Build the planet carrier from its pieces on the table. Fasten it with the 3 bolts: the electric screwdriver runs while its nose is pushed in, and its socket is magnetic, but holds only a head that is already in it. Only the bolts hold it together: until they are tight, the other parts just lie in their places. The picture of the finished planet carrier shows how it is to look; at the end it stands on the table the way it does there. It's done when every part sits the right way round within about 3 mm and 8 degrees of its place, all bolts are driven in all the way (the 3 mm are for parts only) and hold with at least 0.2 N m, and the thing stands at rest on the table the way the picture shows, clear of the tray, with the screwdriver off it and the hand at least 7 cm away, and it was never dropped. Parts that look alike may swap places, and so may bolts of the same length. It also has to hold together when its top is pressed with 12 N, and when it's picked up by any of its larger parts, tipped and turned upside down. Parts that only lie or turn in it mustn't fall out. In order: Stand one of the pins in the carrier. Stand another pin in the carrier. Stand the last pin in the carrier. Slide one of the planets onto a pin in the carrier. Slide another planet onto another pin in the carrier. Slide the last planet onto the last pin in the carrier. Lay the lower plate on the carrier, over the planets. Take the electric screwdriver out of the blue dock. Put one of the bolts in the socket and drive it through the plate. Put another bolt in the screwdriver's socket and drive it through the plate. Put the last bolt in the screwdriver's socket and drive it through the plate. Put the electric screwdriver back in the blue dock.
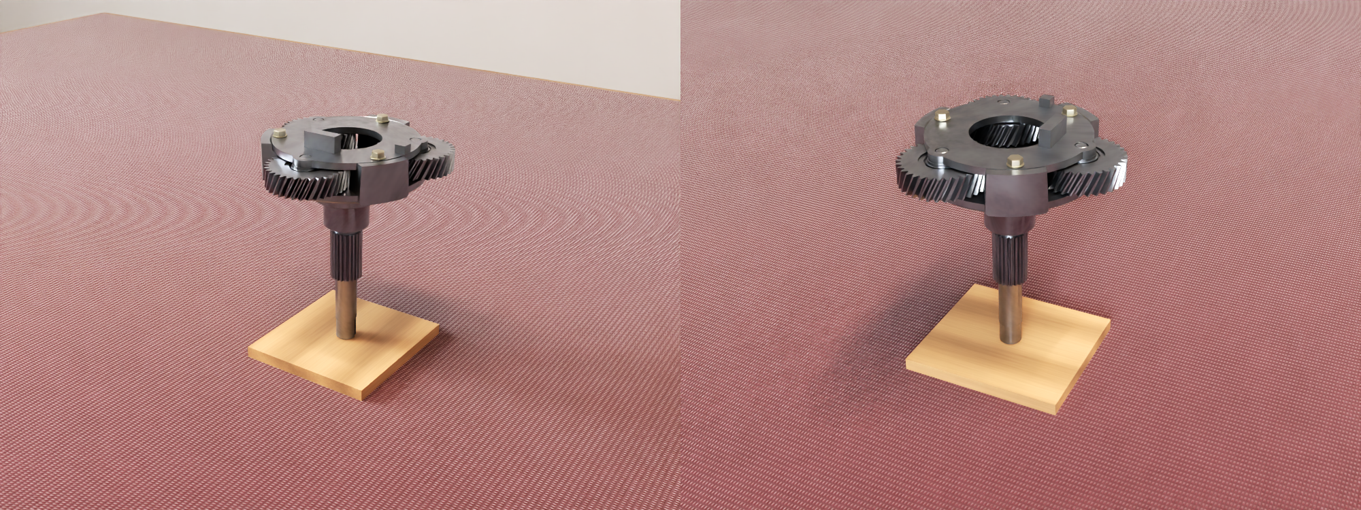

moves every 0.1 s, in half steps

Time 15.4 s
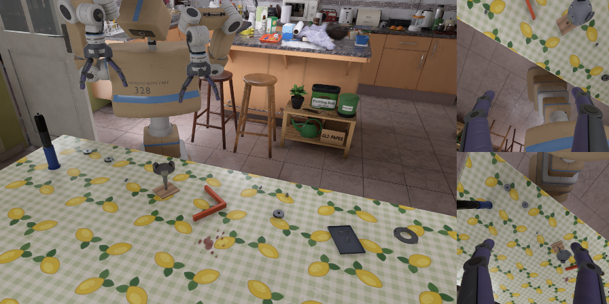C531 R393592526500600500597500523126t500426646i500574647e361534572 L478611543500600500403500477126t500575646i500426647e505543591

R500498503 L500498503
hold
hold
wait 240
R497500503
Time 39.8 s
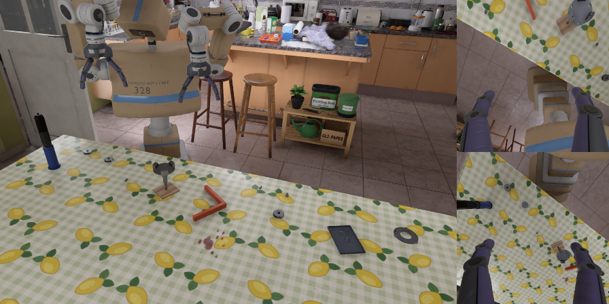C531 R393592526500600500597500523126t500426646i500574647e361534572 L478611543500600500403500477126t500575646i500426647e505543591

Re494498492
Re488494486 L499500501
R500500503e485490481
Re481488479
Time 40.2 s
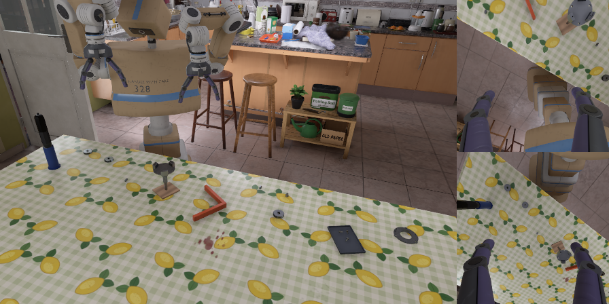C531 R393592526500600500597500523126t500426646i500574647e358532570 L478611543500600500403500477126t500575646i500426647e506542590

Re478486477 Le512488490
Re477484475 Le514486488
Re477482472 Le514484488
Re477480472 Le512482487
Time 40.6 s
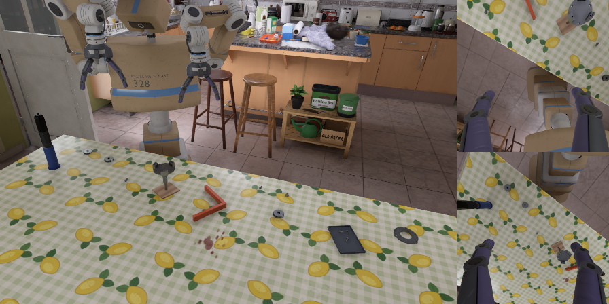C531 R393592526500600500597500523126t500426646i500574647e353528565 L478611543500600500403500477126t500575646i500426647e509538588

Re478478474 Le514482485
Re481478474 Le514482485
Re482478472 Le512480484
Re484476474 Le511480486
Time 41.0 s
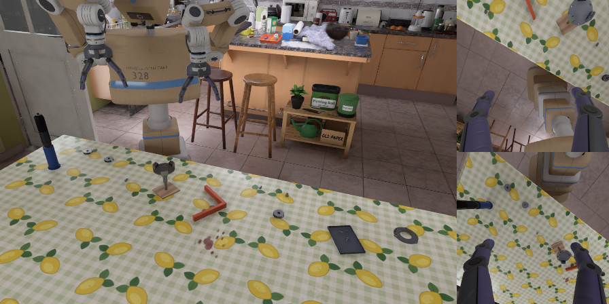C531 R393592526500600500597500523126t500426646i500574647e348523560 L478611543500600500403500477126t500575646i500426647e512534586

Re487476476 Le508480486
Re491478478 Le508480486
Re492480479 Le507482487
Re494480480 Le507484487
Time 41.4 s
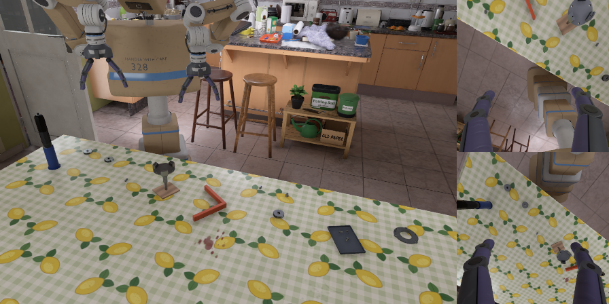C531 R393592526500600501597500523126t500426646i500574647e346518556 L478611543500600501403500477126t500575646i500426647e514529583

Re495480482 Le504484487
R500496503e497482483
L499496504
R500496503e500490489 Le501490493
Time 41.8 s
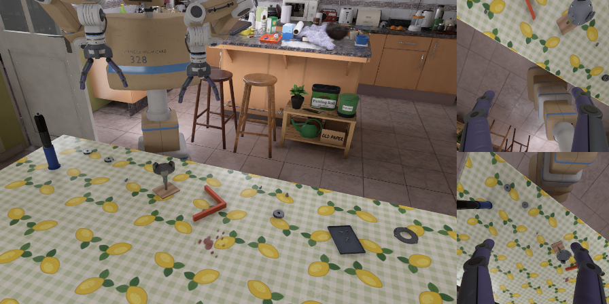C531 R393592526500600500597500522126t500426646i500574647e344514553 L478611543500600500403500477126t500575646i500426647e514526581

hold
R500494503e500490492
hold
hold
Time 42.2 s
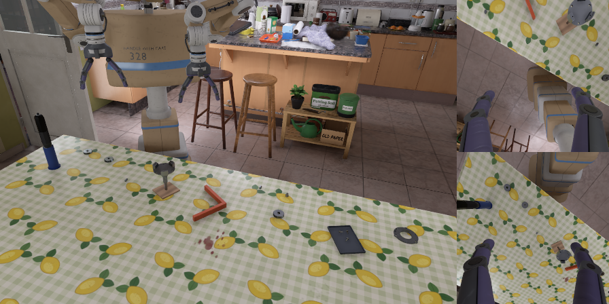C531 R393592526501600500597499523126t500426646i500574647e344512551 L478611543500600500403500477126t500575646i500426647e515524580

hold
hold
hold
L500496503
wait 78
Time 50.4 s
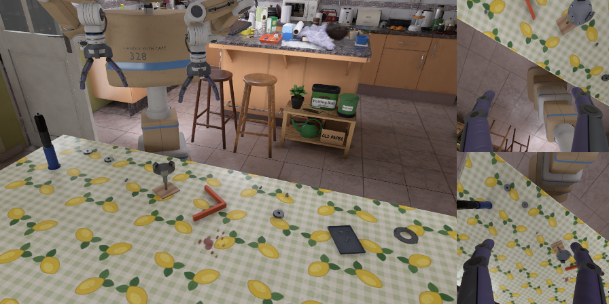C531 R393592526500600500597499523126t500426646i500574647e344512551 L478611543500600500403500477126t500575646i500426647e515524580

B501501498
B506506490
R500498503 B513514478
B521522464
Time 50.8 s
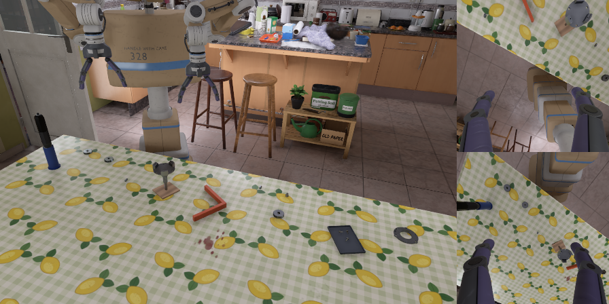C531 R393592525501600500598499519126t500426646i500574647e345512552 L478610540500600500402500480126t500575646i500426647e517524575

B528528452
B534534443
B539539434
B542541430
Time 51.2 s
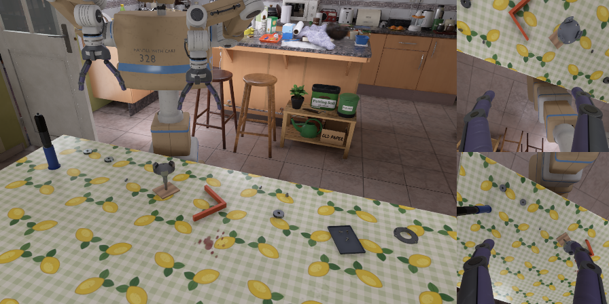C531 R394592519501600500600499503126t500426646i500574647e351512553 L480611519500600500400500497126t500575646i500426647e523524548

B543542428
B543542428
B542541431
B538537437
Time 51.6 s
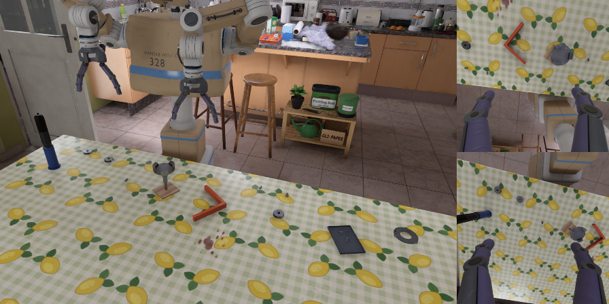C531 R393592512501600500598499482126t500426646i500574647e357512555 L477611494500600500402500518126t500575646i500426647e526524513

B533533444
B526527455
B518519468
B511511481
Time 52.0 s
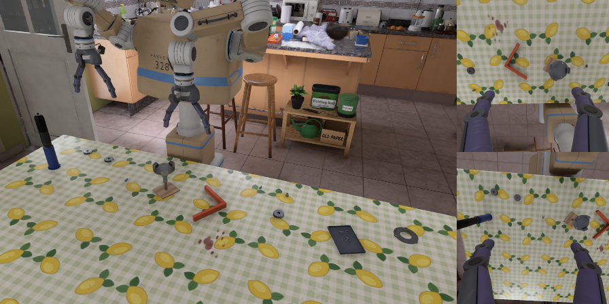C531 R391592507501600500595500468126t500426646i500574647e362512555 L473611478500600501405500531126t500575646i500426647e523524490

hold
hold
hold
hold
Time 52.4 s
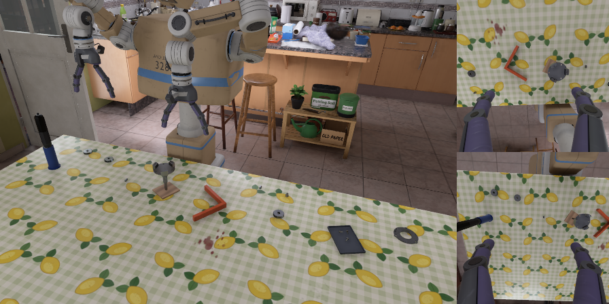C531 R391592507501600500594499467126t500426646i500574647e362512555 L471610477500600500405500532126t500575646i500426647e523524488

hold
hold
hold
hold
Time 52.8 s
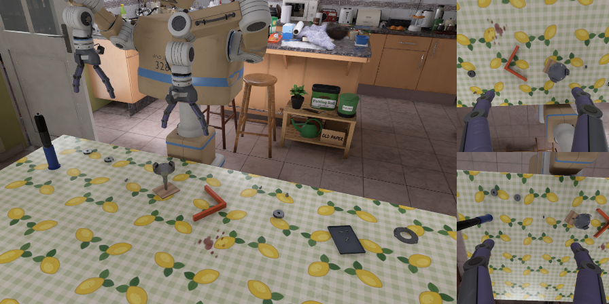C531 R391592507501600500595500467126t500426646i500574647e362512555 L472611477500600500405500532126t500575646i500426647e523524488

hold
hold
hold
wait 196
R499500507 L507500504t500493500i500507500
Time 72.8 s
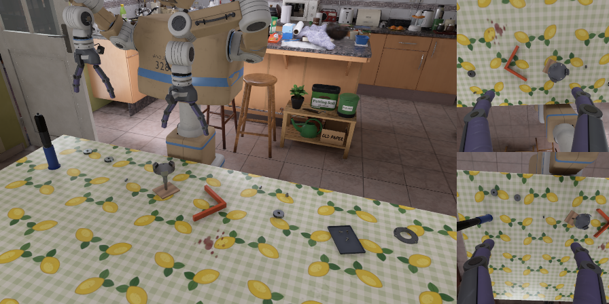C531 R391592507501600500595499467126t500426646i500574647e362512555 L472611477500600500405500532126t500574646i500426647e523524488

R488512519 L526508511501498501500t500488500i500512500
R476528535 L549518515503494503500t500489500i500512500
R462542552 L570528522506488505500t500491500i500511500
R454552564 L586536526512480508500t500493500i500511500
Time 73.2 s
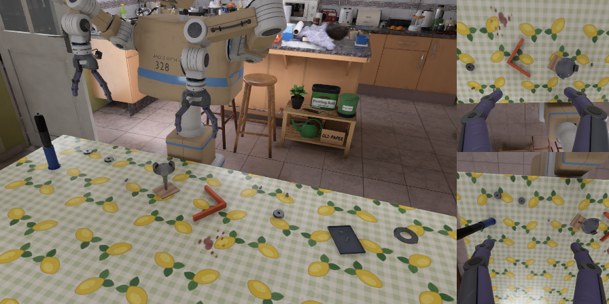C531 R384599515501600500595499467126t500426646i500574647e354515558 L483616480497600504404496526102t500560646i500441647e533527487

R453556568 L593540524517472511500t500495500i500511500
R455554565 L593542524520468511500t500495500i500511500
R465542552 L593546524523468511500t500494500i500511498
R478526535e481514518 L590546524523470511500t500492499i500511493
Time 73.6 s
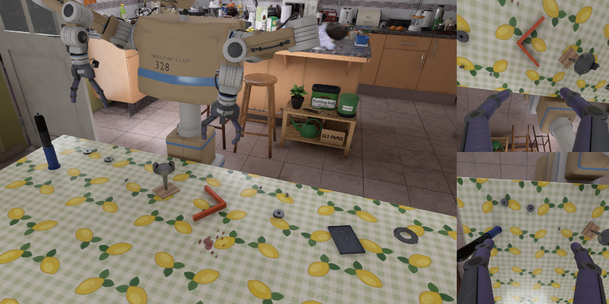C531 R376610527501600500595499467126t500426646i500574647e342523566 L502626485485598517401485502081t500553646i500455646e559539489

R491510516 L589548526523470508500t500492500i500512488
R497500506 L589550526524468506500t500492498i500512486
R500498503 L587552521524468506500t500492495i500511490e569548546
L584554521526470505500t500492492i500511495
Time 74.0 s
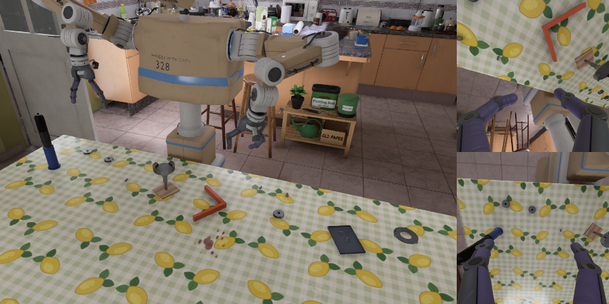C531 R375611528501600500595499467126t500426646i500574647e341523568 L521637490474592529405481475055t500542643i500470631e579551499

L581558522527472503500t500491489i500510498e544550538
Re503504497 L576560522526472502500t500489489i500506500
L573568525527470501500t500490492i500505500e519546521
L567572522527474501500t500493496i500505500
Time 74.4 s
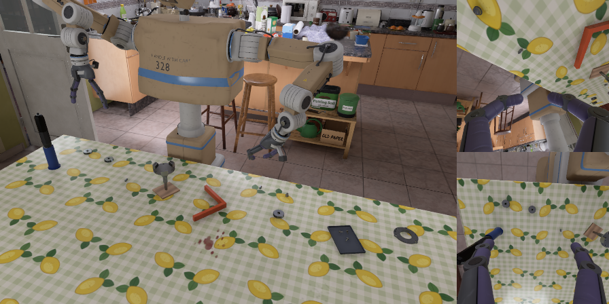C531 R375611528501600500595499467126t500426646i500574647e341523568 L537652496464584542413487452034t500529631i500478631e586561506

L563578521528474499500t500495499e490546488
L553578514527476501500t500495500
L540580513523480499500t500493500
L530580509517484497500t500496499i500502499
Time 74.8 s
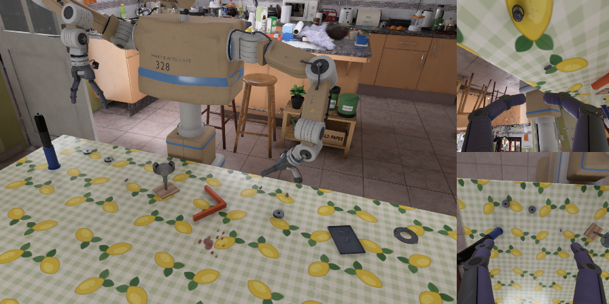C531 R375611528501600500595500467126t500426646i500574647e341523568 L548669499456574551422497437024t500523630i500482631e581571501

L516564507508490497500t500494497i500509496
L507552507t500491495i500515492
L500536503499498499500t500491496i500514493
L499524501t500501502i500493503
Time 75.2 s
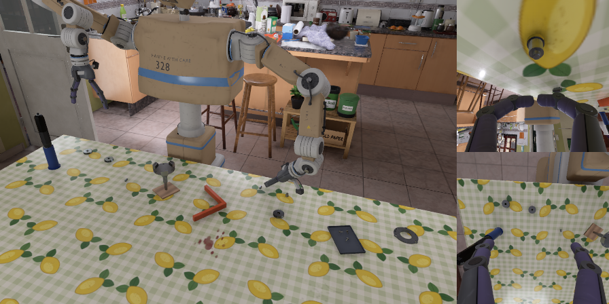C531 R375611528501600500595499467126t500426646i500574647e341523568 L549680499455573552424500434001t500513626i500495624e575580497

L499512501t500504504i500488506
hold
L499498501
hold
hold
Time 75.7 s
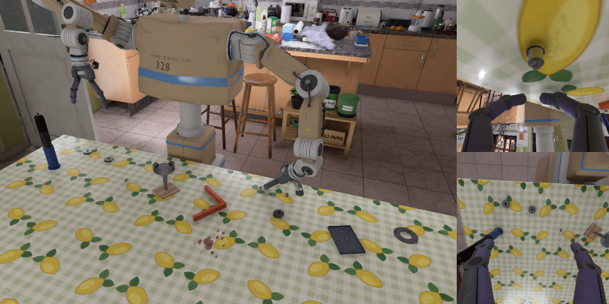C531 R375611528501600500595500467126t500426646i500574647e341523568 L549681499455573551425500434019t500518630i500482630e574581497

hold
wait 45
L499494501
L501484499497502500500
L505474494491506497500t500501500i500499500
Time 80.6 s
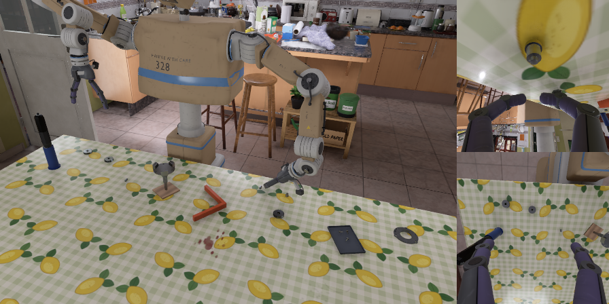C531 R375611528501600500595500467126t500426646i500574647e341523568 L550679498456574551424499435019t500518630i500482630e575580497

L512470484477514492500
L520472475460522487500
L527478471450530480500
L532482466445534476500
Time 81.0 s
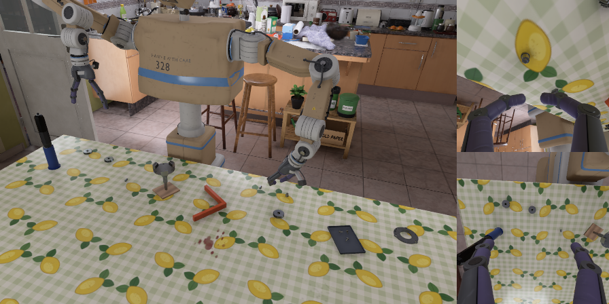C531 R375611528501600500595500467126t500426646i500574647e341523568 L555675492473591531413491452021t500519630i500482630e584570504

L530486462448538473500
L529490461451538470500
L524498465461530474500
L522508474472522480500
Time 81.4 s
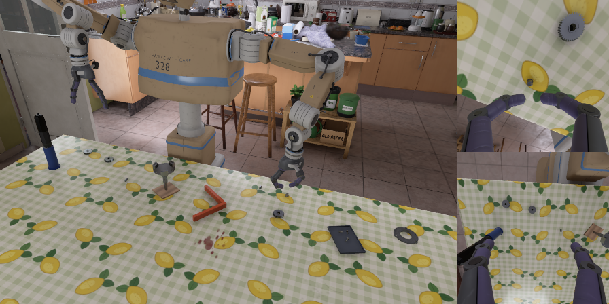C531 R375611528501600500595500467126t500426646i500574647e341523568 L562675483496600504403497477021t500519630i500481630e590567511

L514516485484514488500
L504518498
L500512503
hold
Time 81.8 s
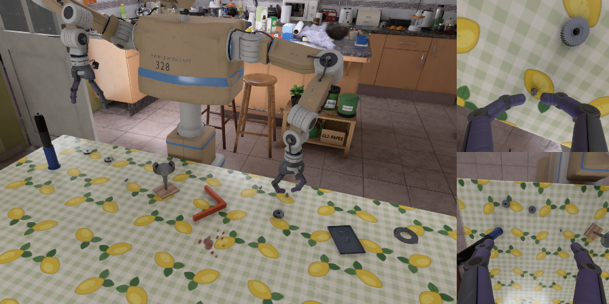C531 R375611528501600500595500467126t500426646i500574647e341523568 L563678482500600500402500482021t500519630i500481630e589568510

hold
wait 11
L499498501
L497500500
L496502499
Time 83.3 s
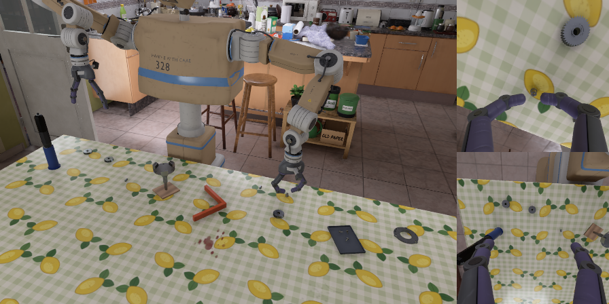C531 R375611528501600500595500467126t500426646i500574647e341523568 L563678482500600500402500481021t500519630i500481630e589568510

L497506500
L499508501
L499508504
L500508506
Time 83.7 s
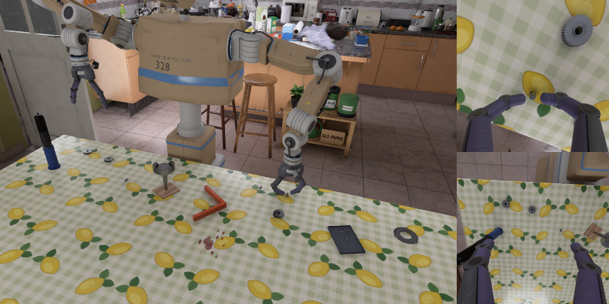C531 R375611528501600500595500467126t500426646i500574647e341523568 L563681481500600500402500481021t500519630i500481630e588569509

L500508503
L499508501
L499508501
L499508501
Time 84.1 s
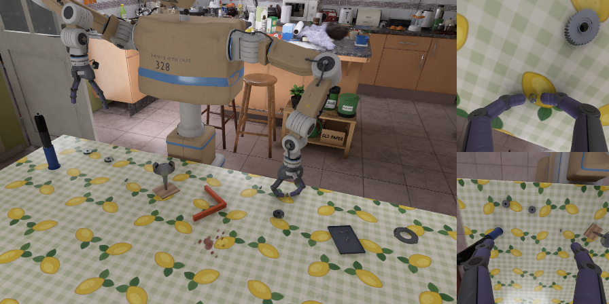C531 R375611528501600500595500467126t500426646i500574647e341523568 L563683482500600500402500481021t500519630i500481630e587570507

L500508500
L500496503i500500501
hold
Lt500500501
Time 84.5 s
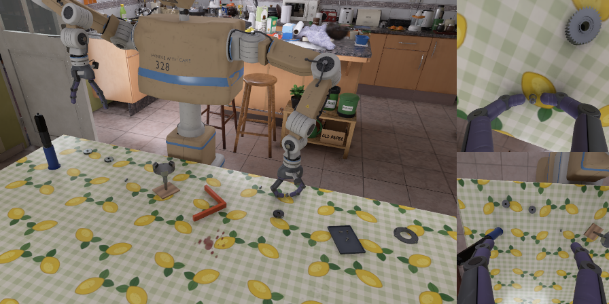C531 R375611528501600500595499467126t500426646i500574647e341523568 L563683482500600500402500481021t500519630i500481630e587571508

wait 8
Lt500499500
hold
hold
hold
L499498501
hold
Lt500501500
hold
hold
hold
L501492501
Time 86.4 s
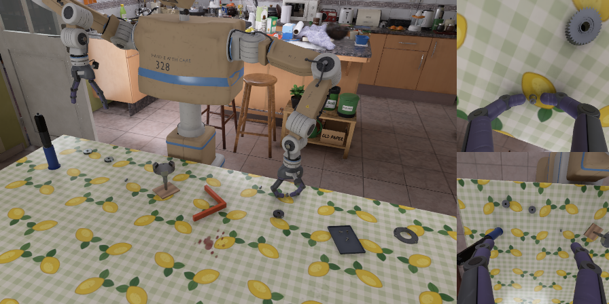C531 R375611528501600500595500467126t500426646i500574647e341523568 L563683482500600500402500481021t500519630i500481631e587570507

L501486501
L501482501
L500482503
L500486503501498499500
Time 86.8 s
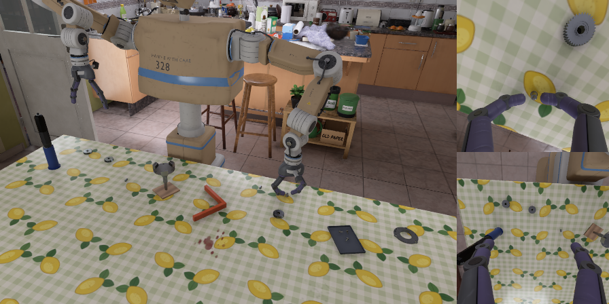C531 R375611528501600500595500467126t500426646i500574647e341523568 L563680482500600500402500481021t500519630i500481631e588569509

hold
L499494501500500500500
hold
hold
hold
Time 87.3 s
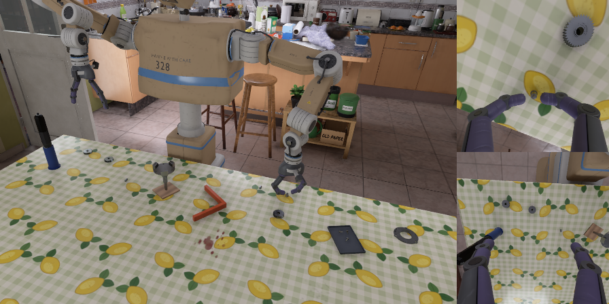C531 R375611528501600500595500467126t500426646i500574647e341523568 L563680481500600500402500481021t500519630i500481631e588569509

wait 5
L496498502t500495500i500505500
hold
L499496501i500505500
Lt500497500i500505500
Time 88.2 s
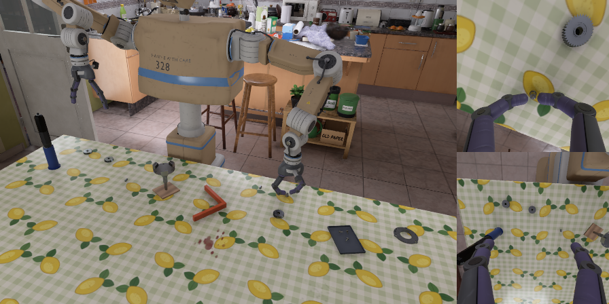C531 R375611528501600500595500467126t500426646i500574647e341523568 L563680481500600500402500481012t500515630i500486631e588569509

Lt500497500i500505500
Lt500497500i500505500
Lt500497500i500505500
Lt500496500i500505500
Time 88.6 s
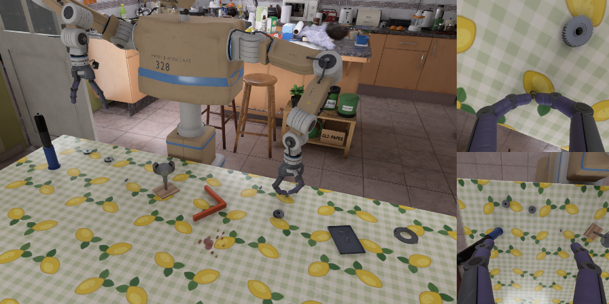C531 R375611528501600500595500467126t500426646i500574647e341523568 L563680481500600500402500481003t500511630i500491631e588569509

Lt500496500i500505500
Lt500496500
Lt500500499i500503498
Lt500498497i500506495
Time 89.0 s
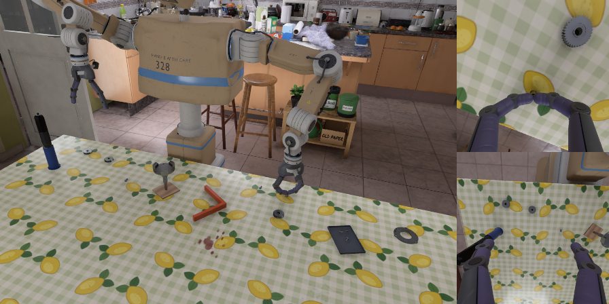C531 R375611528501600500595500467126t500426646i500574647e341523568 L563680481500600500402500481000t500509631i500493632e588569509

hold
Lt500496498i500507497
Li500507497
Lt500495497i500508496
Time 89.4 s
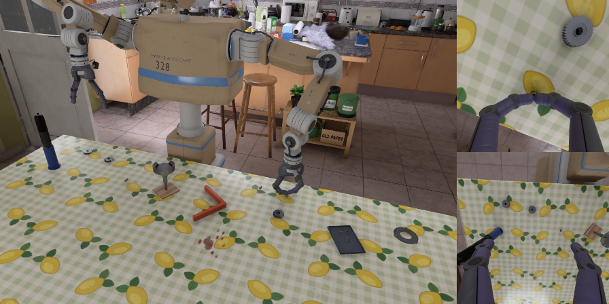C531 R375611528501600500595500467126t500426646i500574647e341523568 L563680481500600500402500481000t500510630i500494631e588569509

Lt500494497i500509495
hold
hold
hold
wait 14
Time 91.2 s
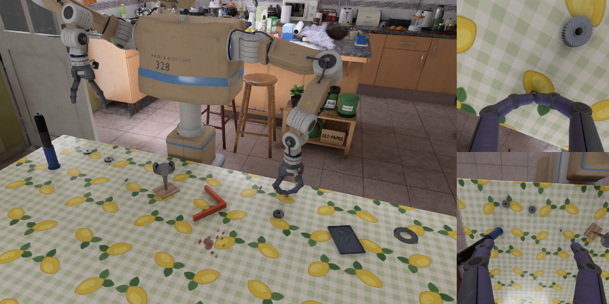C531 R375611528501600500595500467126t500426646i500574647e341523568 L563680481500600500402500481000t500510630i500494631e588569509

L499496501
L497482503
L494466503
L483452503
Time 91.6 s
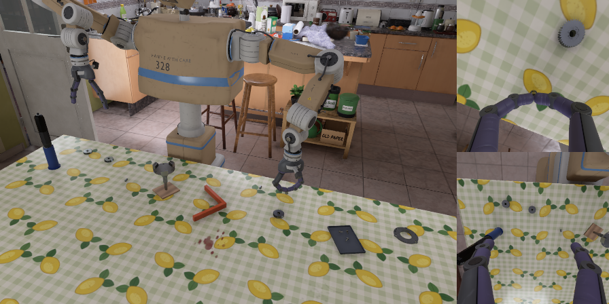C531 R375611528501600500595500467126t500426646i500574647e341523568 L562675481500600500402500481000t500510630i500494631e589568510

L468444502
L455446501
L442450500501498499500
L434460501
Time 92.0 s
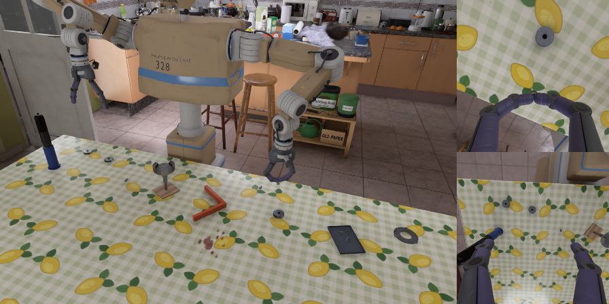C531 R375611528501600500595500467126t500426646i500574647e341523568 L552665481500600500402500480000t500510630i500494631e588566509

L425466501500498500500
L424470500501496501500
L424472502
L424476502500498500500
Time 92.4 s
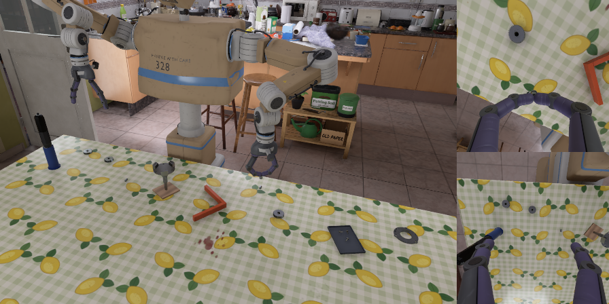C531 R375611528501600500595500467126t500426646i500574647e341523568 L535659481500600500402500478000t500510630i500494631e580564499

L422478501500498500500
L424480502
L426482502501498501500
L424482502500496503500
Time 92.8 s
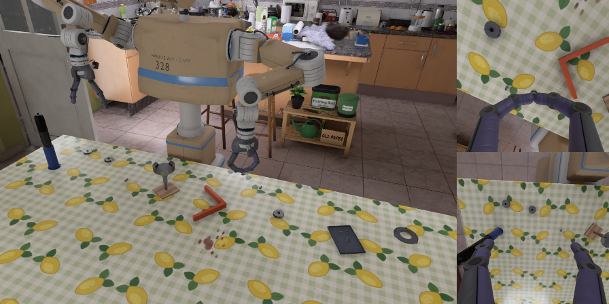C531 R375611528501600500595500467126t500426646i500574647e341523568 L519655481500600500403500476000t500510630i500494631e568563489

L422484501e425482460
Re500502497 L424486502500498500500
L425486501500496500500e424488470
L422486501
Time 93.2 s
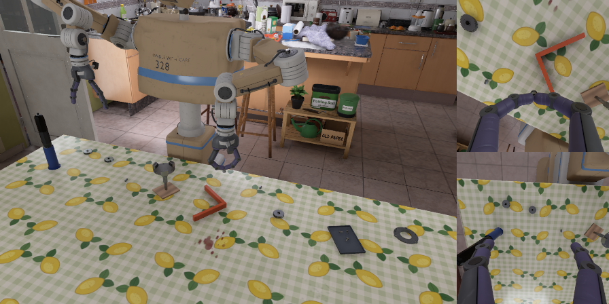C531 R375611528501600500595499467126t500426646i500574647e341523567 L502652481500600501404500474000t500510630i500494631e552561481

L419484498499498501500e420480480
Re503506500 L421488500e416478484
L422486501500498500500
L421484502500496503500
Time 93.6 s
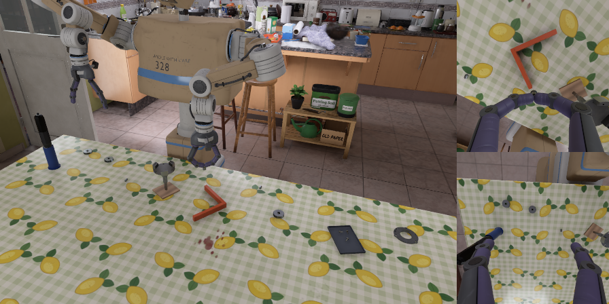C531 R375611528501600500595499467126t500426646i500574647e341523568 L485650480500600501404500472000t500510630i500494631e534556478

L424490505
L425492504499498501500
L425494501500498500500
L425494498
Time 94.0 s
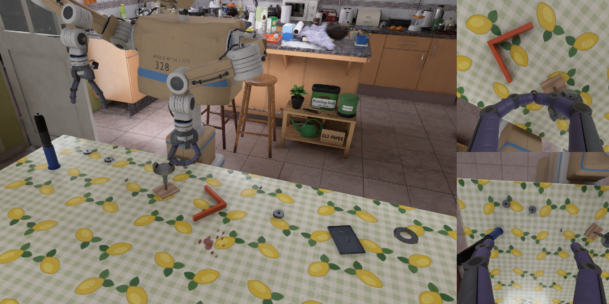C531 R375611528501600500595499467126t500426646i500574647e341523568 L468649480499600501404500470000t500510630i500494631e519557478

L422494498499496501500
L424494500
L424494500
L429498499
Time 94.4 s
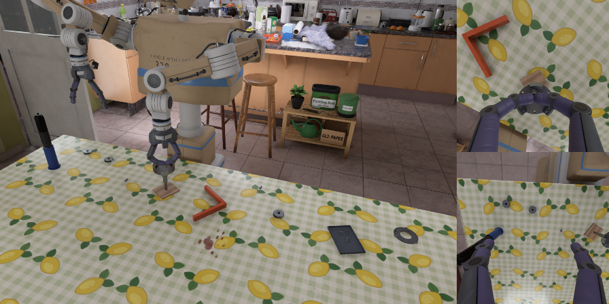C531 R374611528501600500595499467126t500426646i500574647e341523568 L451648480499600501405500469000t500510630i500494631e502557483

L439504500499498501500
L453510500
L469514501
L484516502
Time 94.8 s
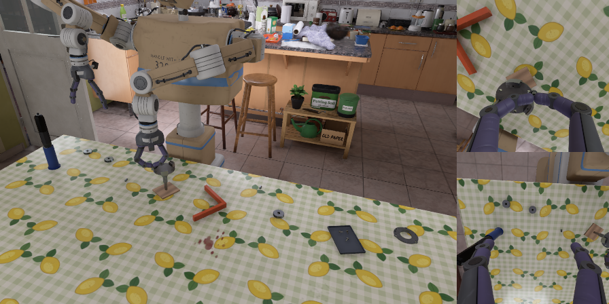C531 R374611528501600500595499467126t500426646i500574647e341523568 L441651480499600501405499468000t500510630i500494631e491560488

L496514502
L500508503
hold
hold
hold
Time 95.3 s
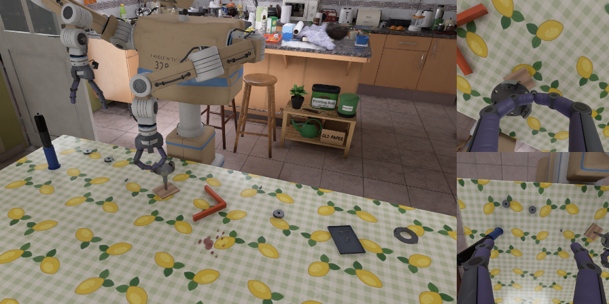C531 R374611528501600500595499467126t500426646i500574647e341523568 L441653480499600500405499468000t500510630i500494631e490562488

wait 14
Lt500494496
L504498501
L507498504
L512498508
L513496510
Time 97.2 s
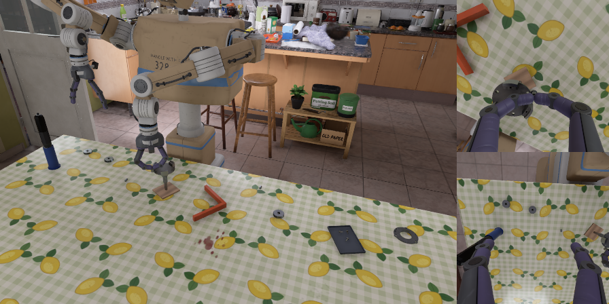C531 R374611528501600500595499467126t500426646i500574647e341523568 L442653480499600500405499468000t500510630i500494631e491561488

L513496510
L512498508
L510500510
L507500507
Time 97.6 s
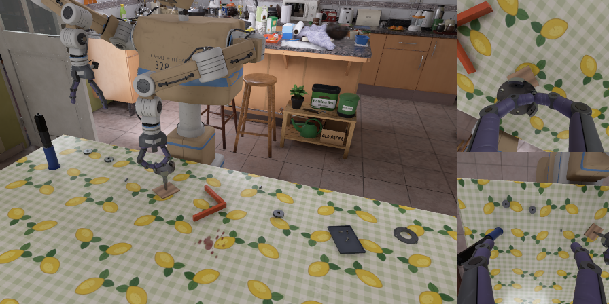C531 R374611528501600500595499467126t500426646i500574647e341523568 L443653482499600500405499468000t500510630i500494631e493561487

L503500503
L501500501
L504500501
L504500501
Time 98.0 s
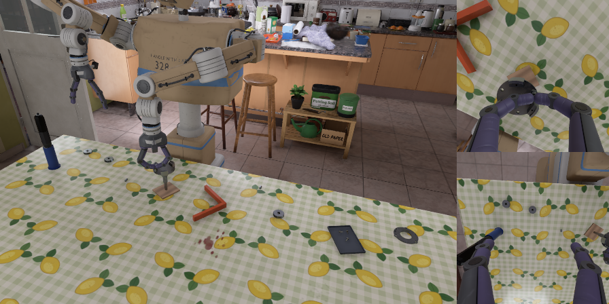C531 R374611528501600500595499467126t500426646i500574647e341523568 L443654482499600500405499468000t500510630i500494631e493562487

L504502501
hold
L501500501
L501500501
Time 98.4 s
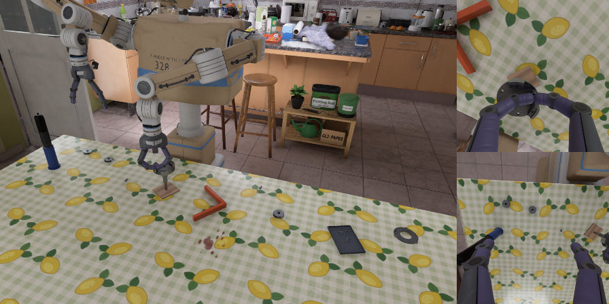C531 R374611528501600500595499467126t500426646i500574647e341523568 L444655482499600500405499468000t500510630i500494631e493562487

hold
L501500501
L501500501
hold
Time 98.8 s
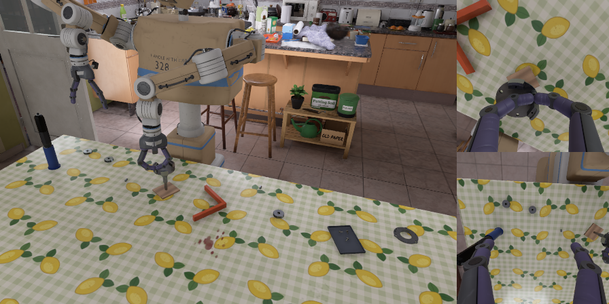C531 R374611528501600500595499467126t500426646i500574647e341523568 L443655482499600500405499468000t500510630i500494631e492563487

hold
hold
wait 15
Lt500497498i500504498
Lt500499500i500501500
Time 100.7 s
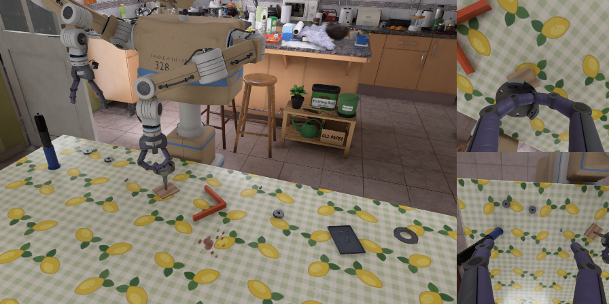C531 R374611528501600500595499467126t500426646i500574647e341523568 L443655482499600500405499468000t500510630i500494631e492563487

L503496503t500502500i500498500
Lt500505500i500496500
Lt500509500i500490500
Lt500505500
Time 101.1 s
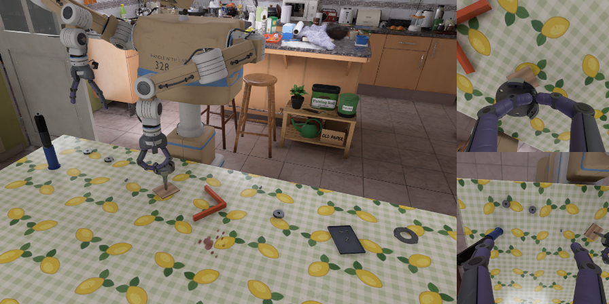C531 R374611528501600500595499467126t500426646i500574647e341523568 L443655482499600500405499468007t500514631i500490631e493563487

Li500494500
hold
hold
hold
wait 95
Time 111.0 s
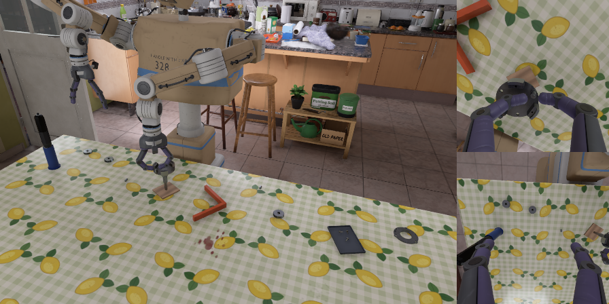C531 R374611528501600500595499467126t500426646i500574647e341523568 L443655482499600500405499468015t500516630i500484631e493562487

L504488501
L504470501
L504468501
L504482501
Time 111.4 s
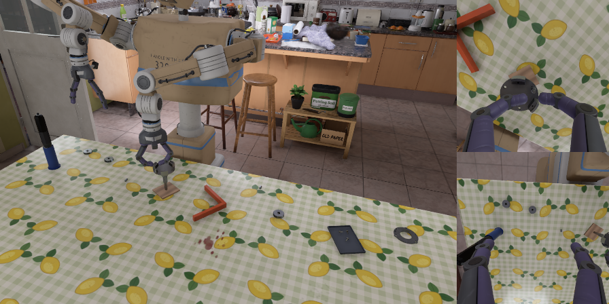C531 R374611528501600500595499467126t500426646i500574647e341523568 L444650482499600500405499468015t500516630i500484631e493560486

L503494503
hold
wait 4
B500505500
B501518500
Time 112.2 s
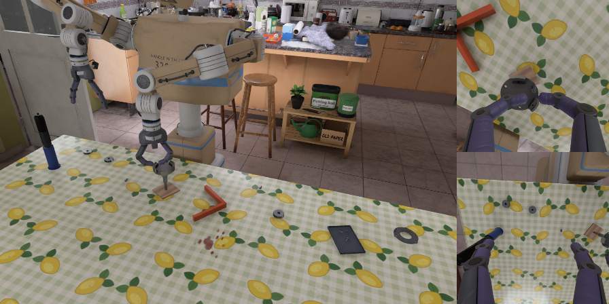C531 R375611528501600500595499467126t500426646i500574647e342523567 L444650482499600500405499468015t500516630i500484631e494560486

B502532500
B502537500
B502533500
B501519500
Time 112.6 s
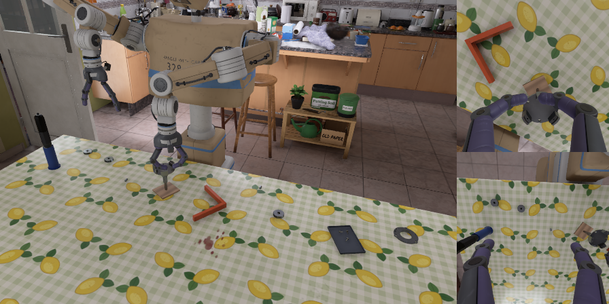C531 R390611522500600500595500467126t500426646i500574647e355523562 L459650476498600501405498468015t500516630i500484631e507560481

hold
hold
hold
hold
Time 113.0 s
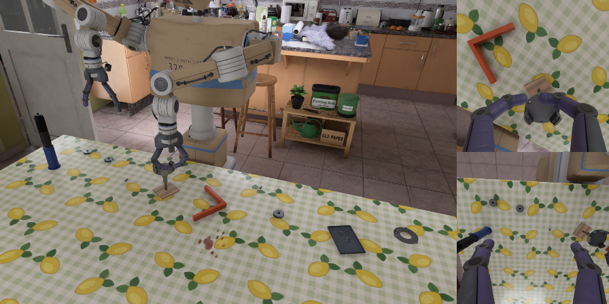C531 R389611523501600500595499467126t500426646i500574647e356523562 L458650476499600500405499468015t500516630i500484631e508560480

hold
hold
hold
hold
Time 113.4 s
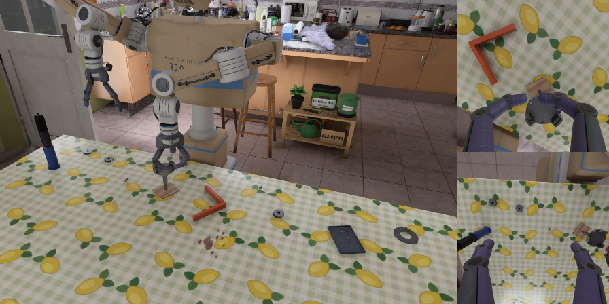C531 R389611522501600500595499467126t500426646i500574647e356523562 L459650476499600500405499468015t500516630i500484631e508560480

hold
hold
hold
hold
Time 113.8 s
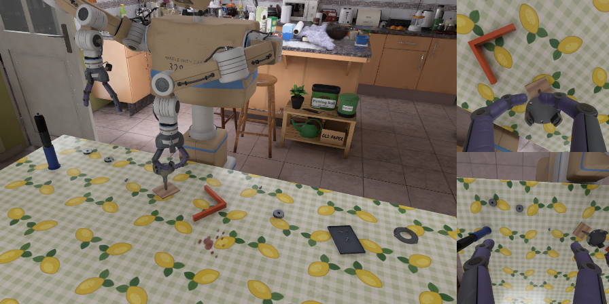C531 R389611522501600500595499467126t500426646i500574647e356523562 L458650476499600500405499468015t500516630i500484631e508560480

hold
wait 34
Rt500512500i500488500 L513498507t500502500i500498500
L533502515500502500500e524490489
Rt500511499i500489499e500502497 L557506524504506498500
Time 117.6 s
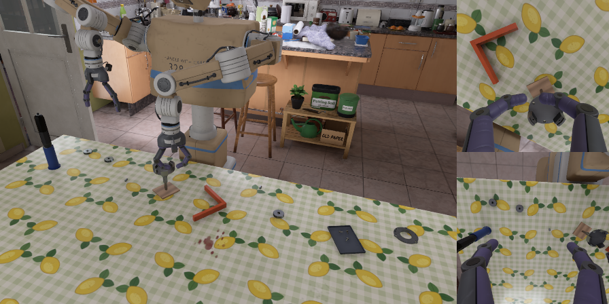C531 R389611522501600500595499467112t500435647i500564647e356523562 L461651477499600500405499469018t500518630i500483631e511559479

Rt500507499i500490499 L576510530513510495500
Rt500506500i500489500 L583510534518514495500
Rt500506500i500488500 L589514537521518495500
Rt500506500i500488499 L590512538522520494500
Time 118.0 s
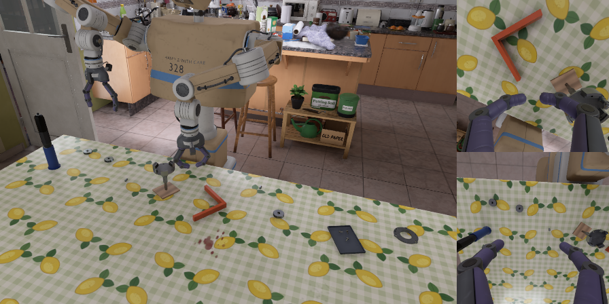C531 R389611522501600500595499467092t500443646i500552647e356523562 L478653484502599511402504479019t500518630i500482631e524559474

Rt500507500i500488495 L589516540525520494500
Rt500507500i500488489 L589518543527522495500
Rt500508500i500487485 L588518541525522496500
Rt500508497i500489489 L589520540525520496500
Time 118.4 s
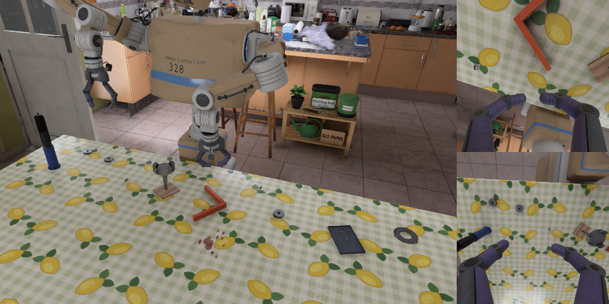C531 R389611522501600500595499467066t500452646i500535637e356523562 L497657493509596528401510496019t500518630i500482631e537563472

Rt500508493i500489494 L586518537527520498500
Rt500508490i500490498 L585518536525520499500
Rt500512487i500494499 L587520538525520499500
Rt500511491i500495500 L587524538525518499500
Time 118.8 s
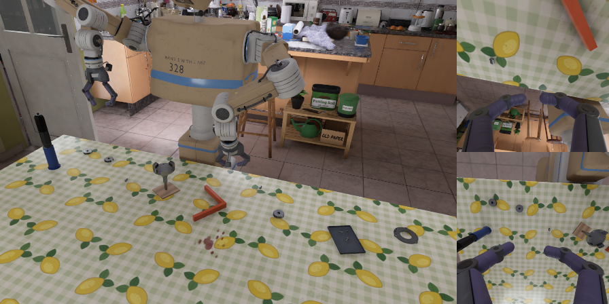C531 R389611522501600500595499467042t500464636i500524631e356523562 L516662501514589543401510512019t500518630i500482631e549567472

Rt500509494i500496500 L589526537527518501500
Rt500506498i500497500 L587528536527518503500
Rt500505499 L586532534527518503500
Rt500506500 L577534534523514502500
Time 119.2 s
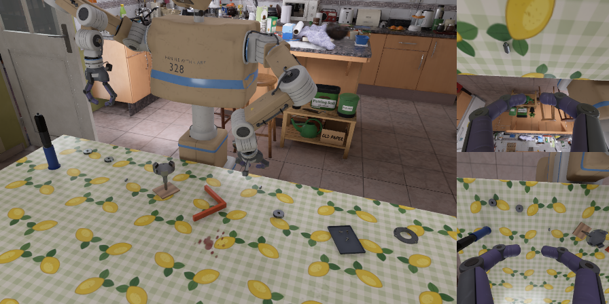C531 R390611522501600500595499467029t500474630i500520630e356523562 L535668509520579559404504527019t500518630i500482631e558573474

Ri500498499 L567534530517510502500e522536512
Rt500506498i500493497 L553534525510508501500
Rt500507497i500489495 L533536517504504501500e510540512
Rt500507497i500490495 L517534511501502499500
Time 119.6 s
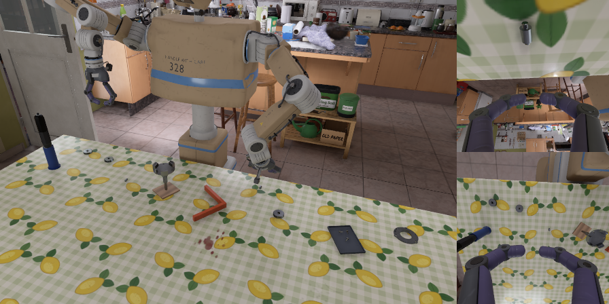C531 R390611522501600500595499467016t500482628i500515628e356523562 L546677515522573564405500533019t500518630i500482631e562581476

Rt500498502i500505503 L509526505
L503516503
Ri500509504 L499506501499500501500
hold
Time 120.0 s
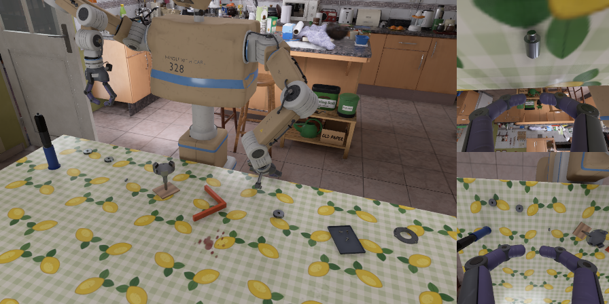C531 R390611522501600500595499467021t500480630i500518630e356523562 L547681515523573565406500533019t500518630i500482631e561584477

hold
hold
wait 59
L500494500
L498484496496500502500
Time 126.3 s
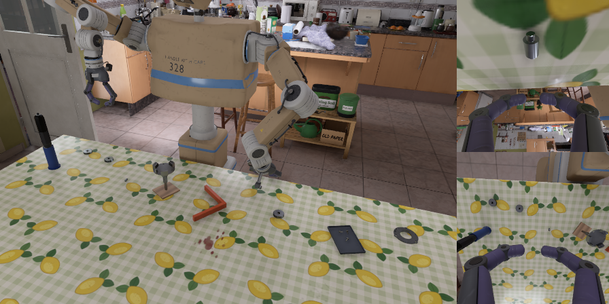C531 R390611522501600500595499467023t500480630i500520630e356523562 L547681515522573564406500533019t500518630i500482631e561584477

L495476490489500503500
L491476475473500508500
L486480462455500516500
L482486452443498520500
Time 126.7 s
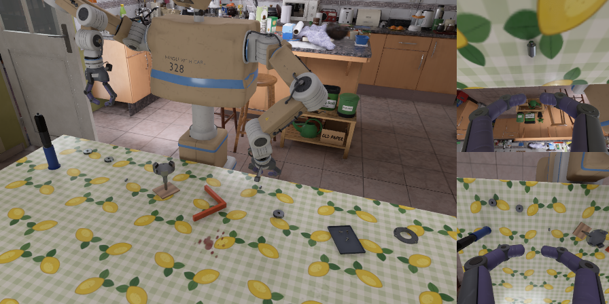C531 R390611522501600500595499467024t500480630i500520630e356523562 L545677509517585549406500533019t500518630i500482631e569577478

L480492445438498522500
L480498448441498522500
L482504455447500519500
L489514468464500512500
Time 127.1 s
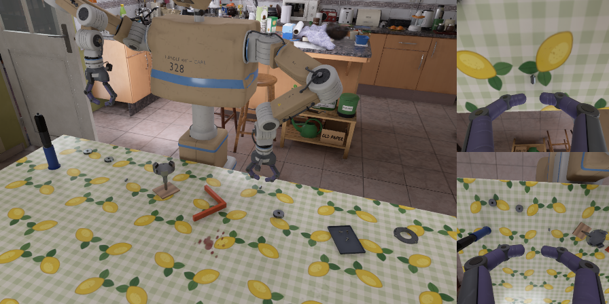C531 R390611522501600500595499467024t500480630i500520630e356523562 L540677497503600509405500532019t500518630i500482631e580574483

L495522482480500506500
L498524493
L501520501
L502512504
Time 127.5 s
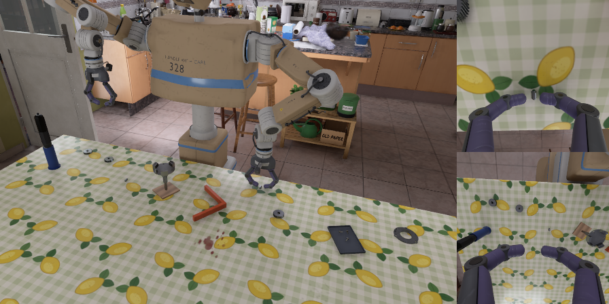C531 R390611522501600500595499467024t500480630i500520630e356523561 L540682494500600500405500532019t500518630i500482631e581577484

L500502503
hold
hold
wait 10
L499500504
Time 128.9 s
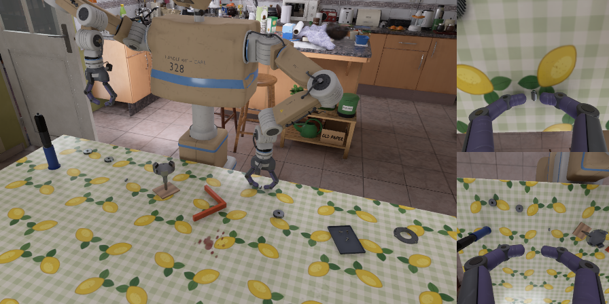C531 R390611522501600500595499467024t500480630i500520630e356523562 L540683494500600500405500532019t500518630i500482631e581578484

L497502506
L499502504
L500502503
L500504503
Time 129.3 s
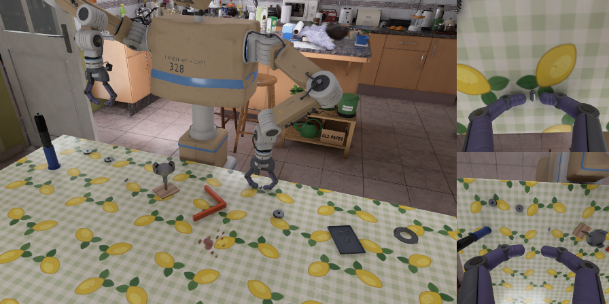C531 R390611522501600500595499467024t500480630i500520630e356523562 L539683495500600500405500532019t500518630i500482631e580579484

L500498503
L501496501
hold
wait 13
L499498501t500494500i500505500
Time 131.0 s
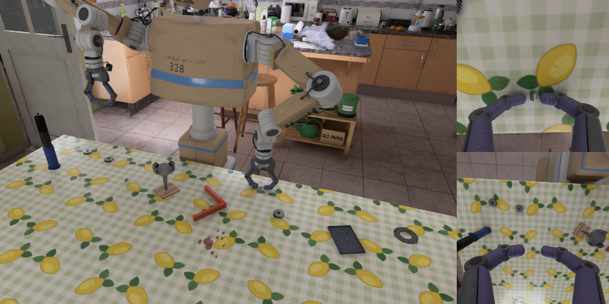C531 R390611522501600500595499467024t500480630i500520630e356523562 L539683494500600500405500532019t500518630i500482631e581578484

hold
L499500501i500506500
Lt500497500i500506500
Lt500497500i500505500
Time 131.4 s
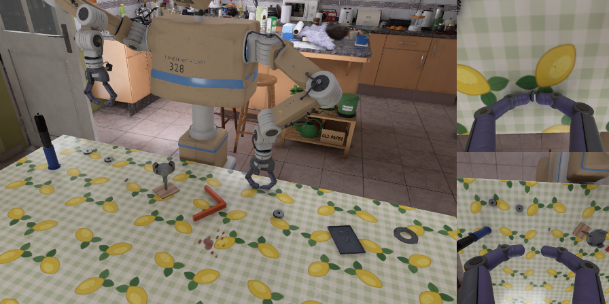C531 R390611522501600500595499467024t500480630i500520630e356523562 L539683494500600500405500532007t500512630i500489631e580579484

Li500505500
Lt500500499i500504498
Lt500494495i500512492
Lt500489491i500519486
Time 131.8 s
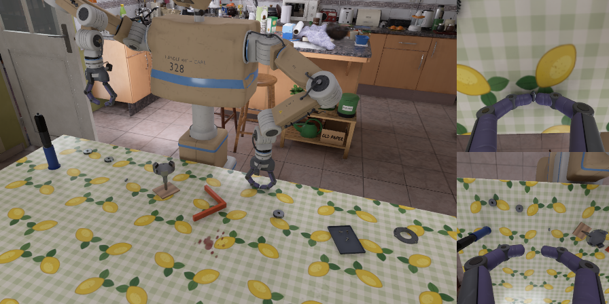C531 R390611522501600500595499467024t500480630i500520630e356523561 L539683494500600500405500532003t500511629i500492629e580579484

Lt500487490i500520485
Lt500487492i500520486
hold
hold
Li500521486
hold
hold
hold
hold
hold
hold
Li500521485
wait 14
Rt500504500i500498500
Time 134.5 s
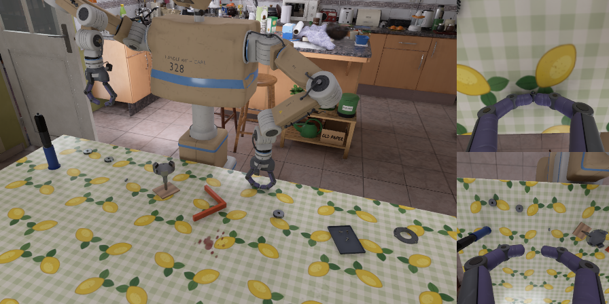C531 R390611522501600500595499467024t500480630i500520630e356523562 L539683494500600500405500532001t500510629i500492630e580579484

R514500497500502500500t500507500i500495500 L501484501
R535502489500504500500 L501468501
R556506478500512500500i500495500 L496448502503492503500
R570510472500522500500t500502500i500495500 L486432503506482505500
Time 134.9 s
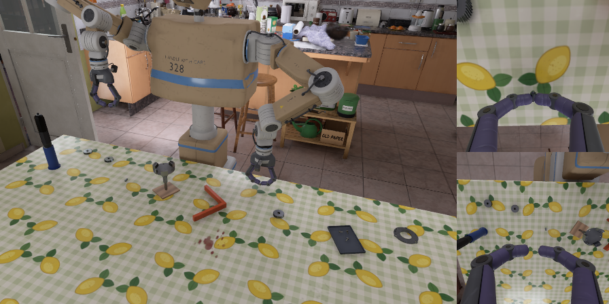C531 R396612520500600501593500463012t500486630i500515630e360522555 L539677494499600501405499530001t500510629i500492630e582575484

R580514468499528499500t500502500i500495500 L477430504509468505500i500521484
R582516468499530499500t500503500i500496500e562502434 L469438504513456510500
R581516469499532499500t500501498i500496498 L463448507519448509500
R581518469499530499500t500505496i500491495 L462456508522444509500
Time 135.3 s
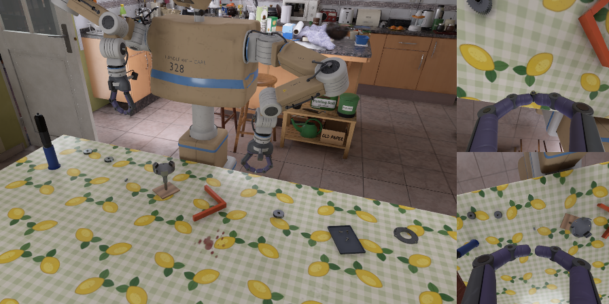C531 R414616512500600501583500444005t500489630i500510630e373523541 L532664495491599508400491500001t500510629i500492630e585568485

R574520474499526499500t500508495i500487492 L458462507523440508500
R563520480499522499500t500506497i500490495 L455468504524440506500
R543524486499514499500t500498503i500505504 L453470506526442505500e493488493
R527528492499508499500e528520477 L453472506527444503500
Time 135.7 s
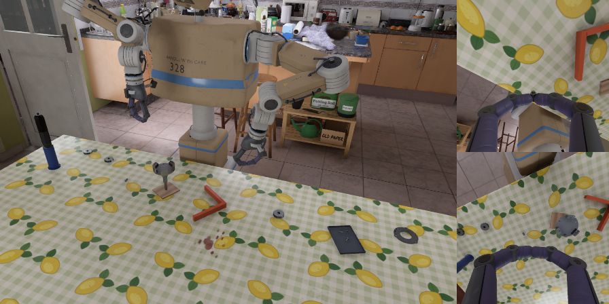C531 R428621507500600501572500431000t500492628i500505628e385528532 L523657496480596519411491455001t500510629i500492630e584565484

R511526497 L452476504530444503500
R503520500 L451478506531444502500
R499514501i500501500 L452482510532446498500
L449480507534446496500
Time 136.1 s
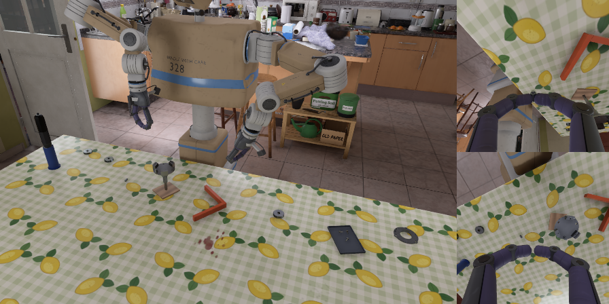C531 R429626506501600500571500430003t500490630i500509631e387530529 L512653498470590530437505422001t500510629i500492630e582565483

R499500504 L449484507537446496500
R499498504 L449486507537448496500
L448488509538450495500
L448488509539450490500
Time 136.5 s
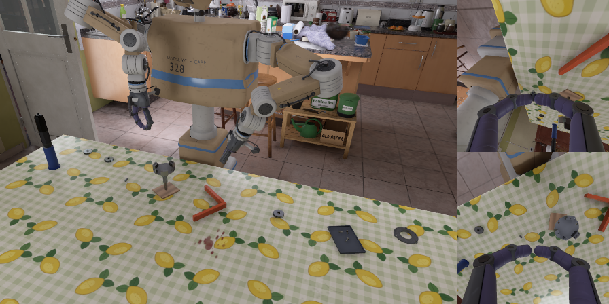C531 R429626506501600500571500430003t500490630i500510631e387530529 L501650499459582540471530409001t500510629i500492630e578569481

L448490509541452489500
L448490509542454490500
L448492509544456489500t500488493
L448492509545456487500
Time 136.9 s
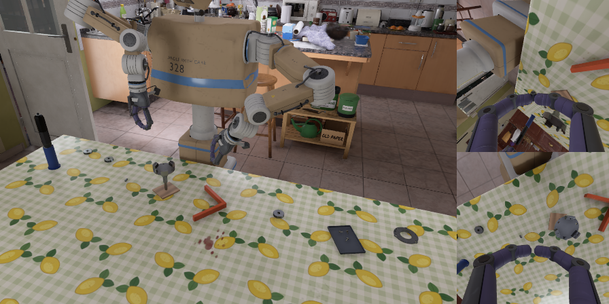C531 R429626506501600500571500430003t500490630i500510631e387530529 L490648501450571549506560420001t500510629i500492630e573574479

L446492507545458484500
L446492507546462483500
L445492509549462483500
L446494507550464481500
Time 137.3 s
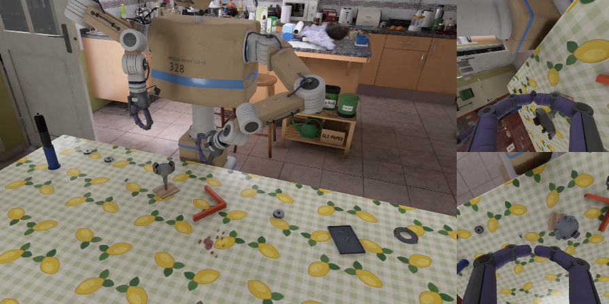C531 R429626506501600500571500430003t500490630i500510631e387530529 L478646502443559557535580451001t500510629i500492630e567581478

L446494507550466481500
L445494506552468480500
L448494509552472480500
L447494510553472479500e458534504
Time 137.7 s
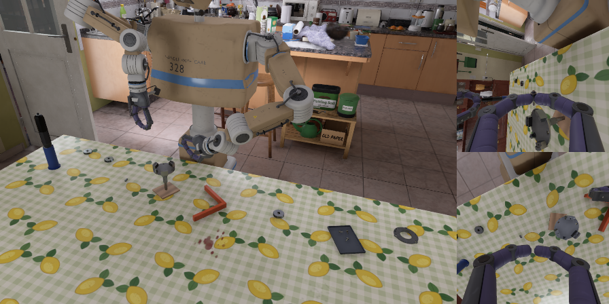C531 R429626506501600500571500430003t500490630i500510631e387530529 L466645503437545563554584494001t500510629i500493630e559589479

L445494512554474477500t500487492
L447494510553478476500
L447492510553480476500
L448488509554482477500
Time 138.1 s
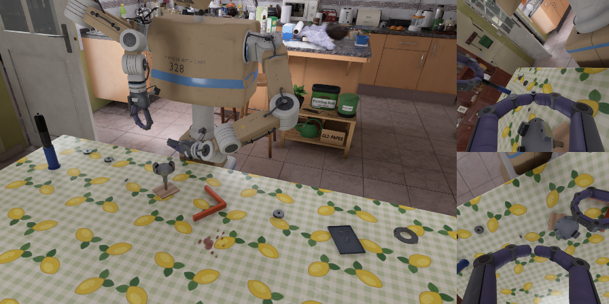C531 R429626506501600500571500430003t500490630i500510631e387530529 L454644505433530568565567536001t500510629i500492630e549597481

L448488509556484476500
L447488510557486474500
L445488509554488474500
L444486507553492476500
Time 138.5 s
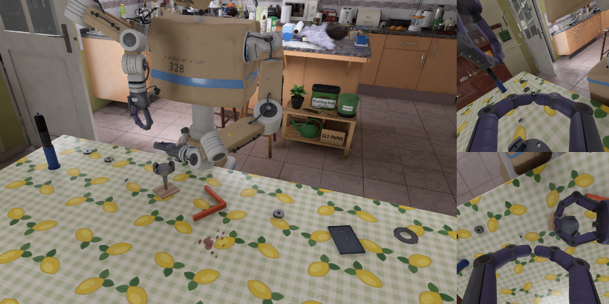C531 R429626506501600500571500430003t500490630i500510631e387530529 L442641506430513570570531564001t500510629i500492630e536603484

L442480509545494479500
L441476510536496482500
L448470509526496486500
L465466505514498494500
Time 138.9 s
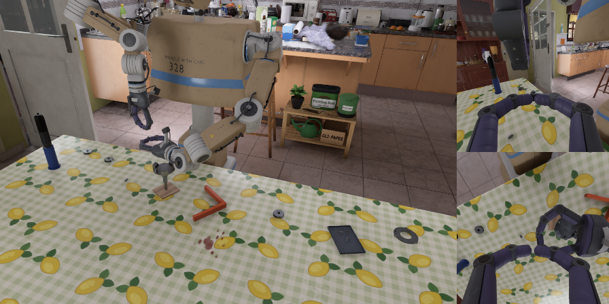C531 R429626506501600500571499430003t500490630i500510631e387530529 L430637507429503570570502571001t500510629i500492630e522603488

L483468503
L496470504
L502480504500498500500
hold
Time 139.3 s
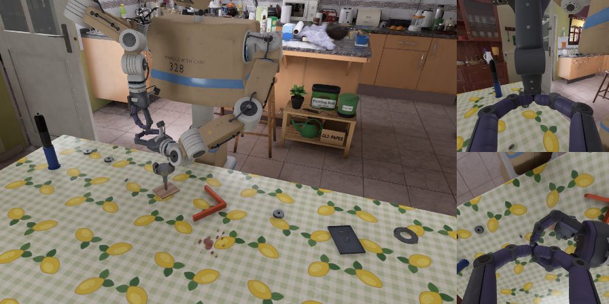C531 R429626506501600500571499430003t500490630i500510631e387530529 L427631507429502570570500571001t500510629i500492630e522602487

hold
L501496501
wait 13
R500500503
R500502503499500501500
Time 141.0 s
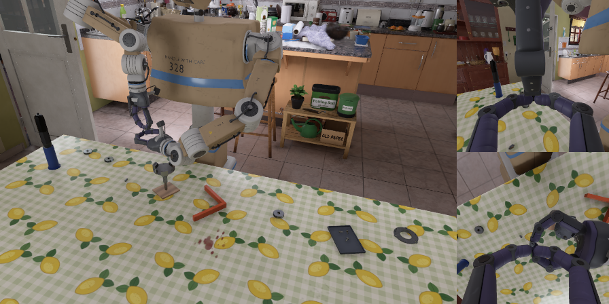C531 R429626506501600500571499430003t500490630i500510631e387530529 L427631507428502570570500572001t500510629i500492630e522602487

R501504501
R501506501
R500506503
R500504503
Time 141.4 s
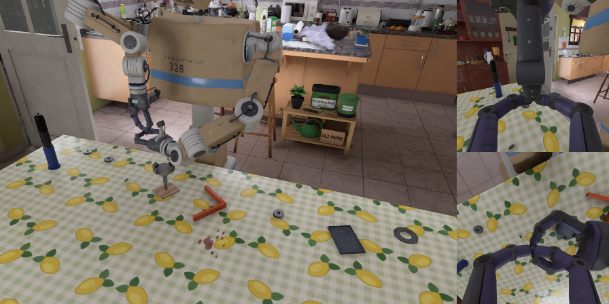C531 R429628506500600500571500430003t500490630i500510631e387531528 L427631507428502570570500572001t500510629i500492630e522602487

R500502503
R501502501
R501504501
hold
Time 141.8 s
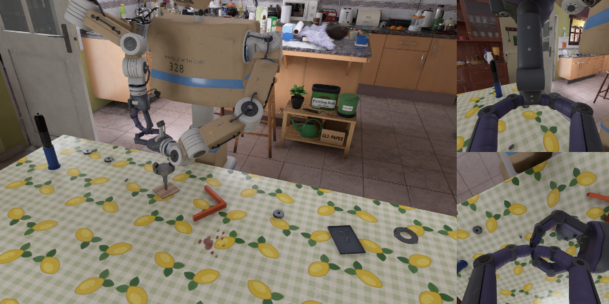C531 R429629506500600500571500430003t500490630i500510631e387532528 L427631507428502570570500572001t500510629i500492630e522602487

R500502503
R500502503
R500498503
Rt500499501
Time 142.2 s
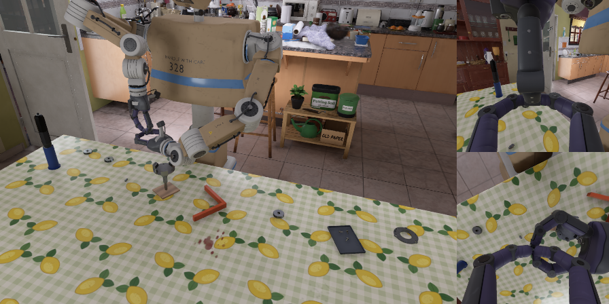C531 R429630506500600500571500430003t500490629i500510631e387532528 L427631507428502570570500572001t500510629i500492630e522602487

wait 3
Rt500498502
hold
hold
Lt500487491
hold
R501498501
R501496501
hold
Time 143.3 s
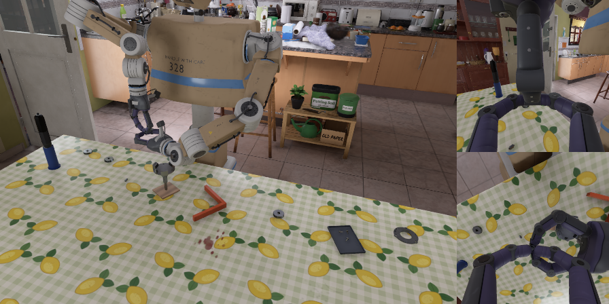C531 R429629506500600500571500430004t500489630i500510631e387532528 L427631507428502570570500572001t500510629i500492630e522602487

R502496504
L503498503
hold
Li500520485
Rt500501499
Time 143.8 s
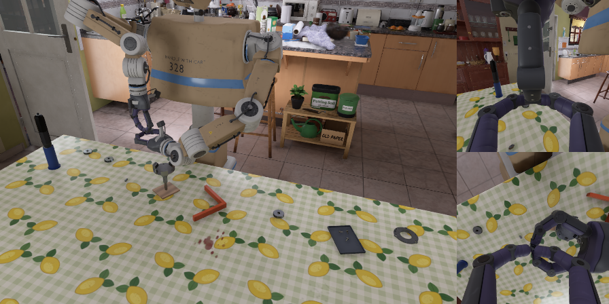C531 R429629506500600500571500430004t500489631i500510631e387532528 L427631507428502570570500572001t500510629i500492630e523602487

hold
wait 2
Rt500502500i500498500
Rt500505500i500495500
hold
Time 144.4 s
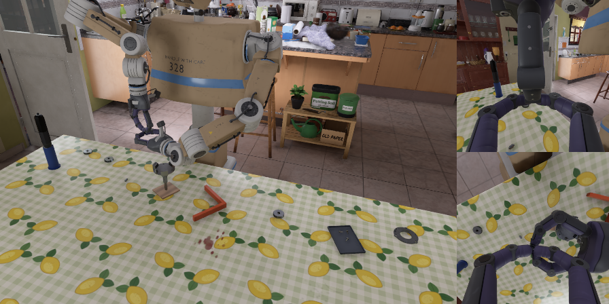C531 R429629506500600500571500430000t500491630i500508631e387532528 L427631507428502570570500572001t500510629i500492630e523603487

Rt500500499i500499499
R501500501t500501498i500496497
Rt500503496i500494495
Rt500505497i500493496
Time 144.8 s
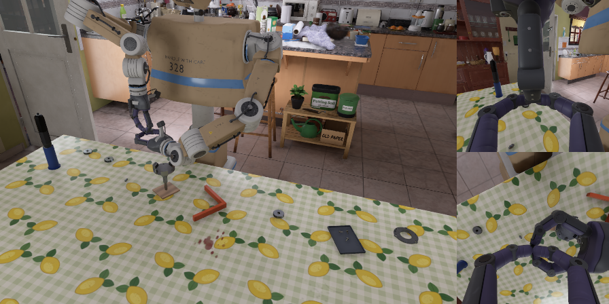C531 R429629506500600500571500430000t500491630i500507630e387532528 L427631507428502570570500572001t500510629i500492630e523602487

Ri500493496
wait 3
Lt500493495i500512492
Lt500499500i500502500
Lt500502500i500498500
Lt500504500i500496500
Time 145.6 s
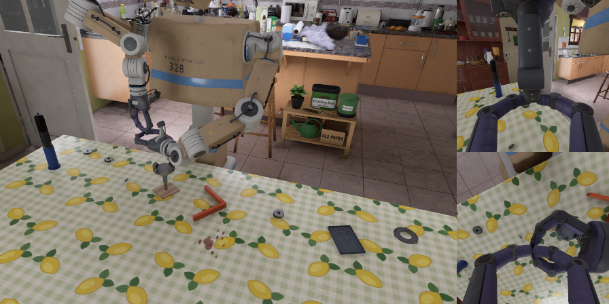C531 R429629506500600500571500430000t500491630i500507630e387532528 L428631507428502570570500572003t500511630i500491630e523602487

Lt500509500i500489500
Lt500513501i500486500
Ri500492496 Lt500507500i500490500
hold
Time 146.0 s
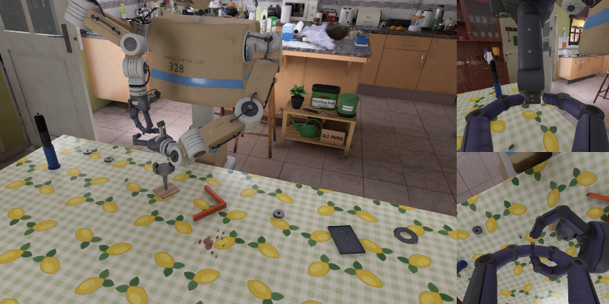C531 R429629506500600500571499430000t500491630i500507630e387532528 L427631507428502570570500572027t500522630i500479630e523602487

Lt500499500i500499501
Ri500492495
hold
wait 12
L506496500
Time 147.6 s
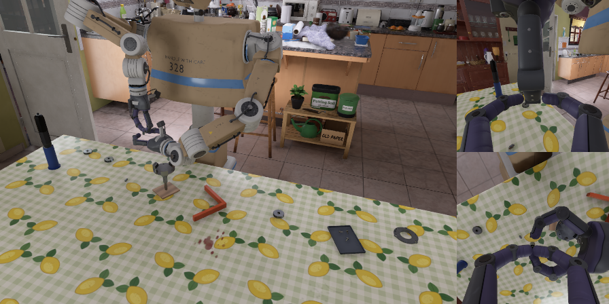C531 R429629506500600500571500430000t500491630i500507631e387532528 L427631507428502570570500572026t500522630i500479631e523602487

R500496503 L510496495
R503484503 L518496487
R507470501 L528496482499500499500
R521464492 L547496476490500499500
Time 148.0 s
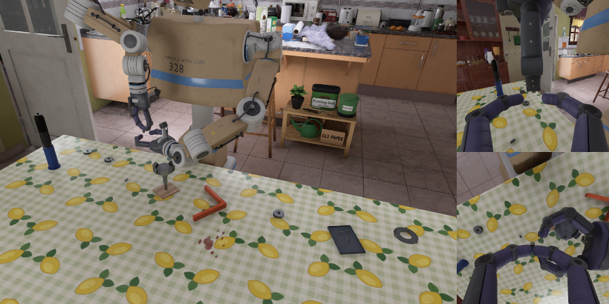C531 R429626506500600500571499430000t500491630i500507631e387530528 L431631504428502570570500572026t500522630i500479631e525602486

R536466485 L566494468479502499500
R552480480500504500500 L578494469463504495500
R556498478500510500500 L584494475446506493500
R548524482500520500500 L586492479440510491500
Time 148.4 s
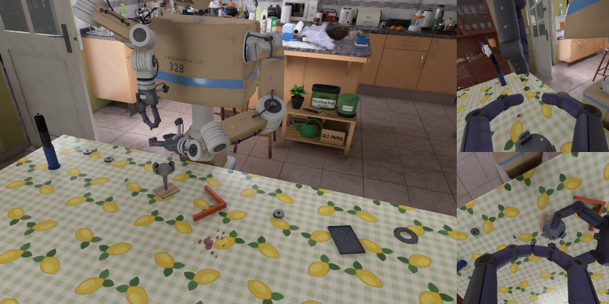C531 R439623501500600500569500427000t500491630i500507631e396530526 L446631497430523567571516568026t500522630i500479631e542597481

R538546486500532500500 L583490479439516489500
R528564491499540499500 L577490479439520489500
R518572495499544499500e522556477 L576490481439522486500
R510572498499544499500 L577490482440524485500
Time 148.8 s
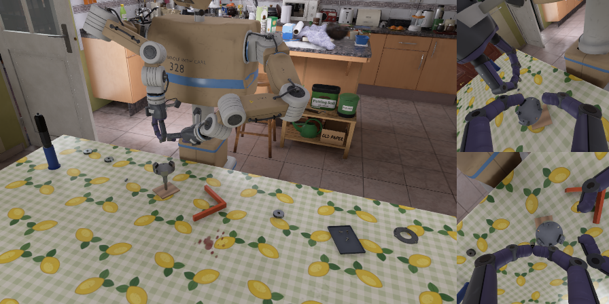C531 R446636499500600501547501411000t500491630i500507631e403540521 L464631492441557557580537547026t500522630i500479631e556584476

R504568498497540500500 L579490483443528485500
R503560500497532500500 L580492482446532482500e521422489
R501546501499520499500 L577492482448532479500e515410490
R499534501499512499500 L580492482448534476500e510402495
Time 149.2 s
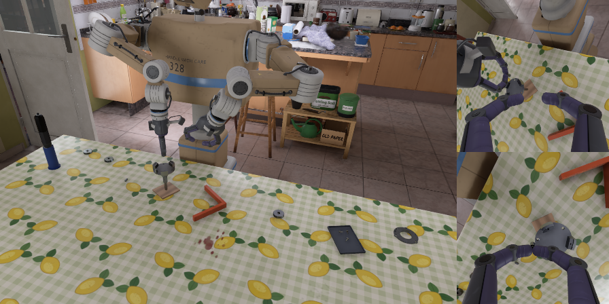C531 R447649498500600500524500403000t500491630i500507631e405551518 L482630487459583538591539512026t500522630i500479631e562568474

R497524503e500526497 L582492483451536473500e503402500
R497512503 L580492482454538473500e493402504
L580498482459538470500e486414509
R499496501 L580494482464536471500e486422512
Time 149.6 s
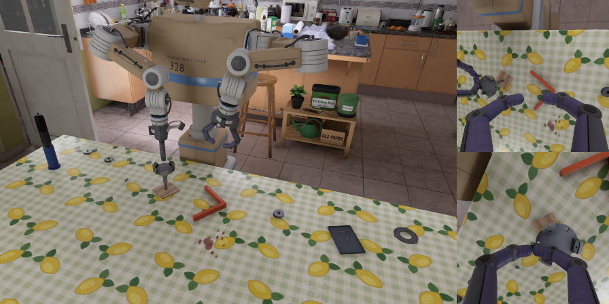C531 R446653498500600500522500402000t500491630i500507631e405554518 L500630482484598514595519476026t500522630i500479631e563548476

L580496485469530471500e493438516
L568494487480520481500
L551498490491510489500e519486509
L528496493
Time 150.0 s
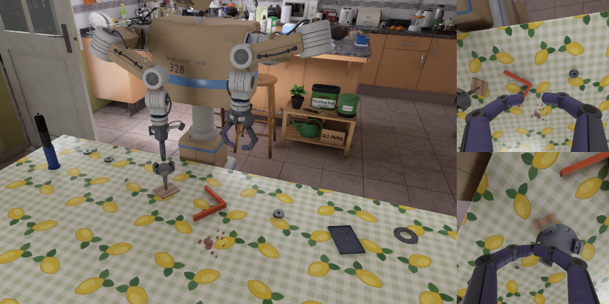C531 R446653498500600500522500402000t500491630i500507631e405554518 L516630479499600500591501459026t500522630i500479631e566540479

L507498498
hold
hold
hold
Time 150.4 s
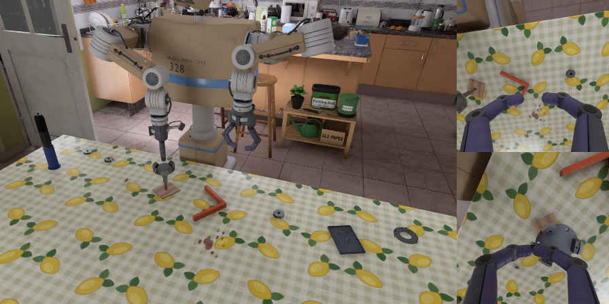C531 R446653498500600500522500402000t500491630i500507631e405554518 L517630478500600500591500459026t500522630i500479631e566539479

hold
hold
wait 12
R499498499
R500498494
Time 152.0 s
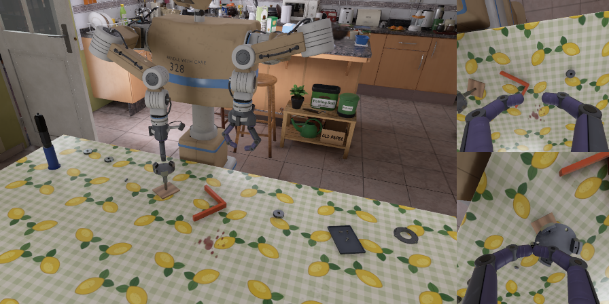C531 R446653498500600500522500402000t500491630i500507631e405554518 L517630478500600500591500459026t500522630i500479631e566539479

R500498492
R500498492
R498498493
hold
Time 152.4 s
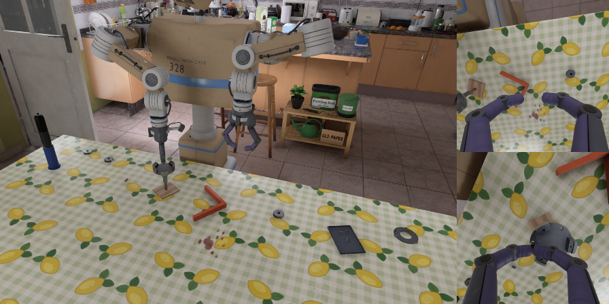C531 R447653495500600500522500402000t500491630i500507631e406554518 L517630478500600500591500459026t500522630i500479631e566539479

R499500501
R500502503
hold
R499500504
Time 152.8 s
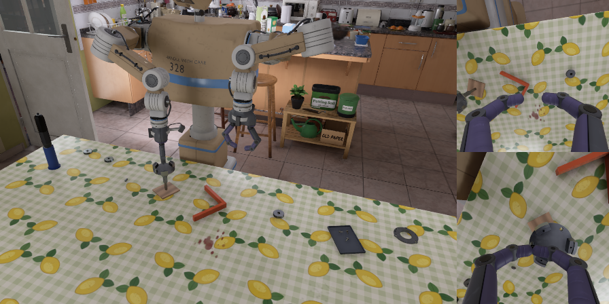C531 R447653495500600500522500402000t500491630i500507631e406555518 L517630478500600500591500459026t500522630i500479631e566539479

R497500503
R497500503
R500500503
R500502503
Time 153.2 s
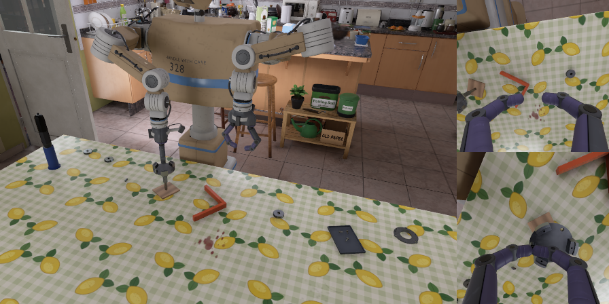C531 R447654495500600500522500402000t500491630i500507631e406555518 L517630478500600500591500459026t500522630i500479631e566539479

hold
R499500504
R499500504
hold
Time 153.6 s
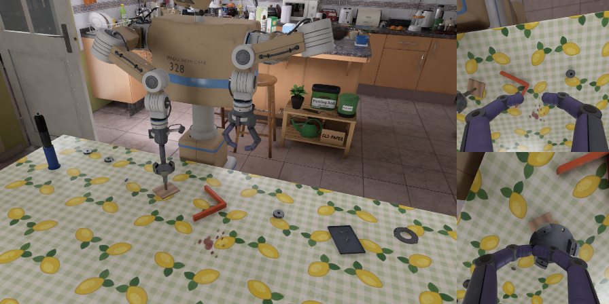C531 R447654495500600500522500402000t500491630i500507630e406556518 L517630478500600500591500459026t500522630i500479631e566539479

hold
R499498501
hold
hold
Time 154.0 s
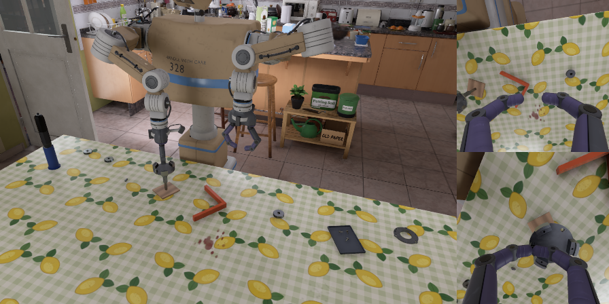C531 R447654495500600500522500402000t500491630i500507630e406556517 L517630478500600500591500459026t500522630i500479631e566539479

hold
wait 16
Rt500503498i500496498
R499496504t500501500i500499500
Rt500498500i500502500
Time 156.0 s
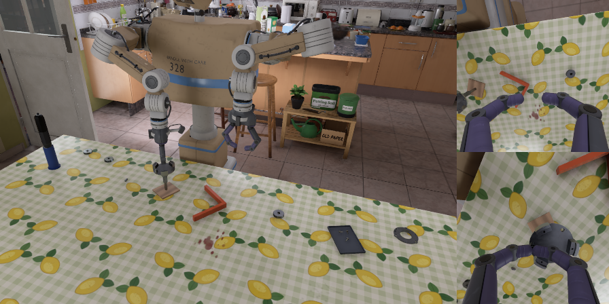C531 R447654495500600500522500402000t500491630i500507631e406556518 L517630478500600500591500459026t500522630i500479631e566539479

Rt500496500i500504500
Rt500492500i500508500
Rt500494500
hold
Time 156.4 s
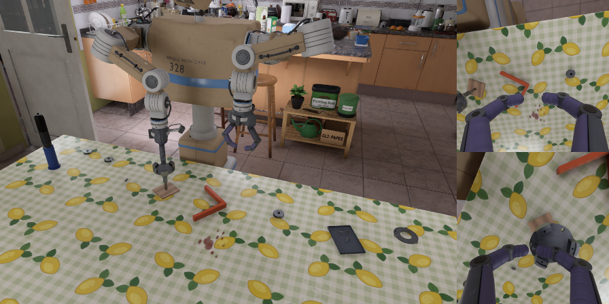C531 R447654495500600500522500402012t500485631i500513631e406556518 L517630478500600500591500459026t500522630i500479631e566539479

hold
hold
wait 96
R497492503
R496478502
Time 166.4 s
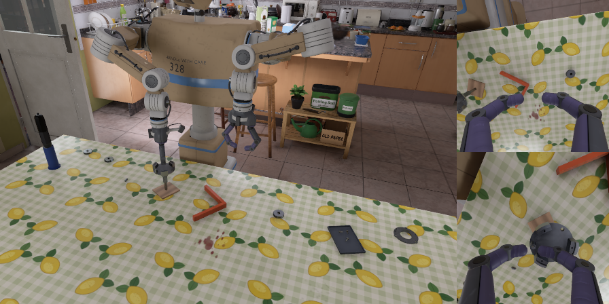C531 R446653495500600500522500402015t500484630i500515631e406555518 L517630478500600500591500459026t500522630i500479631e566539479

R487466499497496500500t500498500i500503500
R466470495492490503500
R444482489486480506500
R427502484478466512500
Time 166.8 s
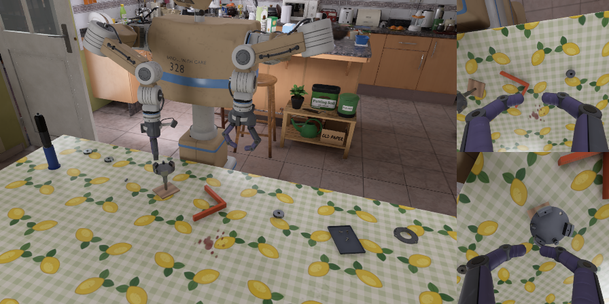C531 R438649493498600492533493406019t500482630i500518631e400550519 L517630478500600500591500459026t500522630i500479631e566539479

R417514480472456518500
R416522479470452521500e465496508
R419526478470454524500
R416532479468454528500e455538507
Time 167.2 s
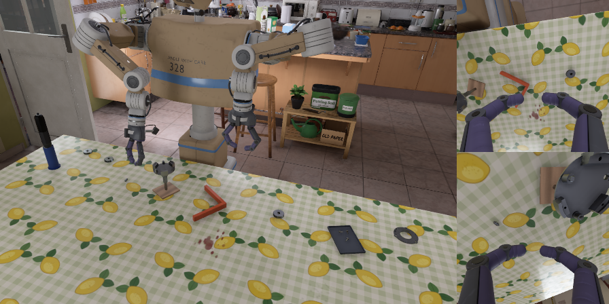C531 R420654487489594467565482427020t500482630i500518631e392550521 L517630478500600500591500459026t500522630i500479631e566539479

R422540481471456531500e441568510
R426550482473456532500e440588517
R432560485473458535500e446596523
R446574490474462536500e460600525
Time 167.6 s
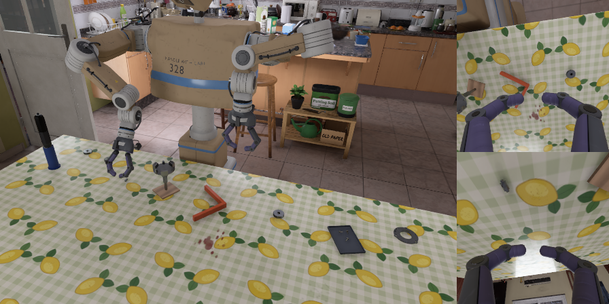C531 R405666482482582446588489454020t500482630i500518631e380566524 L517630478500600500591500459026t500522630i500479631e566540479

R460568493477468533500e478582523
R474562498484480523500e491564519
R489552500492490512500e499550513
R497538500496496504500
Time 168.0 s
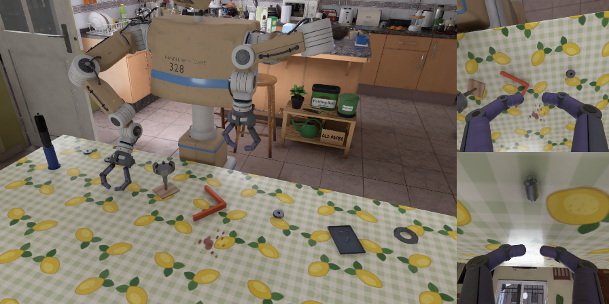C531 R400678481478574436594500467020t500482630i500518631e377581528 L517630478500600500591500459026t500522630i500479631e566539479

R501522501e504520504
R503510503
hold
R500498503
hold
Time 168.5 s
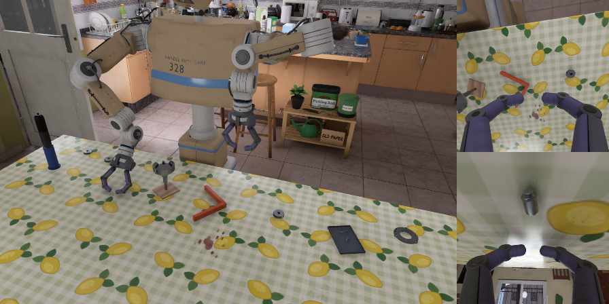C531 R400681481478573436594499467020t500482630i500518631e378583528 L517630478500600500591500459026t500522630i500479631e566539479

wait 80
R500496503
R500486508503498500500e485498508
R500474514507498498500e467496518
R507472528524496495500e456498527
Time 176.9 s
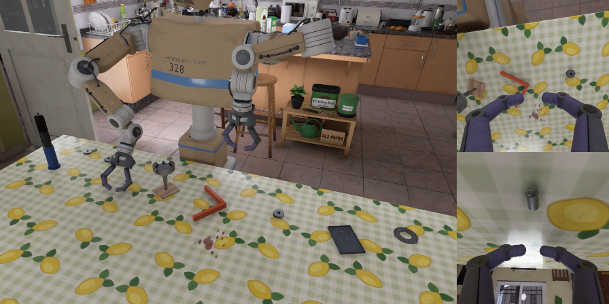C531 R401678482479575437595500468020t500482630i500518631e374583530 L517630478500600500591500459026t500522630i500479631e566539479

R514476541544492492500
R514482552556488487500
R516488559565488484500
R516494559565488484500
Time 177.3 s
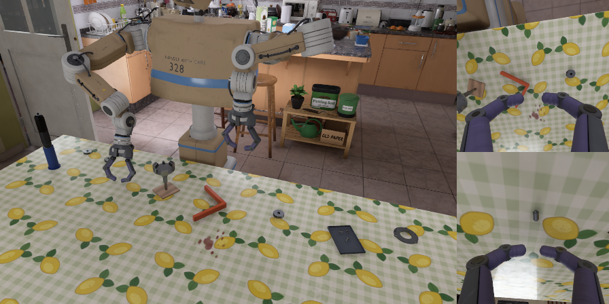C531 R404675493490594468597502476020t500482630i500518631e369578532 L517630478500600500591500459026t500522630i500479631e566539479

R517502555559488484500
R513512542542492487500
R509520528524496492500
R505524515511498497500
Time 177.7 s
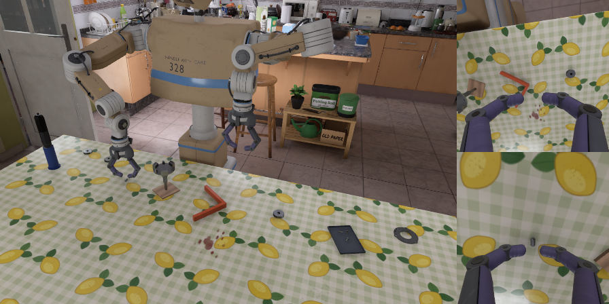C531 R407678502500600498598500482020t500482630i500518631e372578531 L517630478500600500591500459026t500522630i500479631e566539479

R500522506
R500514503
hold
hold
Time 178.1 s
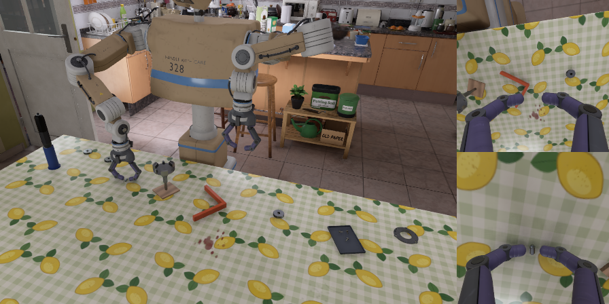C531 R407682503500600500598500482020t500482630i500518631e373580530 L517630478500600500591500459026t500522630i500479631e566539479

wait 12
R499500501
R499502501
R499504501
R499504501
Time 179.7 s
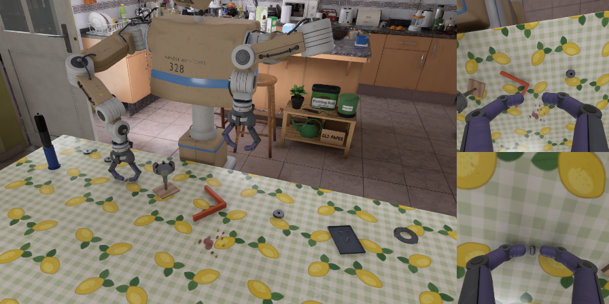C531 R407683502500600500598500483020t500482630i500518631e373581530 L517630478500600500591500459026t500522630i500479631e566539479

R500506503
R500498503
R500496503
hold
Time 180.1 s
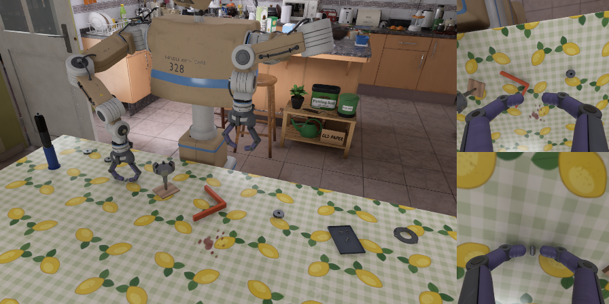C531 R407683502500600500598500482020t500482630i500518631e373581530 L517630478500600500591500459026t500522630i500479631e566539479

hold
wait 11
Rt500505500i500496500
R500500503t500506500i500495500
Ri500495500
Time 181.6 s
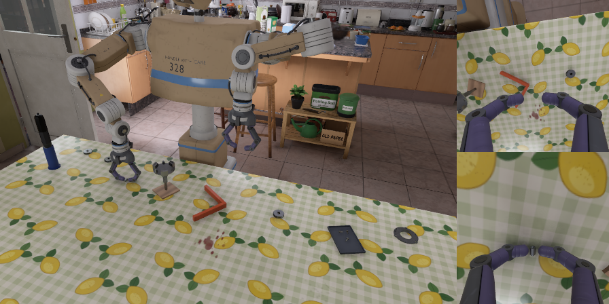C531 R407683502500600500598500482012t500486630i500515630e373581530 L517630478500600500591500459026t500522630i500479631e566539479

R500500503t500503500i500495500
Rt500502500i500495500
Rt500503500i500495500
Rt500503500i500495500
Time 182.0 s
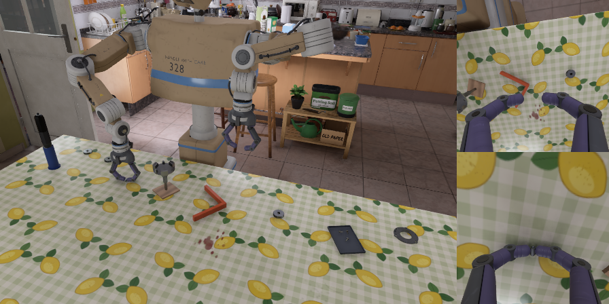C531 R407683502500600500598500482005t500489630i500511631e373581530 L517630478500600500591500459026t500522630i500479631e566539479

Rt500502498i500494497
Rt500507494i500486491
Rt500513490i500480484
Ri500480486
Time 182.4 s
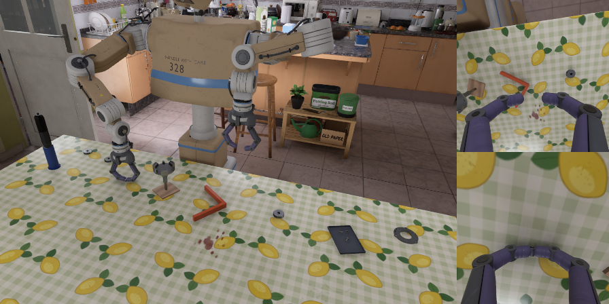C531 R407683503500600500598500482002t500490628i500509629e373581530 L517630478500600500591500459026t500522630i500479631e566539479

Rt500513492i500480486
hold
hold
hold
hold
Ri500479486
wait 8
Rt500512492
Ri500479485
hold
hold
hold
hold
R499494501 L495496506t500495500i500505500
R499482501 L482492513500498500500
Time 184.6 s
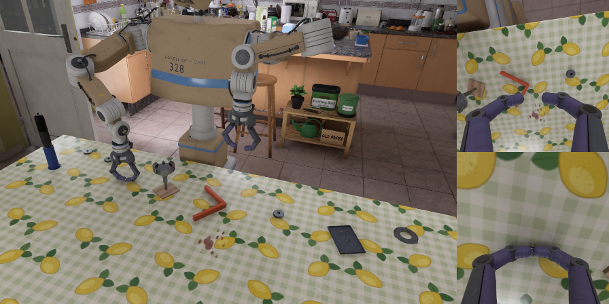C531 R407683503500600500598500482002t500490628i500509630e373581530 L516630478500600500591500459024t500521630i500479631e566539479

R499468501500498497500 L470488521500494500500i500505500
R501458501500494494500 L457486528500490500500t500497500i500505500
R503452503501490490500 L450484533500486500500i500505500
R506448503501484484500t500512493 L445482536500482500500t500497500i500505500
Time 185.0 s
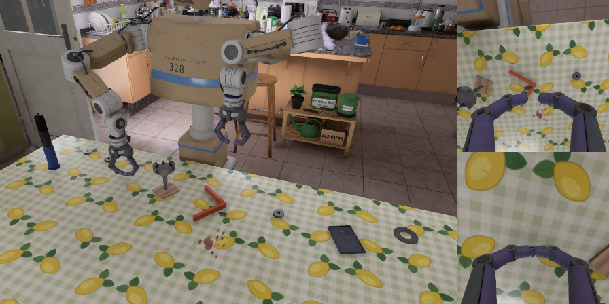C531 R407675502504600500599496487002t500490628i500509630e369576532 L508628483500600500594500466013t500516630i500486631e557537477

R509446503501478482500 L442482536500480500500t500497500i500504500
R511448502499474477500 L440482537500480500500t500496500
R516452504498470473500 L439482539500478500500t500501499i500501499e432482505
R521458504496468472500 L438482540501478501500t500498498i500506497
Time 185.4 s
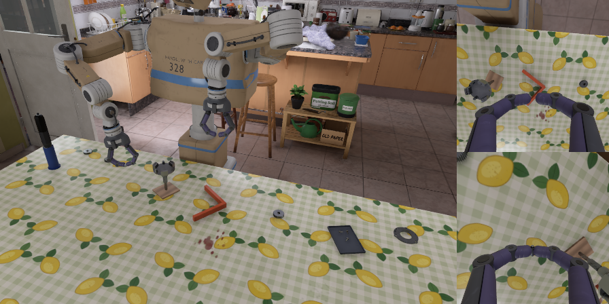C531 R410664503520598501598480505002t500490629i500508630e362571536 L495624491501600500598499481006t500512630i500489631e542533477

R524460503495468470500 L439484539501478501500t500495497i500511494
R527462503493470469500 L439486536499478501500t500492496i500512493
R530466503492470471500 L440488534499478501500t500499502i500496502
R533470503491470469500e488496513 L443490534501480501500
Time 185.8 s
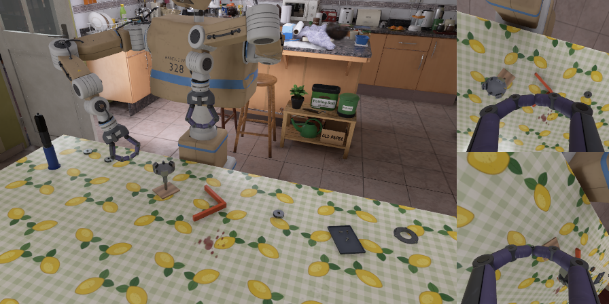C531 R416656503540591504587460529002t500490629i500508630e358569540 L481622498500600500600500497000t500509628i500496627e528532480

R534474505488472469500 L450494533501482501500
R537474505488472469500i500479484 L456498530500486500500
R540476504485472469500 L463502525499488501500e455500513
R540482502484474471500 L475510518
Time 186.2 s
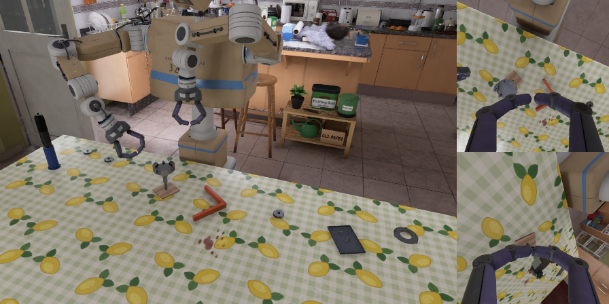C531 R424651504559581506568447550002t500490629i500508630e356570543 L471622504501600500600499509003t500510630i500490630e516532484

R542486502482476469500 L485514510
R545486501481478468500 L493516507
R545484501478478468500 L497514503
R545488504478478468500 L502512504500498500500
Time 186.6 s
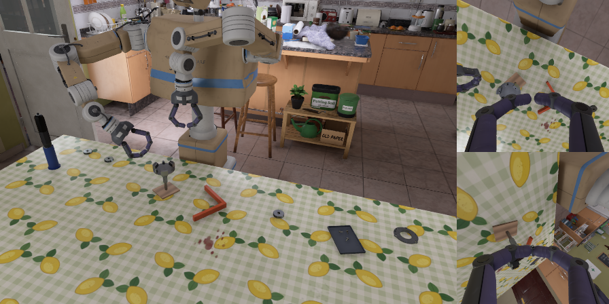C531 R433648504575566507544442569002t500490629i500508630e356574544 L468625506500600500600500510003t500510630i500490630e513534484

R547490506478480468500 L504508504
R547492503476482470500
R545492501476484470500 L501500501
R544492503475486468500 L501498501
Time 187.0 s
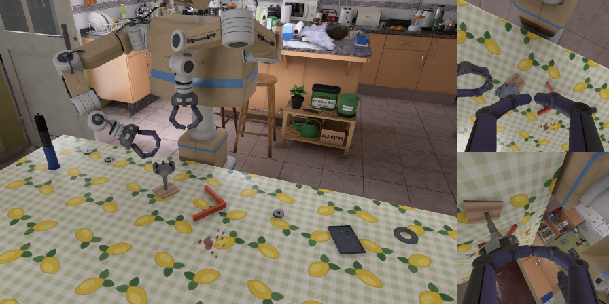C531 R443646505587549509520448583002t500490629i500508630e358581543 L468627506501600500599499511003t500510630i500490630e512535484

R543490504472488468500
R545488504472488468500
R547488503474490470500
R548490504472492468500
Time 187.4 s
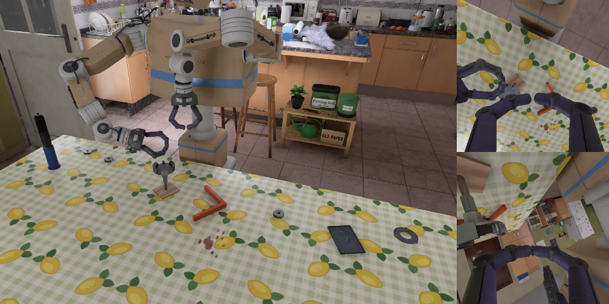C531 R452644505595530510502463593001t500490629i500508630e362589543 L468627506500600500599500510003t500510630i500490630e512535484

R548488504471492467500
R544486503471494470500
R544482503472496471500
R544478503475498474500
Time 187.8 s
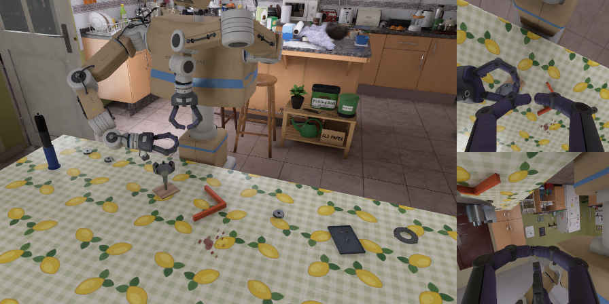C531 R462641506599509511490485598001t500490629i500508630e368598543 L468627506500600500599500510003t500510630i500490630e512535484

R540474504481500479500
R531472505487502485500
R524470503491502489500
R516474504
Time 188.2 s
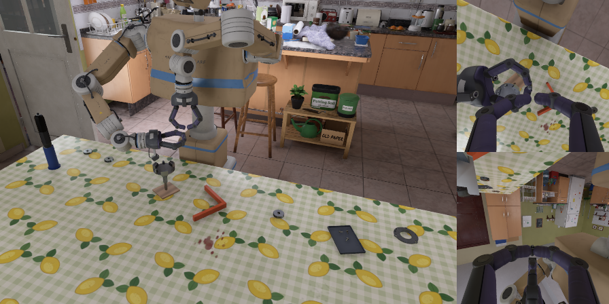C531 R469635506599498510490497599001t500490629i500508630e371601543 L468627506500600500599500510003t500510630i500490630e512535484

R511476502497500497500
R504476501
R501480501
R501488501
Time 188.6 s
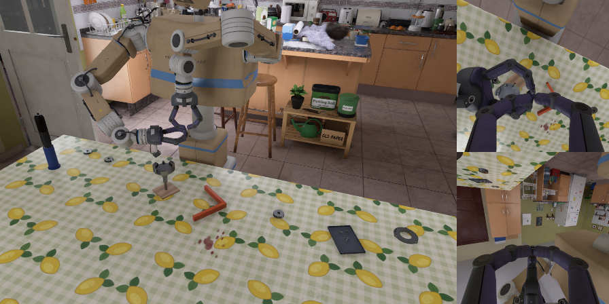C531 R470631506599497510490499599001t500490629i500508630e370600543 L468627506500600500599500510003t500510630i500490630e512535484

hold
hold
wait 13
L501500501
L501502501
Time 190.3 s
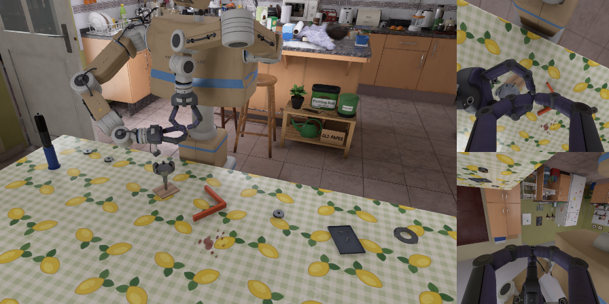C531 R470630506599497510490498599001t500490629i500508630e370600543 L468627506500600500599500510003t500510630i500490630e512535484

L501504501
L501506501499500501500
L501506501
L503504503
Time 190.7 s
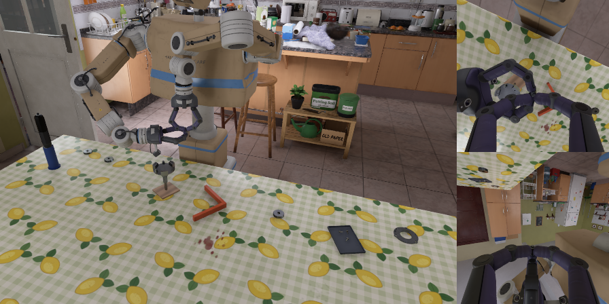C531 R470630506599497510490498599001t500490629i500508630e370600543 L468628506500600500599500510003t500510630i500490630e512536484

Ri500479483 L501504501
hold
L501502501
hold
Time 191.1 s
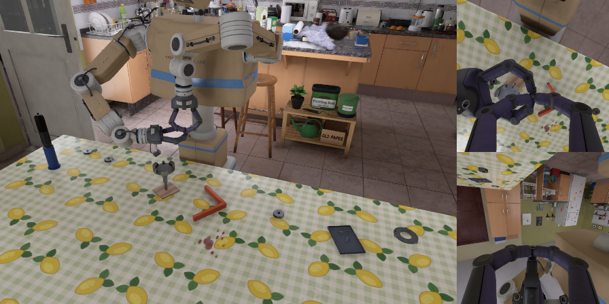C531 R470630506599497510490498599001t500490629i500508630e370600543 L468629506500600500599500510003t500510630i500490630e511537484

L503502503
L503504500
L501496501
L501494501t500501501
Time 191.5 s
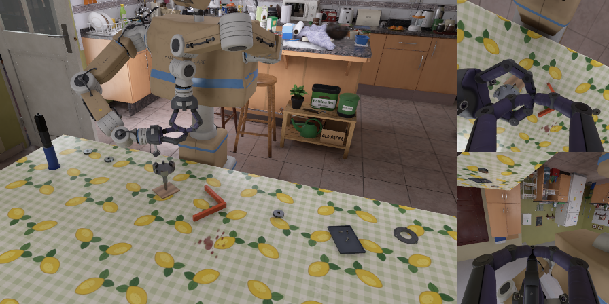C531 R469630506599497510490498599001t500490629i500508630e370600543 L468629506500600500599500510003t500510630i500490630e511537483

hold
hold
R501498501t500512493
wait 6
L504496501
hold
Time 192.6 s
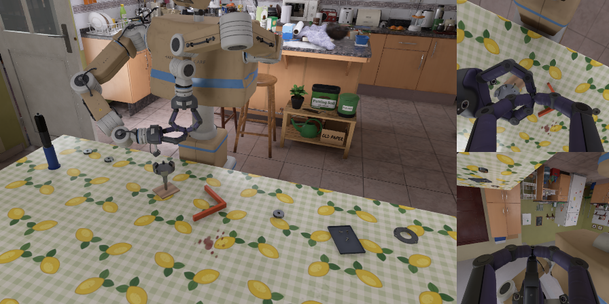C531 R469630506599497510490498599001t500490629i500508630e370600543 L468629506500600500599500510003t500510630i500490630e511537483

hold
L501498501
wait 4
Lt500495500i500505501
hold
Lt500495500i500505500
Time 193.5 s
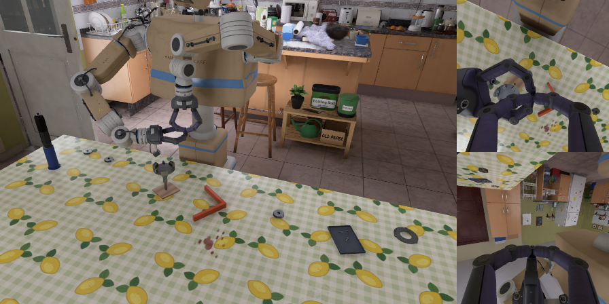C531 R469630506599497510490498599001t500490629i500508630e370600543 L468629506500600500599500510000t500508631i500492631e512537483

Lt500499498i500502498
Lt500498496i500505495
hold
Lt500495497i500506496
Li500507497
Lt500494497i500507496
Lt500494497i500508496
hold
hold
Li500509495
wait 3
Rt500506497i500488492
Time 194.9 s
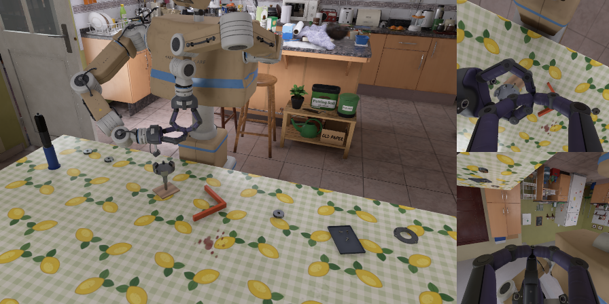C531 R469630506599497510490498599001t500490629i500508630e370600543 L468629506500600500599500510000t500508630i500493631e512537483

Rt500500501i500499500
Rt500498500i500502500
Rt500496500i500504500
Rt500489500i500511500
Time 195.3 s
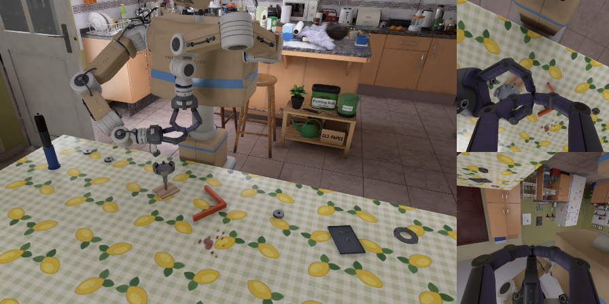C531 R469630506599497510490498599006t500488629i500510630e370600543 L468629506500600500599500510000t500508630i500493631e512537483

Rt500487500i500513500
Rt500493500i500509500
Rt500499500
hold
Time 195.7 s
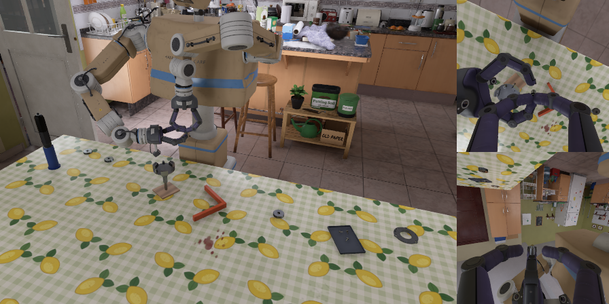C531 R469630506599497510490498599027t500478630i500521630e370600543 L468629506500600500599500510000t500508630i500493631e512537483

Ri500500501
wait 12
R499498501
R493498502
R483498501 L500490500
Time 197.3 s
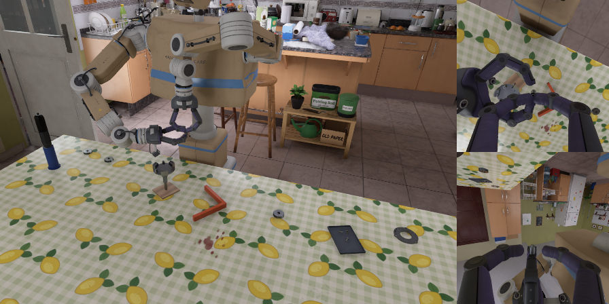C531 R469630506599497510490498599026t500478630i500521631e370600543 L468629506500600500599500510000t500508630i500493631e512537483

R475498501 L499478499
R459498503499500507500 L494482486500504500500
R441496507499500516500 L488498466500510500500
R428494512498500531500 L482518452500518500500
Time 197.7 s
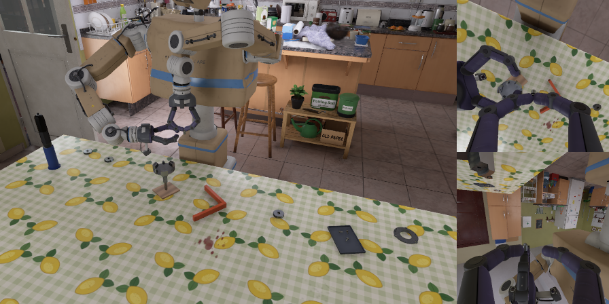C531 R459630506599503510490498600026t500478630i500521631e363595546 L466627502500600500600500507000t500508630i500493631e512536484

R421494517496498545500 L477534446500524500500
R419494519495498555500 L477546443500528500500
R420494521493498560500 L480552445499530501500
R421492522495498561500 L485558458499528501500
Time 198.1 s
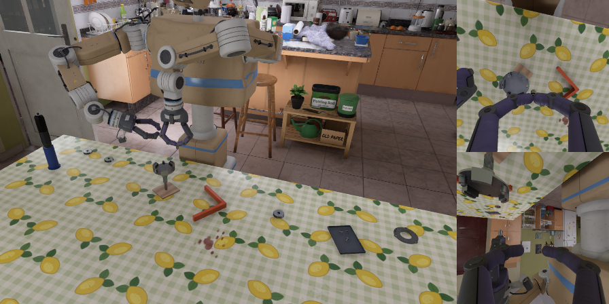C531 R441631510591539509491499600026t500478630i500521631e351575550 L461637489501600501599499487000t500508630i500493631e509543483

R423488524495498561500 L489560471499526501500
R421488522493498562500 L492558482499522501500e482534502
R424490519495498561500 L500548492499514501500
R424492519496498562500 L501538499499508501500
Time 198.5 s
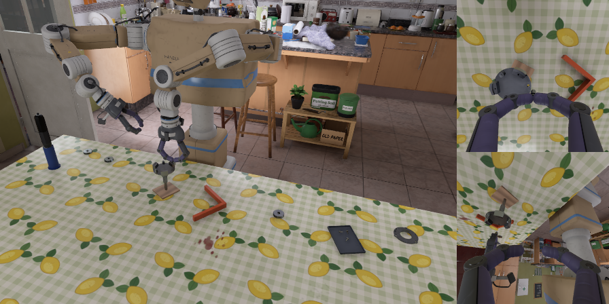C531 R424630514566575506492499600026t500478630i500521631e347556554 L459649485501600501596499472000t500508630i500493631e505550483

R426494521496498562500e518426490 L501528501i500509494
R423494524496498562500 L501514501
R423494526496498562500
R422494525496498560500
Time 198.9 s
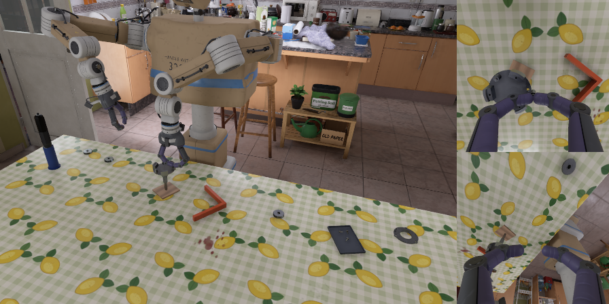C531 R406630519528596503492499600026t500478630i500521631e351543553 L458653484500600500596500470000t500508630i500493631e504553483

R423496524496500554500
R437496520497500535500e515472495
R451498514498498520500
R472498509
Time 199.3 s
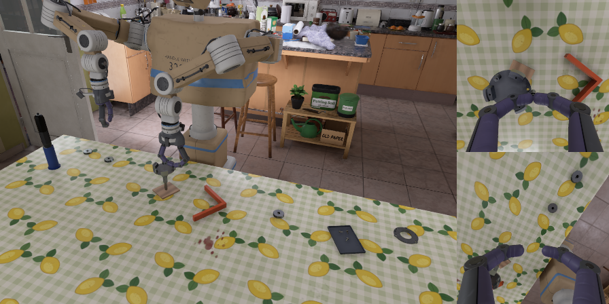C531 R391630523502600500492500600026t500478630i500521631e353537553 L458653484500600500596500470000t500508630i500493631e504553483

R490498505502500504500
hold
hold
hold
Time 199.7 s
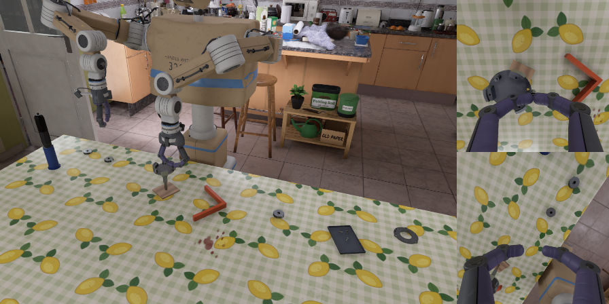C531 R390630523500600501492499600026t500478630i500521631e353536553 L458653484500600500596500470000t500508630i500493631e504553483

hold
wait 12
L500498503
L494498503
L492498506
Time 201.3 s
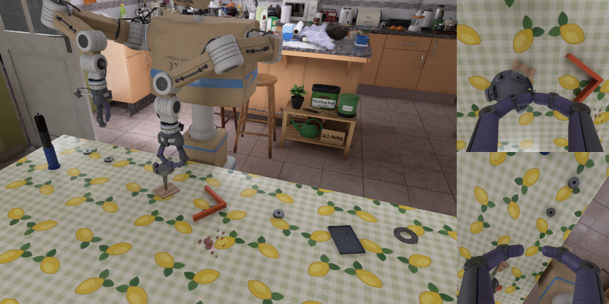C531 R390630523500600501492499600026t500478630i500521631e353536553 L457653485500600500596500470000t500508630i500493631e504553484

L492498506
L496498504
hold
L501500501
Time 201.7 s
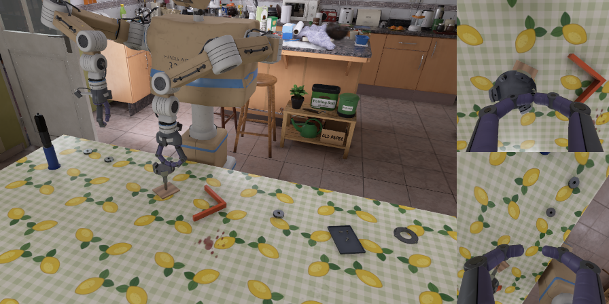C531 R390630523500600501492499600026t500478630i500521631e353536553 L456654485500600500596500471000t500508630i500493631e502554484

hold
hold
L504500501
L504502501
L503502503
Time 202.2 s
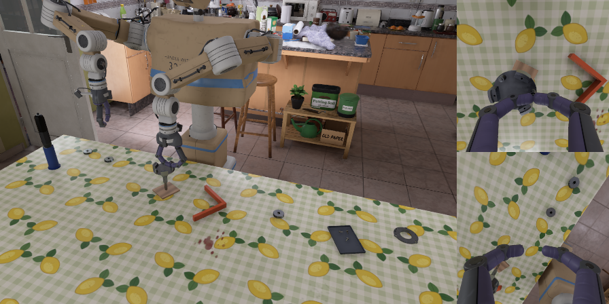C531 R390630523500600501492499600026t500478630i500521631e353536553 L456654485500600500596500470000t500508630i500493631e502554484

hold
L503500503
L504502501
hold
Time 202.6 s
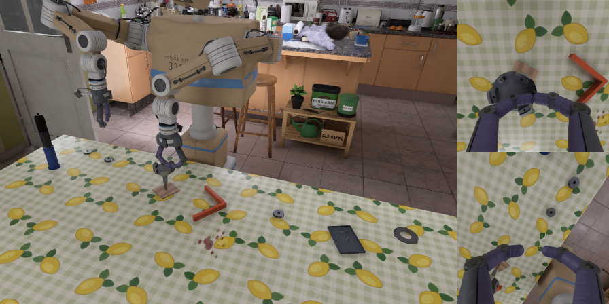C531 R390630523500600501492499600026t500478630i500521631e353536553 L456655485500600500596500470000t500508630i500493631e502555484

L503500503
hold
L503498500
hold
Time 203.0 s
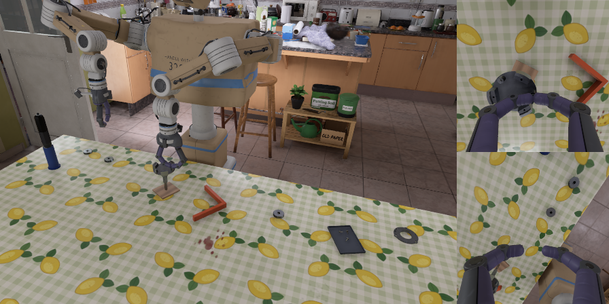C531 R390630523500600501492499600026t500478630i500521631e353537553 L456655485500600500596500470000t500508630i500493631e502555484

hold
L503498503
hold
hold
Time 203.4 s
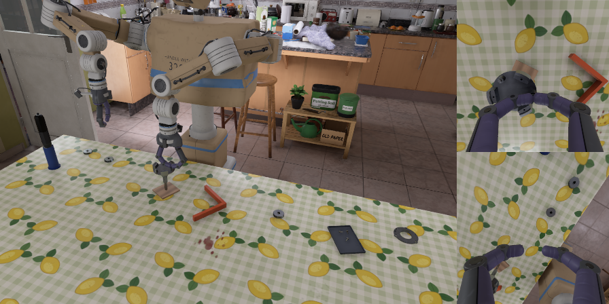C531 R390630523500600501492499600026t500478630i500521631e353537553 L456655485500600500596500471000t500508630i500493631e502555484

hold
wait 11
Lt500497498i500505497
L501496501t500499500i500501500
L501494501t500502500i500498500
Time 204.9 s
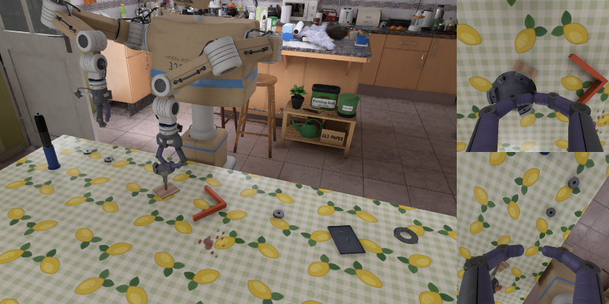C531 R390630523500600501492499600026t500478630i500521631e353537553 L456655485500600500596500470000t500508631i500493631e502555484

Lt500504500i500496500
Lt500508500i500491500
L504498501i500493500
hold
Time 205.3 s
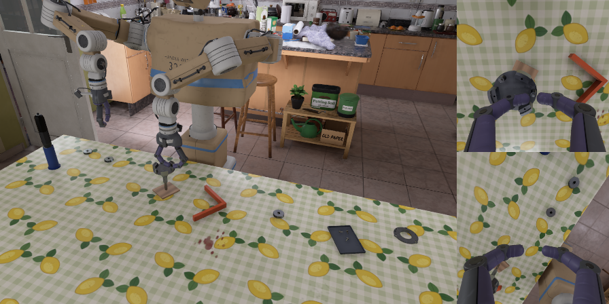C531 R390630523500600501492499600026t500478630i500521631e353536553 L456655485500600500596500470012t500515631i500486631e502554484

hold
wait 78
R503498503t500495501i500505500 L503496503
R496512513t500490501i500510500 L504484501
R487532526500498500500t500491500 L508470500
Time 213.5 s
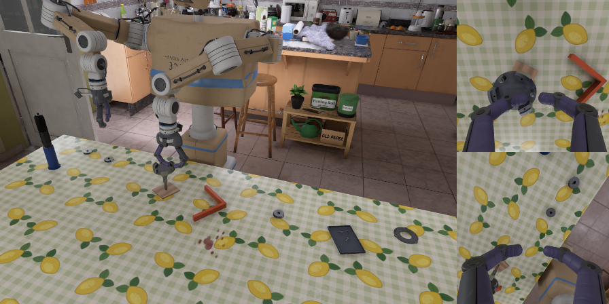C531 R389631524500600501492499600034t500474630i500525631e352537554 L456654485500600500596500471015t500517631i500485631e503554484

R476556538500496500500 L524456498
R470574543500496500500t500498500 L547448497
R472582545499494501500e468572528 L571450492
R474582542499492501500 L589456490
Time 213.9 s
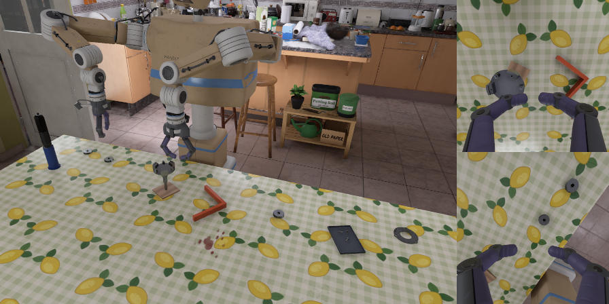C531 R383647532500600501488499599046t500468630i500531631e346549559 L465644484500600500596500470015t500517631i500485631e513546480

R477584536499494501500e477580530 L596462489e586464476
R478588532499494501500 L596468489
R484586526499494501500 L596476491
R491576516499494501500e498560514 L596480491
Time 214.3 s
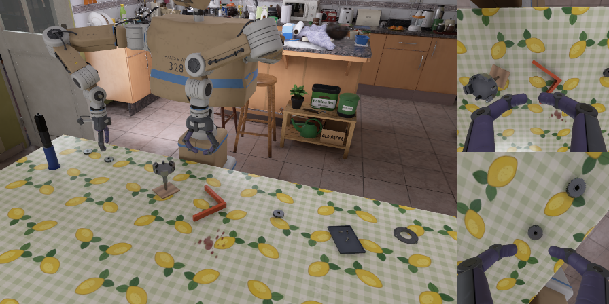C531 R378666539500600502483498599046t500468630i500531631e343565564 L485637482500600500596500470015t500517631i500485631e532540476

R496560507 L594478490
R499550507 L593476489
R502536504 L590476489e590484513
R504526504 L587478492
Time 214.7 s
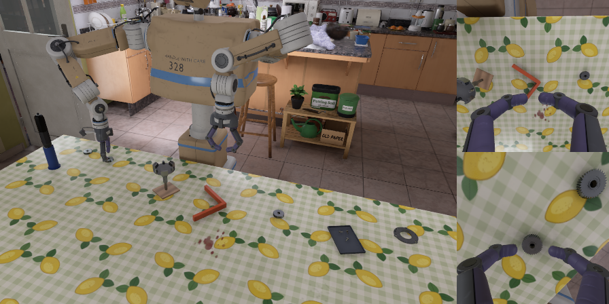C531 R377678540499600501482499598046t500468630i500531631e343574564 L505633479499600500596500470015t500517631i500485631e553536477

R504514501 L571484495
L552490497500500500500
L528494499
hold
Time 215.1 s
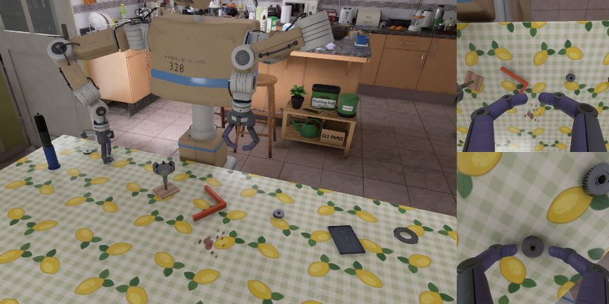C531 R377680540499600501482499598046t500468630i500531631e344575564 L516631478499600500596501470015t500517631i500485631e565535480

hold
hold
L501498501
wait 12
R503498503
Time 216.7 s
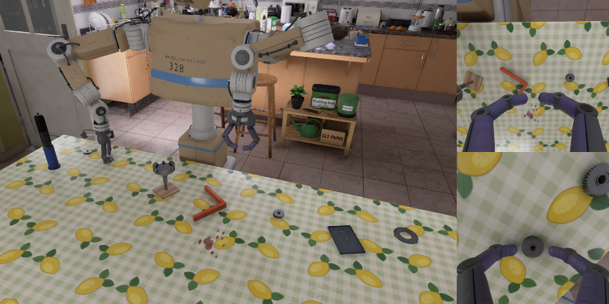C531 R377680540499600501482499598046t500468630i500531631e344575564 L516630478500600500596500470015t500517631i500485631e565535480

R504498501
R504502501
R501506501
R501508501
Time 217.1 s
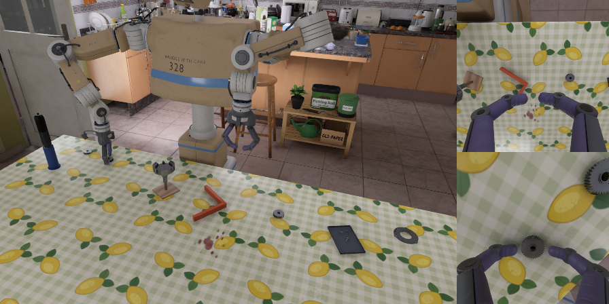C531 R378681540499600501482499598046t500468630i500531631e344576564 L516630478500600500596500470015t500517631i500485631e565535480

R501508501
R501508501
R501506501
R501496501
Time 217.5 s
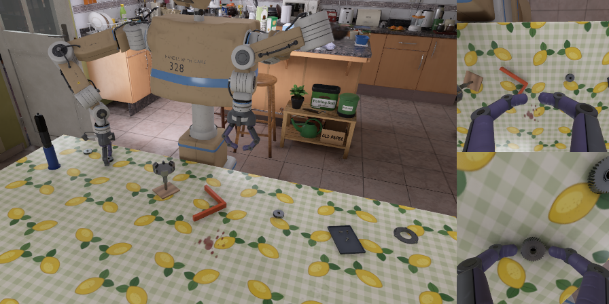C531 R378683540499600501482499598046t500468630i500531630e344577563 L516630478499600500596500470015t500517631i500485631e565535480

Ri500497500
Rt500504499i500493498
Rt500505498i500492497
Ri500494498
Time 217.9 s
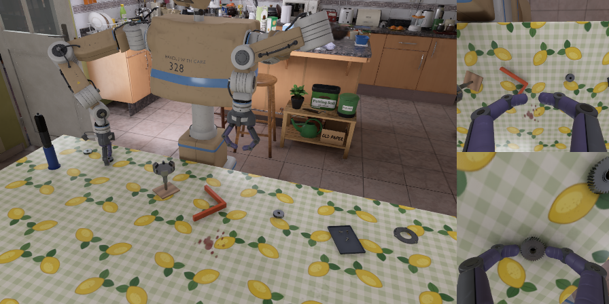C531 R378683540499600501482499598037t500472629i500525629e344577564 L516630478500600500596500470015t500517631i500485631e565535480

R501498501t500504499i500494499
Rt500501501i500498501
Rt500499501i500502502
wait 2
Rt500497500i500504500
Rt500499500i500503500
Rt500497500i500504500
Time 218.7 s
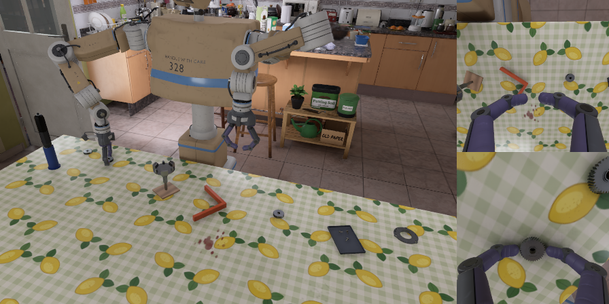C531 R378683540499600501482499598041t500470630i500528630e344577564 L516630478500600500596500470015t500517631i500485631e565535480

hold
hold
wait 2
Rt500507500i500495500
hold
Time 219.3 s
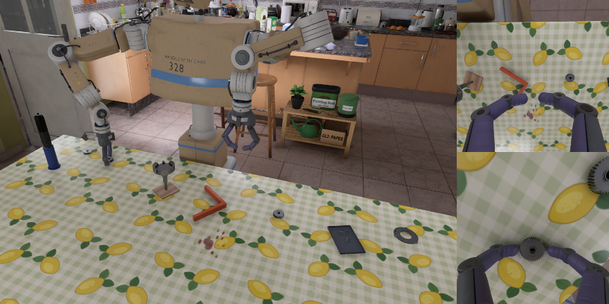C531 R378683540499600501482499598040t500472630i500529630e344577564 L516630478500600500596500470015t500517631i500485631e565535480

R500500503i500495500
Rt500498500i500495500
Rt500500499i500496499
Rt500507497i500487495
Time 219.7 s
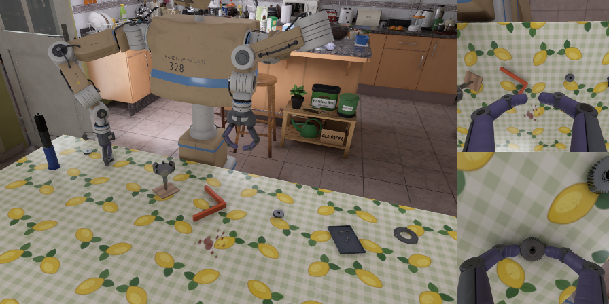C531 R378683540499600501482499598035t500473629i500525630e344577564 L516630478499600500596500470015t500517631i500485631e565535480

Rt500515494i500480490
Rt500515493i500478488
Rt500516493i500477488
R501498501t500516493
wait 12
Rt500516492
hold
hold
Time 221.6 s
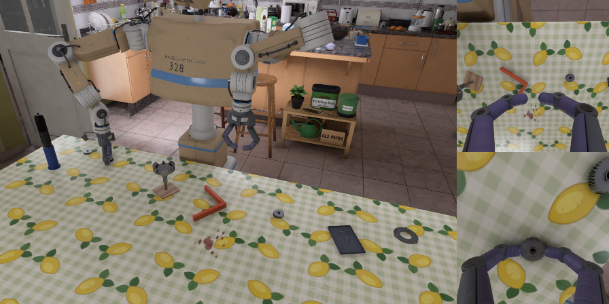C531 R378683540499600501482499598031t500476629i500524629e344577564 L516630478500600500596500470015t500517631i500485631e565535480

R501496501
R501480501
R503462500
R507442496
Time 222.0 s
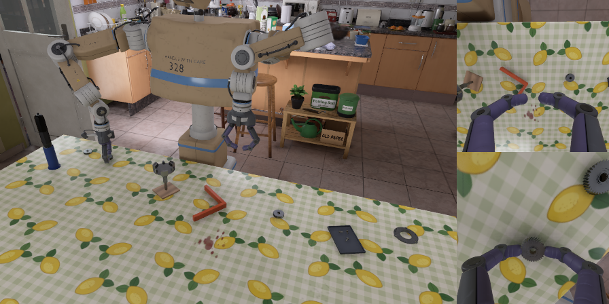C531 R378679540499600501482499598031t500476629i500524630e344575564 L516630478500600500596500470015t500517631i500485631e565535480

R518430490
R538428478501498499500
R553438470
R558448464
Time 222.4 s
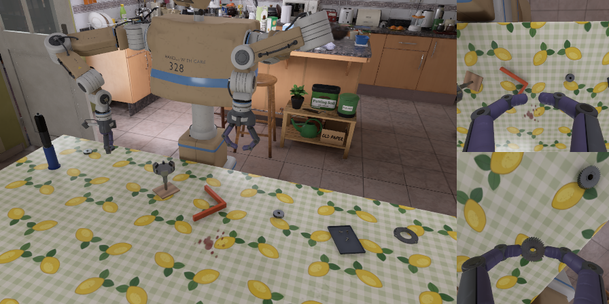C531 R385666536500600501481499598031t500476629i500524629e345568559 L516630478500600500596500470015t500517631i500485631e565535480

R565454460e542472424
R568460460500498500500
R568466460500498500500
R568472460
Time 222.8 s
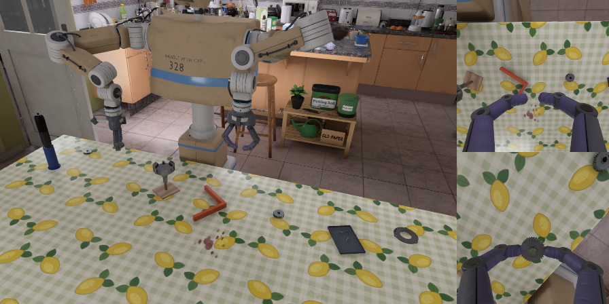C531 R399657527500600501480499598031t500476629i500524629e355563543 L516631478500600500596500470015t500517631i500485631e564535480

R569474455501498499500
R569476455e563478441
R571476457i500476489e570466445
R569478458 Le500502500
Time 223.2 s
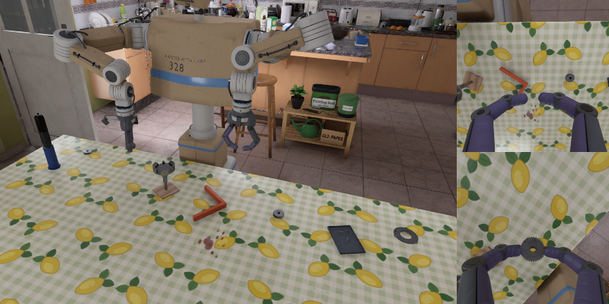C531 R414652517500600502479498598031t500476629i500524630e369558531 L516630478500600500596500470015t500517631i500485631e564535479

R571480457499498499500e568484460
R567484458
R571480451499498499500
R572488455i500477488
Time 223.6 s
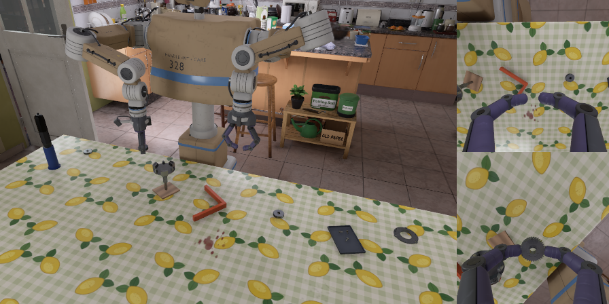C531 R429649507500600502478498598031t500476630i500524630e384556523 L516631478499600500596500470015t500517631i500485631e564535479

R572490458
R567496461499498499500
R561502464
R546508475
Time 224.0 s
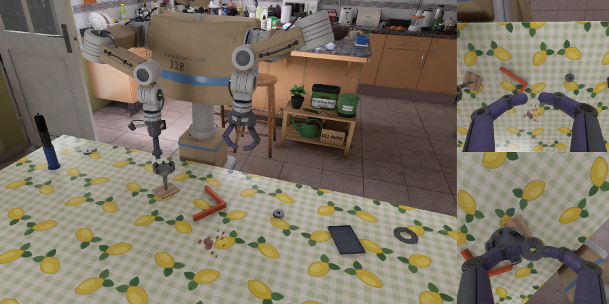C531 R444649498501600503477498597031t500476630i500524630e399557518 L517631478499600500596501470015t500517631i500485631e564535479

R529516484
R514520494
R504520501
hold
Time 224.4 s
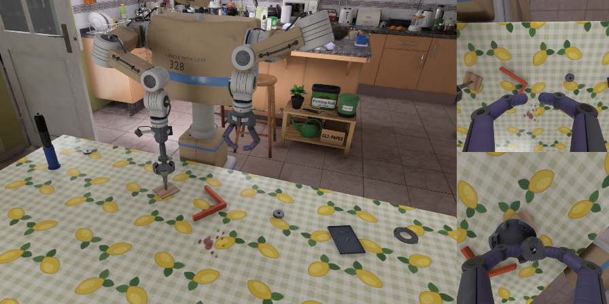C531 R448653496501600502477498597031t500476630i500523630e405560517 L516631478499600500596501470015t500517631i500485631e564535479

R497502503
hold
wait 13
Rt500516491
R497498506
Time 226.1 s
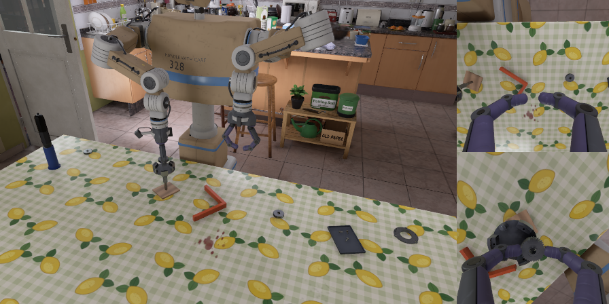C531 R448654496501600502477498597031t500476630i500523630e405560517 L517631478499600500596501470015t500517631i500485631e564535479

R497500506
R499500504
R500502503
hold
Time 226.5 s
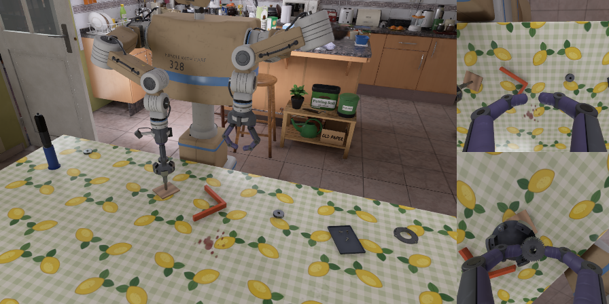C531 R448655496501600502477498597031t500476629i500524630e404561517 L517631478499600500596501470015t500517631i500485631e564535479

R497502503
R497502503
R499502501
hold
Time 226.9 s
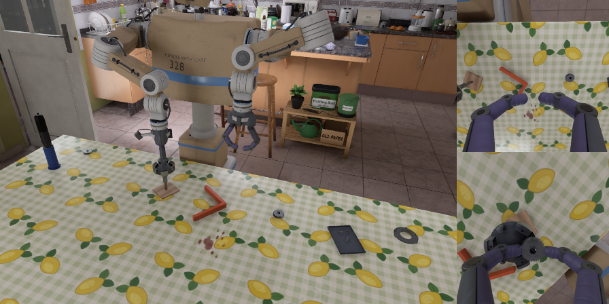C531 R448656496501600502477498597031t500476629i500524630e405562517 L517631478499600500596501470015t500517631i500485631e564535479

R500500503
R499502504
R499504504
R497506503
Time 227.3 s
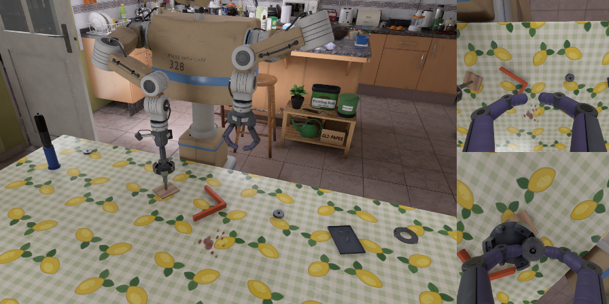C531 R448657496501600502477498597031t500476629i500524630e405562517 L517631478499600500596501470015t500517631i500485631e564535479

R499506501
R500506503i500477489
R499504504
R499496504
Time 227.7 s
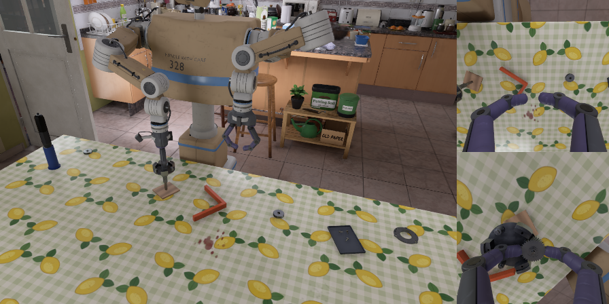C531 R448658496501600501477499597031t500476629i500524630e405563517 L517631478499600500596501470015t500517631i500485631e564535479

Rt500515492
hold
hold
hold
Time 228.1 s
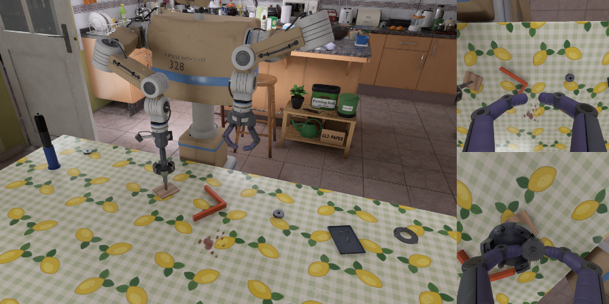C531 R448658496501600502477499597031t500476629i500524630e405563517 L517631478499600500596501470015t500517631i500485631e564535479

hold
hold
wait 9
Rt500514492i500479490
Rt500507497i500490497
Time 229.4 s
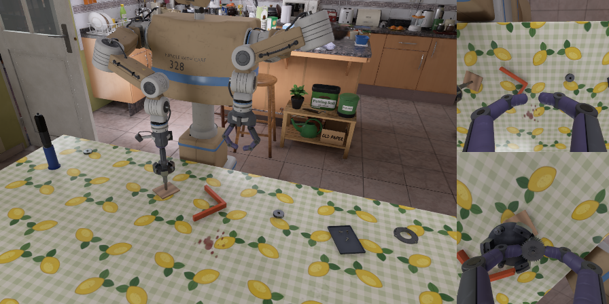C531 R448658496501600502477498597031t500476629i500524630e405563517 L517631478499600500596501470015t500517631i500485631e564535479

Rt500499500i500500501
R500496503t500497500i500502500
Rt500495500i500503499
Ri500503499
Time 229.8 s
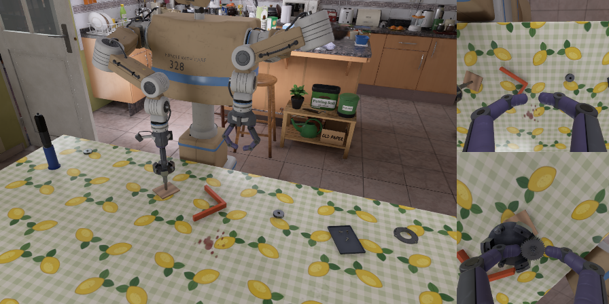C531 R448657496501600502477498597037t500473629i500526631e405563517 L517631478499600500596501470015t500517631i500485631e564535479

hold
hold
hold
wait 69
R499490504 L504502498t500508500i500491500
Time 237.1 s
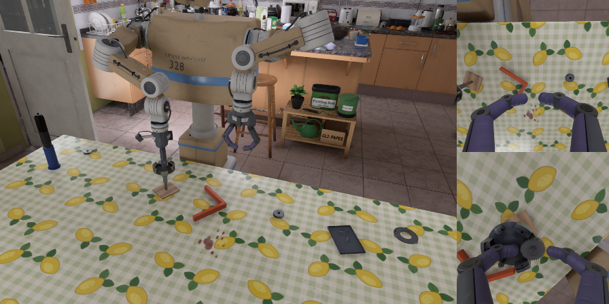C531 R448657496501600502477498597041t500471629i500528630e405563517 L517631478499600500596501470016t500517631i500484631e564535479

R499474504 L521514489t500515501i500484500
R492458506 L538528478
R476448513e475456504 L557538466500502500500t500508500
R454446525 L567548458e555554508
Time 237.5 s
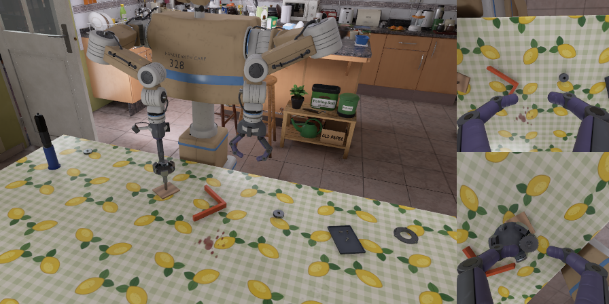C531 R445648498501600501477499597041t500471629i500528630e402557518 L526637471499600500595501470045t500531631i500469631e571539480

R433450536e433450516 L567554458
R416454542501500501500 L568564460499502499500t500500499e547566514
R412454544 L565564463e541566514
R407462550 L566576468
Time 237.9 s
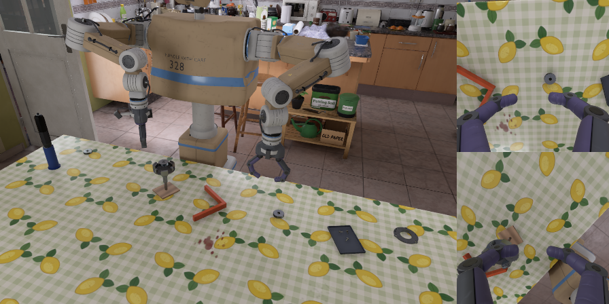C531 R427639506501600501477499597041t500471629i500528630e384548523 L541652463499600501595501469046t500531630i500469631e581553483

R405464545e418460549 L556576470497502500500
R402472545501500501500e423454559 L546584475e504556501
R405476545 L532580481497502500500
R408478545 L522574488
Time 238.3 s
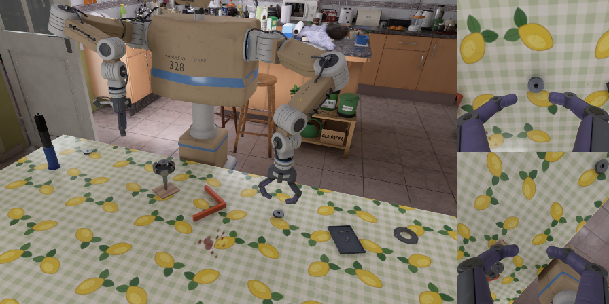C531 R407633515500600501477500597041t500471629i500528630e366540536 L550670457500600501595501467046t500531630i500469631e583564483

R411478542500500500500 L510558493
R419482539e443490567 L503544497
R442486530501500501500 L499530499e489526498
R462490520 L499520501
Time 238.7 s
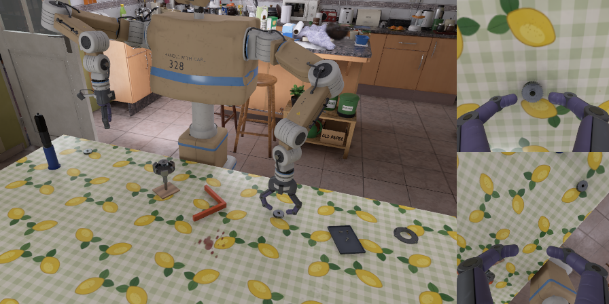C531 R392630522500600500477500597041t500471629i500528630e353538550 L551680456500600500594500467046t500531630i500469631e580570482

R482494510
hold
hold
hold
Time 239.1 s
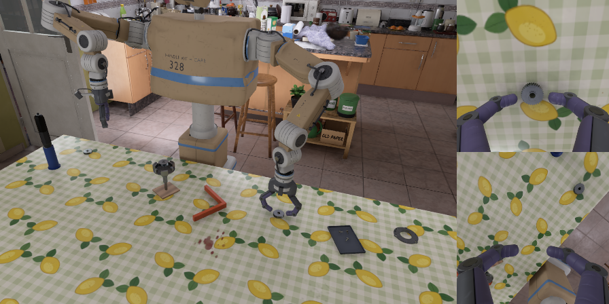C531 R390630523500600501477499597041t500471629i500528630e352539553 L551681456499600500595501467046t500531630i500469631e580571483

hold
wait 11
L500498500
hold
L499500501
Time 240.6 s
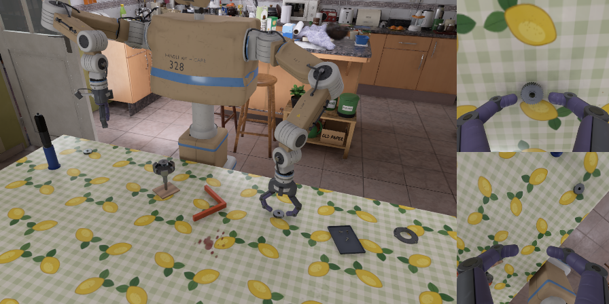C531 R391630523500600501477499597041t500471629i500528630e352539553 L551681456499600500595501467046t500531630i500469631e580571482

L499504504
L499508504
L500508503
L499508501
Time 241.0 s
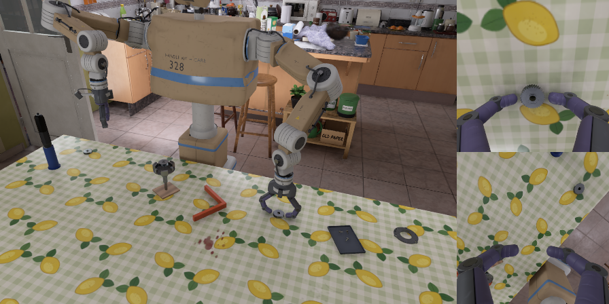C531 R391630523500600501477499597041t500471629i500528630e352539553 L551683456499600500595501467046t500531630i500469631e579573482

L499506501
L500496503
hold
hold
hold
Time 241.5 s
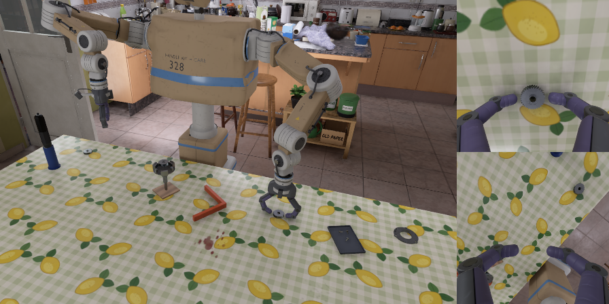C531 R391630523500600501477499597041t500471629i500528630e352539553 L551683456499600500595501467046t500532630i500469631e579573482

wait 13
Lt500499500i500503500
L499498501t500497500i500505500
L499500501i500505500
Lt500493500i500505500
Li500505500
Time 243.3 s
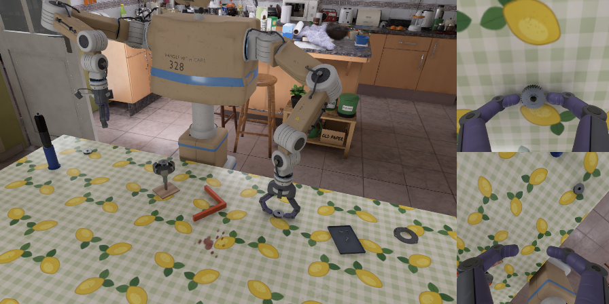C531 R390630523500600501477499597041t500471629i500528630e352539553 L551683456499600500595501467038t500528630i500473631e579573482

Li500505500
Lt500501499i500502499
Lt500495497i500512495
Lt500489494i500520489
Lt500485493i500524487
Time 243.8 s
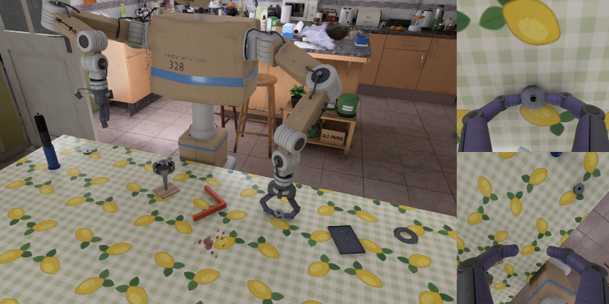C531 R390630523500600501477499597041t500471629i500528630e352539553 L551684456499600500595500467032t500526629i500477629e579573482

Li500522489
Lt500484493i500523489
hold
Li500523488
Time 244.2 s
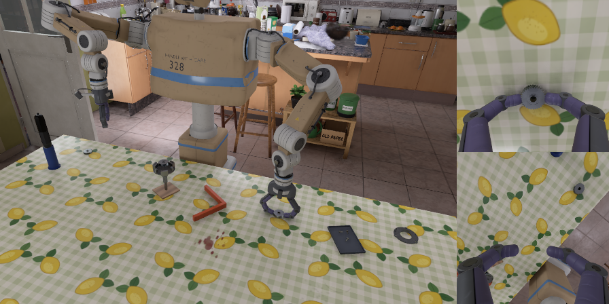C531 R391630523500600501477499597041t500471629i500528630e352539553 L551683456499600500595500467031t500525629i500477630e579573482

hold
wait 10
L499492501
L499476501
L496458504
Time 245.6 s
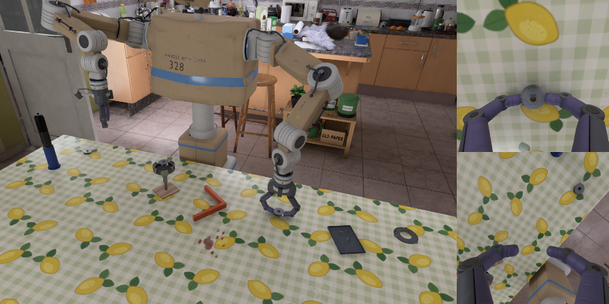C531 R391630523500600501477499597041t500471629i500528630e352539553 L551681456499600500594501467031t500525629i500477630e580572482

L485440508
L471430511
L457434514
L444440519
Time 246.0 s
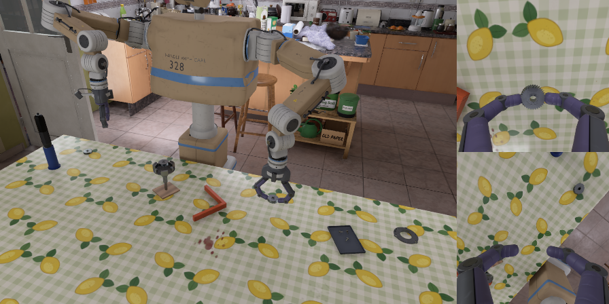C531 R391630523500600501477499597041t500471629i500528630e352539553 L543667458499600499595500467031t500525629i500477630e581566483

L436452525501498499500
L429462526e453482475
L423466524501498499500
L423470521
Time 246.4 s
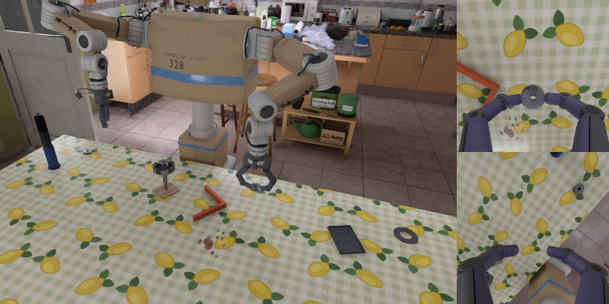C531 R390630523500600501477499597041t500471629i500528630e352538552 L528659463500600500595500469031t500525629i500477630e573562478

L426474524
L424474525500498500500
L424478528
L426480529
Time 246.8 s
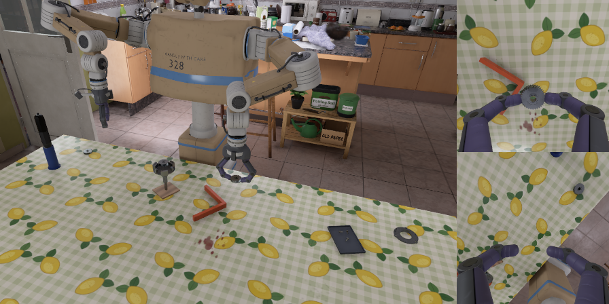C531 R390630523500600501477499597041t500471629i500528630e352538552 L511655468501600500595499470031t500525629i500477630e560561474

L427480528e427490487
L426480526500498500500
L424482525e416478496
Re500504500 L423482526500498500500
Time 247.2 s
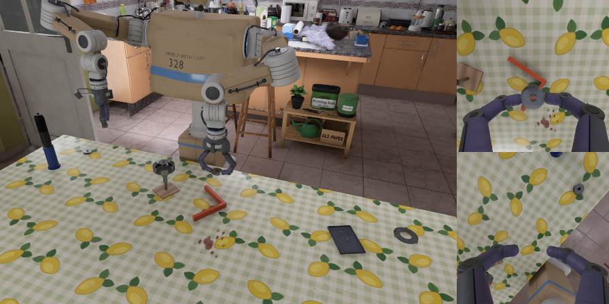C531 R390630523500600501477499597041t500471629i500528630e352538552 L495651473501600500596499471031t500525630i500477630e544558472

L423484524e418486505
Re500506503 L424486525e415480511
L419484525500498500500
L423492529e419494522
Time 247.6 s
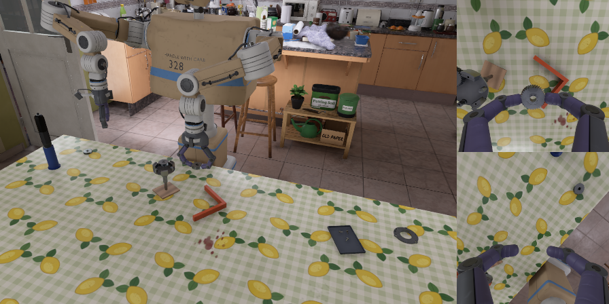C531 R390630523500600501477499597041t500471629i500528630e352539552 L477649479502600500596498472031t500525630i500477630e526555474

L424488525
L429494526
L433498525
L443506523
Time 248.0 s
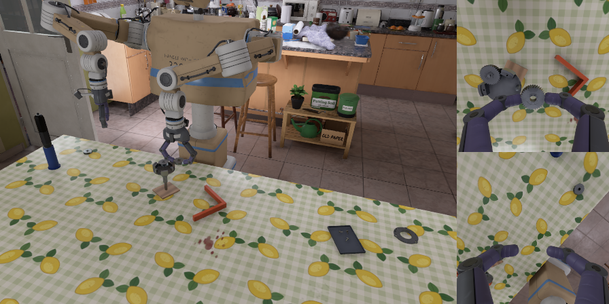C531 R390630523500600501477499597041t500471629i500528630e352539553 L462649484502600500596498472031t500525630i500477630e510555480

L454512517499498501500
L471518511
L487522505
L499518501
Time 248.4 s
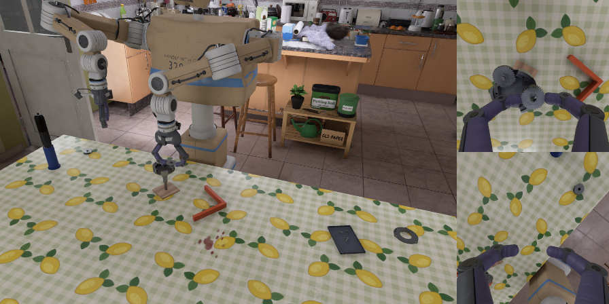C531 R390630523500600501477499597041t500471629i500528630e352539553 L456653485502600500596498473031t500525630i500477630e503559484

L503508500
hold
Lt500484492
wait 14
L504498501
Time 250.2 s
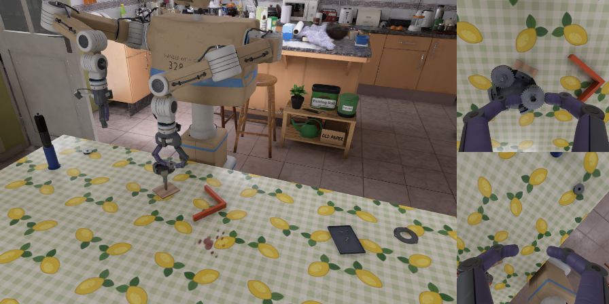C531 R390630523500600501477499597041t500471629i500528630e352539553 L456654485502600500596498473031t500525630i500477630e503559484

L506500500
L504502501
L503502503
L503502503
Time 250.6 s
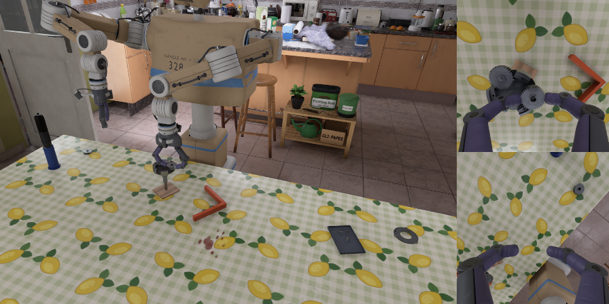C531 R390630523500600501477499597041t500471629i500528630e352539553 L456655485502600500596498473031t500525630i500477630e503560484

hold
L501500501
L501502501
L504502501
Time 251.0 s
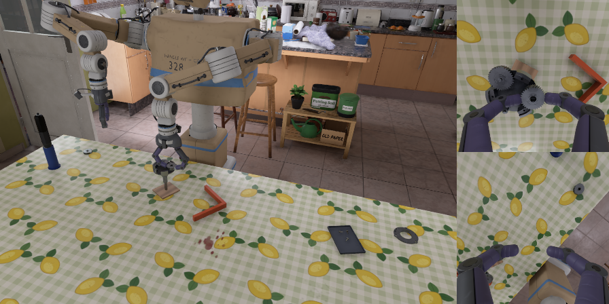C531 R390630523500600501477499597041t500471629i500528630e352539553 L456656485502600500596498473031t500525630i500477630e503561484

L504502501
L504504501
L504506501
L503506500
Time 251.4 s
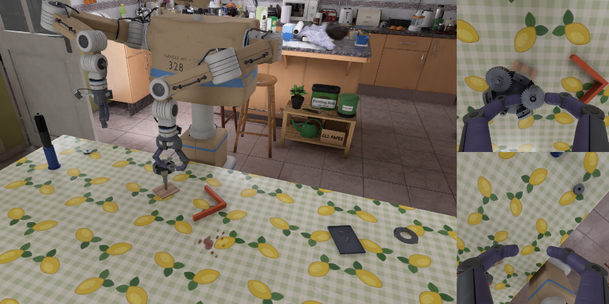C531 R390630523500600501477499597041t500471629i500528630e352539553 L456657485502600500596498473031t500525629i500477630e503562484

L503506500
L504506501
hold
L504496501i500523489
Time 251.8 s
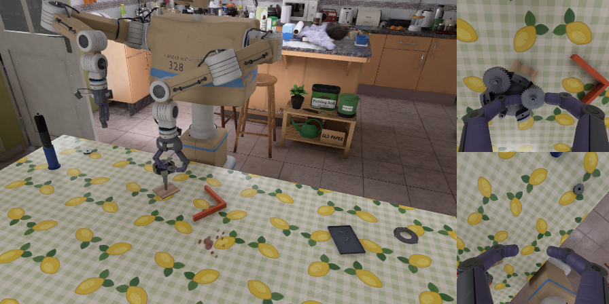C531 R390630523500600501477499597041t500471629i500528630e352539553 L456658485502600500596498473031t500525629i500477629e503562484

hold
L501498501
hold
hold
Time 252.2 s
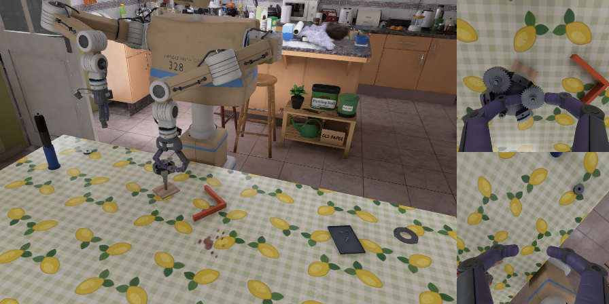C531 R390630523500600501477499597041t500471629i500528630e352539553 L456658485502600500596498473031t500525630i500477630e503562484

hold
hold
hold
hold
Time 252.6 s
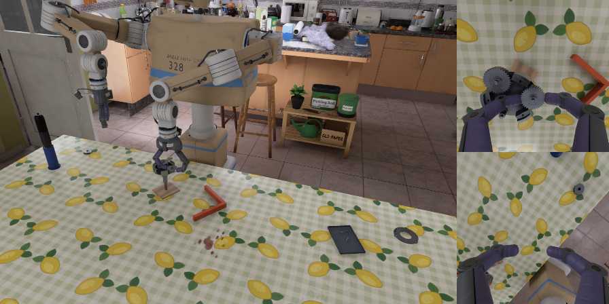C531 R390630523500600501477499597041t500471629i500528630e352539553 L456658485502600500596498473031t500525630i500477630e503562484

hold
hold
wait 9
L503498503
hold
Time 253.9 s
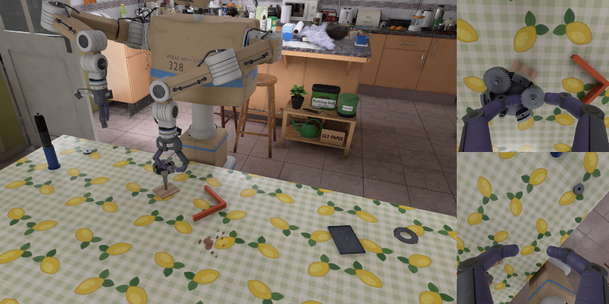C531 R390630523500600501477499597041t500471629i500528630e352539553 L456658485502600500596498473031t500525630i500477630e503562484

Lt500488494i500518492
Lt500496498i500507498
L503496503t500501500i500499500
Lt500503500i500497500
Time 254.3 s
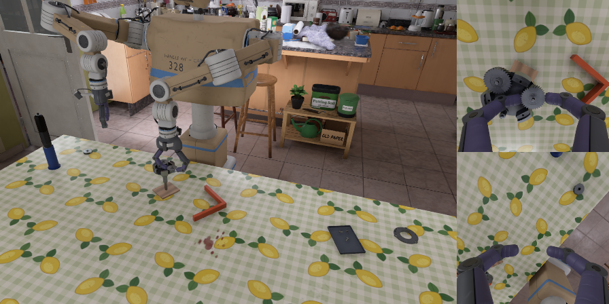C531 R390630523500600501477499597041t500471629i500528630e352539553 L456658485502600500596498473034t500526630i500475630e503562484

Lt500504500i500496500
hold
hold
hold
Li500499500
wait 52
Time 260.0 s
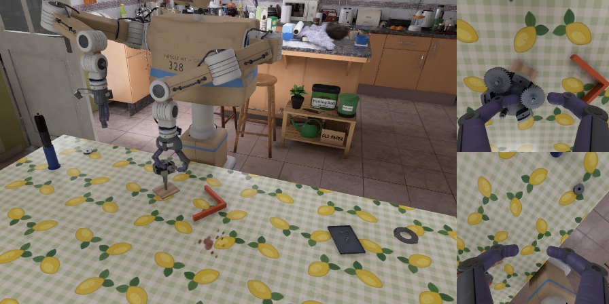C531 R390630523500600501477499597041t500471629i500528630e352539553 L456658485502600500596498473041t500530630i500472630e503562484

hold
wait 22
R493502510500502500500t500498500i500503500 L504488501
R478512523500506500500 L504472501
R459526538500516500500i500502500 L511456500
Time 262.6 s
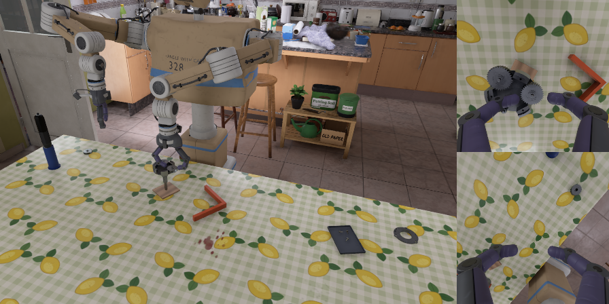C531 R387632526500600501481499598045t500469629i500531630e350540555 L457654485502600500596498473041t500530630i500472630e503561483

R443536548500530500500 L525446499
R437542553499540501500 L549442497e543446480
R435544554499546501500e466540575 L573446492
R437546553501550501500 L593452491
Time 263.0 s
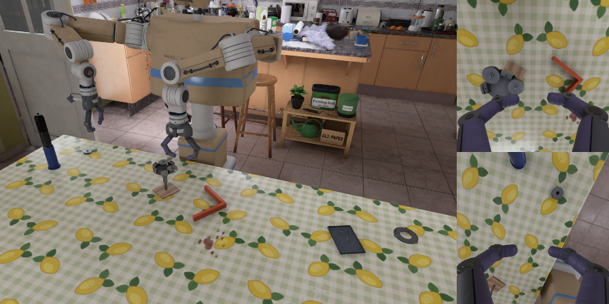C531 R372642537501600500511499599045t500469629i500531630e341549570 L468643484501600499596499473041t500530630i500472630e513550479

R438548551501550501500 L600456493
R439554553500548503500 L600466493503500500500
R439554553499548501500e491546577 L599470491
R443558548499548501500 L599474488e596478494
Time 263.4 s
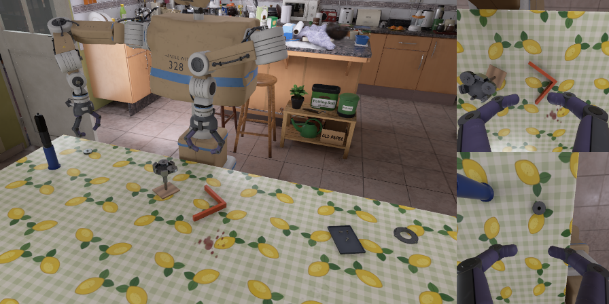C531 R359655547501600501546499589045t500469629i500531630e338558587 L489636482500600500596500473041t500530630i500472630e534544474

R448564544499550501500e499540551 L602474488500500500500
R454570537500546503500 L600476487e599480508
R468572528499540501500e502530510 L593480489e587472516
R478566520499530501500 L582482489
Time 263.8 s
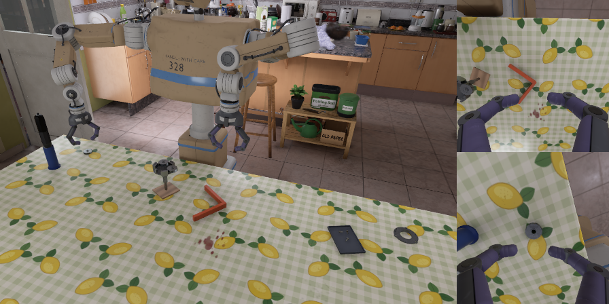C531 R350670554501600501572498569045t500469629i500531630e338564594 L509631479499600499596500473041t500530630i500472630e556539476

R489560517499518501500 L562486495
R497542506499508501500 L538488497501500499500
R501530501
R503518500
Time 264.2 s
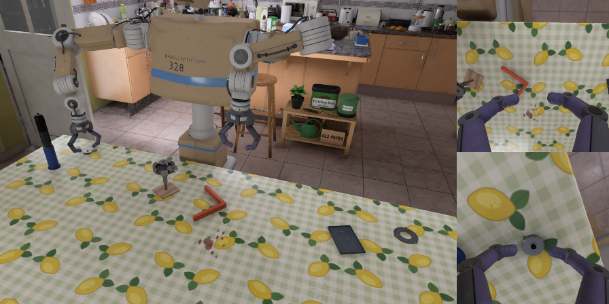C531 R349680556501600501576499565045t500469629i500531630e338569591 L515630478500600500596500473041t500530630i500472630e565538479

L501498501
R503498503
hold
hold
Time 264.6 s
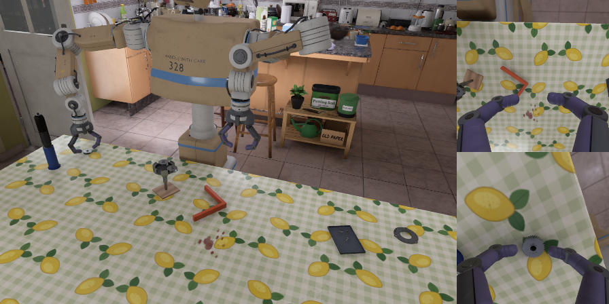C531 R349680556501600501576499565045t500469629i500531630e338569591 L515630478500600500596500473041t500530630i500472630e564538479

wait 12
R503498500
R504500498
R504502498
R503504500
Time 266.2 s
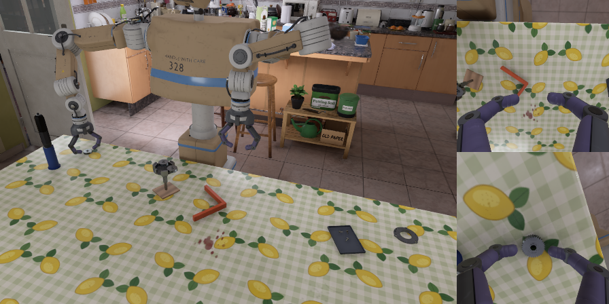C531 R349681555501600501576499565045t500469629i500531630e338570590 L515630478500600500596500473041t500530630i500472630e564538478

R501506501
R501506501
R501506501e501510501
R501506501
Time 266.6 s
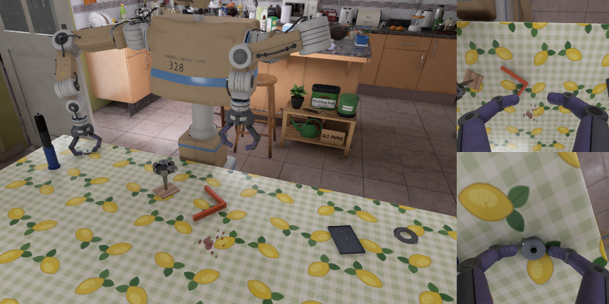C531 R349683555501600501576499565045t500469629i500531630e338571590 L515630478500600500596500473041t500530630i500472630e564538478

hold
R501496501t500500501
Ri500501501
Ri500501501
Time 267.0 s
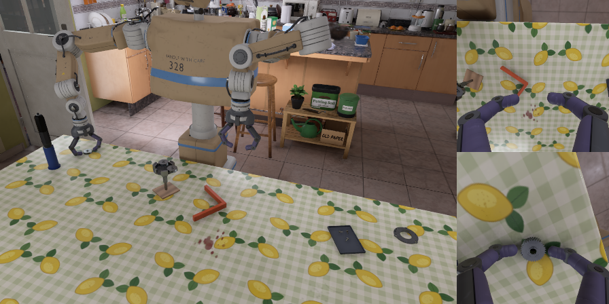C531 R349683555501600501576499565045t500469630i500531630e338571590 L515630478500600500596500473041t500530630i500472630e564538478

hold
Ri500500501
hold
Rt500499500
hold
hold
hold
Ri500501501
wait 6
Rt500504500i500495500
R501502501
Rt500504500
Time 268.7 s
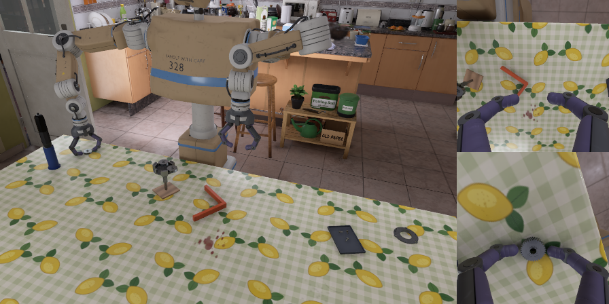C531 R349683555501600501576499565041t500470630i500529630e338571590 L515630478500600500596500473041t500530630i500472630e564538478

Rt500506500i500495500
R501502501i500495500
hold
Rt500500499i500496499
Rt500506497i500487495
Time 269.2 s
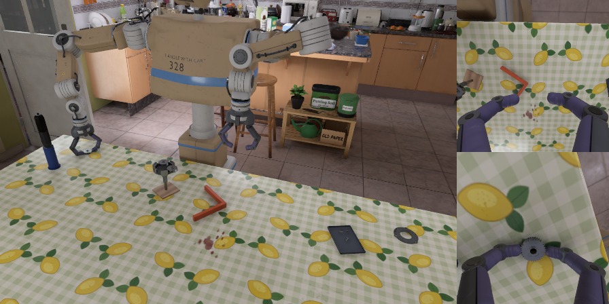C531 R349683555501600501576499565035t500474630i500526630e338571590 L515630478500600500596500473041t500530630i500472630e564538478

Rt500512494i500478489
Rt500514494i500477489
Rt500516494i500477489
hold
hold
hold
hold
Ri500476488
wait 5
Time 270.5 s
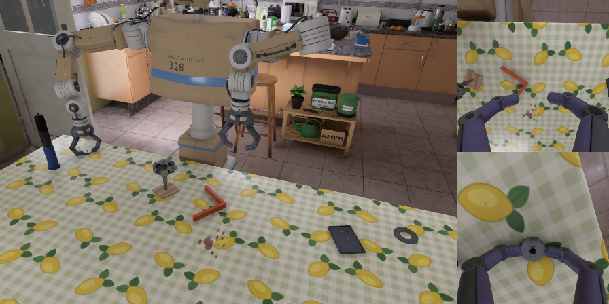C531 R349683555500600500576500565032t500475629i500524630e338571590 L515630478500600500596500473041t500530630i500472630e564538478

R503494503
R503478503
R501458501
R500438503
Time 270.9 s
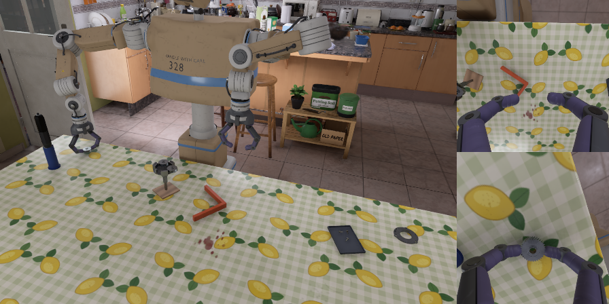C531 R349679555500600500576499565031t500476630i500524630e338570592 L515630478500600500596500473041t500530630i500472630e564538478

R502434504
R503444503t500515492
R503462500
R503480500
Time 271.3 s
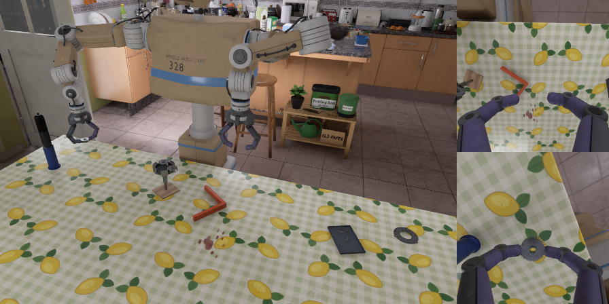C531 R349668556501600500576499565031t500476630i500524630e338566598 L515630478500600500596500473041t500530630i500472630e564538478

hold
hold
hold
hold
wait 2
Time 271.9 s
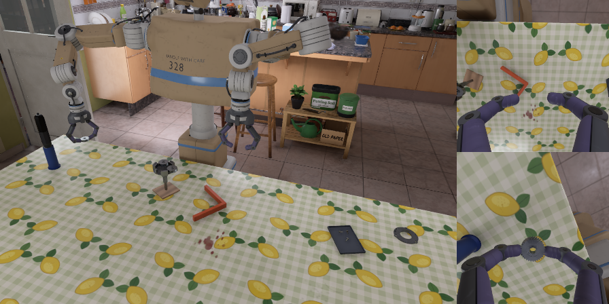C531 R349667556501600501576499565031t500476630i500524630e338566598 L515630478500600500596500473041t500530630i500472630e564538478

B500504500
B500515500
B501529500
B501543500
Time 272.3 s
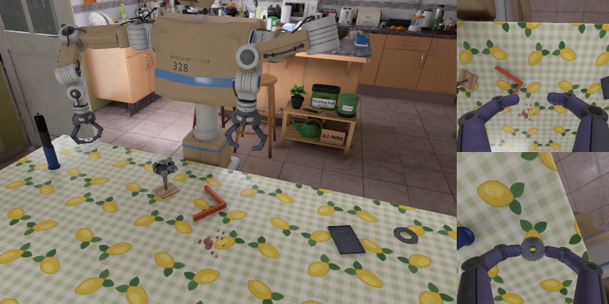C531 R357667553501600501576499565031t500476630i500524630e344566596 L523630475501600500596499473041t500530630i500472630e571538476

B501552500
B501556500
B501554500
B501549499
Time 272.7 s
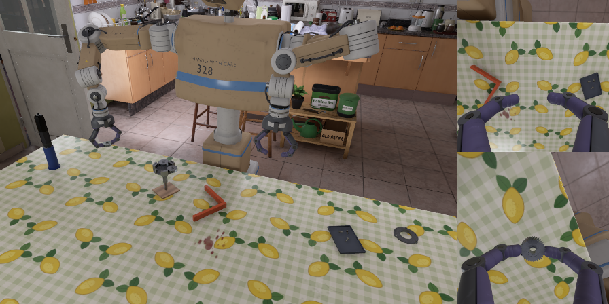C531 R380667544500600501576499565031t500476630i500524630e366566588 L546630467500600500596500473041t500530630i500472630e592538468

B500539500
B500525500
hold
hold
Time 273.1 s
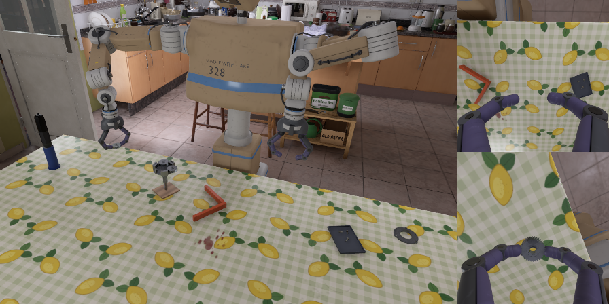C531 R388667542500600501576499565031t500476630i500524630e377566584 L554630464500600500596500473041t500530630i500472630e602538464

hold
hold
hold
hold
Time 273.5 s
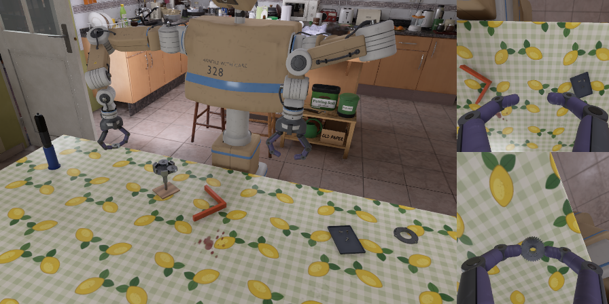C531 R387667542501600501576499565031t500476630i500524630e377566584 L554630464500600500596500473041t500530630i500472630e603538464

hold
hold
hold
hold
hold
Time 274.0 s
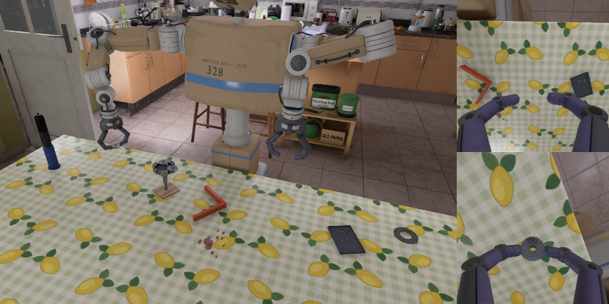C531 R387667542501600501576499565031t500476630i500524630e376566584 L553630464500600500596500473041t500530630i500472630e602538464

hold
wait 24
R507494496
R518490484
R530484471
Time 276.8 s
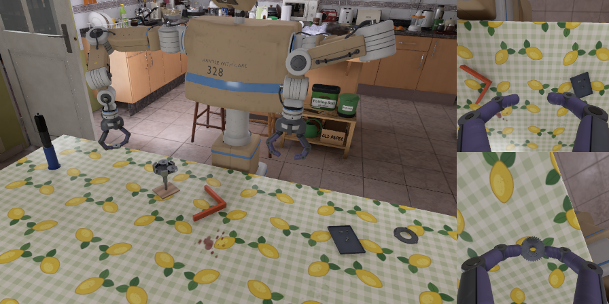C531 R389666540501600501576499565031t500476630i500524630e376566583 L553630464500600500596500473041t500530630i500472630e602538464

R543480458
R552476447500498500500
R554476446
R555476447
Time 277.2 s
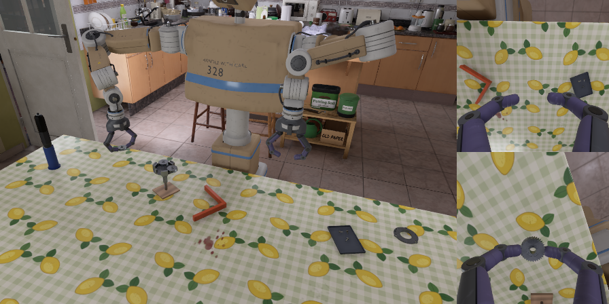C531 R400662528501600501576499565031t500476630i500524630e376566571 L553630464500600500596500473041t500530630i500472630e602538464

R558476447500498500500
R559476443
R556476443501498499500e522490419
R555476445
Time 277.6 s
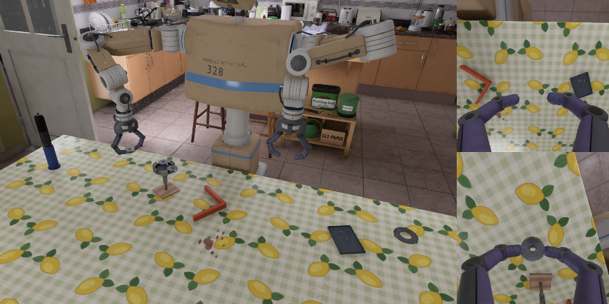C531 R412657516501600501575499567031t500476630i500524630e380565554 L553630464500600500596500473041t500530630i500472630e602538464

R555476445499498499500
R555478447e533480427
R554478446499498499500
R552480447500498500500e542482432
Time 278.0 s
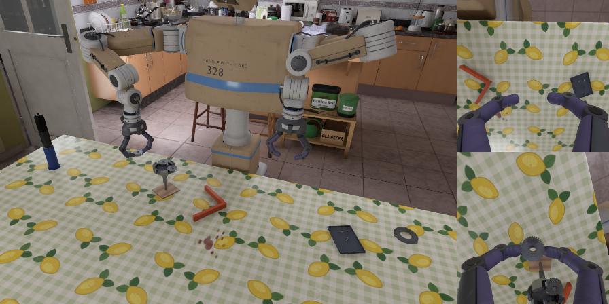C531 R423653504501600501574498567031t500476630i500524630e387562538 L554630464500600500596500473041t500530630i500472630e602538464

R552482445500498500500
R553482443
R555482445499498499500e555478439
R556482446 Le500504500
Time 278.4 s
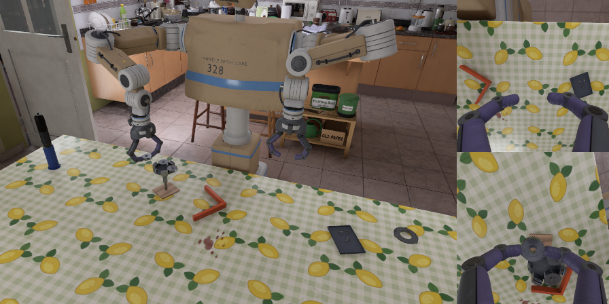C531 R435650491502600501573498569031t500476630i500524630e397558525 L554629464500600500596500473041t500530630i500472630e602537464

R552486447e556486449
R544498459500498500500 Le502508504
R534502466
R522514482
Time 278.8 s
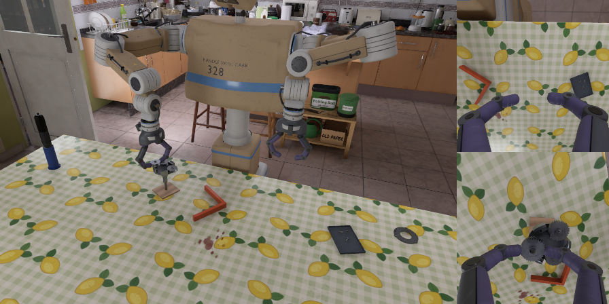C531 R444651483502600501572498569031t500476630i500524630e407558517 L554630464500600500596500473041t500530630i500472630e602538464

R510512493
R501516501e508506494
R500510503
hold
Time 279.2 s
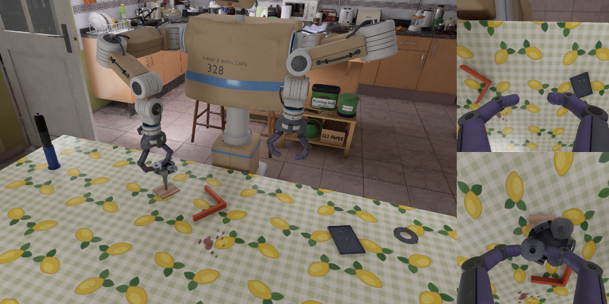C531 R445654482502600501572498569031t500476630i500524630e409559515 L554630464500600500596500473041t500530630i500472630e602538464

R500498503
hold
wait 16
R499498501501500501500
R496498502504500504500
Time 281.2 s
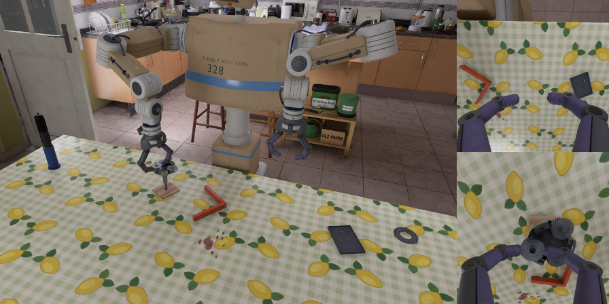C531 R444654482501600501572498569031t500476630i500524630e410559515 L554630464500600500596500473041t500530630i500472630e602538464

R494498500506500505500
R497500500
R499504501
R499504504
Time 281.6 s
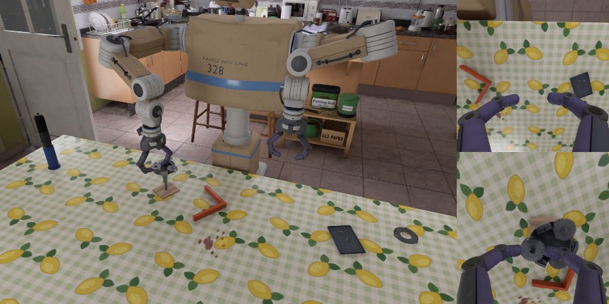C531 R444654481499600504572498569031t500476630i500524630e412559514 L554630464500600500596500473041t500530630i500472630e602538464

R499502504
R500502503
hold
R500500503
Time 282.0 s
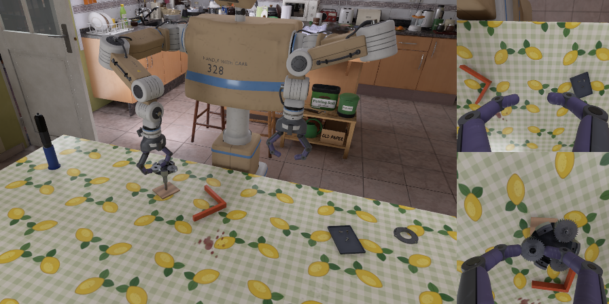C531 R444655482499600504572498569031t500476630i500524630e412560514 L554630464500600500596500473041t500530630i500472630e602538464

R499502504
R499504504
R499506504
R500506503
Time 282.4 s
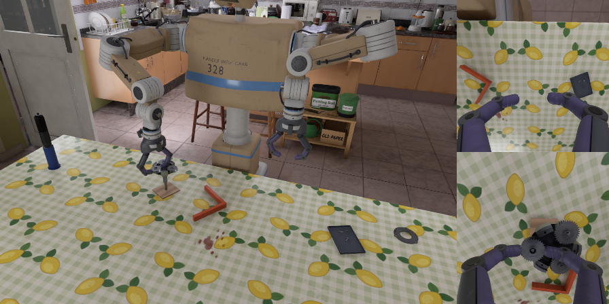C531 R443657482499600504572498569031t500476629i500524630e412561514 L554630464500600500596500473041t500530630i500472630e602538464

R500504503
R500504503
R500504503
hold
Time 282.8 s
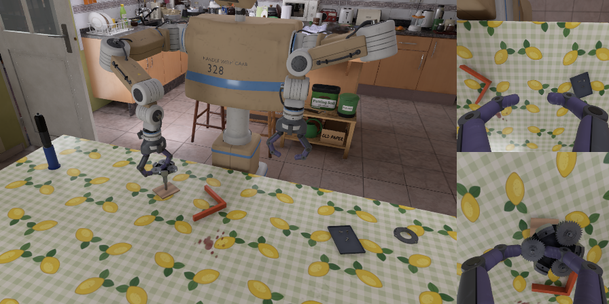C531 R444658482499600504572498569031t500476629i500524630e412562514 L554630464500600500596500473041t500530630i500472630e602538464

R500496503
hold
hold
hold
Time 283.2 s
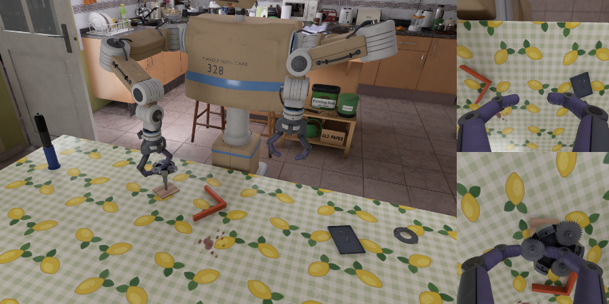C531 R444658482499600504572498569031t500476629i500524630e412562514 L554630464500600500596500473041t500530630i500472630e602538464

hold
hold
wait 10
R500498503t500511495i500483492
Rt500503499i500494499
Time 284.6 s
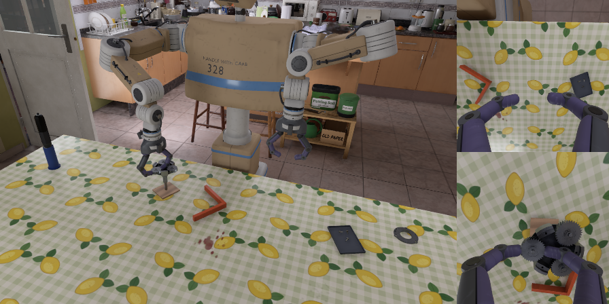C531 R444658482499600504572498569031t500476629i500524630e412562514 L554630464500600500596500473041t500530630i500472630e602538464

R500496503t500499500i500501500
Rt500496500i500503500
Rt500496500i500504499
Ri500503500
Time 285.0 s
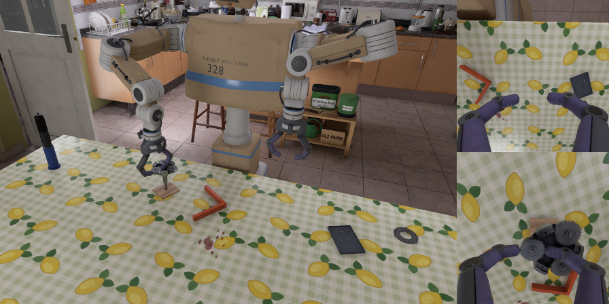C531 R444657482499600504572498569038t500472630i500526630e412562514 L554630464500600500596500473041t500530630i500472630e602538464

Ri500502500
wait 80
Lt500498500i500501500
R500486503 L514500500500502500500t500488500i500511500
R500472503 L537506493500504500500t500495499i500506498
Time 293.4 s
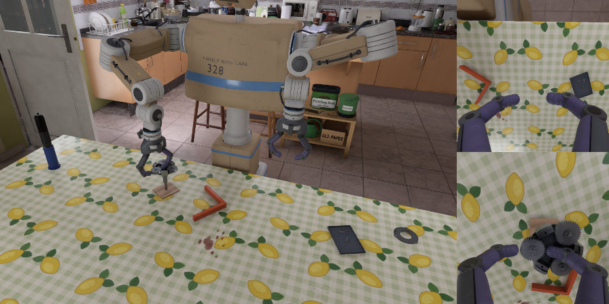C531 R444657482499600504572498569041t500470630i500528630e412561514 L555630464500600500596500472036t500526630i500474630e603538464

R497456509e493466504 L562512487500512500500t500491496i500514494
R492444517e485450510 L584518483500524500500t500487493i500520488e576522527
R484438532500500500500 L593520480500536500500t500486494i500519490
R473434546499500499500e459448535 L593520477499544499500t500489496i500514494
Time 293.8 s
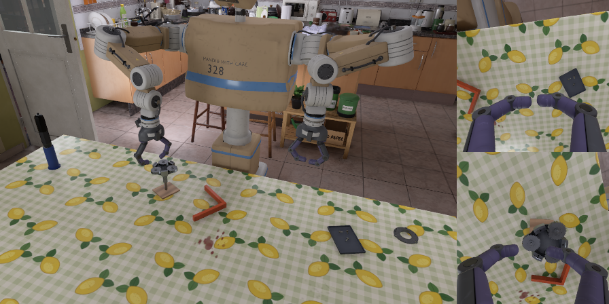C531 R442646485499600503572499569041t500470630i500528630e408552517 L571634460499600500590501456001t500511624i500494621e619542470

R465444561499500499500e453446547 L591526479499548499500t500493499i500507500
R461446571499500499500 L591524479499550499500t500508506i500487510
R463454578499500499500 L593526477499550499500t500508506i500488509
R463460575 L590526477499550499500i500488507
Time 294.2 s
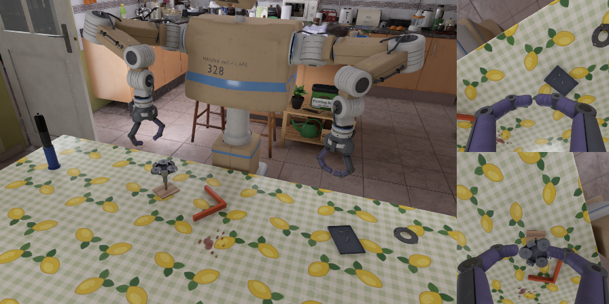C531 R434635499500600500572500569041t500470630i500528630e396542529 L591640455499600501569501427009t500515628i500488628e633549480

R467470562501500499500 L587528478499550499500e534518534
R472478548e473484543 L588528476499552499500
R484488529 L587526478499550499500e525526526
R493494513 L591528479497550497500
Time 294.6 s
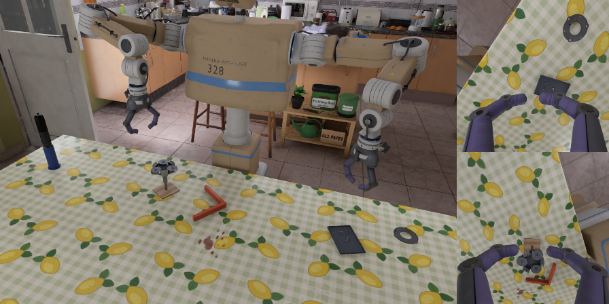C531 R429630509500600500572500569041t500470630i500528630e390539539 L610646449499600501538501407017t500517630i500483631e640554487

L591534482497550497500
L586530476497552500500
R499498501 L583534476499550499500e498518496
Re501496496 L581540478497550497500
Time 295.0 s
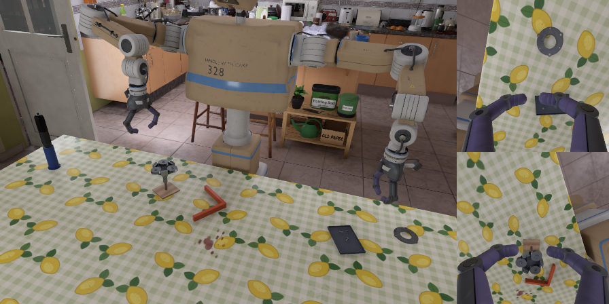C531 R429630509500600501572499569041t500470630i500528630e390540539 L630655444499600501501501400018t500517630i500483631e642559490

L580544479497550497500e484522479
L577546479499550499500
L573558484499546499500
L559558484496536499500e465550467
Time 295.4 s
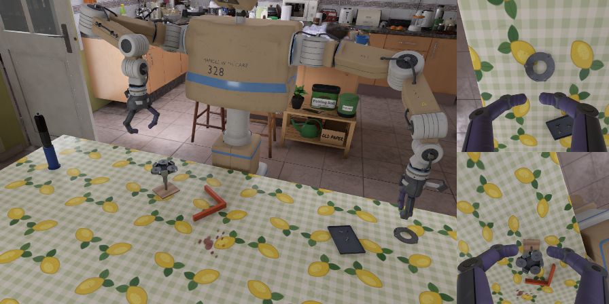C531 R429630509500600501572499569041t500470630i500528630e390540539 L647666440499600501466501406018t500517630i500483631e638564484

L544558492496524499500
L525556499499512499500
L508542497
L500528500
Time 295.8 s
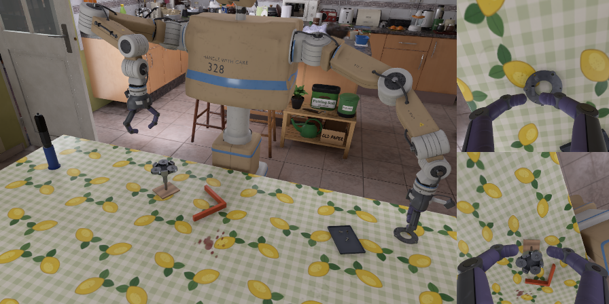C531 R429630509500600501572499569041t500470630i500528630e390539538 L654677438500600501456500410018t500517630i500483631e630575479

L497516503
L497506503
L496500502
hold
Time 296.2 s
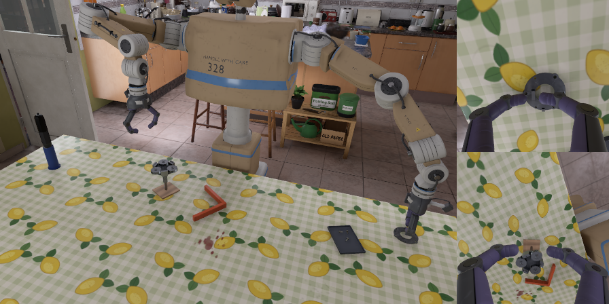C531 R429630509500600501572499569041t500470630i500528630e390539539 L654680438500600500456500410018t500517630i500483631e629577479

hold
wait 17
L499498504
L499500504
L497502503
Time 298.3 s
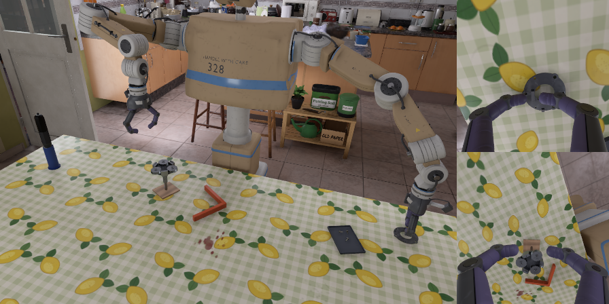C531 R429630509500600501572499569041t500470630i500528630e390539538 L654681439500600500456500410018t500517630i500483631e629577479

L496504502
L497506503
L499506504
L497504503
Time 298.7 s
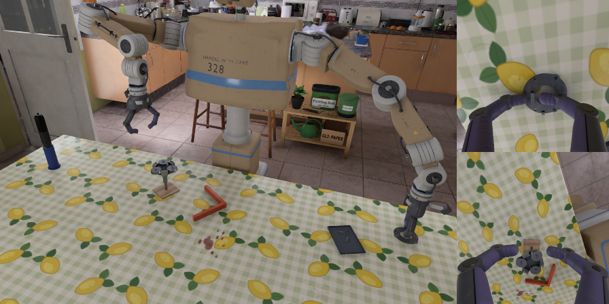C531 R429630509500600501572499569041t500470630i500528630e390539538 L653683439500600500456500410017t500517630i500483630e628579478

L499502501
L497494503
L497494503
L500496503
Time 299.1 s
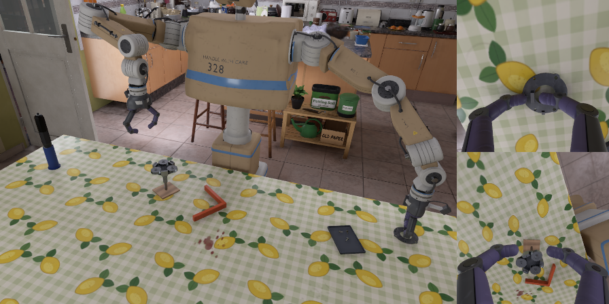C531 R429630509500600501572499569041t500470630i500528630e390539538 L653683438500600500456500410018t500517630i500483630e628579478

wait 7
Li500500501
hold
hold
hold
hold
L499496501
Lt500496500i500504500
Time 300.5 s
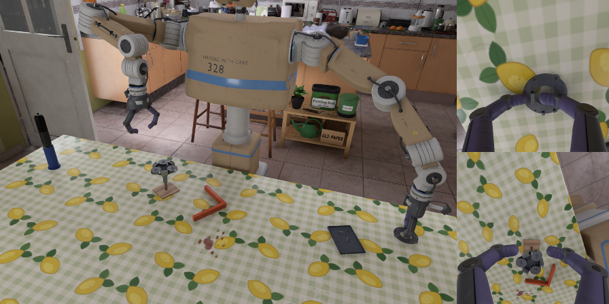C531 R429630509500600501572499569041t500470630i500528630e390539538 L653683438500600500456500410017t500517630i500483631e628579478

Lt500495500i500505500
L497494503i500505500
L497494503t500496500i500505500
Lt500497500i500505500
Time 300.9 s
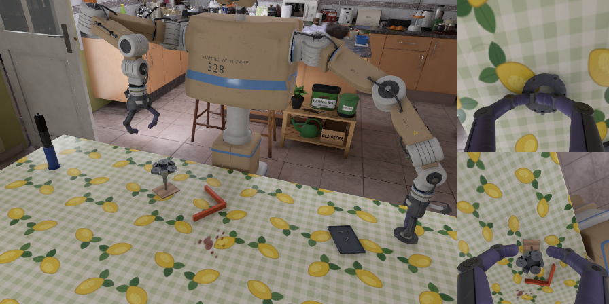C531 R429630509500600501572499569041t500470630i500528630e390539538 L653682438500600500456500410007t500512630i500488631e628579478

Lt500497500i500505500
Lt500496500i500500499
Lt500496500
Lt500499499i500504498
Lt500494494i500516491
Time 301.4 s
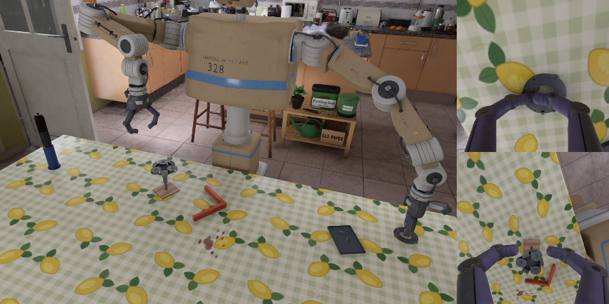C531 R429630509500600501572499569041t500470630i500528630e390539538 L653682438500600500456500410001t500508630i500490630e628579478

Lt500489490i500523485
Lt500485488i500524481
hold
Lt500483487i500525481
hold
hold
hold
hold
Li500525480
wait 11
Lt500484487
hold
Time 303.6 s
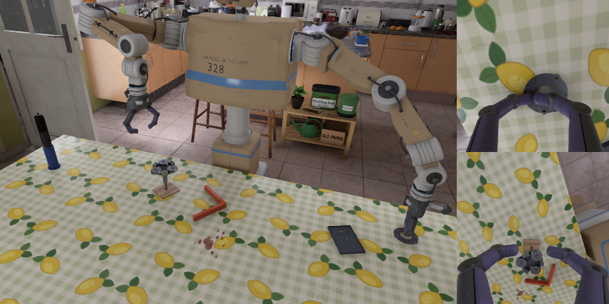C531 R429630509500600501572499569041t500470630i500528630e390539538 L653682438500600500456500410000t500509630i500493630e628579478

L497486503
L499472504
L497452506
L496436504
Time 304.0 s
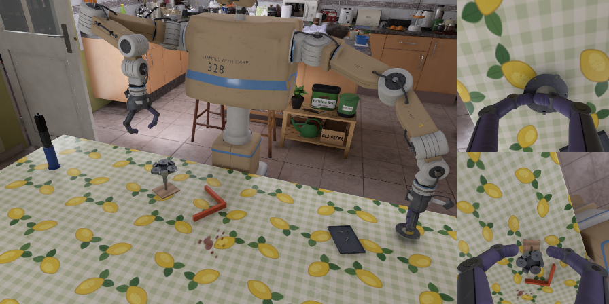C531 R429630509500600501572499569041t500470630i500528630e390539538 L653676438500600500456500410000t500509630i500493631e631574480

L496440504
L499452504
L500470503
L497486503
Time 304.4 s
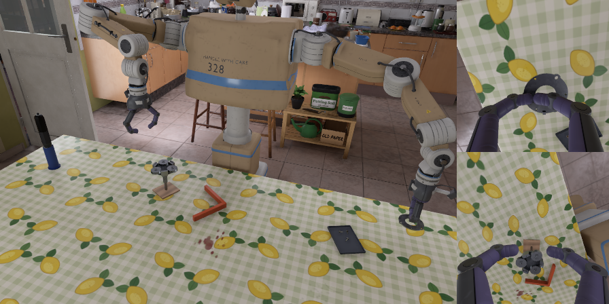C531 R429630509500600501572499569041t500470630i500528630e390539538 L653668438500600500456500410000t500509630i500493631e635567482

hold
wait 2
L500496503
hold
Li500525479
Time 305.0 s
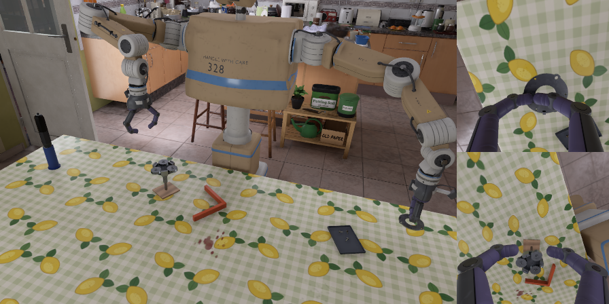C531 R429630509500600501572499569041t500470630i500528630e390539539 L653668438500600500456500410000t500509630i500493631e635567482

B500497500
B500488500
B500475500
B499462500
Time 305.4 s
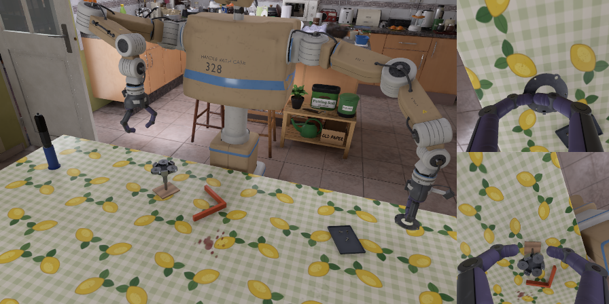C531 R424630510500600501572499569041t500470630i500528630e384539541 L649668440500600500456500410000t500509630i500493630e630567484

B499451500
B499443500
Lt500484488 B499439500
B499440500
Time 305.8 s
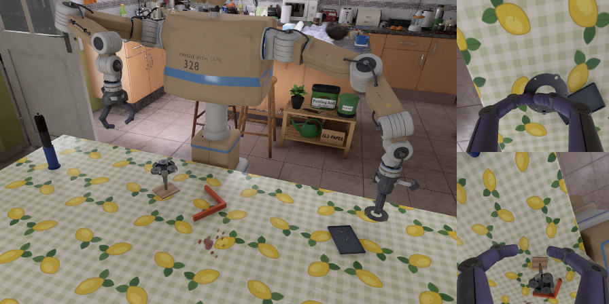C531 R401630519500600501572499569041t500470630i500528630e362539549 L626667448500600500456500410000t500509630i500493630e609567492

B499444500
B499452500
B499463500
B499476500
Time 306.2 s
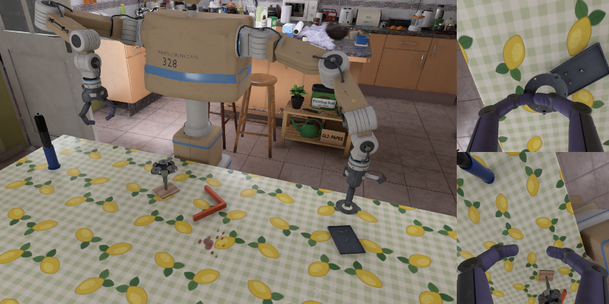C531 R382630526501600501572499569041t500470630i500528630e344539555 L607667456500600500456500410000t500509630i500493631e589567499

hold
L504500501
hold
hold
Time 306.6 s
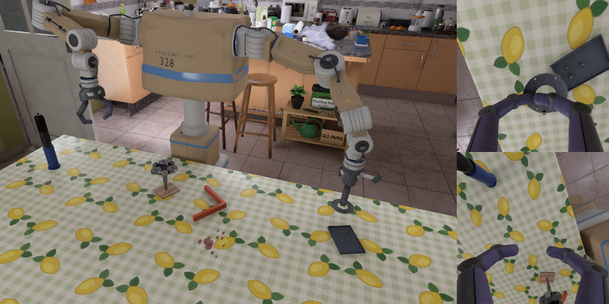C531 R381630527500600501572499569041t500470630i500528630e341539556 L605668456500600500456500410000t500509630i500493631e587567500

hold
hold
hold
hold
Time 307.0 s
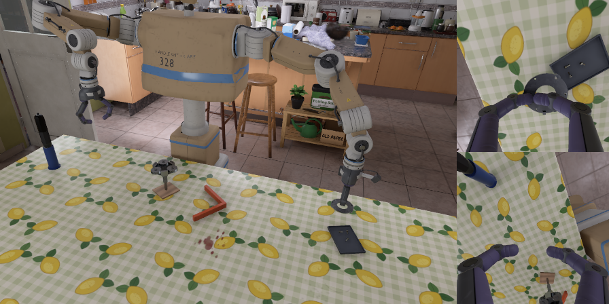C531 R380630527500600501572499569041t500470630i500528630e341539556 L605667456500600500456500410000t500509630i500493630e587567500

hold
hold
hold
hold
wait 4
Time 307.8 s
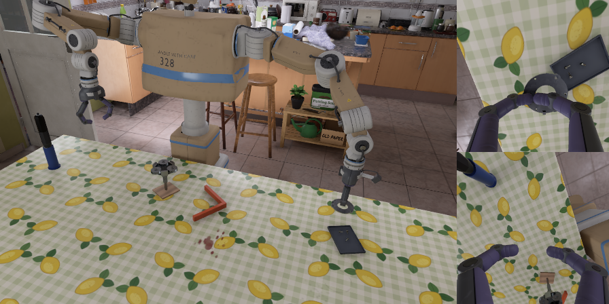C531 R381630527500600501572499569041t500470630i500528630e341539556 L605668456500600500456500410000t500509630i500493630e587567500

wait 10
Li500525478
hold
hold
L490494505
L469492509500498500500
L445488514500494500500
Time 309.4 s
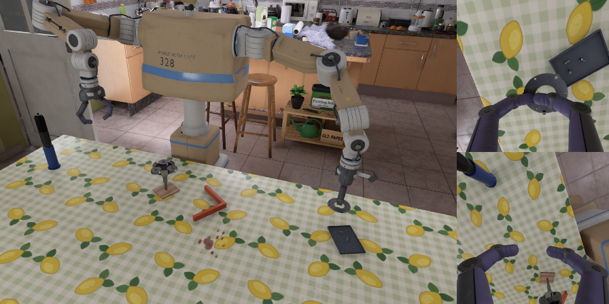C531 R381630527500600501572499569041t500470630i500528630e341539556 L601667457500600500457500410000t500509630i500493630e588566501

L423484515500486500500
L409482518500476500500
L406482518499464501500
L404482517499456501500
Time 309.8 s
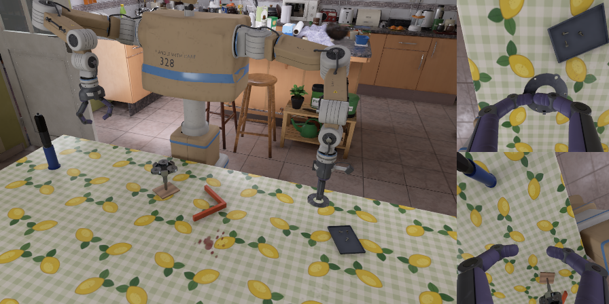C531 R380630527500600501572499569041t500470630i500528630e341539556 L582664460500600499477499403000t500509630i500493630e591564505

L411482518501452501500
L414480518501448501500
L414480518500448503500
L413480517500448503500
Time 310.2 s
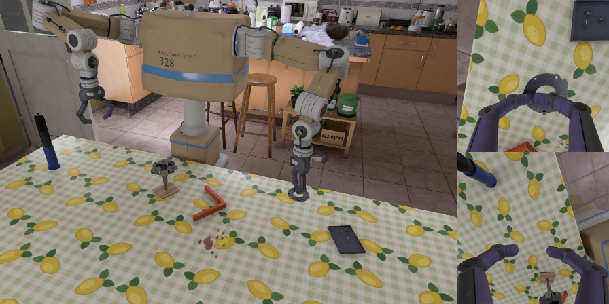C531 R381630527500600501572499569041t500470630i500528630e341539556 L563661464500600499514499401000t500509630i500493630e590564503

L414480518501448501500
L411482518501446501500e466498463
L410484517501448501500
L411484515501448501500
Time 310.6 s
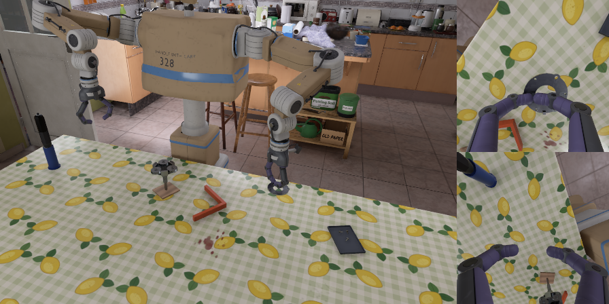C531 R380630527500600501572499569041t500470630i500528630e342539556 L544658467499600500550500414000t500509630i500493630e584564496

L410484517500448500500
L413482520500448500500
L410482523501446501500e438490455
L410482520501448501500e431478454
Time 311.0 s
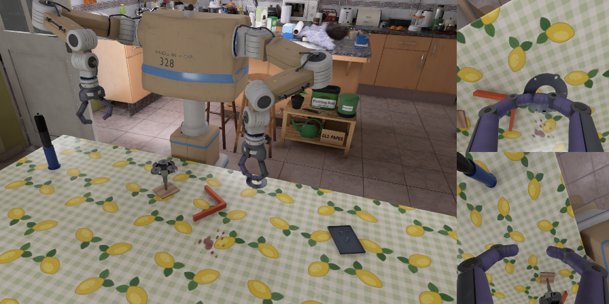C531 R380630527500600501572499569041t500470630i500528630e342539556 L525655471500600500579500439000t500509630i500493630e573564487

L413482517501450501500e425476457
L410482517500448500500e418476461
L413484520500448500500
L413486520500448503500e417486474
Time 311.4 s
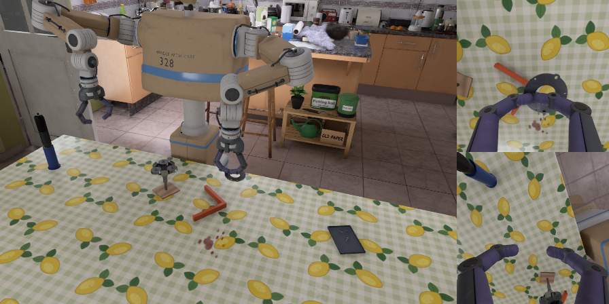C531 R380630527500600501572499569041t500470630i500528630e341538556 L506652474500600500596500473000t500509630i500493630e556559479

L417488518500448503500
L414486515500448503500e416490484
L414488518501448501500e412486489
L414484518500448500500
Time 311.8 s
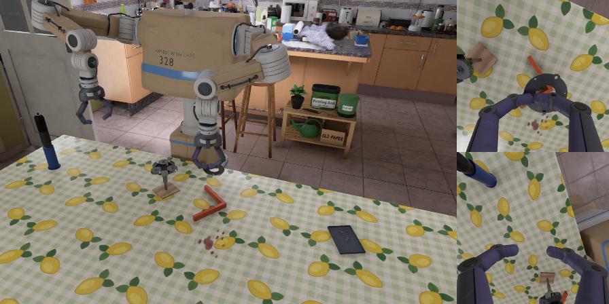C531 R380630527500600501572499569041t500470630i500528630e341538556 L487650477499600500599501511000t500509630i500493630e538557476

L414486518500448500500e412494500
L411486518500448503500e411488507
Re501502499 L413488517500450503500
L410490517500450503500e411498518
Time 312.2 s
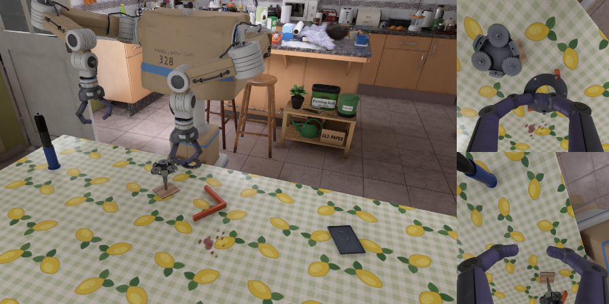C531 R380630527500600501572499569041t500470630i500528630e342538556 L467648480499600500588501548000t500509630i500493630e519555477

Re501508501 L413492520500456500500
L410486517499464501500e412488532
L423494518499476501500
L434496512499486501500t500484488
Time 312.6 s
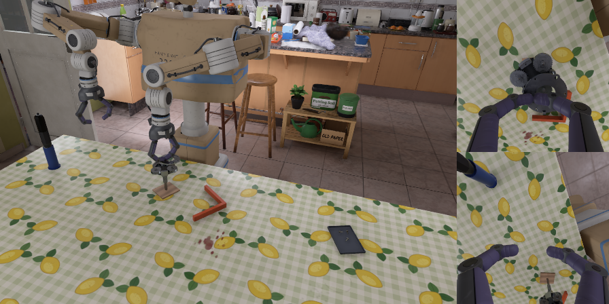C531 R380630527500600501572499569041t500470630i500528630e341539557 L449646484499600499574501567000t500509630i500493630e501554483

L454508509501492501500
L472514507e464510521
L487518505499500501500
L497518503
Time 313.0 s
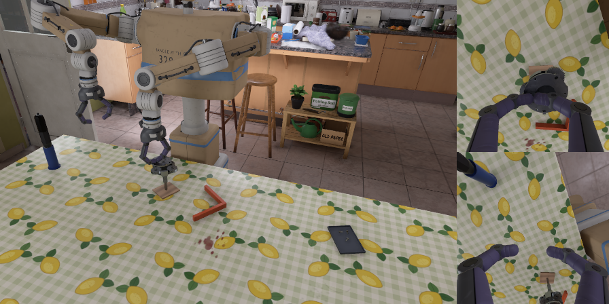C531 R380630527500600501572499569041t500470630i500528630e342538555 L443650485499600500573501569000t500509630i500493630e493556488

hold
hold
hold
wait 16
L504498501
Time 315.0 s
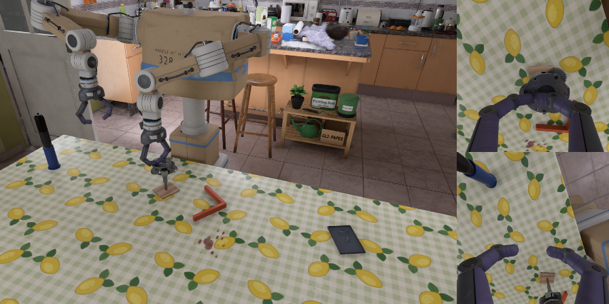C531 R380630527500600501572499569041t500470630i500528630e341538556 L443651484499600500573501569000t500509630i500493630e493557488

L508500500501500496500
L511502500503500491500
L510502498504500493500
L508504500
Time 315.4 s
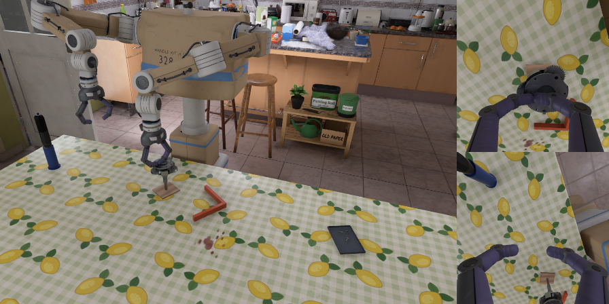C531 R380630527500600501572499569041t500470630i500528630e341538556 L444652484503600502573497568000t500509630i500493630e491558489

L506504500
L504504501499500499500
L501502501
hold
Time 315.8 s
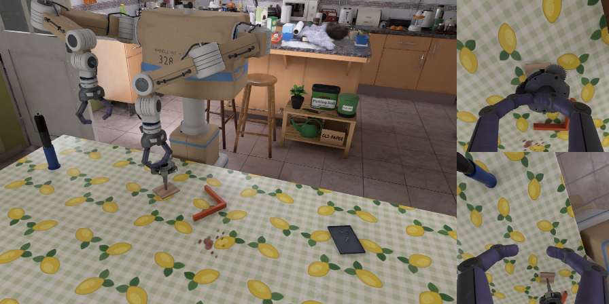C531 R380630527500600501572499569041t500470630i500528630e342538556 L444653484504600501573496568000t500509630i500493630e490559490

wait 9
Lt500484489
hold
hold
hold
hold
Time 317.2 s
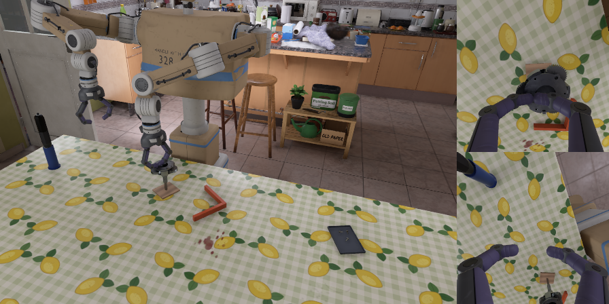C531 R380630527500600501572499569041t500470630i500528630e341538556 L444653484504600501573496568000t500509631i500493630e490559490

hold
hold
L506498503
L507498504
hold
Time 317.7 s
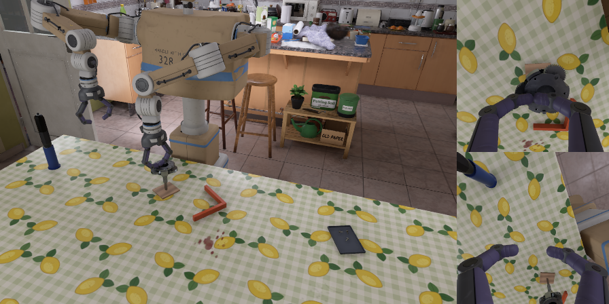C531 R380630527500600501572499569041t500470630i500528630e341538556 L445653484504600501573496569000t500509631i500493630e490559489

Lt500484488
L503500503
hold
L504502501
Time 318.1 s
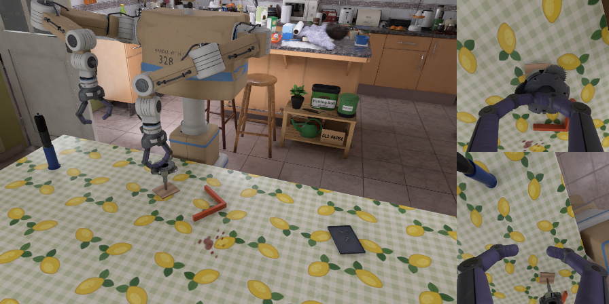C531 R380630527500600501572499569041t500470630i500528630e341538556 L445654484504600501573496568000t500509631i500493630e490559489

L504502501
L503502503
L503504503t500483486i500525480
L504496501
hold
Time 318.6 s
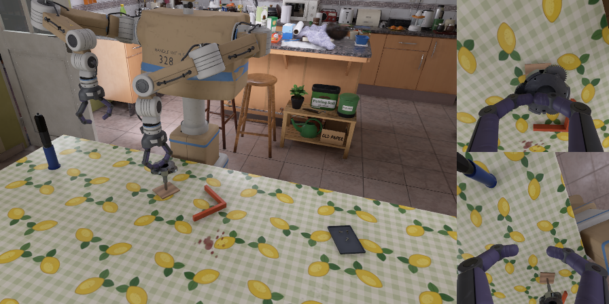C531 R380630527500600501572499569041t500470630i500528630e342538556 L445654484504600501573496568000t500509631i500493630e490560489

hold
L503498503
hold
hold
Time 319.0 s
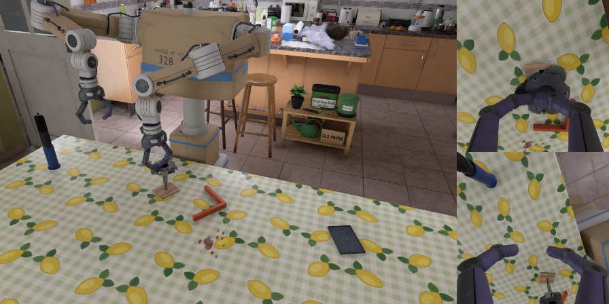C531 R380630527500600501572499569041t500470630i500528630e342538556 L445654484504600501573496568000t500509631i500493630e490560489

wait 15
Lt500484487i500525481
Lt500492494i500513492
L504496501t500501500i500501500
Lt500502500i500498500
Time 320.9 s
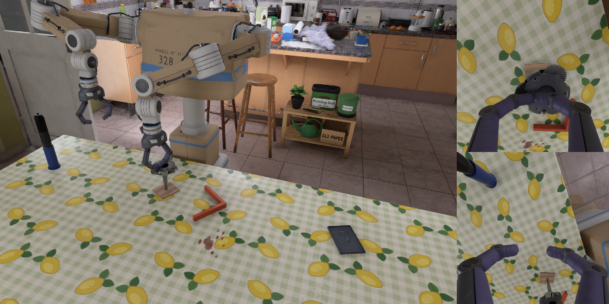C531 R380630527500600501572499569041t500470630i500528630e341538556 L445654484504600501573496568000t500509631i500493631e490560489

L503494503t500505500i500495500
L503494503t500508500i500490500
hold
Lt500503499i500495500
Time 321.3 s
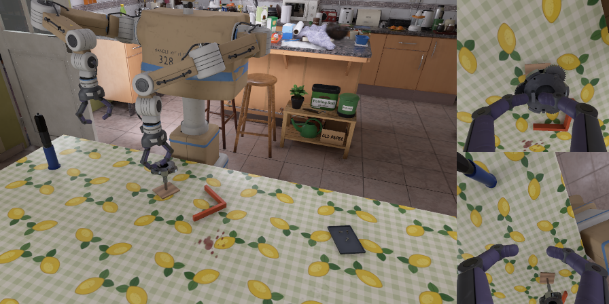C531 R380630527500600501572499569041t500470630i500528630e341538556 L445653484504600501573496568015t500517631i500485631e490559489

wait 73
Rt500499502i500502502
Rt500491509i500511509
Rt500475516i500526516
Rt500467514i500538514
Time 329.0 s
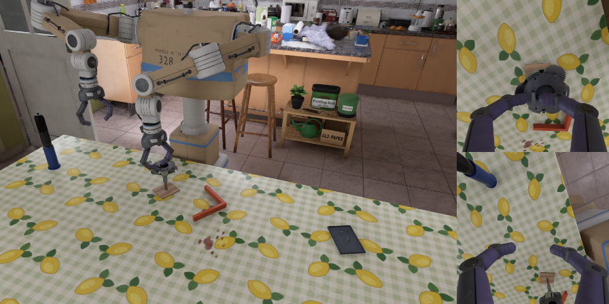C531 R380630527500600501572499569063t500460640i500540640e341538556 L445654484504600501573496568016t500517630i500484631e490559489

Rt500469507i500533507
Rt500480501i500521501
Rt500488499
Rt500495499i500502500
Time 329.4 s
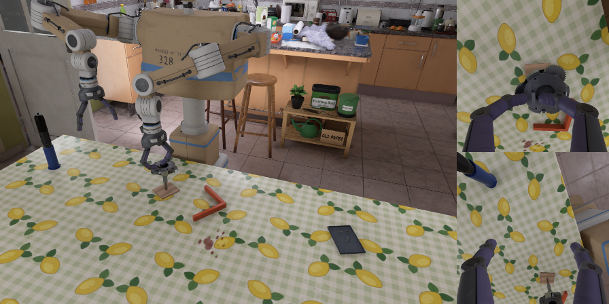C531 R380630527500600501572499569126t500428647i500574647e341538556 L445654484504600501573496568016t500517630i500484631e490559489

Rt500498499
hold
hold
hold
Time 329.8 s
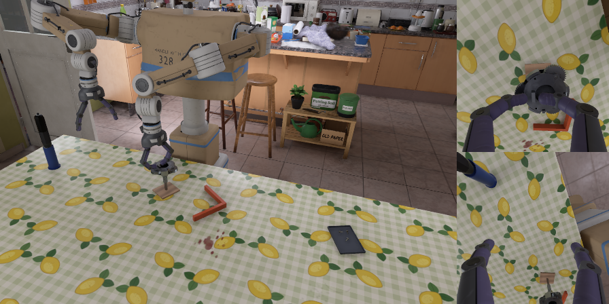C531 R380630527500600501572499569126t500426646i500574647e341538556 L445654484504600501573496568016t500517630i500484631e490559489

R493492502500498500500t500510500i500489500 L504490501
R470484500500494500500t500513500i500488500 L504474501
R446476499500486500500t500512500i500489499 L513460501
R428470501500472500500t500508500i500490499 L531452502
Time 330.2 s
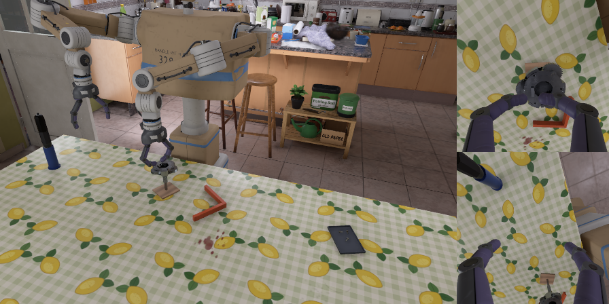C531 R374628526501600501568499573107t500438646i500562647e339537561 L446649484504600501573497568016t500517630i500484631e492556488

R415466503500460500500t500506500i500489500e480478556 L555452500e551454472
R412464503499456501500t500505500i500488500 L576456498
R411464501499456501500t500505500i500488500 L593462497501500501500e585462465
R407468503500454503500t500507500i500495500 L602466500500500503500
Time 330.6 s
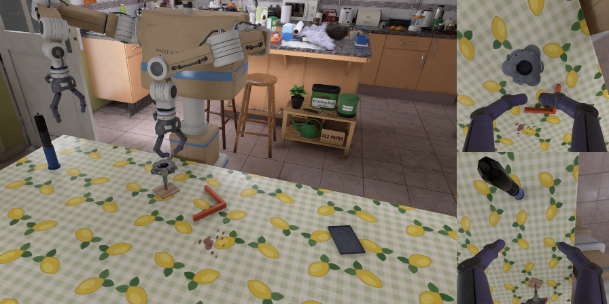C531 R354621527501600501543499590087t500445646i500549647e334534573 L460640483503600501573498568016t500517630i500484631e507547481

R404470503500454503500t500508500i500495500 L605470500
R403472504500454503500t500508500 L605474500e594464487
R411480504500460503500t500501500i500490499e502492507 L599476497501500501500
R424490502500468503500t500511500i500475497 L598478498
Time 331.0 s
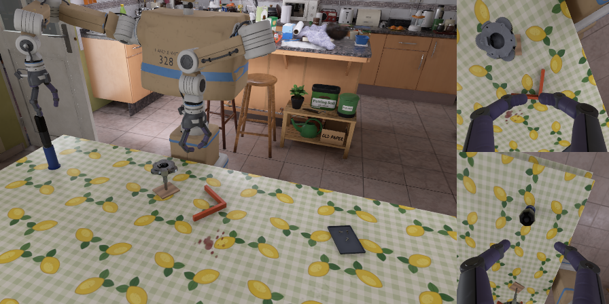C531 R333616527501600501512499599073t500453646i500543646e333534579 L481634483501600500573500568016t500517630i500484631e529541477

R443500499499480504500t500522497i500463491 L596480497
R470512500t500501500i500508501 L595484498e590488513
R489514500500498503500 L583484499500500500500
R499508501 L564488499
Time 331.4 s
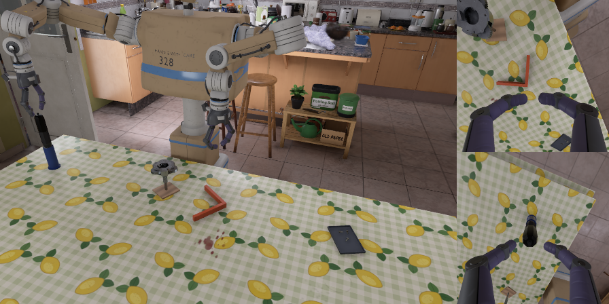C531 R325618527500600501503499600056t500460646i500533646e333535578 L501631482500600500573500568016t500517630i500484631e550538480

L540492499
L518496501
hold
hold
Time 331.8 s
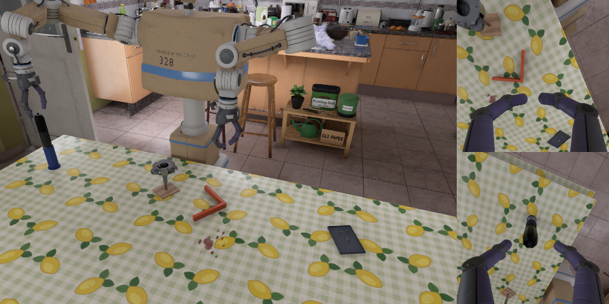C531 R325618527500600501503499600071t500456646i500544647e333535578 L505630482500600500573500568016t500517630i500484631e554538481

hold
hold
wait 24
R503496500
R503498497
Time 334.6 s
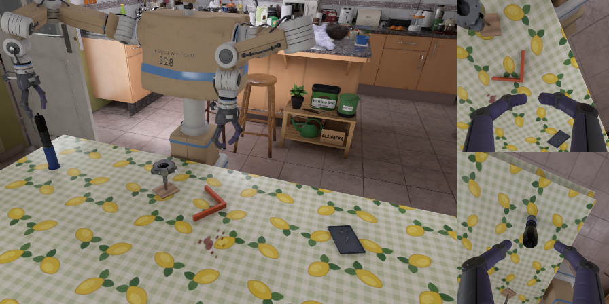C531 R325618527500600501503499600071t500456646i500544647e333535578 L505630482500600500573500568016t500517630i500484631e554538481

R503512494
R503530497500502500500e500508486
R503544500
R503548500
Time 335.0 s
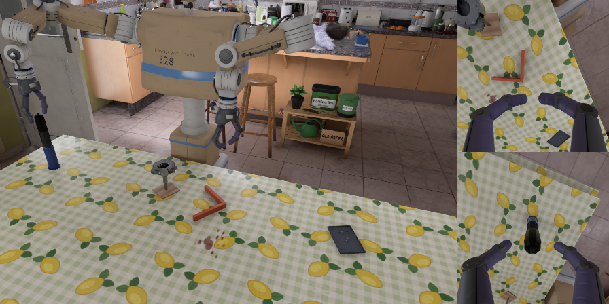C531 R325625526500600501504499600072t500456646i500544647e333537575 L505630482500600500573500568016t500517630i500484631e554538481

R503550500
R503548500e494536492
R501546501
R502542504e494536495
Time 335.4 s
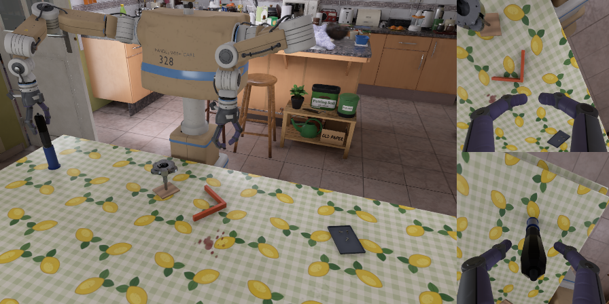C531 R325636525500600501504499600072t500456646i500544647e332544574 L505630482500600500573500568016t500517630i500484631e554538481

R501534501
R501524501
R501512501
hold
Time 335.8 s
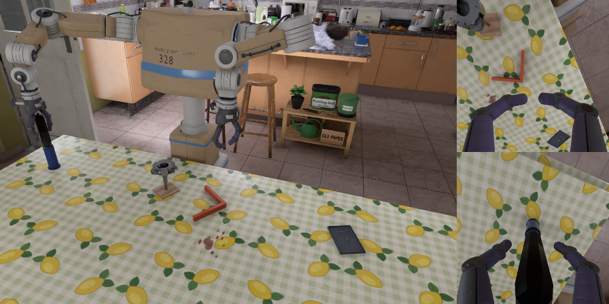C531 R325642525500600501504499600072t500456646i500544647e331548573 L505630482500600500573500568016t500517630i500484631e554537481

hold
hold
hold
hold
hold
R503496503
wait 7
R504498501
R504500501
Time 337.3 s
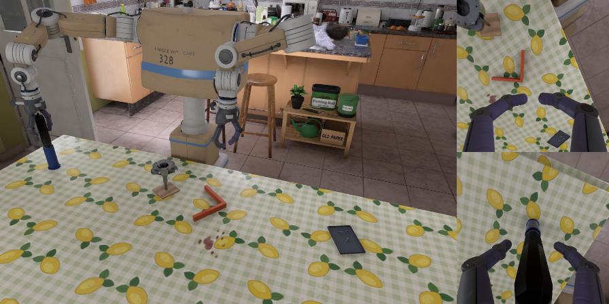C531 R325642525500600501504499600072t500456646i500544647e331548573 L505630482500600500573500568016t500517630i500484631e554537481

R506502503
R504502501
R504502501
R503504500
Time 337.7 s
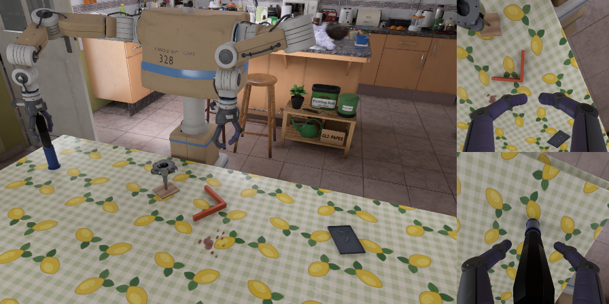C531 R325643525500600501504499600072t500456646i500544647e331548573 L505630482500600500573500568016t500517630i500484631e554537481

R501504501
R501496501
R503496503
hold
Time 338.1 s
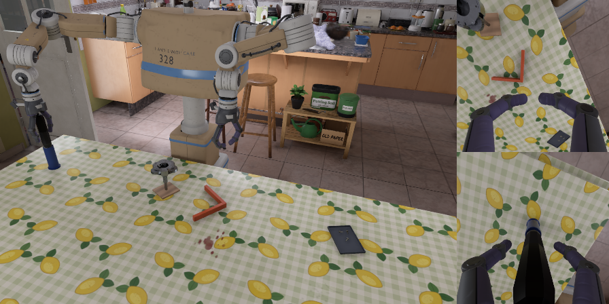C531 R325643525500600501504499600072t500456646i500544647e331549573 L505630482500600500573500568016t500517630i500484631e554537481

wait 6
Rt500502500i500498500
Rt500505500i500495500
hold
Rt500505500i500495500
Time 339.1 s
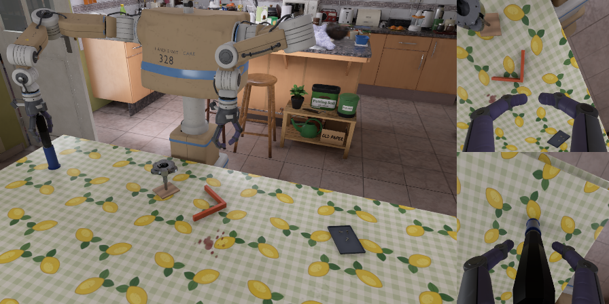C531 R325643525500600501504499600063t500460646i500540647e331549573 L505630482500600500573500568016t500517630i500484631e554537481

Rt500505500i500495500
Rt500505500i500495500
Rt500505500i500495500
Rt500505500i500495500
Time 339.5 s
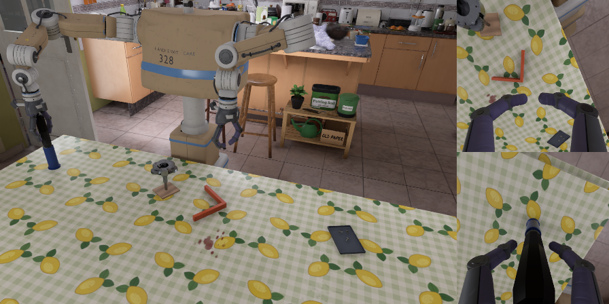C531 R325643525500600501504499600052t500466646i500535647e331549573 L505630482500600500573500568016t500517630i500484631e554537481

Rt500505500i500495500
Rt500505500i500495500
Rt500505500i500494500
Rt500506500i500494500
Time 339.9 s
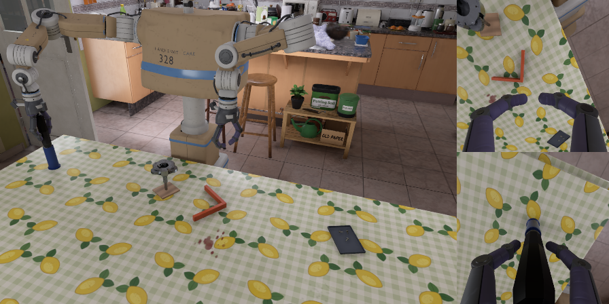C531 R325643525500600501504499600040t500472646i500529647e331549573 L505630482500600500573500568016t500517630i500484631e554537481

Rt500506500i500494500
Rt500506500i500494500
Rt500506500i500494500
Rt500506500i500494500
Rt500508497i500488496
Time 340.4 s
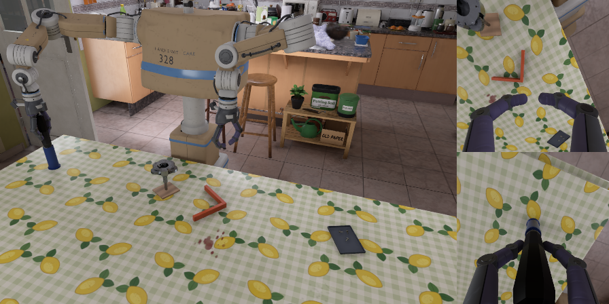C531 R325643525500600501504499600027t500479647i500523647e331549573 L505630482500600500573500568016t500517630i500484631e554537481

Rt500519492i500472488
Rt500529485i500459476
Rt500530484i500457475
Rt500531484i500457475
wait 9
R503494503
R503478503
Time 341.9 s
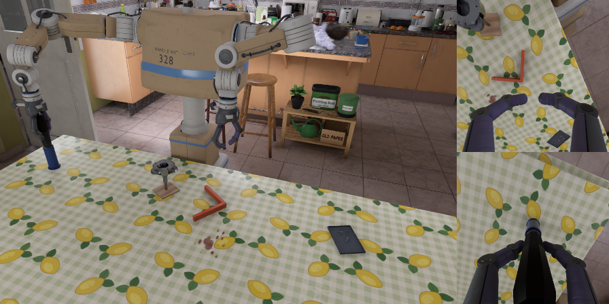C531 R325643525500600501504499600024t500480646i500521646e331549573 L505630482500600500573500568016t500517630i500484631e554537481

R503454503
R504426501
R503408500
R501404501
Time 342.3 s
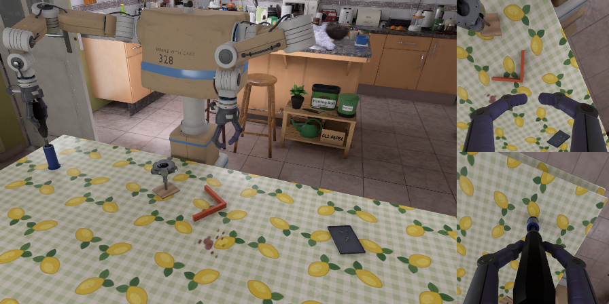C531 R325628526500600500504500600024t500480646i500521646e331543576 L505630482500600500573500568016t500517630i500484631e554537481

R503406503e511450500
R510412501e514444497
R521420498e518444492
R545432493e522446491
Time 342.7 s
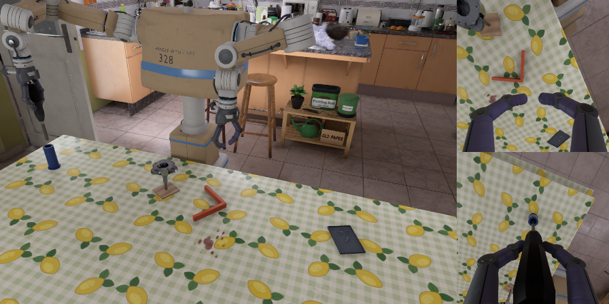C531 R328611525500600500504500600024t500480646i500521646e333532577 L505630482500600500573500568016t500517630i500484631e554537481

R569444491e522452488
R582456489e524456484
R589464487
R592470487e525470474
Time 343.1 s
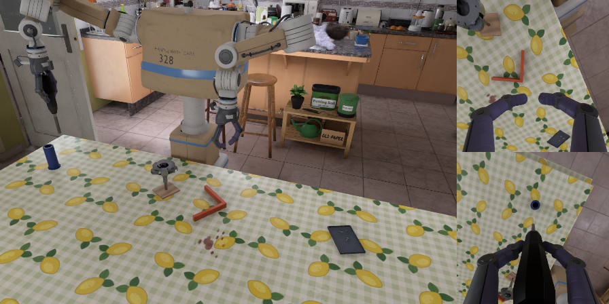C531 R345603523499600501504499600024t500480646i500521646e338523575 L505630482500600500573500568016t500517630i500484631e554537481

R593474486
R596480486
R599484486
R599486486e534480458
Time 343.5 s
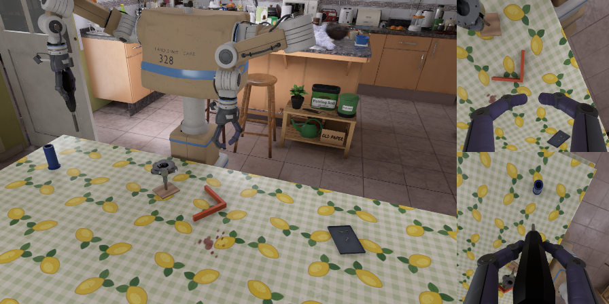C531 R365600519499600501504499600024t500480646i500521646e343518568 L505630482500600500573500568016t500517630i500484631e554537481

R596486486
R592488487
R592490490
R594490490
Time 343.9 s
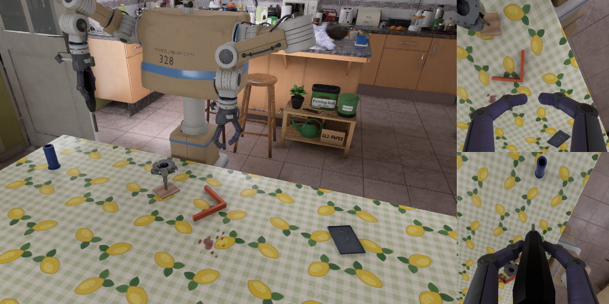C531 R385598516499600501504499600024t500480646i500521646e352515559 L506630482500600500573500568016t500517630i500484631e554537481

R593490489e549484453
R592492490
R590494492
R590494492
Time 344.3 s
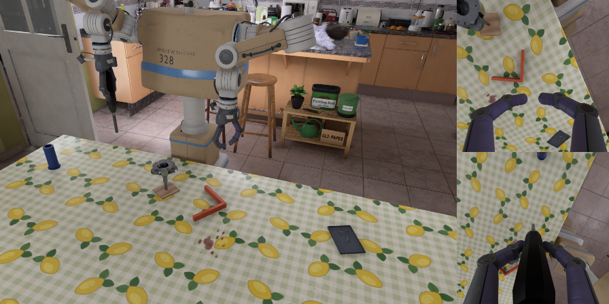C531 R404597514499600501504499600024t500480646i500521646e363512549 L506630482500600500573500568016t500517630i500484631e554537481

R587492489
R587492489
R582494489e564496470
R566496494
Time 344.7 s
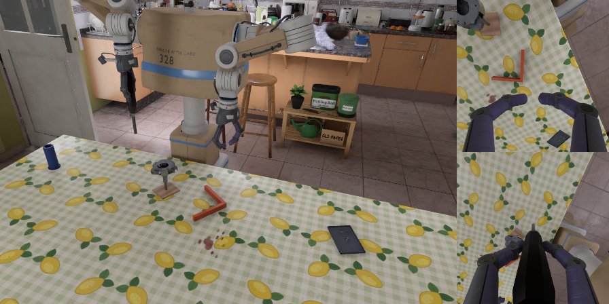C531 R422597511499600501504499600024t500480646i500521646e377511541 L506630482500600500573500568016t500517630i500484631e554537481

R547496497
R524496501
hold
hold
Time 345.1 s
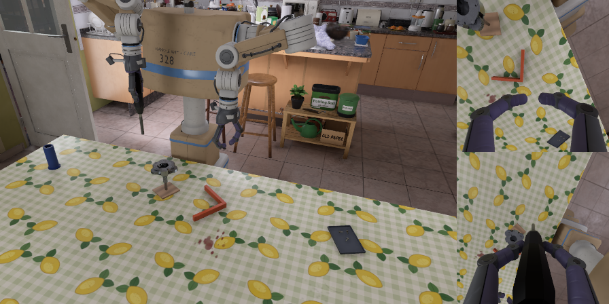C531 R427597511500600501504499600024t500480646i500521646e383511539 L506630482500600500573500568016t500517630i500484631e554537481

hold
hold
hold
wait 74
B500501500
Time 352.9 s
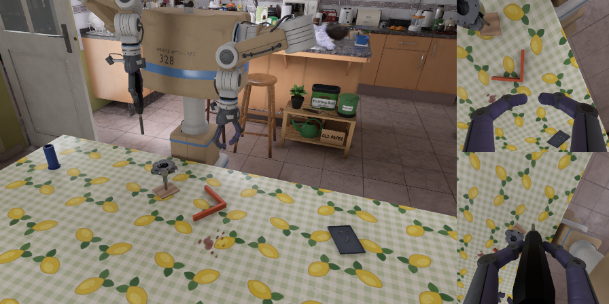C531 R427597511500600501504499600024t500480646i500521646e382511539 L506630482500600500573500568016t500517630i500484631e554537481

B500508500
B500520500
Rt500530485 B500533500
B501544500
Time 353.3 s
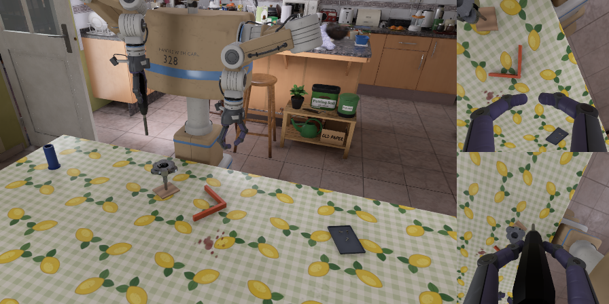C531 R433597508500600501504499600024t500480646i500521646e390511537 L512630480501600500573500568016t500517630i500484631e562537478

B501552500
R503494500 B500558500
B500561501
B501562501
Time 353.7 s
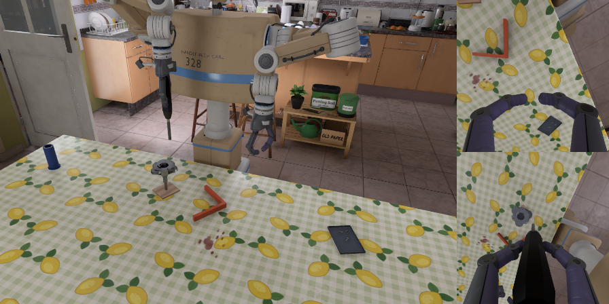C531 R457597500500600501504499600024t500481646i500521646e413511529 L536630471500600500573500568016t500517630i500484631e584537470

B501558500
B500553500
B500545500
B500534501
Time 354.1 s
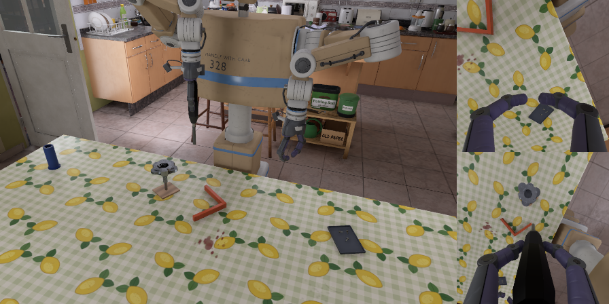C531 R479597492499600501504499600024t500480646i500521646e434511521 L558630463500600500573500568016t500517630i500484631e605537463

B500523501
hold
hold
hold
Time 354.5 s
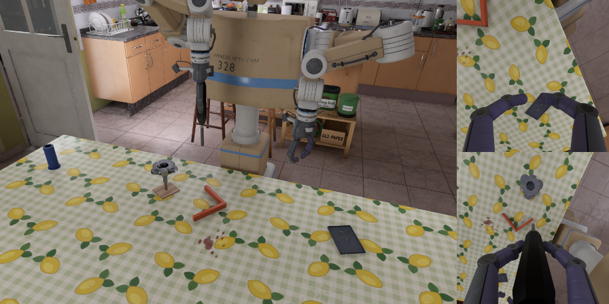C531 R484597490500600501504499600024t500481646i500521646e439511519 L563630462500600500573500569016t500517630i500484631e610537461

hold
hold
hold
hold
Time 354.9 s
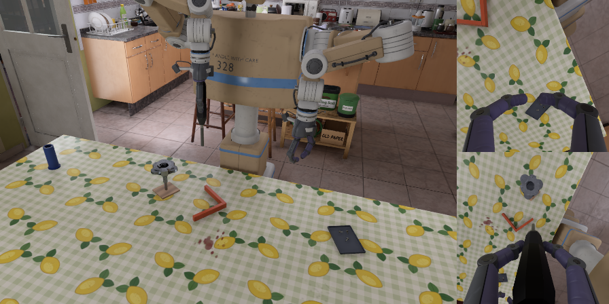C531 R485597490500600501504499600024t500481646i500521646e440511519 L563630462500600500573500569016t500517630i500484631e611537461

hold
hold
hold
hold
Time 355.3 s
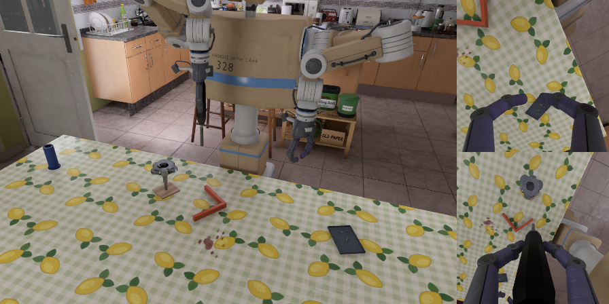C531 R484597490500600501504499600024t500481646i500521646e439511519 L563630462500600500573500569016t500517630i500484631e611537461

hold
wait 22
L500498500t500496500i500503500
L510506487500508500500t500497499i500505498
L522518471500518500500t500493497i500511495
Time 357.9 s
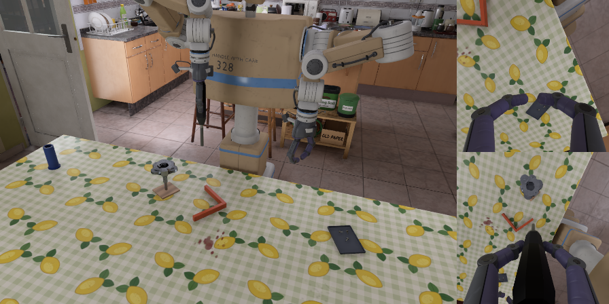C531 R484597490500600501504499600024t500481646i500521646e439511519 L564631460500600500574500567011t500514630i500486630e612538461

L531524461500540500500t500490494i500516490
L535528456500562500500t500492496i500512494
L535528454497574500500t500504503i500493504
L534530455497576500500i500492505e510512501
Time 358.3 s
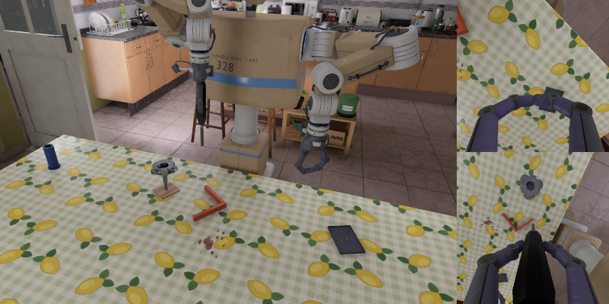C531 R484597490500600501504499600024t500481646i500521646e439511519 L571637451500600500595500533000t500509627i500495626e617542462

L531532455499578499500
L530534457499580499500e504526498
L530536459499580501500
L529534461499578501500
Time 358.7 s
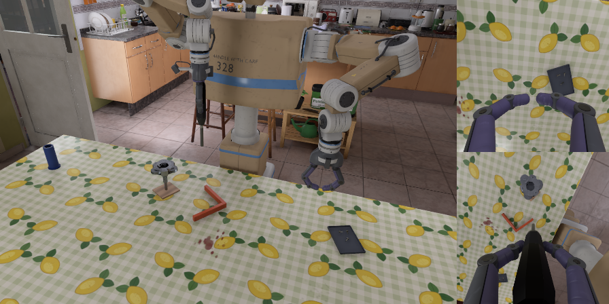C531 R484597490500600501504499600024t500481646i500521646e439512519 L578646441500600501597501475009t500513630i500488630e619547462

L529534464497578500500e497528494
L529540464499578499500
L527544465499578499500e490536493
L524548468497576500500
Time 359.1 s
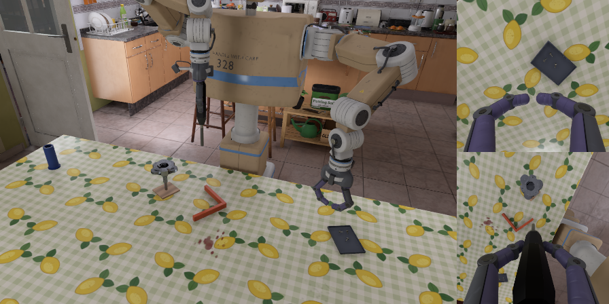C531 R484597490500600501504499600024t500481646i500521646e439511519 L584655432500600501567501426009t500513630i500488630e618553461

L520550472497576500500e486542495
L516550477497570500500
L511554486497552500500
L505548491497530500500e483544498
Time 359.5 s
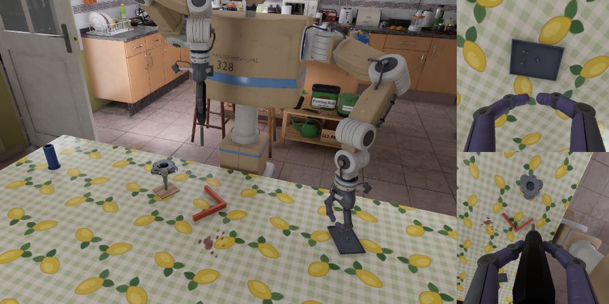C531 R484597490500600501504499600024t500481646i500521646e439511519 L589667427500600500525500403009t500513630i500488630e614561460

L501538499500514500500
L501528501
L500514503497502500500
hold
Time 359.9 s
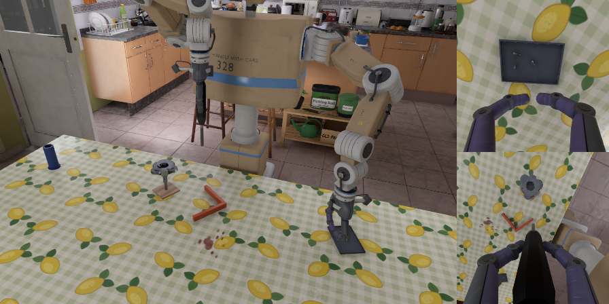C531 R484597490500600501504499600024t500481646i500521646e439511519 L589674426499600500518500402009t500513630i500488630e612566460

L499496504
hold
hold
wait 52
L502492504500498500500
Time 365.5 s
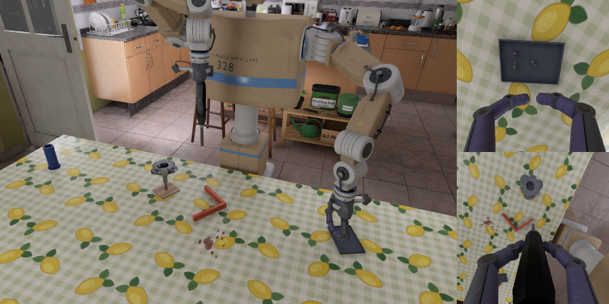C531 R484597490500600501504499600024t500481646i500521646e439511519 L589674426499600500518500402009t500513630i500488630e613566460

L507484504500494500500
L516486504500484500500
L527494503500468500500
L535506503500452500500
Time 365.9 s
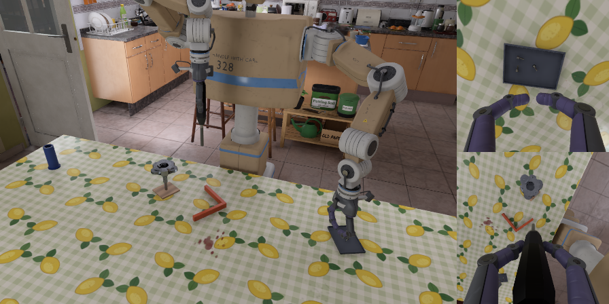C531 R484597490500600501504499600024t500481646i500521646e439511519 L592672426500600500530500405009t500513630i500488630e616566461

L541516506500440500500
L534524505500446500500
L524528503500460500500
L511524502500478500500
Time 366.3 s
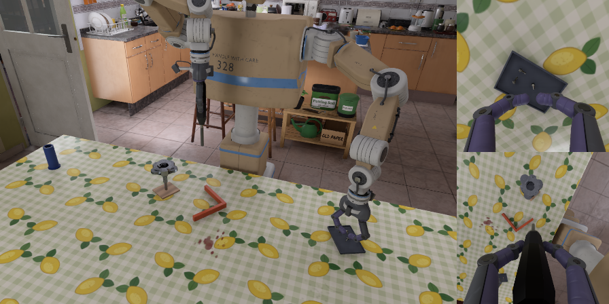C531 R484597490500600501504499600024t500481646i500521646e439511519 L600678427500600500564500423009t500513630i500488630e619571463

L503520503499490499500
L500512503499498499500
hold
L500498503
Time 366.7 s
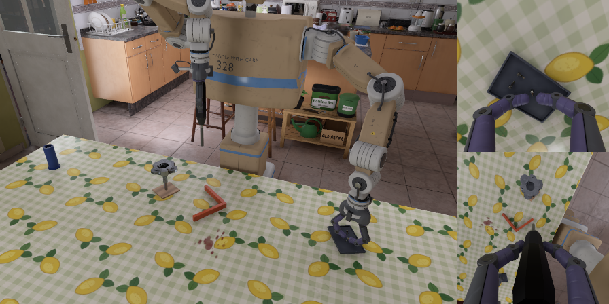C531 R484597490500600501504499600024t500481646i500521646e439511519 L600681427500600500567500426009t500513630i500488630e618573463

hold
hold
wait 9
L499498504500502500500
L499500504500504500500
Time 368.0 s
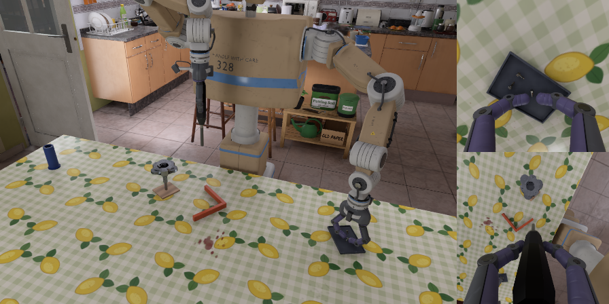C531 R484597490500600501504499600024t500481646i500521646e439511519 L600681427500600500566500425009t500513630i500488630e618573463

L499502504500506500500
L499502504
L499502504
L500502506
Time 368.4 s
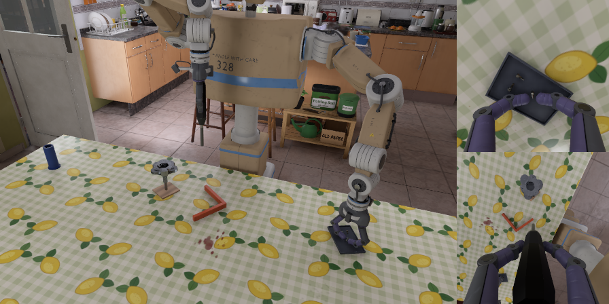C531 R484597490500600501504499600024t500481646i500521646e439511519 L600683427500600500564500423009t500513630i500488630e617574463

L502502504
L500496503
Lt500500501i500500501
Ri500457474
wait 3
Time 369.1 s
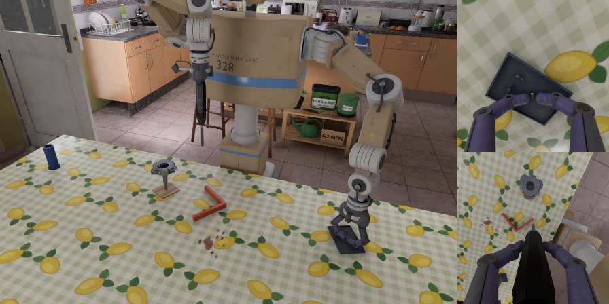C531 R484597490500600501504499600024t500481646i500521646e439511519 L600683427500600500564500424009t500513630i500488631e617574463

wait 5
Lt500501500
hold
hold
hold
L502496504
Lt500500501
Lt500495500i500505500
L499498504
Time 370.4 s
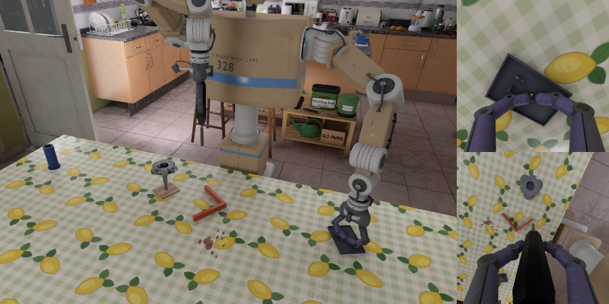C531 R484597490500600501504499600024t500481646i500521646e439511519 L601683427500600500564500424005t500511630i500490631e617574464

Lt500495500i500505500
Lt500496500i500505500
Lt500497500
Lt500501500i500501500
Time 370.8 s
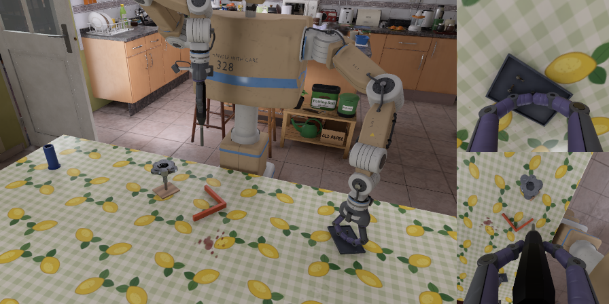C531 R484597490500600501504499600024t500481646i500521646e439511519 L601683427500600500564500424000t500507630i500493631e617574464

Lt500499498i500505497
hold
Lt500497498
Lt500496498i500505497
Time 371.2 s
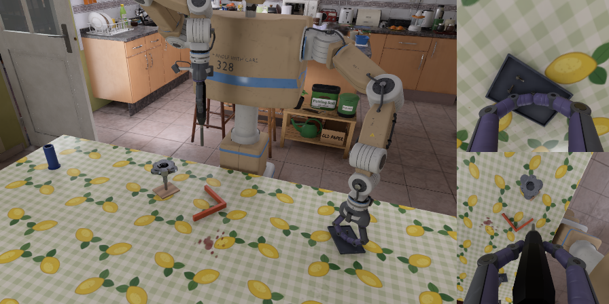C531 R484597490500600501504499600024t500481646i500521646e439511519 L601683427500600500564500424000t500508629i500494630e617574464

Li500506497
Lt500495498i500507497
Lt500495497i500508496
Lt500494497i500509495
Lt500494496
Lt500493496i500510494
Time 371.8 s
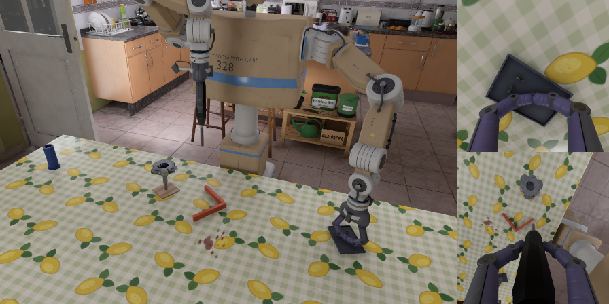C531 R484597490500600501504499600024t500481646i500521646e439511519 L601683427500600500564500424000t500508630i500494630e617574464

Li500511493
Lt500492495i500512493
Li500512492
Li500513492
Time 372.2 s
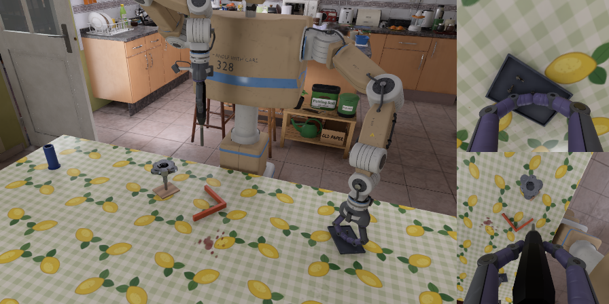C531 R484597490500600501504499600024t500481646i500521646e439511519 L601683427500600500564500424000t500507630i500494630e617574464

R499500504500498500500 L499490504t500491494i500514491
R499512504500492500500 L497474503
R499524504500484500500 L492456506500498503500i500515490
R499534504500476500500 L476438513502494504500t500490493i500516489
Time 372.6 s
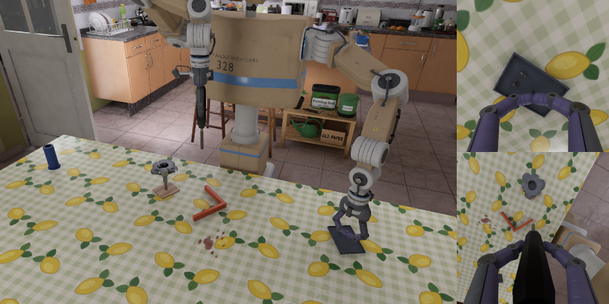C531 R484601490499600501495499600024t500481646i500521646e439512518 L599676428499600500565501424000t500507630i500494630e620571464

R500536506499474499500 L458436524506488508500
R500528503499480499500 L440444534512478514500i500517488
R500518500500488500500 L431456542516470521500
L424466543521464525500
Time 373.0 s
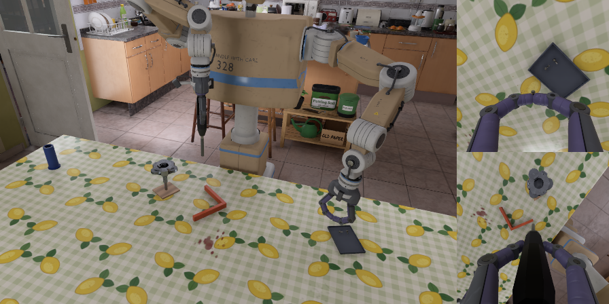C531 R484607490499600501482499598024t500481646i500521646e440516515 L586666435486599507577515438000t500507630i500494630e624566465

L424476543525460523500
R499496504 L426482543528460523500
L425484545529460525500
L426486546530462523500
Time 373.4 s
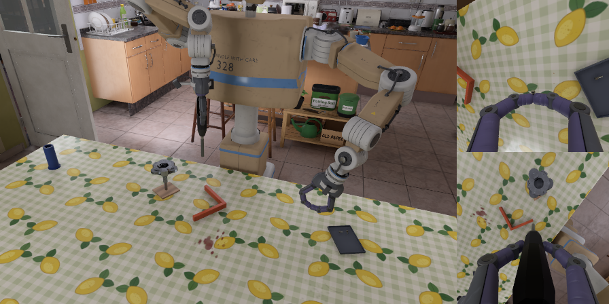C531 R484607490499600501482499598024t500481646i500521646e440516515 L570662444466592519587538468000t500507630i500494630e625569466

L425490548532464522500e493522502
L424494546533464520500
L422496545537464519500
L421498543539466517500
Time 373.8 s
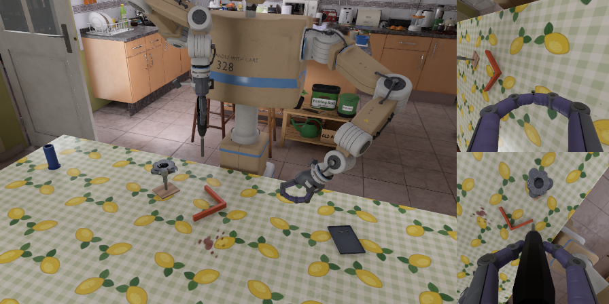C531 R484607490499600501482499598024t500481646i500521646e440516515 L553661453448580530584554503000t500507630i500494630e623575467

L421498541539468517500
L421496543542468517500
L422496545541472514500
L421496546543474513500
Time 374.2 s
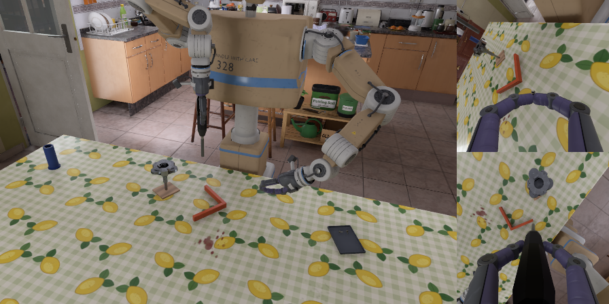C531 R485607490499600501482499598024t500481646i500521646e440516515 L535660462433563539574556538000t500507630i500494631e618585468

L424496546543476513500
L425496545546478513500
L425498542547478511500
L424496543547482511500
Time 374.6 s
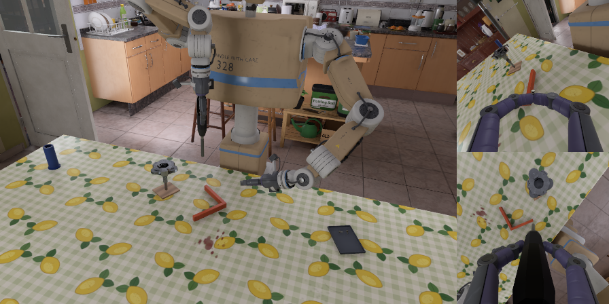C531 R484607490499600501482499598024t500481646i500521646e440516515 L519660471421541546561543567000t500507630i500494631e610595471

L421494546548484510500
L419492545548486510500
L421490546548488510500
L422488545547490508500
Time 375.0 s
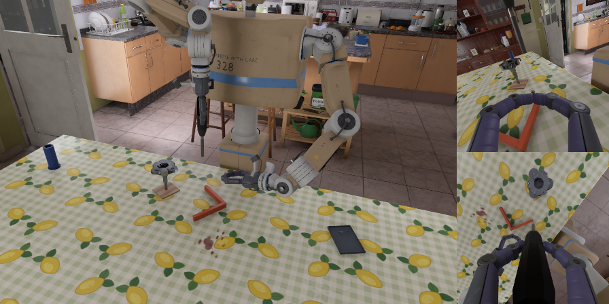C531 R484607490499600501482499598024t500481646i500521646e440516515 L501658480415518549552519583000t500507630i500495630e597605476

L424486546545494507500
L428482542534496505500
L436478536521498504500e454510517
L453476527511498502500
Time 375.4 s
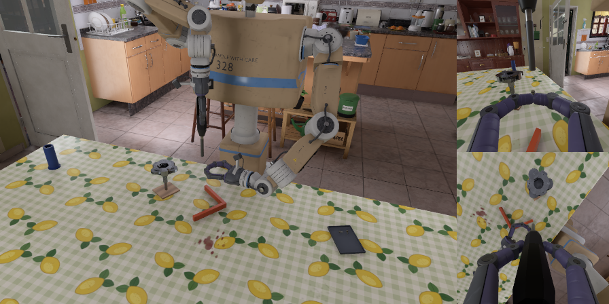C531 R484607490499600501482499598024t500481646i500521646e440516515 L486654488413503550550501587000t500507630i500495630e583610481

L468472519
L485472510503500500500
L495476506
L500486503
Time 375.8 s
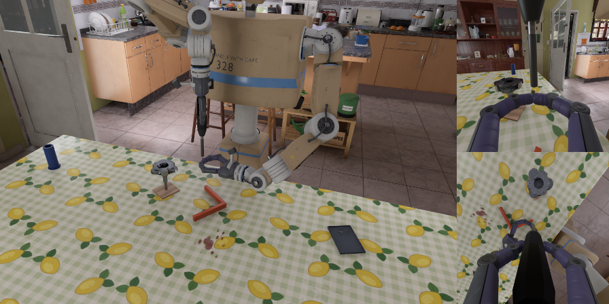C531 R484607490500600501482499598024t500481646i500521646e440516515 L483649490413502550550499587000t500507630i500495630e583611482

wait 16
Li500517487
hold
hold
hold
hold
hold
hold
hold
hold
hold
hold
hold
L500496503t500491495i500515489
L499496504t500492495i500513490
L499494507t500493496i500512491
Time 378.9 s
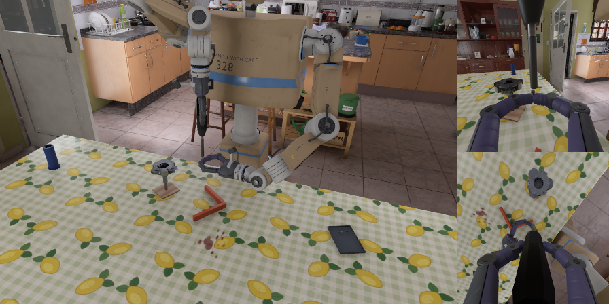C531 R484607490500600501482499598024t500481646i500521646e440516515 L483649490413502550550499587000t500507630i500494631e583611482

L499494507t500494496i500511492
L500494506
L499492504t500495497i500510493
L500492503
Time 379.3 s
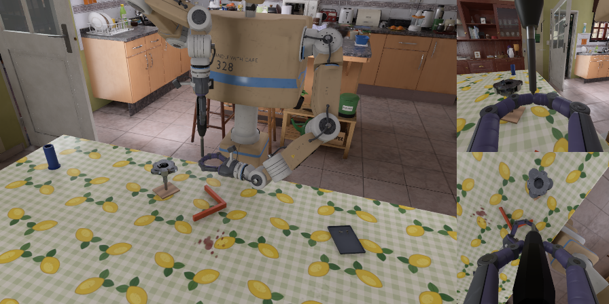C531 R484607490500600501482499598024t500481646i500521646e440516515 L483648491413502550550499587000t500507630i500495631e584611482

L500492503
L500492503
L500490503i500509493
hold
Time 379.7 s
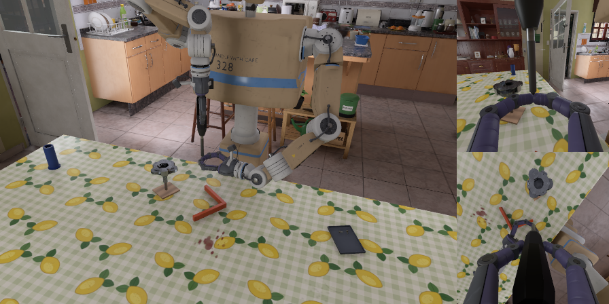C531 R484607490499600501482499598024t500481646i500521646e440516515 L483647491413502550550499587000t500507630i500494631e584611482

hold
hold
L500496503
L500498503
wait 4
Lt500496497
hold
hold
Lt500494496i500511492
Lt500490494i500516488
hold
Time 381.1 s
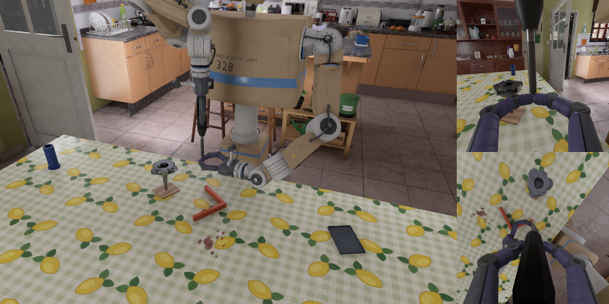C531 R484607490499600501482499598024t500481646i500521646e440516515 L483647491413502550550499587000t500507630i500494630e584611482

Li500517487
hold
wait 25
L501494501
hold
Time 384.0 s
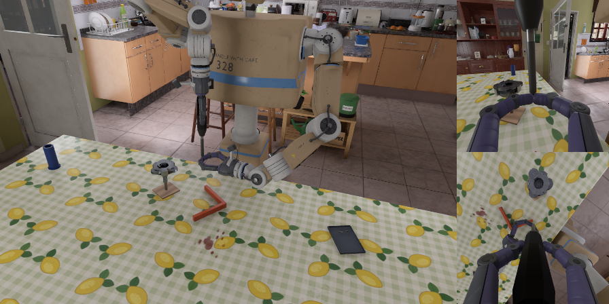C531 R484607490499600501482499598024t500481646i500521646e440516515 L483647491413502550550499587000t500507630i500494630e585611482

L500492503
R500498503500488500500
R500498503500464500500
R502498504500450500500
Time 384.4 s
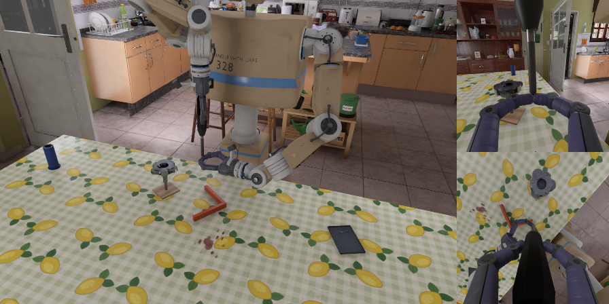C531 R484607490500600501470499596024t500481646i500521646e440516515 L483647491413502550550499587000t500507630i500494630e585611482

R502496504499446501500
R502496504499450501500
R500496503499458499500
R500498503499486499500
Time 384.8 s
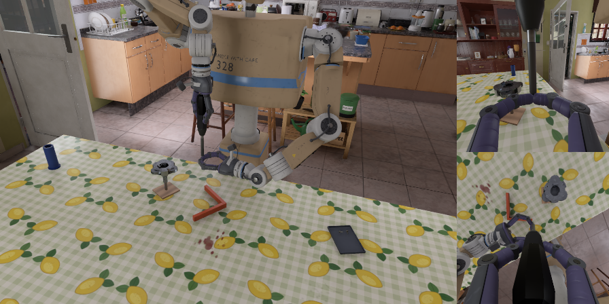C531 R484607491499600500438499578024t500481646i500521646e441514516 L483647491413502550550499587000t500507630i500494630e585611482

R500498503500524500500
R501498501500548500500e501504496
R501498501500554500500 Li500518486
R501496501500556500500
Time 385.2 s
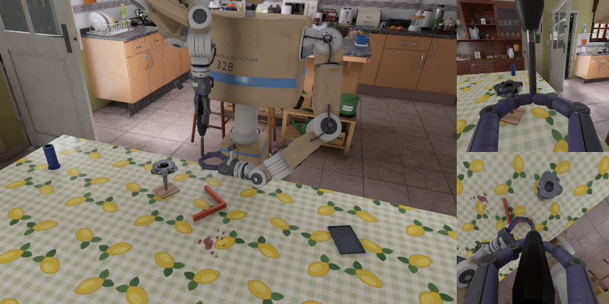C531 R485607490499600501461499592024t500481646i500521646e441515515 L483647491413502550550499587000t500507630i500494630e585611482

R500496503500558500500
R499498501499554499500 L501500501
R499498501499554499500
R499496501500556500500 L500498503
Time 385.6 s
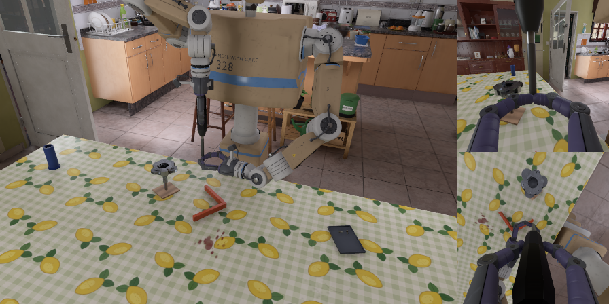C531 R484607490500600501502499600024t500481646i500521646e439517514 L483647491413502550550499587000t500507630i500494630e585611482

R501496501500556500500
R501496501500544500500
R501496501500520500500
hold
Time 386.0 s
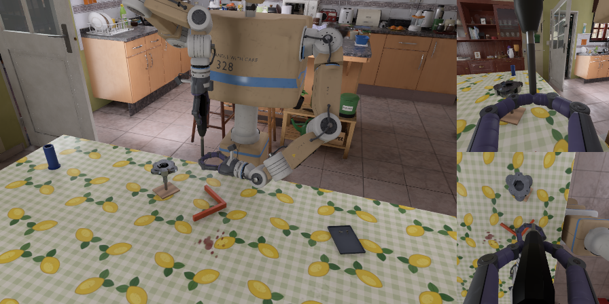C531 R484607490500600501532499595024t500481646i500521646e439519513 L483647491413502550550499587000t500507630i500494630e585611482

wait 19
Lt500492496i500516488
L500496503t500495497i500512491
Lt500496499i500510493
L500498503t500498499i500508494
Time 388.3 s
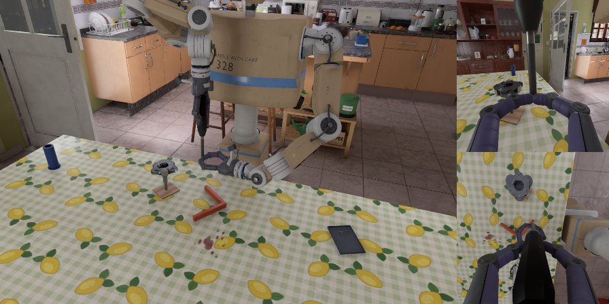C531 R485607490500600502532499595024t500481646i500521646e439519513 L483647491413502550550499587000t500507630i500494631e585611482

L500500503t500499500i500506495
L500502503i500505497
R500494503 L500504503t500499500i500504497
L500506503i500503498
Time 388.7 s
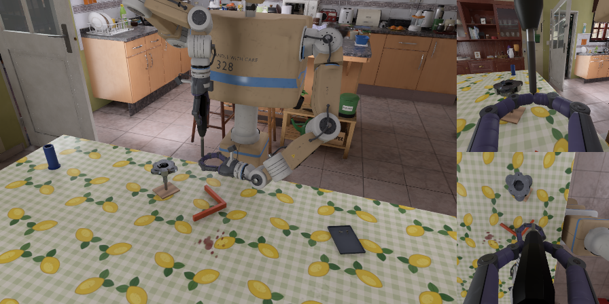C531 R485608490500600502532499595024t500481646i500521646e439519513 L483648491413502550550499587000t500508630i500494631e584611482

L501508501t500500499i500501499
L501508501
R500494503 L504506501
L510502498
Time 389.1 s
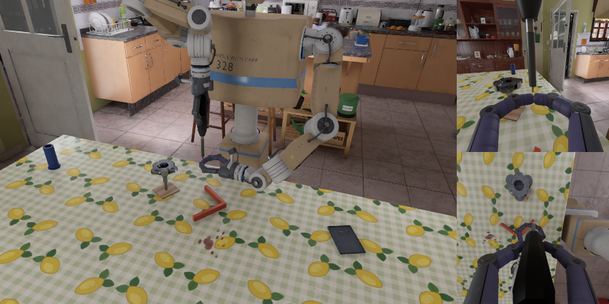C531 R485607490500600501532499595024t500481646i500521646e439519513 L483650490413502550550499587000t500508629i500495630e583611482

L514498494t500499500
L518496492
L521496492
L517496494
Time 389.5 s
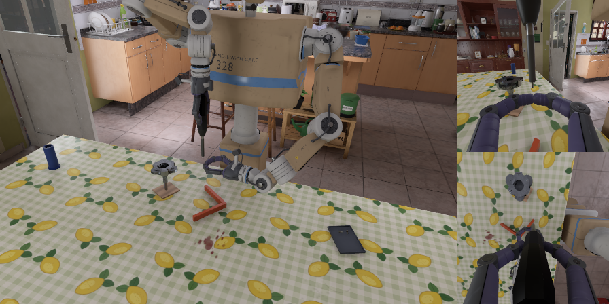C531 R485607490500600501532499595024t500481646i500521646e439519513 L487650488413502550550499587000t500507629i500495630e585610481

L513498495
L507498498
hold
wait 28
L503496500
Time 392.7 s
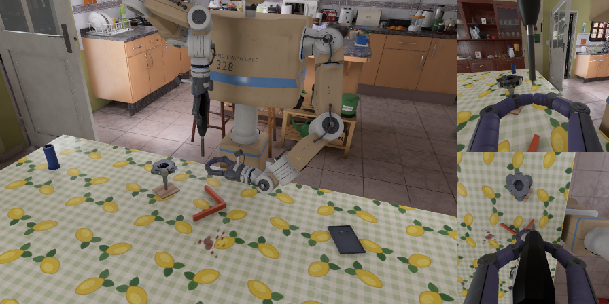C531 R485607490500600501532499595024t500481646i500521646e439519513 L488650488413502550550499587000t500507629i500495630e586610481

L517498494t500502500i500498500
L535498483499500499500t500504501i500495501
L560498471497500492500t500505501i500493501
R497496503 L579496462497500483500t500504500
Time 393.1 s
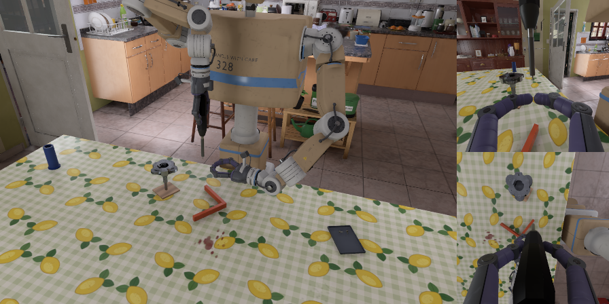C531 R484607490500600501532499595024t500481646i500521646e439519513 L496650484413505550550499587003t500511630i500491631e592609479

R483494503 L591498459495498473500
R463492507e472492515 L594500459492498465500t500501500
R441488510 L594504459492498459500
R427488514 L592504458493498458500
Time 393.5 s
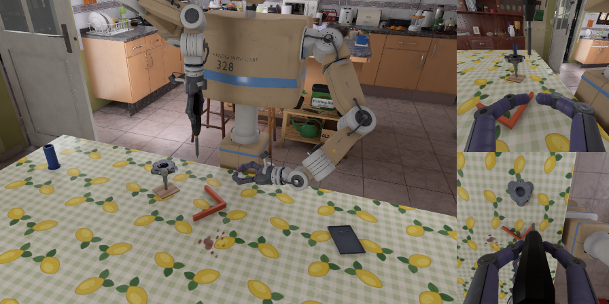C531 R478606490500600501532499595024t500481646i500521646e433518516 L516652474416528547546491588008t500513630i500488631e609602476

R420490512 L592502458492496456500
R424492511 L587500463490496458500
R428498512 L589500460490494458500
R438508510 L585504462490494458500e533450485
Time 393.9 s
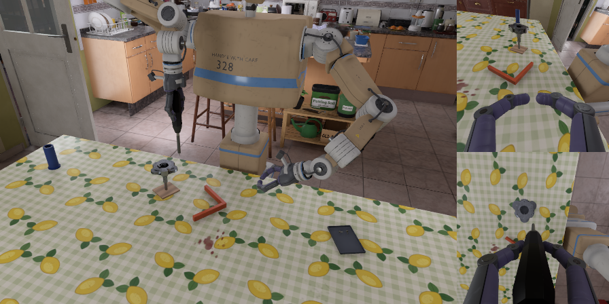C531 R461606492500600501532499595024t500481646i500521646e420518523 L536654464428556541538484591008t500513630i500488631e621592474

R458518507 L587504463487492458500
R479522502 L585504462487492458500
R492522503 L588506462489490459500
R497518503e498508493 L591508462486490459500
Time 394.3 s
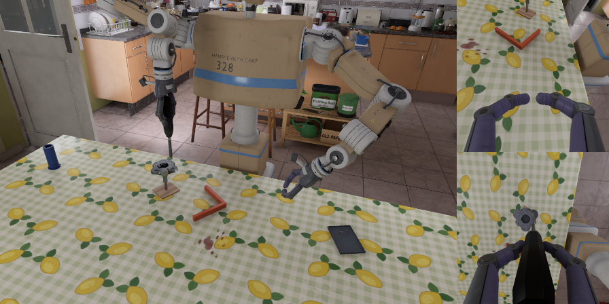C531 R455611493500600501532499595024t500481646i500521646e416522525 L555656455446578530526481595008t500513630i500488631e628583472

R499508504 L594510462485490458500e513464493
R500500503 L592512460485488458500
R500496503499500499500 L588516462485488461500e503472491
L587520461483488459500e498472490
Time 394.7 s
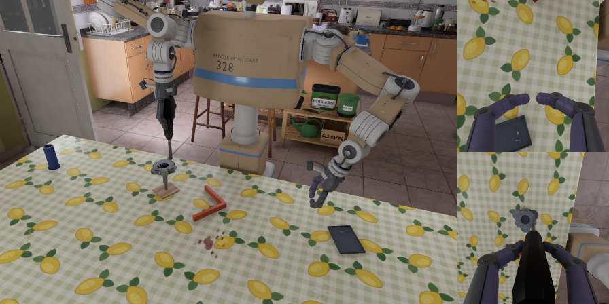C531 R455613493500600501532499595024t500481646i500521646e415522524 L576660446469594517513486598008t500513630i500488631e631576472

L584528463482486461500
L580534465482486464500
L570542470485490469500
L559552476487492476500
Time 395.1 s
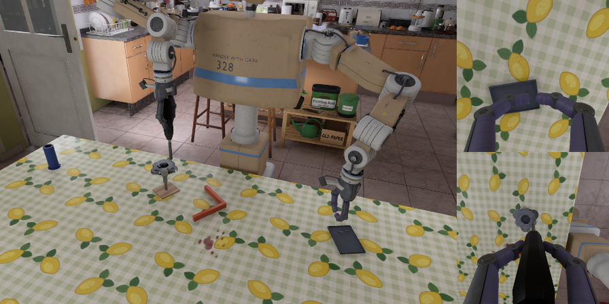C531 R455613493500600501532499595024t500481646i500521646e415522524 L594668438493600504501496600008t500513630i500488631e631575471

L539554485491496486500
L518550492496498493500
L503540500
L497528503
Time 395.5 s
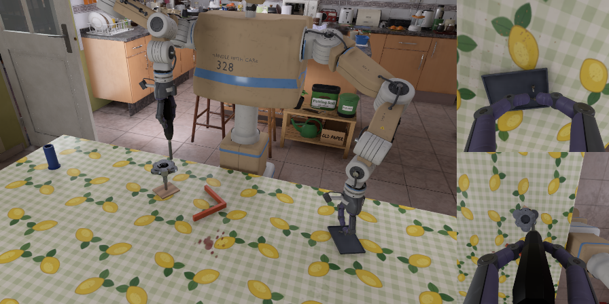C531 R455613493500600501532499595024t500481646i500521646e415522524 L600678435500600501499499600008t500513630i500488631e628580471

L497514503
hold
hold
L499496504499500499500
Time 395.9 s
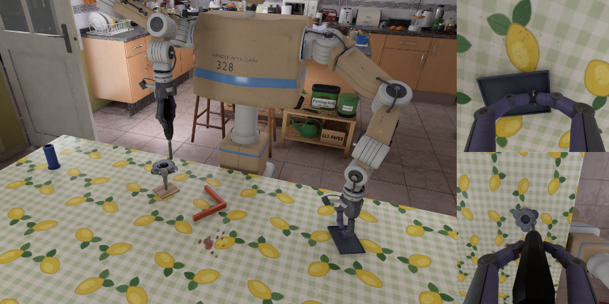C531 R455613493500600501532499595024t500481646i500521646e415522524 L600681435500600500499500600008t500513630i500488631e627581471

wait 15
R497496503
hold
hold
R500496503
hold
R500498503
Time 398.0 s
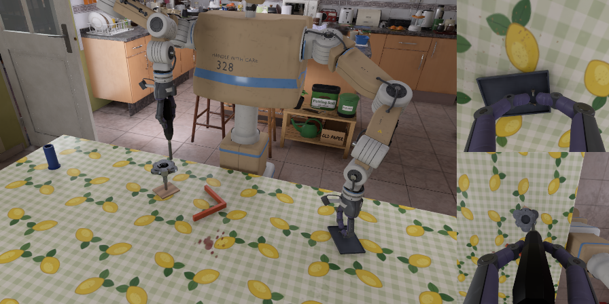C531 R455613493500600501532499595024t500481646i500521646e415522524 L600681435500600500499500600008t500513630i500488631e627581471

hold
R499498504
R499500504
hold
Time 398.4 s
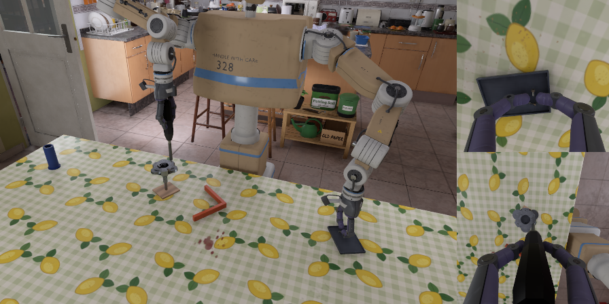C531 R455614493500600501532499595024t500481646i500521646e415523524 L600681435500600500499500600008t500513630i500488631e627581471

R500500503
R500500503
R499500504
hold
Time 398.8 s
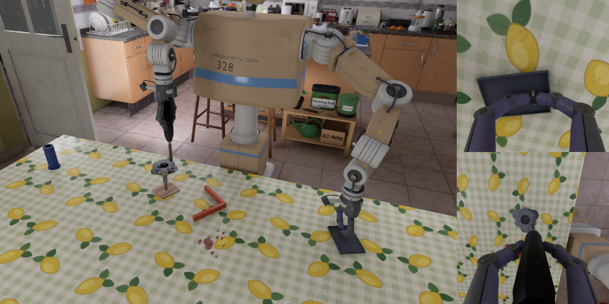C531 R455615493500600501532499595024t500481646i500521646e415523524 L600681435500600500499500600008t500513630i500488631e627581471

hold
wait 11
R499500501
R499504501
R499506504
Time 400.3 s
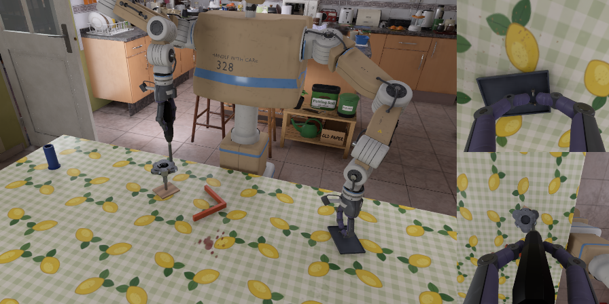C531 R455615493500600501532499595024t500481646i500521646e415524524 L600681435500600500499500600008t500513630i500488631e627581471

R499506504
R499506504
R499508504
hold
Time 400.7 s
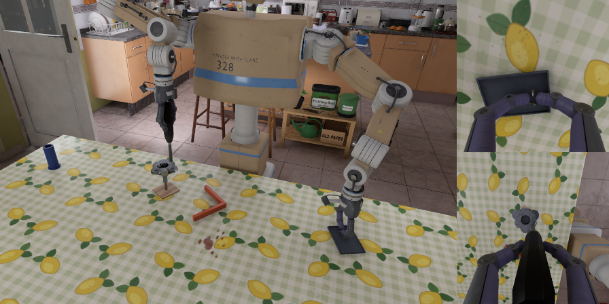C531 R455616493500600501532499595024t500481646i500521646e415524523 L600681435500600500499500600008t500513630i500488631e627581471

Ri500457475
hold
R499506504
hold
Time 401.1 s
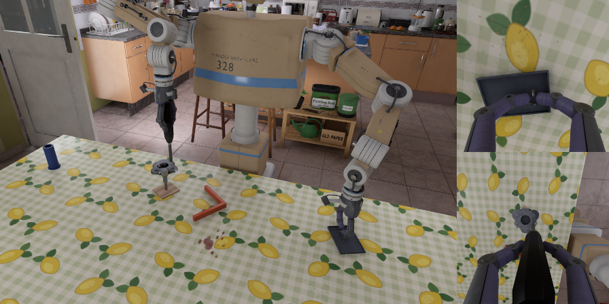C531 R455616493500600501532499595024t500481646i500521646e415525523 L600681435500600500499500600008t500513630i500488631e627581471

hold
hold
hold
hold
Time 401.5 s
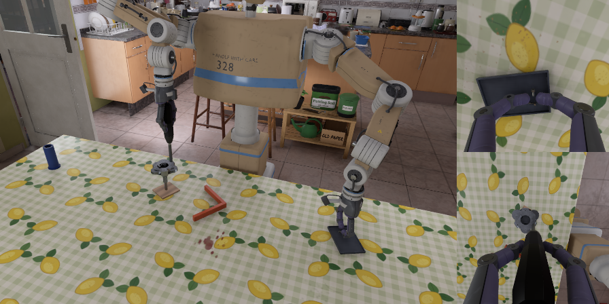C531 R455616493500600501532499595024t500481646i500521646e415525523 L600681435500600500499500600008t500513630i500488631e627581471

R497504506
hold
hold
hold
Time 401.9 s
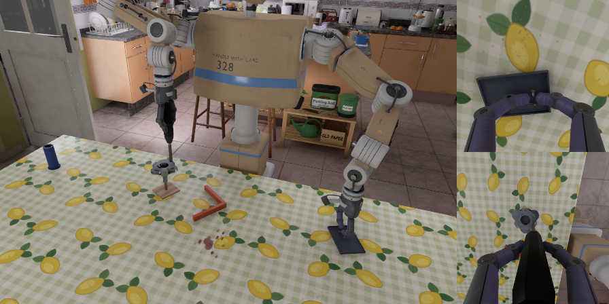C531 R455616493500600501532499595024t500481646i500521646e415525523 L600681435500600500499500600008t500513630i500488631e627581471

R499506504
hold
hold
hold
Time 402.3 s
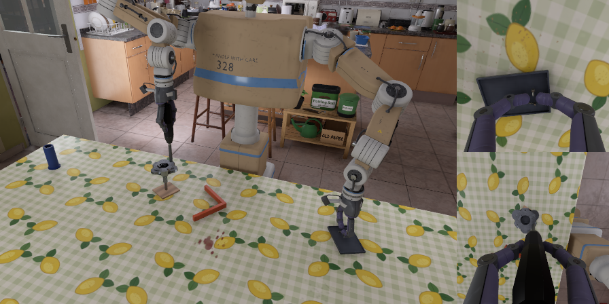C531 R455617493500600501532499595024t500481646i500521646e415525523 L600681435500600500499500600008t500513630i500488631e627581471

hold
hold
hold
R499506504
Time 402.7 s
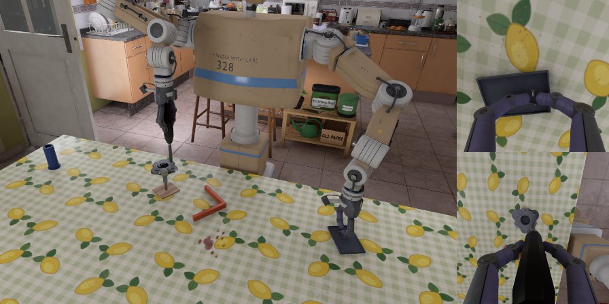C531 R455617493500600501532499595024t500481646i500521646e415525523 L600681435500600500499500600008t500513630i500488631e627581471

hold
hold
hold
hold
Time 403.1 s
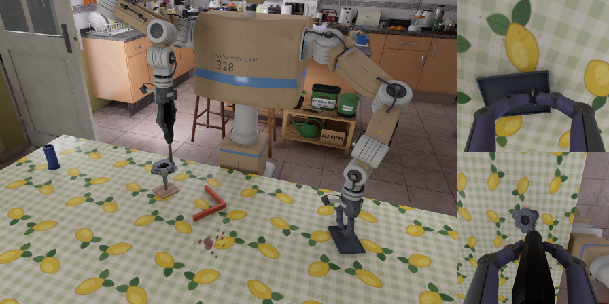C531 R455617493500600501532499595024t500481646i500521646e415525523 L600681435500600500499500600008t500513630i500488631e627581471

R497506503
hold
hold
hold
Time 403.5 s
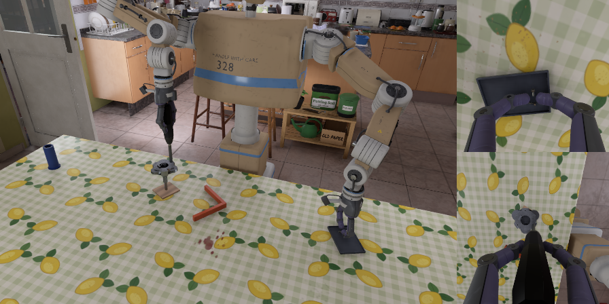C531 R455617493500600501532499595024t500481646i500521646e415525523 L600681435500600500499500600008t500513630i500488631e627581471

hold
hold
hold
hold
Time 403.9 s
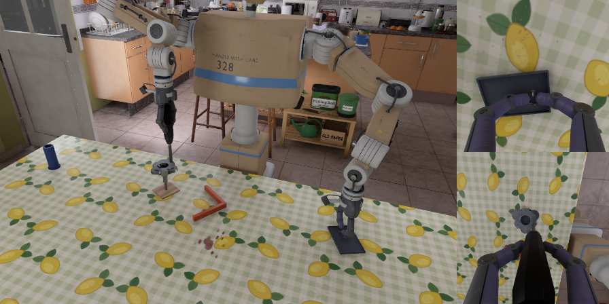C531 R455617493500600501532499595024t500481646i500521646e415525523 L600681435500600500499500600008t500513630i500488631e627581471

hold
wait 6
R499502504
R499496504
R499494504
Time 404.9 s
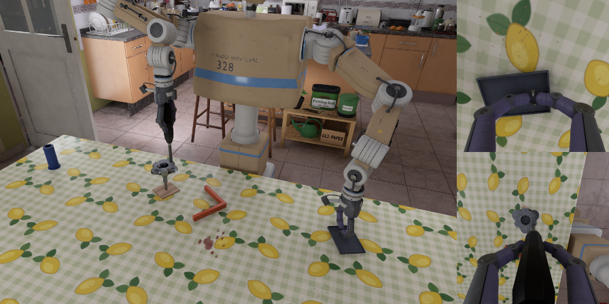C531 R455616493500600501532499595024t500481646i500521646e415525523 L600681435500600500499500600008t500513630i500488631e627581471

R499492504
R499490504
R500488503
R500482503
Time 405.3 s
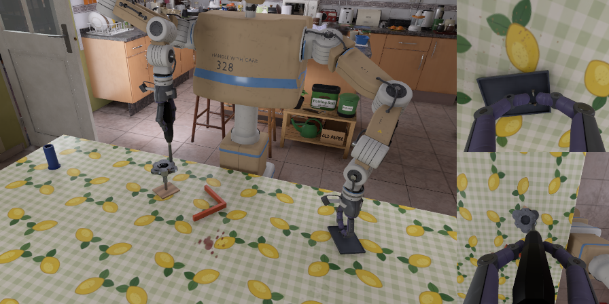C531 R455615493500600501532499595024t500480646i500521646e415524523 L599681435500600500499500600008t500513630i500488631e627581471

R500476503
R499478504
R499482504
R500488503
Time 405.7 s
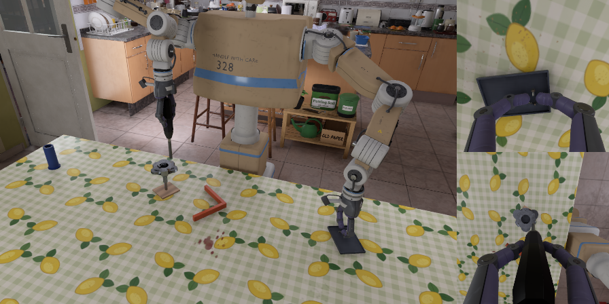C531 R455611493500600501532499595024t500480646i500521646e415522525 L600681435500600500499500600008t500513630i500488631e627581471

R499492501
hold
hold
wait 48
L499500501500498500500
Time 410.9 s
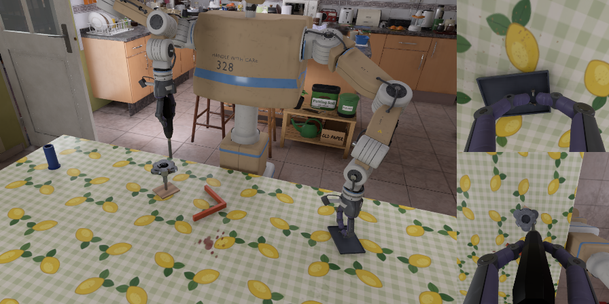C531 R455611493500600501532499595024t500480646i500521646e415522525 L600681435500600500499500600008t500513630i500488631e627581471

L499502501499494501500
L496504502499494501500
L497504503
L499504501
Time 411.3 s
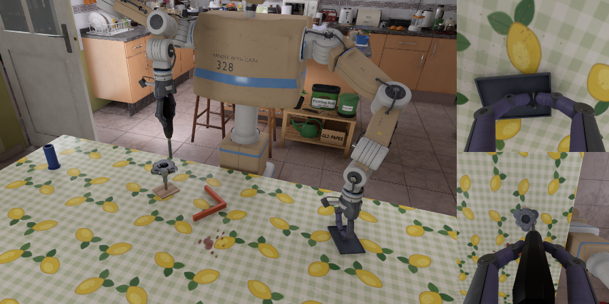C531 R455611493500600501532499595024t500480646i500521646e415522525 L599682435500600500495500600008t500513630i500488631e627582471

L497504503500500500500
L500496503
L500496503
hold
hold
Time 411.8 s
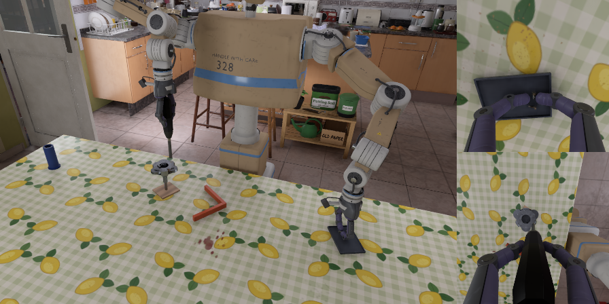C531 R455611493500600501532499595024t500480646i500521646e415522525 L599682435500600500495500600008t500513630i500488631e627582471

hold
Lt500501500
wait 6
Lt500501501
hold
hold
hold
Lt500495500i500505500
L497500503
Lt500495500i500505500
L499500501t500496500i500505500
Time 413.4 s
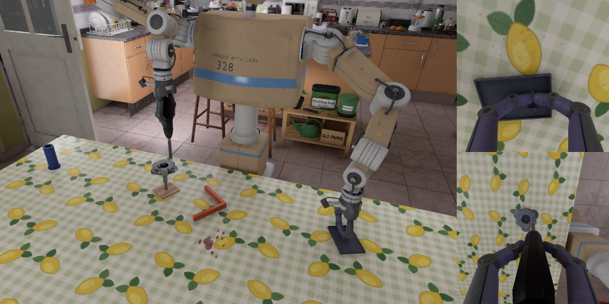C531 R455611493500600501532499595024t500480646i500521646e415522525 L599683435500600500495500600000t500508630i500493630e626582471

L500500500t500497500
L500500500t500500499i500502498
L500500500t500499498i500504497
hold
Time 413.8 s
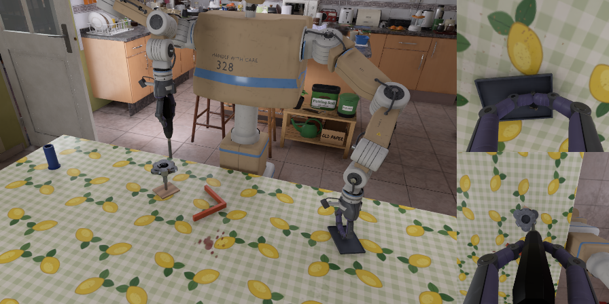C531 R455611493500600501532499595024t500480646i500521646e415522525 L599683434500600500495500600000t500508629i500494630e626583471

Lt500497499i500505498
Lt500496499
Lt500495498i500506497
Li500507496
Lt500495497i500508496
Lt500494497i500509495
hold
Lt500493496i500510494
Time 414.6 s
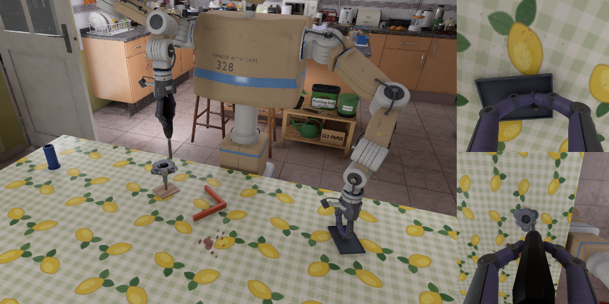C531 R455611493500600501532499595024t500480646i500521646e415522525 L599683434500600500495500600000t500508629i500494630e626583471

Li500511494
Lt500492495i500512493
hold
Li500513492
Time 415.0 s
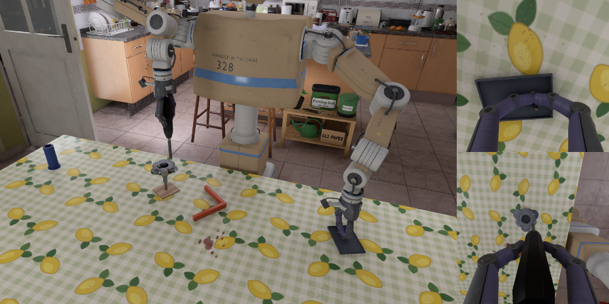C531 R455611493500600501532499595024t500480646i500521646e415522525 L599683434500600500495500600000t500508629i500494630e626583471

R506486503500502500500 L500484503t500491494i500514491
R514476502500504500500 L500466503t500490494
R531474502500512500500 L489448509500500503500i500515490
R545480501500520500500 L472438518502500507500t500490493i500516489
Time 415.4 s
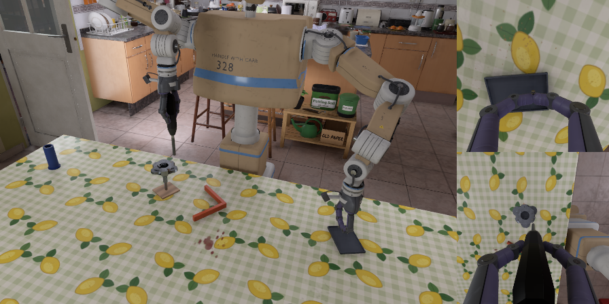C531 R460608492500600501538499593024t500480646i500521646e418520524 L597675435498600500496500600000t500507630i500494630e629580472

R555486500500526500500 L451440526502502513500
R558492497500528500500 L432448535502502521500
R558496497499530499500 L423460541502502530500
R557496498499530499500 L424470543503502535500
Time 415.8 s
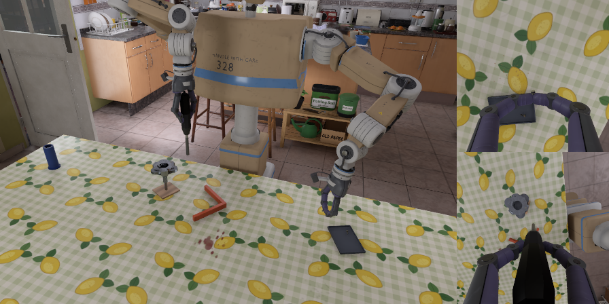C531 R472607491500600501557499582024t500480646i500521646e426520518 L582665442481598501497499600000t500507630i500494630e633577474

R554496498500528500500 L421478546504504537500
R551498498500526500500 L419482545505504538500
R542498499499518499500 L418486541503502538500e512510514
R530496500499510499500 L415488541503502538500
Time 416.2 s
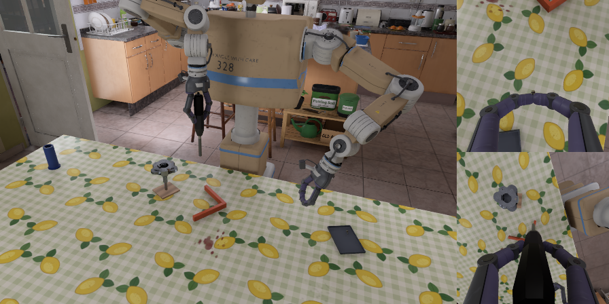C531 R483607490500600501570499572024t500480646i500521646e435521514 L565662451456590503500496600000t500507630i500494630e637578478

R516496504 L414490542503502538500t500491494i500515490
L411492542501502540500t500493496i500511493
L415494541501502540500t500496497i500507495
L415494541500502541500t500498498i500504497
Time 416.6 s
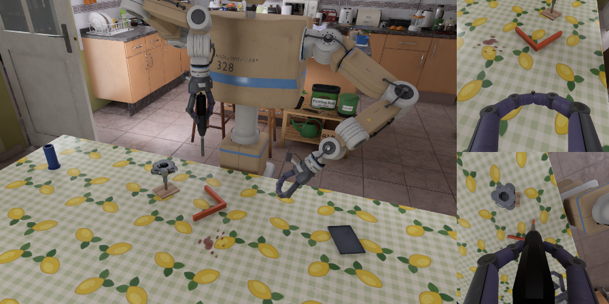C531 R484607490500600500570499571024t500480646i500521646e437521513 L546660460433574506503495600000t500507630i500495630e637584481

L418496541500502538500
L416500545500502538500
L415500546500502538500t500497498i500505497
L414500545500500538500t500496498i500506497e465554517
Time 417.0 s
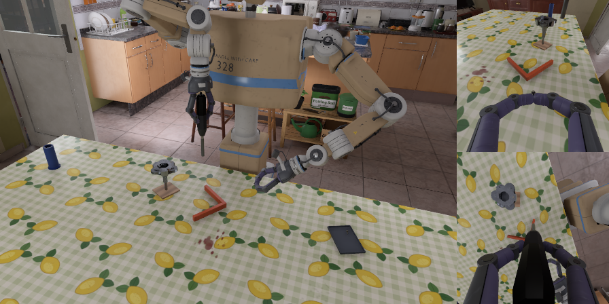C531 R484607490500600500570499571024t500480646i500521646e437521513 L527660469416553507506496600000t500508629i500495630e633595484

L412500547500500538500i500507496
L415500546500500538500t500495497
L415498546498500537500t500494497i500509495
L415496546498500537500t500494496i500509494
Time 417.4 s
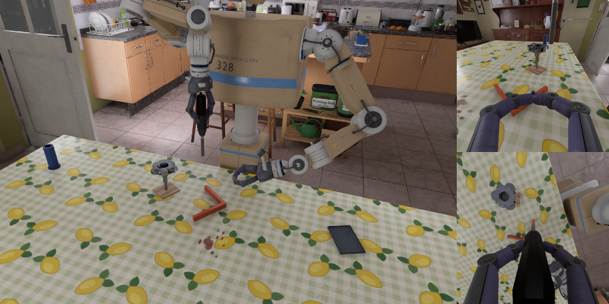C531 R484607490500600500570499571024t500480646i500521646e437521513 L508659478404528508508498600000t500507630i500495630e623607489

L415494544500500535500i500509495
L413490539500500535500t500497498i500505497
L420484535499498527500
L429478535499498518500
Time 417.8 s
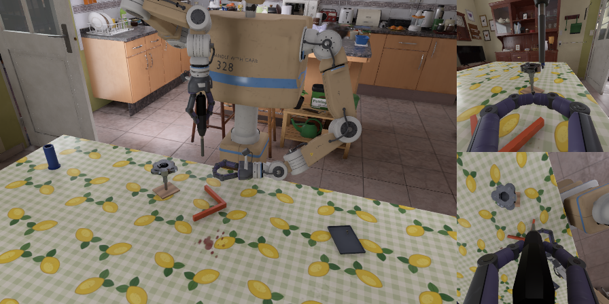C531 R484607490500600500570499571024t500480646i500521646e437521513 L491656486400506508508499600000t500507630i500495630e608618496

L446474529499500510500
L462472522500500506500e476504499
L478472515
L492474509
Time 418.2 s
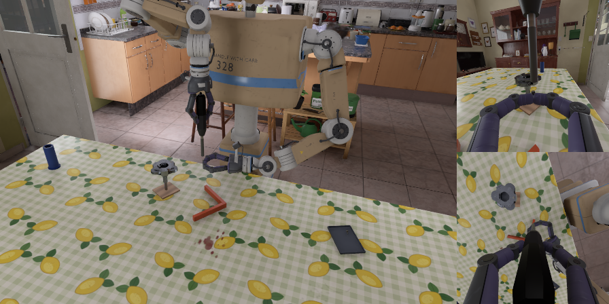C531 R484607490501600500570499571024t500480646i500521646e437521513 L483651490400502508508500600000t500507630i500495630e602620497

L499480504
hold
hold
hold
hold
hold
hold
hold
hold
hold
hold
hold
Rt500530484
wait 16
L499496501
L499496504
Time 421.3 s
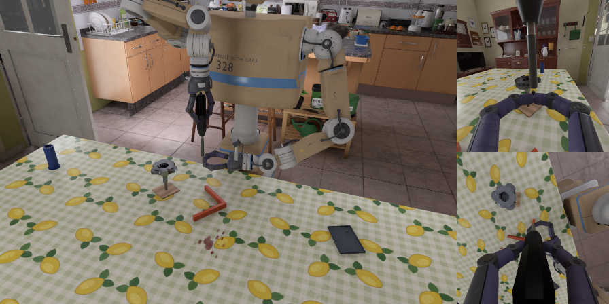C531 R484607490501600500570499571024t500480646i500521646e437521513 L483649490400502508508500600000t500507630i500495630e603620496

L499494504
L499492504
L497490503
L499492504
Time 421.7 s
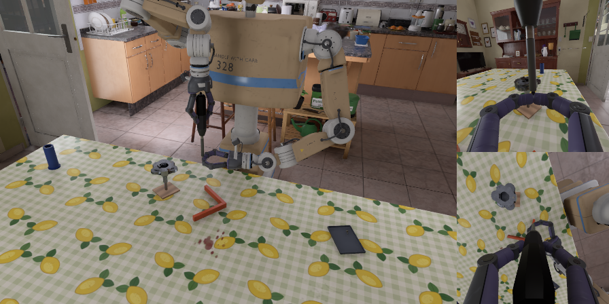C531 R484607490501600500570499571024t500480646i500521646e437521513 L483648491400502508508500600000t500507630i500495630e603620496

L500494503
L501494501
hold
L499494501
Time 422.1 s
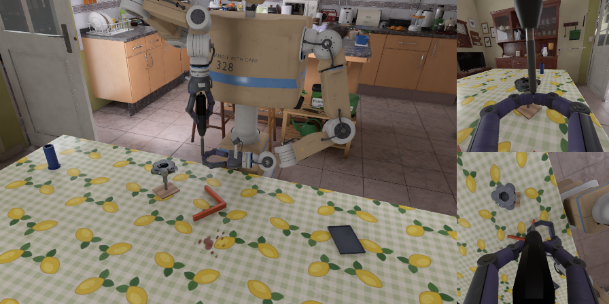C531 R484607490501600500570499571024t500480646i500521646e437521513 L483647490400502508508500600000t500507630i500495630e603620496

L499494501
hold
R501496501500490500500
R501496501500472500500
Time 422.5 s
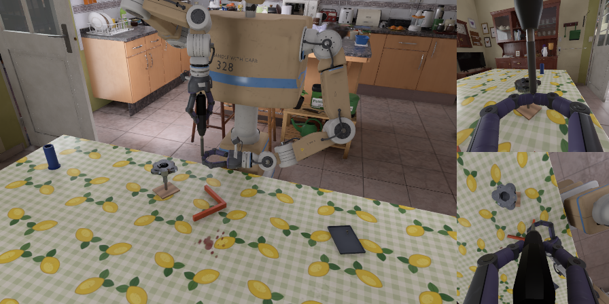C531 R484607490500600500568499573024t500480646i500521646e438520513 L483647490400502508508500600000t500507630i500495630e603620496

R500496503500490500500e501496501
R499498501500540500500e500494503
R499498501500548500500e503488506
R500496503499504499500 L499498501
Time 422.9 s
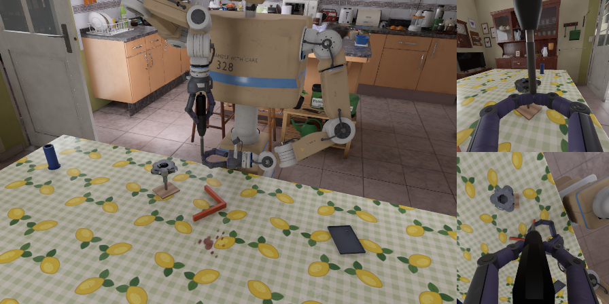C531 R484607490500600501577499563024t500481646i500521646e438519514 L483647490400502508508500600000t500507630i500494630e603619496

R502496504499478499500 Li500506497
R500496503500484500500 L500500503t500496497i500507496
Lt500495497
Li500508495
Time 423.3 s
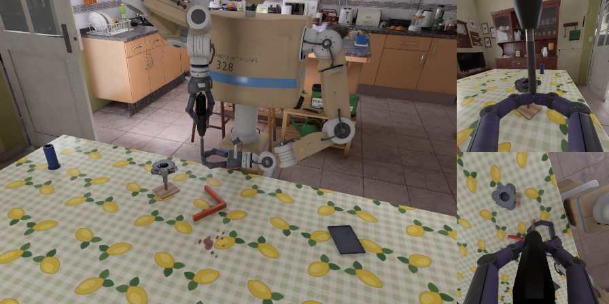C531 R484607490500600501570500571024t500480646i500521646e439518514 L483647490400502508508500600000t500507630i500495630e603619496

Li500509494
Lt500494496i500510494
Lt500493496
Li500511493
L501496501t500492495i500512492
Li500513491
L501498501t500492494i500514491
L501498501t500491494i500514490
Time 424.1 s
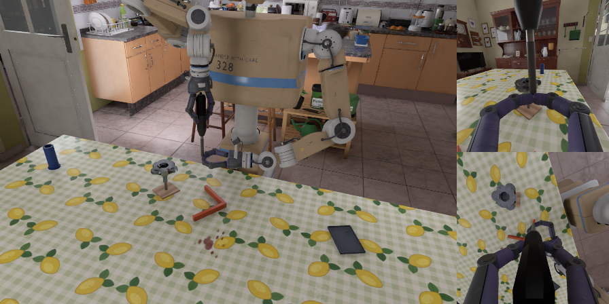C531 R484607490500600501570499571024t500480646i500521646e438518514 L483647490400502508508500600000t500507630i500495631e603619496

Li500515490
Lt500490493i500516489
hold
Li500517488
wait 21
L500496503
L500494503
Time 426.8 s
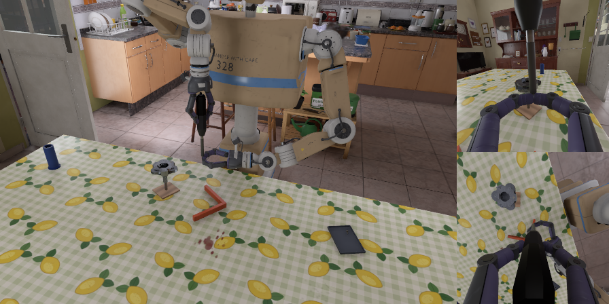C531 R484607490500600501570499571024t500481646i500521646e438518514 L483647490400502508508500600000t500507630i500495631e603619496

L500494503
R500496503500502500500
R500496503500518500500
R500496503500540500500
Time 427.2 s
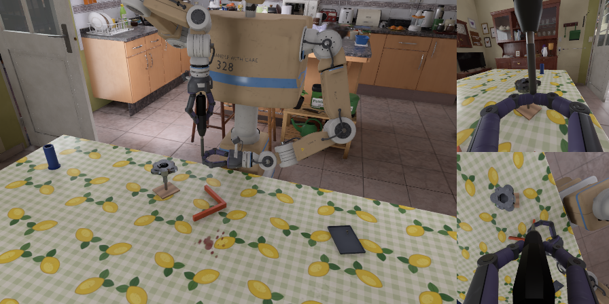C531 R484607490500600501577499564024t500481646i500521646e438518514 L483647490400502508508500600000t500507630i500495631e603619496

R499496501500554500500e497504500 Li500515489
R497496503500556500500 Lt500493495i500511492
R499496504500548500500 Lt500496497i500508495
R500496503500538500500 Lt500498498i500505497
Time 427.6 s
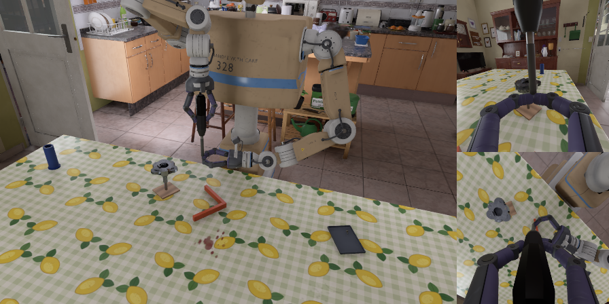C531 R484607490501600501595499531024t500481646i500521646e438520514 L483647490400502508508500600000t500507630i500495631e603620496

R500496503500504500500 Lt500497498
R502496504500466500500 Li500506496
R502496504500448500500 Lt500495497
R502496504500444500500 Li500507495
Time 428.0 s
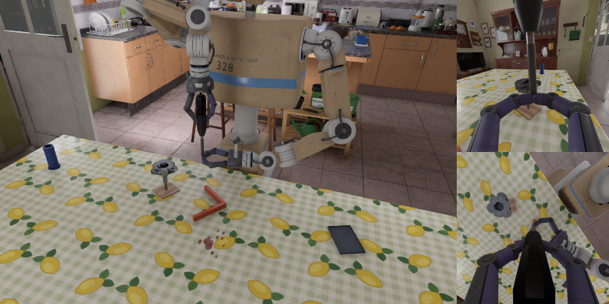C531 R484607490501600501585499552024t500480646i500521646e438519514 L483647490400502508508500600000t500507630i500495631e603620496

R500496503499444499500e504488504 Li500508494
R501496501499444499500 Lt500496498i500505497
R500494503500444500500
R500496503500444500500 Li500506496
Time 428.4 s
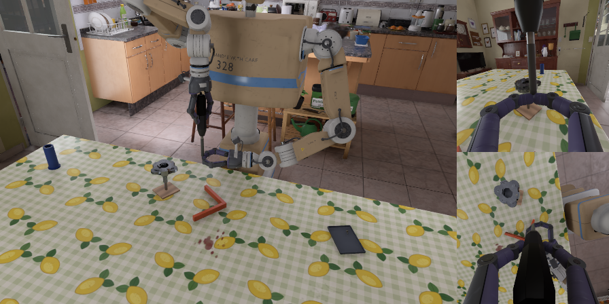C531 R484607490500600501556499583024t500480646i500521646e439517514 L483647490400502508508500600000t500507630i500495631e603619496

R500494503500444500500 Lt500495497i500507495
R500496503500446500500 Li500508495
R500496503500464500500 Lt500494496i500509494
R500496503500484500500
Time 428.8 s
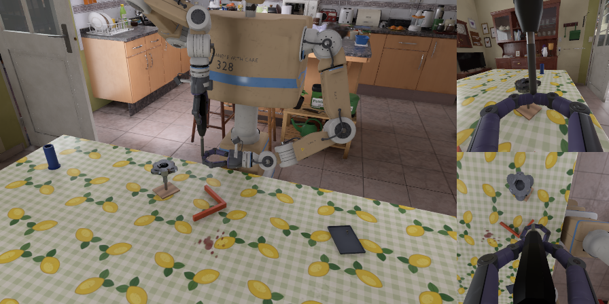C531 R484607490500600501527499596024t500480646i500521646e439516515 L483647490400502508508500600000t500507630i500495631e603619496

Li500510493
Lt500493496i500511493
Lt500492495i500512492
hold
Lt500494496i500509494
Lt500497498i500505497
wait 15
Lt500496498i500506496
Li500507496
L501500501t500497498i500505497
L501502501i500504497
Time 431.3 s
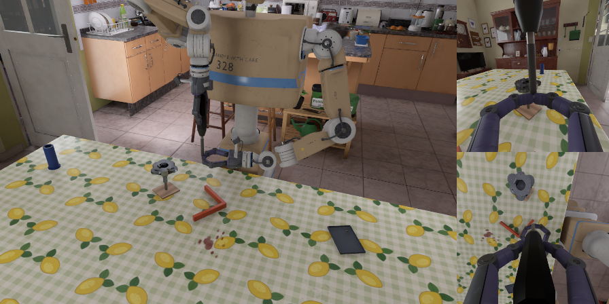C531 R484607490500600501527499596024t500480646i500521646e439516515 L483647490400501508508500600000t500507630i500495631e603619496

L500506503t500498499i500503498
L500508503
R499492504 L500510503t500499500i500502499
L500510503
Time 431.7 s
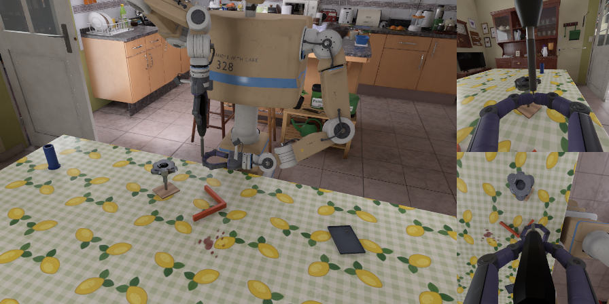C531 R484607490500600501527499596024t500480646i500521646e439516515 L483649490400502508508500600000t500507630i500495631e603620497

R500494503 L503506503t500499499
L509502503
L514500500
L518498498
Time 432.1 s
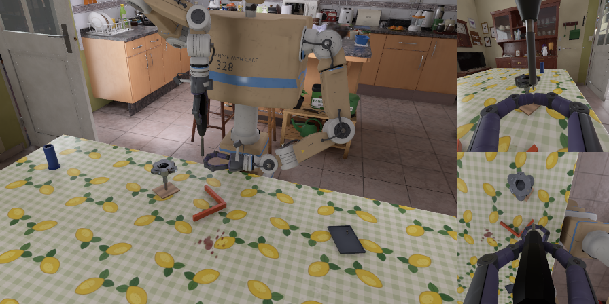C531 R484607490500600501527499596024t500481646i500521646e439516515 L485650490400502508508500600000t500507630i500495631e604620497

L520498499
L518498501
L516498501
L509496503
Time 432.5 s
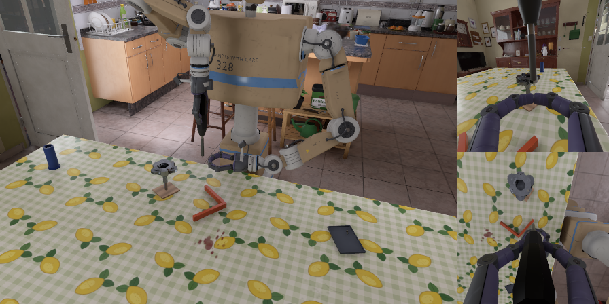C531 R484607490500600501527499596024t500481646i500521646e439516515 L489650490400502508508500600000t500507630i500495631e607619497

hold
hold
L501498501
hold
hold
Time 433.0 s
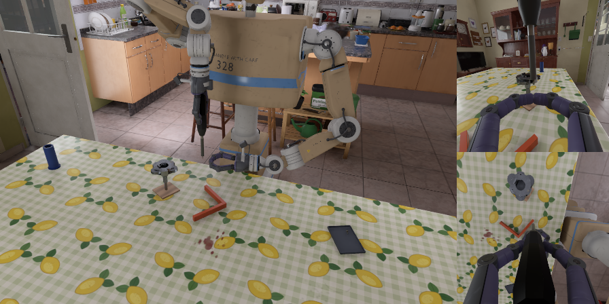C531 R484607490500600501527499596024t500480646i500521646e439516515 L489650490400502508508500600000t500507630i500495631e607619497

hold
hold
hold
hold
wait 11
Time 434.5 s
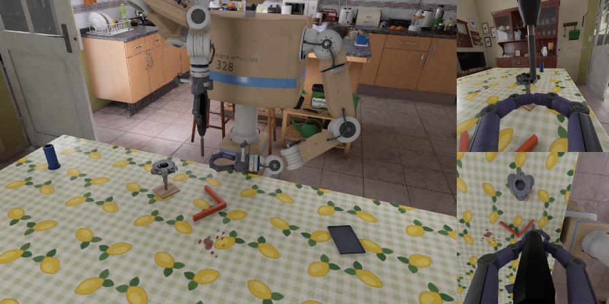C531 R484607490500600501527499596024t500481646i500521646e439516515 L489650490400502508508500600000t500507630i500495631e607619497

hold
hold
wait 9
L517498499499500499500t500501500i500499500
L537500496t500504500i500495500
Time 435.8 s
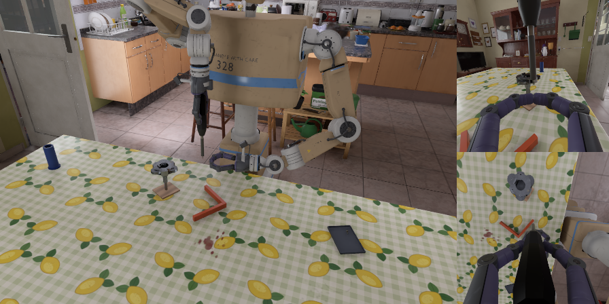C531 R484607490500600501527499596024t500480646i500521646e439516515 L490650490400502508508500600000t500507630i500495631e609618497

L562502484493500493500t500506500i500493500
L578502472486502489500i500493500
R484494499 L587500466475504480500i500496500e571448468
R466492493 L588500465467504471500
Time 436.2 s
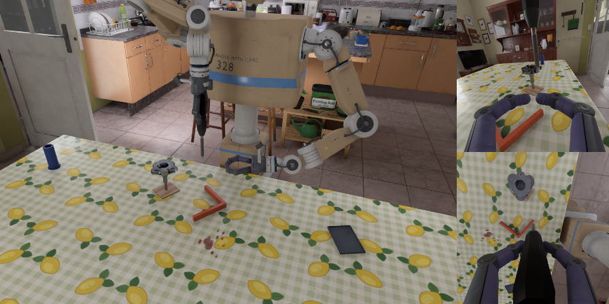C531 R483607490500600501527499596024t500481646i500521646e438516515 L506651484401512508509510599008t500513630i500488630e622611494

R446488488 L587500463462508467500
R434486485 L582500462462510464500
R432490482e465494519 L581502461462512464500
R430492478 L584502458462516464500
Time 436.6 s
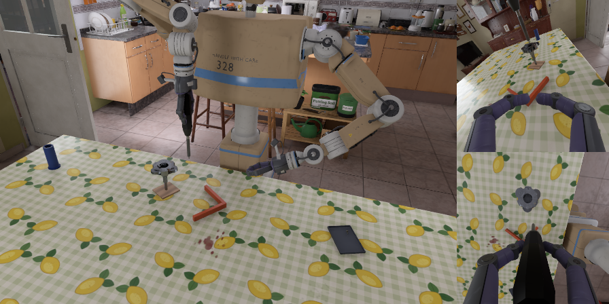C531 R470606486501600501527499596024t500481646i500521646e430515519 L525653475408539507521533592008t500513630i500488631e635596488

R429492477 L584502458465520464500
R427494478 L584500458466522463500
R437502485 L581500458466522463500
R449510487 L582502456468524461500
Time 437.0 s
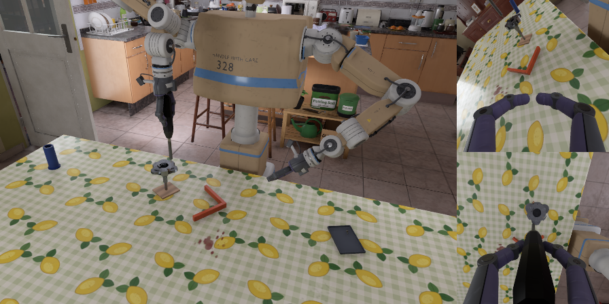C531 R456606481501600501527499596024t500481646i500521646e424516522 L544654466423564506544547577008t500513630i500488631e642583485

R466518493 L584504455471528461500e502456477
R481522496 L582506454473530461500
R494520500 L581506455475532463500
R497516503 L579508457476532461500
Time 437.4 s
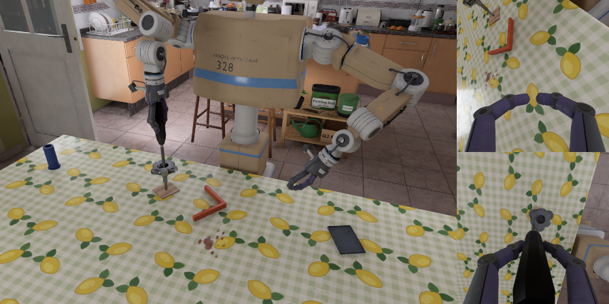C531 R451611479500600501527499596024t500481646i500521646e422520521 L562656456445583504571545554008t500513630i500488631e643575482

R500508506 L578512458479534461500
L575516461482534461500
L577518462483536459500
L574520462486536459500
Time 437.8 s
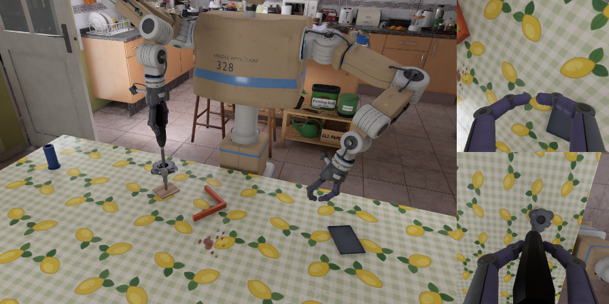C531 R451612480500600501527499596024t500481646i500521646e421521521 L580660447471596502592528528008t500513630i500488631e639572478

L572526461489536459500
L569532458493536461500
L564542464495530468500
L557552471496522475500e461514477
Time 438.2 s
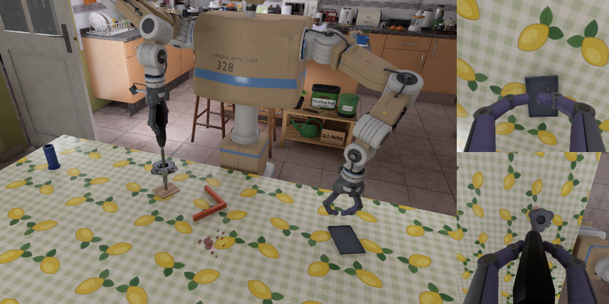C531 R451612479500600501527499596024t500481646i500521646e421520521 L597668438497600500600503502008t500513630i500488631e632574472

L539552482498514484500
L519548488498508490500
L506540497
L499528499
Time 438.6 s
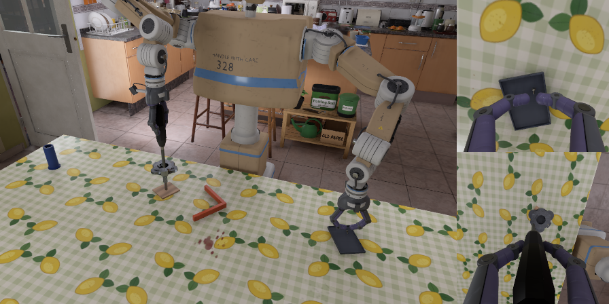C531 R451612480500600501527499596024t500481646i500521646e421520521 L603679435505600500600495495008t500513630i500488631e627578470

L499514501
hold
hold
hold
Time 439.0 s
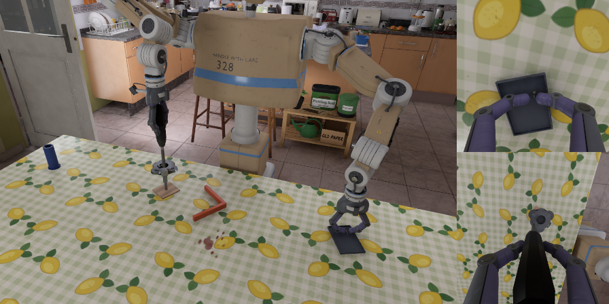C531 R451612480500600501527499596024t500481646i500521646e421520521 L603681435505600500600495495008t500513630i500488631e626579470

hold
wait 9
R497496503
R497498503
hold
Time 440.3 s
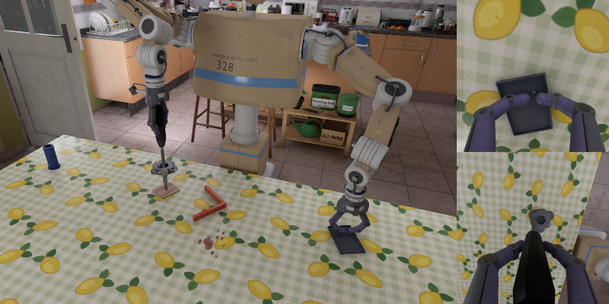C531 R451613479500600501527499596024t500481646i500521646e421521521 L603681435505600500600495495008t500513630i500488631e626579470

R499498501
R499500501
R500500503
R500498503
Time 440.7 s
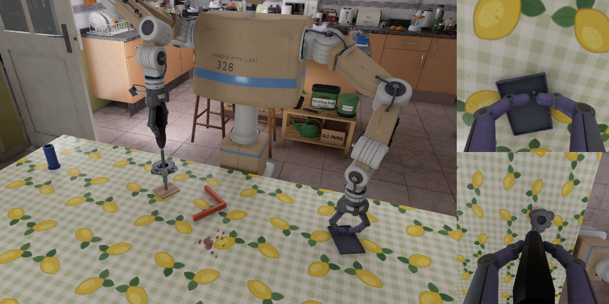C531 R451613479500600501527499596024t500481646i500521646e421521521 L603681435505600500600495495008t500513630i500488631e626579470

R500498503
R499498504
R499500504
R500500503
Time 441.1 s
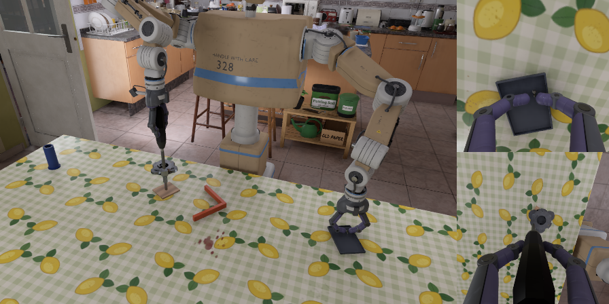C531 R451614479500600501527499596024t500481646i500521646e421521520 L603681435505600500600495495008t500513630i500488631e626579470

R500500503
R499500504
R499500504
hold
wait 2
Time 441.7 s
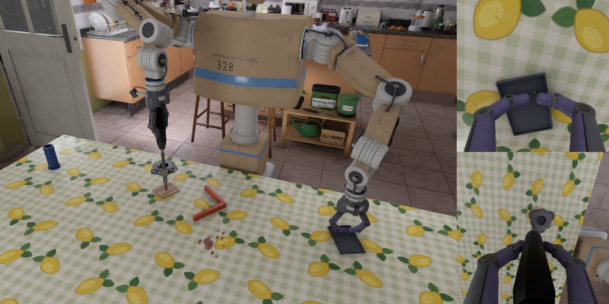C531 R451615479500600501527499596024t500481646i500521646e421522520 L603681435505600500600495495008t500513630i500488631e626579470

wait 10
R497500503
R497504503
R499506504
R500508503
R499508504
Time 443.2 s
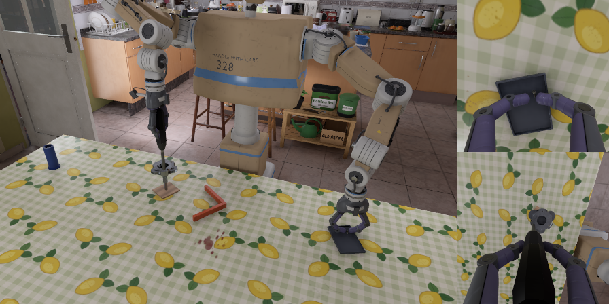C531 R451616479500600501527499596024t500481645i500521646e421523520 L603681435505600500600495495008t500513630i500488631e626579470

hold
R499506504
hold
Rt500529485
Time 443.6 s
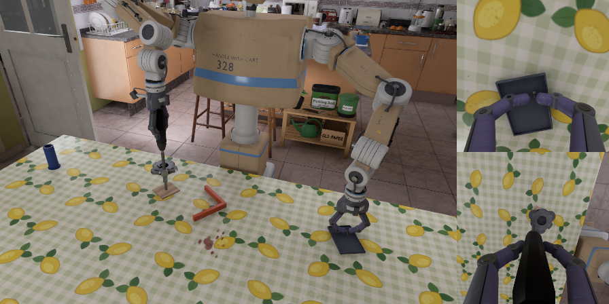C531 R451616479500600501527499596024t500481645i500521646e421523520 L603681435505600500600495495008t500513630i500488631e626579470

hold
R499506504
hold
hold
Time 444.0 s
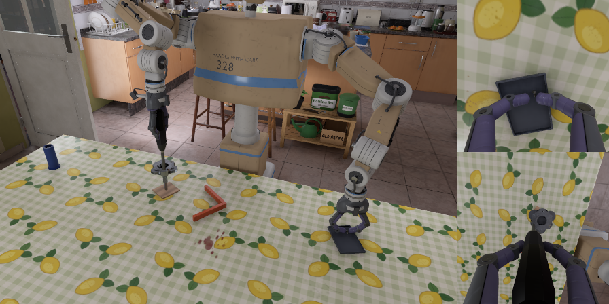C531 R451616479500600501527499596024t500481645i500521646e421523520 L603681435505600500600495495008t500513630i500488631e626579470

hold
R499506504
hold
hold
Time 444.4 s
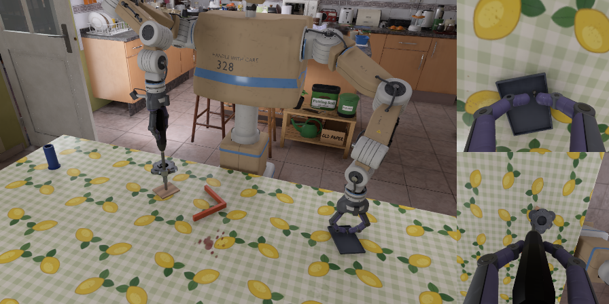C531 R451616479500600501527499596024t500481645i500521646e421523519 L603681435505600500600495495008t500513630i500488631e626579470

R499506504
hold
hold
hold
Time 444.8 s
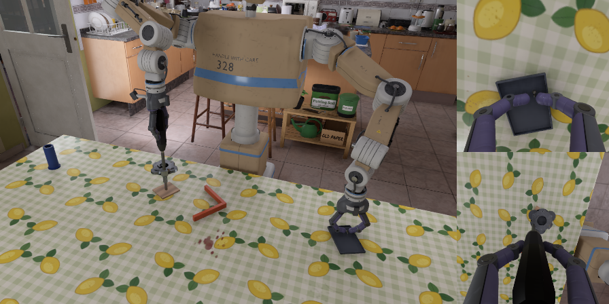C531 R451617479500600501527499596024t500481645i500521646e421523519 L603681435505600500600495495008t500513630i500488631e626579470

hold
hold
hold
hold
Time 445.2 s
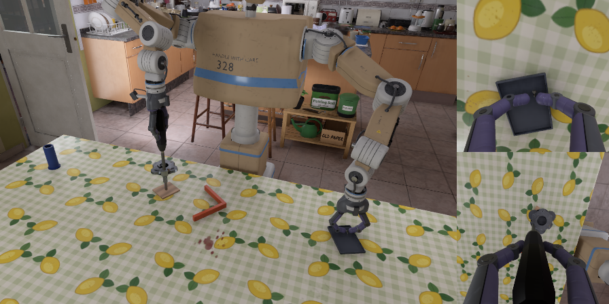C531 R451617479500600501527499596024t500481645i500521646e421523519 L603681435505600500600495495008t500513630i500488631e626579470

hold
R499506504
hold
hold
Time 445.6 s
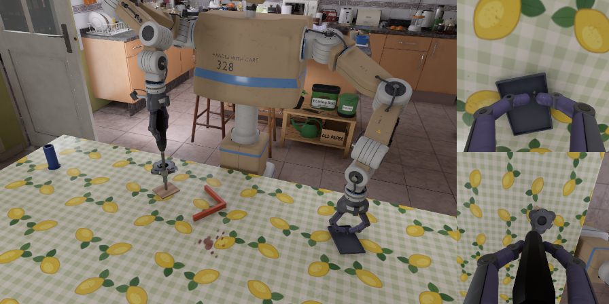C531 R451617479500600501527499596024t500481645i500521646e421523519 L603681435505600500600495495008t500513630i500488631e626579470

hold
R499506504
hold
R499506504
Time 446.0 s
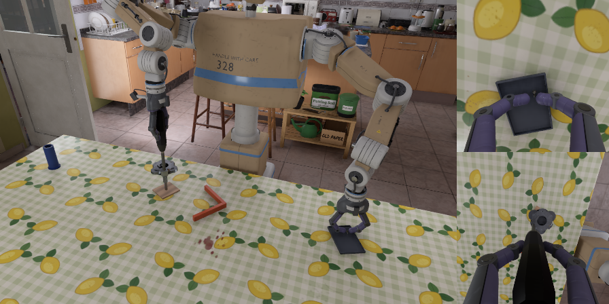C531 R451617479500600501527499596024t500481645i500521646e421523519 L603681435505600500600495495008t500513630i500488631e626579470

hold
hold
hold
hold
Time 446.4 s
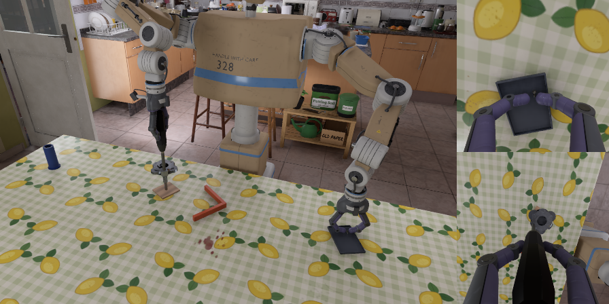C531 R451617479500600501526499596024t500481645i500521646e421523519 L603681435505600500600495495008t500513630i500488631e626579470

hold
hold
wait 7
R497502506
R497498506
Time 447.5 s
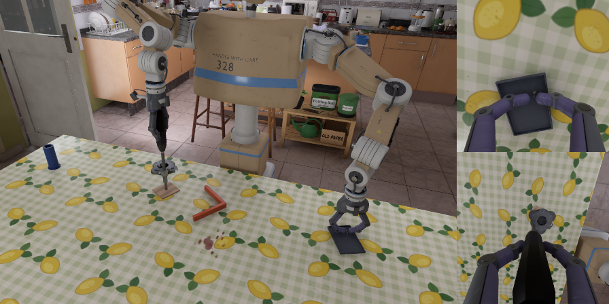C531 R451617479500600501527499596024t500481645i500521646e421523519 L603681435505600500600495495008t500513630i500488631e626579470

R499494504
R499492504
R499490504
R500486503
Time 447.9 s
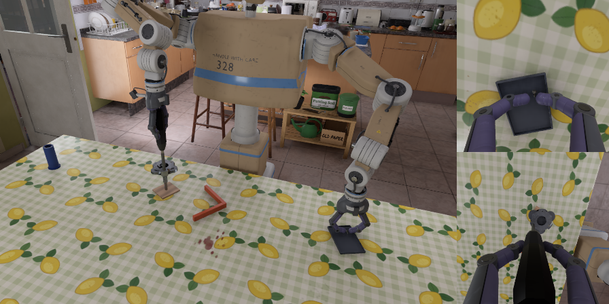C531 R451616479500600501527499596024t500481646i500521646e421523520 L603681435505600500600495495008t500513630i500488631e626579470

R500480503
R499476504
R497478503
R499482501
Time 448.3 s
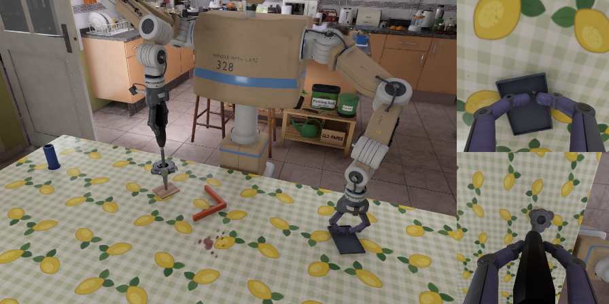C531 R451612479500600501527499596024t500481646i500521646e421521521 L603681435505600500600495495008t500513630i500488631e626579470

R499488501
hold
hold
hold
R499496504
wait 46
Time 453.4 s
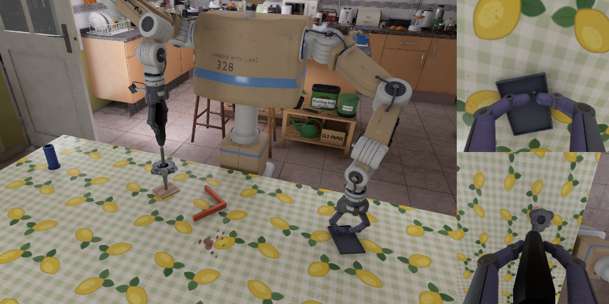C531 R451611479500600501527499596024t500481646i500521646e421520521 L603681435505600500600495495008t500513630i500488631e626579470

L499498501499496499500
L500500500500492497500
L501502501500492497500
hold
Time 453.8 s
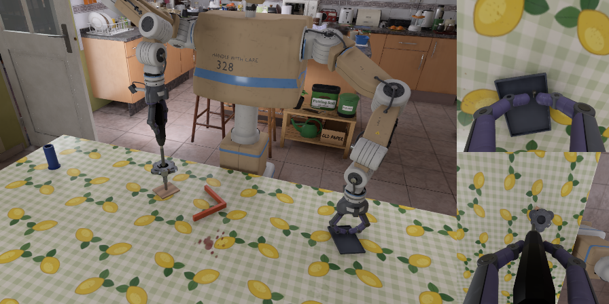C531 R451611479500600501527499596024t500481646i500521646e421520521 L603682434507600500600493500008t500513630i500488631e625580469

L500502503
L499504501
L497502503
L500496503i500499501
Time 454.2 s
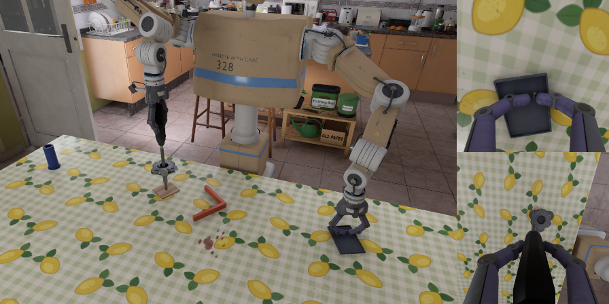C531 R451611479500600501527499596024t500481646i500521646e421520521 L603683434507600500600493500007t500513630i500489630e625580469

hold
hold
L499496504i500499501
hold
hold
Li500498501
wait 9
Lt500495500i500504501
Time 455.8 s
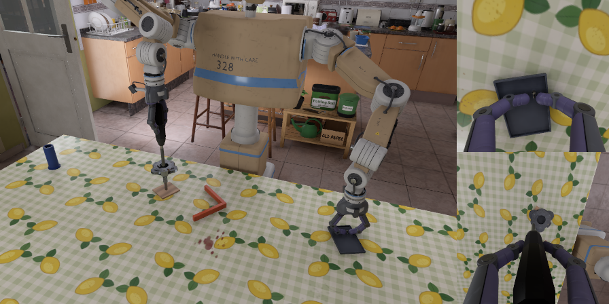C531 R451611479500600501527499596024t500481646i500521646e421520521 L603682434507600500600493500009t500513630i500487630e625580469

L499498504
Li500505500
Lt500496500i500505500
Li500505500
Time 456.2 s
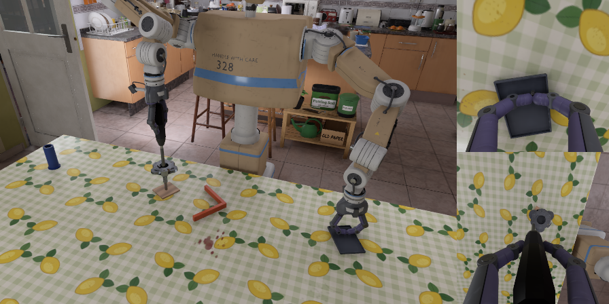C531 R451611479500600501527499596024t500481646i500521646e421520521 L603683434507600500600493500000t500507630i500493630e625580469

L500498503t500501500i500501500
L499500504500500503500t500498498i500505497
L497500503t500497497i500506496
L496498502500500506500t500496498i500505498
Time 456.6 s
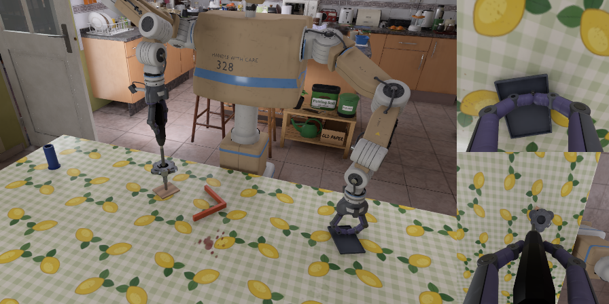C531 R451611479500600501527499596024t500481646i500521646e421520521 L603683434505600500600495500000t500508630i500494630e625580470

L494498503499500507500i500506497
L494500503499500507500t500495497i500507497
L494500503500500506500t500494497i500507496
Li500508496
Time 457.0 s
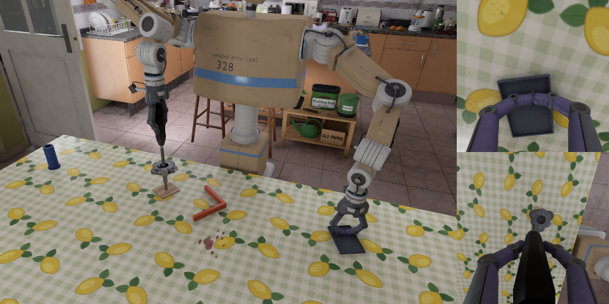C531 R451611479500600501527499596024t500481646i500521646e421520521 L602683434500600500600500500000t500508630i500494630e627580471

Lt500493496i500509495
Li500510495
Li500511494
Lt500492495
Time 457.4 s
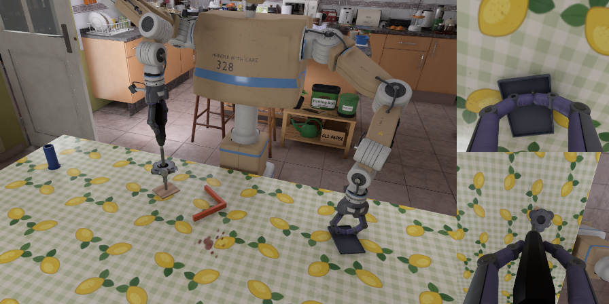C531 R451611479500600501527499596024t500481646i500521646e421520521 L602683434500600500600500500000t500508630i500494630e627580471

Li500511493
Lt500491495i500512493
Li500513492
Lt500491494
Lt500490494i500514491
Lt500493496i500511494
Lt500495497i500507496
Lt500497498i500504498
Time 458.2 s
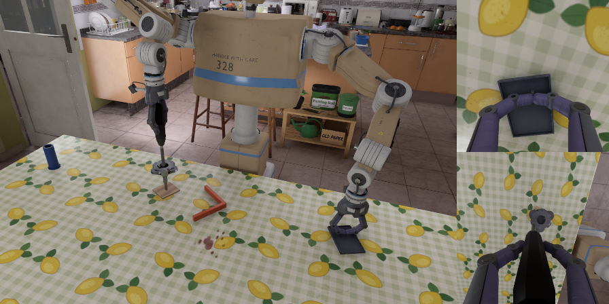C531 R451611479500600501527499596024t500481646i500521646e421520521 L602683434500600500600500500000t500507630i500494630e627580471

hold
R500494503 L497496503t500496498i500505498
R507484507500498500500 L496480504i500506497
R520474511500494500500 L495462506t500495497i500507496
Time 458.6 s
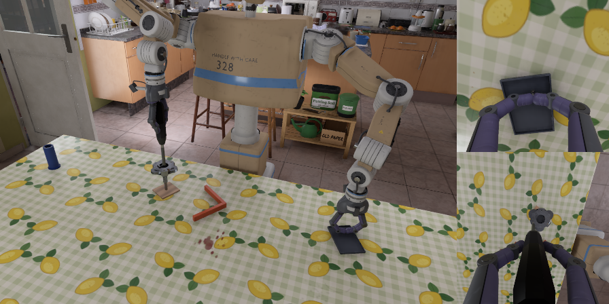C531 R452610480500600501526499597024t500481646i500521646e422520521 L601680435500600500600500500000t500507630i500494630e627579471

R540472516500486500500 L482442510502498504500i500508495
R557480521500478500500 L464434518506494508500t500495497i500509495
R563488524500474500500 L444440527509488514500t500494496i500509494
R562492522500472500500 L429450535513484521500i500510494
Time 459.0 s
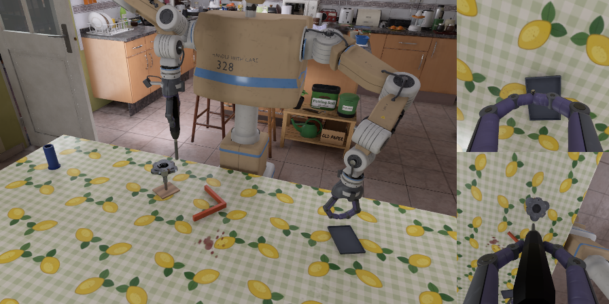C531 R464607484499600501510499600024t500481646i500521646e427516520 L592668439492600503600508506000t500507630i500494630e631575471

R562494525499470499500 L419462539519480526500t500493496i500511493
R563496526500470497500 L415472541523476528500
R562498525501472499500 L415478541525476529500t500492495i500512492
R557500524500476500500i500457474 L414482542525476529500i500513491
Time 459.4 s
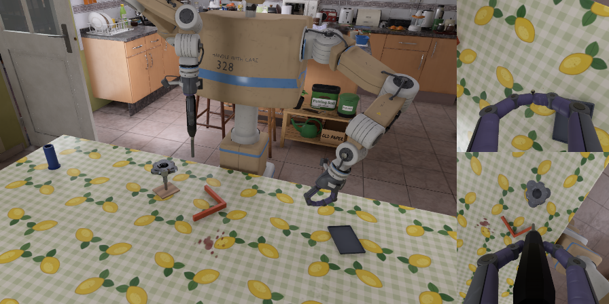C531 R478607488500600501488499599024t500481646i500521646e434515517 L574663447471594516594524525000t500507630i500494631e630576471

R549500521500484500500 L411486542528476529500t500492494i500514490
R534498516500492500500 L411488542529478527500t500491494i500515490e480522495
R517496508501496499500 L411490542529480527500i500515489
L414492542531480526500t500490493i500516488
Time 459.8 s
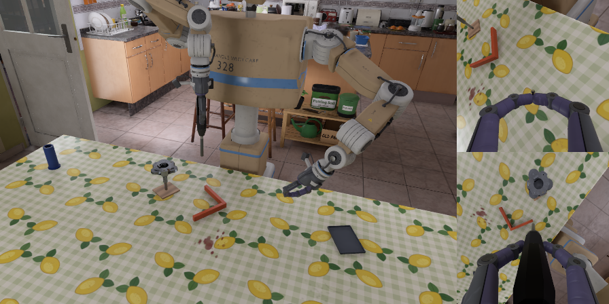C531 R484607490500600501482499598024t500481646i500521646e440515516 L555661456450582529582534546000t500507630i500494630e627581471

L411496542531480526500i500517488
R499496504 L415498541532482524500
L415500544533482523500
L416500545533482523500
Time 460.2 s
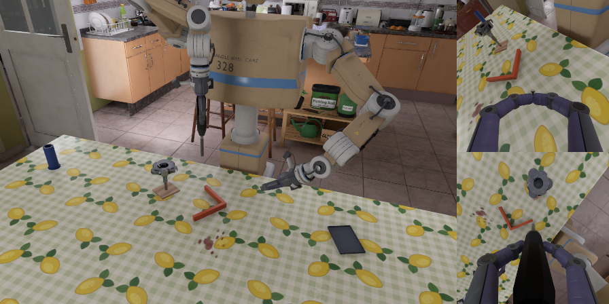C531 R484607491500600501482499598024t500481646i500521646e440515516 L536660465433564539569533565000t500507630i500494631e620590472

L414498545535484524500
L412496541536486523500
L414496542536488520500
L414496545536488520500
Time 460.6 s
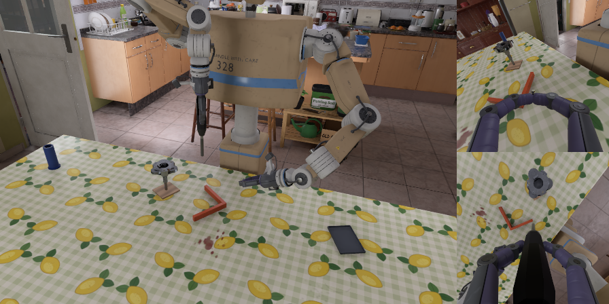C531 R484607491500600501482499598024t500481646i500521646e440515516 L517659474421540546557523579000t500507630i500494631e610600474

L414496545536490520500
L414494542536492520500t500491494i500515489
L414488542537494519500t500494496i500512492
L415484544536496517500t500496498i500508495
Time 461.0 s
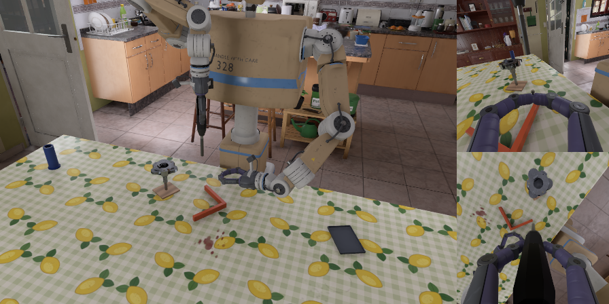C531 R484607491500600501482499598024t500481646i500521646e440515515 L498657482414514549551508586000t500507630i500494631e593608478

L419480542527496515500t500498499i500505497
L430478539519498509500
L446476531511498505500
L462472520i500505496
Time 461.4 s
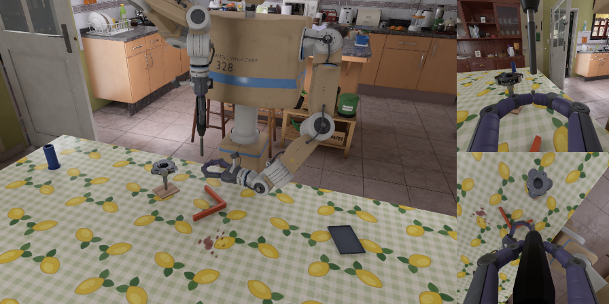C531 R484607491500600501482499598024t500481646i500521646e440515515 L484653489413502549549500587000t500507630i500494631e579611482

L481472512t500497498i500506495
L495476506500500500500i500507495
L500484503t500496498i500508495
L500490503i500509494
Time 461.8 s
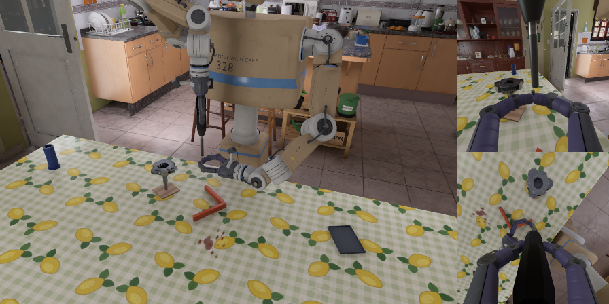C531 R484607491500600501482499598024t500481646i500521646e440515515 L482649490413502549549500587000t500507630i500494631e581612483

Lt500495497
Li500510493
Lt500494497i500511493
Lt500497498i500507495
Lt500498499i500506496
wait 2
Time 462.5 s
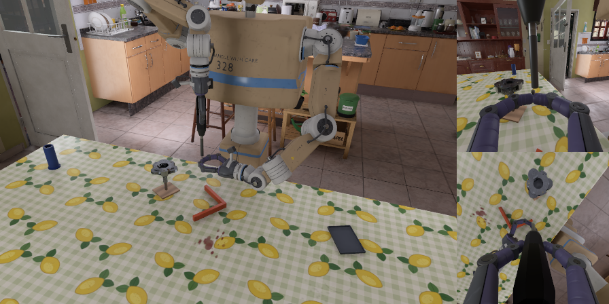C531 R484607491500600501482499598024t500481646i500521646e440515515 L482649490413502549549500587000t500507630i500494631e581612483

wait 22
L500494506
L502492507
L502494507
L500492506
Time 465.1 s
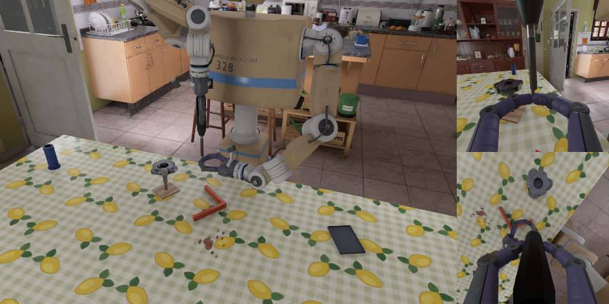C531 R484607491500600501482499598024t500481646i500521646e440515515 L482648491413502549549500587000t500507630i500494631e582613484

L502492504
L502492504t500498500
L500492503
L500492503
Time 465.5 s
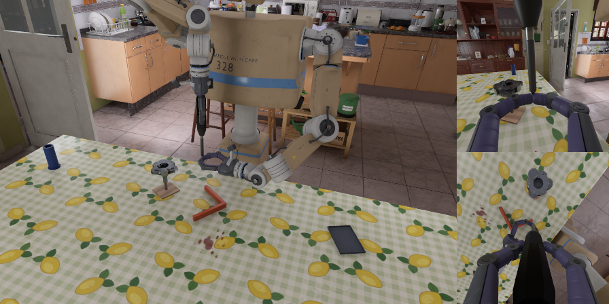C531 R484607491500600501482499598024t500481645i500521646e440515516 L483647491413502549549500587000t500507630i500494631e583613484

L501492501t500498499
Li500507494
Lt500497498i500508494
R500496503499490501500 Lt500496498i500509493
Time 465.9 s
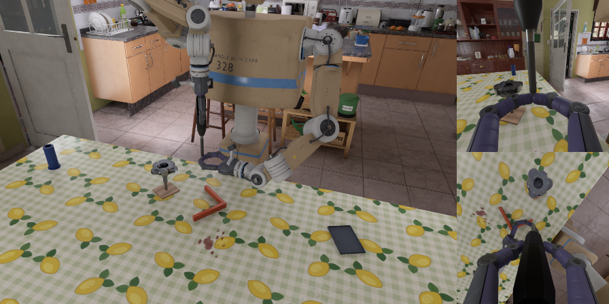C531 R484607491500600501482499598024t500481645i500521646e440515516 L483647491413502549549500587000t500507630i500494631e583613484

R500496503499470501500e506492503 Li500510493
R500496503500488500500 L500496503t500495497i500511492
R499498501500540500500
R500498500500548500500 Lt500494497i500512491
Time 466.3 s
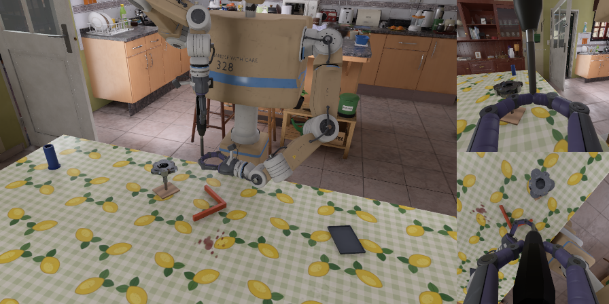C531 R484607490500600501485499599024t500481645i500521646e440515516 L483647491413502549549500587000t500507630i500494631e583613484

R500496503500506500500 Li500513490
R502496504500478500500 L500498503t500493496
Li500514489
Li500515489
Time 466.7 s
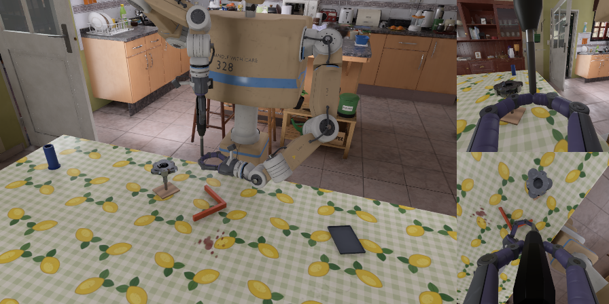C531 R484607491500600501483499598024t500481646i500521646e440515515 L482647491413502549549500587000t500507630i500494631e583613484

Lt500492495i500516488
Lt500491495i500516487
Li500517487
Lt500491494i500518486
Lt500490494i500518485
hold
hold
hold
hold
hold
hold
hold
Li500519485
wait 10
L501494501
L501492501
L500492503
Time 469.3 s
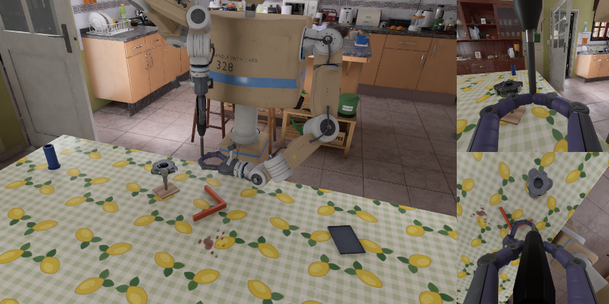C531 R484607490500600501483499598024t500481645i500521646e440515515 L483647491413502549549500587000t500507630i500494631e583613484

R500496503500486500500
R500498503500464500500e506492503 L500494503
R500498503500450500500
R500498503499444499500
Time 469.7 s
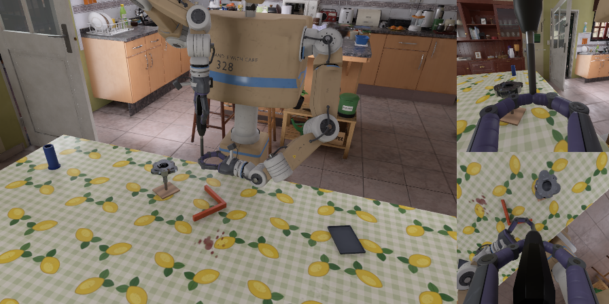C531 R484607491500600501456499590024t500481645i500521646e441514516 L483646491413502549549500587000t500507630i500494631e583613484

R500498503497448500500
R500496503499458501500
R500496503500486500500
R500496503500524500500 Li500519484
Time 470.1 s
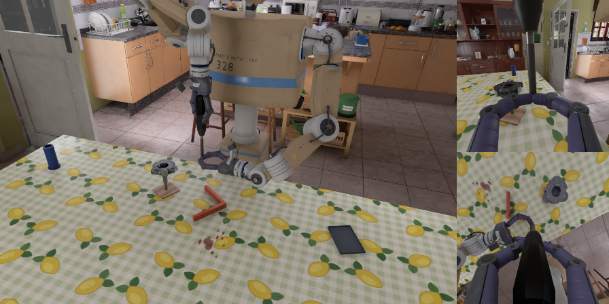C531 R484607491500600501440499580024t500481645i500521646e441513517 L483646491413502549549500587000t500507630i500494631e583613484

R500496503500548500500
R499496501499556501500
R499496501499558501500e497504497
R500496503500556500500 Lt500491494
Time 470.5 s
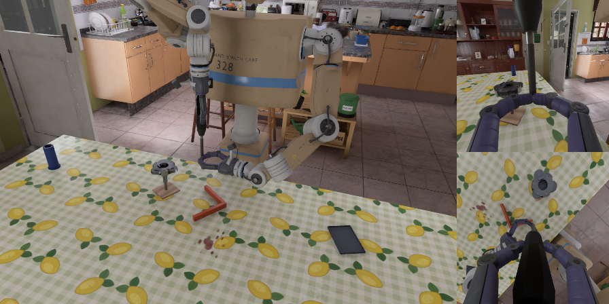C531 R484607490500600501477499597024t500481645i500521646e440514516 L483646491413502549549500587000t500506630i500494631e583612484

R500496503500554500500
R500496503500554500500
R500496503500556500500 Lt500492495i500518485
R500496503499556501500i500456474
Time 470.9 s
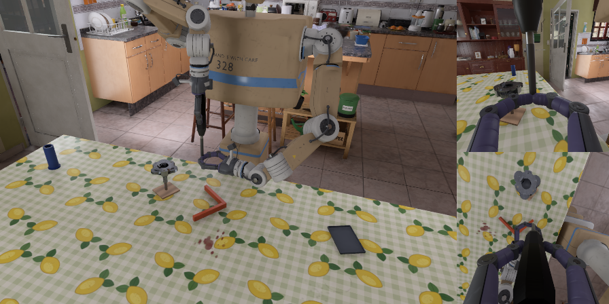C531 R484607490500600501518499598024t500481645i500521646e439516515 L483646491413502549549500587000t500506630i500494631e583612484

R500496503499544501500 Lt500491495
R500496503500522500500 Li500519484
Lt500493496i500517487
Lt500495498i500513490
Lt500498499i500509492
Lt500499500i500507495
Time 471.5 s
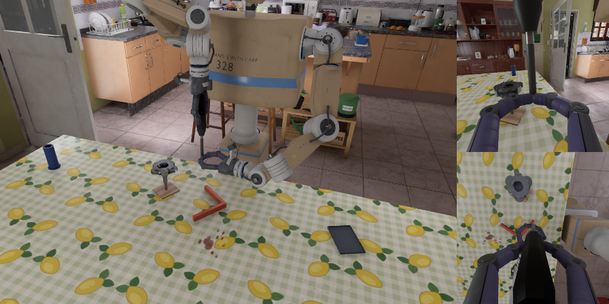C531 R484607490500600501532499595024t500481645i500521646e439517514 L483646491413502549549500587000t500507630i500494631e583612484

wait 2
Lt500498499i500507494
Lt500497499i500508494
Lt500496498i500509493
hold
Li500510492
Lt500495497i500511491
Li500512491
Lt500494497
Li500513490
Lt500493496i500514489
Rt500529486
Lt500492495i500515488
Li500516487
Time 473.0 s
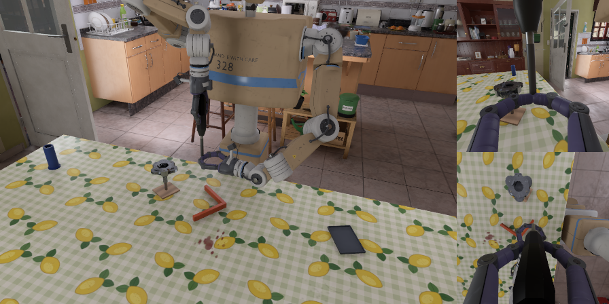C531 R484607490500600501532499595024t500480646i500521646e439517514 L483646491413502549549500587000t500507630i500494631e583612484

Rt500529485 Lt500491495i500517487
Lt500492495i500516487
Lt500495498i500512491
Lt500498499i500508494
L500498503t500499500i500507495
L500500503i500506495
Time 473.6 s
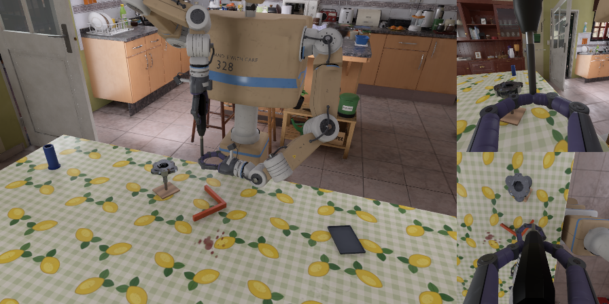C531 R484607490500600501532499595024t500480646i500521646e439517514 L483646491413502549549500587000t500507630i500494631e583612484

L500504503i500505496
L502506504i500504497
L502508504t500499499i500503497
L501508501i500501499
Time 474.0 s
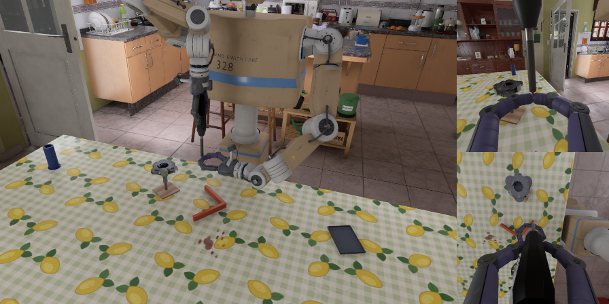C531 R484607490500600501532499595024t500480646i500521646e439517514 L483648491413502549549500587000t500507630i500494631e582612484

L503506500
L506504500
L510502498
L515498495
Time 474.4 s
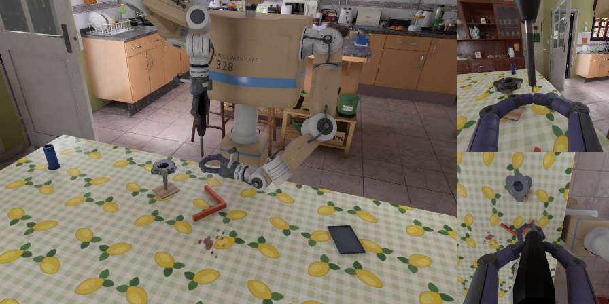C531 R484607490500600501532499595024t500480646i500521646e439517514 L484650490413502549549500587000t500507630i500494630e581612484

L520496494
L521496492
L517496494
L513496495
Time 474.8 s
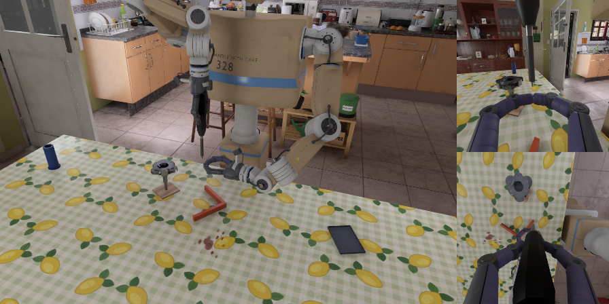C531 R484607490500600501532499595024t500480646i500521646e439517514 L488650488413502549549500587000t500506630i500494630e584611483

hold
L501496501
hold
hold
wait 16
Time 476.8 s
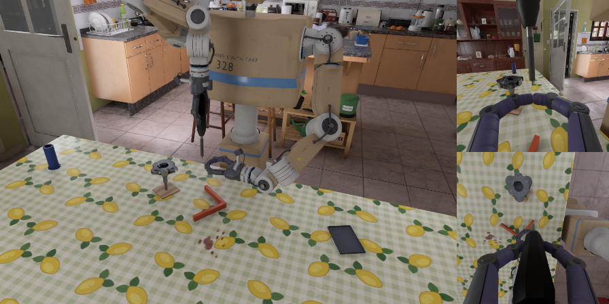C531 R484607490500600501532499595024t500480646i500521646e439517514 L488650488413502549549500587000t500506630i500494630e585611482

L506496500t500501500
L521496492t500505500i500496500
L538494483491500497500t500510501i500489501
L559486476476502491500t500513501i500486500e576486484
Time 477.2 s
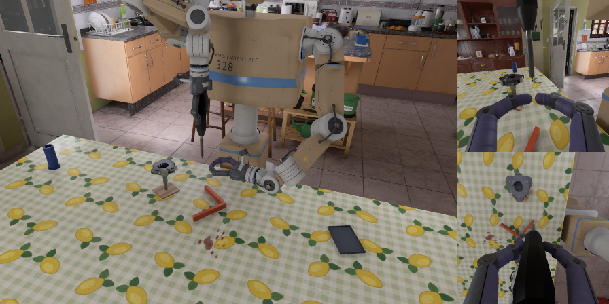C531 R484607490500600501532499595024t500480646i500521646e439517514 L494649485413506549549503587008t500513630i500489631e589611482

R497494503 L574476474460504484500i500489500
R482494502 L578472475448508479500t500505500
R462492503e471494514 L577472476441512475500
R444490505 L573472478440516474500
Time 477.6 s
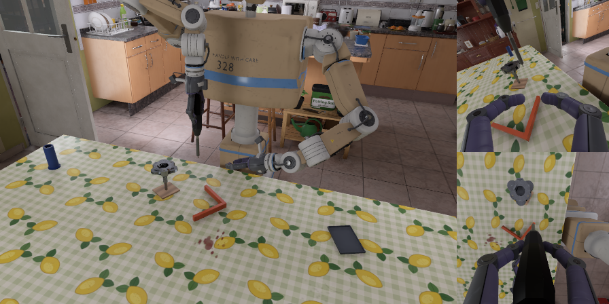C531 R479607490500600501532499595024t500480646i500521646e435517516 L511645479420539545557527578024t500521630i500480630e610604478

R431488504 L573472478440520471500
R428488504 L570472481442526471500
R425490504 L570472481444530469500
R426492502e454496531 L569472479448532468500e504428460
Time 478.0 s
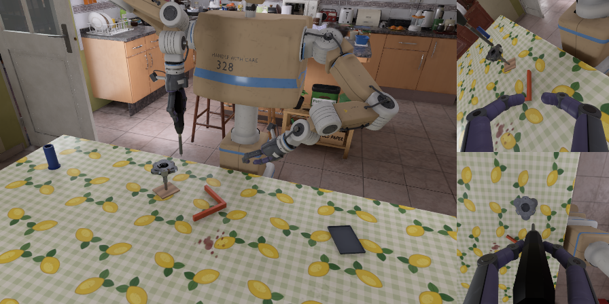C531 R463605490501600501532499595024t500480646i500521646e424516522 L527641474440572534577540550024t500521630i500480630e619590471

R424492502 L569472479449534466500e494414456
R425492501 L569472479454536465500e484404455
R428498501 L572472479456540462500e473398458
R439506500 L570474481462540459500e462400464
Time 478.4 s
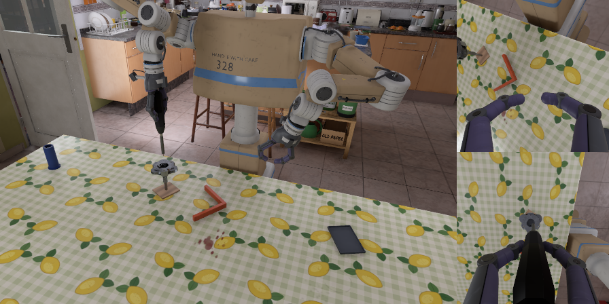C531 R447605490501600501532499595024t500480646i500521646e415517529 L543636468468593517594530515024t500521630i500480630e618570463

R452516501 L572474479463540457500e455402469
R470522502 L576476478469540457500e458412480
R486522503e493516493 L573476478476534464500e469424490
R497516503499500501500 L560476483487520476500e490440499
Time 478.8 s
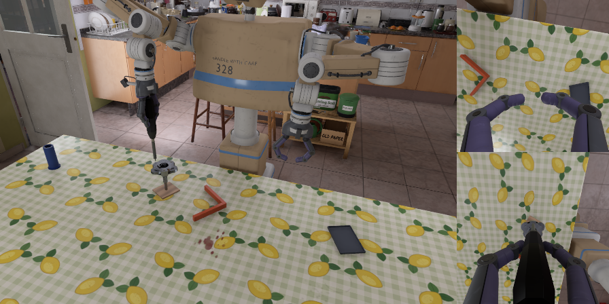C531 R441610490500600501532499595024t500480646i500521646e411521531 L559631463496600501599504486024t500521630i500480630e612552459

R503512503 L544482489495510487500
L523496499e503484503
L507496501500500497500
L500494503
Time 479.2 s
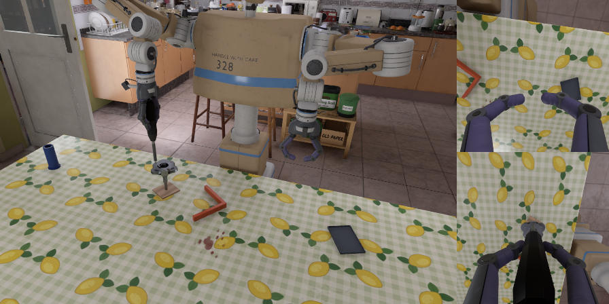C531 R442612490500600501532499595024t500480646i500521646e411521529 L563630462500600500599500483024t500521630i500480630e613547460

hold
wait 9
R500496503
hold
R500498500
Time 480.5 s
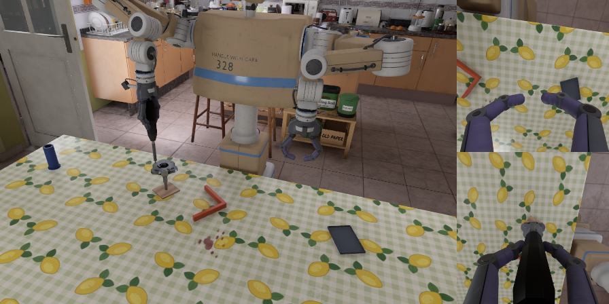C531 R441612490500600501532499595024t500480646i500521646e411521530 L563630462500600500599500484024t500521630i500480630e613547460

hold
R500498503
R502498504
R500498503
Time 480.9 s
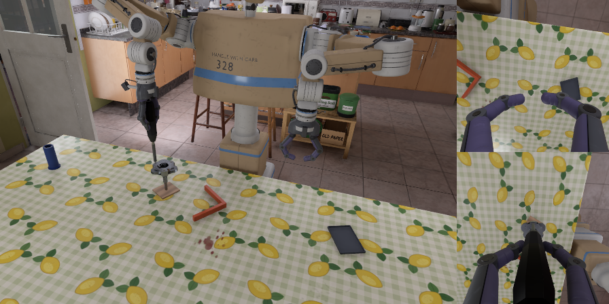C531 R441613490500600501532499595024t500480646i500521646e411521529 L563630462500600500599500484024t500521630i500480630e613547460

R501498501
R500500503
R500500503
R500502503
R500496503
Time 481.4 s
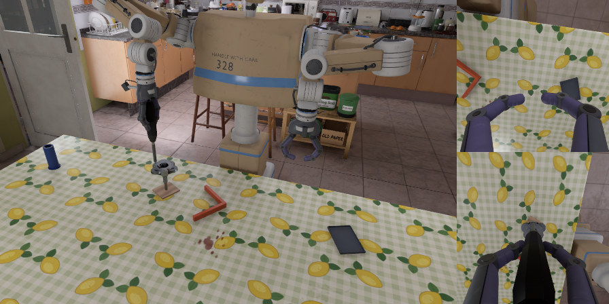C531 R441614489500600501532499595024t500481646i500521646e411522529 L563630462500600500599500484024t500521630i500480630e613547460

hold
hold
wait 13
R501494501
R501492501
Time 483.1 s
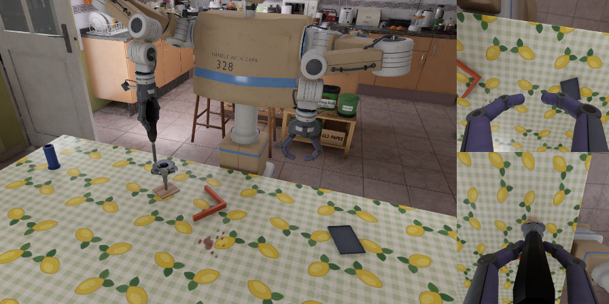C531 R441613489500600501532499595024t500480646i500521646e411521529 L563630462500600500599500484024t500521630i500480630e613547460

R500490503
hold
hold
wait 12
R503494503
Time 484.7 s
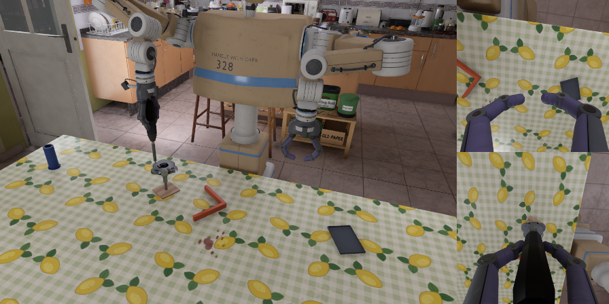C531 R441613489500600501532499595024t500480646i500521646e411521529 L563630462500600500599500484024t500521630i500480630e613547460

hold
R502496504
hold
R500498503
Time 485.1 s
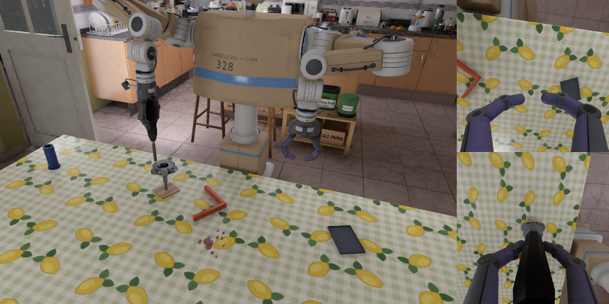C531 R442613490500600501532499595024t500480646i500521646e411521529 L563630462500600500599500484024t500521630i500480630e613547460

R501498501
R501498501
hold
R500498503
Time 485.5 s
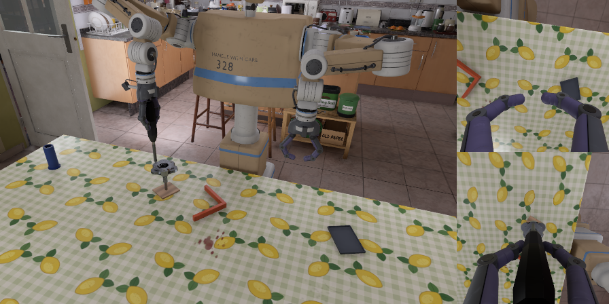C531 R442613490500600501532499595024t500480646i500521646e411521529 L563630462500600500599500484024t500521630i500480630e613547460

R500500503
R500500503
R500500503
R502500504
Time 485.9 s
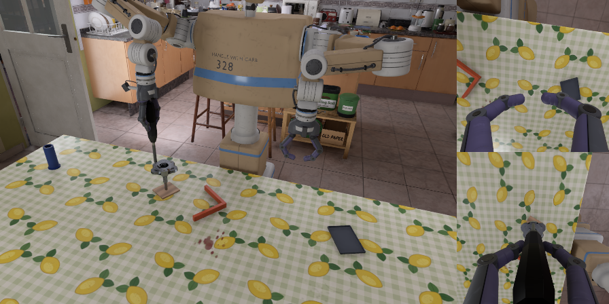C531 R442614490500600501532499595024t500480646i500521646e410522529 L563630462500600500599500484024t500521630i500480630e613547460

R502500504
hold
hold
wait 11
R500498503
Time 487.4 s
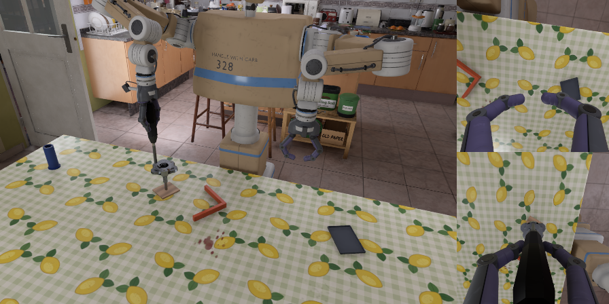C531 R442615490500600501532499595024t500480646i500521646e410522529 L563630462500600500599500484024t500521630i500480630e613547460

R500502503
R500504503
R500506503
R500508503
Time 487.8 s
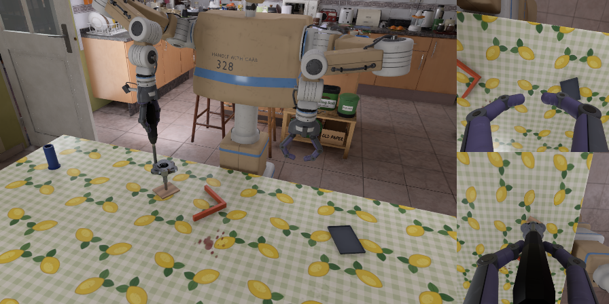C531 R442616490500600501532500595024t500481646i500521646e410523528 L563630462500600500599500484024t500521630i500480630e613547460

hold
hold
R500504503
hold
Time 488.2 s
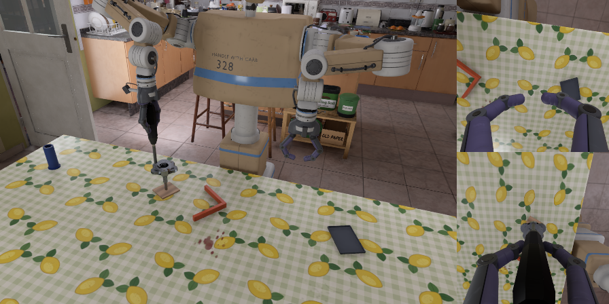C531 R442616490500600501532500595024t500481646i500521646e410523528 L563630462500600500599500484024t500521630i500480630e613547460

Ri500457474
hold
hold
hold
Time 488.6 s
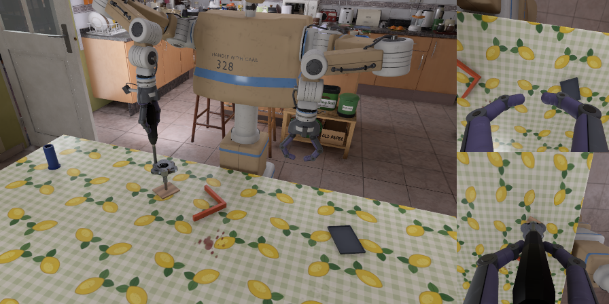C531 R442616490500600501532499595024t500481646i500521646e410523528 L563630462500600500599500484024t500521630i500480630e613547460

hold
hold
hold
R500504503
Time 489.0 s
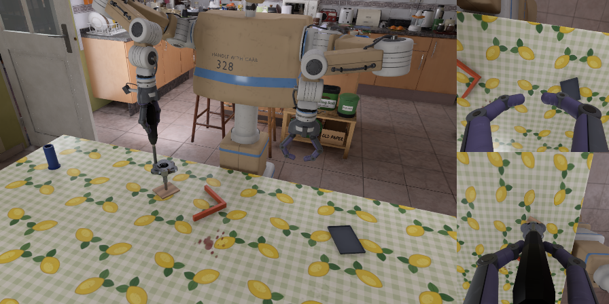C531 R442616490500600501532499595024t500481646i500521646e410523528 L563630462500600500599500484024t500521630i500480630e613547460

hold
hold
hold
hold
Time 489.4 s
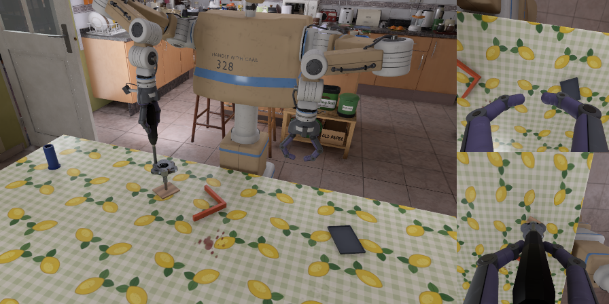C531 R442616490500600501532499595024t500481646i500521646e410523528 L563630462500600500599500484024t500521630i500480630e613547460

R500504503
hold
hold
hold
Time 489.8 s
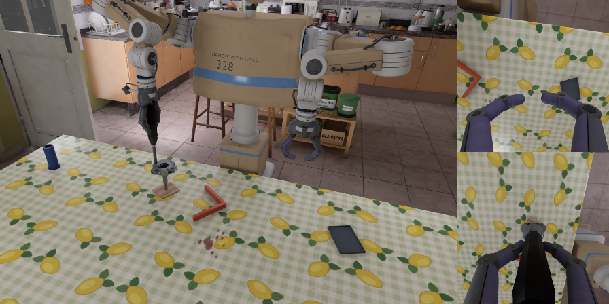C531 R442616489500600501532499595024t500481646i500521646e410523528 L563630462500600500599500484024t500521630i500480630e613547460

R500504503
hold
R500504503
hold
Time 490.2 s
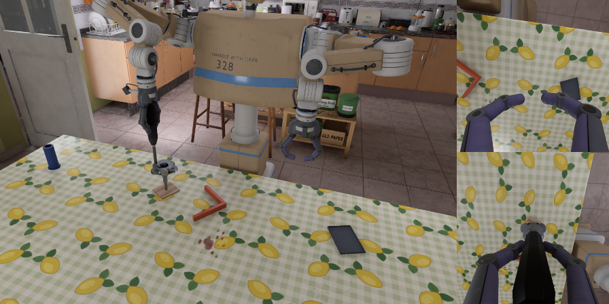C531 R442617489500600501532499595024t500481645i500521646e410524528 L563630462500600500599500484024t500521630i500480630e613547460

hold
hold
hold
hold
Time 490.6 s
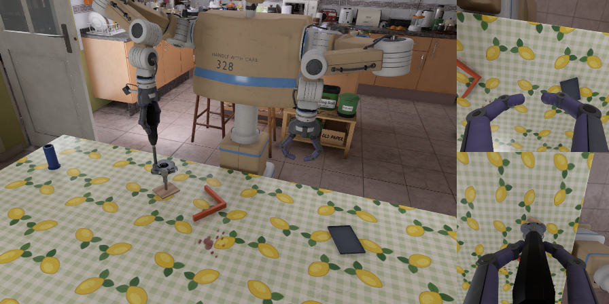C531 R442617489500600501532499595024t500481646i500521646e410524528 L563630462500600500599500484024t500521630i500480630e613547460

R502504504
hold
hold
hold
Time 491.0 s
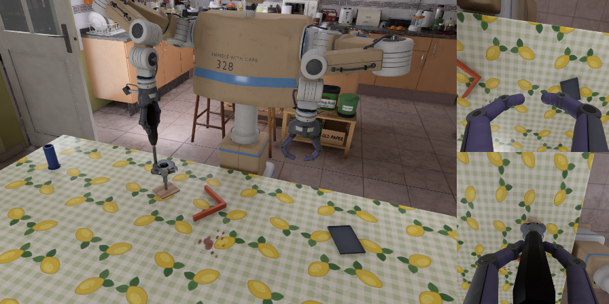C531 R442617490500600501532500595024t500481646i500521646e410524528 L563630462500600500599500484024t500521630i500480630e613547460

hold
hold
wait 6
R500502503
R500498503
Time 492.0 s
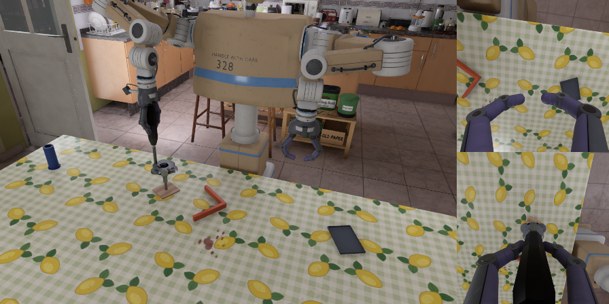C531 R442617490500600501532499595024t500481646i500521646e410524528 L563630462500600500599500484024t500521630i500480630e613547460

R500492503
R500490503
R500490503
R500486503
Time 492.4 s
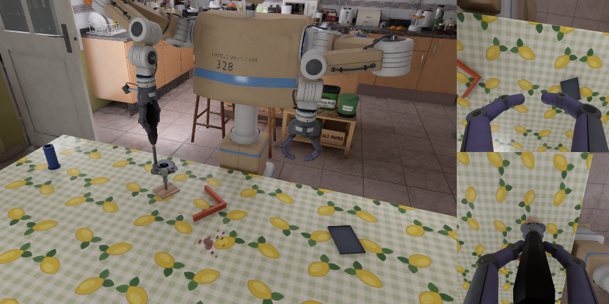C531 R442616490500600501532499595024t500480646i500521646e410523528 L563630462500600500599500484024t500521630i500480630e613547460

R502480504
R502476504
R502478504
R500480500
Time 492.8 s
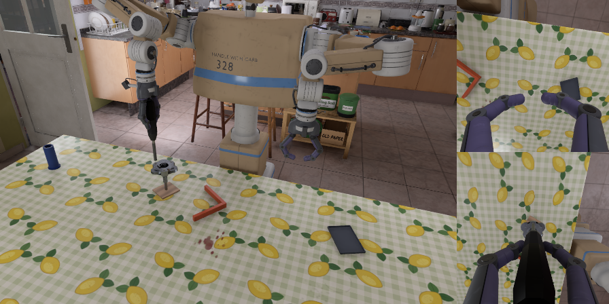C531 R442612490500600501532499595024t500480646i500521646e410521530 L563630462500600500599500484024t500521630i500480630e613547460

R500484500
R500490503
hold
hold
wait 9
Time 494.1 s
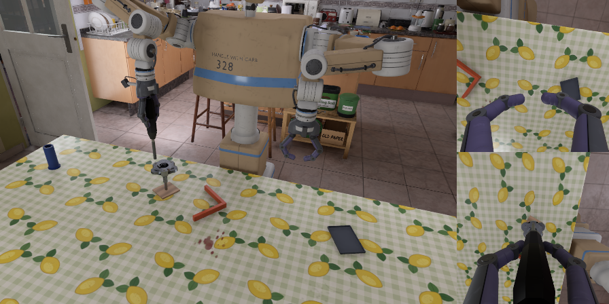C531 R442611490500600501532499595024t500480646i500521646e410520530 L563630462500600500599500484024t500521630i500480630e613547460

hold
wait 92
B500494500
B500481500
B500466500
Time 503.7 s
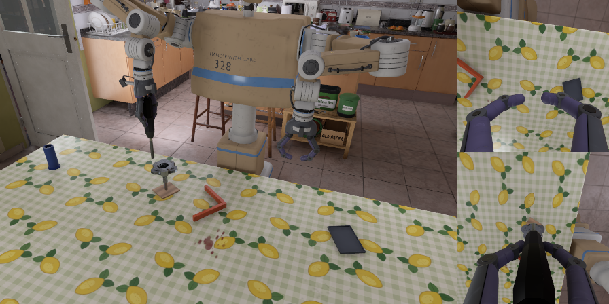C531 R438610491499600501532499595024t500480646i500521646e407520531 L559631463500600500599501484024t500521630i500480630e610547461

B500454500
B500450500
B500454500
B499463500
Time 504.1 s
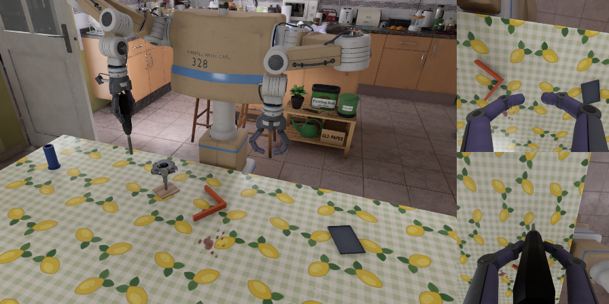C531 R416611498500600501532499595024t500480646i500521646e388520538 L537630470501600500599499484024t500521630i500480630e591546467

B499478500
hold
hold
hold
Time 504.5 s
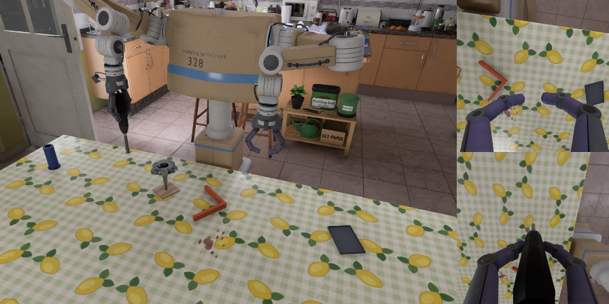C531 R415610499500600501532499595024t500480646i500521646e383520539 L536630471500600500599500484024t500521630i500480630e586547470

hold
hold
hold
hold
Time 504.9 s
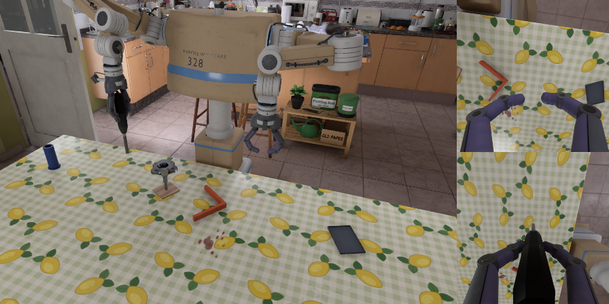C531 R414611500500600501532499595024t500480646i500521646e383520540 L535630472500600500599500484024t500521630i500480630e585547469

hold
hold
hold
hold
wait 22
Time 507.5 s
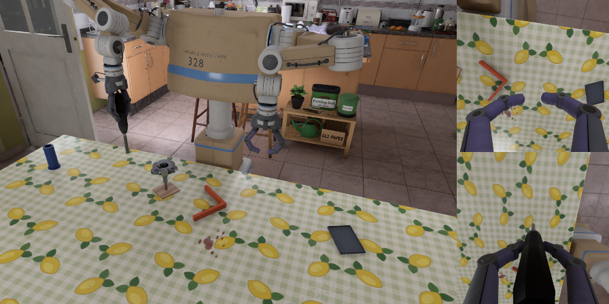C531 R414611499500600501532499595024t500480646i500521646e383520540 L535630471500600500599500484024t500521630i500480630e586547470

R496488504
R485476508
R465470514
R440472520
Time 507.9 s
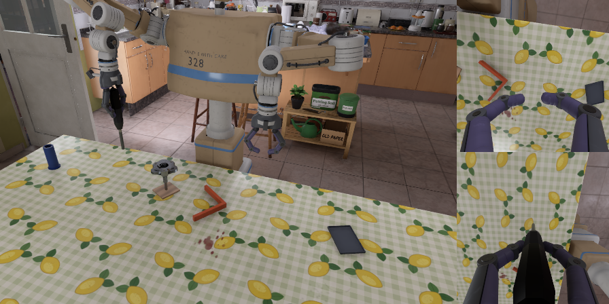C531 R409607501500600501532499595024t500480646i500521646e381519543 L535630471500600500599500484024t500521630i500480630e586547470

R420478527
R412486530
R407492528
R407494528e473508543
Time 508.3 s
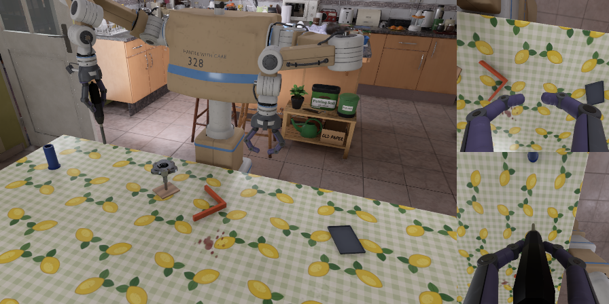C531 R389605506501600501532499595024t500480646i500521646e372521555 L535630472500600500599500484024t500521630i500480630e586547470

R406496530
R409498530
R410502528
R412502527
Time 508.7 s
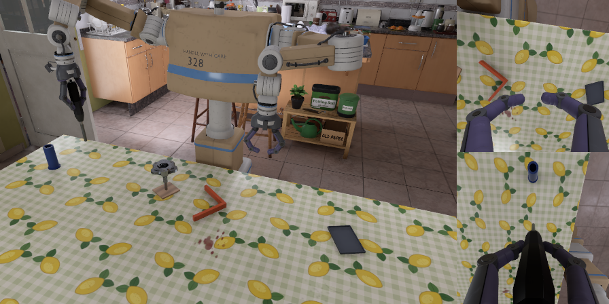C531 R369606512501600501532499595024t500481646i500521646e367524564 L535630472500600500599500484024t500521630i500480630e586547470

R412502527e492508517
R412502530
R410504531
R406506530
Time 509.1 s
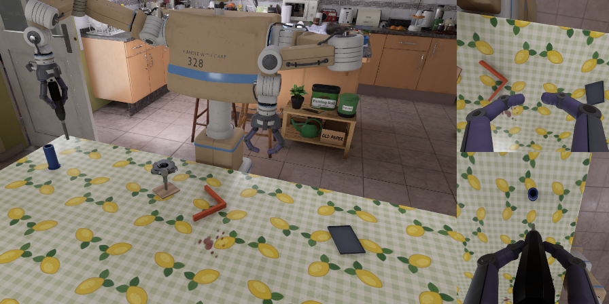C531 R349608518501600500532499595024t500481646i500521646e364526569 L535630472500600500599500484024t500521630i500480630e586547470

R409508527
R410510525
R420514524
R433518522
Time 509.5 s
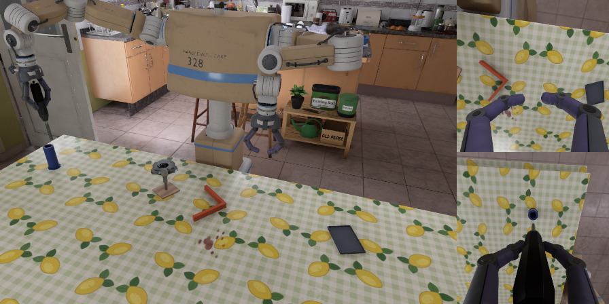C531 R330612524501600500532499595024t500481646i500521646e364530566 L535630472500600500599500484024t500521630i500480630e586547470

R452524516
R475526509
R493528504e495530487
R501528501
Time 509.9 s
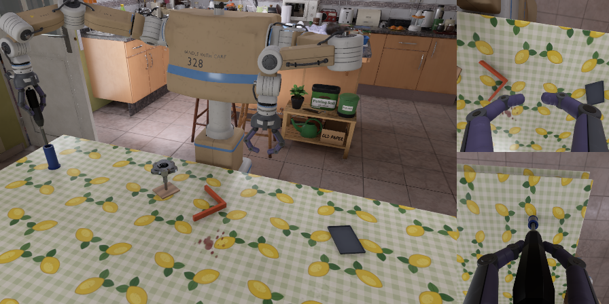C531 R324619525500600501532499595024t500481646i500521646e363537562 L535630472500600500599500484024t500521630i500480630e586547470

R503530503
R501528501
R503528503
R504528501
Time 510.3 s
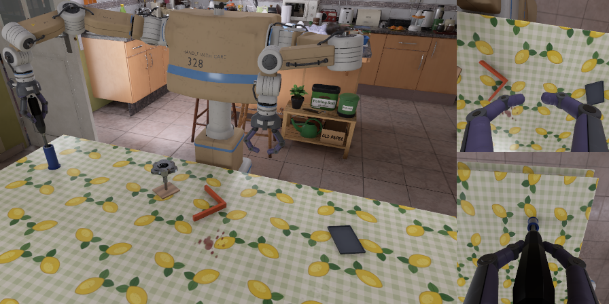C531 R324627525500600501532499595024t500481646i500521646e362541563 L535630472500600500599500484024t500521630i500480630e586547470

R506530503
R504528504e497530492
R503528503
R504530504
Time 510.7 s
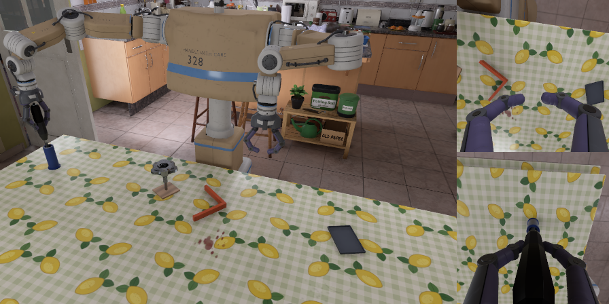C531 R324634525500600501532499595024t500481646i500521646e361546562 L535630472500600500599500484024t500521630i500480630e586546469

R506526503
R506518503
R506512503
Re503516491
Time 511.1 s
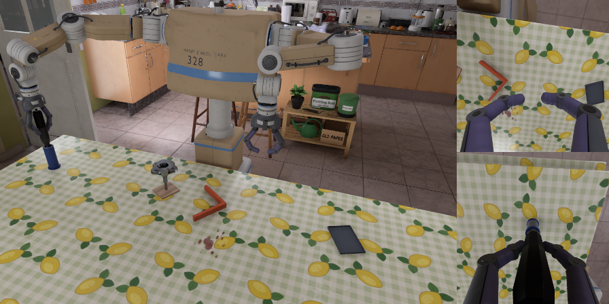C531 R325639526500600501532499595024t500481646i500521646e360549562 L535630472500600500599500484024t500521630i500480630e586546469

R504496501
hold
hold
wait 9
R504496501
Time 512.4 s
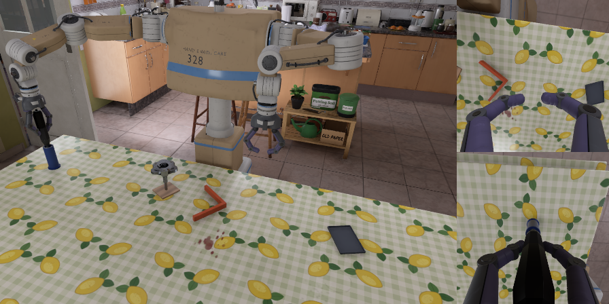C531 R325639526500600500532500595024t500481646i500521646e360551562 L535630472500600500599500484024t500521630i500480630e586546469

R507500498
R508504500
R506504500
R504504501
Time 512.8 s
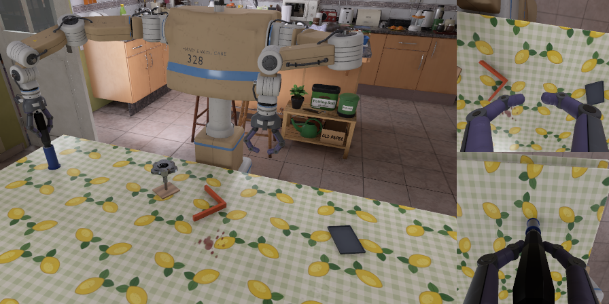C531 R325641525500600501532499595024t500481646i500521646e361552562 L535630472500600500599500484024t500521630i500480630e586546469

R504504501
R504506501
R504504501
R504502501
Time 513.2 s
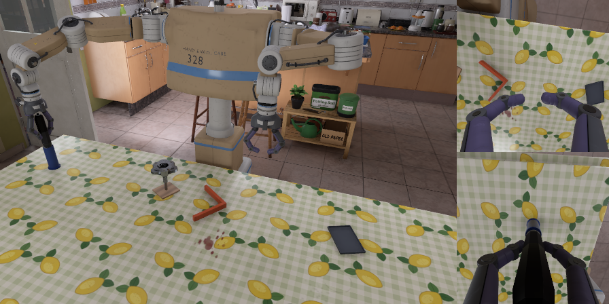C531 R325643525500600501532499595024t500481646i500521646e361553561 L535630472500600500599500484024t500521630i500480630e586546469

R504494501
hold
hold
hold
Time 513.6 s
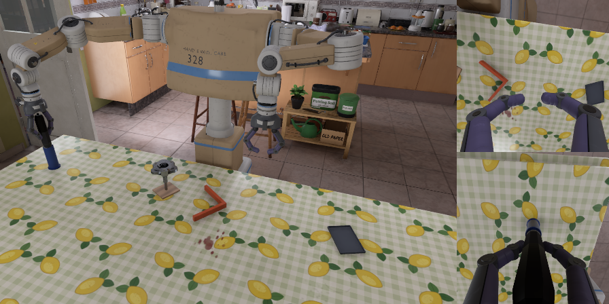C531 R325643525500600501532499595024t500481646i500521646e361553561 L535630472500600500599500484024t500521630i500480630e585546469

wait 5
R504496501t500523490i500465483
Rt500508497i500487496
R503494500t500499500i500501500
Rt500497500i500503500
Rt500495500i500504500
Rt500482500i500516500
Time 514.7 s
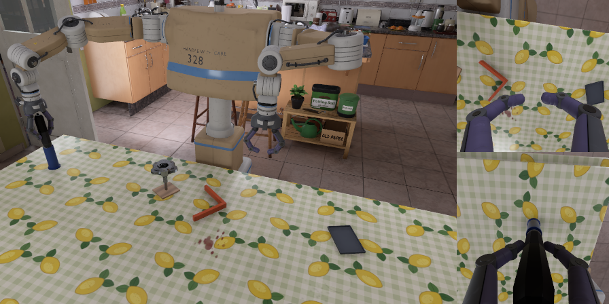C531 R325643525500600501532500595031t500477646i500525647e361553561 L535630472500600500599500484024t500521630i500480630e585546469

Rt500480500i500522499
Ri500515500
R504496504i500506500
hold
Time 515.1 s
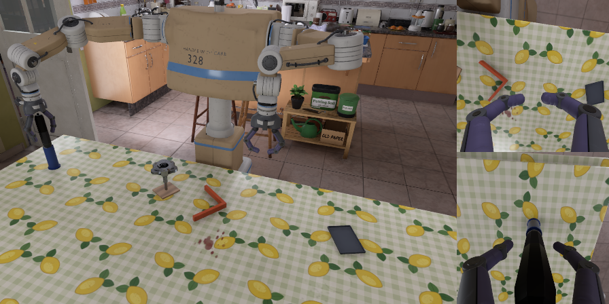C531 R325643525500600500532500595068t500458646i500543647e361553561 L535630472500600500599500484024t500521630i500480630e585546469

hold
hold
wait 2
R504478501
R504454501
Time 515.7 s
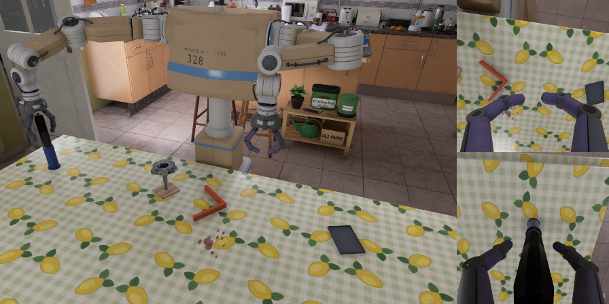C531 R325642525500600500532500595068t500457646i500542647e361552561 L535630472500600500599500484024t500521630i500480630e585546469

R506430503
R504412504
R504402501
R503404503
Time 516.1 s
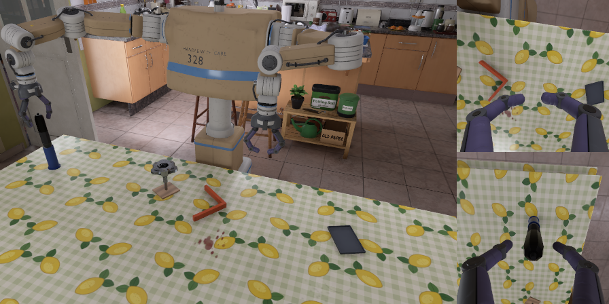C531 R325625525500600500532500595068t500457646i500542647e360544564 L535630472500600500599500484024t500521630i500480630e585546469

R503420503
R503444503
R504468501
hold
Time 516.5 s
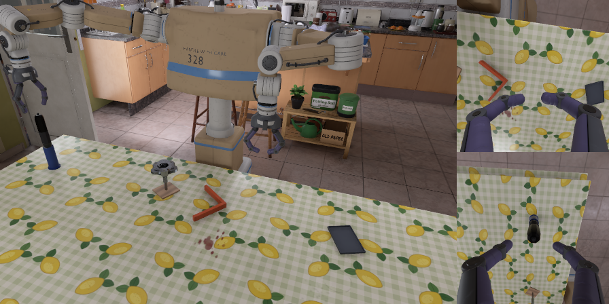C531 R325613525500600500532500595068t500457646i500542647e362536562 L535630472500600500599500484024t500521630i500480630e585546469

hold
hold
hold
hold
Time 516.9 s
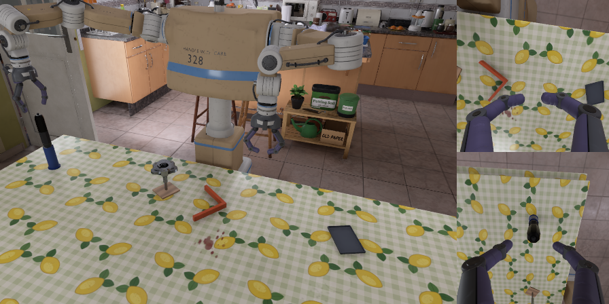C531 R325612525500600500532500595068t500457646i500542647e362536562 L535630472500600500599500484024t500521630i500480630e585546469

hold
hold
hold
hold
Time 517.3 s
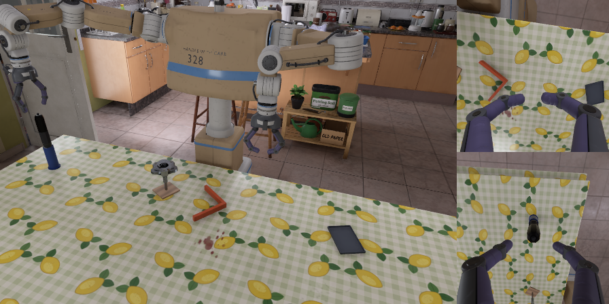C531 R325613525500600501532500595068t500457646i500542647e362536562 L535630472500600500599500484024t500521630i500480630e585546469

done
